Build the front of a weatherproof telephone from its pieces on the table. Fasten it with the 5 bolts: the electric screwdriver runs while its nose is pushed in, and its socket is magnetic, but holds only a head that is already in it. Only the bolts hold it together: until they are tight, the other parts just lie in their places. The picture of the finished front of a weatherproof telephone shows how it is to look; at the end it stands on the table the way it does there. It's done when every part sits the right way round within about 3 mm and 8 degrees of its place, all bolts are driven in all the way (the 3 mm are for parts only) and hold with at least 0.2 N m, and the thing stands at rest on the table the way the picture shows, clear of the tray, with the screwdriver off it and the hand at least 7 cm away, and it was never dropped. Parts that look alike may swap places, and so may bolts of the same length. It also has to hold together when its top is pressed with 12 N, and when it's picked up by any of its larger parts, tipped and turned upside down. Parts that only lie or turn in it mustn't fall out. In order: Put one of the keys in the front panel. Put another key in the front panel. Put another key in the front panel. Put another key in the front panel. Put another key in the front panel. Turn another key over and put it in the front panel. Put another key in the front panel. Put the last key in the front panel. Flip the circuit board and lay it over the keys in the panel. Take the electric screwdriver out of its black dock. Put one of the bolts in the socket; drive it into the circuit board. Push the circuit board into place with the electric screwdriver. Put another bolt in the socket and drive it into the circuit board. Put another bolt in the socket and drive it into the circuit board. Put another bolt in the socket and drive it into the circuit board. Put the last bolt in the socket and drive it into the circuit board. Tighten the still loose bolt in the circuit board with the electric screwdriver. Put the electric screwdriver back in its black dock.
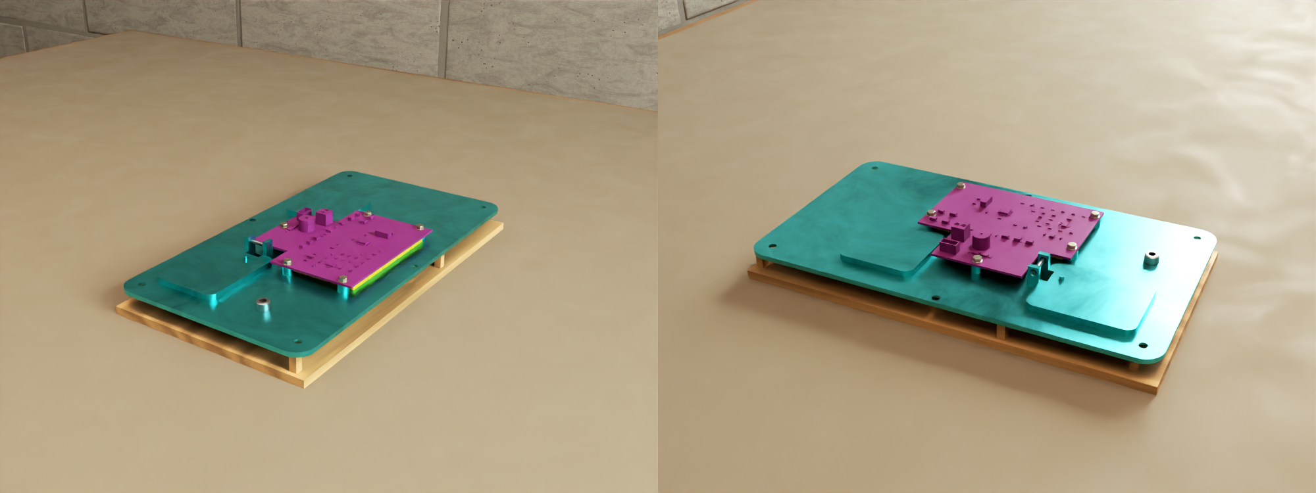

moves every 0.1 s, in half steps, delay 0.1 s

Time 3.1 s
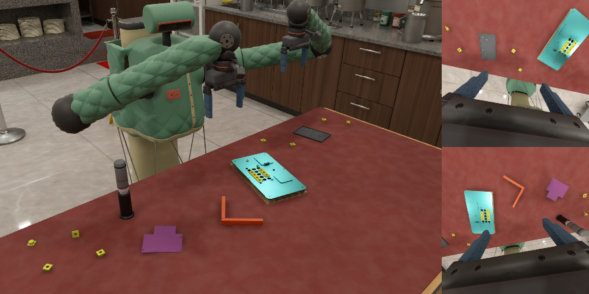C528 R502618520500600500424500435110e388617519 L572619631500600500424500435110e619620733

R498498502 L498498502
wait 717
R498496502
R498492502 L498492502
R498484502e510490498 L498484502e502492492
R498472502 L498472502e502480492
R498462502e508468498 L498462502e502468494
R498454502e510462500 L498454502e500462492
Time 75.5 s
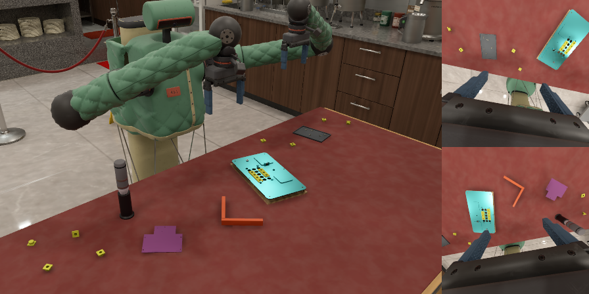C528 R502614520500600500424500435110e388614519 L572616631500600500424500435110e620617733

R498444502e510452500 L498446500e500452492
R498438502e510446498 L498438500e502446492
R498430502e510436498 L498428502e502436492
R498428502e510434496 L498428502e504436492
R498422502e510428494 L498422502e506430492
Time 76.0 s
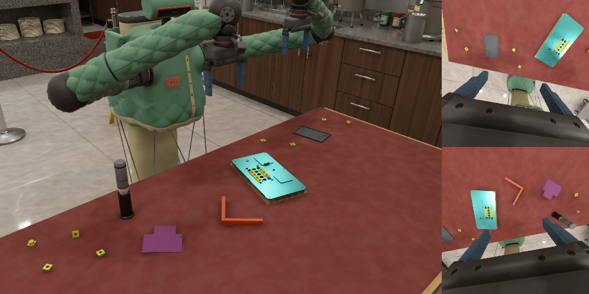C528 R502599520500600500424500435110e388600520 L572600631500600500424500434110e619603733

R498420502e510426492 L496420502e508426490
R498420502e510426490 L498422502e510426490
R498424500e510428486 L498424502e512428490
R498426500e510430484 L498426502e516428490
R498432502e510434480 L498432502e518432488
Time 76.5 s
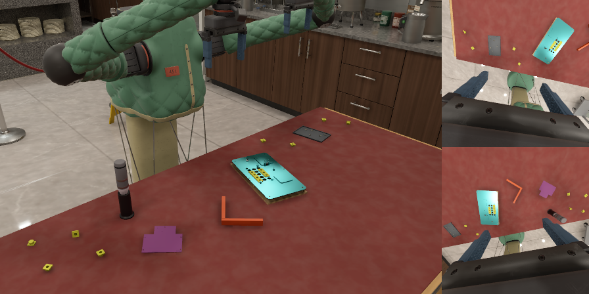C528 R502579520500600500424500435110e388581521 L572581631500600500424500435110e617584734

R498436504e510438478 L498436502e520436488
R498446502e510446476 L498446502e522446488
R500452502e510454474 L498454502e522452488
R500464502e510464474 L498464502e524462488
R498474502e510474476 L498474502e522472488
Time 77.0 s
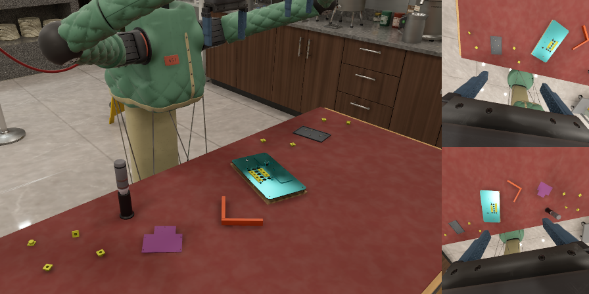C528 R502565520500600500424500435110e388565522 L571566631500600500424500435110e617567734

R498484502e510484476 L498484502e522484488
Re510496480 Le518496488
Re510502484
Le510502488
Re512504494
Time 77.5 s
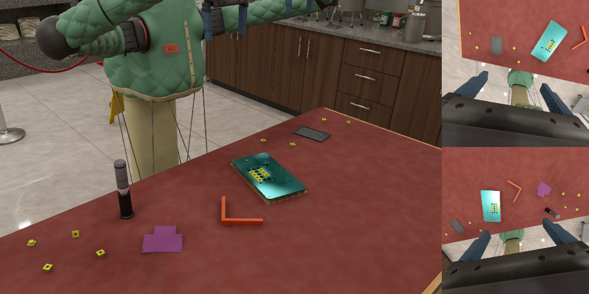C528 R503563520500600500424500434110e388562520 L572564631500600500424500434110e619564734

hold
hold
R498492502
L498494502
hold
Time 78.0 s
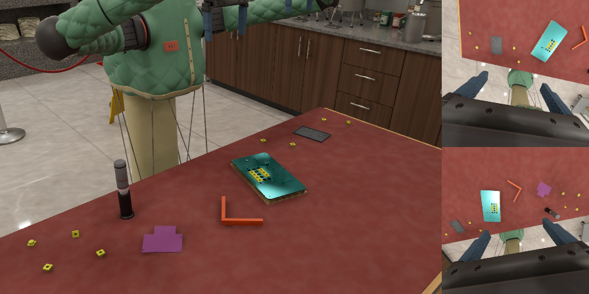C528 R502563520500600500424500435110e388562519 L572564631500600500424500435110e619565733

hold
hold
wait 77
L502504502500502500500e502502498
L508512504e500500508
L522528506500506500500e498496524
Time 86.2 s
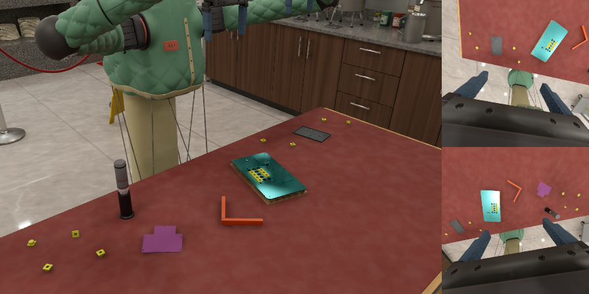C528 R502563520500600500424500435110e388562519 L572565631500600500424500435110e619565734

L536548510502512500500e496494540
L550564512502516500500e494490552
L558578514502516498500e496506548
L564584516502518498500
L562586516504520500500
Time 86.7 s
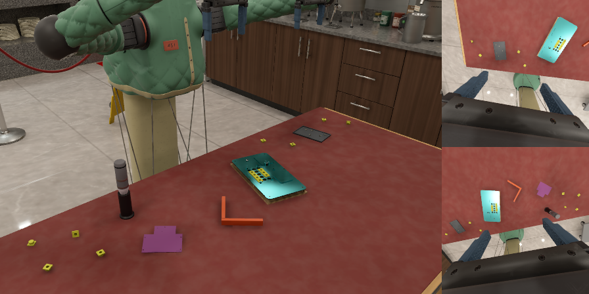C528 R502563520500600500424500435110e388562519 L586583634501600503416502446110e618565748

L564588520504520500500
L562586522506520498500e502540526
L560584524506520498500
L560584526506520498500
L560584528506520498500
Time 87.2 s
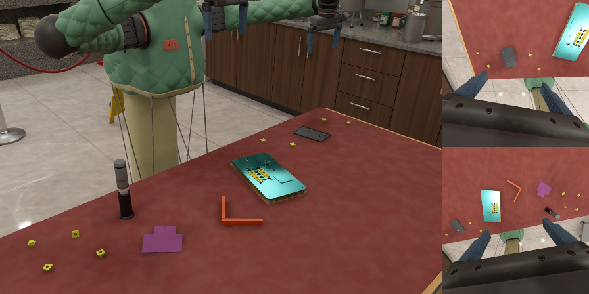C528 R503563520500600500424500435110e388561519 L601604638501600507408504460110e619574756

L560584530508520496500
L558584532508522496500
L556582534510522498500e496524516
L556580538510522498500
L554580540510522498500
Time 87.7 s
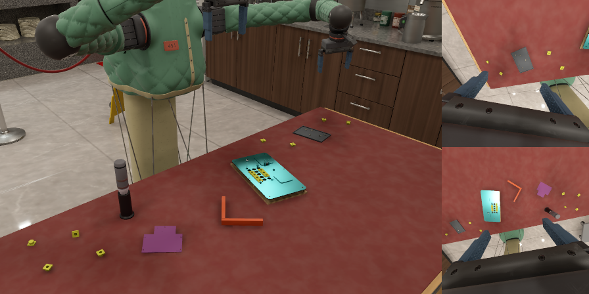C528 R503563521500600500424500435110e388562519 L617627646505599514402508479110e617582764

L552580542512524498500
L550580544512524498491
L552580546514524500500e498518506
Re510500496 L552582550514524500477
L548578550514526500500e498518504
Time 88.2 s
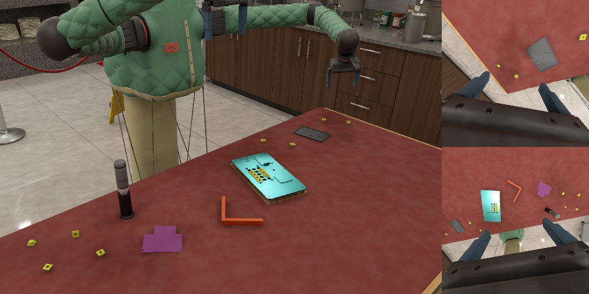C528 R503563521500600500424500435110e388563519 L632649658509597524400509502093e616588771

Re508494496 L548578556514526500480
L546584560516526502500e498532504
Re510494496 L546572558516526502479
L542580558518526502500e500528496
L542570554516526502488
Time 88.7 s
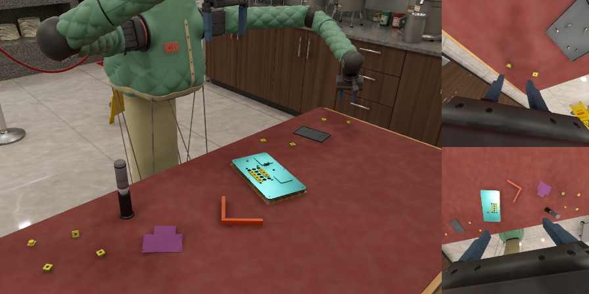C528 R503563520500600500424500435110e388563519 L645671672514593534404505526046e614592775

L532578550514522502500
L526566536512516500500
L516556520508510500500
L508552510504506500500
L500538504
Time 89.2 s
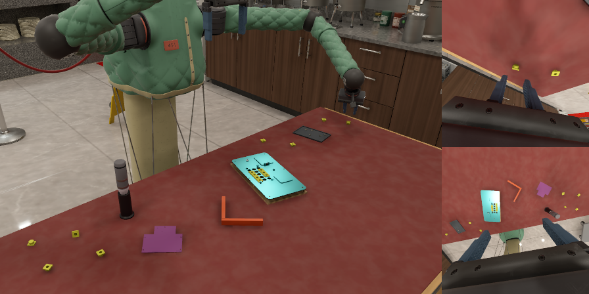C528 R503563520500600500424500435110e388562519 L653689681518589542409500541034e614597776

L496524502
L496510500
hold
L498496500
hold
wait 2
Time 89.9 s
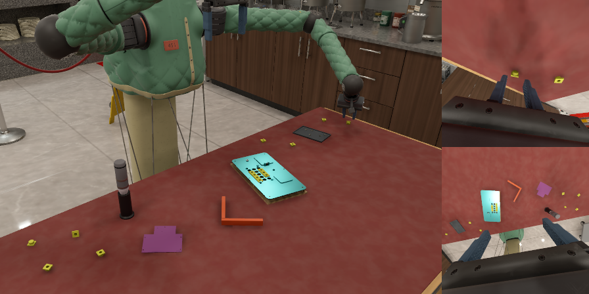C528 R503563520500600500424500435110e388562519 L653694682519589542409500541034e614599774

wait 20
L498500502
L500504504
L500512508498502500500
L502522512e504504488
L504528514498502500493
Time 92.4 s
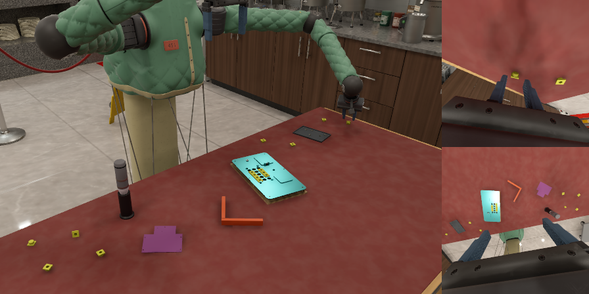C528 R503563520500600500424500435110e388562519 L654697683519589541409500542034e614600775

L504524512
L502518512500502500500
L500510508
L500504504
L498500502
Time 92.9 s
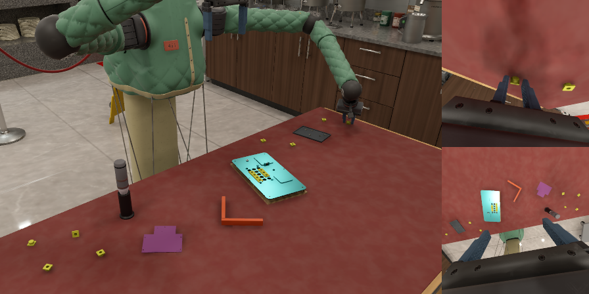C528 R503563520500600500424500435110e388562519 L655703685519589540410500543027e614601775

hold
hold
hold
hold
L498496500500500500488
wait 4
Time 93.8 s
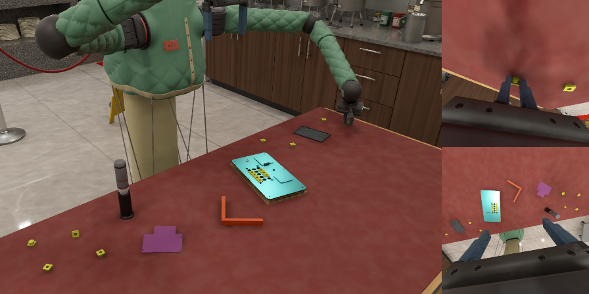C528 R503563520500600500424500435110e388562519 L655703686519590540410500543018e614601775

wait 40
R498500502 L498492500
R502508508504504496500e508504500 L498484500
R508522516508510494493e500500500 L496468498500498500500
R518540526514516488500e490496500 L490446494500494502500
R528558538518520484488 L476434478502486506500
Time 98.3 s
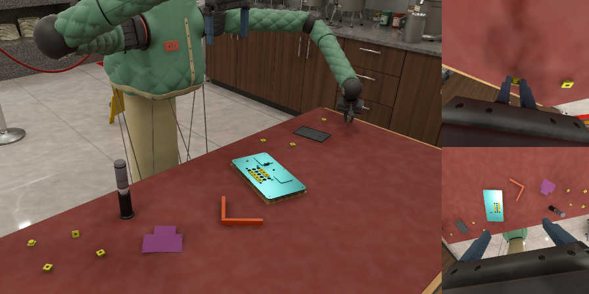C528 R505568524505600505420507440103e385561519 L655697685518590541409499541018e613599777

R532574546524526480500e492544492 L452446454502470514500
R540586552528530478492 L432460430504454520500
R544586552528532476500 L426470420504448522500
R544586554528532476493 L424474418504446524500e522512416
R542582554528530476500 L420474418504446524500
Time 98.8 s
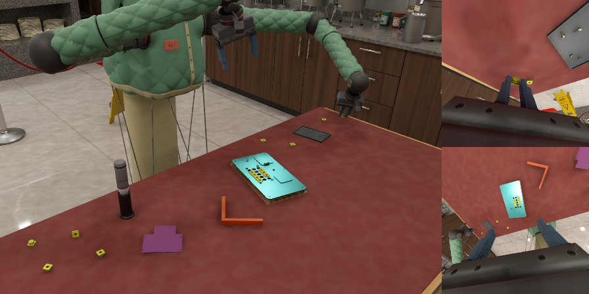C528 R515587535524595521412531463082e382572518 L641688671491589544402486510018e617600766

R544584556528532476493e490566496 L418472416502444524500
R544586554528532476500 L418474414502446524500
R544584550528532476493 L420474414502446524500e510518436
R544580548528530476500 L422472410502446524500
R542582546528530476493 L424472410502444524500
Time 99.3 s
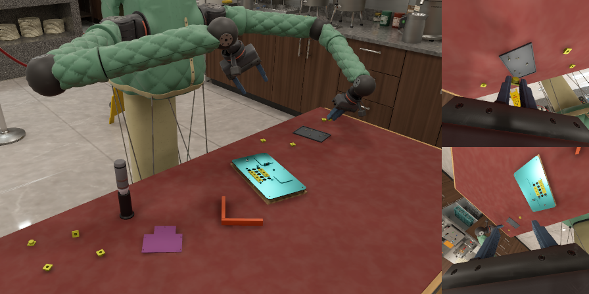C528 R528610548550580532416554498068e377588517 L620682649454582533413466463018e619603752

R542584546528532476500 L424474410502444524500e504524456
R544584548528532476493e502570504 L424474408502444526500
R544582548528532476500 L426472408502446524500
R544582548528532476493 L426472408502444524500
R540580544526530478500 L428472408502444524500e500522474
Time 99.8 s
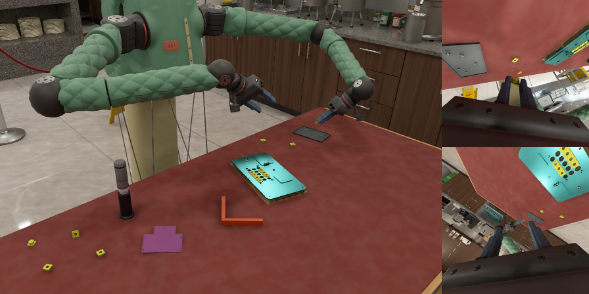C528 R540632560574559532433565535047e375604518 L601675625428569506449453428018e620607744

R536574542524528478495 L430472408502444524500
R532566538524526480500 L429470404502444524500
R528560534522524482490e522600522 L432472406502444524500e498526480
R526552530518522484500e522604528 L438474414502448522500
R524550530516520484500 L444476420502452520500
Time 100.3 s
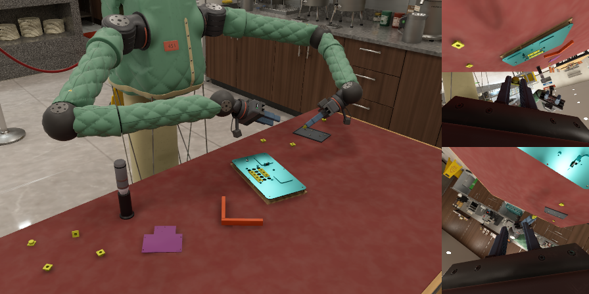C528 R550650569589539524455565562032e378625522 L583669602420553471498450413018e620611742

R522544526514518486500 L446476422502454520500
R520542524514516488500 L446476422502454520500e498518474
R514528516510512490500 L454478434500460516500
R508518510506510494500 L464484448500468512500
R502506502504506496500 L474490466500478508500
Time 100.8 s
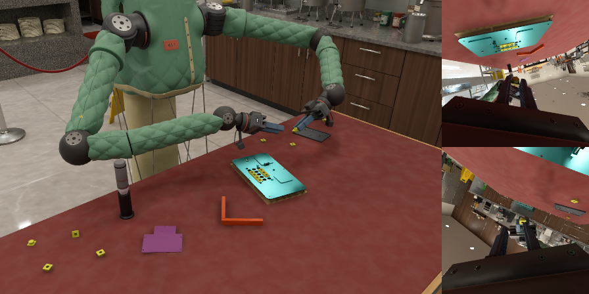C528 R555660575595528515470561574032e381654533 L570663583429542444538455419018e619614738

R500500502502502498500 L482492478500486506500
R498498500 L490494488500492504500
hold
hold
hold
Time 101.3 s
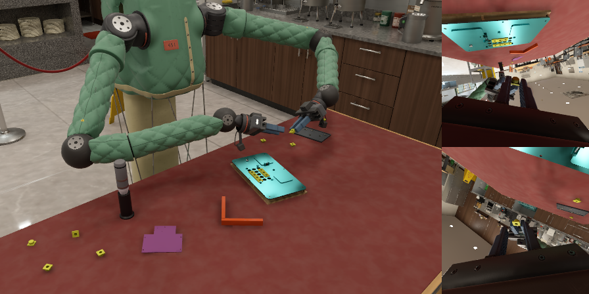C528 R556661575595527514472560575032e382659536 L567662579433539437547457423018e619615737

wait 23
R498496502500500504500
R498494502500500508500
R502490502502500518500
R504488502506502530500
R506484502506502540500e558422456
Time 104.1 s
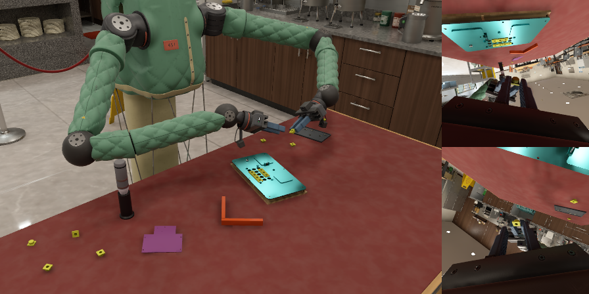C528 R556660575593535514467556576032e384655534 L567662579433539437547457423018e619615737

R504484502506502544500 Le502500488
R502484502506502542500
R500486502506500534500
R498486502504500526500
R496492502502500518500
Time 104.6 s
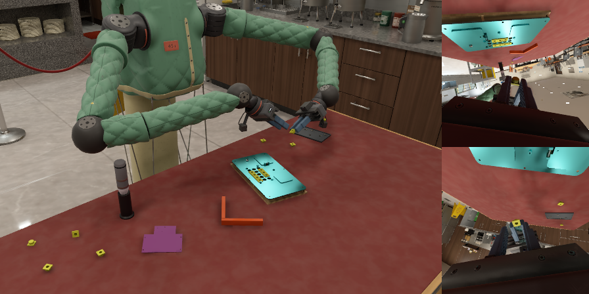C528 R558657575576563516452538579032e397638525 L567662579433539437547458423018e619614737

R498494502
hold
hold
R498498500500500500500
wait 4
R496496500
hold
hold
hold
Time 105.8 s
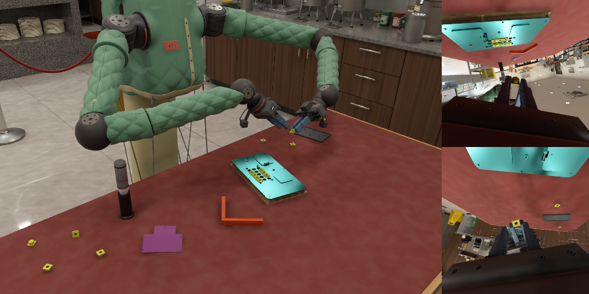C528 R558657576572567516450534580032e400635524 L567662579433539437547457423018e619614737

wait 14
R500498502498502502500
R502500504494504504500
R506504506488506506500
R512510508482508512500
R514512508478510512494
R516510506482510510500e554488504
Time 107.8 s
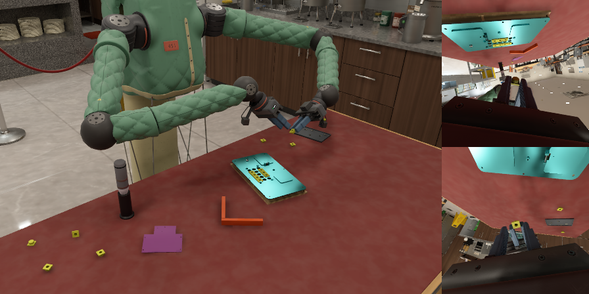C528 R560658577568573506452539578032e409633524 L567662579433539437547457423018e619614737

R514512502488508506500
R512514500
R510514502498500502500
R510510502
R506506502
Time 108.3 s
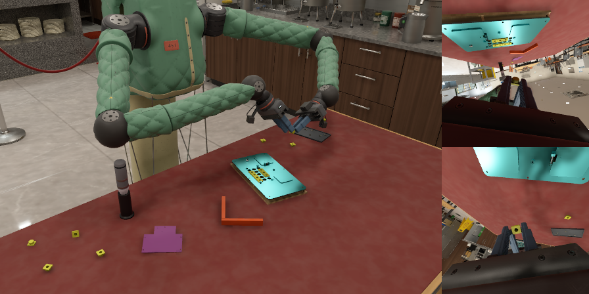C528 R564662577565576497453542578026e415633525 L567662579433539437547457423018e619614736

R502502500
R498498500
hold
hold
hold
R498498500500500500487
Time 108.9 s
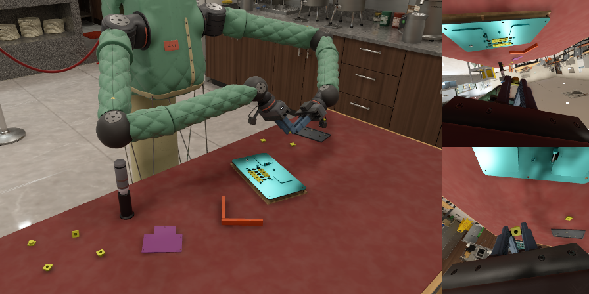C528 R565663577565576497453542577026e416633525 L567662579433539437547457423018e619614737

hold
hold
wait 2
R496496500500500498494
hold
hold
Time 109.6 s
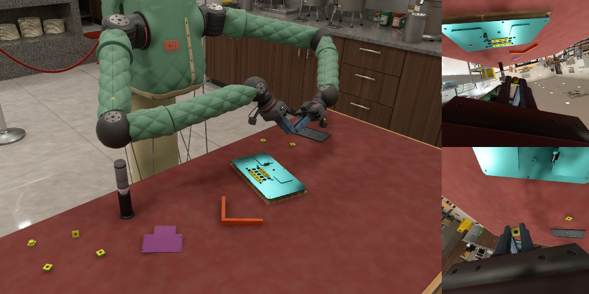C528 R565663577565576498453543577018e416633525 L567662579433539437547457423018e619614737

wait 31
L498498502500500498514
L498498502500500498510
L498498500500500500500
hold
R494494502 L500494504
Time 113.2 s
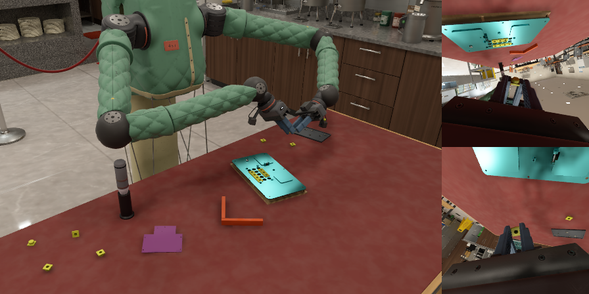C528 R565663577565576497453543577018e416634525 L567663579433539437547457423028e619614737

R488486502 L506490510
R476482500498492504500 L518486522500502498500
R462486498496480510500 L530482538500508496500
R456500498492466514500 L530490550500520492506
R460520498490454520500 L518506554500536486500
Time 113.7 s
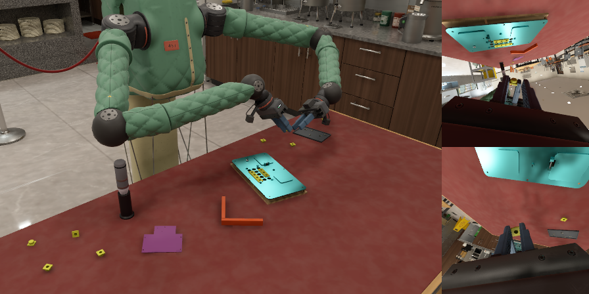C528 R561661577563578500447542574018e413630524 L571661583432540439545457422028e619613741

R464534496490448522500 L508522552500546480500e502498474
R466536496490446524500 L504530550502552478500
R464536494488446524500 L504532550502554476500
R464536496488446524500 L502532552502554478500
R462536496488444524500 L504530552500554478500e504494452
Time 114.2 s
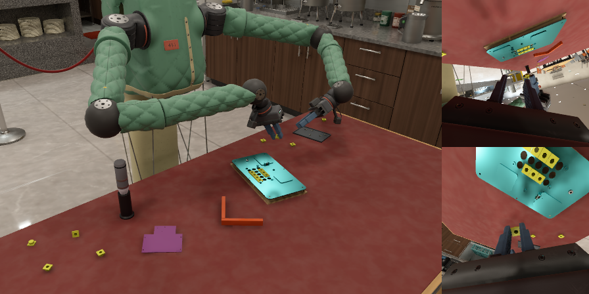C528 R552669576543589516414534538018e411622521 L575666597421552468505452412034e620611739

R464536494488446524500 L504530550502552478500
R462536492488446524500 L504530550502554476500
R464536490488446524500 L506530550502554476500
R464534488488450522500 L508528548500552478500
R466532490488450522500 L510530548500554478500e502490456
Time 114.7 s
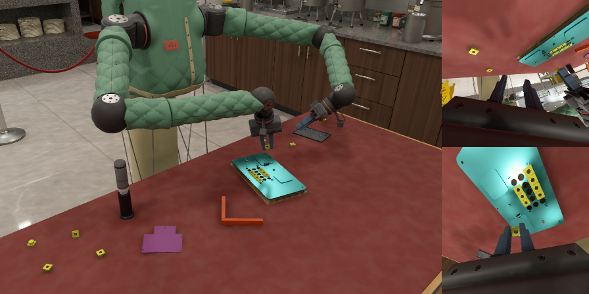C528 R543680574513597520402516489018e417618521 L578675610426567505456457422034e620609731

R474532492492460518500 L510532548502554476500
R482536494494472512500 L512530548502554476500
R488540498496486506500 L510534546502550478500
R492542500498494502500 L508542540502542482500
R496534500e512516506 L506546526500530486500
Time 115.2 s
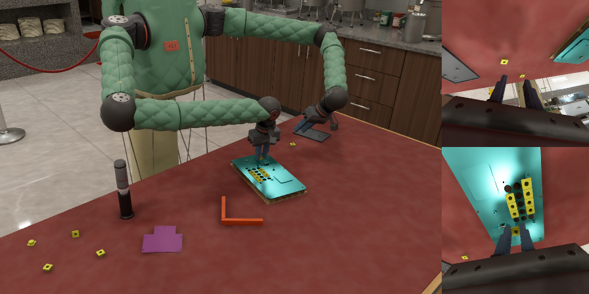C528 R537691573494599515409500458018e423619522 L582685623452580536416470455034e621606725

R498524500 L502548514500516492500e496516472
R498514500 L498540504500506496500
L498526502
L498516502
hold
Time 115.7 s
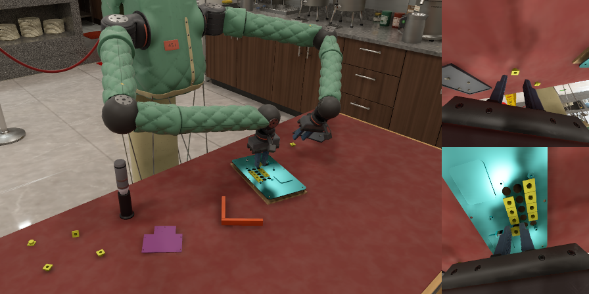C528 R537697573494599515409501458018e423619523 L583695626460582541410474464034e620609723

hold
hold
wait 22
R496500502
R496504504
R496506504
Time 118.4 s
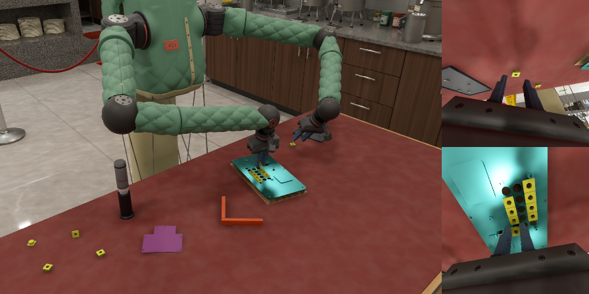C528 R537697573494599515409501458018e423619523 L583696626460582541410474464034e620609723

R496506502
R496506502
R496504502
R496502502
hold
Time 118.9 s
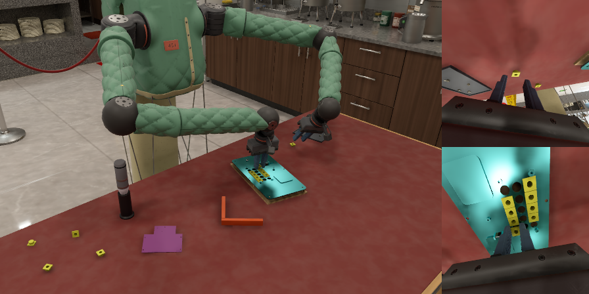C528 R537699573494599515409501458018e423621523 L583696626460582541410474464034e620609723

R498500500
R500500498
hold
R498498498498500498500
R498498498492500496500
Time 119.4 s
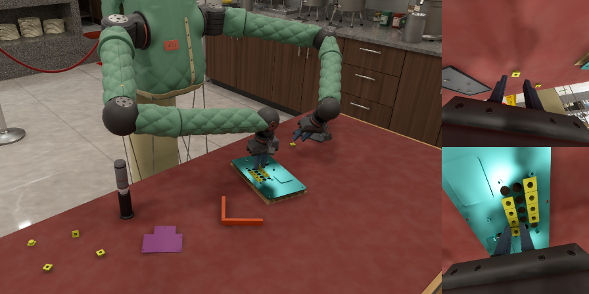C528 R537699573494599515409501458018e423621523 L583696626460582541410474464034e620609723

R498498500486500492500
R498498502482500492500
R498498502482500492500
R498498502486500494500
hold
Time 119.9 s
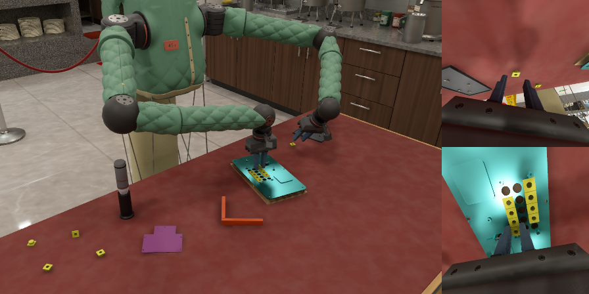C528 R537700573500600501409500458018e423619523 L583696626460582541410474464034e620609723

R498498500
hold
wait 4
R498498500500500498514
R498498500500500498505
hold
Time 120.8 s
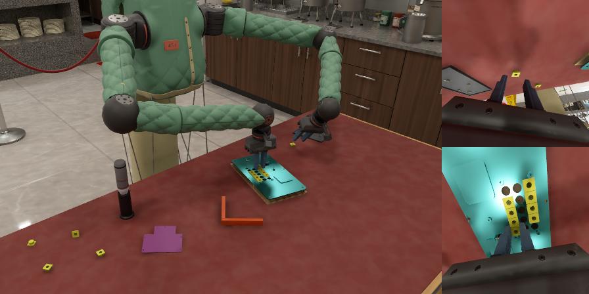C528 R537700573501600500409501458018e423619523 L583696626460582541410474464034e620609723

hold
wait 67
L496496500
L494496500498500494500
L492496502494498488500
L490494504490498478500
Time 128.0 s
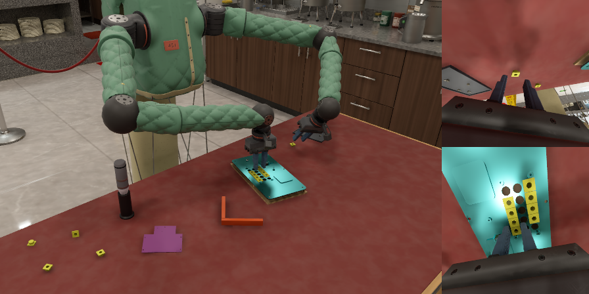C528 R537700573501600500409501458023e423619523 L583696626461583540410476464034e620609723

L486492506486496468500
L484490506484494462500
L484490506484496460500e502480506
L486490506486496464500
L488492504488496472500
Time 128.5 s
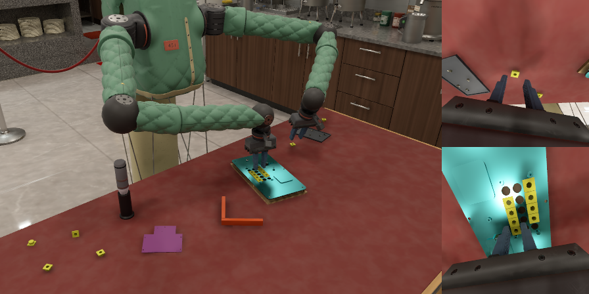C528 R537700573501600500409501458023e423619523 L580695627485595528407497463034e621604728

L492494504492498482500
L496494502494500488500
hold
L496496500
hold
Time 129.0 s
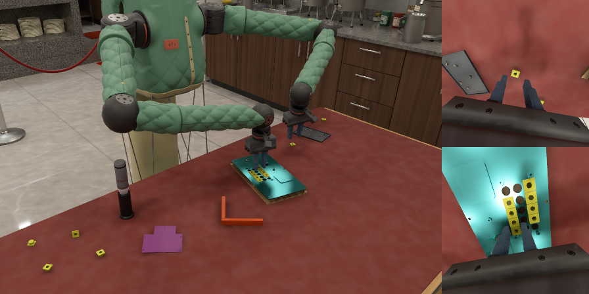C528 R537700573501600500409501458023e423619523 L578694628500598521408508461034e621602730

hold
hold
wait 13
L498500502498500500500
L498502502492500500500
L498508506484502500500
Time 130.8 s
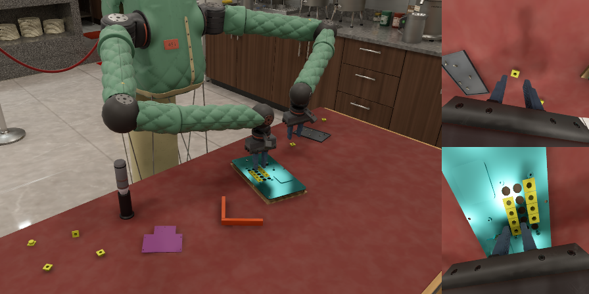C528 R537700573501600500409501458023e423619523 L578694628500598520408508461034e621602730

L498516510476506500500
L498522512476506500493
L498522508480504500500
L498520502488504500500
L498522500494502500500
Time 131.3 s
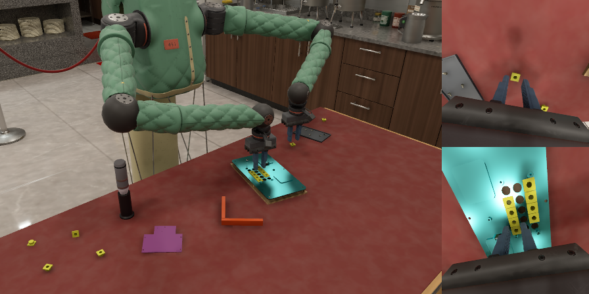C528 R537700573501600500409501458023e423619523 L578699630500600502407500464027e620605741

L498520500
L498514502
L498508502
hold
hold
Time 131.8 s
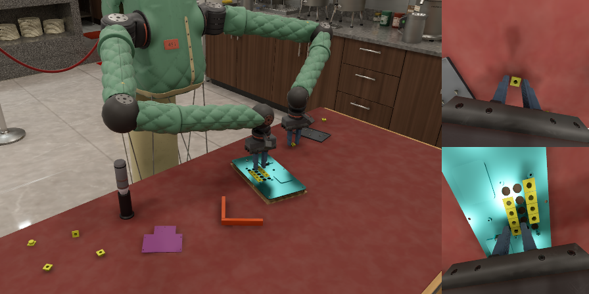C528 R537700573501600500409501458023e423619523 L579704630500600501407500464027e620608742

hold
hold
hold
L498498500500500500485
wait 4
L496496500500500498493
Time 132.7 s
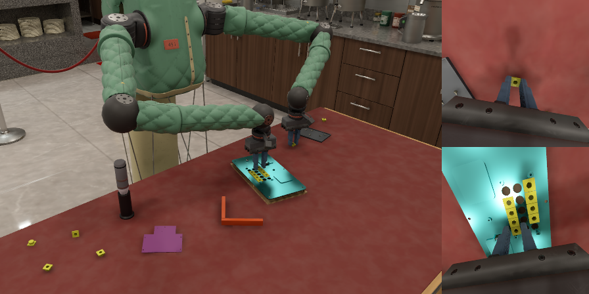C528 R537700573501600500409501458023e423619523 L579704630499600501407500464018e620608742

L496496500500500498504
L498496500
hold
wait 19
R496490500 L498490502
R496480500 L496480500
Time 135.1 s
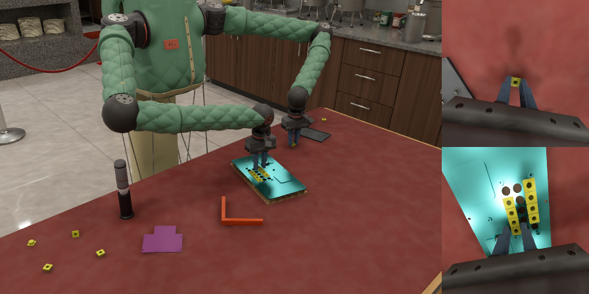C528 R537700573501600500409501458023e423619523 L579704630500600501407500464018e620608742

R492462496 L494460496500504500500e504484490
R486444490 L488442488498508500500
R466440472 L472442466496522502500
R442452452 L452460442496542502500
R424470436 L438478426496554502500e504500406
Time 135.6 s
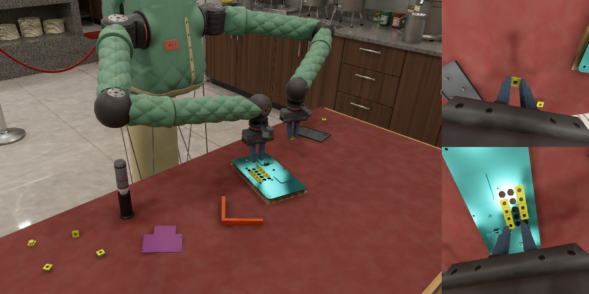C528 R532689569501600500409501458023e419614521 L575693625499600498403499476018e621604740

R422480432 L436488422494556502500
R422482432 L438490424494556502500
R424480434e416478494 L438488424492556502500e493504404
R426480436 L434486422492558504500
R432484442 L436488426494556504500
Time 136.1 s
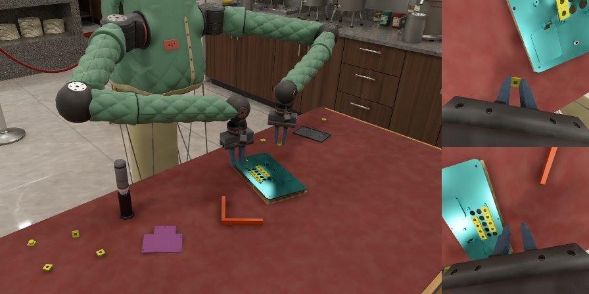C528 R512683551501600500409501458023e394608517 L558690605496600495404497527018e620604717

R442488452 L438492426494556502500
R452488460 L438488422492558502500e479504402
R468492474 L438488424492558502500
R480492484 L438488426492558502500
R492492494 L442490432494552504500e472506414
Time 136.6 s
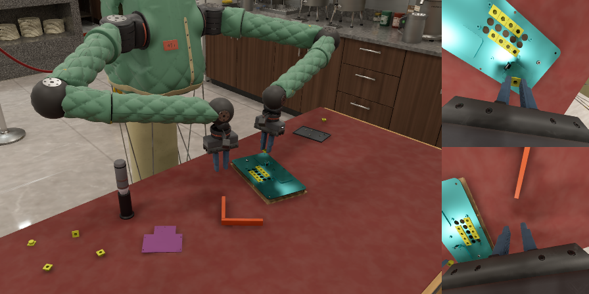C528 R499682541501600500409501458023e377605518 L542688585490599494430498572018e616604694

L450492442494544502500
L462502458494534502500
R500498504 L474518472496524502500
L488530486498512502500
L496536496498506500500
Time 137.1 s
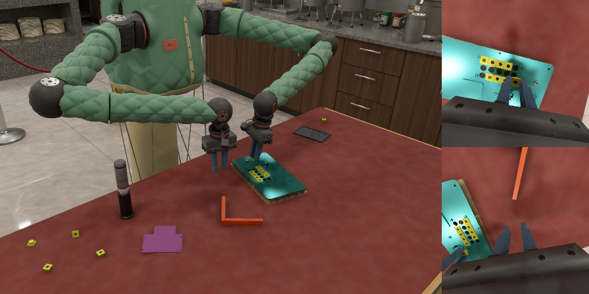C528 R499681540501600500409501458023e376604518 L531690573486599494457499590018e610606678

L500532502
L500522502
L500510502
L500502502
hold
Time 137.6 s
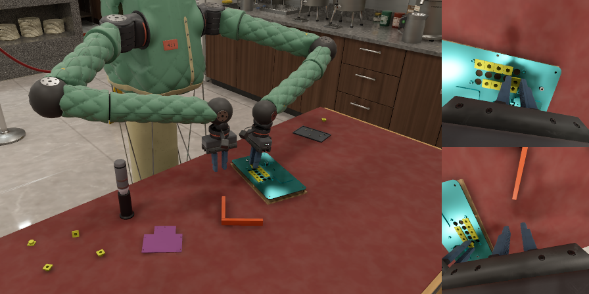C528 R499681540501600500409501458023e375604518 L531697572486599494458500591018e608610676

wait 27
L500498502
L500502504502498502500
L500506504
L500506504
L500504502
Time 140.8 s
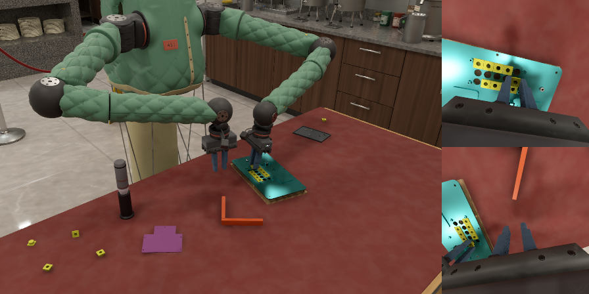C528 R499681540501600500409501458023e375604518 L531698572485599494457499590018e608611677

L500502502
L500502504
Le496500492
L502500504
L502500504
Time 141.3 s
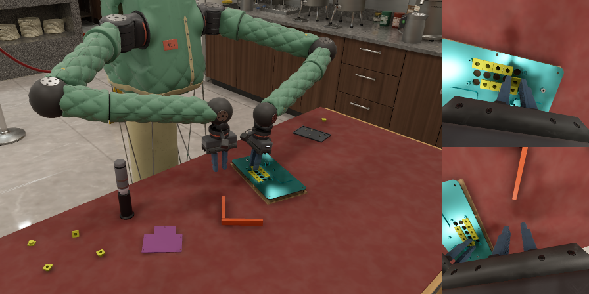C528 R499681540501600500409501458023e375604518 L531699572485599494457499590018e608611677

L504500504502500498500
L502500504506500490500
L500500502508500482500
L498498500510500480500
L498498502508500482500
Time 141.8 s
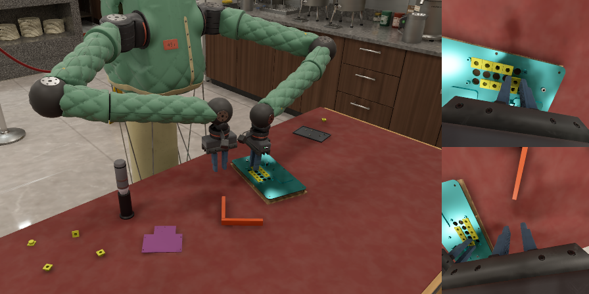C528 R499681540501600500409501458023e375604518 L531699573493600498457499590018e607609673

L498498502
hold
hold
hold
hold
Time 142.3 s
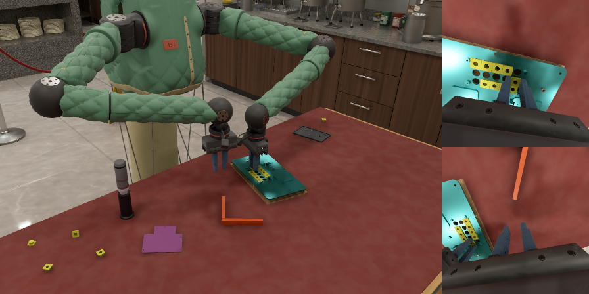C528 R499681540501600500409501458023e376604518 L531700573499600501457499590018e605607668

hold
hold
L500498502500500500515
L500498502500500500505
hold
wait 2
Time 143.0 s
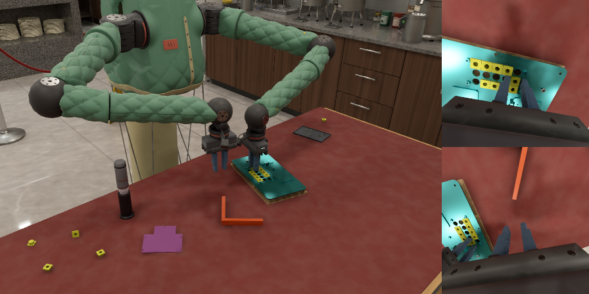C528 R499681540501600500409501458023e376604518 L531700572499600501457498590023e605607668

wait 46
L500496502
L500490502
L500480502
L502462510
L502446520504500498500
L506448548510500492500e508464506
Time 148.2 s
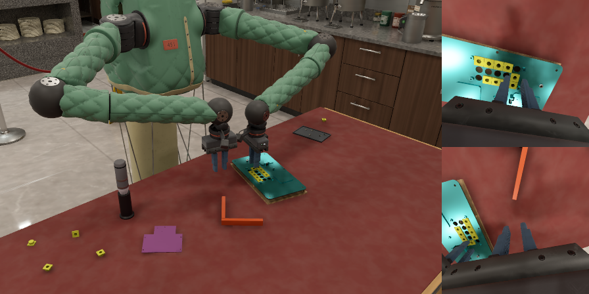C528 R499681540501600500409501458023e376604518 L532694573499600501457498590023e605605669

L510462576516502486500
L517476598520504482500
L519486606522504482511
L517494608524504482500e508476514
Re510500500 L519494610524504480500
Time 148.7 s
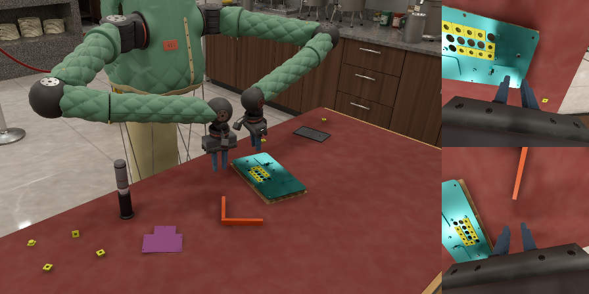C528 R499681540501600500409501458023e375604518 L535687594513598516459491591023e609596674

L519494610524504480500
L519492610524504480500
L517498608524504482500
R500496502 L517496604524504482500
L514506588520502484500
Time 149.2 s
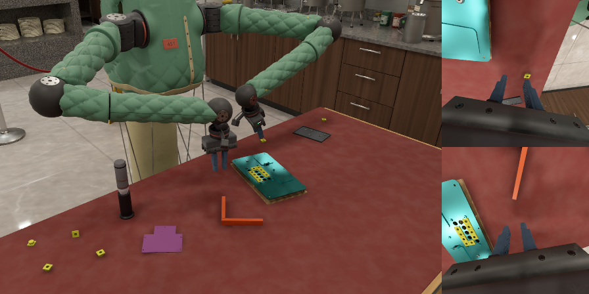C528 R499681540501600500409501458023e376604518 L540686622530589534459480589034e611589679

L512518570516502486500
L506532546510502492500
L502538524506500496500
L500534510
L500520504
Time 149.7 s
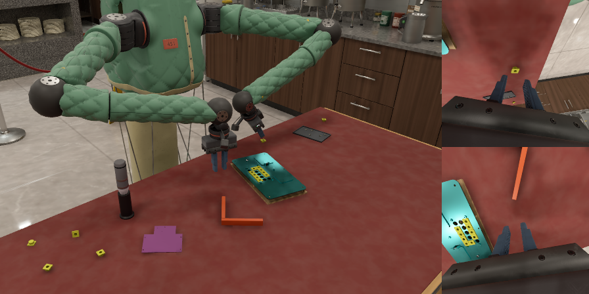C528 R499681540501600500409501458023e375604518 L543694634538582543458474587034e612594680

L500508502
hold
hold
hold
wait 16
L500498504498500500500
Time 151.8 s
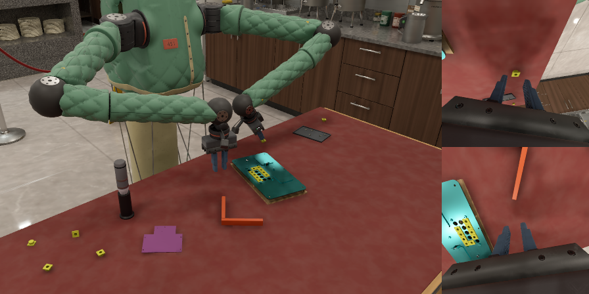C528 R499681540501600500409501458023e375604518 L543695634538582542458474587034e611595680

L500498506494500502500
L502498508488500504500
L504496510476498508500
L504496514466496512500
L506494518460496514500e529498600
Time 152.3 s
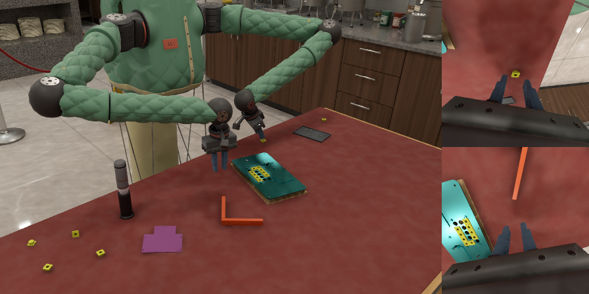C528 R499681540501600500409501458023e376604518 L543695636534588532458483589034e614594686

L506494518460496514500
L506492516464496514500
L504492512472498510500
L502496510480498506500
L500498506488498504500
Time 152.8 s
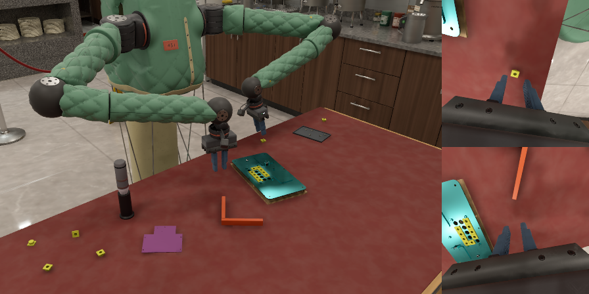C528 R499681540501600500409501458023e375604518 L544694639523597505456506590034e620595712

hold
hold
hold
hold
hold
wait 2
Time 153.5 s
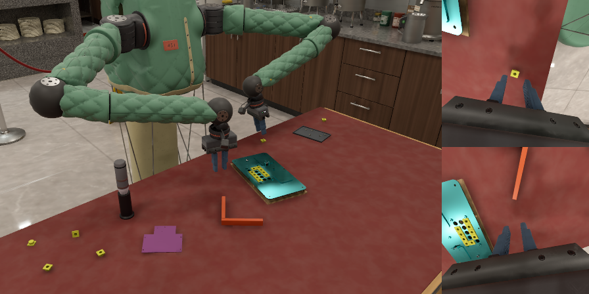C528 R499681540501600500409501458023e375605518 L545694640521598501455508589034e621595717

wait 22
L500500502500500502500
L502502500498502508500
L504508500498504514500
L510516502498506524500
L510520502498506526493
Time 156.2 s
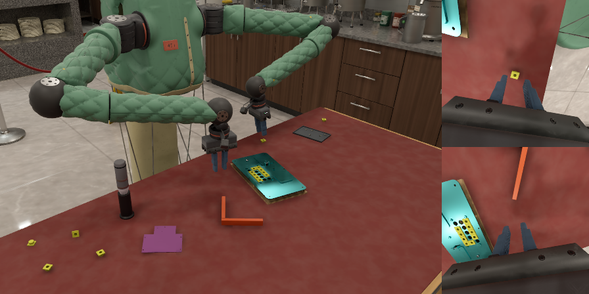C528 R499681540501600500409501458023e375605518 L545696639514599501457506590034e621596720

L508522502498504522500
L504522502498504514500e500508514
Re512498498 L502522502
L500520502500500502500e498510494
L498514502
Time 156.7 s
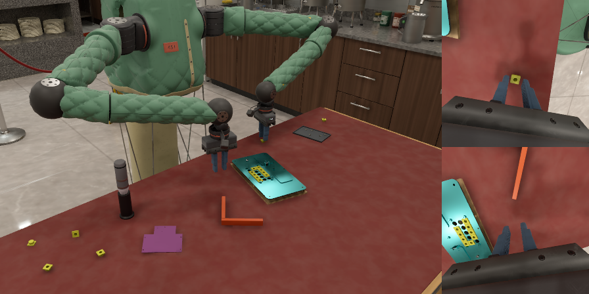C528 R499681540501600500409501458023e375605518 L547702639500600500459500591027e622598729

L498516504
hold
hold
hold
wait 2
L500498500500500500485
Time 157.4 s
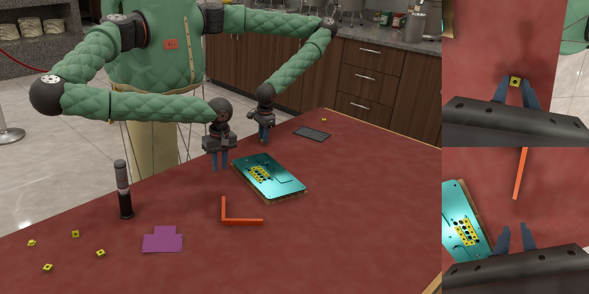C528 R499681540501600500409501458023e376603518 L547704640500600500459500591027e621599728

hold
hold
hold
L498498502500500500493
L498498502500500500504
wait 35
R496498500 L498492502
R490498494 L498482502
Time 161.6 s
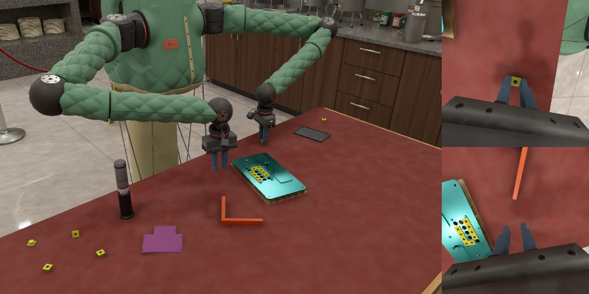C528 R499681540501600500409501458023e376603518 L547704639500600500459500591018e621599728

R480496484 L498464498500498500500
R468496472 L496442488502492500500
R458496464 L490442468502478498500
R452498460 L482458440504460498500
R456498462 L478478420506448498500e493504396
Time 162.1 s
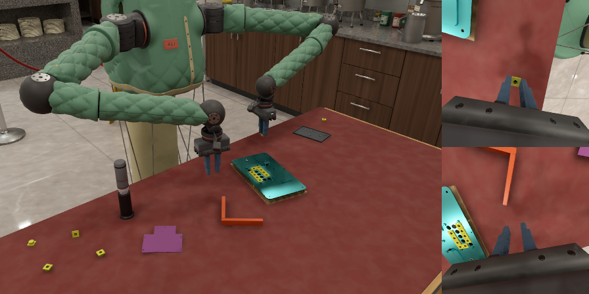C528 R491681534501600500409501458023e368602519 L546693635501600501449500586018e622595726

R464498468e472500506 L476488410508442498500
R474498478 L476490410506440498500
R482492486 L474486412504440498500
R488500498 L474496416504442498500
R496494500 L476490414504442498500
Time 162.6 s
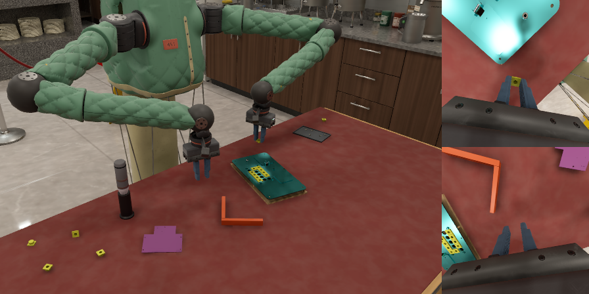C528 R484681527501600500409501458023e359601521 L539691612500600507412497548018e618596701

L476490414506442498500
L474492412506440498500
L474490412504442498500
L474490412504442498500e464514416
L476490414504444498500
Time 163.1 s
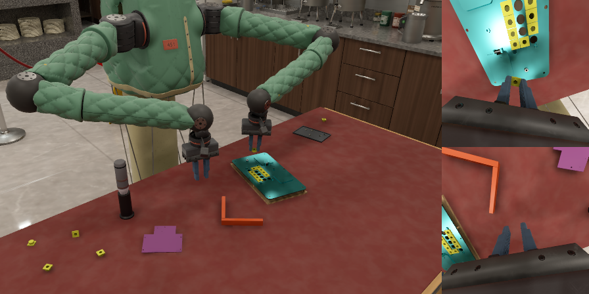C528 R483681527501600500409501458023e359601522 L532689588497599512400497498018e611601679

L478492420504446498500
L482502436504456498500
L488516456502470498500
L492528476500484500500e480522470
L498534492
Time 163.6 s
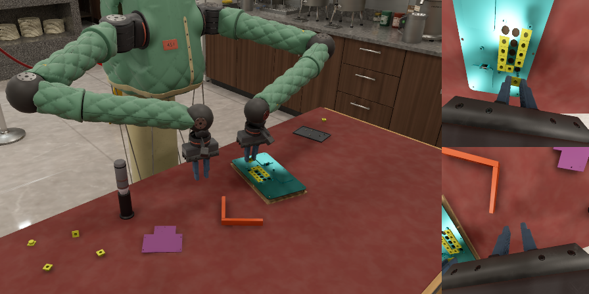C528 R483681527501600500409501458023e359601522 L527691571494599515408500460018e603604663

L500534500500498500500
L500526502
L498512500
L500504502
hold
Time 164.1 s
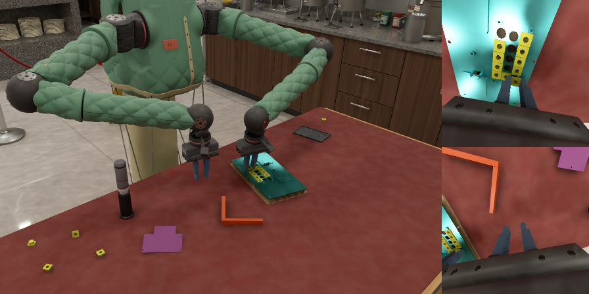C528 R483681527501600500409501458023e359601522 L527698570493599515409500458018e601608662

hold
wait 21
L498498504
L498500506
L500502506
L500502504
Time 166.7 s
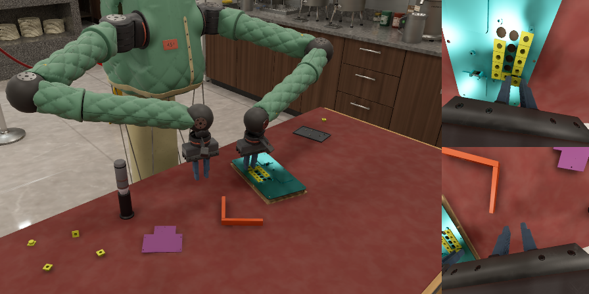C528 R483681527501600500409501458023e359601522 L527698571493599514409500458018e601608662

L500500502
L500498500
L502498500
L502498500498498500500
L500498502494498498500
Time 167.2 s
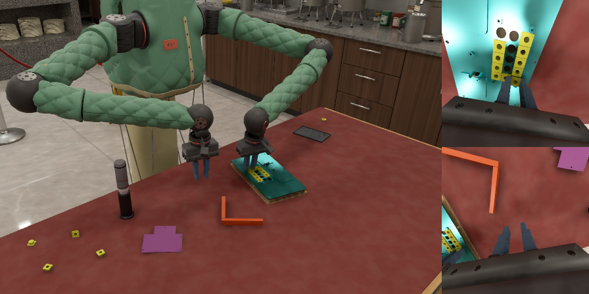C528 R483681527501600500409501458023e359601522 L527699570493599514409500458018e601609662

L500498502488500494500
L500498504482500492500
L498498504480500490500
L498500504484500492500
L500500502
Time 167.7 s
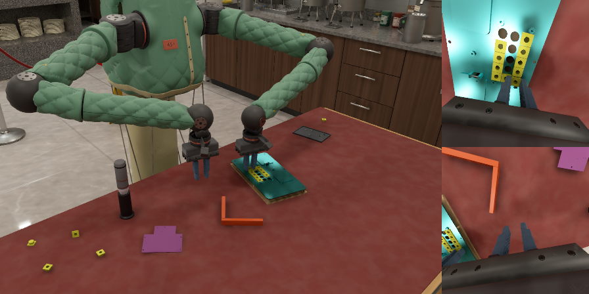C528 R483681527501600500409501458023e359601522 L527699571498600503409500458018e603608664

L500500502
hold
hold
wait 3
L500498502500500500514
L500498502500500500505
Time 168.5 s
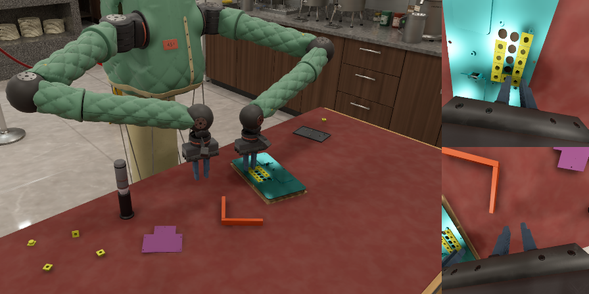C528 R483681527501600500409501458023e359601522 L527700571500600500409500458018e603608665

hold
hold
hold
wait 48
L500492502e496496494
L500482504
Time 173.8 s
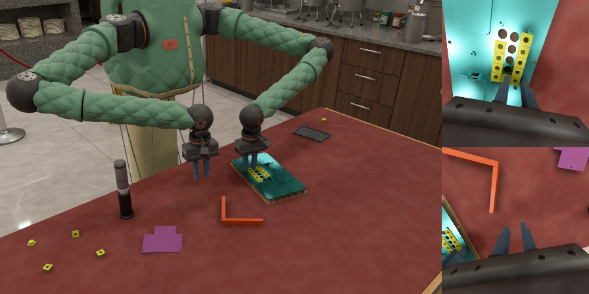C528 R483681527501600500409501458023e359601522 L527700570500600500409500458023e603608665

L504464508
L510448516500502502500
L526444532504504504500
L546462560506508504500e530480554
L560482578508510506500
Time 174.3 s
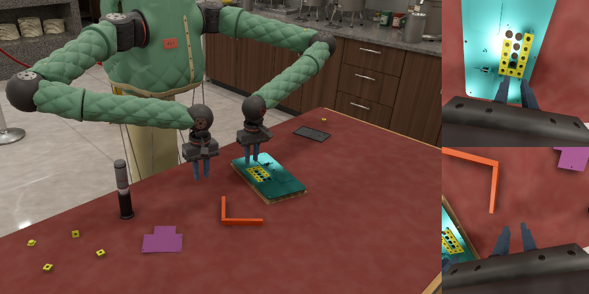C528 R483681527501600500409501458023e359601522 L531690575498600502409499460023e608601673

L568490586510510508500
L570494586512510508500e530492582
L570498586512510508500
L566496584510512506500
L568498586510510506500e520496580
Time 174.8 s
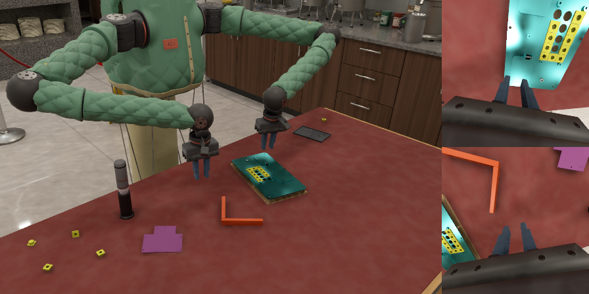C528 R484681527501600500409501458023e359601522 L547688594493599510405497468023e616599692

L570494586510510506500
L568494584510510508500
L568494584510512508505e510494576
L570496586510512506500
L570496584510510506500
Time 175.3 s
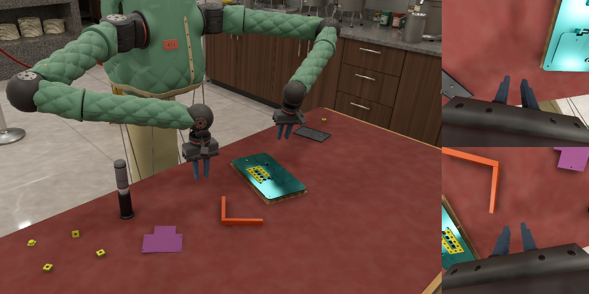C528 R483681527501600500409501458023e359601522 L565688616488597519403493477023e621597716

L572498586512510506500e502496570
L570498586512510508506
L570496586510512508500
L568496584510512506500e496494562
Re512508496 L568492584510510506500
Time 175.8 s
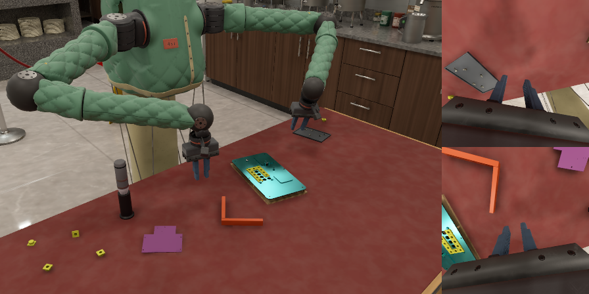C528 R484681527501600500409501458023e359601522 L584687637484594529402488486034e621595738

L566492582510510506500e494492552
L566498584512510506500
L570492582510512506500
L568498584510512506500
L568494580510510506500e492494538
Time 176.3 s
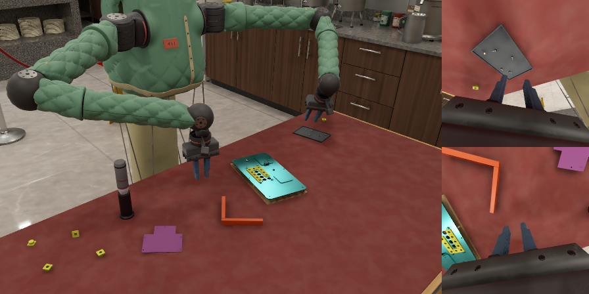C528 R484681527501600500409501458023e359601522 L604687661482590540402482495034e619593759

L568494582510510506500
L564494580510512506500
L564494582510512506500
L562500578510510506500e494498522
L552510566510508504500
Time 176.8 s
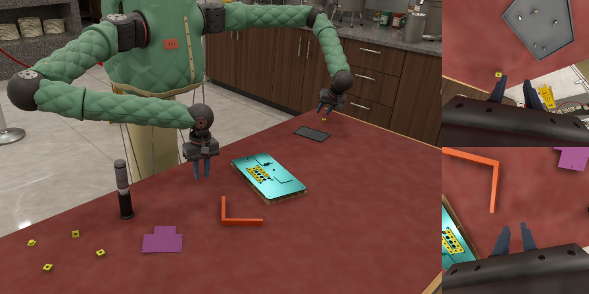C528 R484681527501600500409501458023e359601522 L621686680481585549403477502034e616592770

L536524544506506502500
L520536526504504500500
L506538512502502500500
L500526502
L498514500
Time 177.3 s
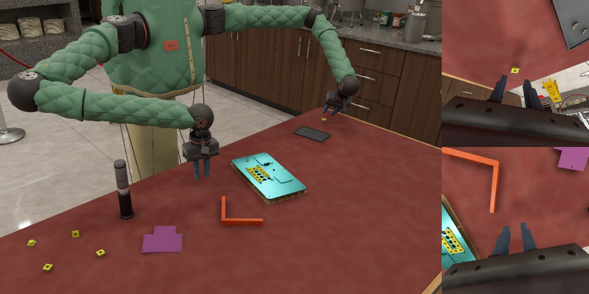C528 R484681527501600500409501458023e359602522 L630694690481582554404474505034e615594773

hold
hold
L496496500
hold
hold
hold
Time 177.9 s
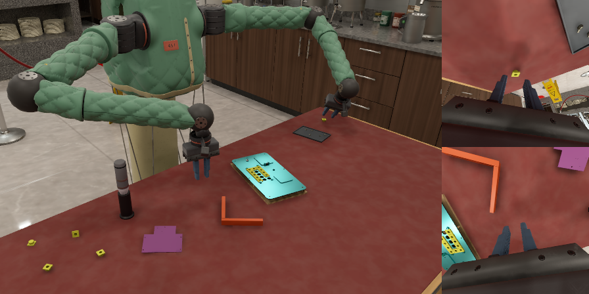C528 R484681527501600500409501458023e359602522 L630696690481582554404474505034e615594772

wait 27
L498498502496500498500
L496498504490498496500
L494500510478498492500
L494504514468498486500
L492506518460496482500
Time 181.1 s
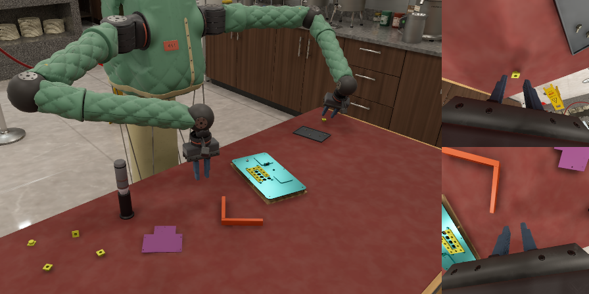C528 R484681527501600500409501458023e359602522 L630696692484588544403479507034e613594778

L492506518454496482500
L492504518454496482500
L494504516460496484493
L494506510468498488500
L496512508476498492500
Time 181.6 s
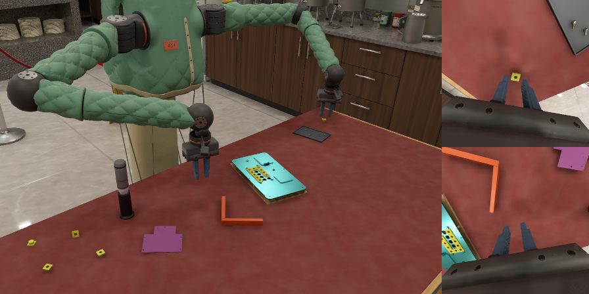C528 R483681527501600500409501458023e359602522 L628698696497600509400496508027e602594802

L496516504486498494500
L496520502
L496516500
L498512500
L498506502
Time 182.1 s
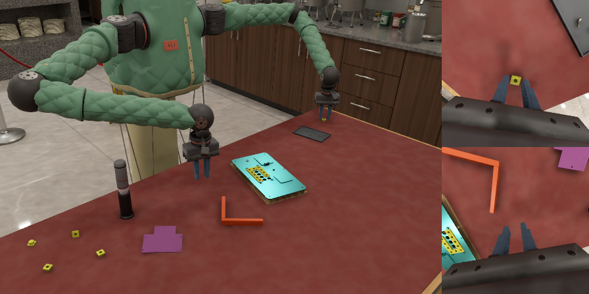C528 R484681527501600500409501458023e359602521 L628703696500600501400500508027e598594807

hold
hold
hold
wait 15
L496494498498500500485
hold
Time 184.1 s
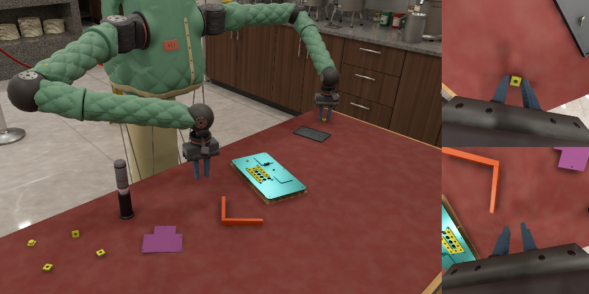C528 R484681527501600500409501458023e359602522 L628704697500600501400500508027e598595807

hold
hold
hold
L498498500500500500493
L498496500500500500504
L498496500
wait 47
R494496500 L496492500
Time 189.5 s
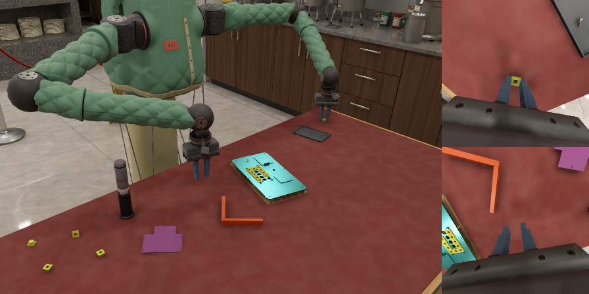C528 R484681527501600500409501458023e359602522 L628704696500600500400500508019e598595807

R488490496 L496482500
R476478492498502500500 L494466496
R460464484496504500500 L490448488500496500500
R444450476496504498500 L480442470500486498500
R432440470496506498500 L464458444500474498500
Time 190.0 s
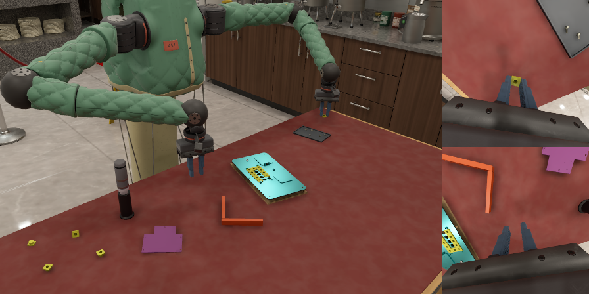C528 R478676525501600498408500460023e354600523 L627697694500600500400500506019e597594808

R422434466494506498500 L450474418500468498500e544498434
R422434466494506498500 L446486408498464498500
R422434468494506498500 L446492408498464496500e550500414
R420434468494506500500 L446496410498462496500
R420436468494506498500 L446494410498462498500
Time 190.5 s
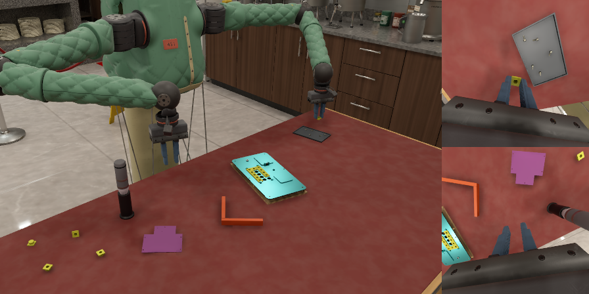C528 R458659516503600493407500465023e333593531 L614692673503600499403503475019e606594795

R418438466494506498500 L442496412496462498500e543506402
R414444464494506498500 L444492412496464498500
R412452462494506500500 L446490412498464498500
R406456460494508498500 L444492408498462498500
R406470460492508498500 L444496410498462496500e531508382
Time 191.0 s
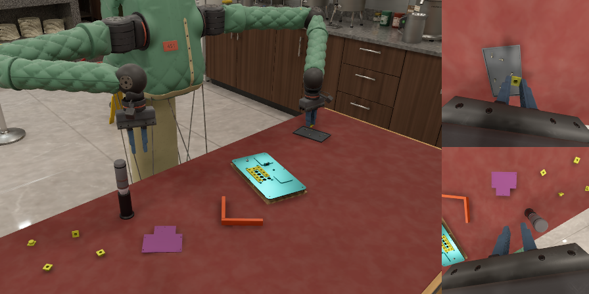C528 R436645507504599487405500470023e313591543 L599691650505600499417504444019e616595771

R404478461492508498505e440494552 L444494412498462496500
R404486461492508498500 L444492412498462498500e519510382
R402488461492508498511 L444492410496462498500
R404504463492508500500 L446502416496462498500
R406506460492508498500 L450494414498462498500e503514382
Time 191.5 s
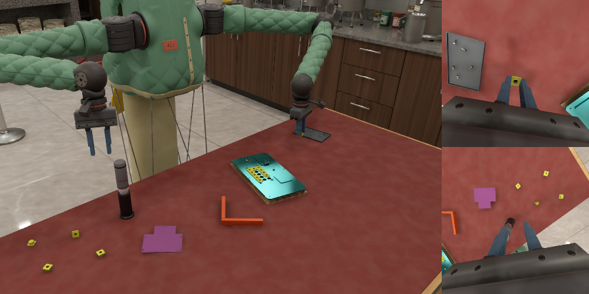C528 R411642496505598480403500477034e295589560 L584690626509600500441505419019e621597742

R406516460492508498500e460504548 L448494410498462498500
R416536464492506498500 L448494412498464496500e493514380
R432562472494506500500e480510528 L446498412496464496500
R456578482496504500500 L448492412496464496500e483512384
R478596494 L448498416498462498500
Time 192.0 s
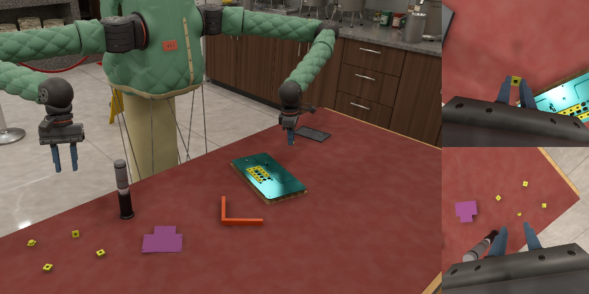C528 R389652487504597474402500483034e284589573 L570689603512599501472504404019e620601713

R490596498 L448488412498462498500
R498602504e518510476 L446494416496462498500e469518390
R502598504 L444492414496462496500
R500590504 L444492412496464496500
R500576504 L444492412498464498500e451516390
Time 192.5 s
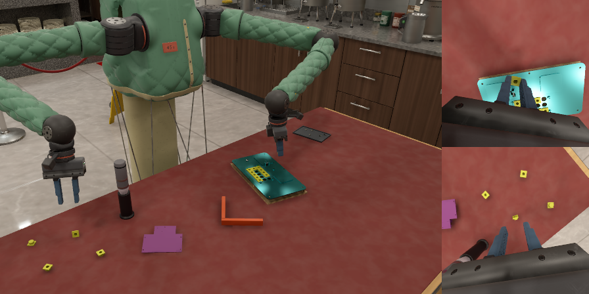C528 R387679486504597474401500483034e285590572 L555688579513599504507503400019e613605686

R500562504e520506474 L446496416498464498500
R502544504 L450496420496466498500e447514402
R500530504e514514482 L456502432496470498500
R500510502 L468500446496476498500
L476518466498484498500
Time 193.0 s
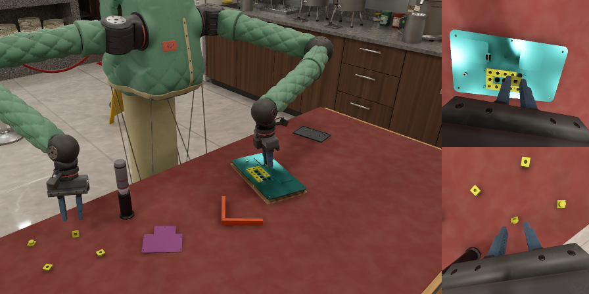C528 R387693486504596474401500483034e288590567 L542688558513599506536501407019e602608662

L488524480498490498500
L494534492e478520476
Re510504490 L498534500
L500524502
L500518504
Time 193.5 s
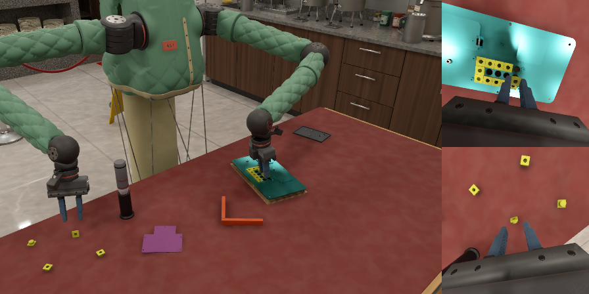C528 R387694486504596474401500483034e288591567 L540697554514599506542500409019e597614656

L500500502500500500500
hold
hold
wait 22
L502500502
L502504502
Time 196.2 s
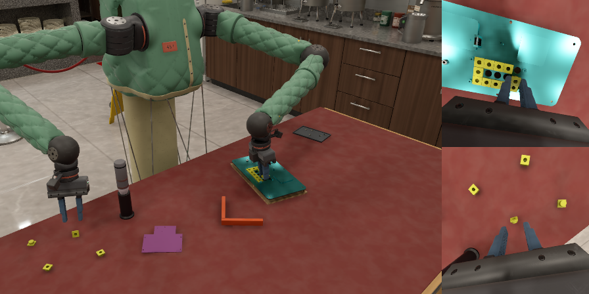C528 R387693486504596474401500483034e288591567 L540697554514599507542500409019e597615656

L502506504
L500504504
L500500502
L498498500
L496498500
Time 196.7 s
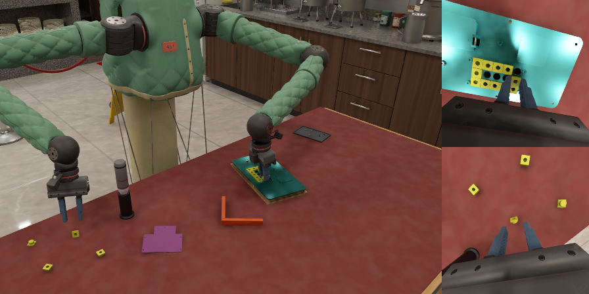C528 R387693486504596474401500483034e288591567 L540699554514599507542500409019e597615656

hold
L498500502498500506500
L500498502494500512500
L502498502490500518500
L502498502490500520500
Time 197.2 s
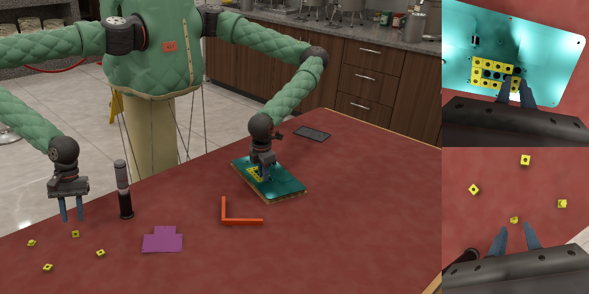C528 R387694486504596474401500483034e289591567 L539699554510599505542501409019e597617658

L502498502492500516500
L502500502
hold
hold
hold
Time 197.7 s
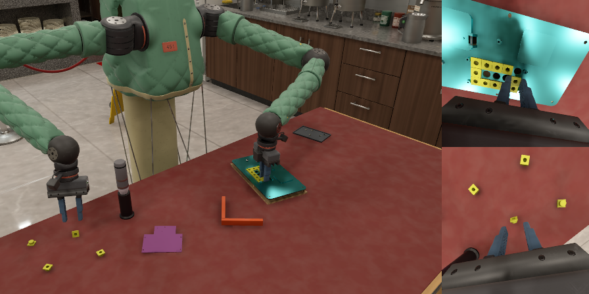C528 R387693486504596474401500483034e288591567 L540700554500600500542501409019e600620663

hold
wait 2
L502498502500500498514
L502498502500500498505
hold
hold
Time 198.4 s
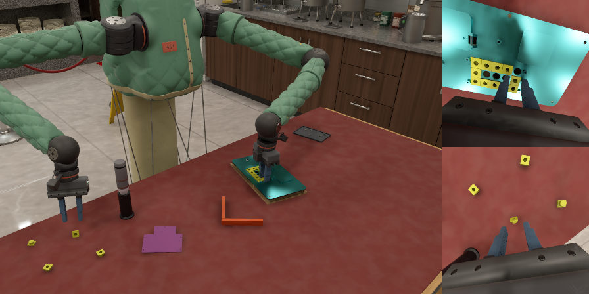C528 R387693486504596474401500483034e289591567 L540700554500600500542500409031e600620663

hold
hold
hold
hold
hold
L500496502
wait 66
R500498502 L500492502
R502504502498498500500 L498482504
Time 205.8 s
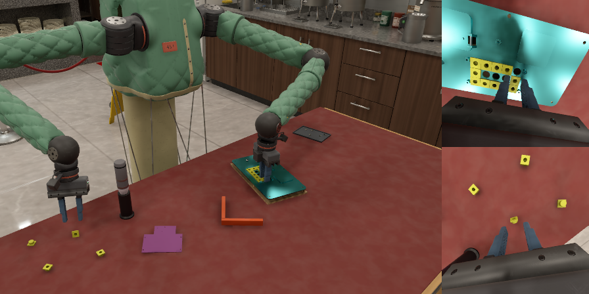C528 R387693486504596474401500483034e288591567 L540700554500600500542500409024e600620663

R502514500500494500500 L498470504e498486490
R504526498500492500500 L500458504
R504530496500492498493 L500454502
R504526498500492500500 L500464502
R502518498 L500478502
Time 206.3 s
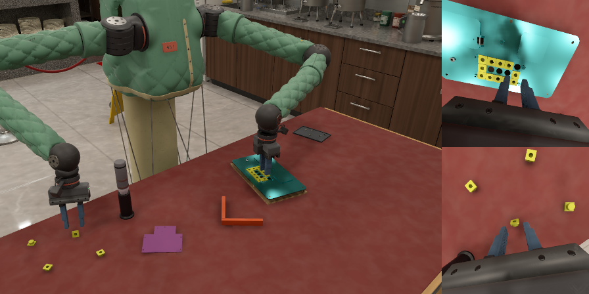C528 R388700485506596474403500478029e290592565 L540691554500600500542500409024e601616663

R502512498 L500490504
R500506500
hold
hold
L500496502
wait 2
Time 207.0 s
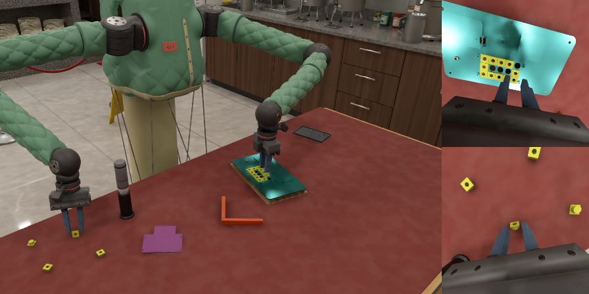C528 R388703484506596474403500476027e291592564 L540690554500600500542500409024e601615663

R500496502500500500488
hold
hold
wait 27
R500492504 L500494502
R500484504 L500484502
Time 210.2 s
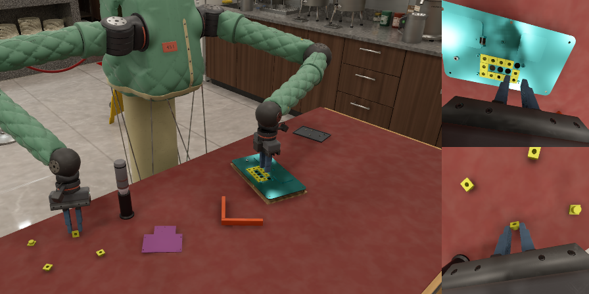C528 R388703484506597475403500476019e291592564 L540690554500600500542500409024e601615663

R502466504498498498500 L500466502500500502500
R506444502498496498500 L496446500498502506500e500480494
R518424502496492500500 L488434490494506514500
R536412500494482498500 L474434474488512528500
R552408502492472498500 L460446464482518542500
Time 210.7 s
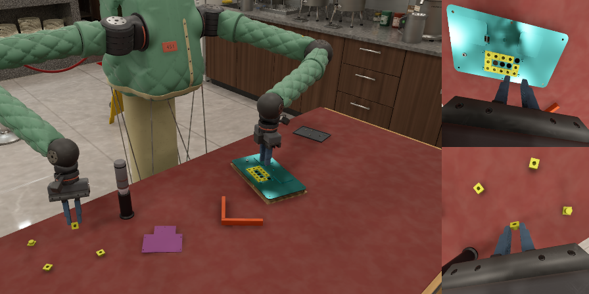C528 R390692484508596473404500473019e289591566 L538680553496600499540501408024e602611664

R562410500490466496500 L456454460480520548500
R570410502488464496500 L452456460480520550500
R572414502488464496500 L452454460480522550500e480560490
R574420508488466496500 L452452460480522550509
R580424514488466496500 L452452460480520550500
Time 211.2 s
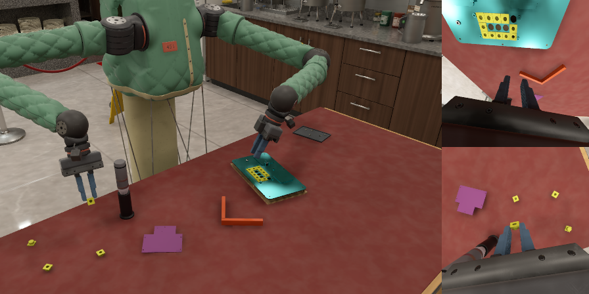C528 R406670484519593468415499447019e290590566 L527668543455588488523499403024e601622666

R586430524488466496500 L452452462480520552500
R586442532490470496500 L456452462480520550500
R590450538492472496500 L456450462478522552500
R592460546492476496500 L456448462478522552500e434566450
R592468548492478496500 L458450466480520550500
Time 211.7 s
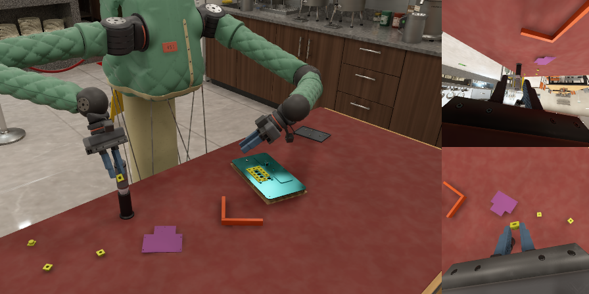C528 R428654489531589467434495425019e296591559 L515655532419557488507489401033e591640661

R592474552494480498500 L460450468480520548500
R594478554494480498500e560506446 L462454472482518544500
R596476555494480496500 L466460476486516538500
R590474554492480496500 L476470484490512528500
R590478556492480498500e570506448 L484480492492508520500
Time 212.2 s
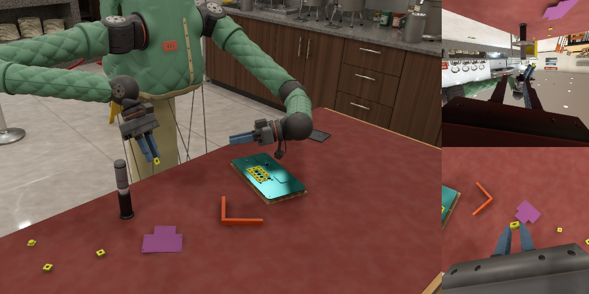C528 R453648502539586468449491415019e308592547 L506644523402519498497474403033e575652649

R592476554494480498500 L494486498494504512500
R594476554494480498500 L496492502
R590480556494480498500
R582480552494482498500e574502458
R570482544496486498500
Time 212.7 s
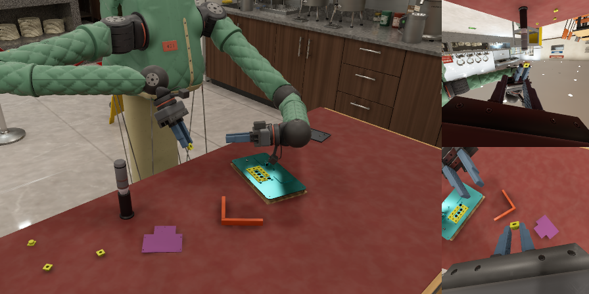C528 R477643515546584470465487407019e326594535 L503641522400509501496470405033e570655646

R556482534496488498500
R540488526496490498500
R526490518498494498500
R514492512
R506494506
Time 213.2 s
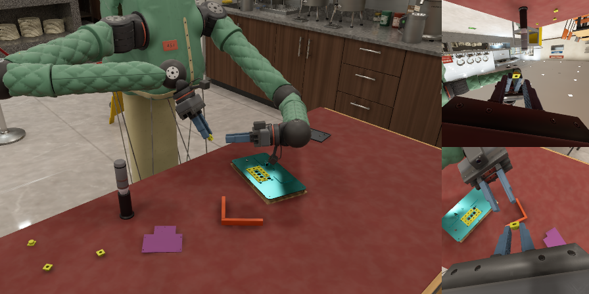C528 R490640522550582473474484405019e337593529 L503641522400509501496470405033e569655646

hold
hold
hold
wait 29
L500494502502502496500
L500494500504504490500
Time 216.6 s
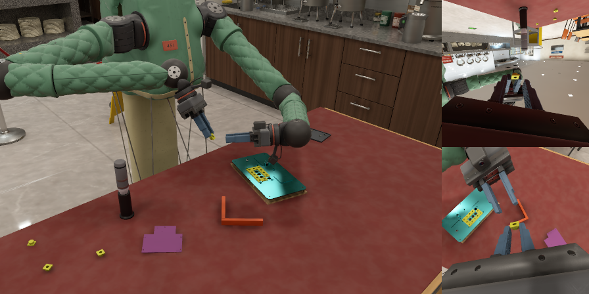C528 R491639523550582473474484405019e338594529 L503641522400509501496470405033e570654646

L498490498508508480500
L496488498510512470500
L496480496512514464500
L496482496514516460500
L498484498514514464500
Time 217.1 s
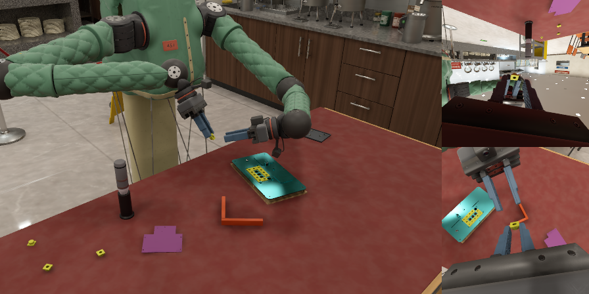C528 R491639523550582473474484405019e338594529 L503639520406531512481481404033e571637637

L500484498512512470500
L502490500508508480500
L500490500504506488500
L500494502
L500494504500500496500
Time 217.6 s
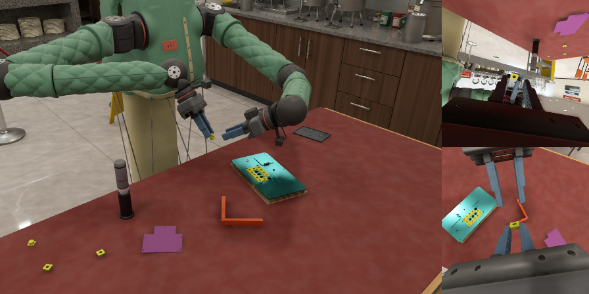C528 R491639523550582473474484405019e338594528 L503637519415547523471493405033e570627631

hold
L500496504
hold
hold
hold
hold
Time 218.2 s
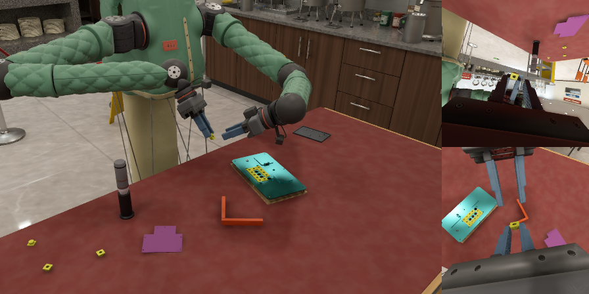C528 R491639523550582473474484405019e338594529 L503637519416549523471494405033e570626631

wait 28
L496498504496500498500
L492500506494498494500
L484502510488496490500e506492502
L480504512484492486493
L478506512486492486500
L478508510490496490500
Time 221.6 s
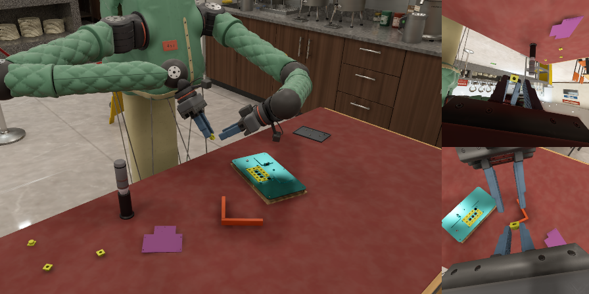C528 R491639523550582473474484405019e338594529 L500638520419556516473489404033e574625634

L478510506
L480512504
L484510506
L488506506
hold
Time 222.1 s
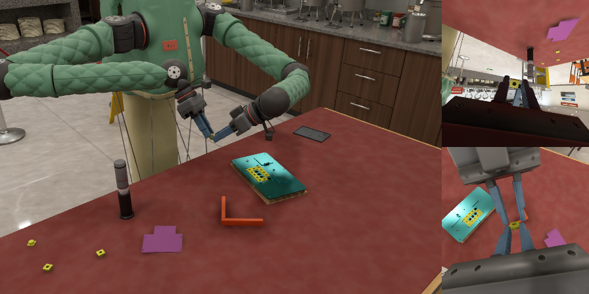C528 R491640523550582473474484405019e338594529 L494641521421560513474486405026e574627635

hold
hold
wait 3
L500496504500498500487
hold
hold
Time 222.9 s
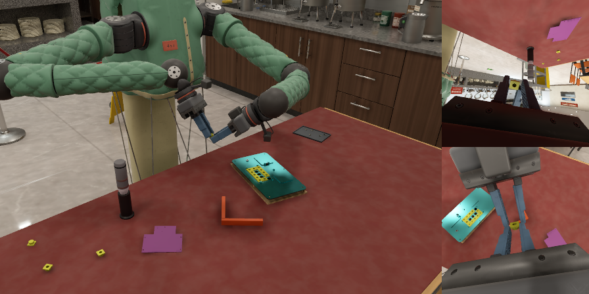C528 R491639523550582473474484405019e338594528 L494642522421560512475486404019e574628635

hold
hold
L500498502498500500493
L500498502498500500504
hold
R500496504 L500496504
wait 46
R500496504500500500514
R500496504500500500510
hold
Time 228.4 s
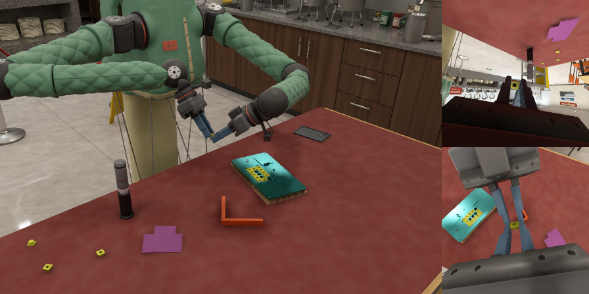C528 R491640523550582473474484405019e338594528 L494642522421560512475485404018e574628636

hold
hold
R496490506 L506492502
R488480508 L518486502500502498500
R470464510502504500500 L538490510496506492500
R452454508506510500500 L554504522490512484500
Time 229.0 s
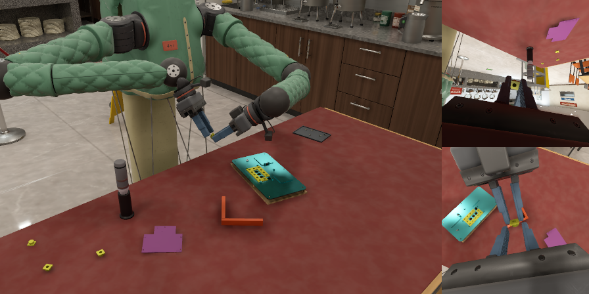C528 R489637523550582473474484405029e335592530 L496640522422561512474485405018e576626636

R432464494514526498500 L564532540482520474500
R414484476522540496500 L568558552478528464500e532478526
R402500465528548496500 L568576558474532458500
R404504463530550496500 L566576556474530458500
R402506459530552496500 L572580558474532458500
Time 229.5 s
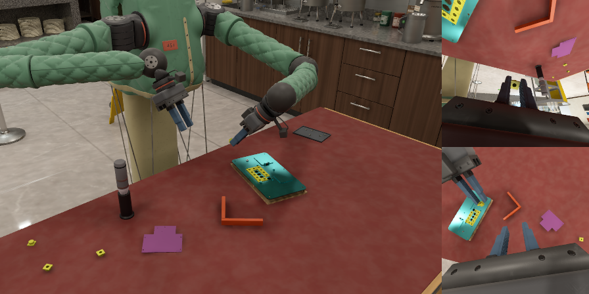C528 R472632520545585473450499413029e321591538 L511651531441580513452479415018e584622643

R406506460530550496500 L572572556476530458500e538488542
R404508463530550496500 L572570556476530458500
R402510465530552496500 L572572556474532458500
R402512465528552496500 L568572554474532460500
R406518466528550496500 L564566550476530460500e530494550
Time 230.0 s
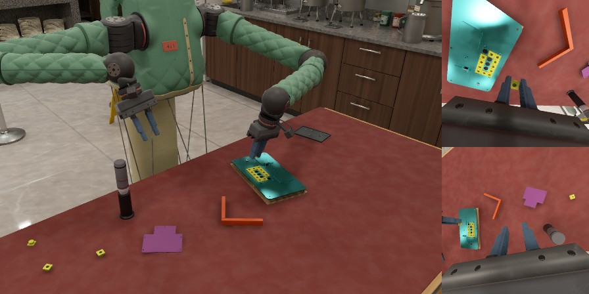C528 R445635509538590478417522448029e302590552 L530672545478597503424485437018e596620658

R406524464528548496500 L556558544478526466500
R404530465530550496506 L548550536482520472500
R408534466530550496500 L532546524488514480500
R410538466528548496500e474502532 L518540514494508488500
R410542466526546496500 L508540508e494518498
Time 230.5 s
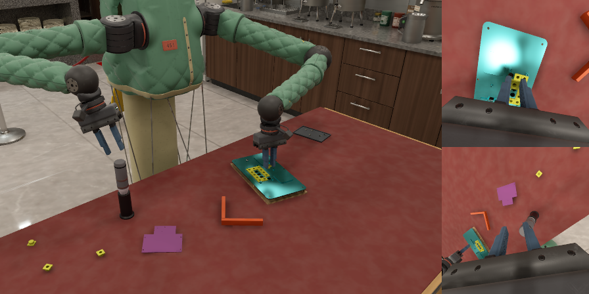C528 R420643500534593486406534498034e289587566 L544688554504599487410498457018e604620671

R408544466528548496500e480502524 L504540506498500498500
R412544466528548496500 L502528502
R416550468526546496500 L500522504
R420550468524544498500 L500504500
R422554468524544498500
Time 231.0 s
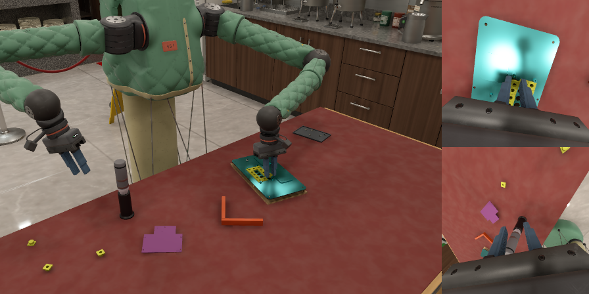C528 R397655490534594496417532545035e283586575 L545697555507599486409500458018e604624672

R420558468526544496500e500506498
R420558470524542496500
R420556470524542496500
R420558470524544498500
R420558470524544498500
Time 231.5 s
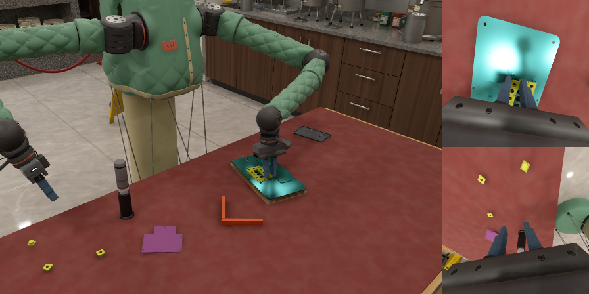C528 R374673481538592504446519582035e281586578 L545697555507599486409500458018e603624672

R426554470522540496500
R436556476520534496500
R450556482516526498500
R472554492508516500500
R488548498502508500500
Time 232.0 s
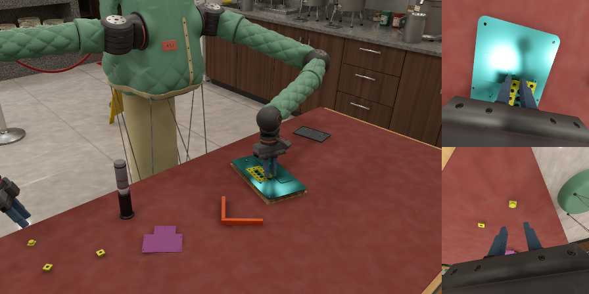C528 R357689474543590509474503596035e283586574 L545697555507599486409500458018e603624672

R496536502
R498520502
R500508502
hold
hold
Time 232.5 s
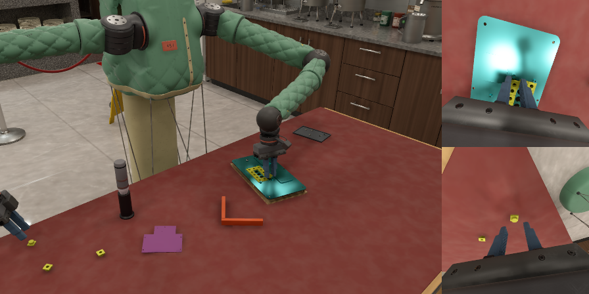C528 R356696474543590508476503597035e285587572 L545697555507599486409500458018e603624672

hold
hold
R500496504
hold
hold
R500496502
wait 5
L500500502
L502502500
L502504500500502502500
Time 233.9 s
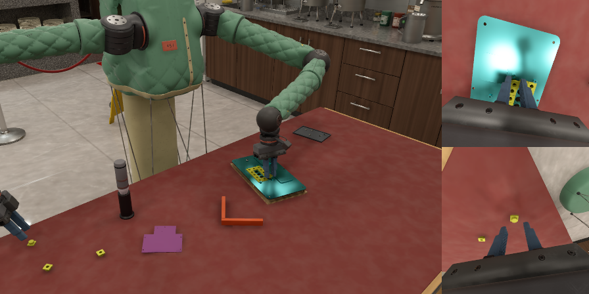C528 R356696474543590508476503597035e285587572 L545698555507599486409500458018e603624672

hold
L500500504500500500500
hold
L498498506
hold
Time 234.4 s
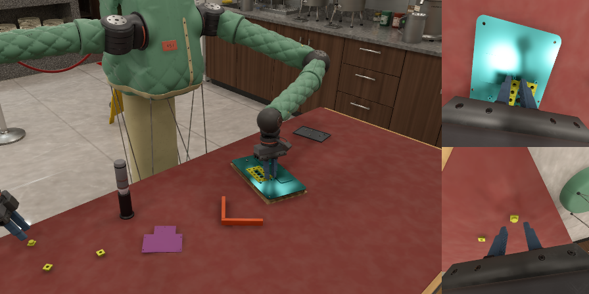C528 R356696474543590508476503597035e285587572 L545699555506599486409500458018e603625672

L500498504506500502500
L500500502514500506500
L498500502516500508500
L498498502512500506500
L500498502510500506500
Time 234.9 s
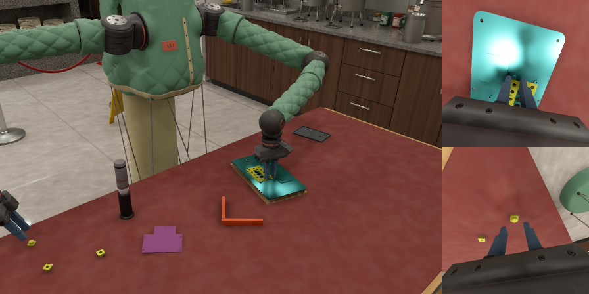C528 R356697474543590508476503597035e285587572 L545699555502600494409500458018e602625670

L500498504510500506500e488498478
Re510512488
hold
hold
hold
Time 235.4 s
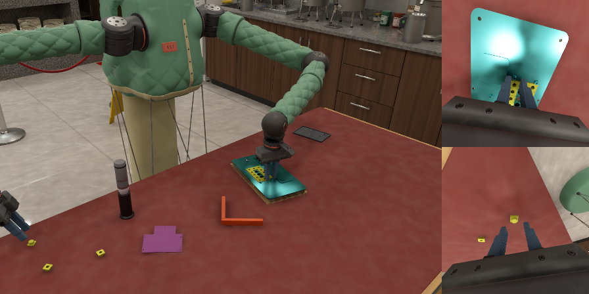C528 R356697474543590508476503597035e285588573 L545699555500600500409500458018e601625668

hold
hold
L500496502502500500514
L500496502502500500505
hold
hold
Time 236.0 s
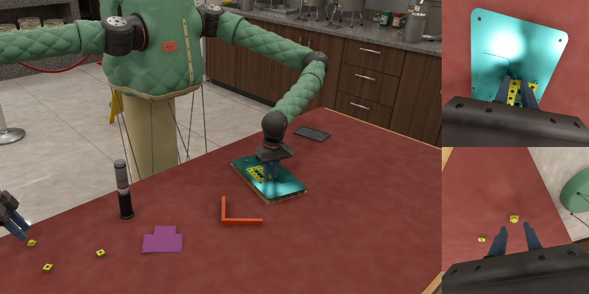C528 R356696474543590508476503597035e284588573 L545699555500600501409500458023e601625667

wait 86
R502500502500502500500 L500490504
R506506504502504502500 L500478504
R512514504502508502500 L500462502
R516520504502510502488 L500452500
R514520504502508502500 L500458500
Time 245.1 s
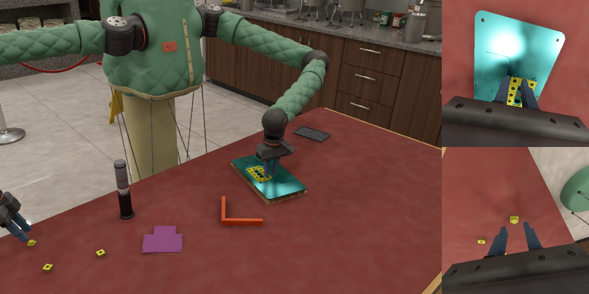C528 R357699474542590508479502598035e285588572 L545695555500600500409500458023e602623667

R512516504 L500470502
R506512504 L500484504
R504506504
L500496502
R502498504
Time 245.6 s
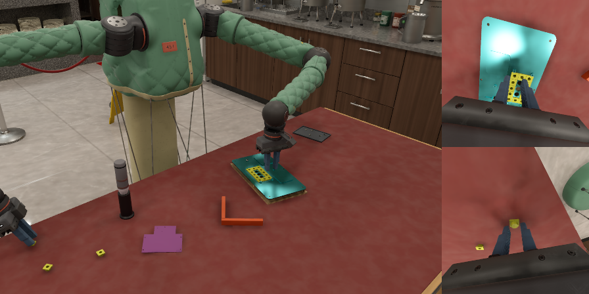C528 R360703474542591507482501598023e287589569 L545689555500600501409500458023e602620667

hold
hold
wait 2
R500496502500502500489
hold
hold
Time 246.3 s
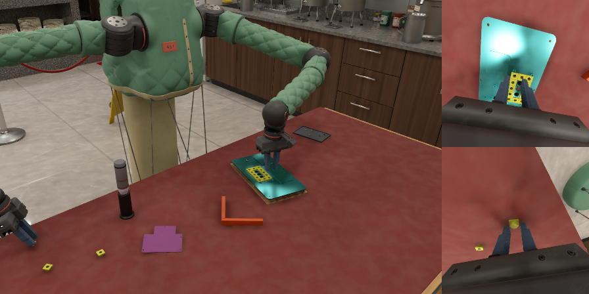C528 R360704475542591507483500598019e287589569 L545689555500600501409500458023e602620667

hold
hold
R500494502500500500496
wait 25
R500490504 L500492504
R500480504 L500482504
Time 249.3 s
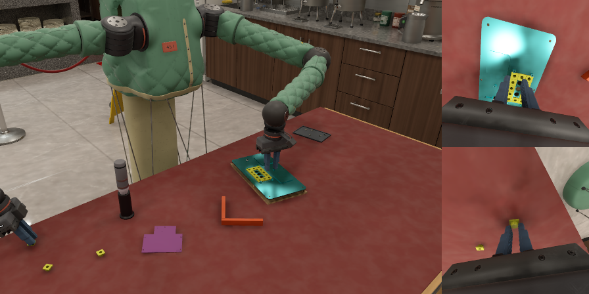C528 R360703474542590507483500599014e287589569 L545689555500600501409500458023e602620667

R506460504502500500500 L498464502498500500500
R516438506506500500500 L496446498496502502500e500476490
R540432512516504498500 L484436486486506502500
R570438520530508496500 L466436466470514502500
R596450527540510494500 L446442450458520504500
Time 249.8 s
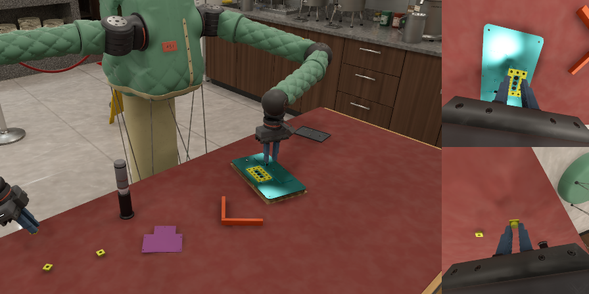C528 R368690477544589516486489598014e287588569 L541676551498599490407494463023e604615668

R606454529542510494500 L438448442454522506500
R606458529542510492500 L436452442452522506500e492518492
R606458529544510492500 L434450444450522506509
R604456529542510492500 L432448446448522506500
R604456529542510494500 L432450446448524506500
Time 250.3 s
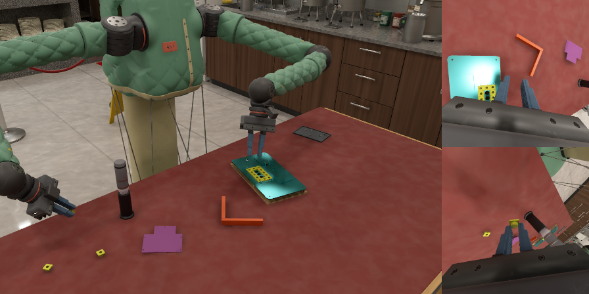C528 R393681482551576541492457590014e295593559 L526665537488589455403480485032e603618668

R606454529544512494500 L428448444448524506500e482540486
R606454527544512492500 L430446444448524506500
R604456525542510492500e562522450 L430446446450524506500
R604456527542510492500 L432446448450522506500
R604452525542510494500 L436448450450522506500
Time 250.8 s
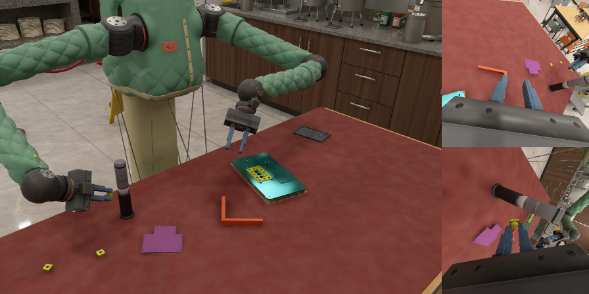C528 R421670489560552561496426567014e308598548 L508652522471560425405475517032e599628666

R602454527544512494500 L438452456452520506500
R606452525544512492500 L446456462458518504500
R602454523542512492500 L456464472468514504500e474524472
R602452521542512492500e564522464 L468472480476510504500
R602452523542512494500 L478480488484508502500
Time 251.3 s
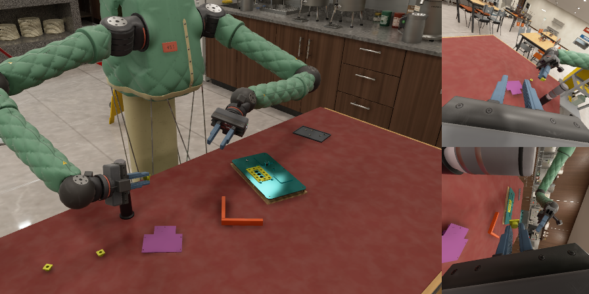C528 R448659494569522569496406534014e320603539 L494642512456530415410481540032e592639661

R604452523544512494500 L486486496490504500500
R604456521542512494500
R602454517542512492500
R592458518538510494500e560528474
R578466516534508494500
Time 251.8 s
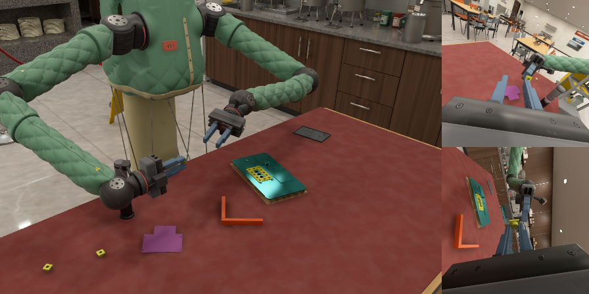C528 R475648499576492564491400497014e333609533 L492640511454525415411483543032e590640660

R566470512526508496500
R546478508520506496500
R526486508512504498500
R514492506
R506494504502502500500
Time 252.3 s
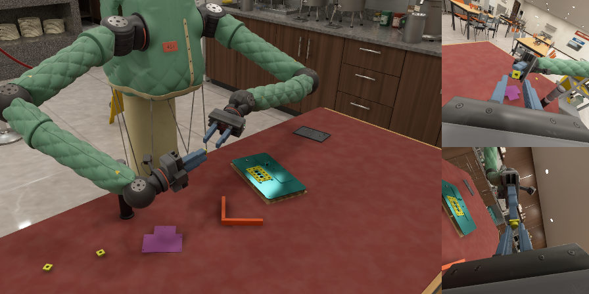C528 R488642500579477557488403479014e340613529 L492640511454525415411483543032e590640660

R502494504
hold
hold
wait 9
L498496502
L494498492
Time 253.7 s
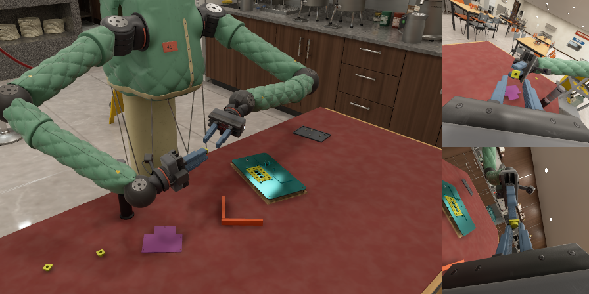C528 R488642501579477557487403478014e340613529 L492640511454525415411483543032e590640660

L490502484502500500494
L486504476
L484504472502500500500
L484504478
L490502486
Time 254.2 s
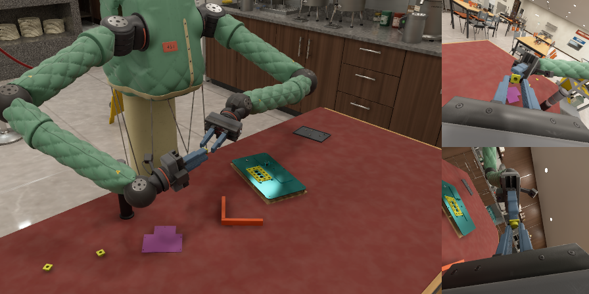C528 R488642500579477557487403478014e340613529 L488642504454526415411482543026e586640654

hold
R500496504
hold
L500496502
hold
L500498502500500500486
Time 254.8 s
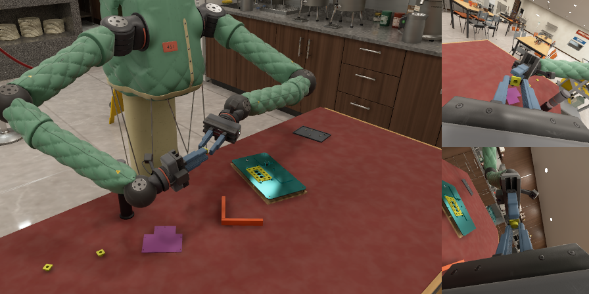C528 R488642501579477557487403478014e340613529 L488642503454526415411482542026e585640653

hold
L500496504
hold
hold
L500498504500500500493
L500498504500500500504
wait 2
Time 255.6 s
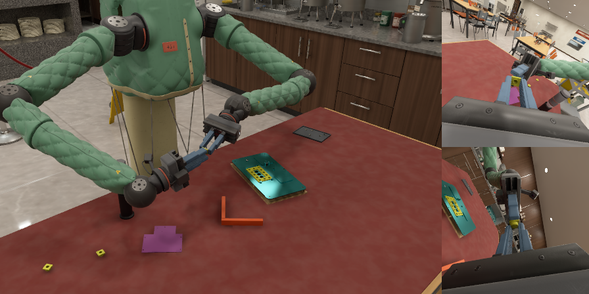C528 R488642501579477557488403479014e340613529 L488642503454526415411482543018e586639653

hold
hold
hold
hold
hold
hold
hold
hold
L498496502
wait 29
R500496504498500500514
R500496504498500500510
hold
hold
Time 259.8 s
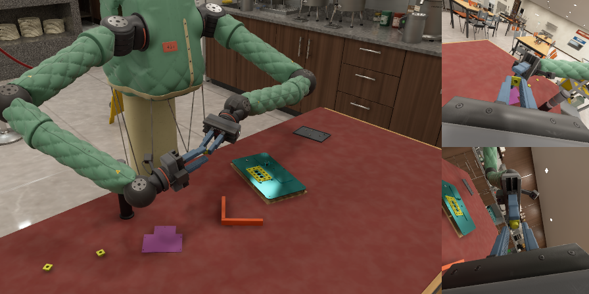C528 R488642501579477557487403479025e340613529 L488642503454527415411482543018e585639653

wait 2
R496498500 L502496510
R490500494 L508494518
R476504486 L516496532502502498500
R460510476496498498500 L526502552506506492500
R444518470484494496500e506500498 L538520568514514482500e558412532
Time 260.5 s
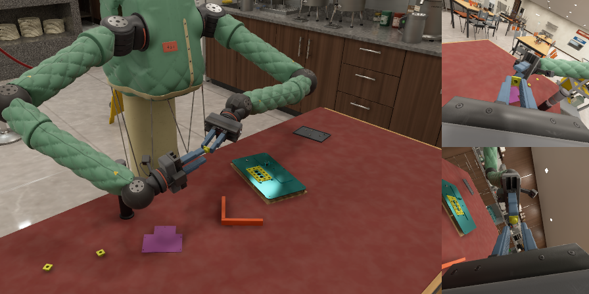C528 R486643499579477557487403479024e340613530 L489642506454527416411482543018e588639655

R436526470466490494500 L544542578522522474500e562380530
R432530472454488494500 L548556578526526468500
R432536474448486492500 L546558576526526466500
R430534476446486492500 L548558576528526466500
R432534476446486492500 L550560580530528464500
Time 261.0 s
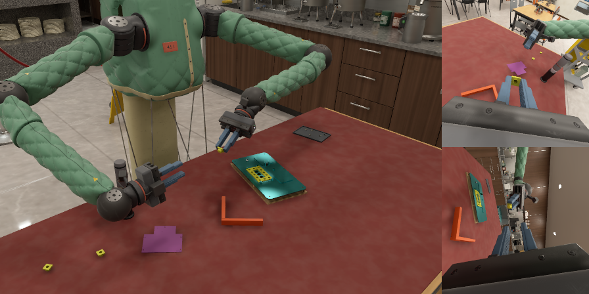C528 R470651491573493568483402508024e337611531 L501653524450551430417494555018e602612664

R432534476446486492500 L552560584530528464500
R432534476444484492500 L556564588530530462500
R434534476444484492505e500490498 L558566588530530462500e504470504
R434534474446486492500 L558564586530530462500
R432536470446486492510 L560562586530528462500
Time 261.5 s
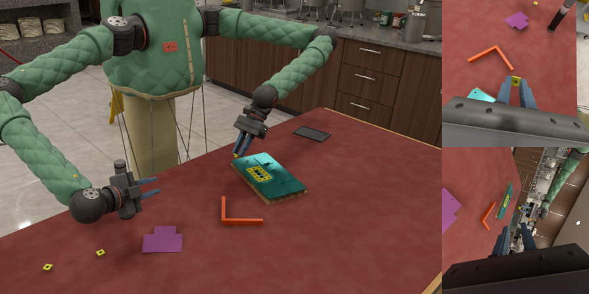C528 R452661484564524573473418550024e333608532 L515669544457580458433503574018e607598670

R432536470446486492500 L560560586530528462500e496470488
R434534470446484492500e488492506 L556554578528526464500
R434532468444486492500 L550550568524524468500
R436530468444486492500 L538544550518518476500
R436536470446486492500 L522546534512510486500
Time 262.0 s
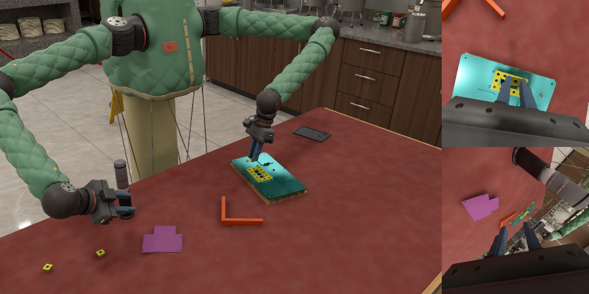C528 R434670476559553562460453579034e324604536 L530684564479597487453502588018e608588671

R440532466448486492500 L512540518506506492500
R438530466448486492500 L506540508
R434532466446486492500 L502534504
R434530466446486492500 L500524502500500500500
R442532468450488492500 L500512502
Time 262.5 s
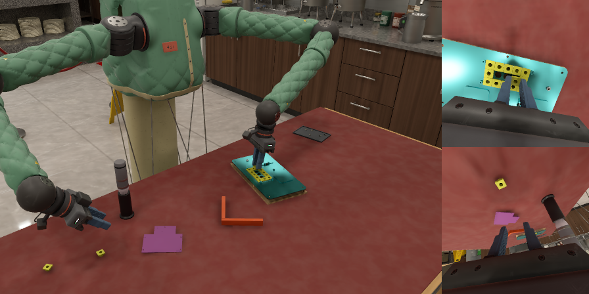C528 R417680466556573538447496585034e313601544 L533696568486599494458500591018e607592669

R452540474458490494500
R468544484470494496500 L500498502
R484544492484496498500
R494538498
R500526502
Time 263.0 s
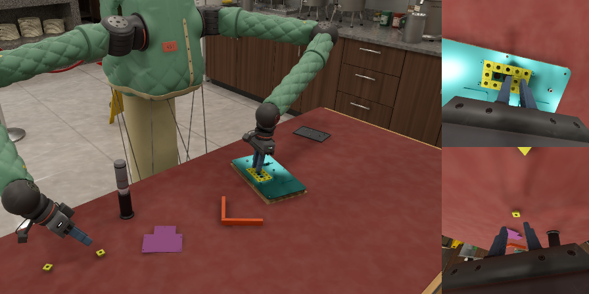C528 R406693460558580518441526576034e308600548 L533698568486599494458500591018e607594669

R498510502
R500500504
hold
hold
hold
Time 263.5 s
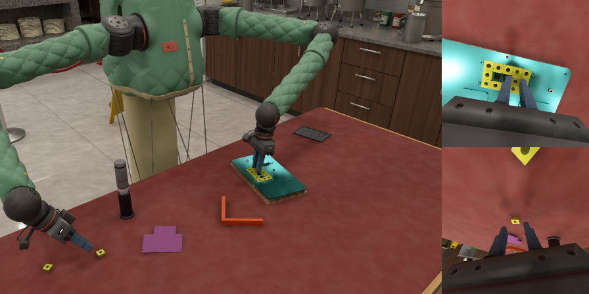C528 R406696460558580518441526576034e308601548 L533698568486599494458500591018e607594669

hold
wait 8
L500500504
hold
L500502502
L500502502
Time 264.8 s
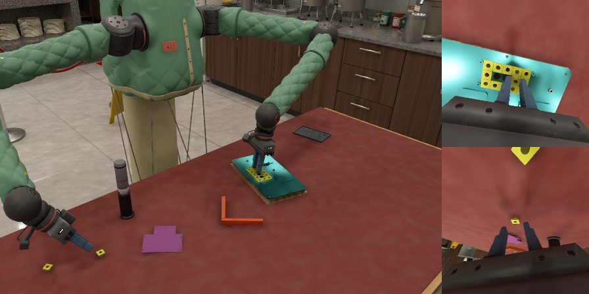C528 R406696460558580518441526576034e308601548 L533698568486599494458500591018e607594669

hold
L502500504
hold
L504500504
L502500504502500494500
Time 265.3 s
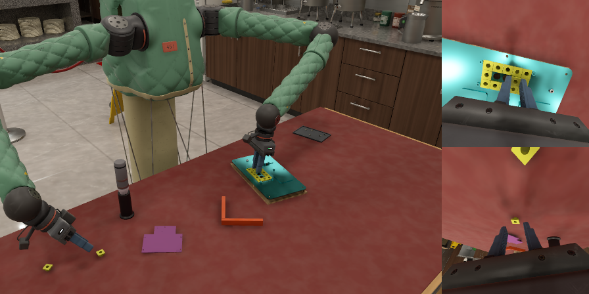C528 R406696460558580518441526576034e308601548 L533699568485599494458500591018e607595669

L502500502506500486500e480484462
Re514504488 L498498502508500482500
L498498502508500480500e470480446
R500500504e512518492 L498504502506500484500
L500498500
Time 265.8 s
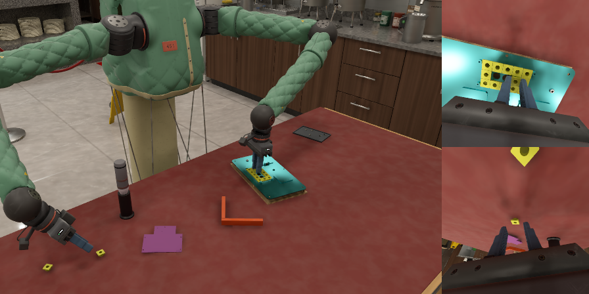C528 R406696460557580518441526576034e309600547 L534700568497600498458500591018e603591662

hold
L500498504
hold
hold
hold
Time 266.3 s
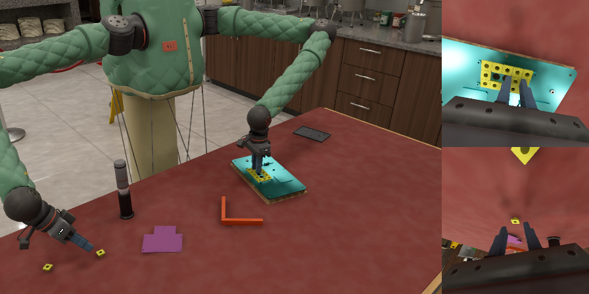C528 R406696460557580518441526576034e308600548 L534700568500600500458500591018e602589660

hold
L500498502500500500515
L500498502500500500505
hold
hold
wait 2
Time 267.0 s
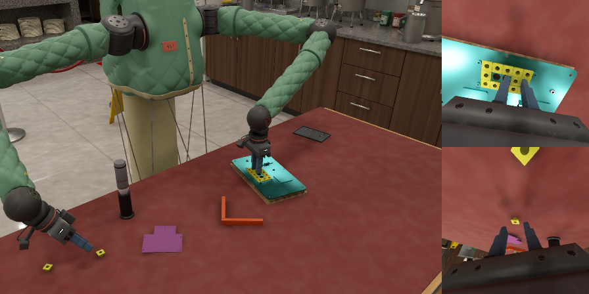C528 R406696460558580518441526576034e308600547 L534700568500600500458500591024e602589660

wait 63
R502496502498502504500
R504498504496502508500
R508500506494502520500
R512502508492502532500
R518504508488502542500
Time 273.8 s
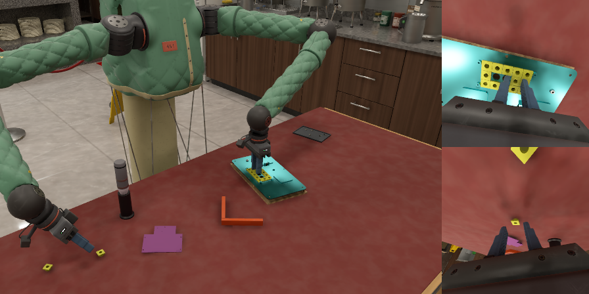C528 R407696460552584515440523577034e309600547 L533700568500600500458500591024e602589660

R520504508486504546500
R520504508484504548500
R518502508486504546500
R514504508488504538500
R510506506490502530493
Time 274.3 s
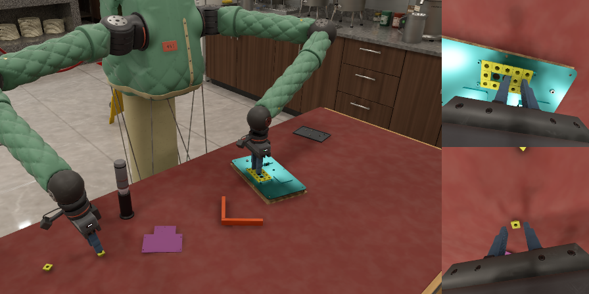C528 R412698462512599503437505577034e317601541 L534700568500600500458500591024e602589660

R506512506494502520500
R502518504e532508480
R498520504498500504500
R500514502
R500508504
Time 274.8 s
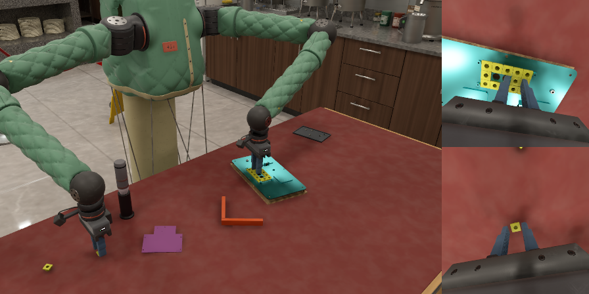C528 R413703462500600499437501578027e321602539 L533700568500600500458500591023e602590660

hold
hold
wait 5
R502494502500500500486
hold
hold
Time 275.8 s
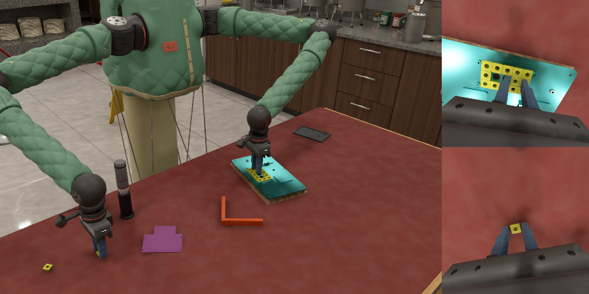C528 R413704462500600499437501578027e321602538 L533700568500600500458500591023e602590660

hold
hold
R500496504500500500493
R500496504500500500504
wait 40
R500490502 L500492502
R498482502 L500482502
R498464502 L504466504e498486496
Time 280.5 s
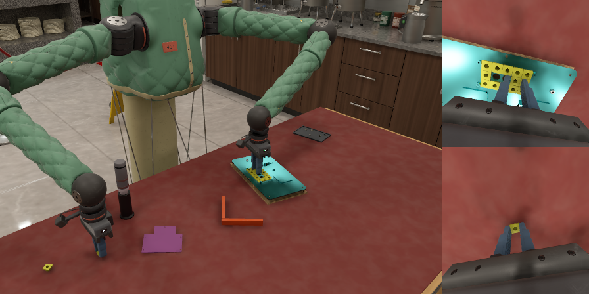C528 R413704462500600499437500578019e321602538 L533699568500600500458500591023e602589660

R500440504e502492498 L514446508
R506420508500502500500 L536440516e512470524
R512408516500506500500 L568452530
R530402524500512500500 L592460534
R550424546502520502500 L600478541e530492564
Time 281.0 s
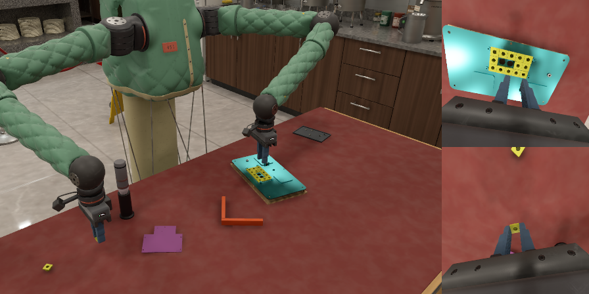C528 R414688463500600499438501579019e318599540 L541688571500600500458500591023e606582668

R568452560502528504500 L600482539
R578478566500534504500 L602480537
R578498570500534504500 L598484535e520500558
R580502572502534502500 L592482534
R580504574502536502500 L582484532
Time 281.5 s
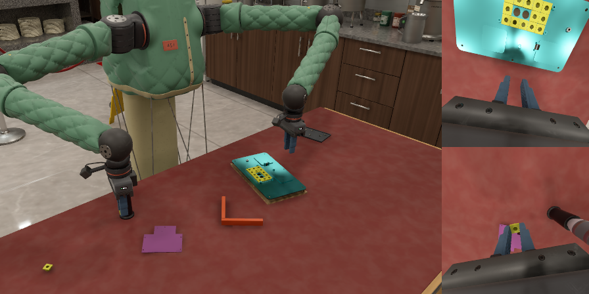C528 R431678478498600500460499592019e323598537 L567683580500600500458500591023e614579688

R584504574502536504500 L566488528e508502532
R584504574500536504500e572514464 L550492522
R584504572500536504500 L532494514
R584500572500536502500 L518492508
R580504570502534502500
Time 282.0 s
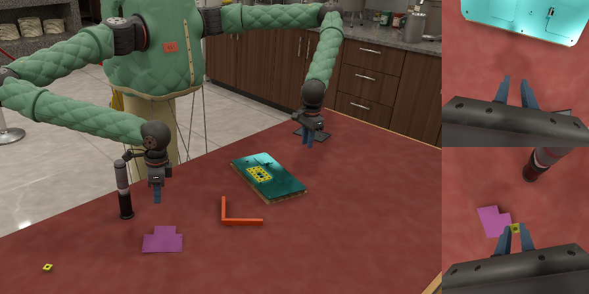C528 R454679496495600502492498600019e336601530 L583681585500600500458500591023e617578699

R580502570502536502500
R580502570500536504500e586516472
R582502572500534504500
R582502572500534502500
R584504576502536502500
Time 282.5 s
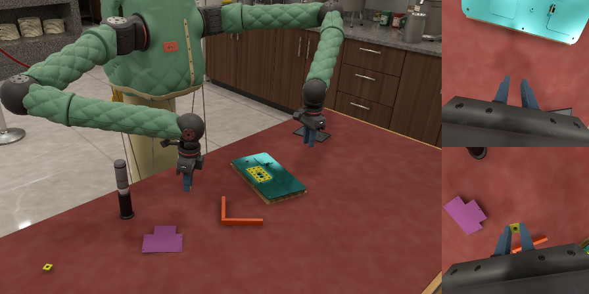C528 R475681513493600505523497597019e354605523 L584681585500600500458500591023e617578699

R582504574502536504500e596520481
R580504572500536504500
R582504572500536502500
R582504574500536502500
R582506572500534504500e602522495
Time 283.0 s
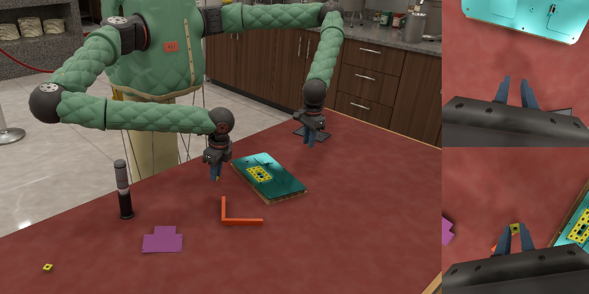C528 R497683532493599508554497584019e376609519 L584681586500600500458500591023e617577699

R580506572500534504500
R584504574502536502500
R582504574502536502500
R578504570500534502500
R574504566500532502500e594520512
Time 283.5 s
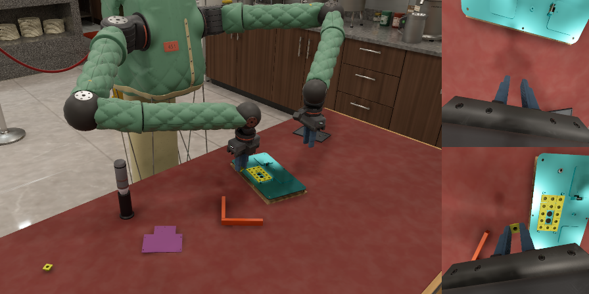C528 R521685552493599512580499561019e405616519 L584681586500600500458500591023e617577699

R564506558500528502500
R548510544500522502500
R532518532500514500500
R518528518500508500500
R506536508500504500500
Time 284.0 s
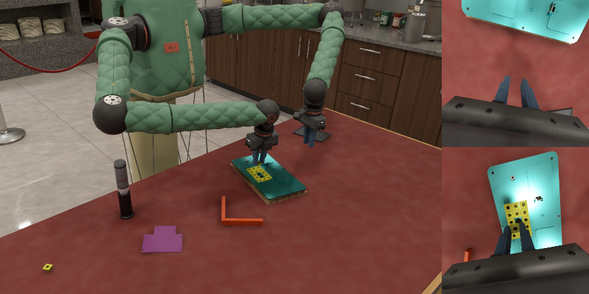C528 R535689563493599514590500543019e418620521 L585681586500600500458500591023e617578699

R500534504
R498524502
R498512500
hold
hold
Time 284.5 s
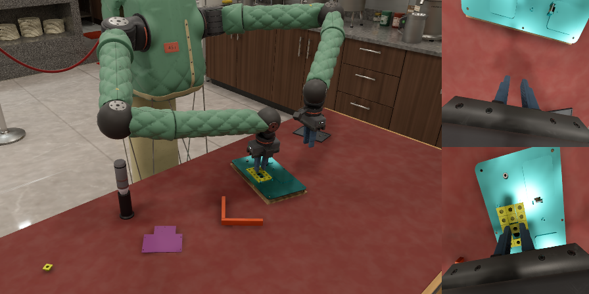C528 R536696564493599514591500542019e419623522 L584681586500600500458500591023e617578699

R498498500
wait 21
R498498500500502500500
R498500500
R496502500
R496502500502500500500
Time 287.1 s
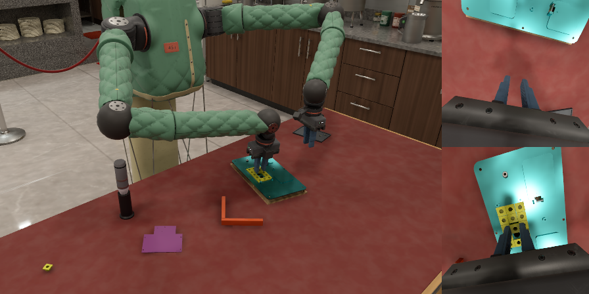C528 R536697564493599514591500542019e419624522 L584681586500600500458500591023e617578699

R496504500
R498504500
R498504500500502500500
hold
R498500500500500500500
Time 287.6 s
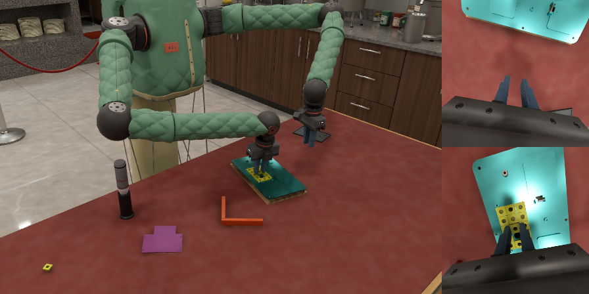C528 R536699564493599515591500541019e419625522 L584681586500600500458500591023e617578699

R500498498
R500498498
R500498498
R498498500496500498500
R498498500488500494500
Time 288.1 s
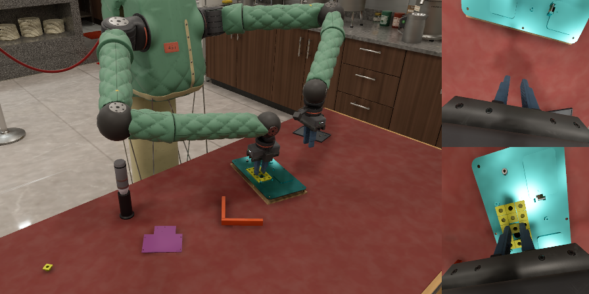C528 R536699563493599514591500541019e419625523 L584681586500600500458500591023e617578699

R498498500482500490500
R498498502480500490500
R498500502484500494500
hold
R498500500
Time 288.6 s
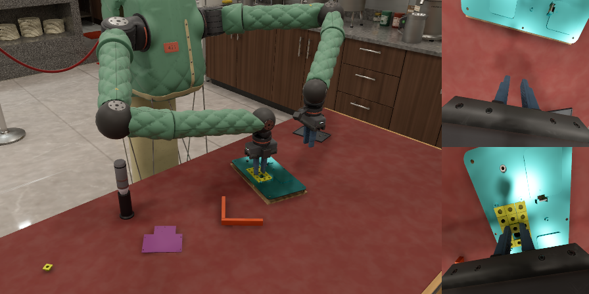C528 R536699563499600501591500541019e418623522 L584681586500600500458500591023e617578699

hold
hold
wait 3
R498498502500500498514
R498498502500500498505
hold
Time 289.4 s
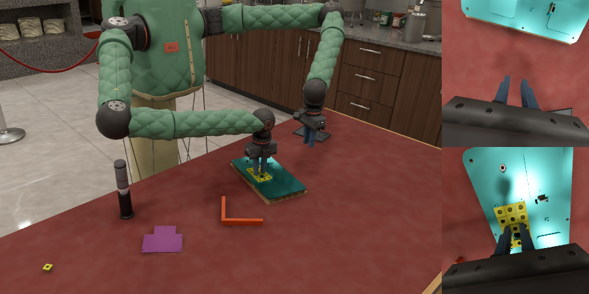C528 R536700563500600501591500541024e418623522 L584681586500600500458500591023e617578699

hold
hold
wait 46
R498490500
R498482500
R494466496500502502500
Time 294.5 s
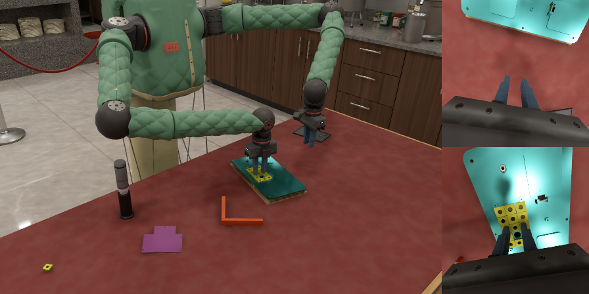C528 R536699563500600501591500541024e418623522 L584681586500600500458500591023e617578699

R486446490498506502500e496472494
R466442474496512504500
R440462452496522508500
R420482436496530510500
R414490430494534510500
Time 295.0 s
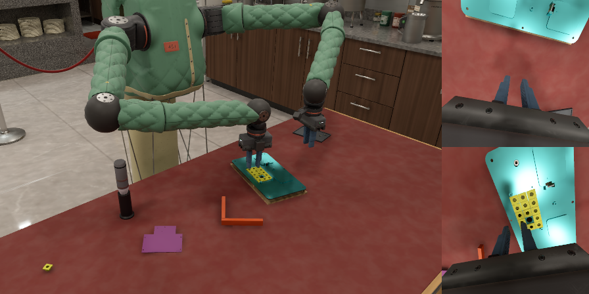C528 R527689556496600499595505530024e412617520 L584681586500600500458500591023e617577699

R414496432494534512500
R414496430494534512500e438486494
R416496430494532512500 L500498502
R416494432492532512500
R416496434492532512500
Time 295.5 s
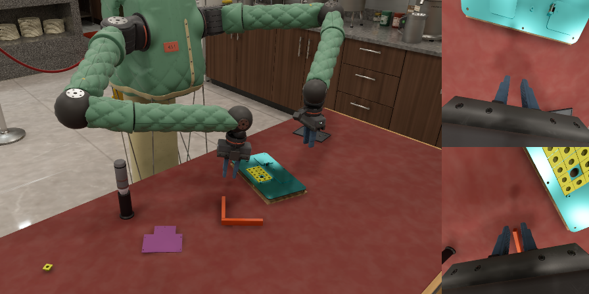C528 R502688536484599496599516497024e388612518 L584681586500600500458500591023e617578699

R414496432494534512500
R414496432494534512500e446488502
R412496432494534512500
R414496434492534512504
R414496434492534512500
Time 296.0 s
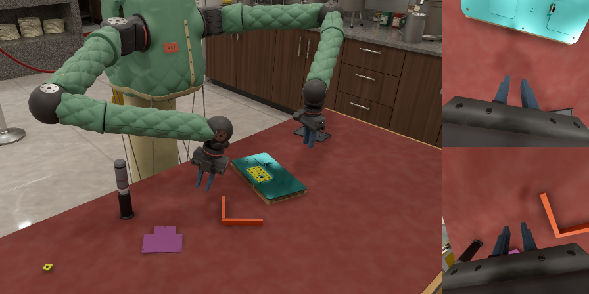C528 R482688520474597498592524469024e374609519 L584681586500600500458500591023e617578699

R416496434494532512500
R418496436494532512500e464490508
R416496436492532512507
R418494436492532512500
R418496438494532512500
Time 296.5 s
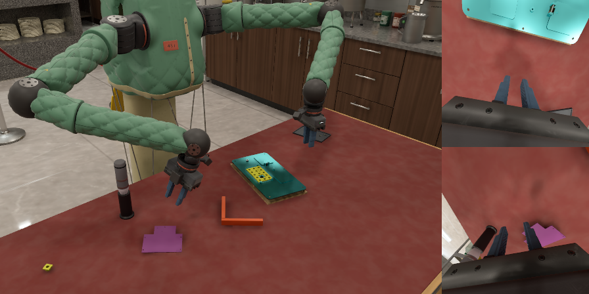C528 R457688501463593502573531440035e356606523 L584681586500600500458500591023e617577699

R418494436494534512500
R416494434492534512500
R416494434492534512500e480494504
R418494436492532512500
R416492436494532512500
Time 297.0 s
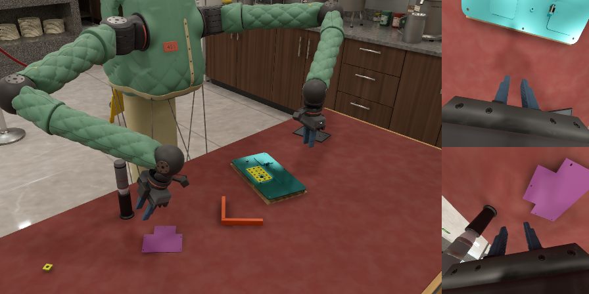C528 R437688485456589509551533421035e348604525 L584681586500600500458500591023e617578699

R418492438494532512500
R416496436492534512500
R418496436492534512500e502500500
R418492436492534512500
R418492436492532512500
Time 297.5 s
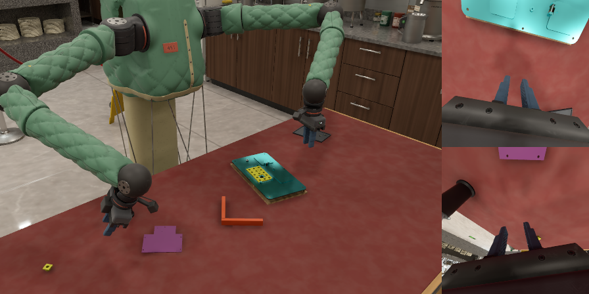C528 R415687468451585519521533408035e342604527 L584681586500600500458500591023e617578699

R418496436492532512500
R420494436494532510500
R420492434494532510500
R428498442492528510500
R440510452492524510500e540512486
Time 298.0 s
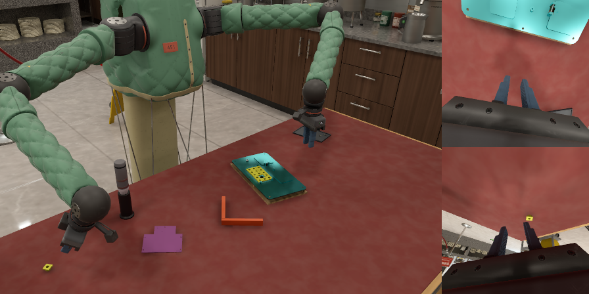C528 R394686451450581530490529405035e341604528 L584681586500600500458500591023e617578699

R456524466496518508500
R478536482498510504500
R490540494498504502500
R498526500
R500512504
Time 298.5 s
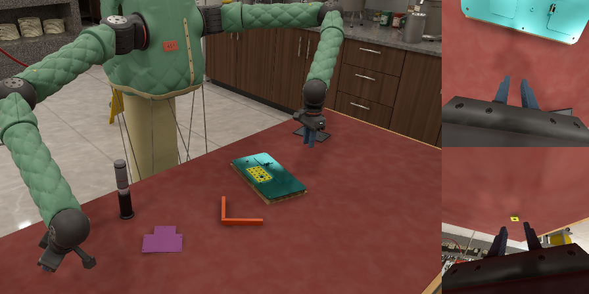C528 R385695444450580534477525406035e346607526 L584681585500600500458500591023e617577699

hold
hold
hold
hold
hold
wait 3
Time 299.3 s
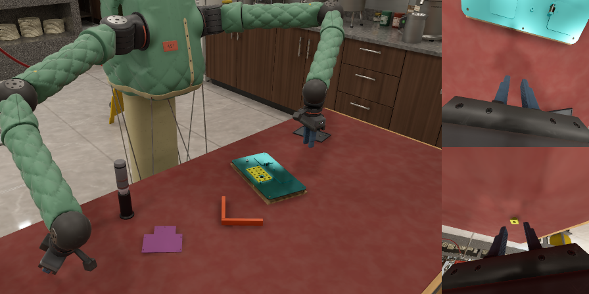C528 R386696444450580533478525406035e346608526 L584681586500600500458500591023e617577699

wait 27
R498496504498500498500
R496498506494500492500
R492500508488502482500
R488500510482504474500
R486502514476504464500
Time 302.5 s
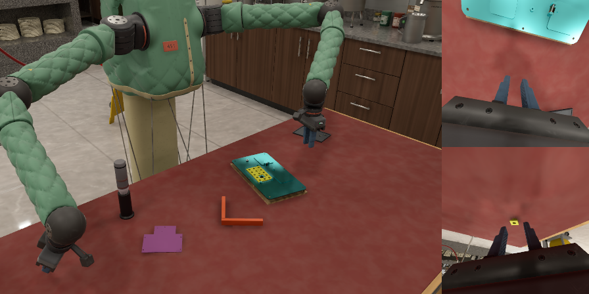C528 R384697445459587527479520404035e337606530 L584681585500600500458500591023e617577699

R486504514472504458500
R484502514470506458500
R488500512472506460500
R490502510478504466500
R492508508482504472493
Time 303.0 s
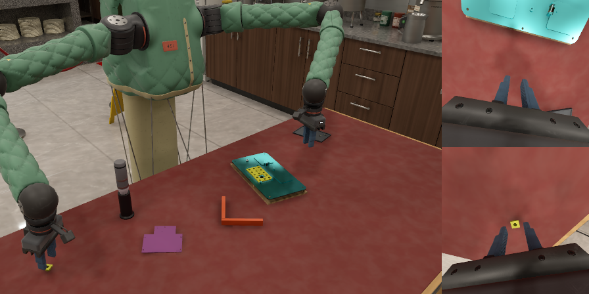C528 R381698448489599506479504402035e318602541 L584681586500600500458500591023e617577699

R496514506490502482500
R498518506496500492500
R500518502498500496500
R500514502
R498506504
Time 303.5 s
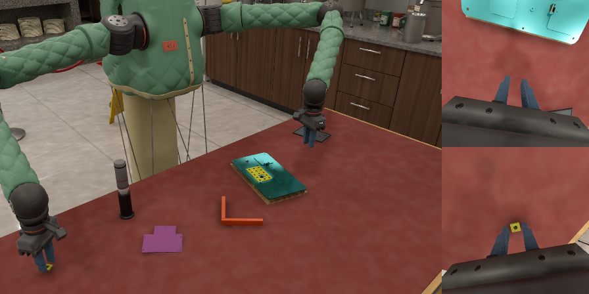C528 R380703448500600500478500402028e311601545 L584681585500600500458500591023e617577699

R498500504
hold
hold
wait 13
R500496504500500500485
hold
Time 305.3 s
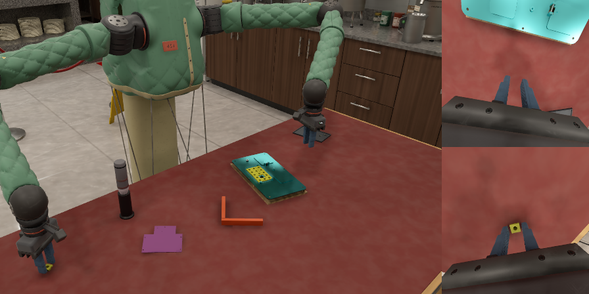C528 R380704449500600500478500402028e311601545 L584681586500600500458500591023e617577699

R500496502
hold
hold
R500496502498500500493
R500496502498500500504
hold
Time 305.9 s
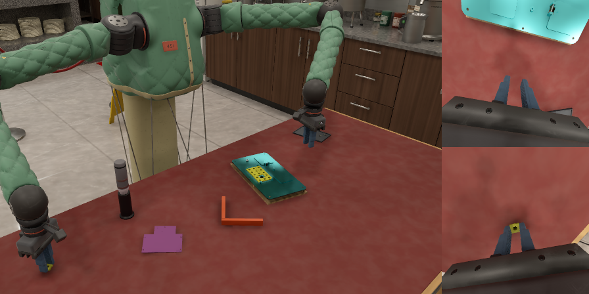C528 R380704449500600500478500402019e311601545 L584681586500600500458500591023e617577699

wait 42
R500494504
R502484504
R502472504
R508450506500496500500
R522438514502486502500
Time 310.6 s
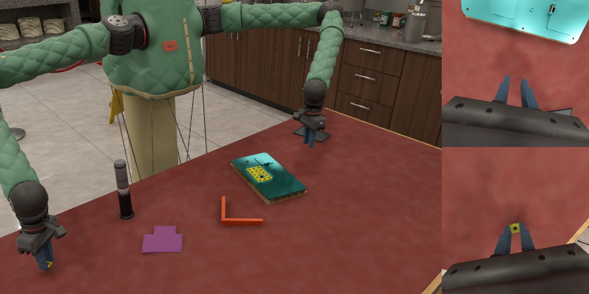C528 R380701449500600499479499402019e310600546 L584681585500600500458500591023e617577699

R552448528504468502500
R578470542504454500500
R592486550504446500500
R592492550506444500500e544512468
R592494552506442500500
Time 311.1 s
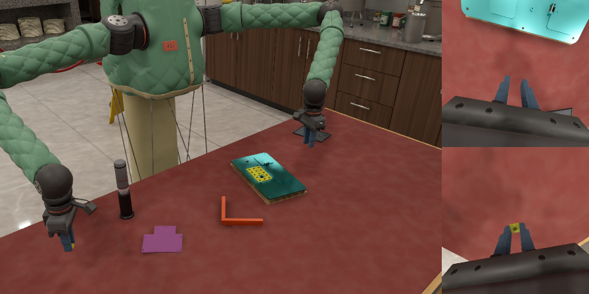C528 R397692457499600502514502401019e312600545 L584681586500600500458500591023e617577699

R594492554504442500500
R592492556504444502500
R592494554506442500500
R590494554506444500500
R590496556506444500500
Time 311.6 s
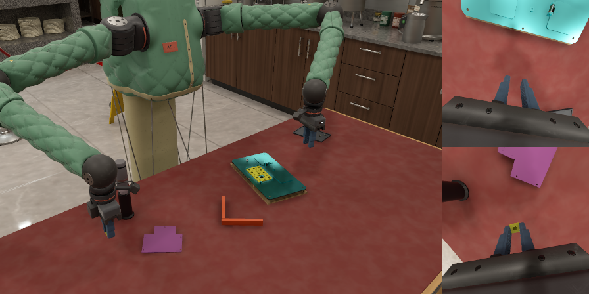C528 R422691470497600506562507422019e322602538 L584681586500600500458500591023e617578699

R588496556504444500500e564512466
R584494556504444500500
R586492558506442498500
R582492558506444500500
R582494558504444500500
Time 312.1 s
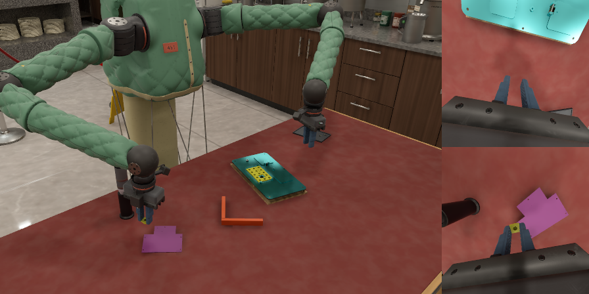C528 R445691484493599508592509463019e334605531 L584681586500600500458500591023e617578699

R584494560504444500500
R584494562506444498500e578512472
R582494562506444498500
R582492564504442498500
R580492564504442500500
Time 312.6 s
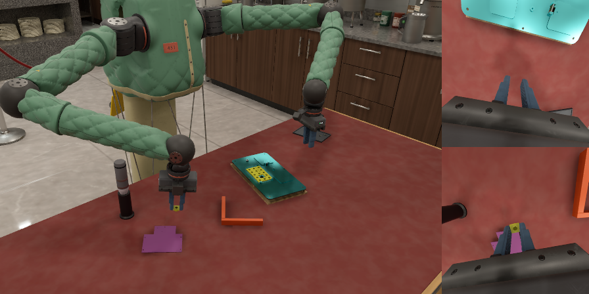C528 R467690499490599507599509514019e350607525 L584681586500600500458500591023e617578699

R578492564504444500500
R576492564506444500500e586508482
R576494564506444498500
R578494564504444498500
R578494566504444500500
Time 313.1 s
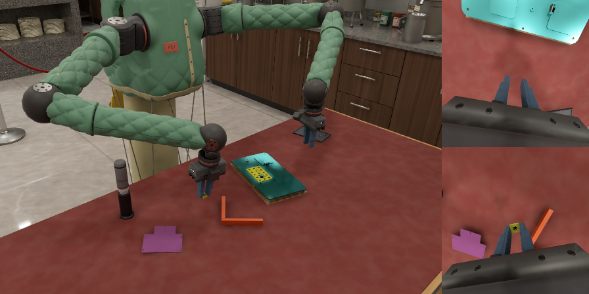C528 R488689515487599506578507562019e369609520 L584681586500600500458500591023e617578699

R578492568504442500500
R574494568504442500500
R574494568504444498500e594504498
R574494568504444498500
R572492566504444500500
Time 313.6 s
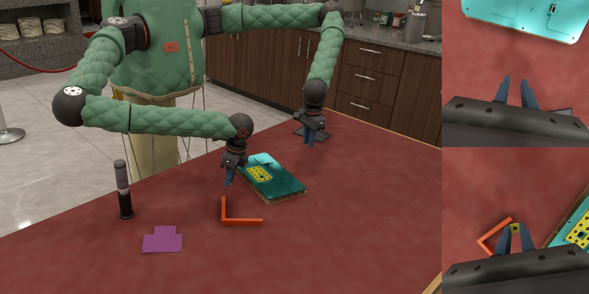C528 R508689532485599502537504593019e390611518 L584681586500600500458500591023e617578699

R572496570504442500500
R570494570502444500500
R568494570502444500500
R568494568502446500500
R560496560504452500500
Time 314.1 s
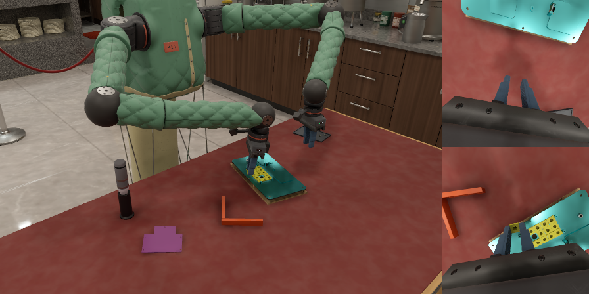C528 R529688551485599496481501598019e417611520 L585681586500600500458500591023e617577699

R550500550502458500500e574502516
R532514534502472500500
R520526522502482500500
R506534510
R500534504
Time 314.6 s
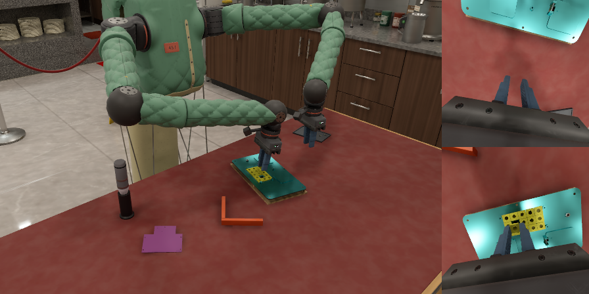C528 R538692559486599494459499591019e428612522 L585681586500600500458500591023e617578699

R496528500500500498500
R498518500
R498508500
hold
hold
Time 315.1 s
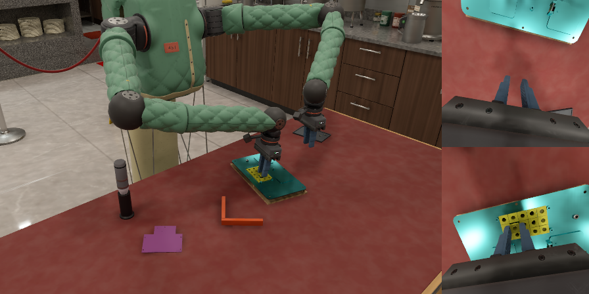C528 R538698559486599494458500591019e428616523 L585681586500600500458500591023e617578699

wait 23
R496500500500498502500
R496502500500498504500
R498502500
R500500502
R500500502
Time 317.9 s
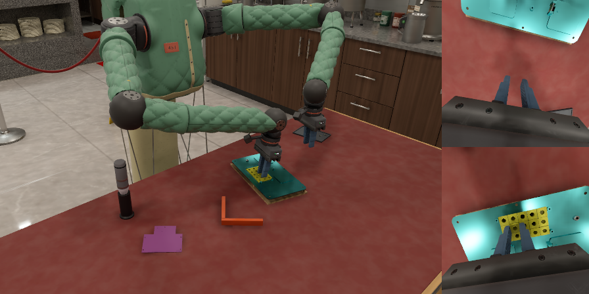C528 R538699559485599494458499591019e429616523 L585681586500600500458500591023e617578699

R500498502
R500498502
R500498502502500496500
R500498500504500490500
R498498500508500484500
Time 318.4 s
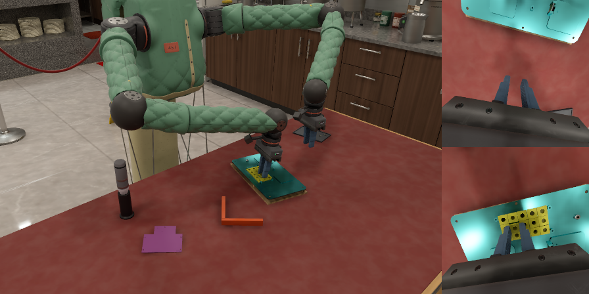C528 R538699559485599494458499591019e429616523 L585681586500600500458500591023e617578699

R498498500510500480500
R496498500508500482500
R498500500504500488500
R498500502502500496500
hold
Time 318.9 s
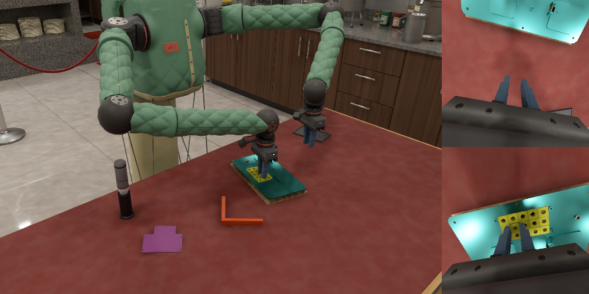C528 R538699559499600500457499591019e420619522 L585681586500600500458500591023e617578699

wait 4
R498498500
hold
R498496500500500500514
R498494502500500500505
hold
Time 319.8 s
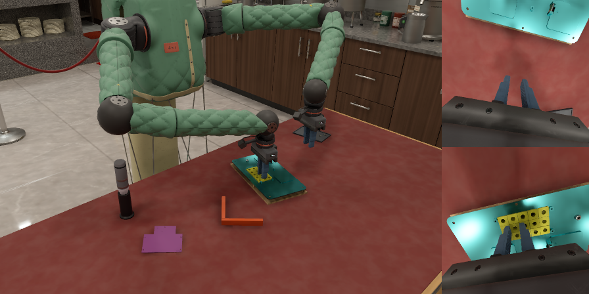C528 R538699559499600501458499591019e420619522 L585681586500600500458500591023e617578699

hold
R498498500
hold
hold
hold
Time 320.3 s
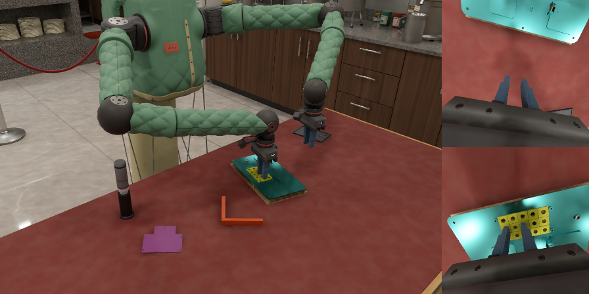C528 R538699559499600501458499591024e420619522 L585681586500600500458500591023e617578699

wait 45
R498488502
R498478500
R492458496500498500500
R482444488498494500507
R462448468498484502500
R440460450498474502514e448468486
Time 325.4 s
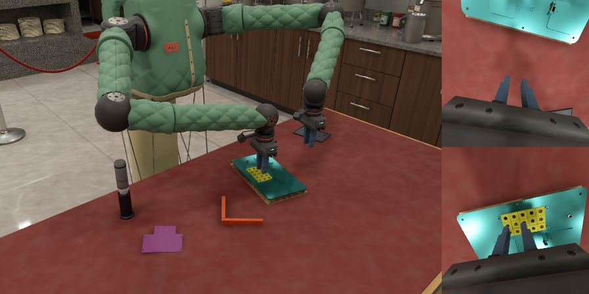C528 R536691557499600500455500589031e416614520 L585681586500600500458500591023e617578699

R424476434496470502500
R418484432496468502507
R418490430496466504500
R420492432496466504507
R422490434496468504500
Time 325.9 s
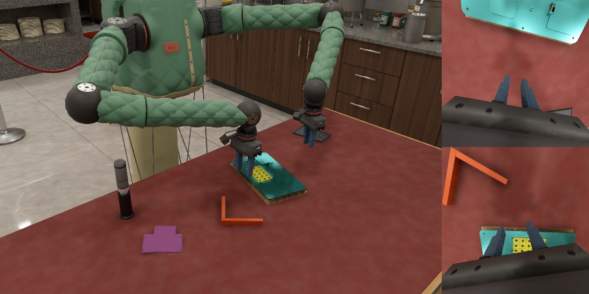C528 R516686540497600496431501573052e394607517 L584681586500600500458500591023e617578699

R422488432496468504507e430480500
R424488432496468504500
R422488432496468504506
R422492434496468504500
R422488432496466502507
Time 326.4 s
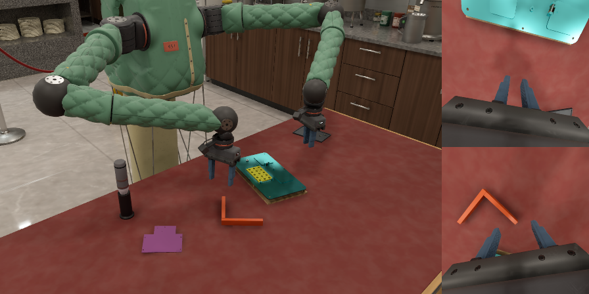C528 R498684524496600492414501552065e376602518 L584681586500600500458500591023e617577699

R422488432496466502500e434484510
R422488434494468504507 Le498510488
R422488434494468504500e440488514
R422484432496466504511
R420494434496468504500
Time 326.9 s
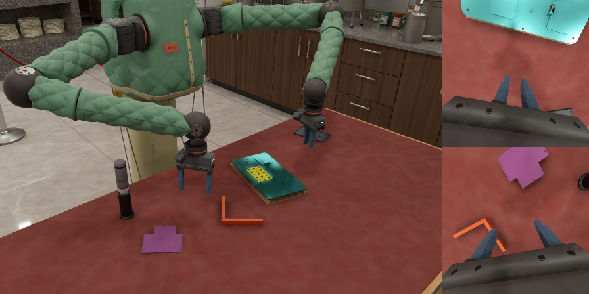C528 R477681506497599486403500524079e355597522 L584680585500600500458500591023e617578699

R426486434496468502500
R434502444496472502500
R446516454496478502500e474500510
R468530474496486502500 Le498502484
R486536488e512510496
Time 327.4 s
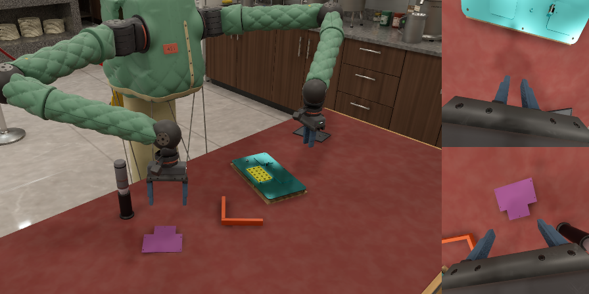C528 R458683491499599483400498497090e339597528 L584681586500600500458500591023e617579700

R496532498
R498524502
R500504502500498500500
hold
R500496504500500500500
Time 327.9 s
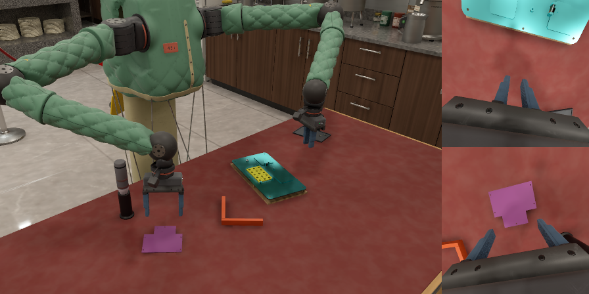C528 R456690488499598482400497494090e339598528 L584681585500600500458500591023e617578699

hold
hold
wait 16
R500498502
R500508502
R500520500
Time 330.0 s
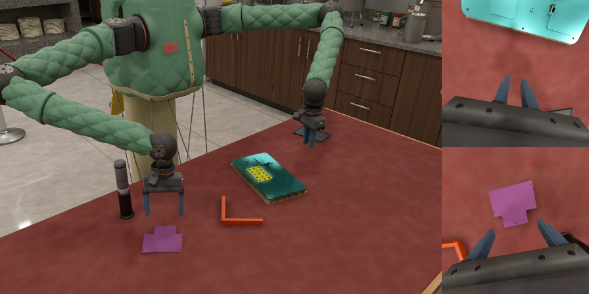C528 R456690489499598482400498494090e339598528 L584681586500600500458500591023e617578699

R500536496
R500544494498500500494
R498540496
R498528498500502500488
R500520500
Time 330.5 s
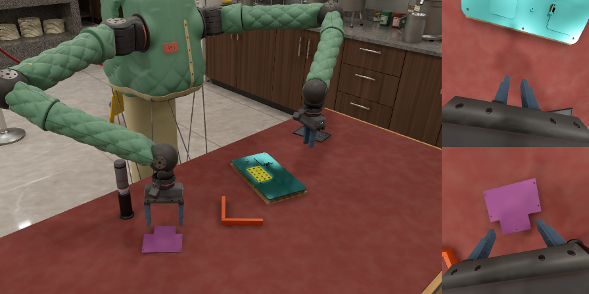C528 R456701487498598482400497494078e342602527 L584681585500600500458500591023e617578699

R500512500
R500504502
hold
hold
hold
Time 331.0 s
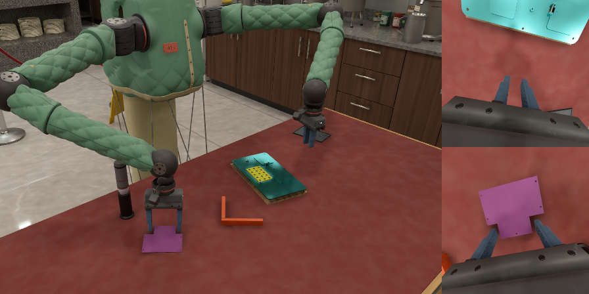C528 R456703487498598482400497495078e343603527 L584681586500600500458500591023e617578699

hold
hold
R500496502500500500482
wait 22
R500494502 L498496502
R500484502 L490492500494500502500
R500470504 L476488496486500504512
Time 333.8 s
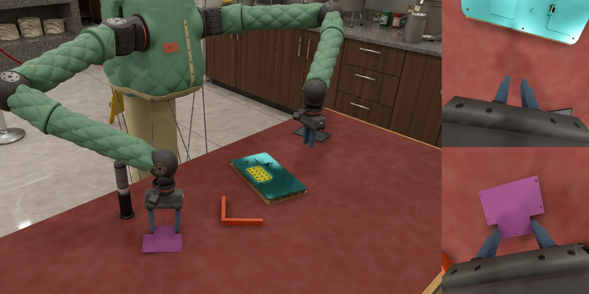C528 R456703487498598482400497495065e343603527 L584681586500600500458500591023e617578699

R502446506 L454482492474498504500e506510516
R506426510502500502500 L432474486462496506525
R516414526512506506500 L414464482452494510500
R528420546526512512500 L402464479446494512512e508534536
R550428566540516516500 L398458475442496512500
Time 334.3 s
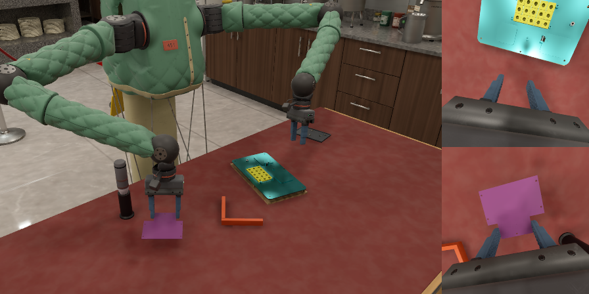C528 R458690489497599486400496497065e342597527 L571676582495597474455521587048e619580707

R560448582548520518500 L400458477444496512511
R566452590552522520500 L406458482446496512500
R568448594554522522500 L408458484448496510510
R568446592552522520500e600510477 L414460486452496510500
R568446592552522520500 L416460486452496510510
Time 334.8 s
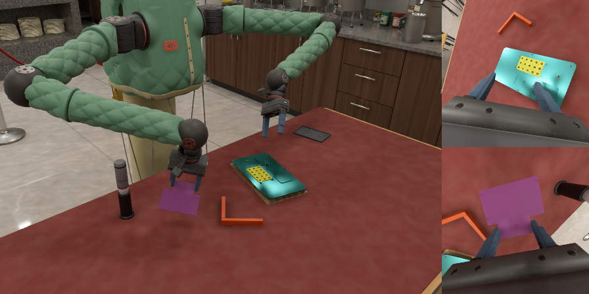C528 R473675509483594528403479509065e361597521 L545665576489573432448554566081e621595715

R568446592554522520500 L416458488452496510500
R570446592554524520500e590524490 L414458488452496510510e476636494
R568448588552524520500 L418458488452494510500
R570444586552522520500 L422460490454494508509
R570442586554522520500e572536500 L432462492458496508500
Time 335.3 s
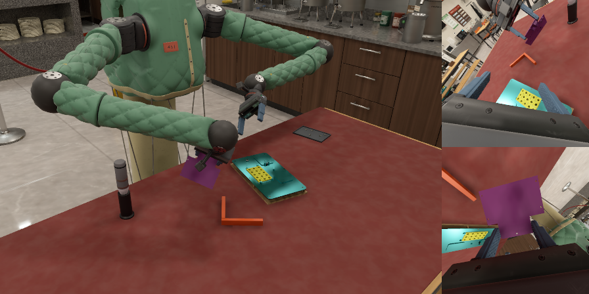C528 R493661534479563574411456513065e383602517 L522654573487535407439571535110e614634715

R570444584552524520500 L446470494466498506500
R568446580550522518500e558538504 L462480498476498504500e468570492
R562452572546520516500 L476488500486498502500
R554458560538518514500 L488492502492498502500
R542466546530514512500
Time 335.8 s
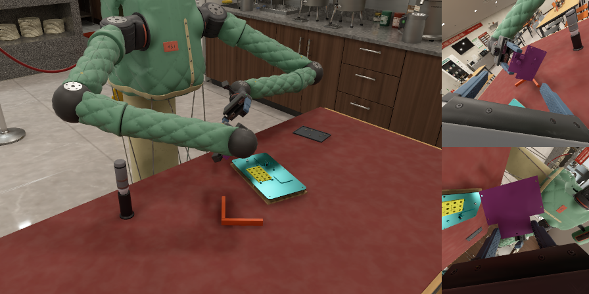C528 R510647553488523597421439505065e393610518 L511649571488514402436574518110e607650713

R528476532520508508500e528520504
R516486520512506504500 L500498502
R506492510506504502500
hold
hold
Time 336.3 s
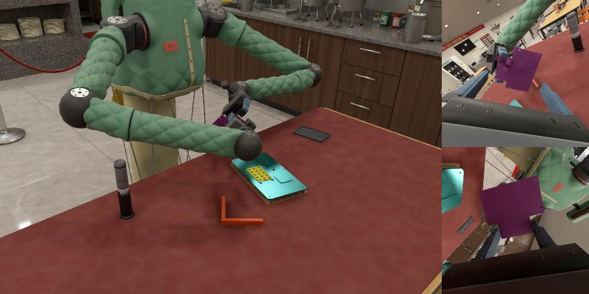C528 R515643558493510599424434501065e395612518 L511649571488513402435574517110e606651714

hold
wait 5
L498498498
L498500490
L496500478
L496502466500500498500
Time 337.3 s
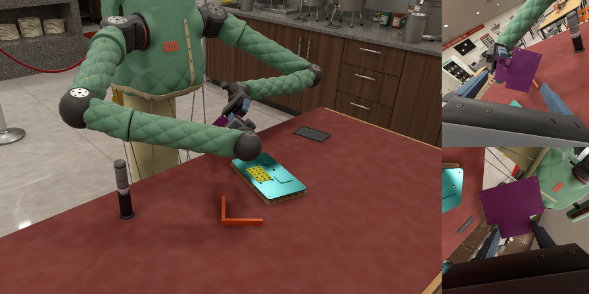C528 R515643558494510599425434501065e395612518 L511649570488513402435574517110e606651713

L496502462
L494502468
L496500476
L498500480498498498500
L498498484e498498478
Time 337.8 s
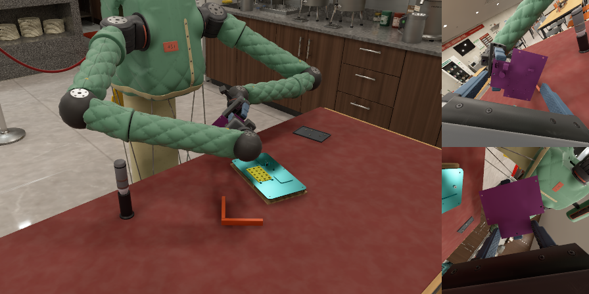C528 R515644558494509599425434501065e395612518 L510650561488513402436575517110e604652705

L498500486500500500500
L498498492
L498498498
hold
hold
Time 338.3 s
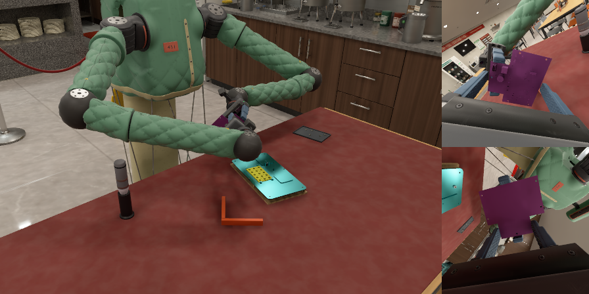C528 R515644558494509599425434501065e395613518 L509651558489513401436575517110e603652701

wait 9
L502496504
L502496504500500500488
hold
hold
hold
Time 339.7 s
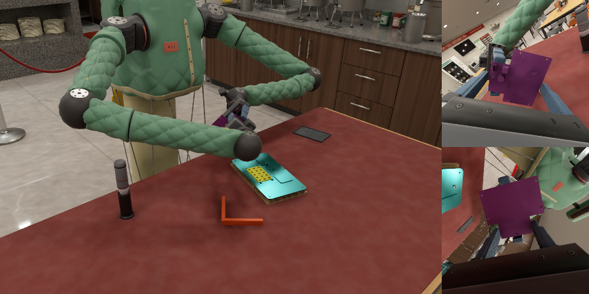C528 R515644558494509599425434501065e395613518 L509650558489513401436575517109e604652701

hold
hold
L500496504500500500494
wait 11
R500498502500500500515
hold
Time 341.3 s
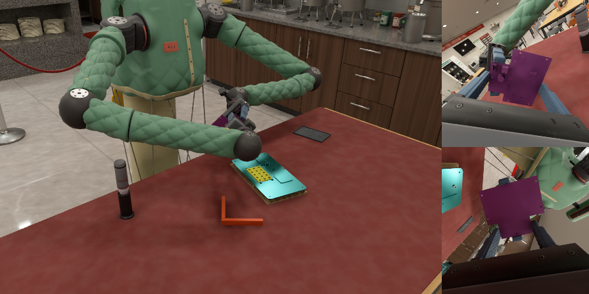C528 R515643558494509599425434501065e395613518 L509650558488513402436575517103e604651701

hold
hold
hold
R502494496 L500498510
R502494486 L502496520
R502492470 L510500530506494504500
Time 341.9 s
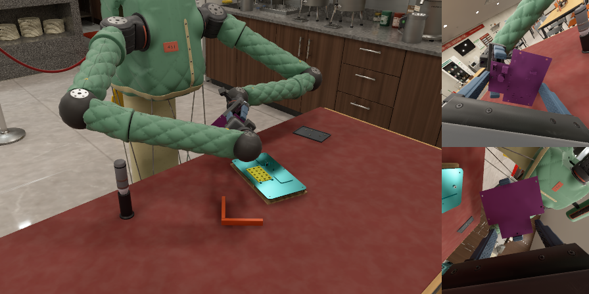C528 R515643557494509599425434501080e395613518 L509650558489513401436575517103e604652702

R502492460e526496500 L518508536514486510500
R504492464 L528518524524478516500
R502494478 L534528506532472522500
R502496490 L538534496536468526500
L536536496536466524500e494492460
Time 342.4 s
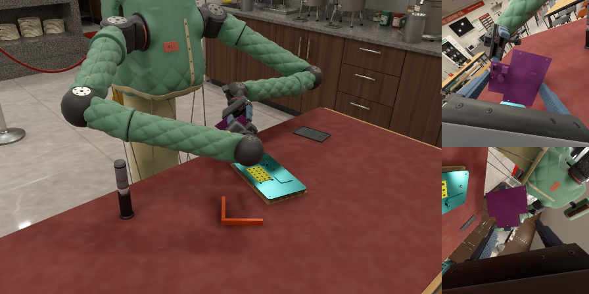C528 R516642549494509599425434501080e397611518 L515654564500528404426564519103e605650703

R500496502 L538536498538466524500
L534534498538466526500
L534534500540466526500
L532532500538468524500
L534534500538466524500e488496460
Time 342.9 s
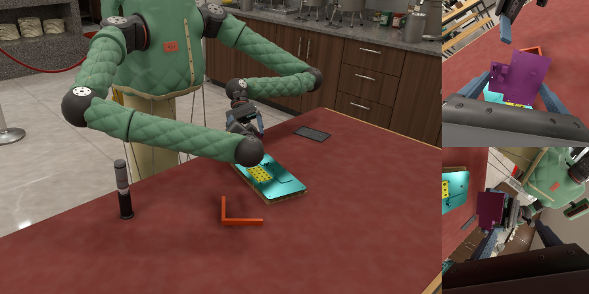C528 R516642548494509599425434501080e397611518 L524664562517560422409540511103e602650694

L532534500538466526500
L532530502538466526500
L530530504536468526500
L528530502536468524500
L528532502538468524500
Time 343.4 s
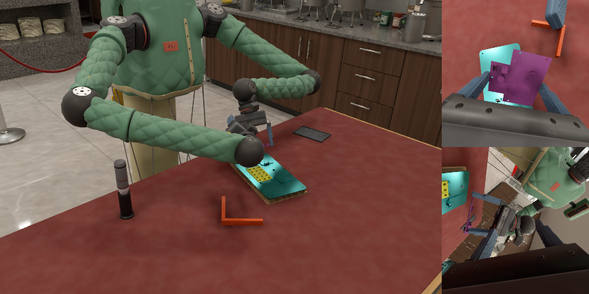C528 R516642548494509599425434501080e397611518 L533674562519586453402517493103e599650685

L528530502538468526500
L528528502536468524500e482510466
L524526502534470522500
L520524502530472520500e488498470
L512528502522480516500e498482478
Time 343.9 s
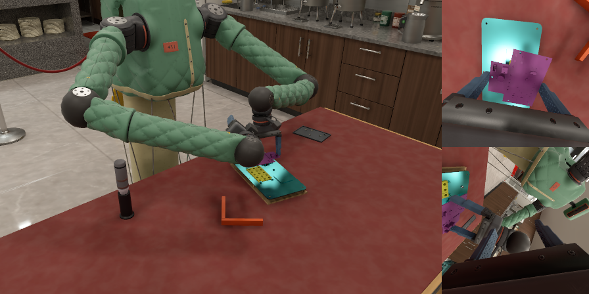C528 R516643548494509599425434501080e397611518 L540682561507599489405503468103e594653677

L510532502512488508500
L506536504506494504500
L502536504e492514498
L500528502
L500518502
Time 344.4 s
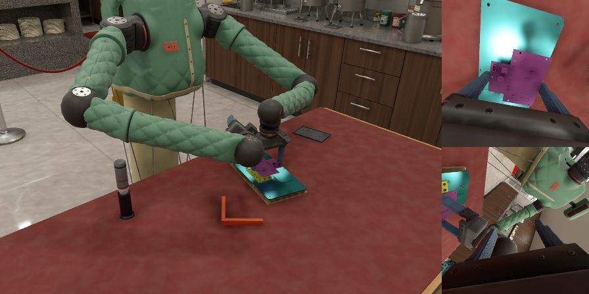C528 R516642548494509599425434501080e397611518 L542691561500600501409500458103e593653675

L500508502
L500500502
hold
hold
hold
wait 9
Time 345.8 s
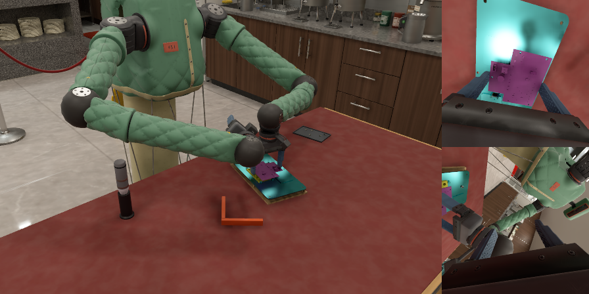C528 R516642548494509599425434501080e397611518 L542694561500600501409500458103e593654676

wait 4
L498500508
L494504516
L490508524498500500500
L488510526
L490514522
L496516512
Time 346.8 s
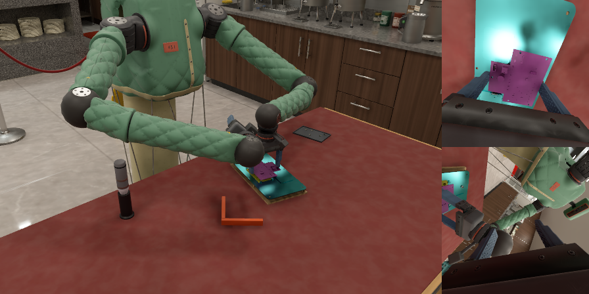C528 R516642548494509599425434501080e397611518 L540697566500600500409500458103e593656680

L500514504
L500510502
hold
hold
hold
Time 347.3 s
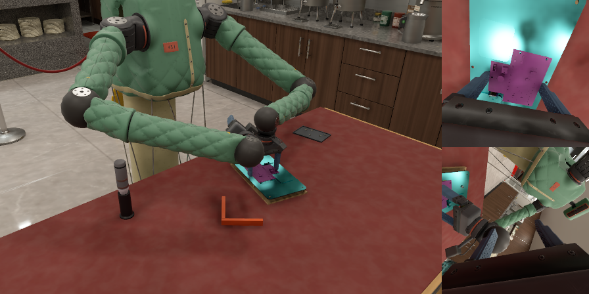C528 R516642548494509599425434501080e397611518 L540700566500600500409500458103e593657680

hold
L500498502
hold
L500498502500500500514
hold
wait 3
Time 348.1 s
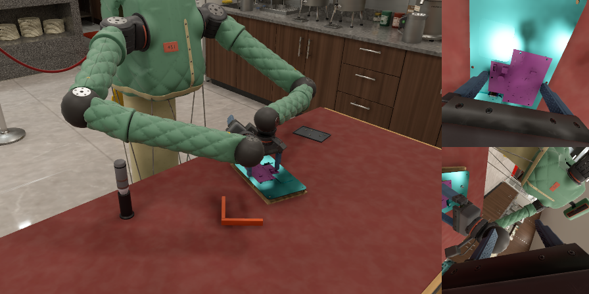C528 R516642548494509599425434501080e397611518 L540700566500600500409500458110e593657680

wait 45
R494498502496498498500 L500490502
R484498498494496494500 L500482504
R466496490488494486500 L504464508
R446496482480492476500 L510444516500502500500
R426496476470488468500e450478498 L526442536498506500489
R414496472466484462500 L546458562500510500500
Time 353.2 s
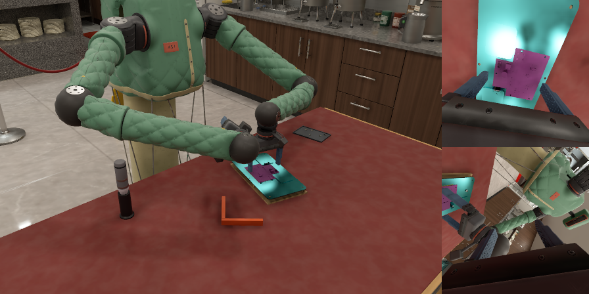C528 R509643545491519598418442504080e391609517 L541693567500600500409500459110e595655681

R408496468462482460500 L564476582500512502481
R410498466462482460500e422476506 L568486586500514502500e542478588
R410496462462482460500 L570490586500514500491
R406496460462480462500 L570490584502514500500
R404494459462476464500e416478518 L570488584502514500492
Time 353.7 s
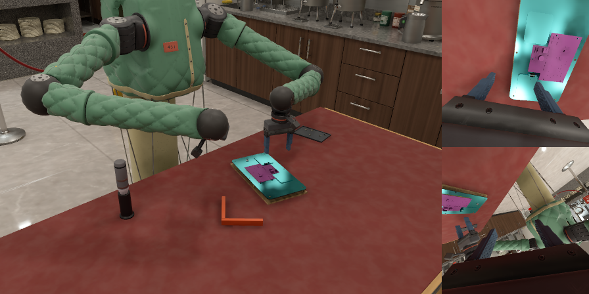C528 R486643537490553584403476504080e367602519 L557687587500600499405499469082e606648702

R402494459460472466500 L570488586500514500500
R404494461460470470500 L570490588500514500491
R406494462460470474500 L568492586500514500500
R402492459460466476495 L574490586500514500491
R404492461460464478500 L570490584500514500500
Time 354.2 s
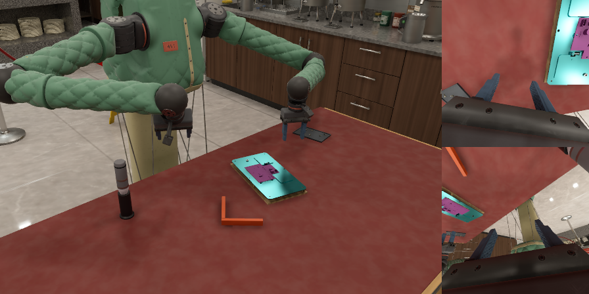C528 R460642526493582557402503483080e341596527 L575685608499600500402499481065e612640729

R406492458460464482490 L570492586502514500492
R404492457458464484500 L570492588502514500500
R410492460460466486500 L568492584500514500491e500460584
R414490460460466486500 L570492584500514500500
R428492466466470488500 L568492582500514500493
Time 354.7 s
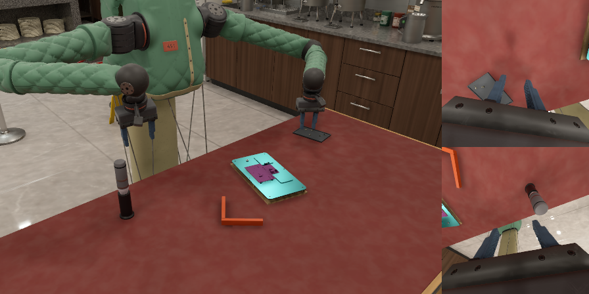C528 R435641515495598521413506450070e317593541 L594683630499600500400499494039e614630755

R444498476474476490500 L562492578500512500500
R462506484482484494500 L556494570500510500494
R484510494 L542494554500508500500
R496510500 L532496540500506500500
R500506500498500500500 L522496528500504500500
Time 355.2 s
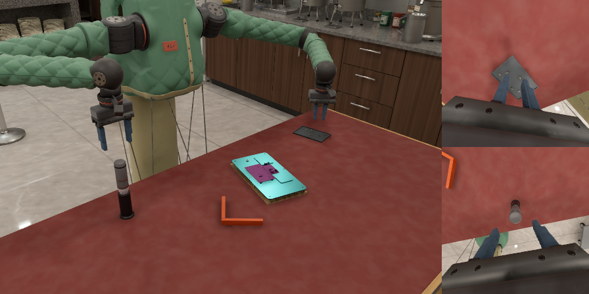C528 R422641509500600500424500434070e303591552 L609681648499600500400499505026e611621774

L510496514
L502496508500502498500
hold
hold
R500496502
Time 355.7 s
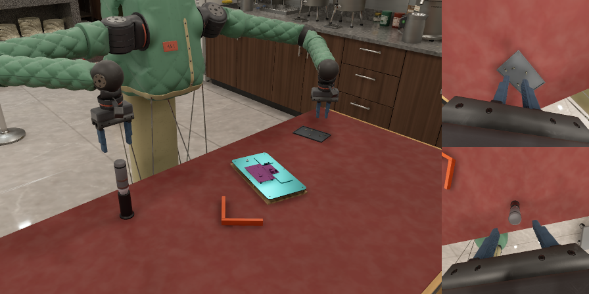C528 R422642509500600499425500434070e303591552 L612681651500600500400500507026e610619778

hold
hold
hold
hold
hold
hold
hold
hold
L500498502
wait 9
R500504502
R500516502
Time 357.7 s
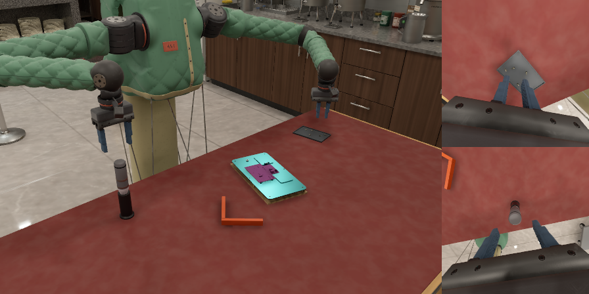C528 R422642508500600499424500434070e303591552 L612681651500600500400500507026e610619778

R500534504
R500552504
R500558504
R500558504502500498495
R500550504
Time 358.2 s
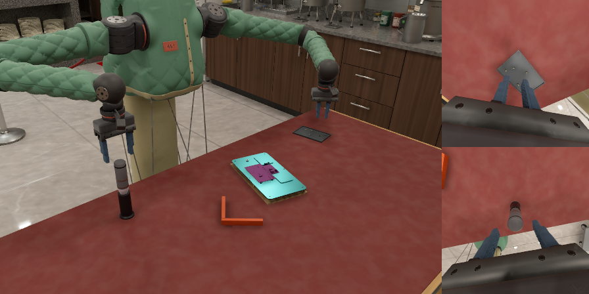C528 R422653509500600499424500434070e303592552 L612681651500600500400500507026e610619778

R500548502500500500495
R500542502
R500540502500500500492
R500540502
R500540502
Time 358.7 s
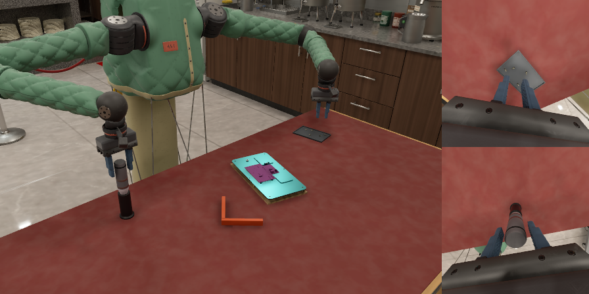C528 R422666509500600500424501435052e304594551 L612681651500600500400500507026e610619778

R498530502
R500518502
R500508502
hold
hold
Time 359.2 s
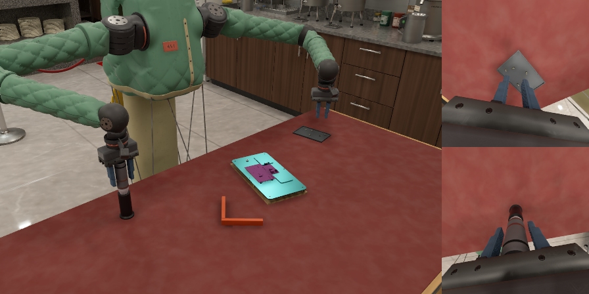C528 R422673509500600501424501434052e305595550 L612681651500600500400500507026e610619778

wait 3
R500496502498500500468
hold
R500498502500500500500
R500498504
hold
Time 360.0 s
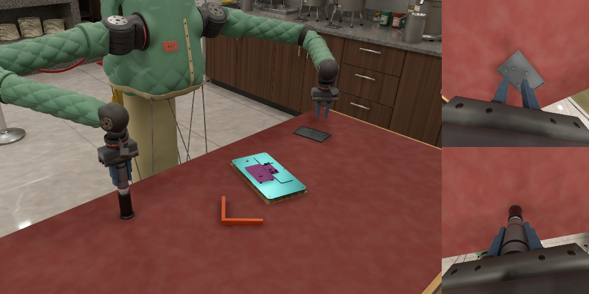C528 R422673509500600500424500435037e305595550 L612681651500600500400500507026e610619778

hold
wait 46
R500492504 L498498504500504500500
R500482504 L498498506500510500500
R500460504 L496500510500524500500
R500436502 L492502514500538500500
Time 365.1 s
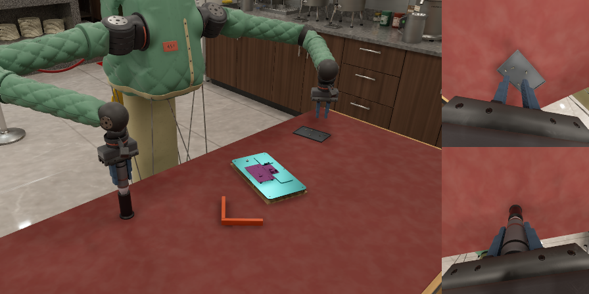C528 R422670509501600500424501434037e304595551 L612681652500600500401500516026e610618779

R498412502 L488504518500548500500
R500394502 L488506520500554500500
R500388502 L490506520500556500500
R502388502 L488506518500558500500e500492504
R520404512e524488480 L488506518500558500500
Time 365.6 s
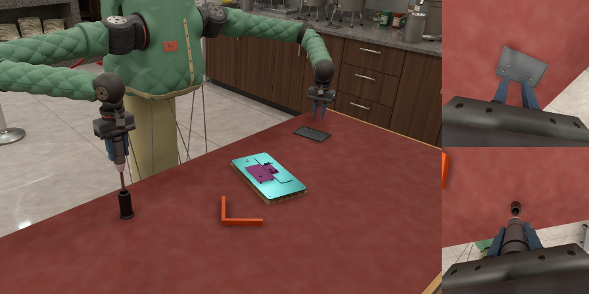C528 R422648509501600500425501434037e303592552 L609683656500600500417500555026e609617782

R550424526 L488506520500558500500
R574452540e564496448 L488506522502556500500
R588476548 L488508520500558500500e498506508
R594488550e582502442 L488504518500558500500
R594494552 L486508520500558500500e498506508
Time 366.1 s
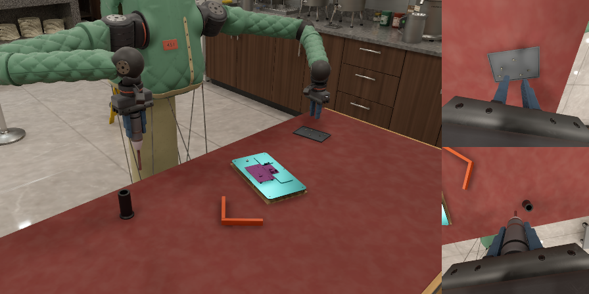C528 R438635517500600500424500435037e313591544 L606685660500600501456499590026e608613785

R594486550e590490446 L488500520500556500500
R594496554 L486510522500558500500e496508508
R594486552e600490449 L488500518500556500500
R594496554 L486510520500558500500e498510506
R596488549e608492455 L490500518500558500500
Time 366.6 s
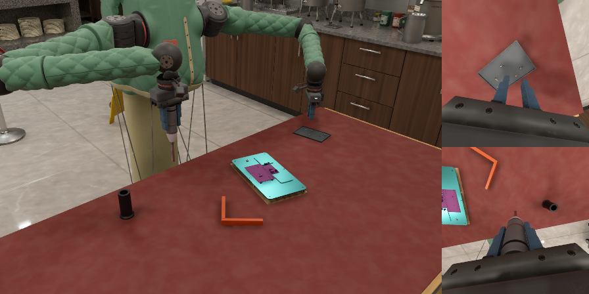C528 R463634529500600500424500435037e335592530 L603687665501600501506499600026e607611789

R594496552 L486508520500558500500
R596486549 L488500518500556500500
R590494552e612502469 L486508520500556500500
R590490550 L486510518500554500500
R592490548 L486516518500552500500
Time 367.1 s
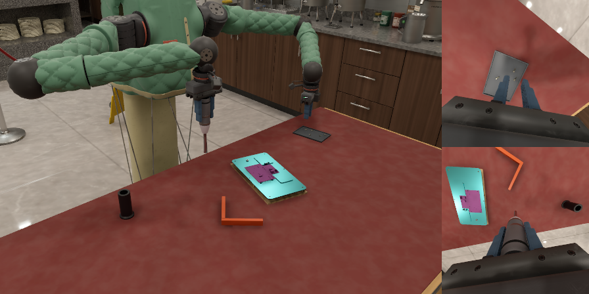C528 R489633542500600500424500435037e362591520 L600689670501600501555499583026e605609793

R590490546 L490526512500540500500
R590492550e614496489 L492538506500522500500
R590492550 L496536502
R590492550 L496526502
R590492550 L496514500
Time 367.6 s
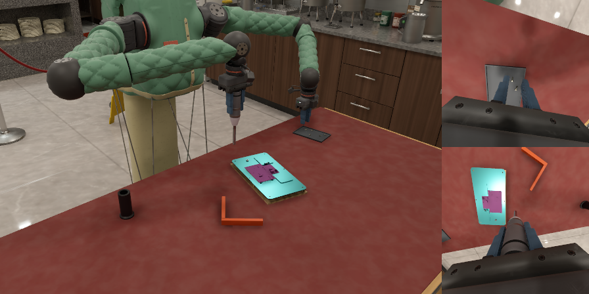C528 R514632554500600500424500435037e391590516 L599698672501600501574499568026e604611794

R588490548
R590488548e614494513 L498496500
R588490548
R584490546
R578494546
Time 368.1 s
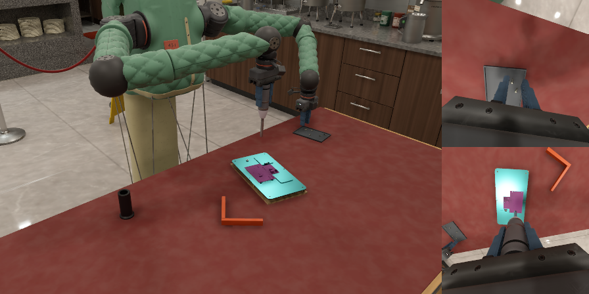C528 R539631567500600500424500435037e419589518 L599699672501600501573499568026e604611794

R568492538
R552494528
R534494520
R520494512
R510494506
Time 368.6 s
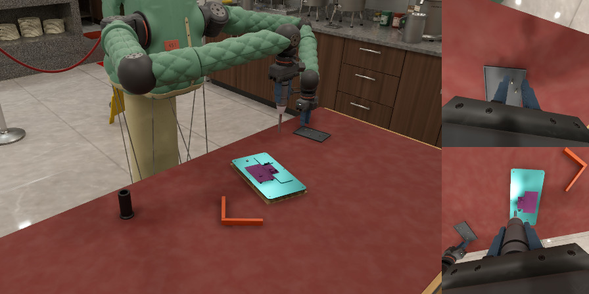C528 R554630574500600500424500434037e438588523 L599699672501600501573499568026e604611794

hold
R498496502
hold
hold
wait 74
L498500500500500500493
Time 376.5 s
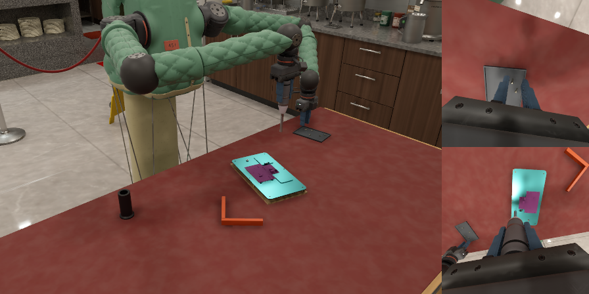C528 R555630575500600500424501434037e440588524 L599699672501600501573499568026e604611794

L498506498500498500500
L498512494500496500483
L498518494500496500500
L496518496500496500500
L496514498
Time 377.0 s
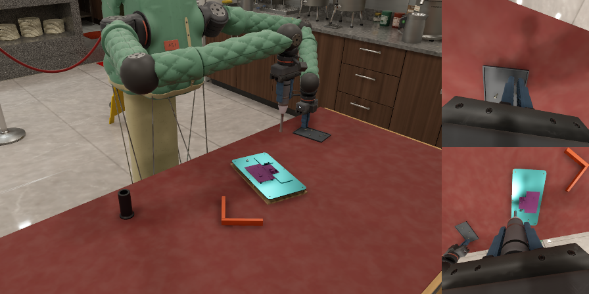C528 R555630575500600500424501435037e440588524 L599703671501600501571499570008e605613792

L498506498
L498500500
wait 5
L498500500
L496502500
L496504500
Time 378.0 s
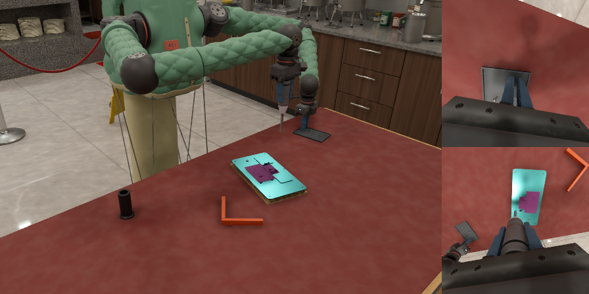C528 R555630575500600500424501435037e440588524 L599705671501600501571499570008e605614792

L498504500
L498496500
hold
hold
hold
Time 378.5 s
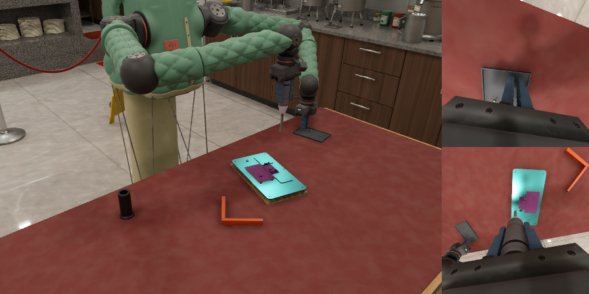C528 R555630575500600500424501435037e440588524 L599705671501600501571499570008e605614791

hold
hold
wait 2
L498498500500500500492
hold
hold
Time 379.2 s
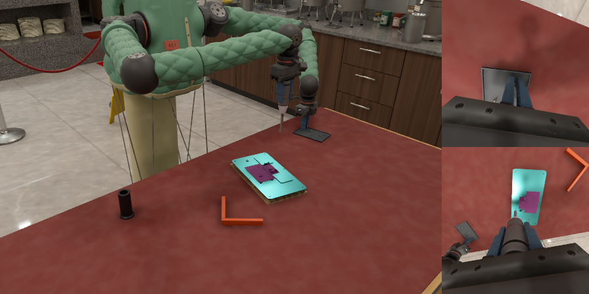C528 R555630575500600500424501435037e440588524 L599705670501600501571499570002e605614791

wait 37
L498496500
R496492500 L498488500
R496488500 L498478498498500500500
R498482502 L494460490494500498500
R502478506 L490446478490502494500
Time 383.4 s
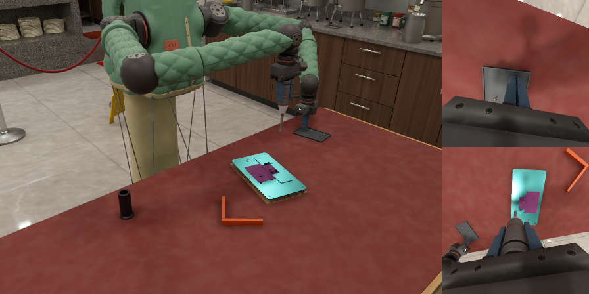C528 R555629575500600500424501434037e440588524 L599703670501600500571500570002e605613792

R510484514 L484450448478506484500
R520492524 L476464414464510474500
R528500532 L469474396458514470500
R534504536 L467474392456514470500
R538506540 L465472388452514468500
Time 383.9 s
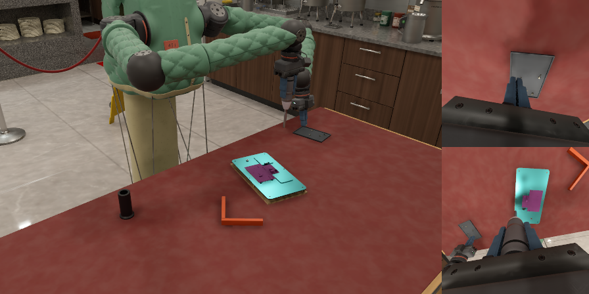C528 R559628579500600500424501435037e445587526 L594693655515596477576504565002e606615789

R540506542498500498500 L465472390452514468500
R538506540 L463470390452514468500
R534504538 L465468390452514468500
R530504534 L463466390452514466500
R528504530 L463464392452514468500
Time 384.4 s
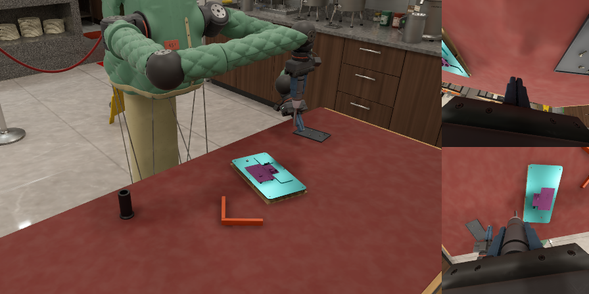C528 R570631589501600500424500435037e458588532 L586687626533572439585506553002e607629778

R522506524 L463466400454514470500
R514508520 L468470412460512472500e484574448
R508512514 L472476426466510476500
R502512506 L476480440472508480500
R498508500 L482486462480506486500
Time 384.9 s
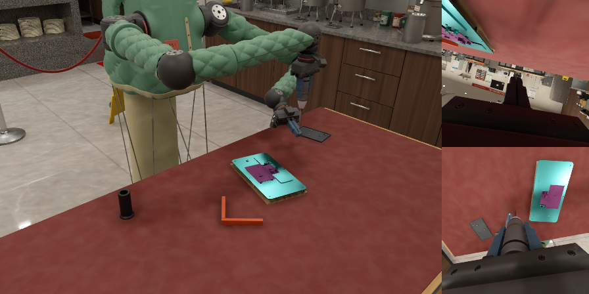C528 R576634595501600500424500434037e465589536 L578679602538535414591502541002e603648765

R496502500 L488490476488504492500
L494494490494502496500
L496496496
hold
hold
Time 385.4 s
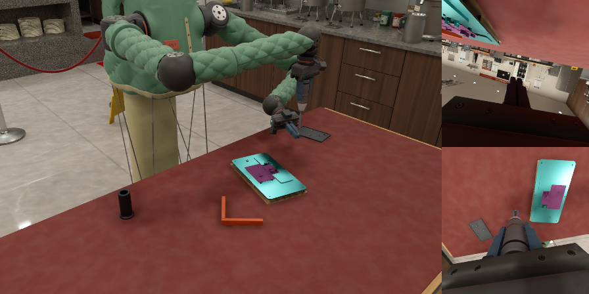C528 R576636595501600500424500435037e465590536 L576677596537523410592500538002e601655762

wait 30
R496498500
R496504502
R494512502
R494518504
R494518504
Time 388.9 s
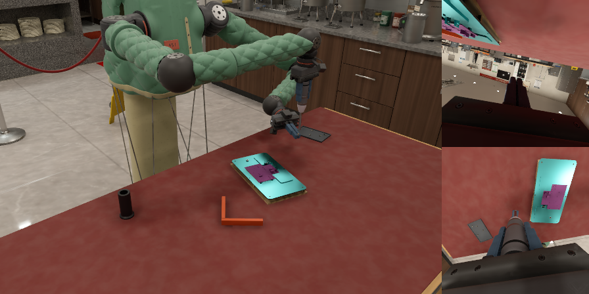C528 R576639595501600499424500435037e464591536 L576677596537523410592500538002e601655762

R496510502
R498502502
hold
hold
R496494500
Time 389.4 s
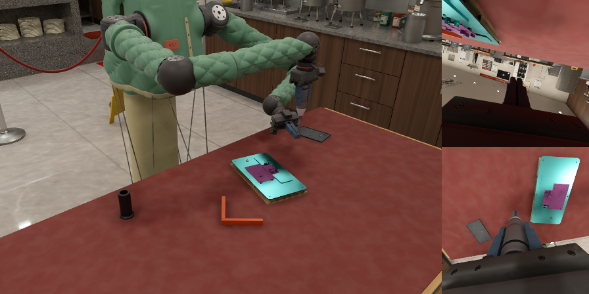C528 R576641596501600500424500435037e464593536 L576677596537523410592500538002e601655762

L496496500
hold
R496496500
R496498500
R498502500
R498506500
R496508500
R496510500
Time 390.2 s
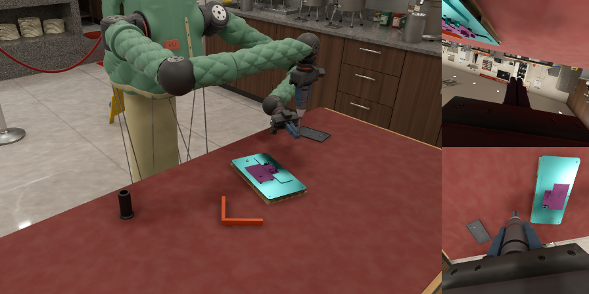C528 R576642596501600500424500434037e464594536 L576678596537524410592500538002e601655762

R496510500
R496508500
hold
R496500500
R498496500
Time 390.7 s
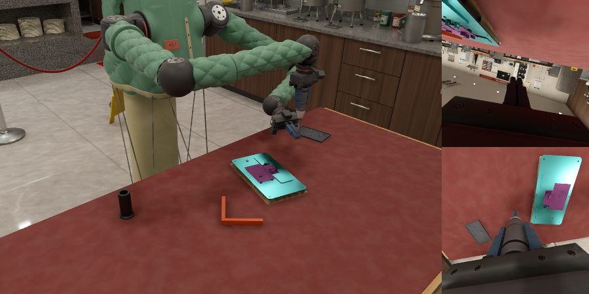C528 R576644596501600500425501434036e464595535 L576678596537524410592500538002e601655762

R498494502
hold
hold
hold
hold
hold
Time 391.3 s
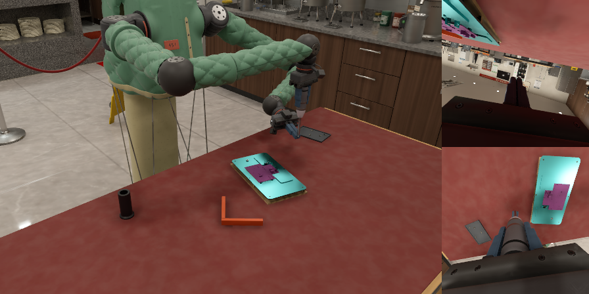C528 R576643596501600499424500435037e464594536 L576677596537524410592500538001e601655762

hold
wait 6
L498496500498500500515
hold
R496498500
hold
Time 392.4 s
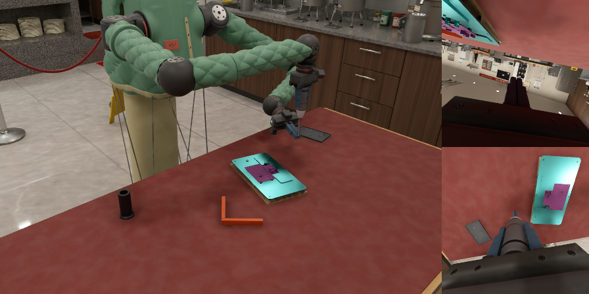C528 R576644596501600499424500435037e464594536 L576678596537524410592501538004e601655762

hold
hold
hold
hold
hold
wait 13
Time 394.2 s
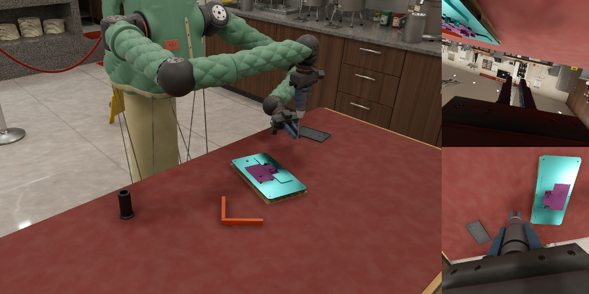C528 R576644596501600500424500435037e464594535 L576677596537523410592501538016e601655762

hold
hold
hold
hold
hold
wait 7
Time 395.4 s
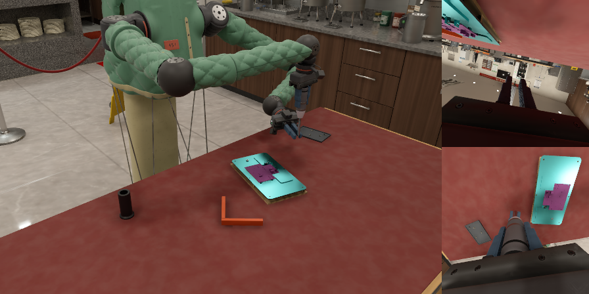C528 R576644596501600500424500435037e464594535 L576677596537523410592501538016e601655762

hold
hold
hold
hold
hold
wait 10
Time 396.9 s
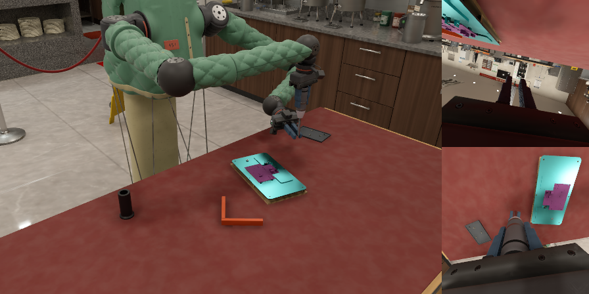C528 R576644596501600500424500435037e464594535 L576677596537523410592501538016e601655762

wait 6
R496488500 L494494506
R496480500 L492494514
R486476488 L490494532504500500500
R472478470 L490494552512500504500
R456488448 L502500564524500510500
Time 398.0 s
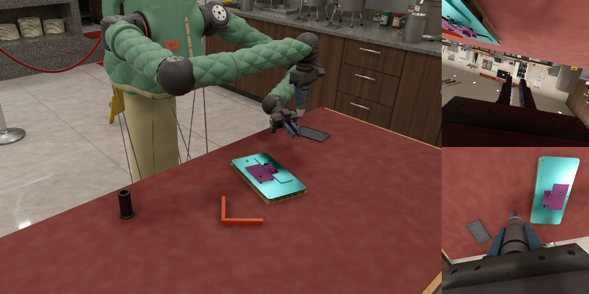C528 R575642595501600499424500434037e463593535 L575677599537524410592500538016e601653765

R442502432 L520510566536500514500
R434512422 L532516564544500518500
R436514420 L532518562544500520505
R436512420 L532516564544500520500
R436512420 L532516568546500518505
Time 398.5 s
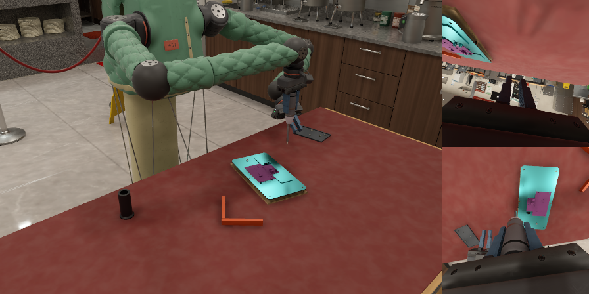C528 R561643577501600500424501434037e445595526 L580680615532554423592500538021e607633775

R434512420 L532516574548500520500
R434514422 L532516576550502522500
R436516426 L536516580552502522500
R440516432 L536514580552500522500
R450522442 L538514584554500522500
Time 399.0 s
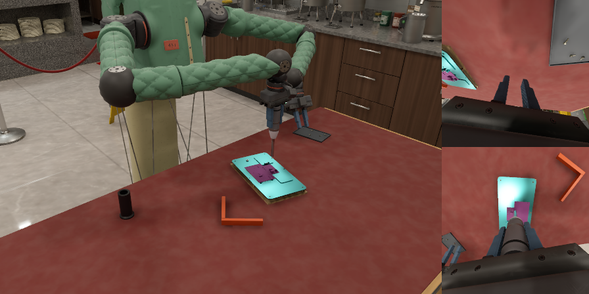C528 R544648557501600500424501434037e423597519 L590685634519586453593500538026e609617781

R464532458 L536512584554500522500
R480542476e486518498 L532518576550500520500
R490544490 L526526564542500518500e510504476
R496534496 L518538544530500512500
R496518498 L510538520514500506500
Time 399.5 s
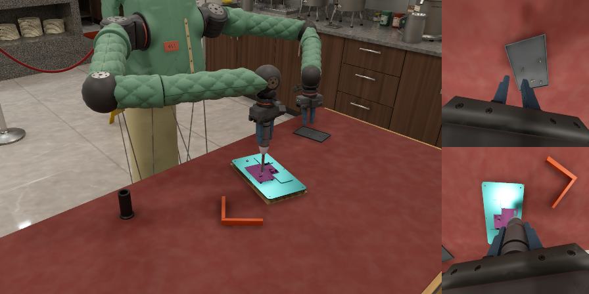C528 R537658548501600499424500434037e413601518 L599691654502600494593500537026e610613782

R496510500 L500538508506500502500
R496500502 L500522502
L498512500
hold
hold
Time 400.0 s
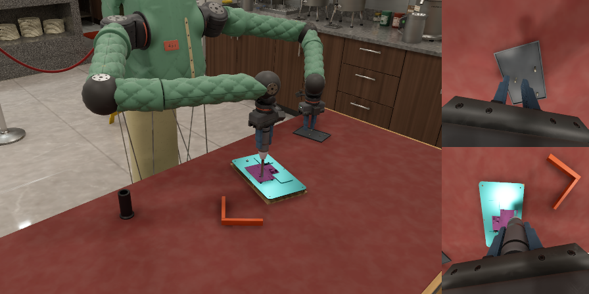C528 R536662548501600499424500435037e413602518 L600699657499600501593500537026e610615780

hold
hold
hold
hold
hold
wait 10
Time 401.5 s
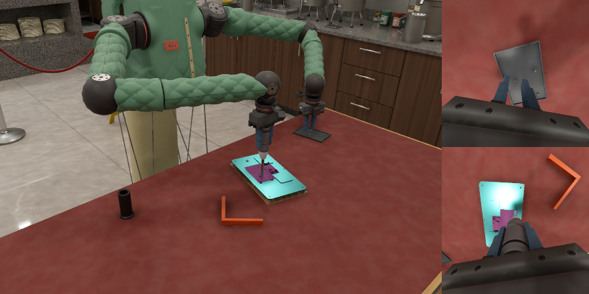C528 R536662548501600499424500435037e413602518 L600699657499600501593500537026e610615780

hold
hold
hold
hold
hold
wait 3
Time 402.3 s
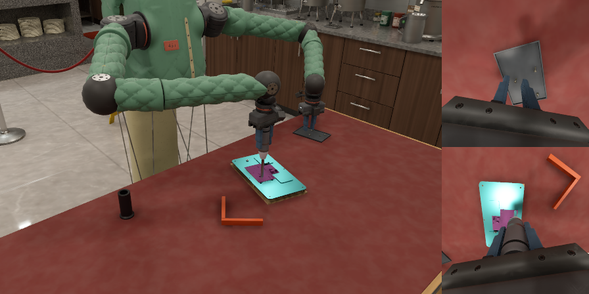C528 R536662548501600499424500435037e413602518 L600699657499600501593500537026e610615780

hold
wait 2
R496500502
R492504506
R492508506
R494506502
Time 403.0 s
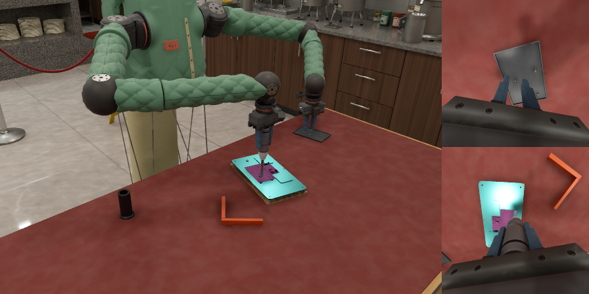C528 R536662548501600499424500435037e412602518 L600699657499600501593500537026e610615780

R496506500
R498502500
R498502502
R498500500
R498500500
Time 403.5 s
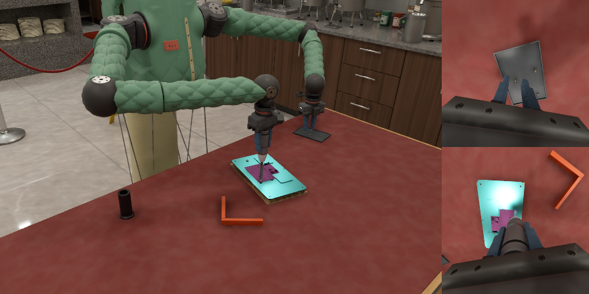C528 R536665548501600499424500435037e412604518 L600699657499600501593500537026e610615780

R498500500
hold
hold
hold
hold
hold
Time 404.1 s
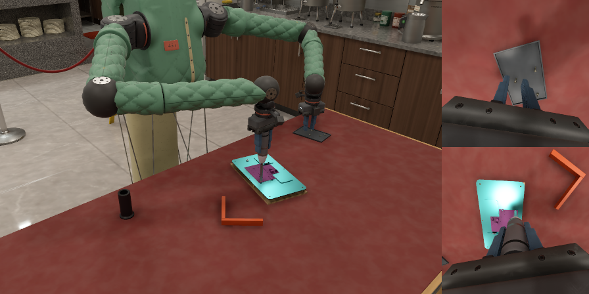C528 R536666548501600499424500435037e412604518 L600699657499600501593500537026e610615780

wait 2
R498498500
R496500500
R496502502
R496504502
R496508502
R496508500
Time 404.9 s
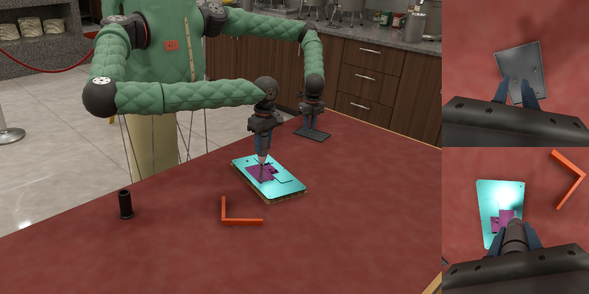C528 R536667549501600499424500435037e412605518 L600699657499600501593500537026e610615779

R496506500
hold
hold
hold
R498504502
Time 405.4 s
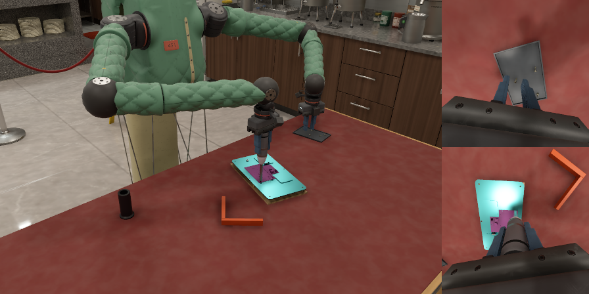C528 R536667548501600499424500435037e412605518 L600699657499600501593500537026e610615779

hold
hold
hold
hold
hold
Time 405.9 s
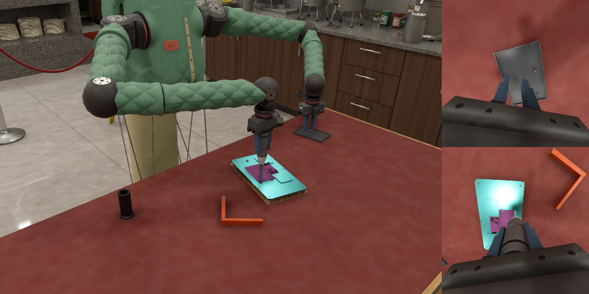C528 R536667549500600499424500435037e413605518 L600699657499600501593500537026e610615779

hold
hold
hold
hold
hold
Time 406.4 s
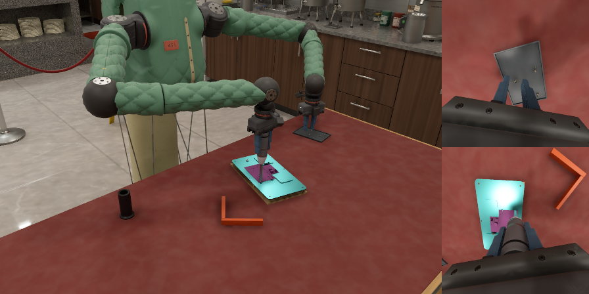C528 R536667548500600499424500435037e413605518 L600699657499600501593500537026e610615779

hold
hold
hold
R500504502
hold
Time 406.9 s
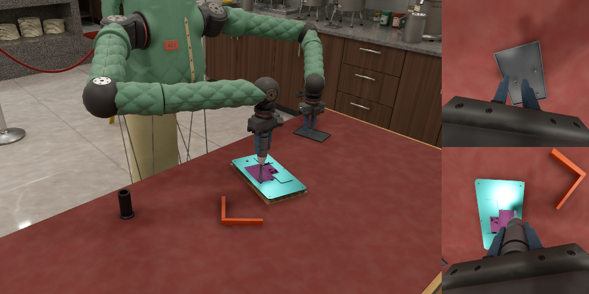C528 R536667549500600499424500435037e413605518 L600699657499600501593500537026e610615779

hold
hold
hold
R498502500
hold
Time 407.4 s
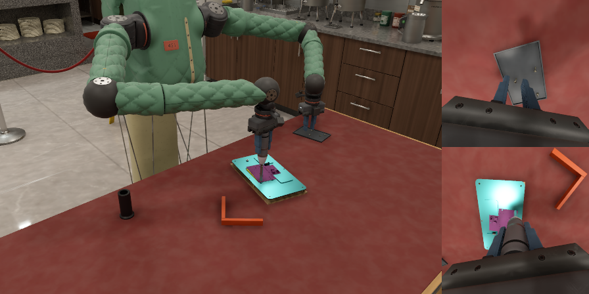C528 R536667549501600499424500435037e413605518 L600699657499600501593500537026e610615779

hold
hold
hold
hold
hold
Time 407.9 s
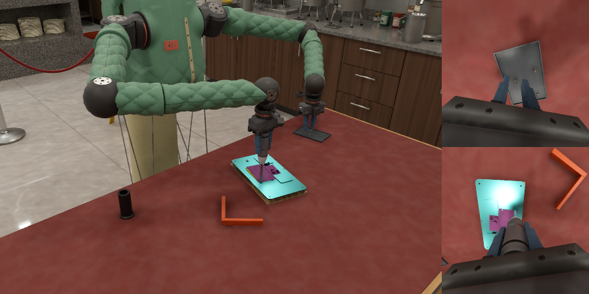C528 R536667549500600500424500434037e413605518 L600699657499600501593500537026e610615779

hold
hold
hold
hold
hold
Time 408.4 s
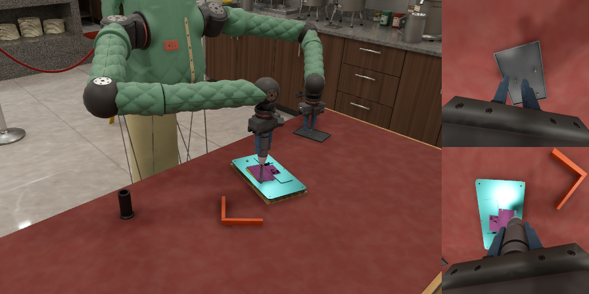C528 R536667549500600500424500434037e413605518 L600699657499600501593500537026e610615779

hold
hold
hold
hold
hold
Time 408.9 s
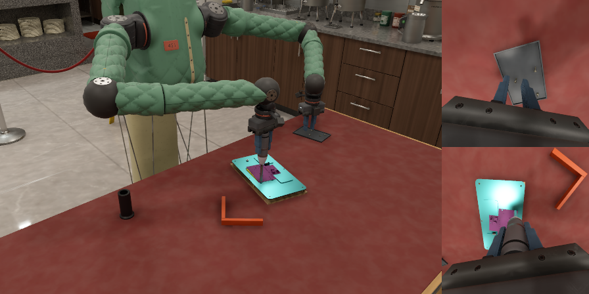C528 R536667549500600500424500435037e413605518 L600699657499600501593500537026e610615779

hold
R498500500
R496494500
R496488500
R496482500
R498470498
R500464498
R500468498
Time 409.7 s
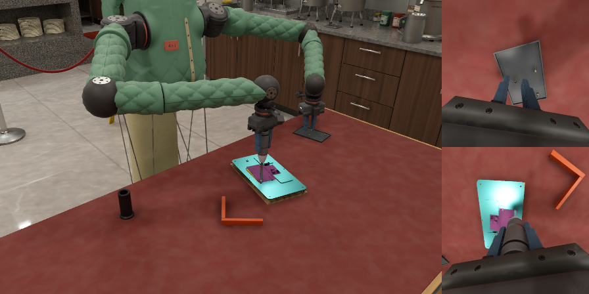C528 R536664548501600499424500435037e412604518 L601699657499600501593500537026e610615780

R500476498
R500484498
hold
hold
hold
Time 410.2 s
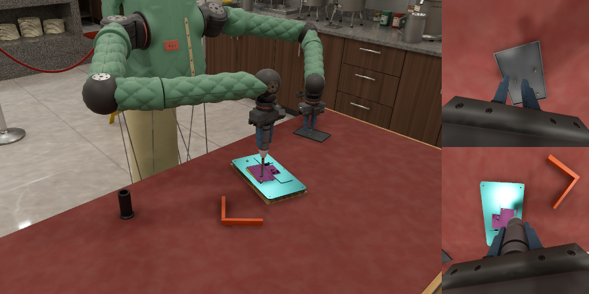C528 R537660548501600499424500435037e413602518 L600699657499600501593500537026e610615780

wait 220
R498494502
R502494508
R508494520
R516496538
R526496556
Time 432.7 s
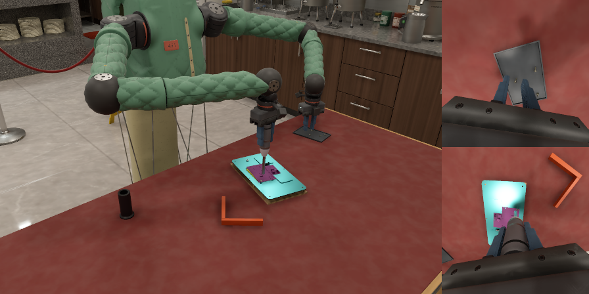C528 R538660550501600499424500435037e414602518 L600699657499600501593500537026e610615780

R534494572
R540494582
R538494582
R536496574
R528498562
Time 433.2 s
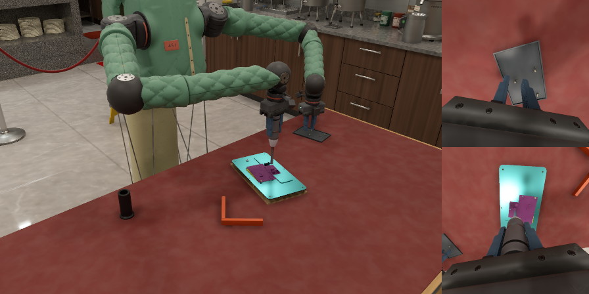C528 R548660569501600499424500435037e429603521 L601699657499600501593500537026e610615780

R522504550
R510518530
R502528514
R496528502
R496518500
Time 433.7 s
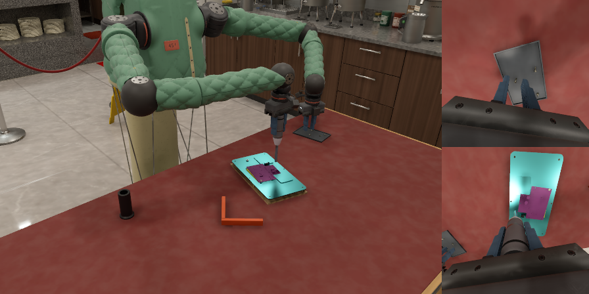C528 R553665578501600500424500435037e438606524 L600699657499600501593500537026e610615779

R498512500
R498508500
hold
hold
hold
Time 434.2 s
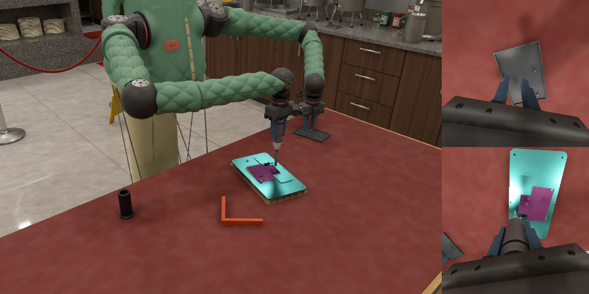C528 R553668578501600500424500435037e438608525 L600699657499600501593500537026e610615779

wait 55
R496496500
R494496500
R492496498
R492494496
R492494496
R492494498
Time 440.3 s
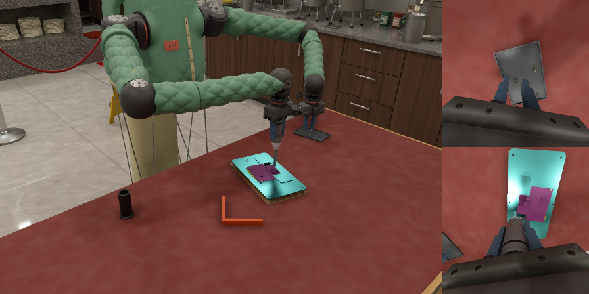C528 R552668578501600500424500435037e437608524 L600699657499600501593500537026e610615779

R492496498
R492496498
R492496498
R494494500498500502500
R494494500
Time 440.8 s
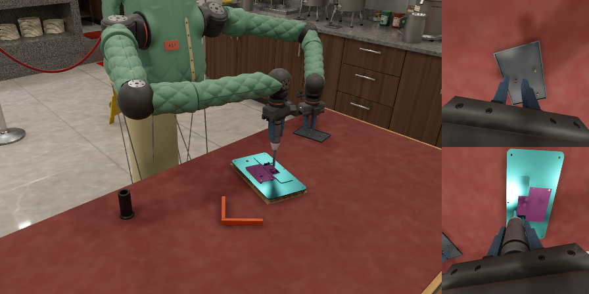C528 R551669577502600500424501435037e435608524 L600699657499600501593500537026e610615779

hold
hold
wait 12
R498496500500500498500
hold
hold
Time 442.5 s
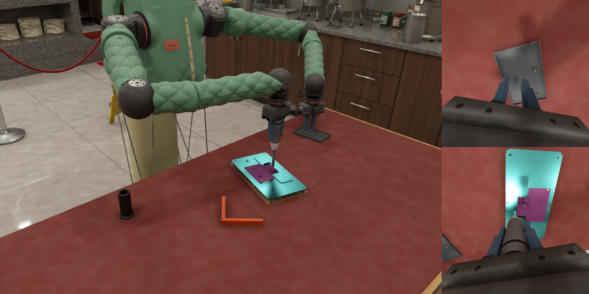C528 R550668577501600499424500435037e435608524 L600699657499600501593500537026e610615779

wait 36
R498492502
R502488504
R506478506
R508464506
R506454504
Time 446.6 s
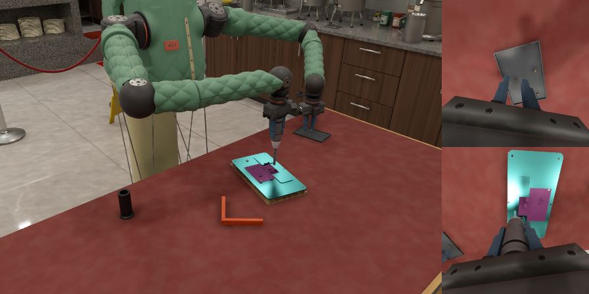C528 R552666578501600499424500435037e436607524 L600699657499600501593500537026e610615779

R504452502
R504460502
R502472502
R500482502
hold
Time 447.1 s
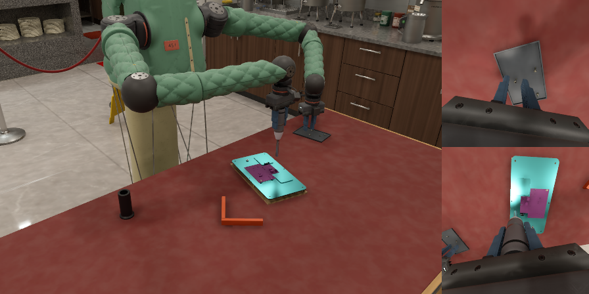C528 R553658578501600499424500435037e438603524 L600699657499600501593500537026e610615779

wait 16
L498498500500502500493
L498504502500504500500
L500510502500506498483
L502516504500508498500
L502520504498510498500
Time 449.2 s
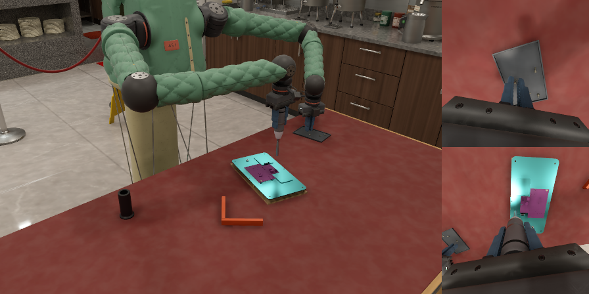C528 R553657578501600499424500435037e439603524 L601700657500600501594500535007e610616779

L500516502
L498510500
L498504500
hold
hold
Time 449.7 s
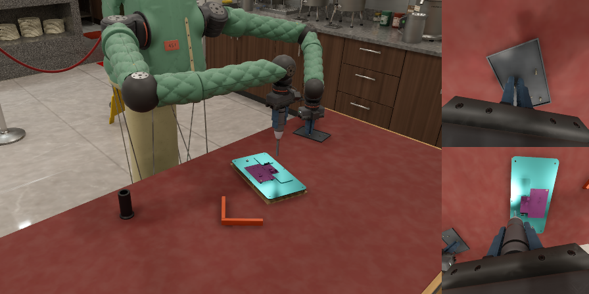C528 R553657578501600499424500435037e439603524 L601705657500600500595500531007e610617779

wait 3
L498498500
L498502500
L498504500
L498504502
L498496500
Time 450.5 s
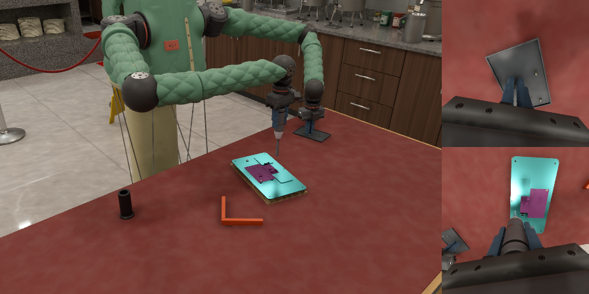C528 R553657578501600499424500435037e439603524 L601705657500600500595500531007e610617779

hold
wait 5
L498496502500500500493
hold
hold
L496498500
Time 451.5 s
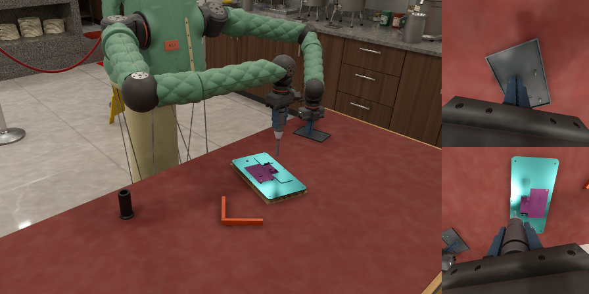C528 R553657578501600499424500435037e439603524 L601705658500600500595500531002e610617780

hold
hold
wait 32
R496492500 L498492500
R496488500 L498484500
R498482500 L496470496498502500500
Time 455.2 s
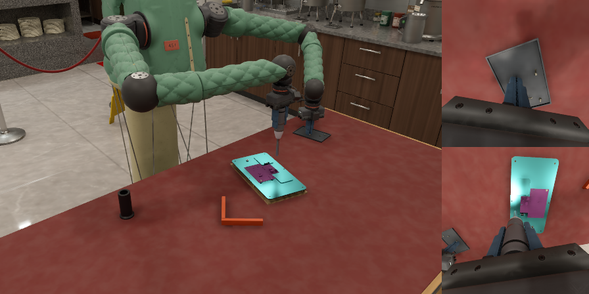C528 R553657578501600499424500435037e439602524 L601705658500600500595500531002e610617780

R498470500 L490450486492502498500
R496458502 L478444466480504496500
R496448502 L462454438464506492500
R496440502 L450466418452508490500
R498430500 L446470410446510490500
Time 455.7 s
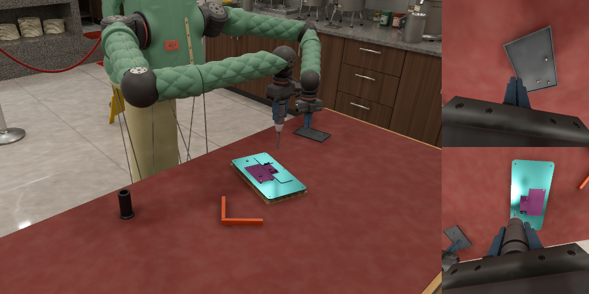C528 R553648578501600499424500435037e439599524 L596694649504598482596501528002e609615781

R500424504 L442470408444510490500
R504428514 L440470408444510490500
R510436528 L438468408442510490500
R518456542 L442466414444510490500
R524474550 L440466414444510490500
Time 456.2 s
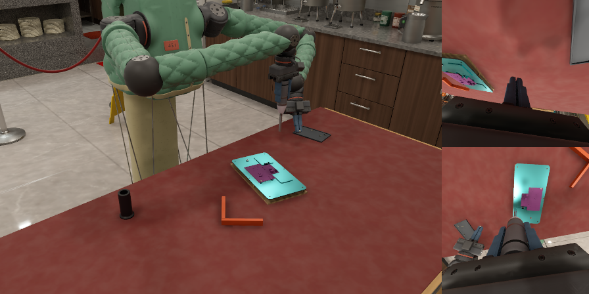C528 R555632582501600499424500435037e442590525 L582687625508578438598504517002e609621780

R524486554 L440464414444510488500
R520494548 L444466420448510490500
R516500542 L446468426450508490500
R512504530 L450470434454508492500
R504510518 L458476448464506492500
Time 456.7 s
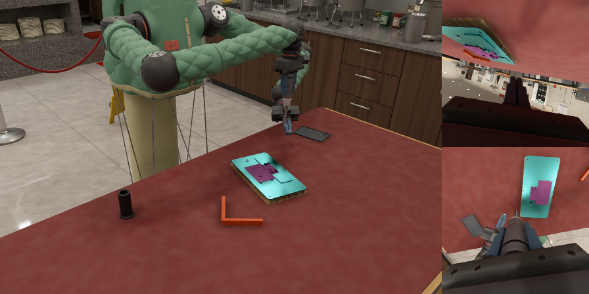C528 R562631594501600499424500435037e453589529 L567679605506542409600502507002e605640774

R500512510 L470482460472504494500
R498510504 L478486474482502496500
R498502502 L488492486490502498500
L494494496
L496496500498500500500
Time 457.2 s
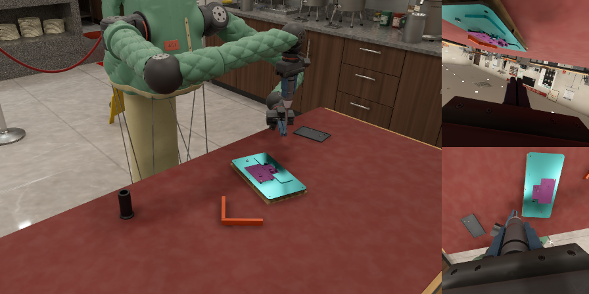C528 R563634596501600499424500435037e455590530 L562675597504524403600500504002e598656770

hold
L498498500
hold
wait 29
R496498500
R496502502
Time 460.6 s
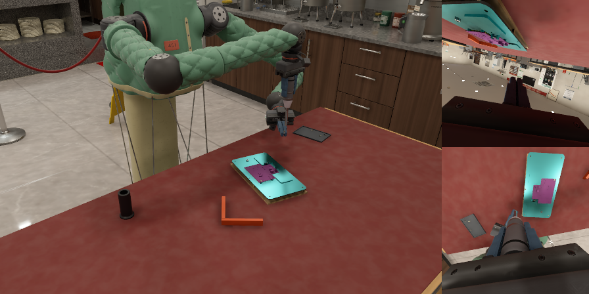C528 R563634596501600499424500435037e455590530 L562675597504524403600500504002e597656770

R494508504
R494516504
R494520504
R494516502
R496506502
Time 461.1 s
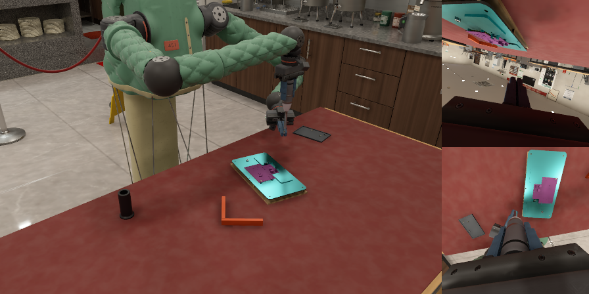C528 R562638597501600499424500435037e455593530 L562675597504524403600500504002e597656770

R496500500
hold
hold
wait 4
R496500500
R496504502
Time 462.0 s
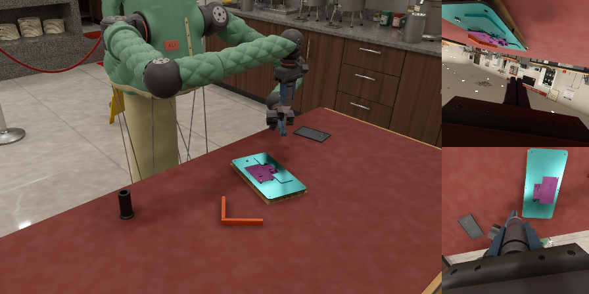C528 R562639597501600499424500435037e455594530 L562675597504524403600500504002e597656770

R498508502
R498508502
R498510500
R496510500
R496508500
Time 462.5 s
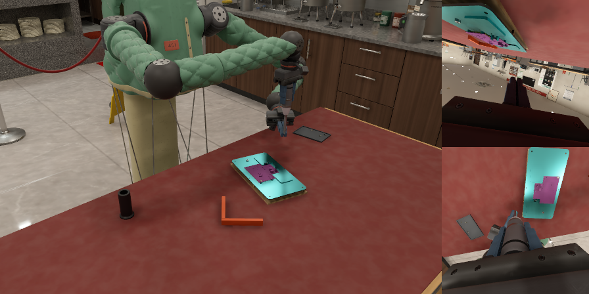C528 R562641597501600499424500435037e455595530 L562676597504525403600500504002e598656770

R496504500
R498498502
R498496502
hold
R496498500
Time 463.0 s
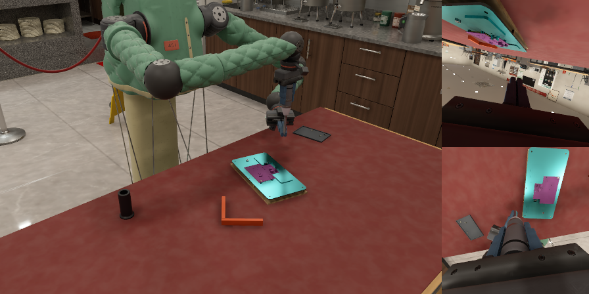C528 R562641597501600499424500435037e455595530 L562676597504524403600500504001e598656770

hold
hold
hold
hold
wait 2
L496496500498500500515
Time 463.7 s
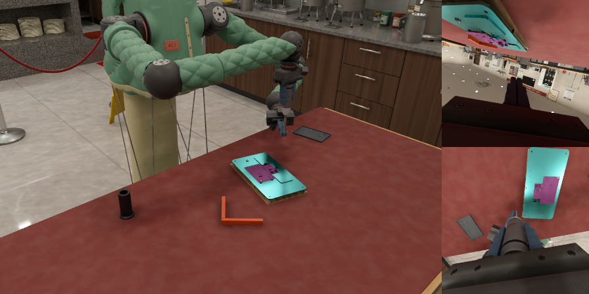C528 R562641597501600499424500435037e455595530 L562676597504524403600500504001e598656770

hold
hold
hold
hold
hold
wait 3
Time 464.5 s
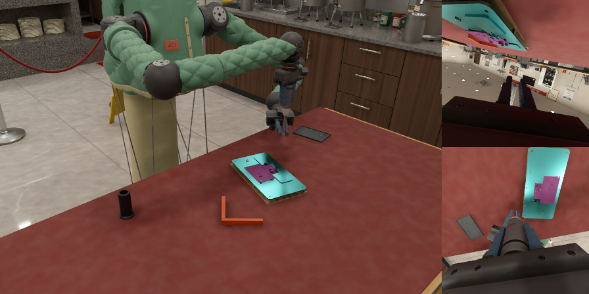C528 R562642597501600499424500435037e455595530 L562675597504523403600500504016e597657770

hold
hold
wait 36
R498492500 L498496504
R496484500 L496494512
R490478496 L498490526500498502500
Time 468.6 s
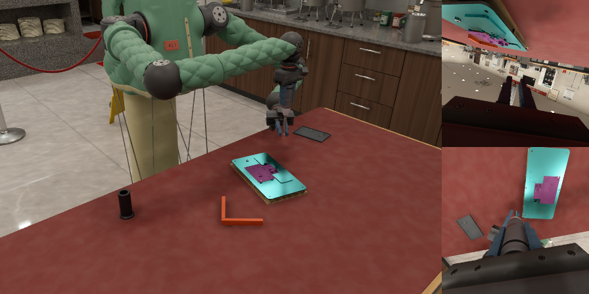C528 R562642597501600499424500435037e455595530 L562675597504523403600500504016e597657771

R474480484 L506486546502494510500
R458490468 L516484556504490522500
R440508454502500500500 L530488550504482538500
R432524448 L538492540504476548500
R426532444 L544494538506474552500
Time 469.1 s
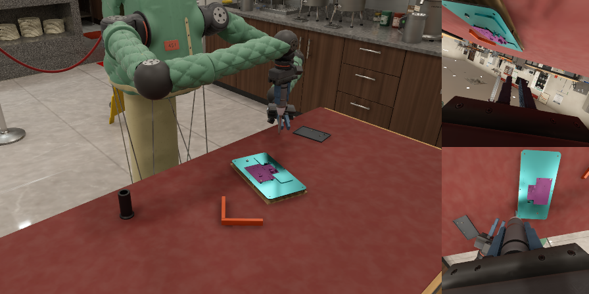C528 R554640591501600499424501435037e446595526 L566673608507527404598516512016e596651781

R430532446 L546492538506476550500
R440532454e436516480 L544494540506476550500
R452534466 L544494542506474552500e502466528
R468538478 L542494540506474552500
R480540488 L544490540506472550500
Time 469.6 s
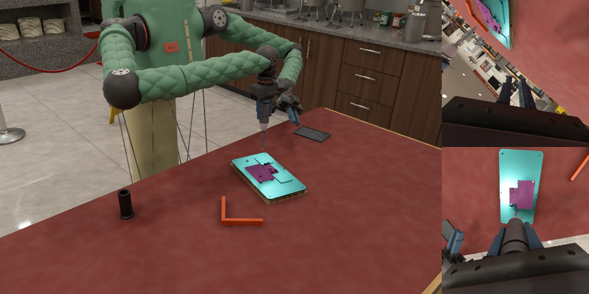C528 R538650579501600500424501434037e426599520 L578672618514538408575556534016e596643791

R488548496 L540502536506472548500
R496538498 L540496536504470548500
R498522500500500500500 L536496534504470548500
R496510500 L536496536504468546500
L536496536504466546500
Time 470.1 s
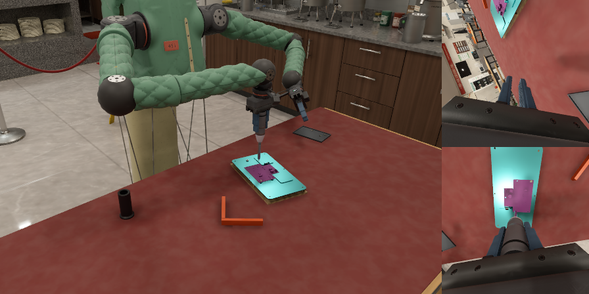C528 R536661577501600500424500435037e423604520 L590672628517550415528580553016e596630800

L534498534504466546500
L534496532502464546500
R498496500 L532498532502462544500
L532498532504462542500
L530498530504462542500
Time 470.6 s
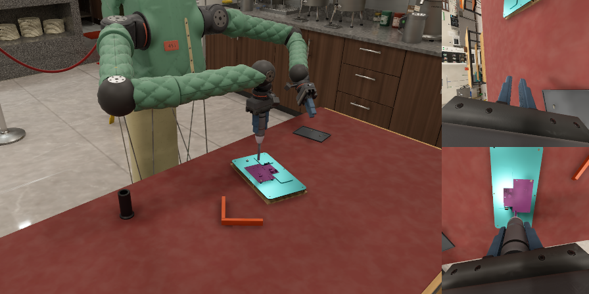C528 R536661577501600500424500435037e423604520 L599672636520560422481580557016e595624804

L526500528504460540500
L526500526504460540500
L524500526502458538500
L524498524502456538500
L520502524502456538500
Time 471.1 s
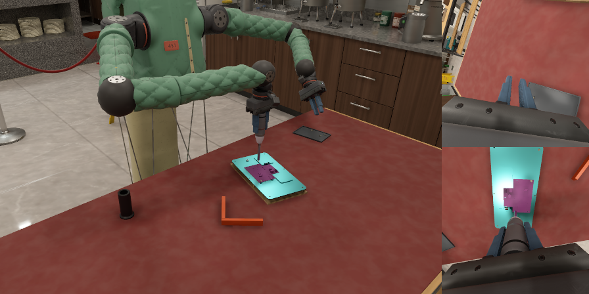C528 R536662577501600500424500435037e423604520 L608672643523571433431560541016e595620806

L520502522502456536500
L518502520502456534500e496534490
L516502518502454534500
L514504518502454532500
L512504516502452530500
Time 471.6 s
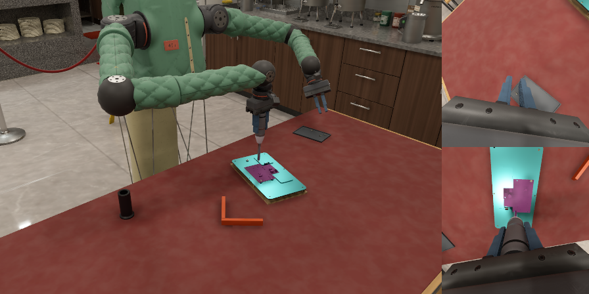C528 R536661577501600500424500435037e423604520 L613674648523579443407535511016e595623805

L512504514502450530500
L508506514502452530500
L508506512502452528500
L506506510502450526500
L506508510502448526500
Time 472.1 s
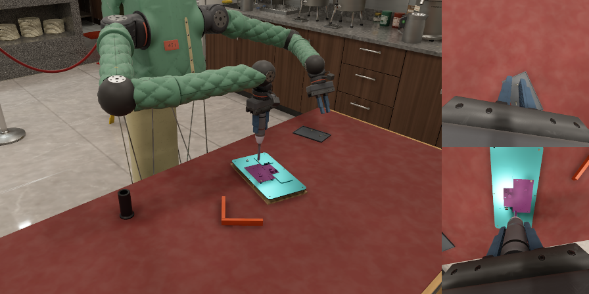C528 R536662577501600500424500435037e423604520 L616676652522587455405509469016e594630802

L504508510504448526500
L502508510504448524500
L502508508504448522500
L502510506502448520500
L500510504502446520500
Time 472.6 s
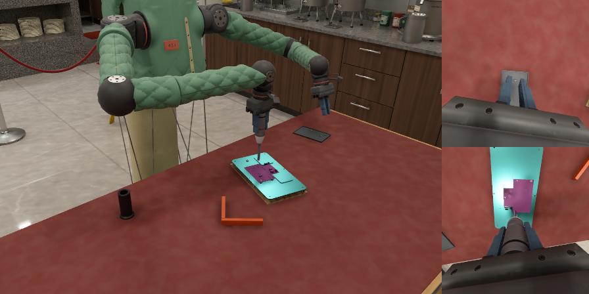C528 R536662577501600500424500435037e423604520 L618679654520593468430491430016e593641796

L496510504504446520500
L496508504504446518500
L496510502504446518500
L496510500504446516510
L494512500504444516500
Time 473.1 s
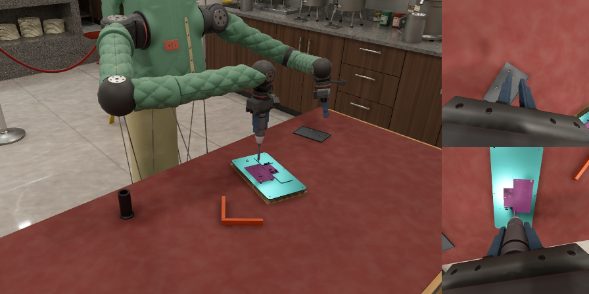C528 R536662577501600500424500435037e423604520 L618682655516597480473485405016e592652789

L492512500506444514500
L490510500506446514500
L492510498506446514500e500534456
L492510498506446514500e514504470
L492514498506446514500e524480480
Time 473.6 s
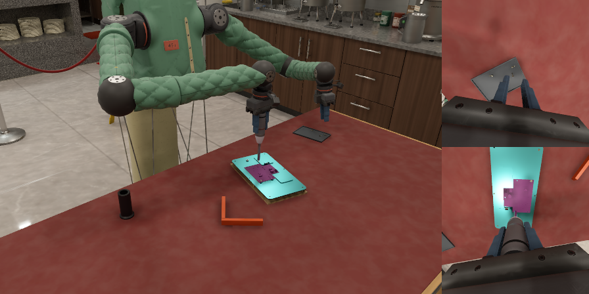C528 R536662577501600500424500435037e423604520 L617686654510599491525489404026e590662780

L494522500504452514500e516486484
L492534500504460512500
L492540500502478506500
L496540500500492502500
L498530500500498500500
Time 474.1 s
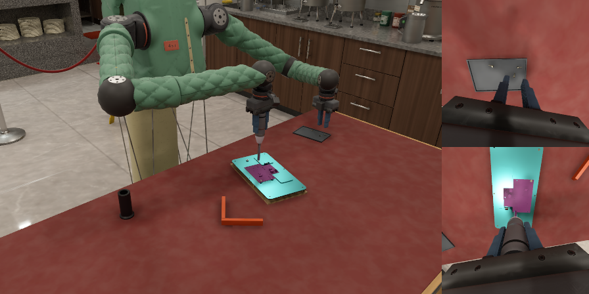C528 R536662577501600500424500435037e423604520 L615695654501600498560498420026e591662778

L498518500
hold
hold
hold
hold
hold
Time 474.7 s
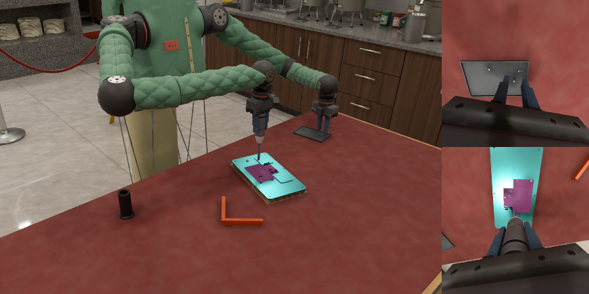C528 R536662577501600500424500435037e423604520 L615699654501600498560498420026e590663777

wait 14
R494500502
R492506506
R492508506
R494506502
R496504500
R498502500
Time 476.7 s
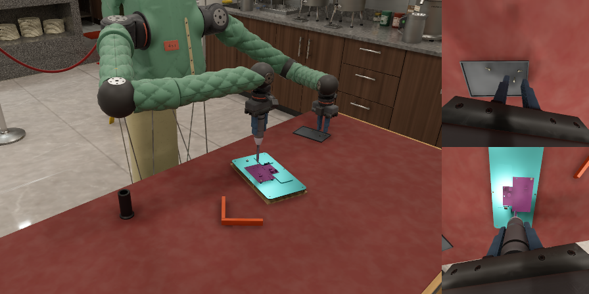C528 R535664578501600500424500434037e422605520 L615699654501600498560498420026e590663778

R498500500
R498500500
R498500500
R498498502
R498498502
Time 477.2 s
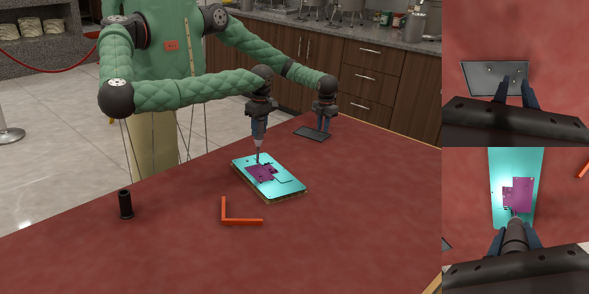C528 R535665578501600500424500435037e422606520 L615699654501600498560498420026e590663778

hold
hold
R500496500
hold
hold
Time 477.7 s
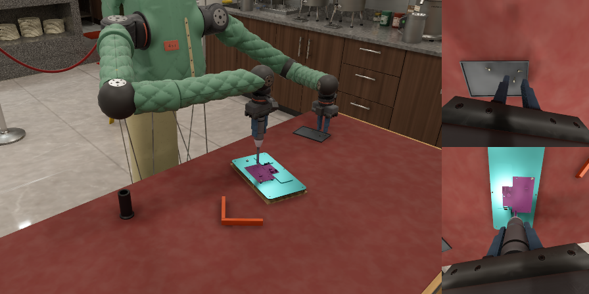C528 R535666578501600500424500435037e423607520 L615699654501600498560498420026e590663777

hold
hold
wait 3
R498496502
R498500502
R496502502
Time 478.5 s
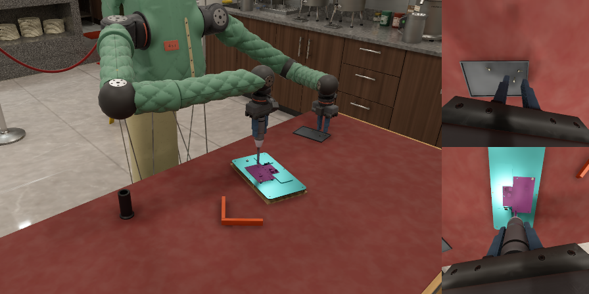C528 R536666578501600500424500435037e423607520 L615699654501600498560498420026e590663778

R496502500
R496506500
R496508500
R496508502
hold
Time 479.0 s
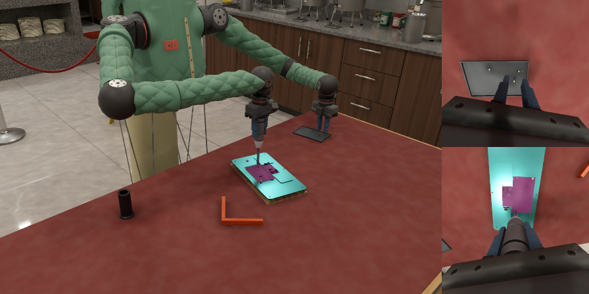C528 R535667578501600499424501435037e423607520 L615699654501600498560498420026e590663777

hold
R496506500
hold
hold
hold
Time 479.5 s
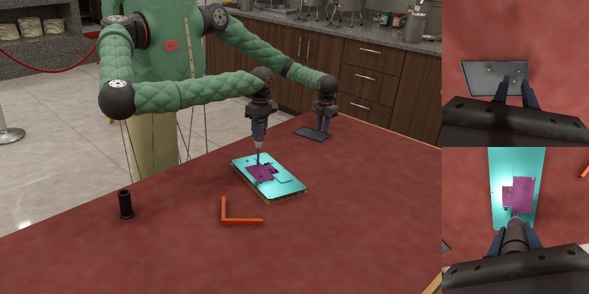C528 R535667578501600499424501435037e423607520 L615699654501600498560498420026e590663777

hold
hold
hold
R496506502
hold
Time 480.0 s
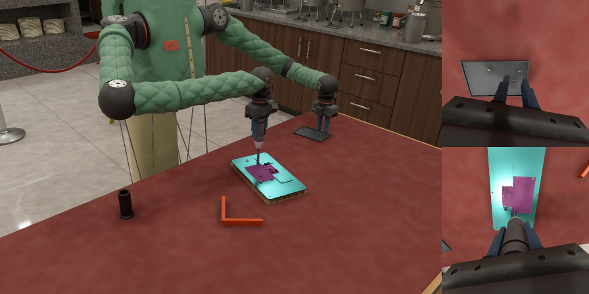C528 R535667578501600499424501435037e423607520 L615699654501600498560498420026e590663777

hold
R496506500
hold
hold
hold
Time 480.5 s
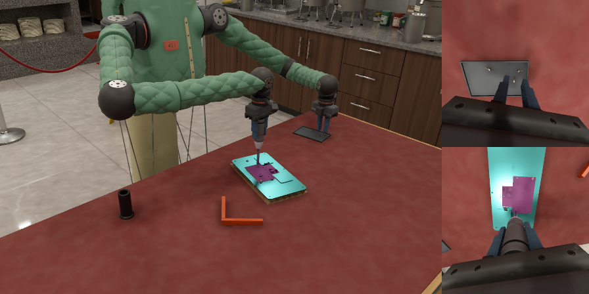C528 R535668578501600499424501435037e423608520 L615699654501600498560498420026e590663777

R496506502
hold
hold
hold
hold
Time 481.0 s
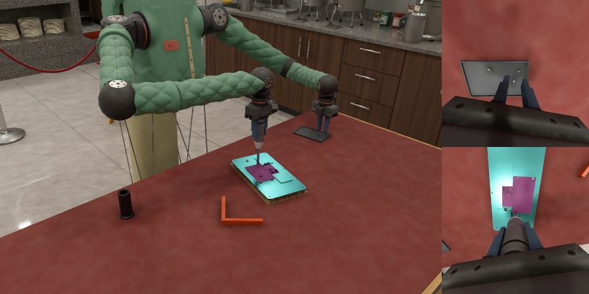C528 R535668578501600499424500435037e423608520 L615699654501600498560498420026e590663777

hold
hold
hold
hold
hold
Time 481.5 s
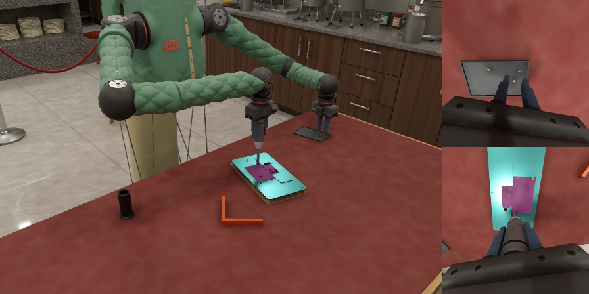C528 R535668578501600499424500435037e423608520 L615699654501600498560498420026e590663777

hold
hold
hold
hold
hold
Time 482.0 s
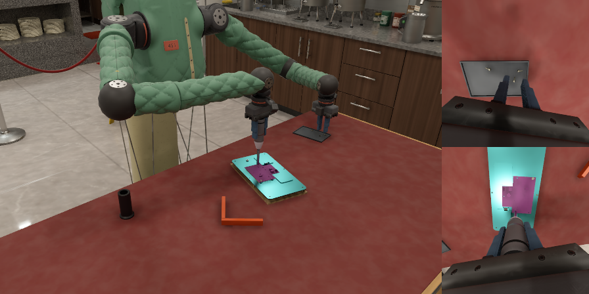C528 R535668578501600499424500434037e423608520 L615699654501600498560498420026e590663777

hold
R496500500
R496494500
R498488500
R498482500
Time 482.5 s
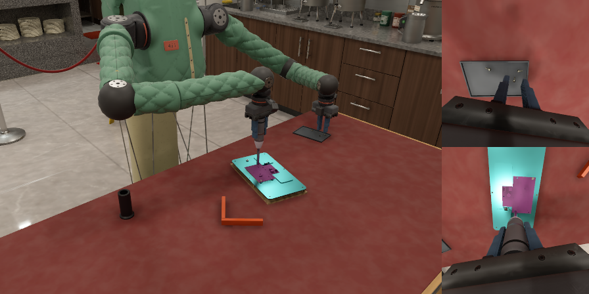C528 R535667578501600500424501435037e423607520 L615699654501600498560498420026e590663777

R498468500
R500458498
R500464498
R500474498
R498486498
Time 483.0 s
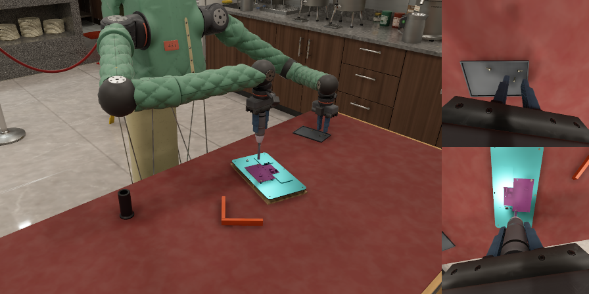C528 R536661578501600500424500435037e423604520 L615699654501600498560498420026e590663778

hold
hold
hold
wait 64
L498498500500502500493
L498504500500504500500
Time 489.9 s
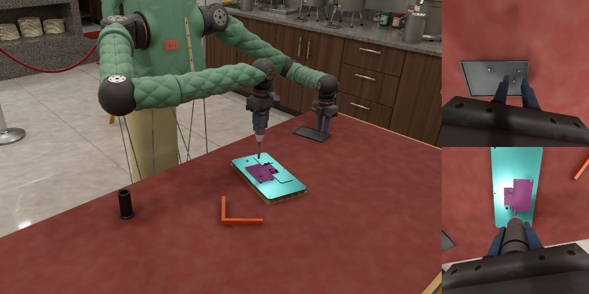C528 R536660577501600500424500435037e423604520 L615699654501600498560498420026e590663778

L498510502502508500483
L498518502504512500500
L500518500504514502500
L500516500
L498510502
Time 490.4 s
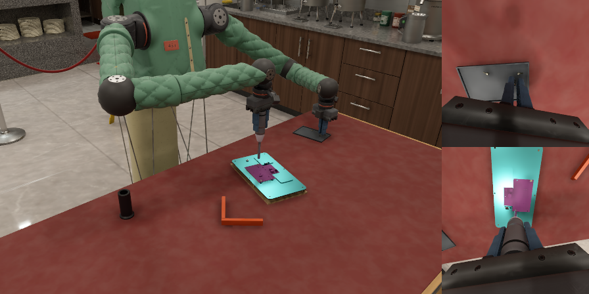C528 R536660577501600500424500435037e423604520 L616703654500600500554500416007e591663777

hold
hold
L498496500
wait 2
L498496500
L498498500
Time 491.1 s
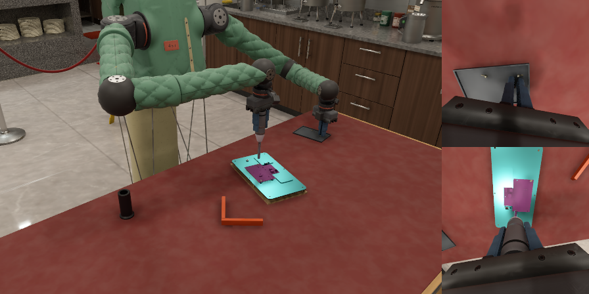C528 R536660577501600500424500435037e423604520 L616705654500600500553500415007e590663777

L498502500
L498504500
L498504500
L498496500
hold
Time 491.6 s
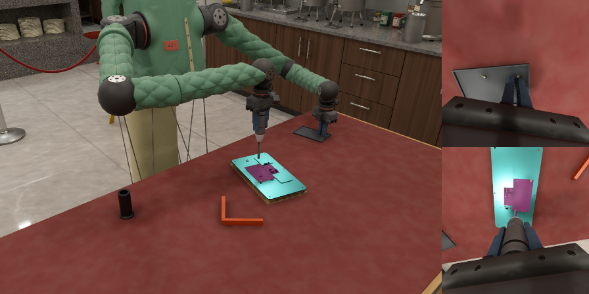C528 R536660577501600500424500435037e423604520 L616705654500600500553500415007e590664777

hold
hold
hold
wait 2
L498496500500500500493
hold
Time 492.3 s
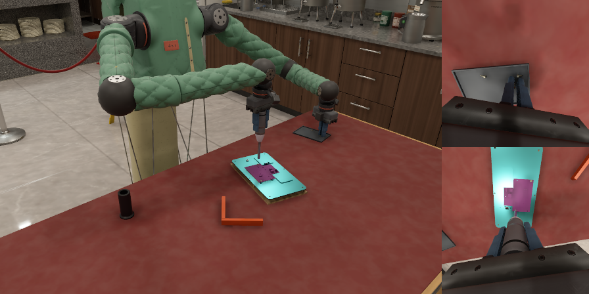C528 R536660577501600500424500435037e423604520 L616705654500600500553500415007e590664777

hold
hold
hold
hold
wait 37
R496488500 L496490502
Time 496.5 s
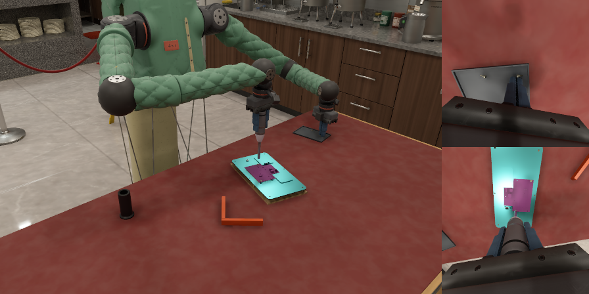C528 R536660577501600500424500435037e423604520 L616705654499600500553500415002e590664777

R498476500 L496478500
R498454500 L500460492498500500500
R498430500 L502446478496500504500
R498410500 L506444452494500510500
R498400500 L510450424490500514500e530498422
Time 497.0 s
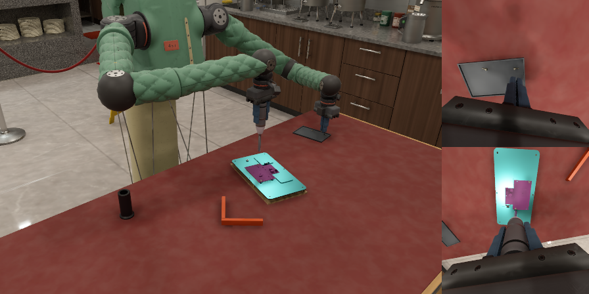C528 R536649577501600500424500435037e423600520 L616697650497600498553500415002e592663775

R508394498 L514456408488498518500e534496412
R520392496 L515458402486498520500
R546408494 L511462398484498522500
R570434492 L513460402484498520500
R590458490 L511462400482500522500
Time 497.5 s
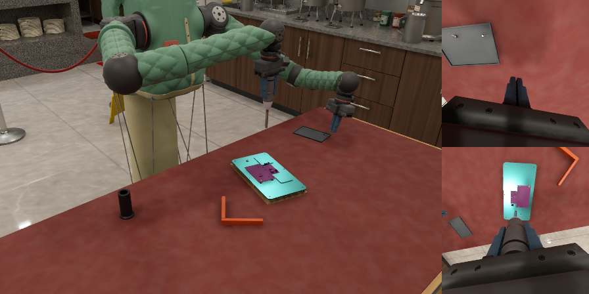C528 R543625576501600500424500434037e429587521 L620687626480597487554500416002e597665753

R600478485 L509464398480500526500
R602492483 L509464396476498532500
R600496483 L509464398474498536500
R600496483 L507466402472498540500
R602496483 L507466402470498544500
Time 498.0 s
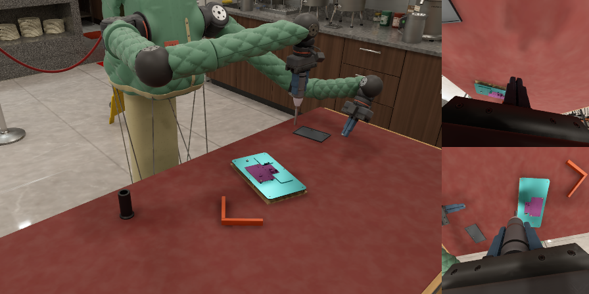C528 R570622572500600500424500435037e449584528 L623678599454583470554500416002e596670727

R602498483 L508468406468498546500
R602498483 L508468408468498544500
R602496483 L508468412470498542500
R602494483 L508470416470498542500
R602494483 L506472428474498536500
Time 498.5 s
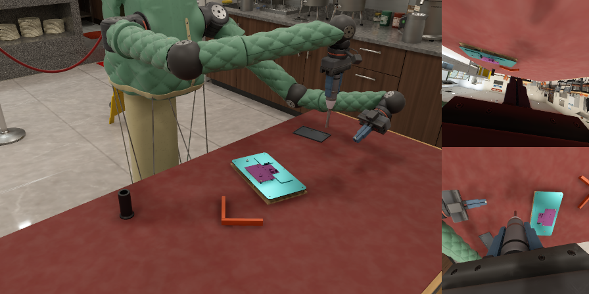C528 R597622567500600500424500435037e471582540 L626671575426547451555500417002e590672701

R600496483 L504478444480498528500
R596494485 L502482460486500520500
R586496488 L502490476492500512500
R570502490 L500490488496500506500
R550510492
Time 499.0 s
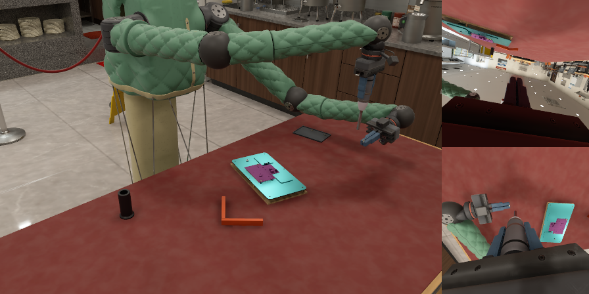C528 R623622563500600500424500434037e493579559 L628667563419524446556500417002e585670685

R526512496 L494496500
R508514498
R496510498
hold
hold
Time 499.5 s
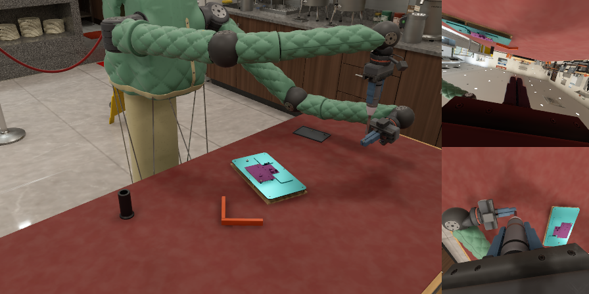C528 R628626562501600500424500435037e500581567 L627667563419523446555500417002e585670684

hold
hold
R496494500
hold
hold
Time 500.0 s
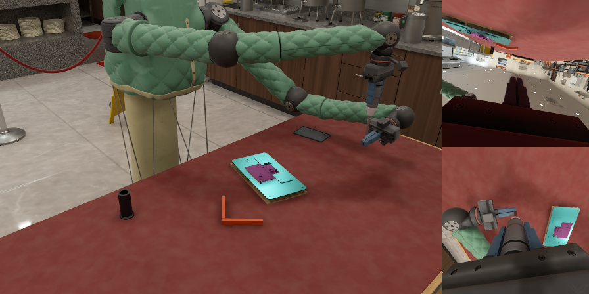C528 R629626562501600500424500435037e500581567 L628667563419523446555500417002e585670685

hold
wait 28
R494500502
R492506504
R490514506
R492516506
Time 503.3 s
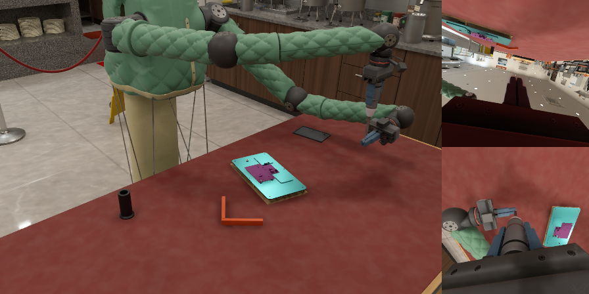C528 R628628562501600500424500435037e500581567 L628667563419523446555500417002e585670685

R494512504
R494506504
hold
hold
R496494500
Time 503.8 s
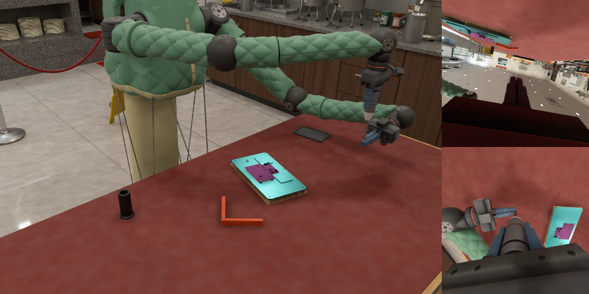C528 R628631563501600500424500435037e499583566 L628667563419523446555500417002e585670685

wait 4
R496498502
R496502500
R496506500
R496508500
R496510502
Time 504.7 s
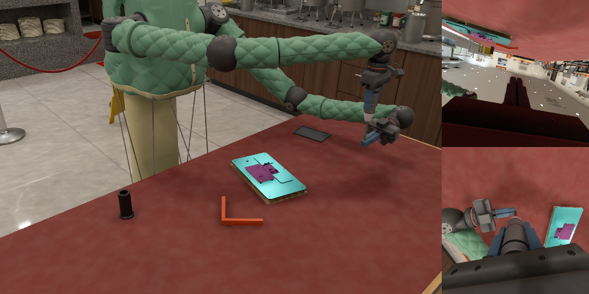C528 R628632563501600500424500435037e499584566 L628667563419524446556500417002e585670685

R496510502
hold
R496504500
R496500502
R494496502
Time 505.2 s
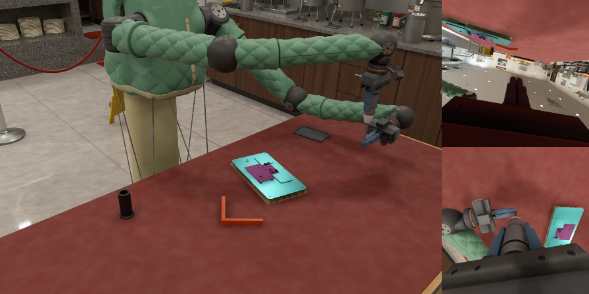C528 R628634563500600500424500435037e499585566 L628668563419524446555500417001e585670685

R496494502
hold
hold
hold
hold
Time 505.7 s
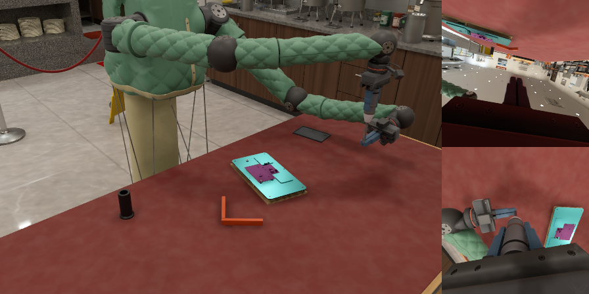C528 R628633563500600499424500435037e499584566 L628668563419524446555500417002e585670685

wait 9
L498494500498500500514
hold
hold
R494494500
hold
L496496502
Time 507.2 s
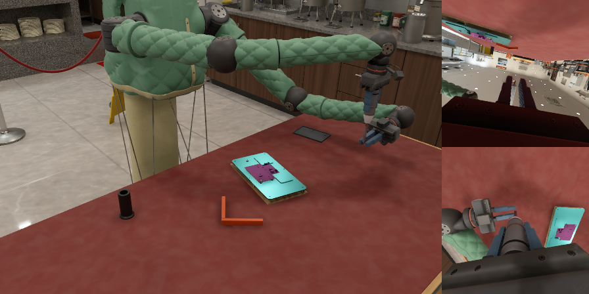C528 R628634563501600500424500435037e499585566 L628667563419523446555500417016e585670684

hold
hold
hold
hold
hold
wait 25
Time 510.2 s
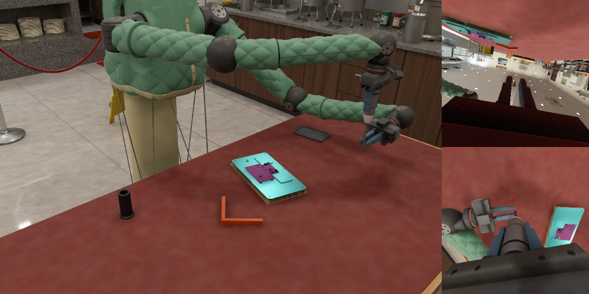C528 R628634563501600500424500435037e499585566 L628667563419523446555500417016e585670685

hold
hold
hold
hold
hold
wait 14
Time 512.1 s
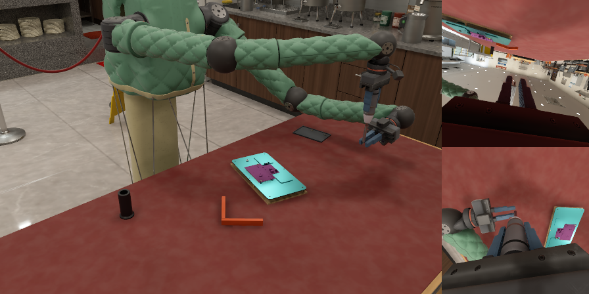C528 R628634563501600500424500435037e499585566 L628667563419523446555500417016e585670685

hold
R496488500 L502494504
R494478500 L510492510
R476474502 L518492526502502494500
R452478506 L522496544502506484500
R424488506 L514502562502512468500
R402498507 L498512572502520456500e536478552
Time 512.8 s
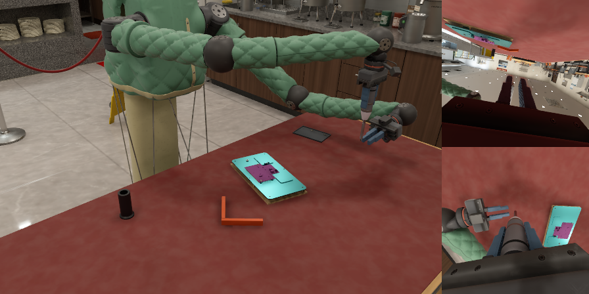C528 R624631563501600499424500435037e495583561 L632667568419528448554498416016e588668687

R392508509 L488518576504522450500e544470574
R390512511 L486522576504524448500
R392514511 L488522578504524446500
R392514509 L490524576504524446500
R390514509 L490520580504524446500e534468584
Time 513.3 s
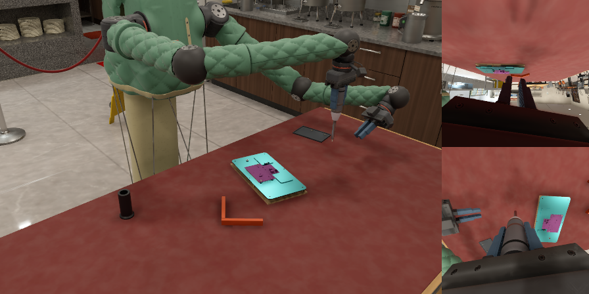C528 R598633566501600499424501434037e472587541 L630672587431562463531480407016e596665709

R390514511 L488518580504526448500e538454592
R388514511 L490520586504530450500
R388512509 L488522590504534452500
R388512507 L487522596504536456500
R390512507 L485520600504540460510
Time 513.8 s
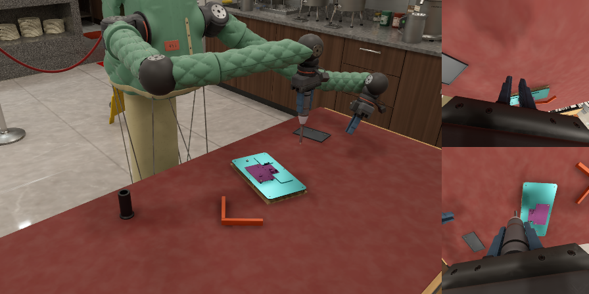C528 R570638569501600499424501435037e449591528 L628679609460589479496475403016e603657735

R390512509 L483520604506544464500
R390514511 L481520604506546468500
R390514511 L481520608508548470500
R394514509 L481520606508548472500
R406518506 L482524592508544476500
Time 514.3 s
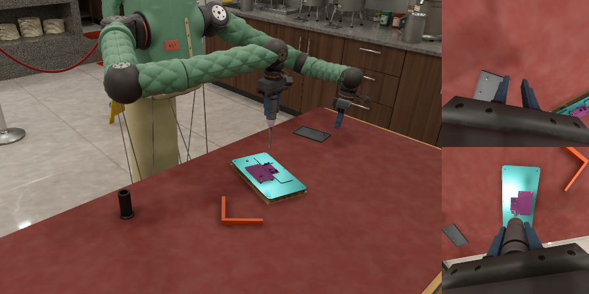C528 R539642572501600499424501435037e421595519 L624686639488599495448489415026e604646767

R424528504e444516490 L484532576506536482500
R450540502 L488540550504524488500
R472550500 L494546526502512494500
R488554500 L498538508502504498500
R494550500 L498526502
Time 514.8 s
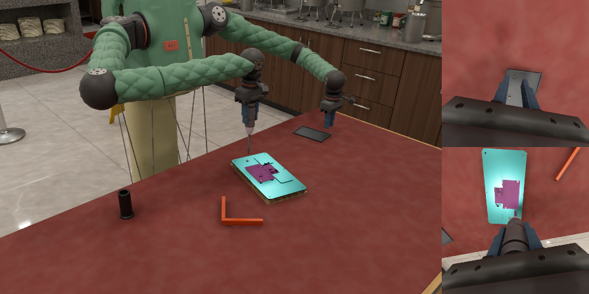C528 R525651573501600500424501435037e411599517 L622695653500600499429500430026e602642778

R496540502 L496514500
R496522502
R496510502
hold
hold
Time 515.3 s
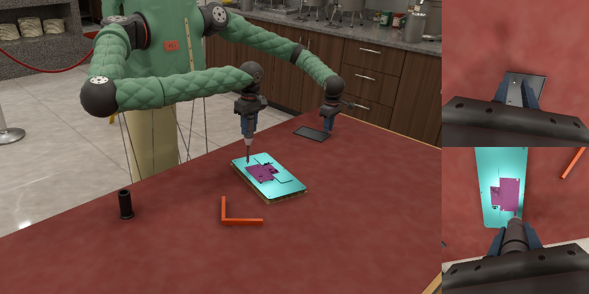C528 R525662573501600500424500435037e411604518 L621699653500600500429500430026e601643778

hold
hold
hold
hold
hold
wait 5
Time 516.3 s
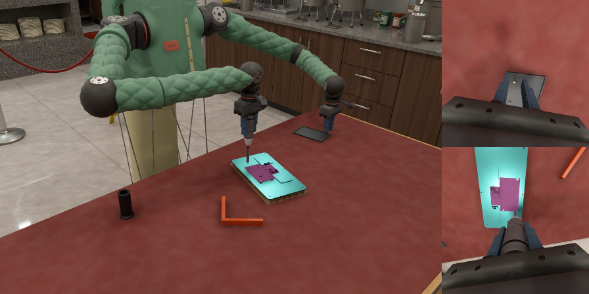C528 R525662573501600500424500435037e411604518 L622699653500600500429500430026e601643778

hold
hold
hold
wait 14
R496498500
R494502502
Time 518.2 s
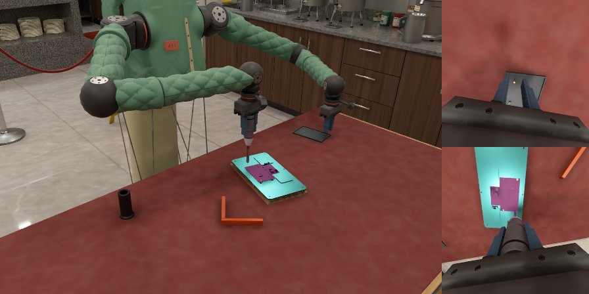C528 R525662573501600500424500435037e411604518 L622699653500600500429500430026e601643778

R494506502
R496508502
R496506500
R496504500
R498500500
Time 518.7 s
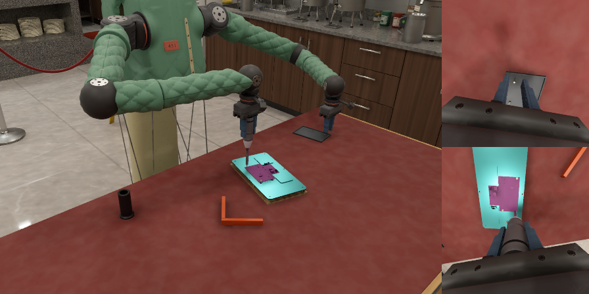C528 R525664573501600500424500435037e410606518 L622699653500600500429500430026e601643778

R498500502
R498500502
R498502502
R498500500
hold
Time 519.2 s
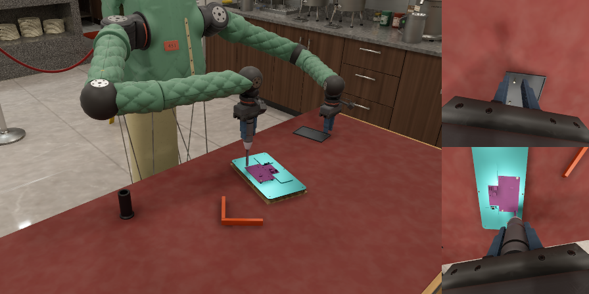C528 R525666573501600500424500435037e411606518 L622699653500600500429500430026e601643778

hold
hold
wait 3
R496496500
R496498500
R496502502
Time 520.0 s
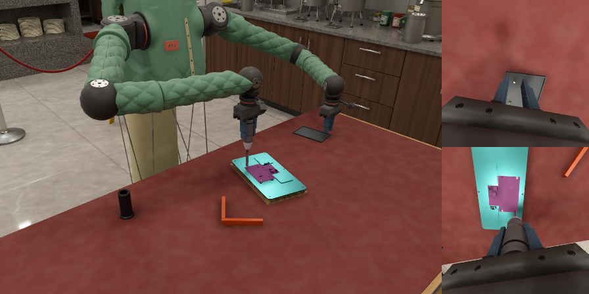C528 R525666573501600500424501435037e410606518 L622699653500600500429500430026e601643778

R496504502
R496504502
R496508500500500500500
R496508500
hold
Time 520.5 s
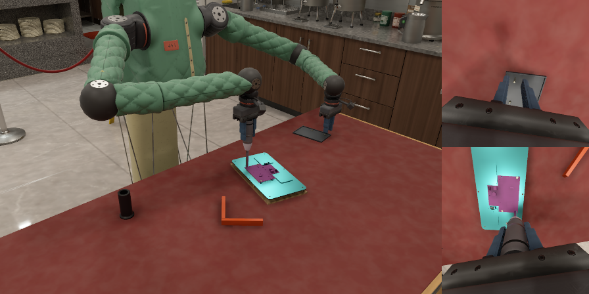C528 R524667573501600499424501434037e410607518 L622699653500600500429500430026e601643778

R496506500
hold
hold
hold
hold
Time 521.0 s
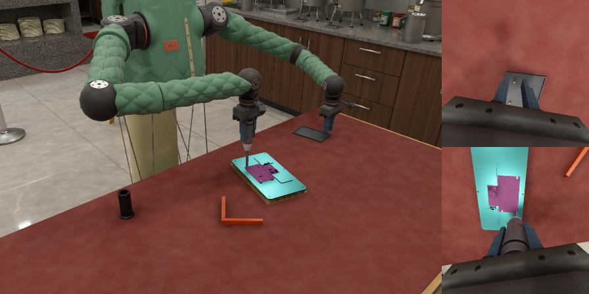C528 R524667573502600499424501434037e410607518 L622699653500600500429500430026e601643778

hold
hold
R496506500
hold
hold
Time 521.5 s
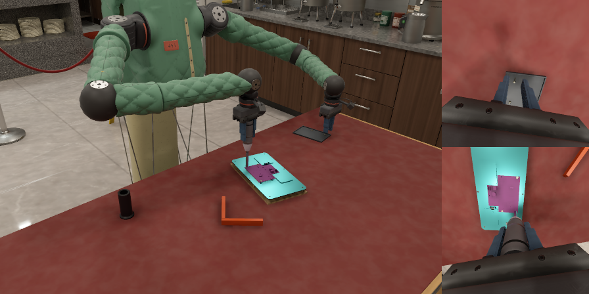C528 R524668573502600499424501434037e410607518 L622699653500600500429500430026e601643778

hold
hold
hold
hold
R496506500
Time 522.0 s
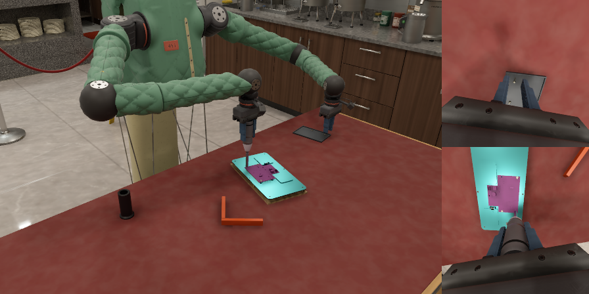C528 R524668573502600499424501434037e410607518 L622699653500600500429500430026e601643778

hold
hold
hold
hold
hold
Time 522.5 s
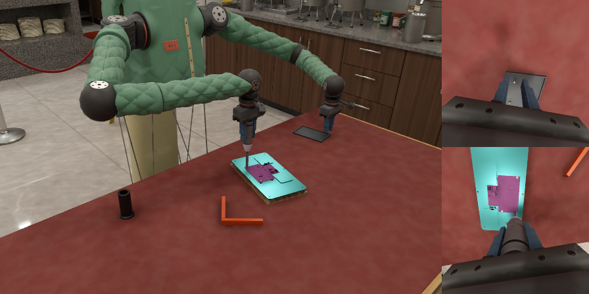C528 R524668573502600499424501434037e410608518 L622699653500600500429500430026e601643778

hold
hold
hold
hold
R496504500
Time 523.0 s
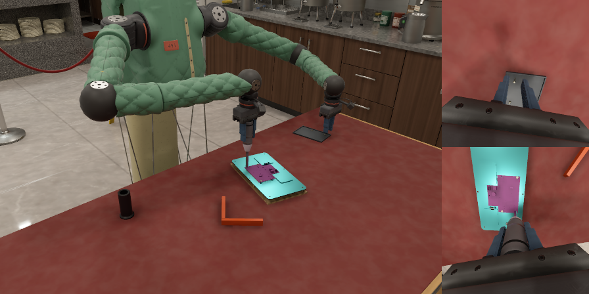C528 R524668573502600499424501434037e410608518 L622699653500600500429500430026e601643778

hold
hold
hold
hold
hold
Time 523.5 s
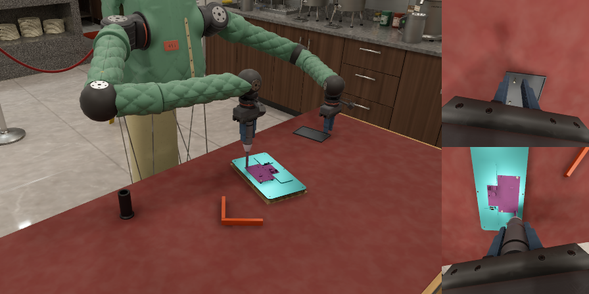C528 R524668573502600499425501434037e410608518 L622699653500600500429500430026e601643778

hold
R496500500
R496494500
R498486500
R498480500
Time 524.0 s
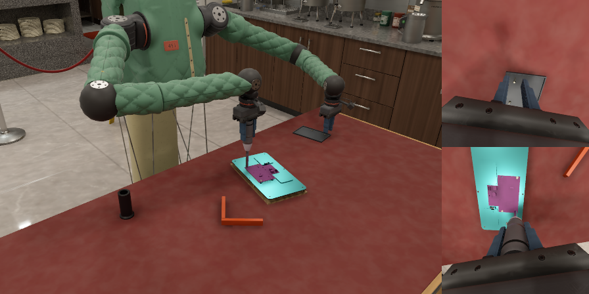C528 R524667573501600499424501434037e410607518 L622699653500600500429500430026e601643778

R500468498
R500462496
R500466496
R500474498e510486500
R500484498
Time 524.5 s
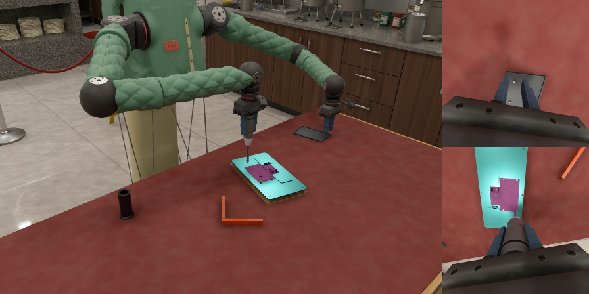C528 R525661572501600499424500435037e410604518 L622699653500600500429500430026e601643778

hold
hold
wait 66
L498498502500500500493
L496504502
L494510504500500500485
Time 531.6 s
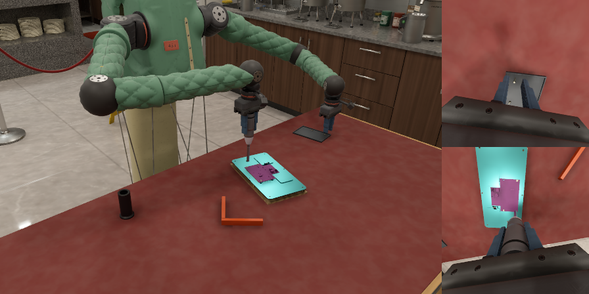C528 R525660572501600499424500435037e411603518 L622699653500600500429500430026e601643778

L492516504
L492518504
L492516504
L496512502
hold
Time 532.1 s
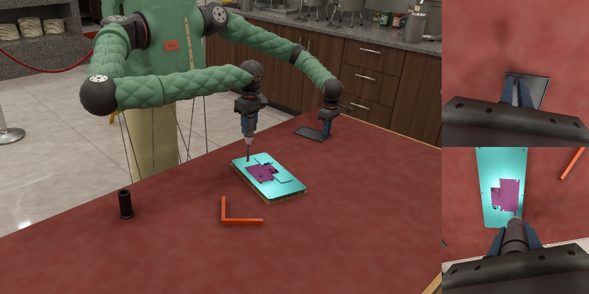C528 R525660572501600499424500435037e411603518 L620704654500600500429500430011e600644779

hold
hold
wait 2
L498496500500500500496
hold
hold
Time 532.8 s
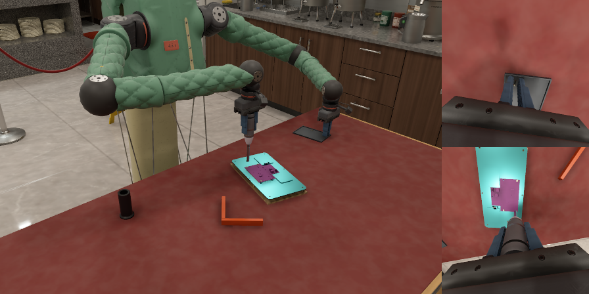C528 R525660572501600499424500435037e411603518 L620705654500600500429500430009e600645779

hold
hold
L496496502500500500497
hold
hold
hold
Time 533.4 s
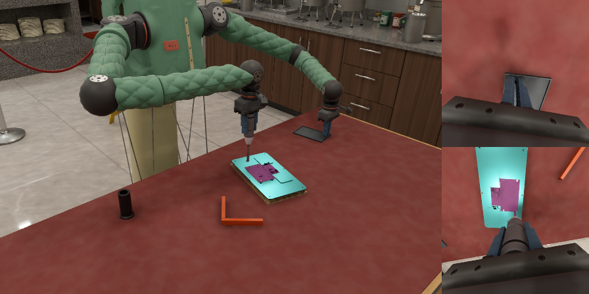C528 R525660572501600499424500435037e411603518 L620705654500600500429500430006e600645779

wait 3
L496496504
L492496506
L492496508
L492496506500500500505
L494496504
hold
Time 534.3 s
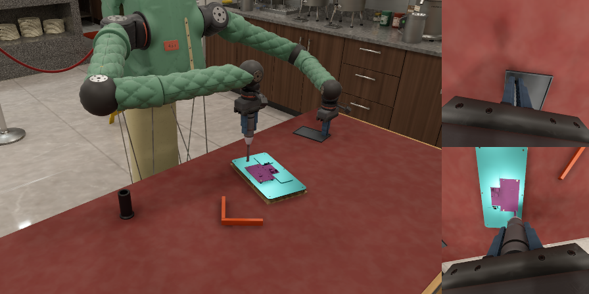C528 R525660572501600499424500435037e411603518 L619705655500600500429500430010e600644780

hold
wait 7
L500496500
L502496498
L502496496
L504496494
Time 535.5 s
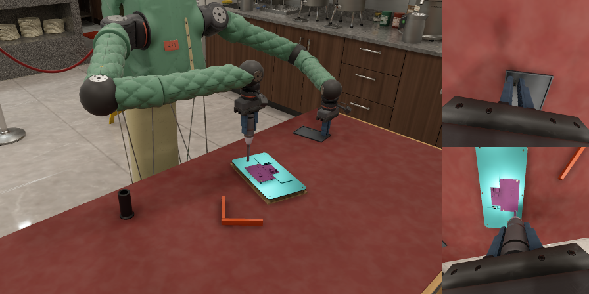C528 R525660572501600499424500435037e411603518 L620705655500600500429500430011e600644780

L504498496
L500502498
L498504500
L496502500
L498496500
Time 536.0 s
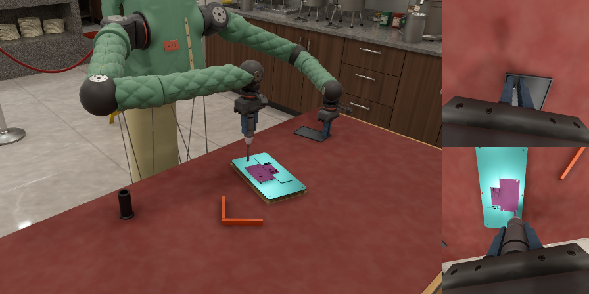C528 R525660572501600499424500435037e411603518 L620705655500600500429500430011e600645779

hold
hold
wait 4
L498496500500500500489
hold
hold
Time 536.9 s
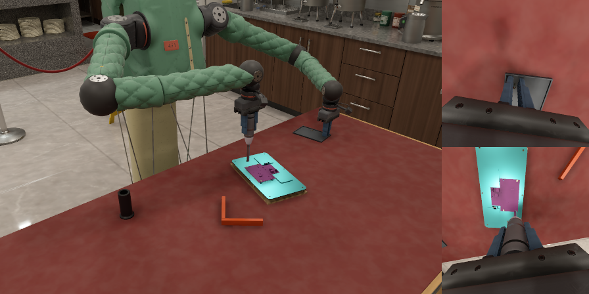C528 R525660572501600499424500435037e411603518 L620705654500600500429500430011e600645779

hold
hold
hold
hold
hold
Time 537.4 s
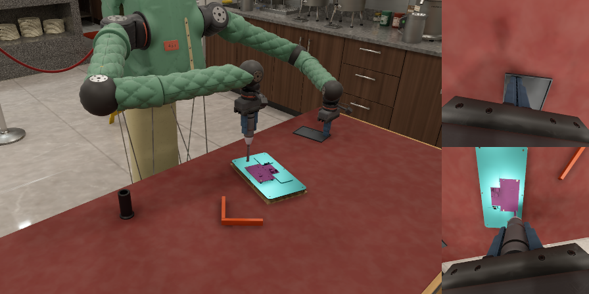C528 R525660572501600499424500435037e411603518 L620705654499600500429500430001e600645779

hold
hold
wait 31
R496486500 L496488500
R496474500 L496476500500498500500
R498452500 L492456498500496504500
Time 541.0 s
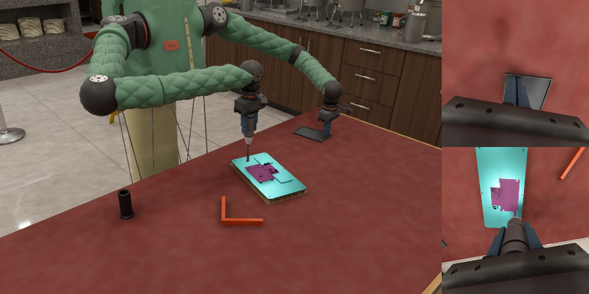C528 R525659572501600499424500435037e411603518 L620705654499600500429500430002e600645779

R500432502 L484442494500492512500
R504414508 L468448486502484526500
R512404518 L454460476504476538500
R532414536 L448468472506470544500
R548432554 L446468472506470548500
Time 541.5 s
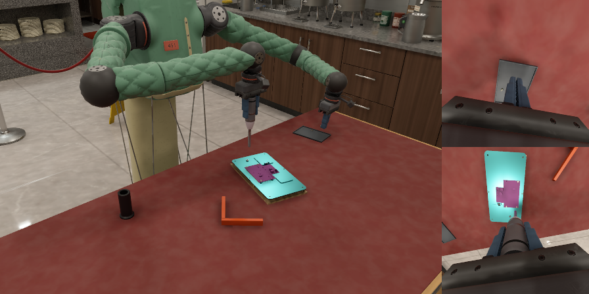C528 R527642574501600499424500435037e413595518 L614694652483599501438490422002e601645776

R560458570e598480521 L446470472506470548500
R566478576 L444472470506470548500
R566492576 L444472472510472546500
R566494578 L442472470512474548500
R564496574 L446474470512476546500
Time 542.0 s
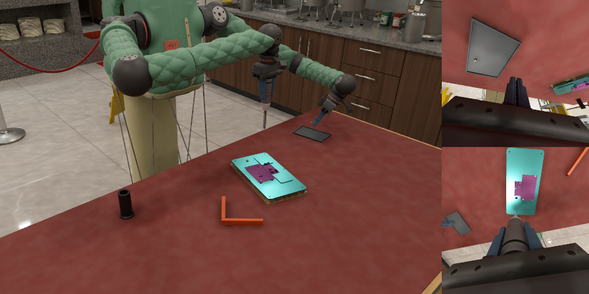C528 R543633591500600499424500435037e437589523 L601687644444583497469476408002e600654768

R568494578 L446476468516478548500
R568494578e598498547 L448480472518480548500
R566494576 L450482472518482548500
R566494578 L450482472518482546500
R562496574 L456484474518484544500
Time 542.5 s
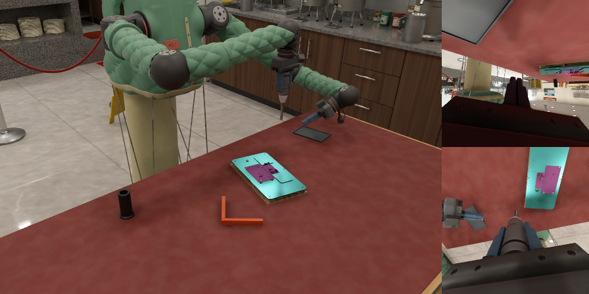C528 R563633612501600499424500435037e466588537 L586681636413549494499486401002e595665759

R560496570 L462484476516486538500
R554496562 L470486480514488532500
R540502548 L478490486508492520500
R526510534 L486494492504496512500
R512514516 L492494496502498506500
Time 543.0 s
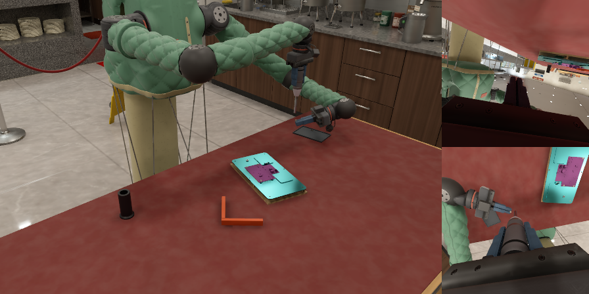C528 R577634627501600499424500434037e480588547 L579679631404526489511499401002e592670757

R502512506
R498504500
hold
hold
hold
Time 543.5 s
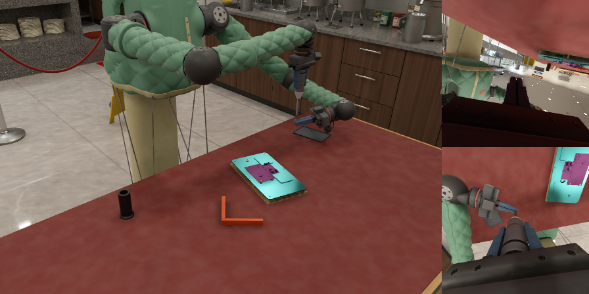C528 R579637629501600500424500435037e482589548 L578679631403523489512500401002e591671757

hold
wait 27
R496498502
R494504504
R492512506
R492518506
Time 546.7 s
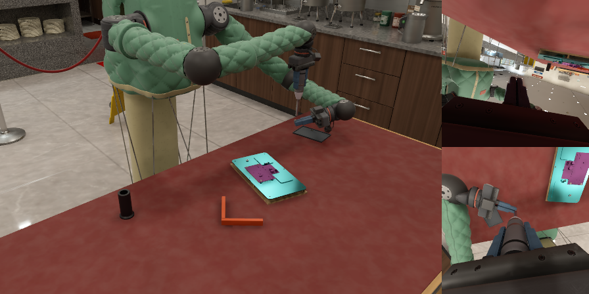C528 R579638630501600499424500435037e482590548 L578679631403523489512500401002e591671757

R494518504
R494510502
R496504502 L498496500
hold
hold
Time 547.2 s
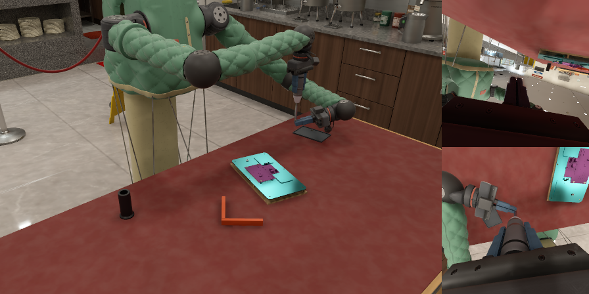C528 R579642631501600500424500435037e482592548 L579679631403523489512500401002e591671757

hold
L496496500
hold
R496496500
R496500500
R496504500
R498508500
R498510500
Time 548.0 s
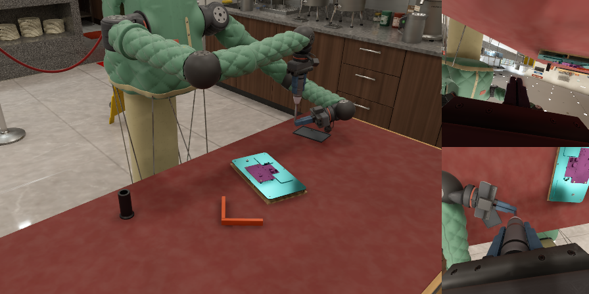C528 R578643631501600500424500435037e482593548 L578679631403524489512500401002e591671757

R498512500
R496510500 L498492500
hold
hold
R498496500
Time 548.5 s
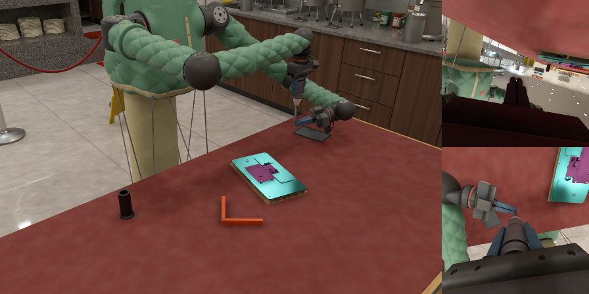C528 R578645630501600499425500434037e482594548 L578679631404524489512500401002e591671757

R498494500
hold
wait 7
L498496500500500500515
hold
hold
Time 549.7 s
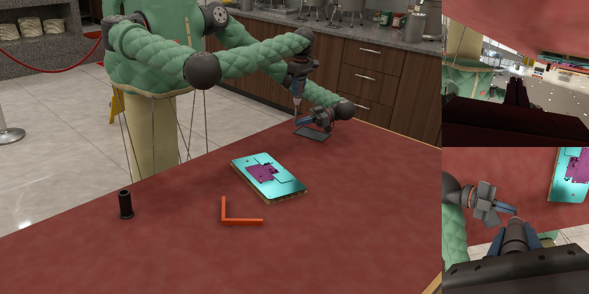C528 R579645630501600499424500434037e482594548 L579679630404524489512500401002e591671757

hold
hold
hold
hold
hold
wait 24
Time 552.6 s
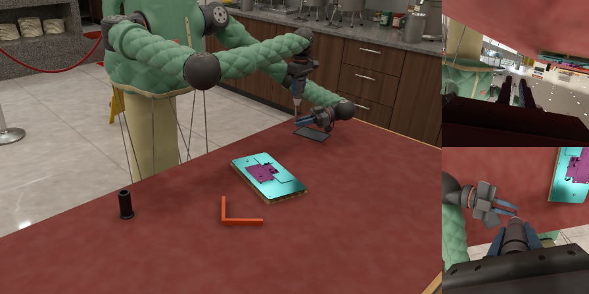C528 R579645630501600500424500435037e482594548 L579679630403524489512500401017e591671757

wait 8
R496488500 L500494502
R496480500 L510492502
R492474488 L522490504496502498500
R482478466 L530490510486506494500
R470486438 L524492512474512486500
R460500418 L506498512462518480500
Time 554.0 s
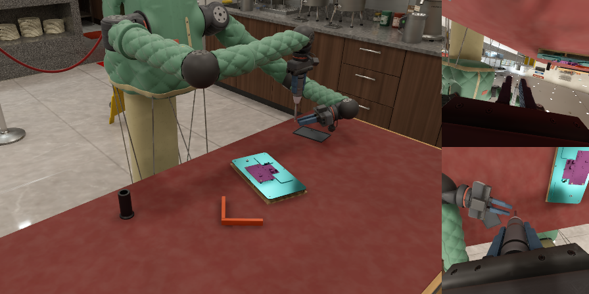C528 R577642627501600499424500435037e480592546 L583678631404525489510496401017e592670756

R453508404 L490504512456522476500e506500494
R453512404 L484506514454522476500e516482504
R453512404 L488504516454524476500
R454512406 L490502514452524476500
R454514406 L490506512452524476500
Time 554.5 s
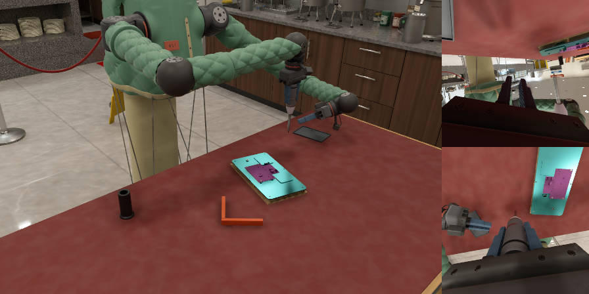C528 R567645604501600500424501434037e461594534 L583679635408540494488459410017e594667758

R456512406 L490504514456526478500e508486508
R458512406 L492504516456528478500e518470512
R458512408 L496502516456530478500
R462516422 L498504514458530478500
R468526436 L500504514458532478500
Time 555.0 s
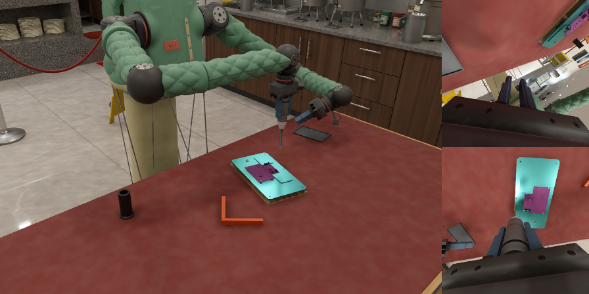C528 R555649580501600500425501434037e441596525 L581681638416555496458432440017e596663763

R480536460 L502504516460534480500
R490542480 L504504516460536480500e502496500
R494540492 L506504518460538480500e516470508
R496528500 L508502518462538480500e520464510
R496512500 L510502520464540480500
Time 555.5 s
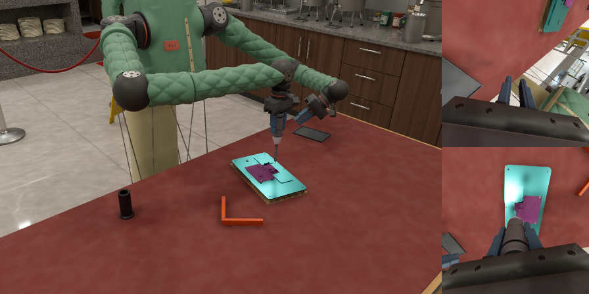C528 R551660570501600499424500434037e433601522 L582683642426568497434427485017e596660767

L508502518466540480500
L508502518468542480500
R498494502 L508502518468544480500
L510502520470544482500
L512502520470544482500
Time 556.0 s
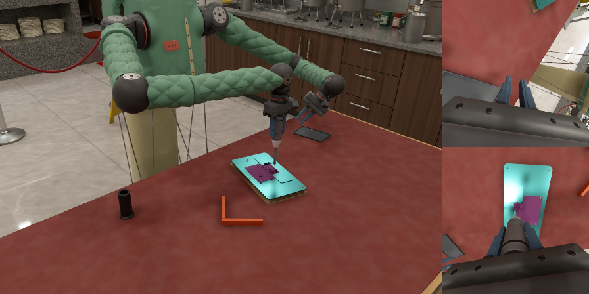C528 R551662570501600499424500435037e433603522 L585684647438579500426442533017e598655771

L512502520472546484500
L512502520472548484500
L512502522474548482500
L512500522476548482500
L512500520478550484500
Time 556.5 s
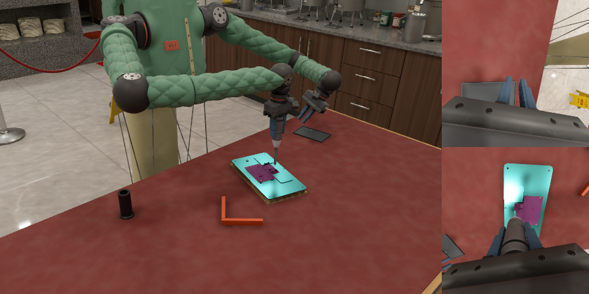C528 R551662570501600499424500435037e433603522 L590686653452588502445469577017e598650777

L514502520478552484500
L514502522480550484500
L514500522482550484500
L514500520484552484500
L514500520484552484500
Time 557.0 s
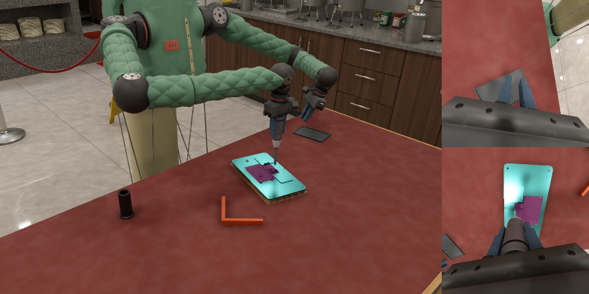C528 R551662570501600499424500435037e433603522 L594687657465594504479489597017e599646781

L512500520484552486500
L514500522486554486500
L514500520488554486504
L516500520490554486500
L516502520492554486509
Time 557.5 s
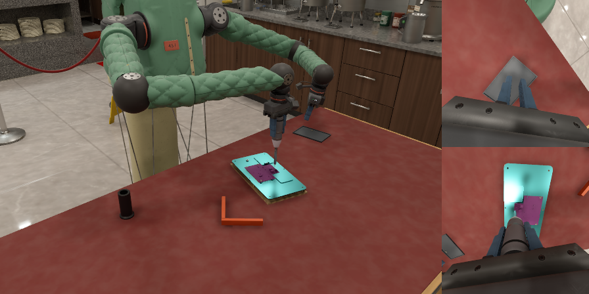C528 R551662570501600499424500435037e433603522 L598687662479598504527502596017e599640786

L516500520492554486500
L516500520492554486500
L518500520492556486500
L516506518494552486500
L514514516494548486500
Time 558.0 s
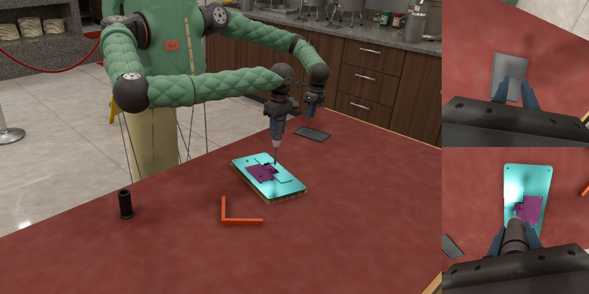C528 R551662570501600499424500435037e433603522 L603689668493600504570502572026e600632792

L510526512494536490500
L504538508496522494500
L500542504
L498528500
L498512500
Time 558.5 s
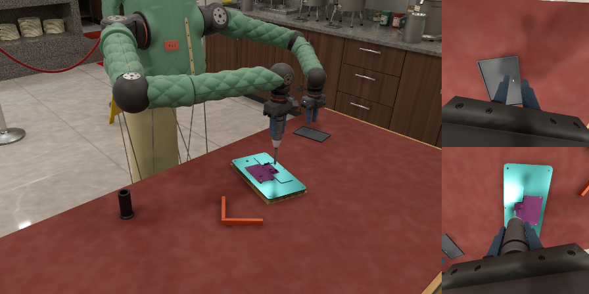C528 R551662570501600499424500435037e433603522 L606698670501600501587499550026e598630795

L496502500
hold
hold
hold
hold
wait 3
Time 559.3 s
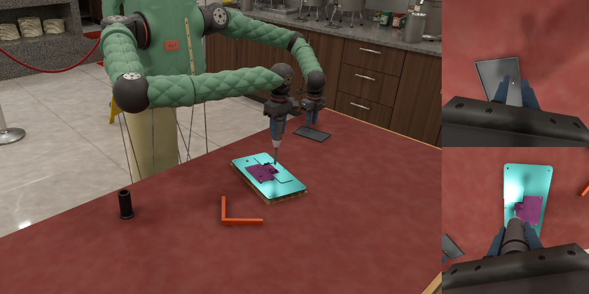C528 R551662570501600499424500435037e433603522 L606699670501600501587499550026e598630795

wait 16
R496498502
R494502508
R494506508
R496506506
R496506502
R496504500
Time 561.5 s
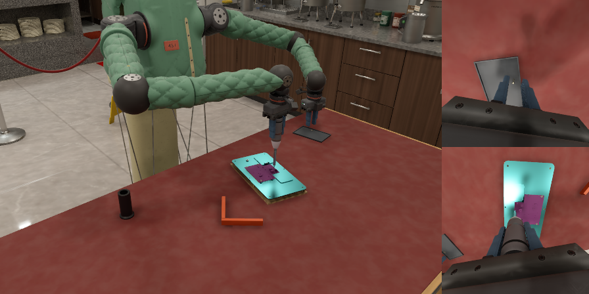C528 R550664571501600499424500434037e433604522 L606699670501600501587499550026e598630795

R496502500
R496500500
R496500500
R496500500
hold
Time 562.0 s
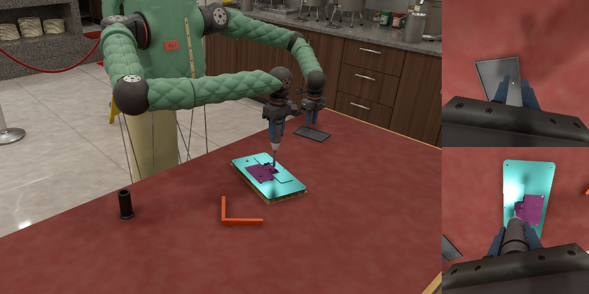C528 R550665571501600499424500435037e433605522 L606699670501600501587499550026e598630795

hold
R498496502
hold
hold
R496494500
hold
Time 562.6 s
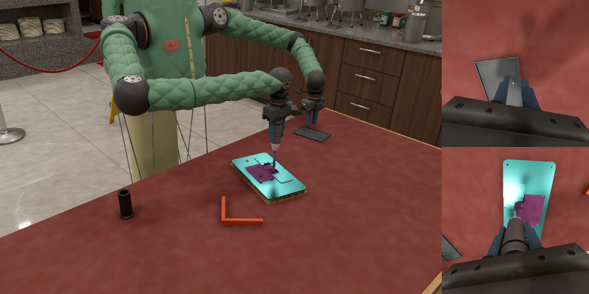C528 R550666571501600499424500435037e433605523 L606699670501600501587499550026e598630795

R496496500
R496498500
R496502500
R496502500
R496504502
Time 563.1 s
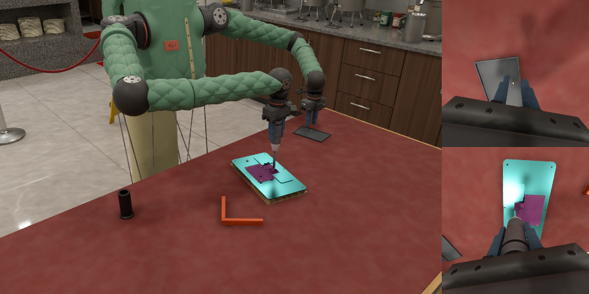C528 R550666571501600499424501435037e433605522 L606699670501600501587499550026e598630795

R496508502 L498498500
R496508500
hold
hold
hold
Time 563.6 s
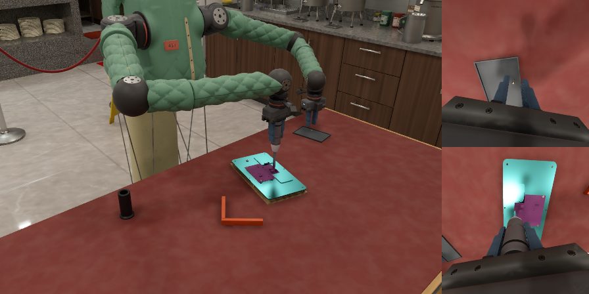C528 R550667571502600499424501434037e432606523 L606699670501600501587499550026e598631795

hold
R496504502
hold
R496506502
hold
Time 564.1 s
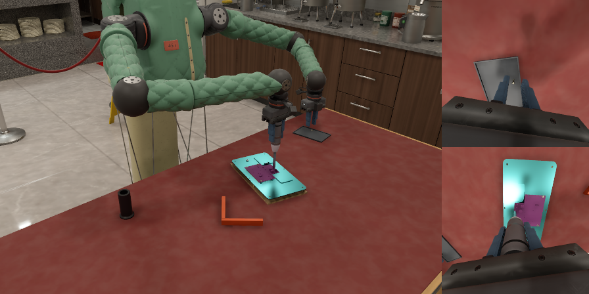C528 R550667571502600499424501435037e433606523 L606699670501600501587499550026e598631795

hold
R496504500
hold
hold
hold
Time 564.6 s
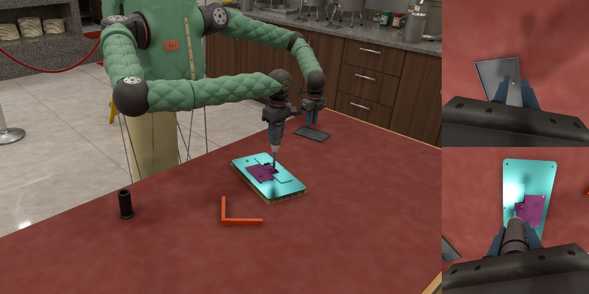C528 R550668571502600499424501434037e433606523 L606699670501600501587499550026e598631795

hold
R496506500
hold
hold
hold
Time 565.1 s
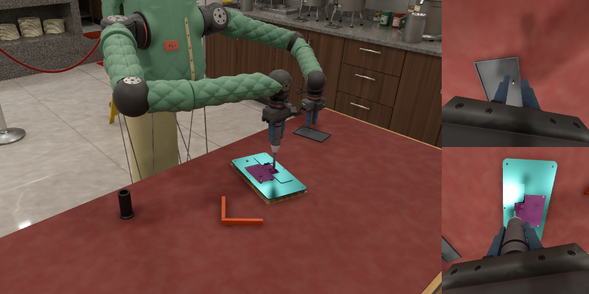C528 R550668571502600499424501434037e433606523 L606699670501600501587499550026e598631795

hold
hold
R496504502
hold
hold
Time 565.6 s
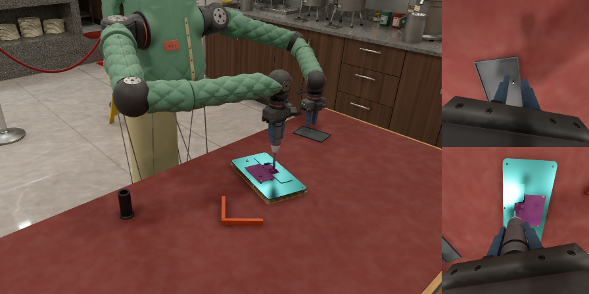C528 R550668571502600499424501435037e433606523 L606699670501600501587499550026e598631795

hold
hold
hold
hold
hold
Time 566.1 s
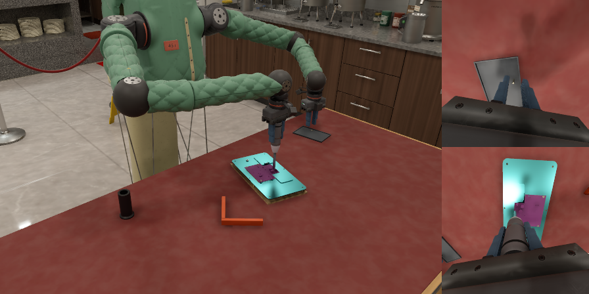C528 R550668571501600499425501434037e433606523 L606699670501600501587499550026e598631795

hold
hold
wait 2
R496500500
R496494500
R496488500
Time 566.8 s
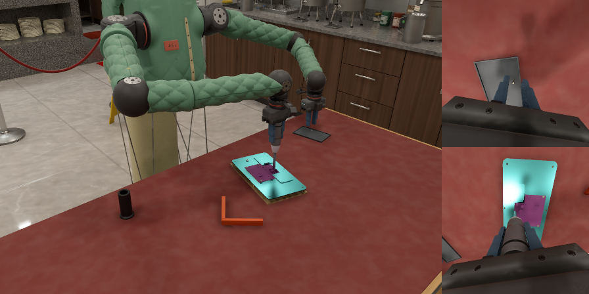C528 R550668571501600499424501434037e433606523 L606699670501600501587499550026e598631795

R496482500e510490502
R498472500
R500460498
R500464498
R502472496
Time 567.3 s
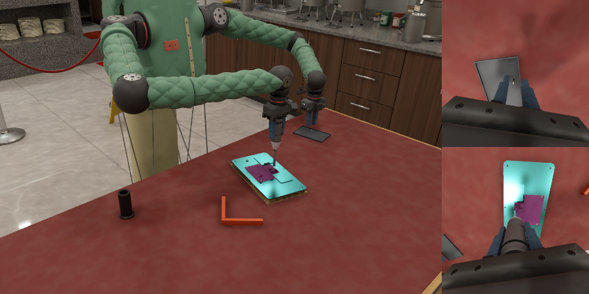C528 R550663571501600499424500435037e433603522 L606699670501600501587499550026e598630795

R500482498
R500488500
R498492500
hold
R496496500
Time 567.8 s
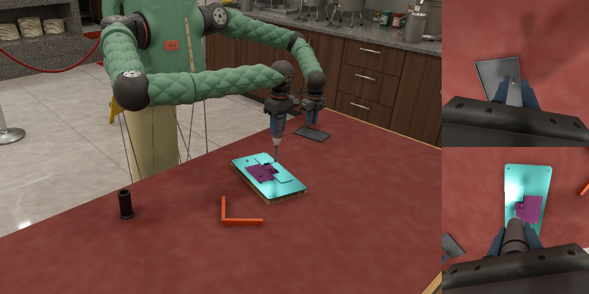C528 R551660570501600499424500435037e433601522 L606699670501600501587499550026e598630795

hold
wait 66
L500498496500504500493
L504502488500510500500
L506508480500514500484
L508514476500516502500
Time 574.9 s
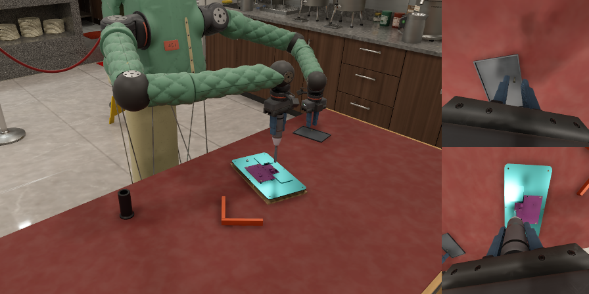C528 R551660570501600499424500435037e433601522 L606700668501600501589499546015e598632794

L508516480500514502500
L504514490
L500508498
hold
hold
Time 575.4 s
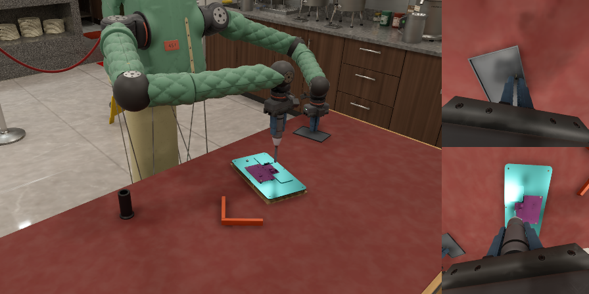C528 R551660570501600499424500434037e433601522 L608704665500600501592500539009e599636790

hold
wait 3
L498498500
L498502500
L496504500
L496504500
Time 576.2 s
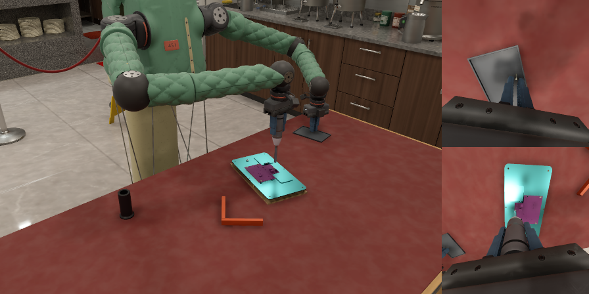C528 R551660570501600499424500435037e433601522 L608704665500600501592500539009e599637790

L496504500
L498504502
L498496500
hold
hold
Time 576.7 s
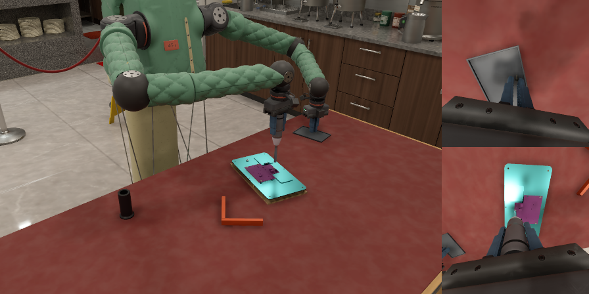C528 R551660570501600499424500435037e433601522 L608705665500600500592500539009e599637790

hold
hold
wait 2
L498496502500500498503
L498496502500500498503
L498498502500500500503
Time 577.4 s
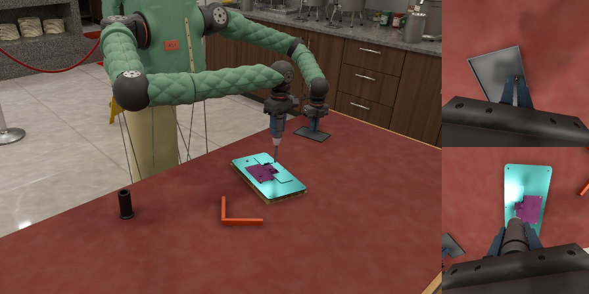C528 R551660570501600499424500435037e433601522 L608705665500600501592500539009e599637790

L496498500500500500495
hold
L498496500
hold
hold
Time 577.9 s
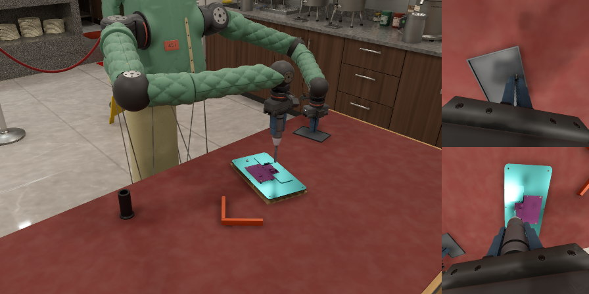C528 R551660570501600499424500435037e433601522 L608705665500600501592499539006e599637790

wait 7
L496496498
L492496496
L490496494
L488496492
L488496492
L490496494500500500505
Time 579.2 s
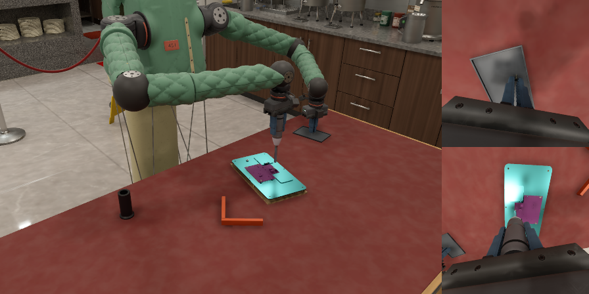C528 R551660570501600499424500435037e433601522 L606705664500600501592499539006e599638789

L494496496
L496496498
hold
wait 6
L498490500
L496480502500500500515
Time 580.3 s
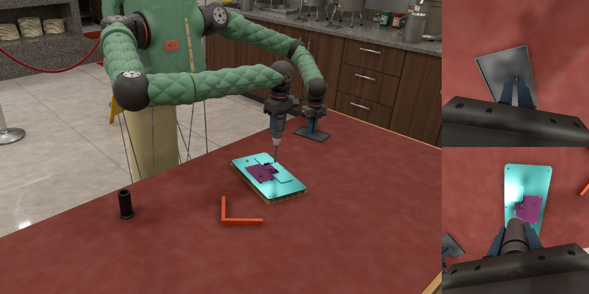C528 R551660570501600499424500435037e433601522 L605705662500600501592500539011e599639788

L492472510500490500500
L488472520498478500500
L486476522498474500500
L488484518500480500500
L492492510
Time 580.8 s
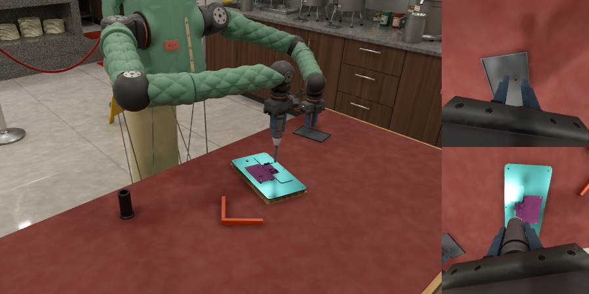C528 R551660570501600499424500435037e433601522 L604700666500600500587500550026e599635792

L496494504500496500500
hold
L498496500
hold
hold
hold
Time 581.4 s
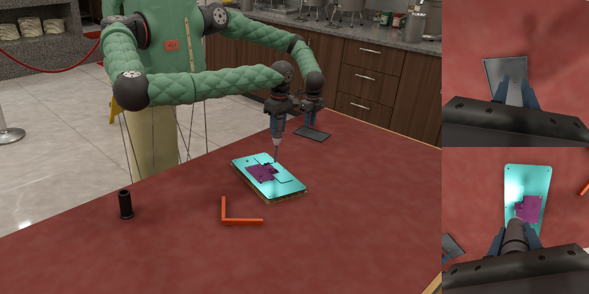C528 R551660570501600499424500435037e433601522 L603699667500600500584500554026e598633793

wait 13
L498500500500500498493
L498506502
L498512502500498500483
L498516502
L498518500500498500500
L498516500
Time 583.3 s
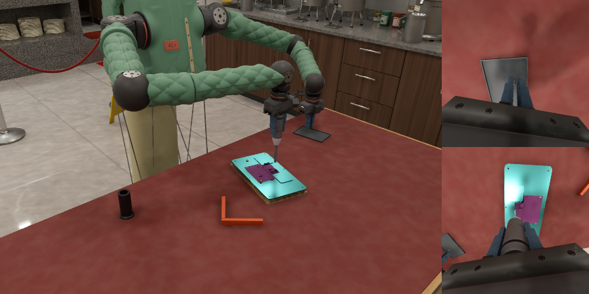C528 R551660570501600499424500435037e433601522 L603702667500600500584500555009e598634793

L498510500
hold
hold
hold
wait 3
L496500502
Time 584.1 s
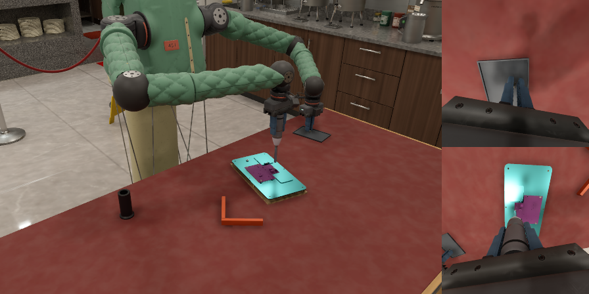C528 R551660570501600499424500435037e433601522 L603705667500600500583500555009e598636793

L496502502
L498504502
L498504500
L498496500
hold
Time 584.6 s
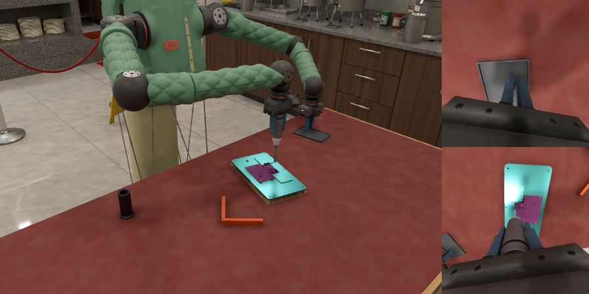C528 R551660570501600499424500435037e433601522 L603705667500600500583500555009e598636793

hold
hold
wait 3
L498496500500500500491
hold
hold
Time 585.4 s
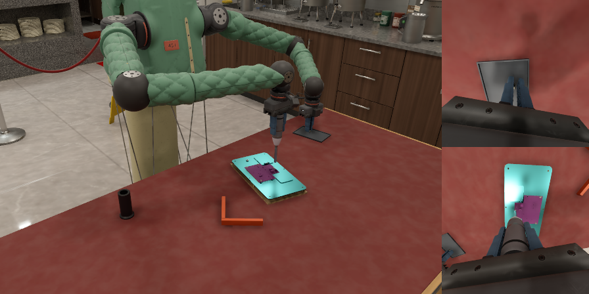C528 R551660570501600499424500435037e433601522 L603705667500600500583500555009e598636793

hold
hold
hold
hold
hold
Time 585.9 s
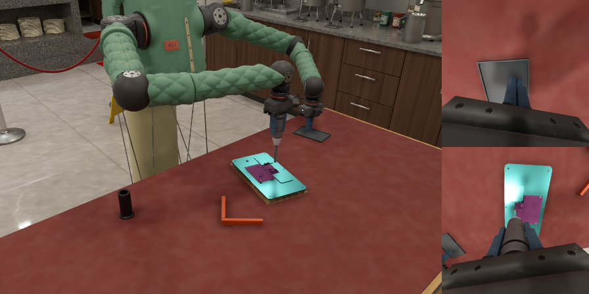C528 R551660570501600499424500435037e433601522 L603705667500600500583500555002e598636793

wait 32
R496490500 L498492500
R496482500 L498484500
R498462500 L498468498498498496500
R498442502 L498450492496498494500
R498420502 L496442478488496484500
R498406502 L492452458476492472500
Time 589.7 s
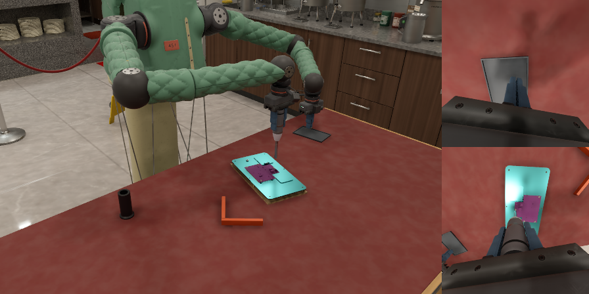C528 R551653570501600499424500435037e433598522 L603699666502600499583499556002e598634793

R506398510 L492462444466488464500
R518402526 L492466440462488462500
R534420544 L492466440462490460500
R548440564 L492466440462490460500
R556468572 L492466442462490462500
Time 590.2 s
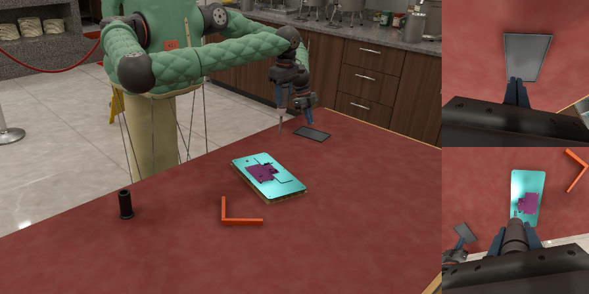C528 R555630575501600499424501434037e440587524 L601689653532591473576492565002e597636793

R562482580 L488464442460490462500
R564494580 L486460442460492462500e474578476
R562496580e588496550 L486460444460492462500
R562494580 L486460444458492462500e464584470
R562492580 L486462448460494464500
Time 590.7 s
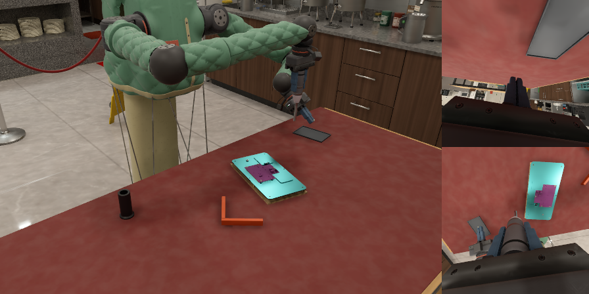C528 R572627595501600499424500435037e461584534 L599681638560562450568493573002e592653788

R562492582 L486462454464494468500
R560500580 L486476464470496474500
R558496574 L490480472478496480500
R554494570 L492486480486498486500
R542500558 L494490488492500492500
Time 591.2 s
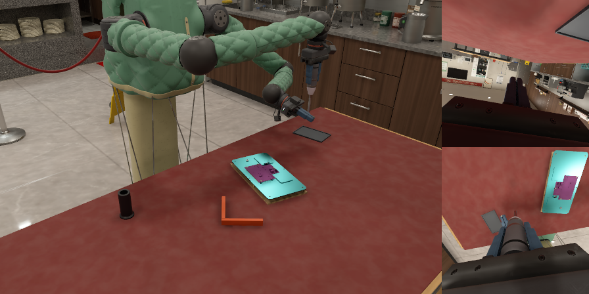C528 R589627615501600499424500435037e482581548 L597673627575528440563500578002e584668782

R530506542
R516512526
R506512510
R498508504
hold
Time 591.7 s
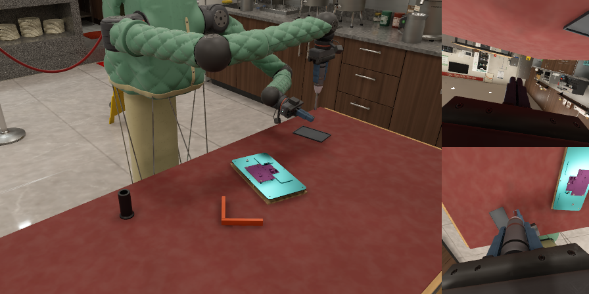C528 R597630625501600499424500435037e490582556 L596672626575524439563500578002e582671781

hold
hold
hold
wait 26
R496500500
R494506502
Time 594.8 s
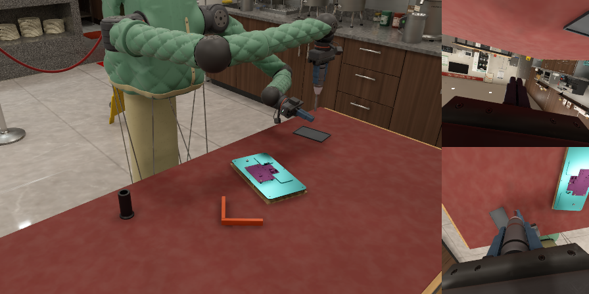C528 R597631625501600499424500435037e491583556 L596672626575524439563500578002e582670781

R492514504
R492518504
R494516502
R496508502
hold
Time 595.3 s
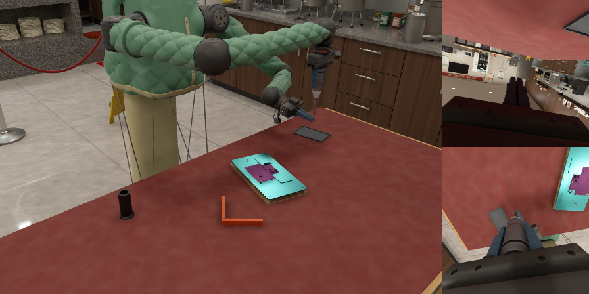C528 R596635626501600499424500435037e490585556 L596672626575524439563500578002e582670781

hold
R496494500
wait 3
R498496500
R496500500
R496502500
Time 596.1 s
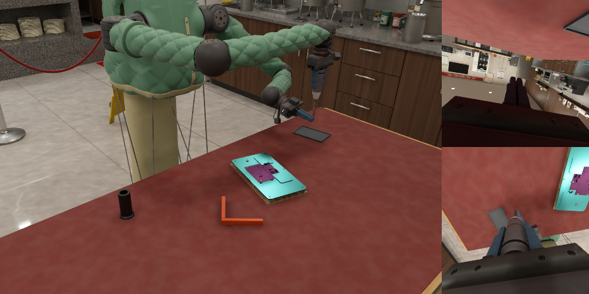C528 R596637626501600499424500434037e490586556 L596672626575524439563500578002e582670781

R496504500
R496504502
R496508502
R496510502
R496510500
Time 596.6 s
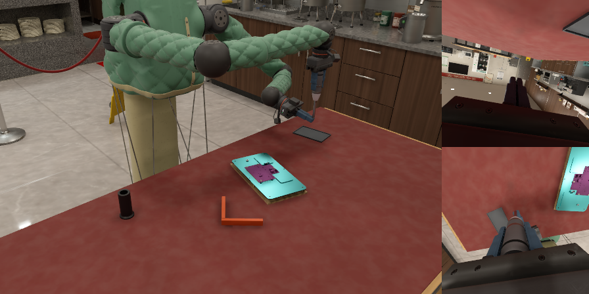C528 R596638626501600499424500435037e490586556 L596673626575525439563500578001e582670781

R496508500
L496490500
hold
R496498500
R498494500
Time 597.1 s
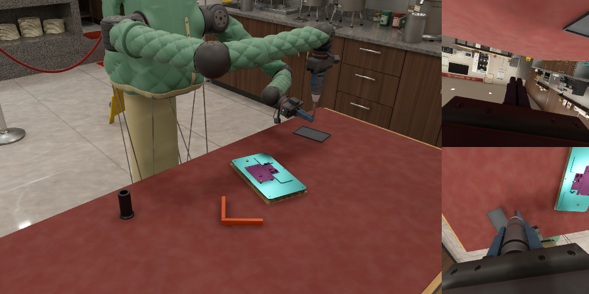C528 R596639626501600499425500434037e490587556 L596673626575525439563500578002e582670781

hold
hold
R496500502
hold
hold
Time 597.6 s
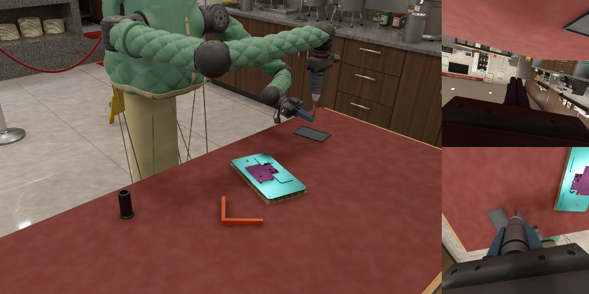C528 R596638626501600499424500435037e490587556 L596672626575524439563500578001e582670781

hold
hold
hold
hold
hold
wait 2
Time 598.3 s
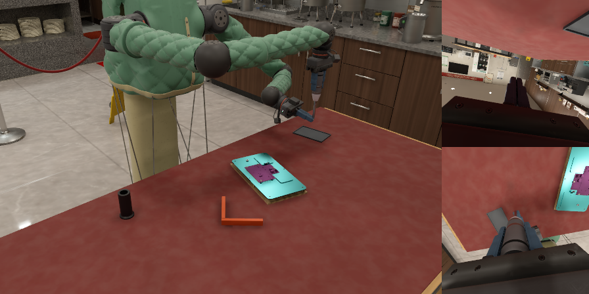C528 R596638626501600499424500435037e490587556 L596672626575524439563500578001e582670781

hold
L498496500500500498515
hold
hold
R496498500
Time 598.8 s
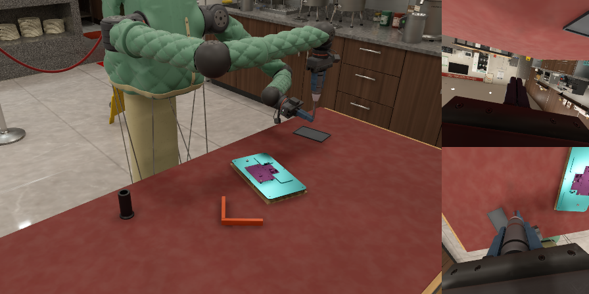C528 R596638626501600499424500435037e490587556 L596673626575524439563500578002e582670781

hold
hold
hold
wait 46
R496490500 L492494504
R496480500 L486492510
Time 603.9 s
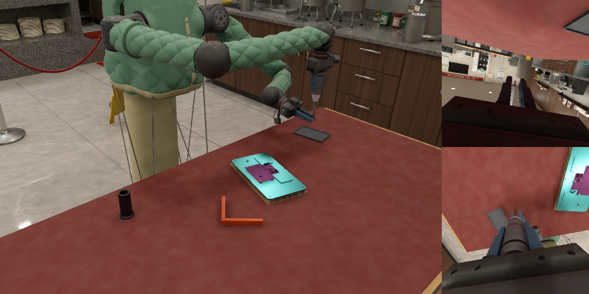C528 R596639626501600499424500435037e490587556 L596672626576524439563500578016e582670781

R490474490 L482490526498496504500
R478476472 L486486546496494512500
R462486448 L502486566492488522500
R450498430 L532488578488482534500
R444506418e442524448 L552492584486480542500
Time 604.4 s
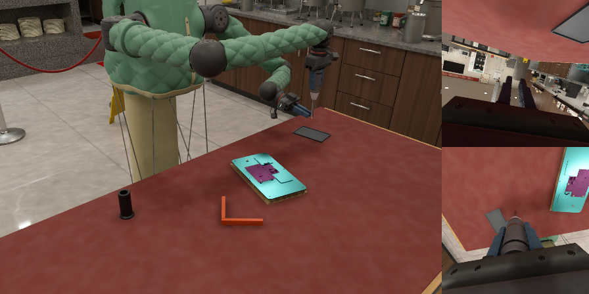C528 R591635618501600499424501434037e482586548 L595670637576530443557510581016e583662792

R442510414 L562490588486478544500e518398578
R442510414 L564492590486476546500
R444512416 L564494590486474546500
R448508420 L558490582488474542500
R448510424e442506464 L546492570490474536500e514376540
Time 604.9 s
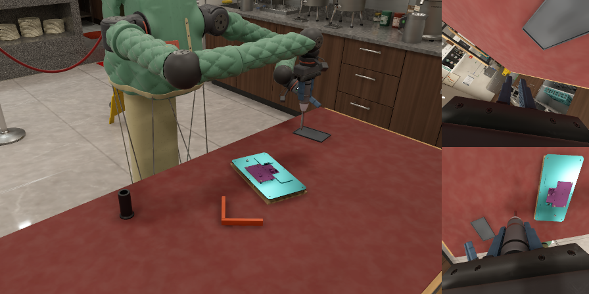C528 R578639598501600500424501434037e467590537 L611669657571552451532537587016e587636809

R450508424 L538492560490476530500
R454506432 L528494546492480522500
R458506440 L520496532494484516500e492488514
R458506440 L518496532496486516500e460576528
R452508432 L520498542494484518500
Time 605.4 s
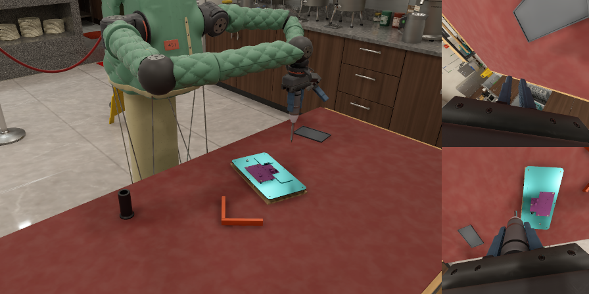C528 R566642580501600500424501434037e450591528 L621668670565565459505549587016e590607816

R446508424 L522492548492478518500
R442512418 L528492554490470522500
R444516418 L536494560490464528500
R452520432 L538496564488458532500
R464524450 L536496564488454532500
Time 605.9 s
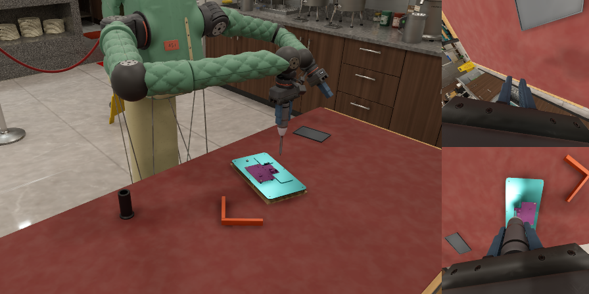C528 R552646560501600500424501435037e431594521 L628668683558575468475554581016e576627825

R478536468 L534498564488452530500
R488544482 L532498562490452530500
R494546494 L526500556490452528500
R494538498e508518504 L522500554490450526500
R496526500 L520500550490448524500
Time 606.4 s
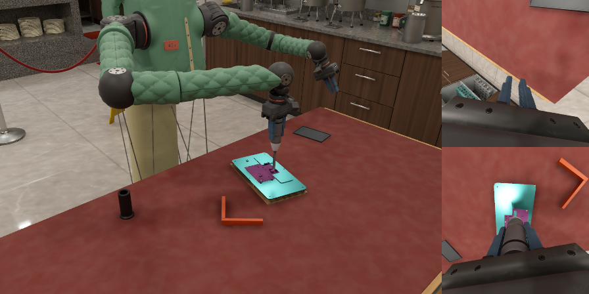C528 R547657552501600499424500435037e424599520 L638668699545587482431547555016e569638827

R496512500 L516502546490446522500
R496504502 L510506544490446520500
L510504542492446518500
L508506538492446518500
L506506536492444518500
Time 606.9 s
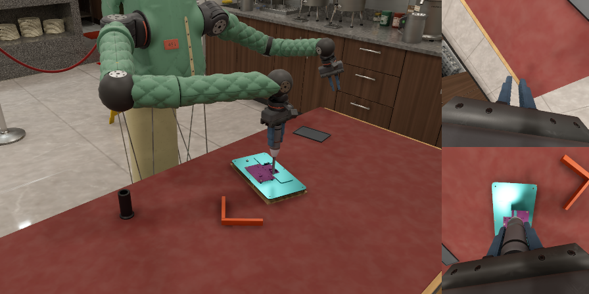C528 R547662552501600499424500435037e424601520 L642670711533594492407534511016e566645825

L502508532494446516500
L502508532494444516500
L500508528494446514500e510508490
L500508528492444514500e514482504
L498508526494444512500e518456516
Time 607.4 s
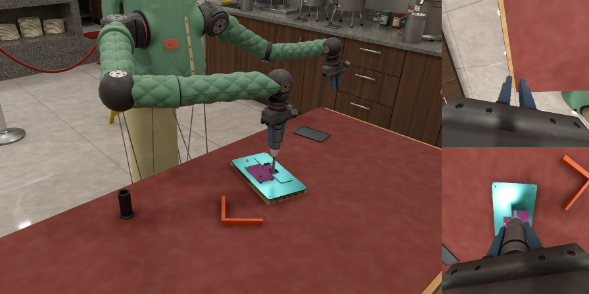C528 R547662552501600499424500435037e424601520 L644674720519598500411517457016e566650822

L496508524494444510505e514464512
L494508522494444510500e512464512
L492510520494444510510e508478506
L492510520496444510500e506484504
L490514520494442510500e506480506
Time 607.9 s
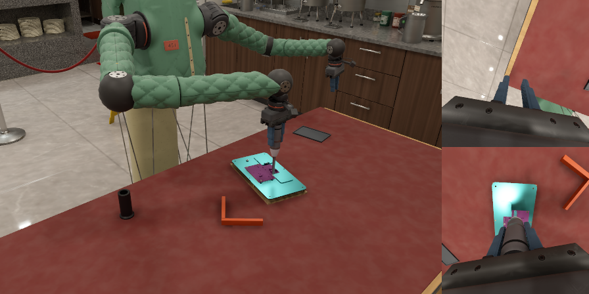C528 R547661552501600499424500435037e424601520 L644676725510599502439508421026e566644826

L492510518494444508500
L492508516496450508500e502502498
L492508512496456506500e506488502
L494504510498466506500e510472506
L494502506498478504500
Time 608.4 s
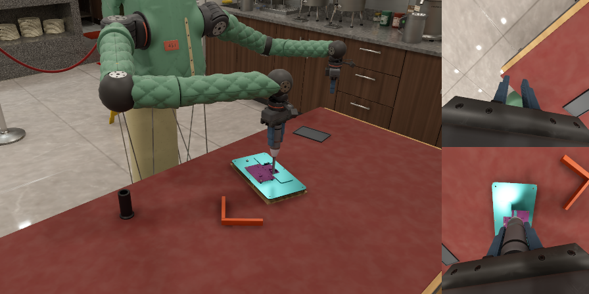C528 R547662552501600499424500435037e424601520 L642680730501600500481501402026e564644828

L496498504498488502500
L496498502500494500500
hold
hold
hold
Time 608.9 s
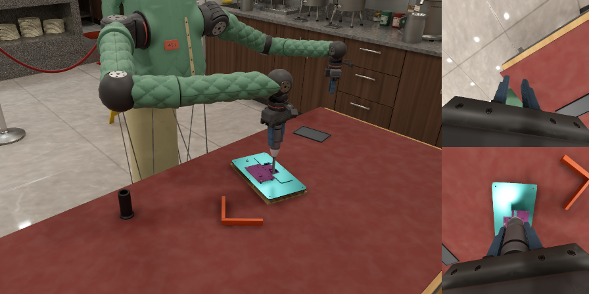C528 R547662552501600499424500435037e424601520 L642681731500600500493500400026e564643828

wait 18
R496502504
R496506508
R496508506
R496506502
R496504500
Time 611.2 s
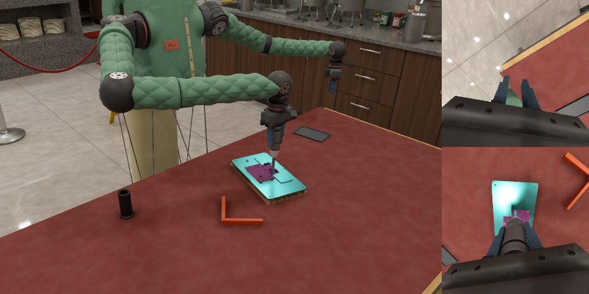C528 R547664553501600499424500434037e424602520 L642681731500600500493500400026e563643828

R498502500
R498500500
R498500500
R498500500
R498502500
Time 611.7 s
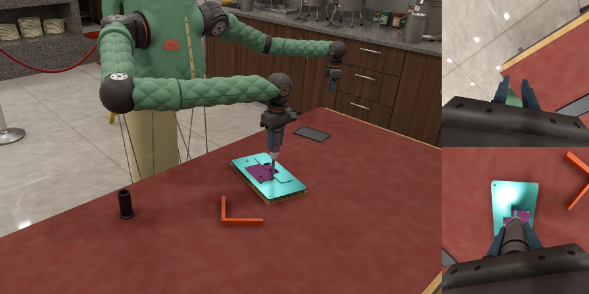C528 R547665553501600499424500435037e424603520 L642681731500600500493500400026e564643828

hold
R496502500
hold
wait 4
R498498502
R496498502
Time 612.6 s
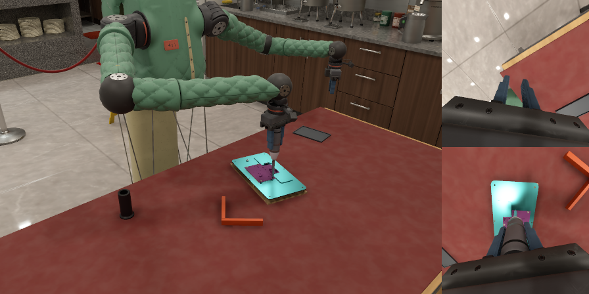C528 R547665553501600499424500435037e424603520 L642681731500600500493500400026e564643828

R496498502
R494498502
R496498504
hold
R498494500
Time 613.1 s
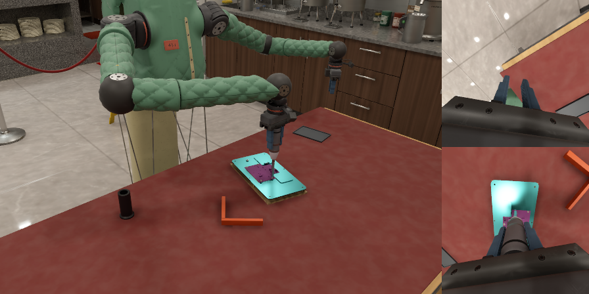C528 R547666554501600499424500435037e424603520 L642681730500600500493500400026e564643828

hold
R498498498
hold
hold
hold
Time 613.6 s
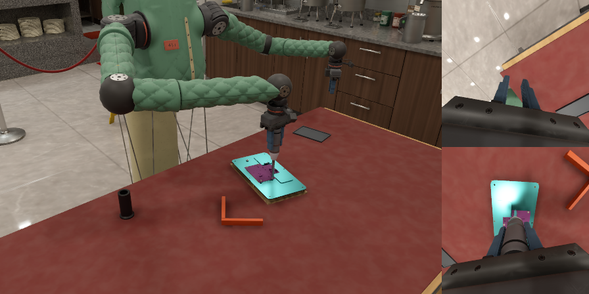C528 R547666554501600499424500435037e424603520 L642681731500600500493500400026e563643828

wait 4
R496496500
R496500500
R496502500
R498504500
R496506500
R496508500
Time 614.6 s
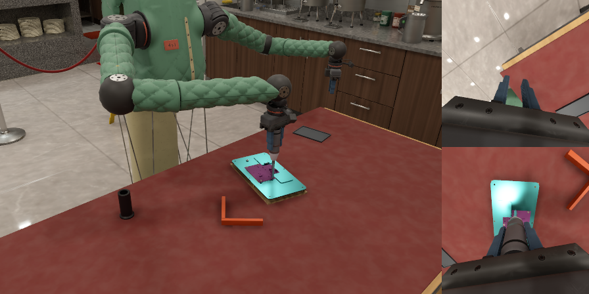C528 R547666554501600500424501435037e424604520 L642681731500600500493500400026e564643828

R496508500
hold
R496506500
hold
hold
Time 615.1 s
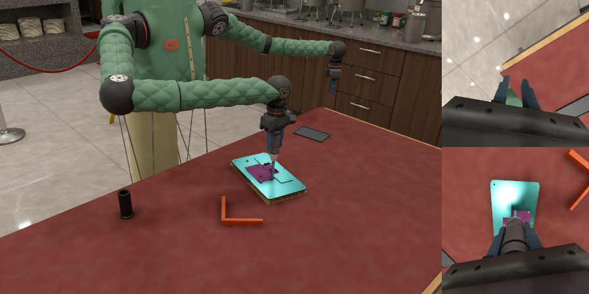C528 R547667554501600500424501435037e424604520 L642681731500600500493500400026e564643828

hold
hold
R496506500
hold
hold
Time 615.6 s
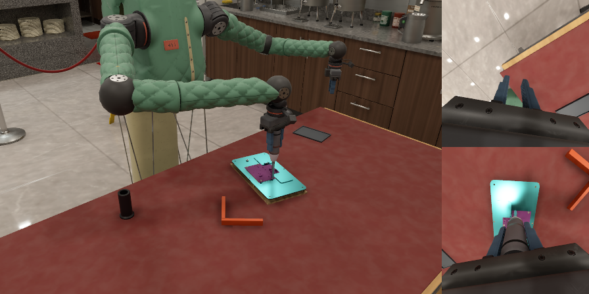C528 R547667554501600500424501435037e424604520 L642681731500600500493500400026e564643828

hold
hold
hold
R496506500
hold
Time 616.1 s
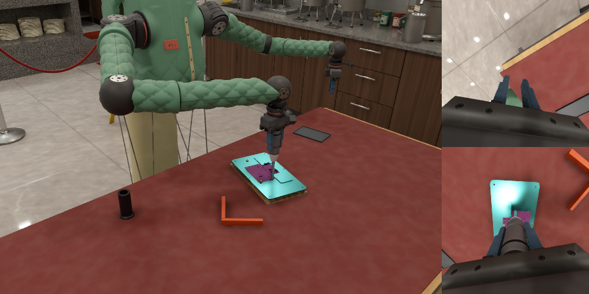C528 R547668554501600500424501435037e424604520 L642681731500600500493500400026e564643828

hold
hold
R496506500
hold
hold
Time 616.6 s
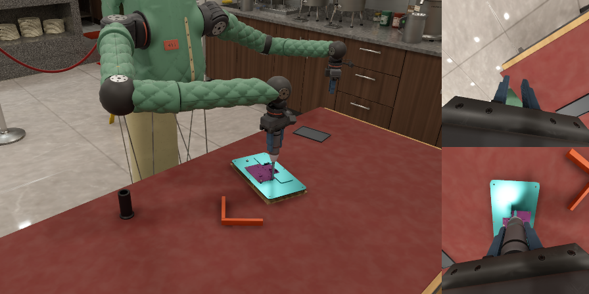C528 R547668554501600500424501435037e424604520 L642681731500600500493500400026e564643828

hold
hold
hold
hold
hold
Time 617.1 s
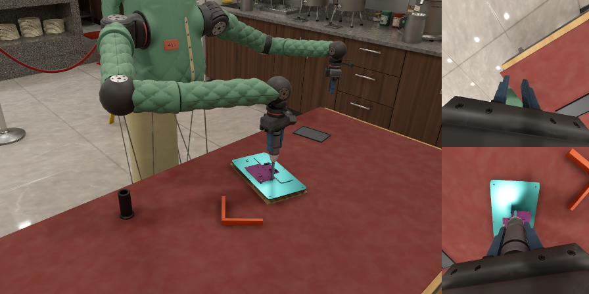C528 R547668554501600500424501435037e424604520 L642681731500600500493500400026e564643828

hold
hold
hold
hold
hold
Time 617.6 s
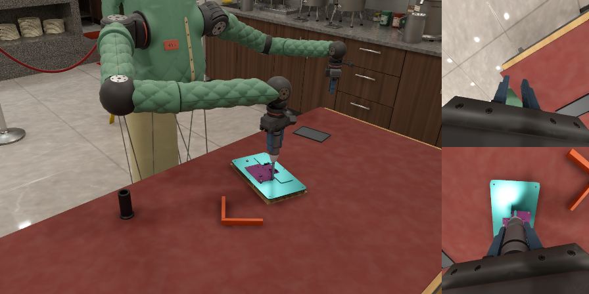C528 R547668554501600500425501434037e424604520 L642681731500600500493500400026e564643828

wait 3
R496500500
R496492500
R498486500
R498480500
R498468500
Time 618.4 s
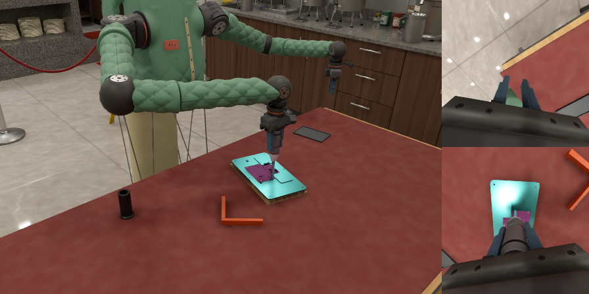C528 R547667553501600500424501435037e424604520 L642681730500600500493500400026e564643828

R498460498
R500466498
R500474498
R500486498
hold
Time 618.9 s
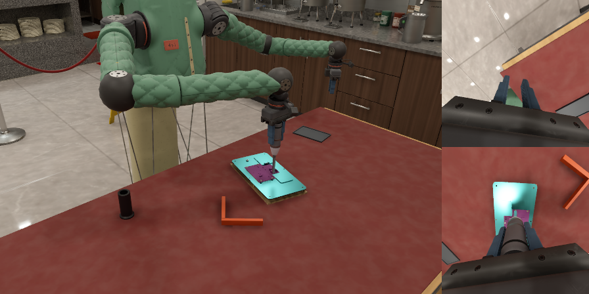C528 R547660553501600499424500435037e424601520 L642681731500600500493500400026e563643828

R498494500
hold
hold
hold
hold
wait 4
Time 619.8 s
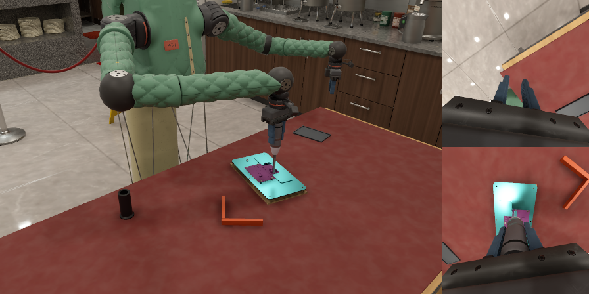C528 R547660553501600499424500435037e424600520 L642681731500600500493500400026e564643828

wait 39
R496496500
R490496498
R484494494
R472494488
R460494482e472496494
R458494480
R462494482
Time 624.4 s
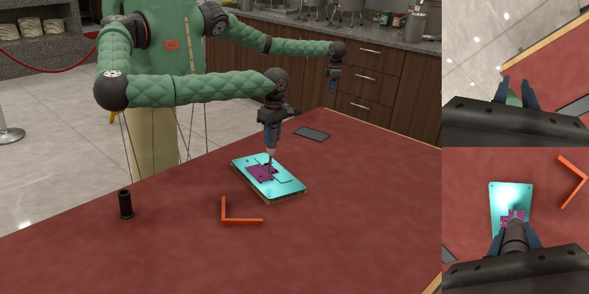C528 R542660551501600499424500435037e419600519 L642681730500600500493500400026e563643828

R472496488
R482496492
hold
hold
R496494500
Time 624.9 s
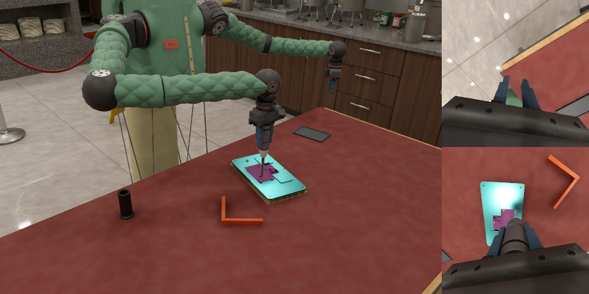C528 R537660548501600499424500434037e413600518 L642681731500600500493500400026e563642828

hold
hold
hold
hold
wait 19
R496500502
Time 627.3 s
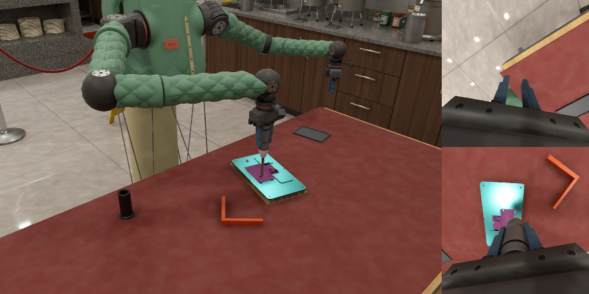C528 R536660548501600499424500435037e413600518 L642681731500600500493500400026e563642828

R496506504
R494514504
R494518504
R494516502
R496510502
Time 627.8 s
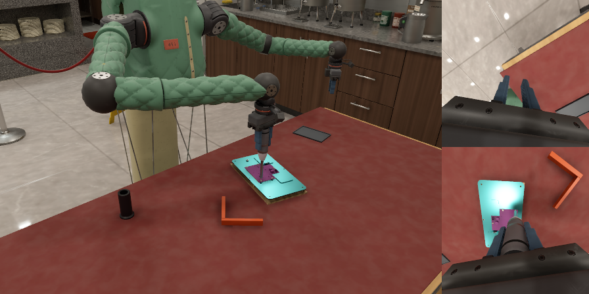C528 R536664549501600499424500435037e413601518 L642681731500600500493500400026e563642828

R496502500
hold
hold
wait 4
R498500502
R498504502
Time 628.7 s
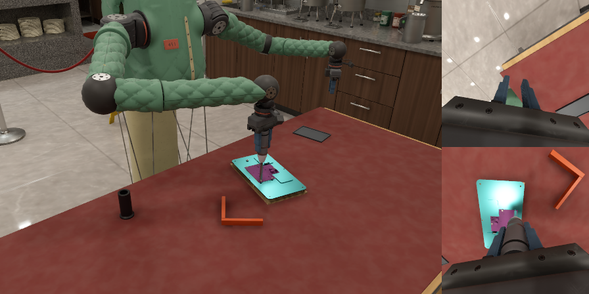C528 R536665548501600499424500435037e412602518 L642681731500600500493500400026e563642828

R496506502
R496506500
R496510500
R496510500
R496510500
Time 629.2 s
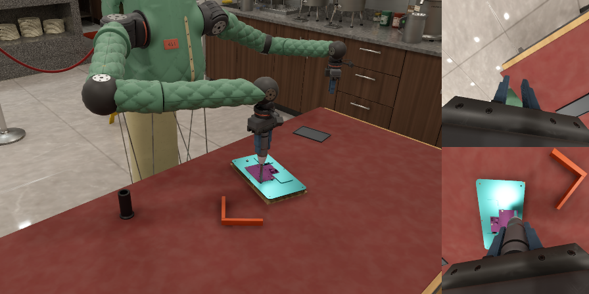C528 R536667549501600499424500435037e412603518 L642681731500600500493500400026e563642828

hold
hold
R496504500
hold
hold
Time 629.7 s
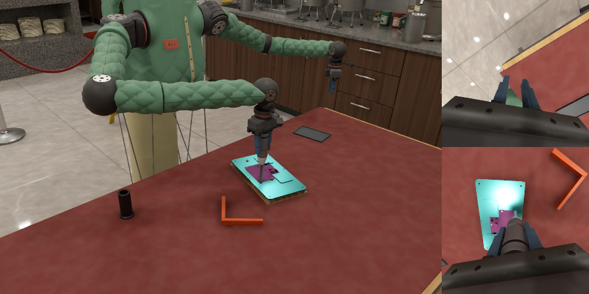C528 R536668549501600499424500434037e412603518 L642681731500600500493500400026e564642828

R496506500
hold
hold
hold
hold
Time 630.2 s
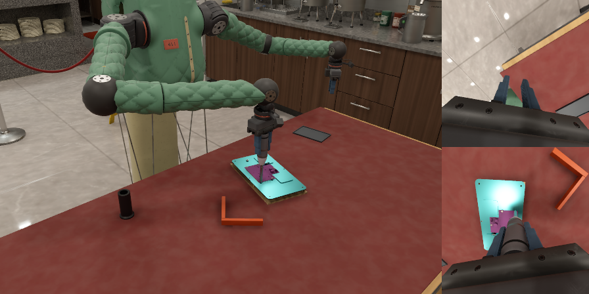C528 R536668549501600499424500434037e412604518 L642681731500600500493500400026e564642828

hold
hold
hold
hold
hold
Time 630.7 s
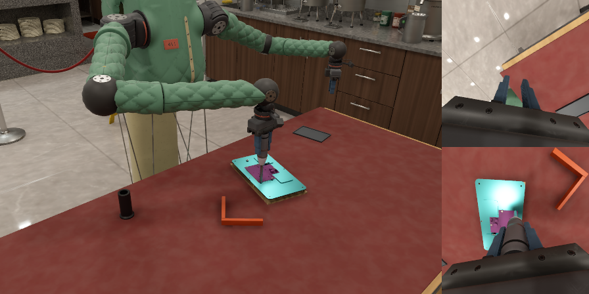C528 R536668549501600499425500434037e412604518 L642681731500600500493500400026e564642828

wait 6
R496502502
R496498500
R496490500
R496484500
R498478500
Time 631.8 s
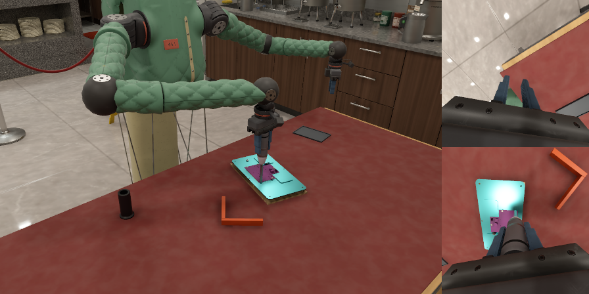C528 R536667549501600499424501435037e412603518 L642681730500600500493500400026e564642828

R500464498
R500460498
R500470498
R500478496
hold
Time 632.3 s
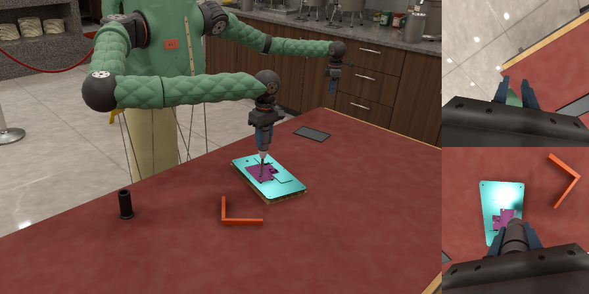C528 R536661548501600499424500434037e413600518 L642681731500600500493500400026e563643828

hold
hold
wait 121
R498492500
R498484500
R496472500
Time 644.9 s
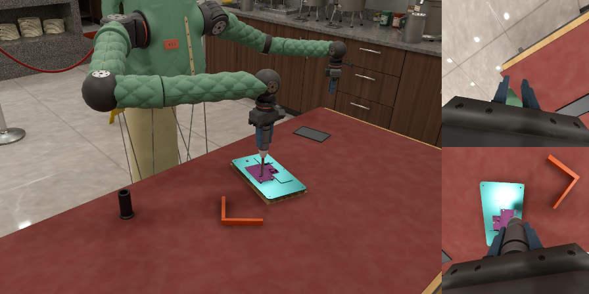C528 R537660548501600499424500435037e413600518 L642681731500600500493500400026e563642828

R494452500
R492434498e506468498
R476418494 Le514494496
R456414488
R432422476
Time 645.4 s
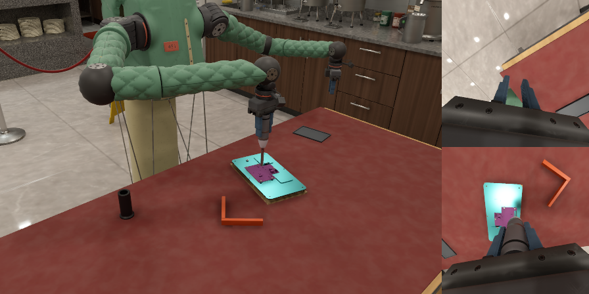C528 R535648547501600499424500435037e411593517 L642682731499600500493500400026e564644828

R412452468
R404470465
R402484465
R400492467
R400492467
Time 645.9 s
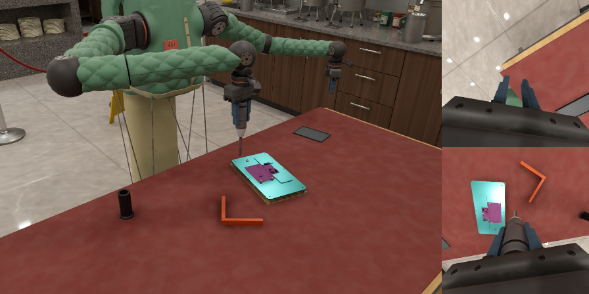C528 R514636540501600499424501435037e389588516 L642681731500600500493500400026e564643829

R400490467
R400490465
R398492465e406498518
R398492465
R398488465
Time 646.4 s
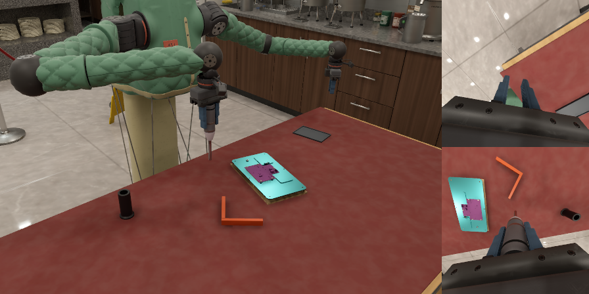C528 R488635531501600499424500434037e361589520 L642681731500600500493500400026e564642829

R400490467 L498498500
R398490465
R398490465
R400492467
R400492467
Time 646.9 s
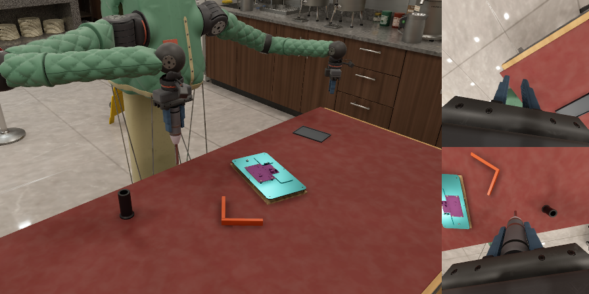C528 R462633522501600499424500434037e335589530 L642681730500600500493500400026e564642828

R400492465
R400492465
R400494467
R404498469
R420516474
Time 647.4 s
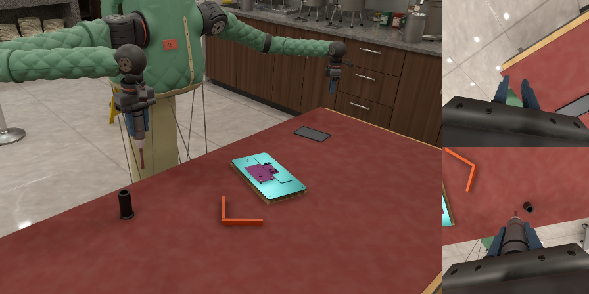C528 R435633513501600499424500434037e312589544 L642681730500600500493500400026e564642828

R438536478
R466554488500500502500
R484564494
R496568500
R498566502
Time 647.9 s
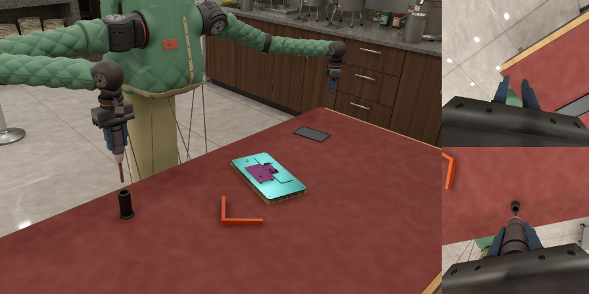C528 R422644508500600499424500434037e303590552 L642681730500600500493500400026e564642828

R498562502
R498560502
R498550502
R500538502
R500534502
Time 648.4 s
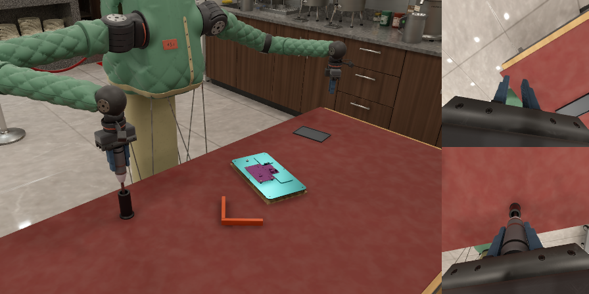C528 R422661508500600499424500435037e304592551 L642681730500600500493500400026e564642828

R500530502
R498524502
R498514502
R498504502
R498498502
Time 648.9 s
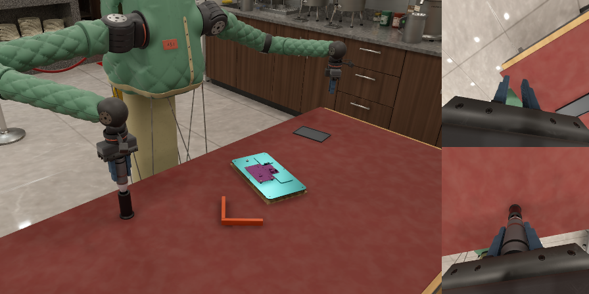C528 R422670508500600499424500435037e304593550 L642681730500600500493500400026e564642828

hold
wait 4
R498498500
R500500500
R500504502
R500504502
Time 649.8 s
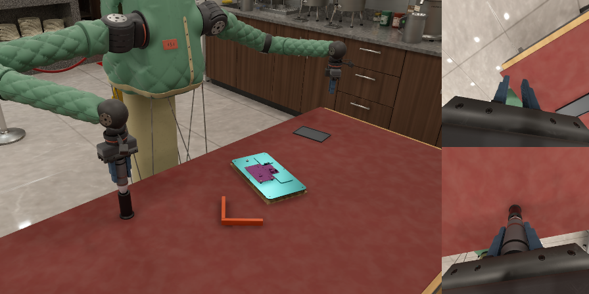C528 R422670508500600499424500435037e305593550 L642681730500600500493500400026e564642828

R498506502
R498506502
R498504502
R500504502
hold
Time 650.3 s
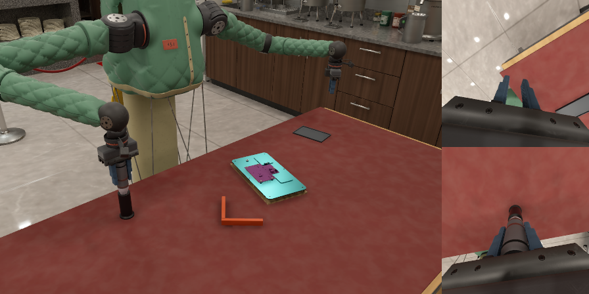C528 R422673509500600499424500435037e305593550 L642681730500600500493500400026e564642828

hold
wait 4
R498498500502500498527
hold
hold
hold
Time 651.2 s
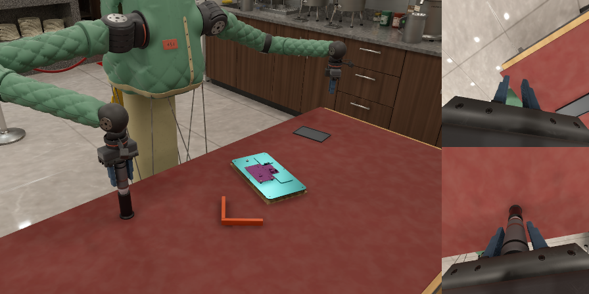C528 R422673508501600500424501434058e305594550 L642681730500600500493500400026e564642828

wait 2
R498496502
R498488502
R498476502
R498458500
R498440500
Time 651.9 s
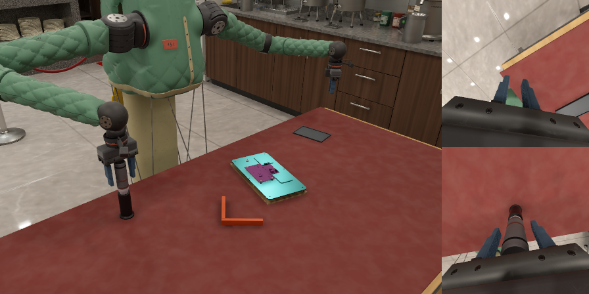C528 R422671509501600500424501435064e305593550 L642681730500600500493500400026e564642828

R498424500
R500418500
R500420500
R498432502
R498446502
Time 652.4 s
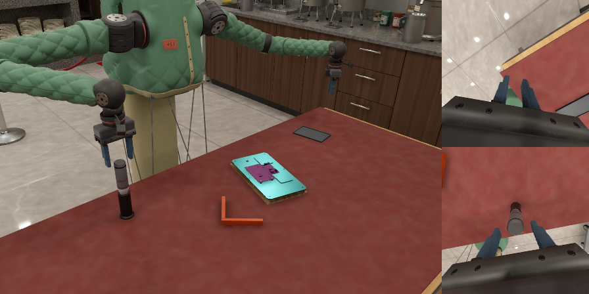C528 R422651508501600500424501435064e303591552 L642681730500600500493500400026e564642828

R498458502
R498472500
R498482500
hold
hold
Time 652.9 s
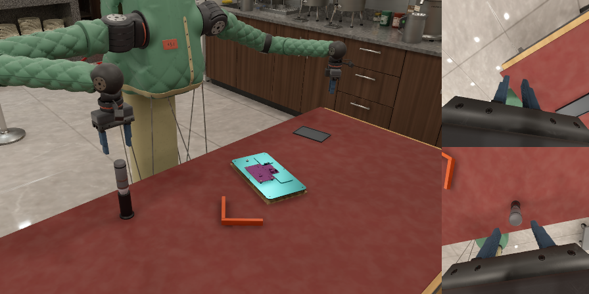C528 R422644508501600500424501435064e303590552 L642681730500600500493500400026e564642828

hold
hold
hold
hold
hold
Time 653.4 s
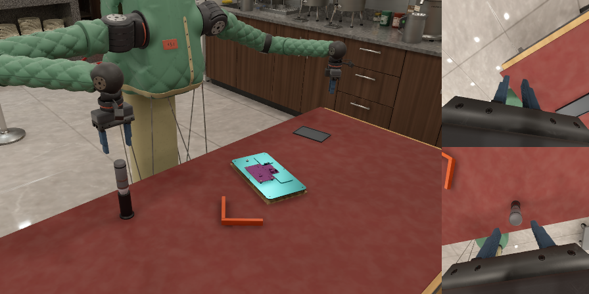C528 R422643508501600500424501435064e303590552 L642681730500600500493500400026e564642828

hold
hold
hold
hold
hold
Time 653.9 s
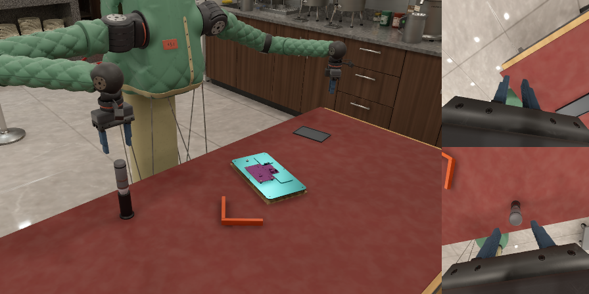C528 R422643508501600500424501435064e303590552 L642681730500600500493500400026e564642828

done
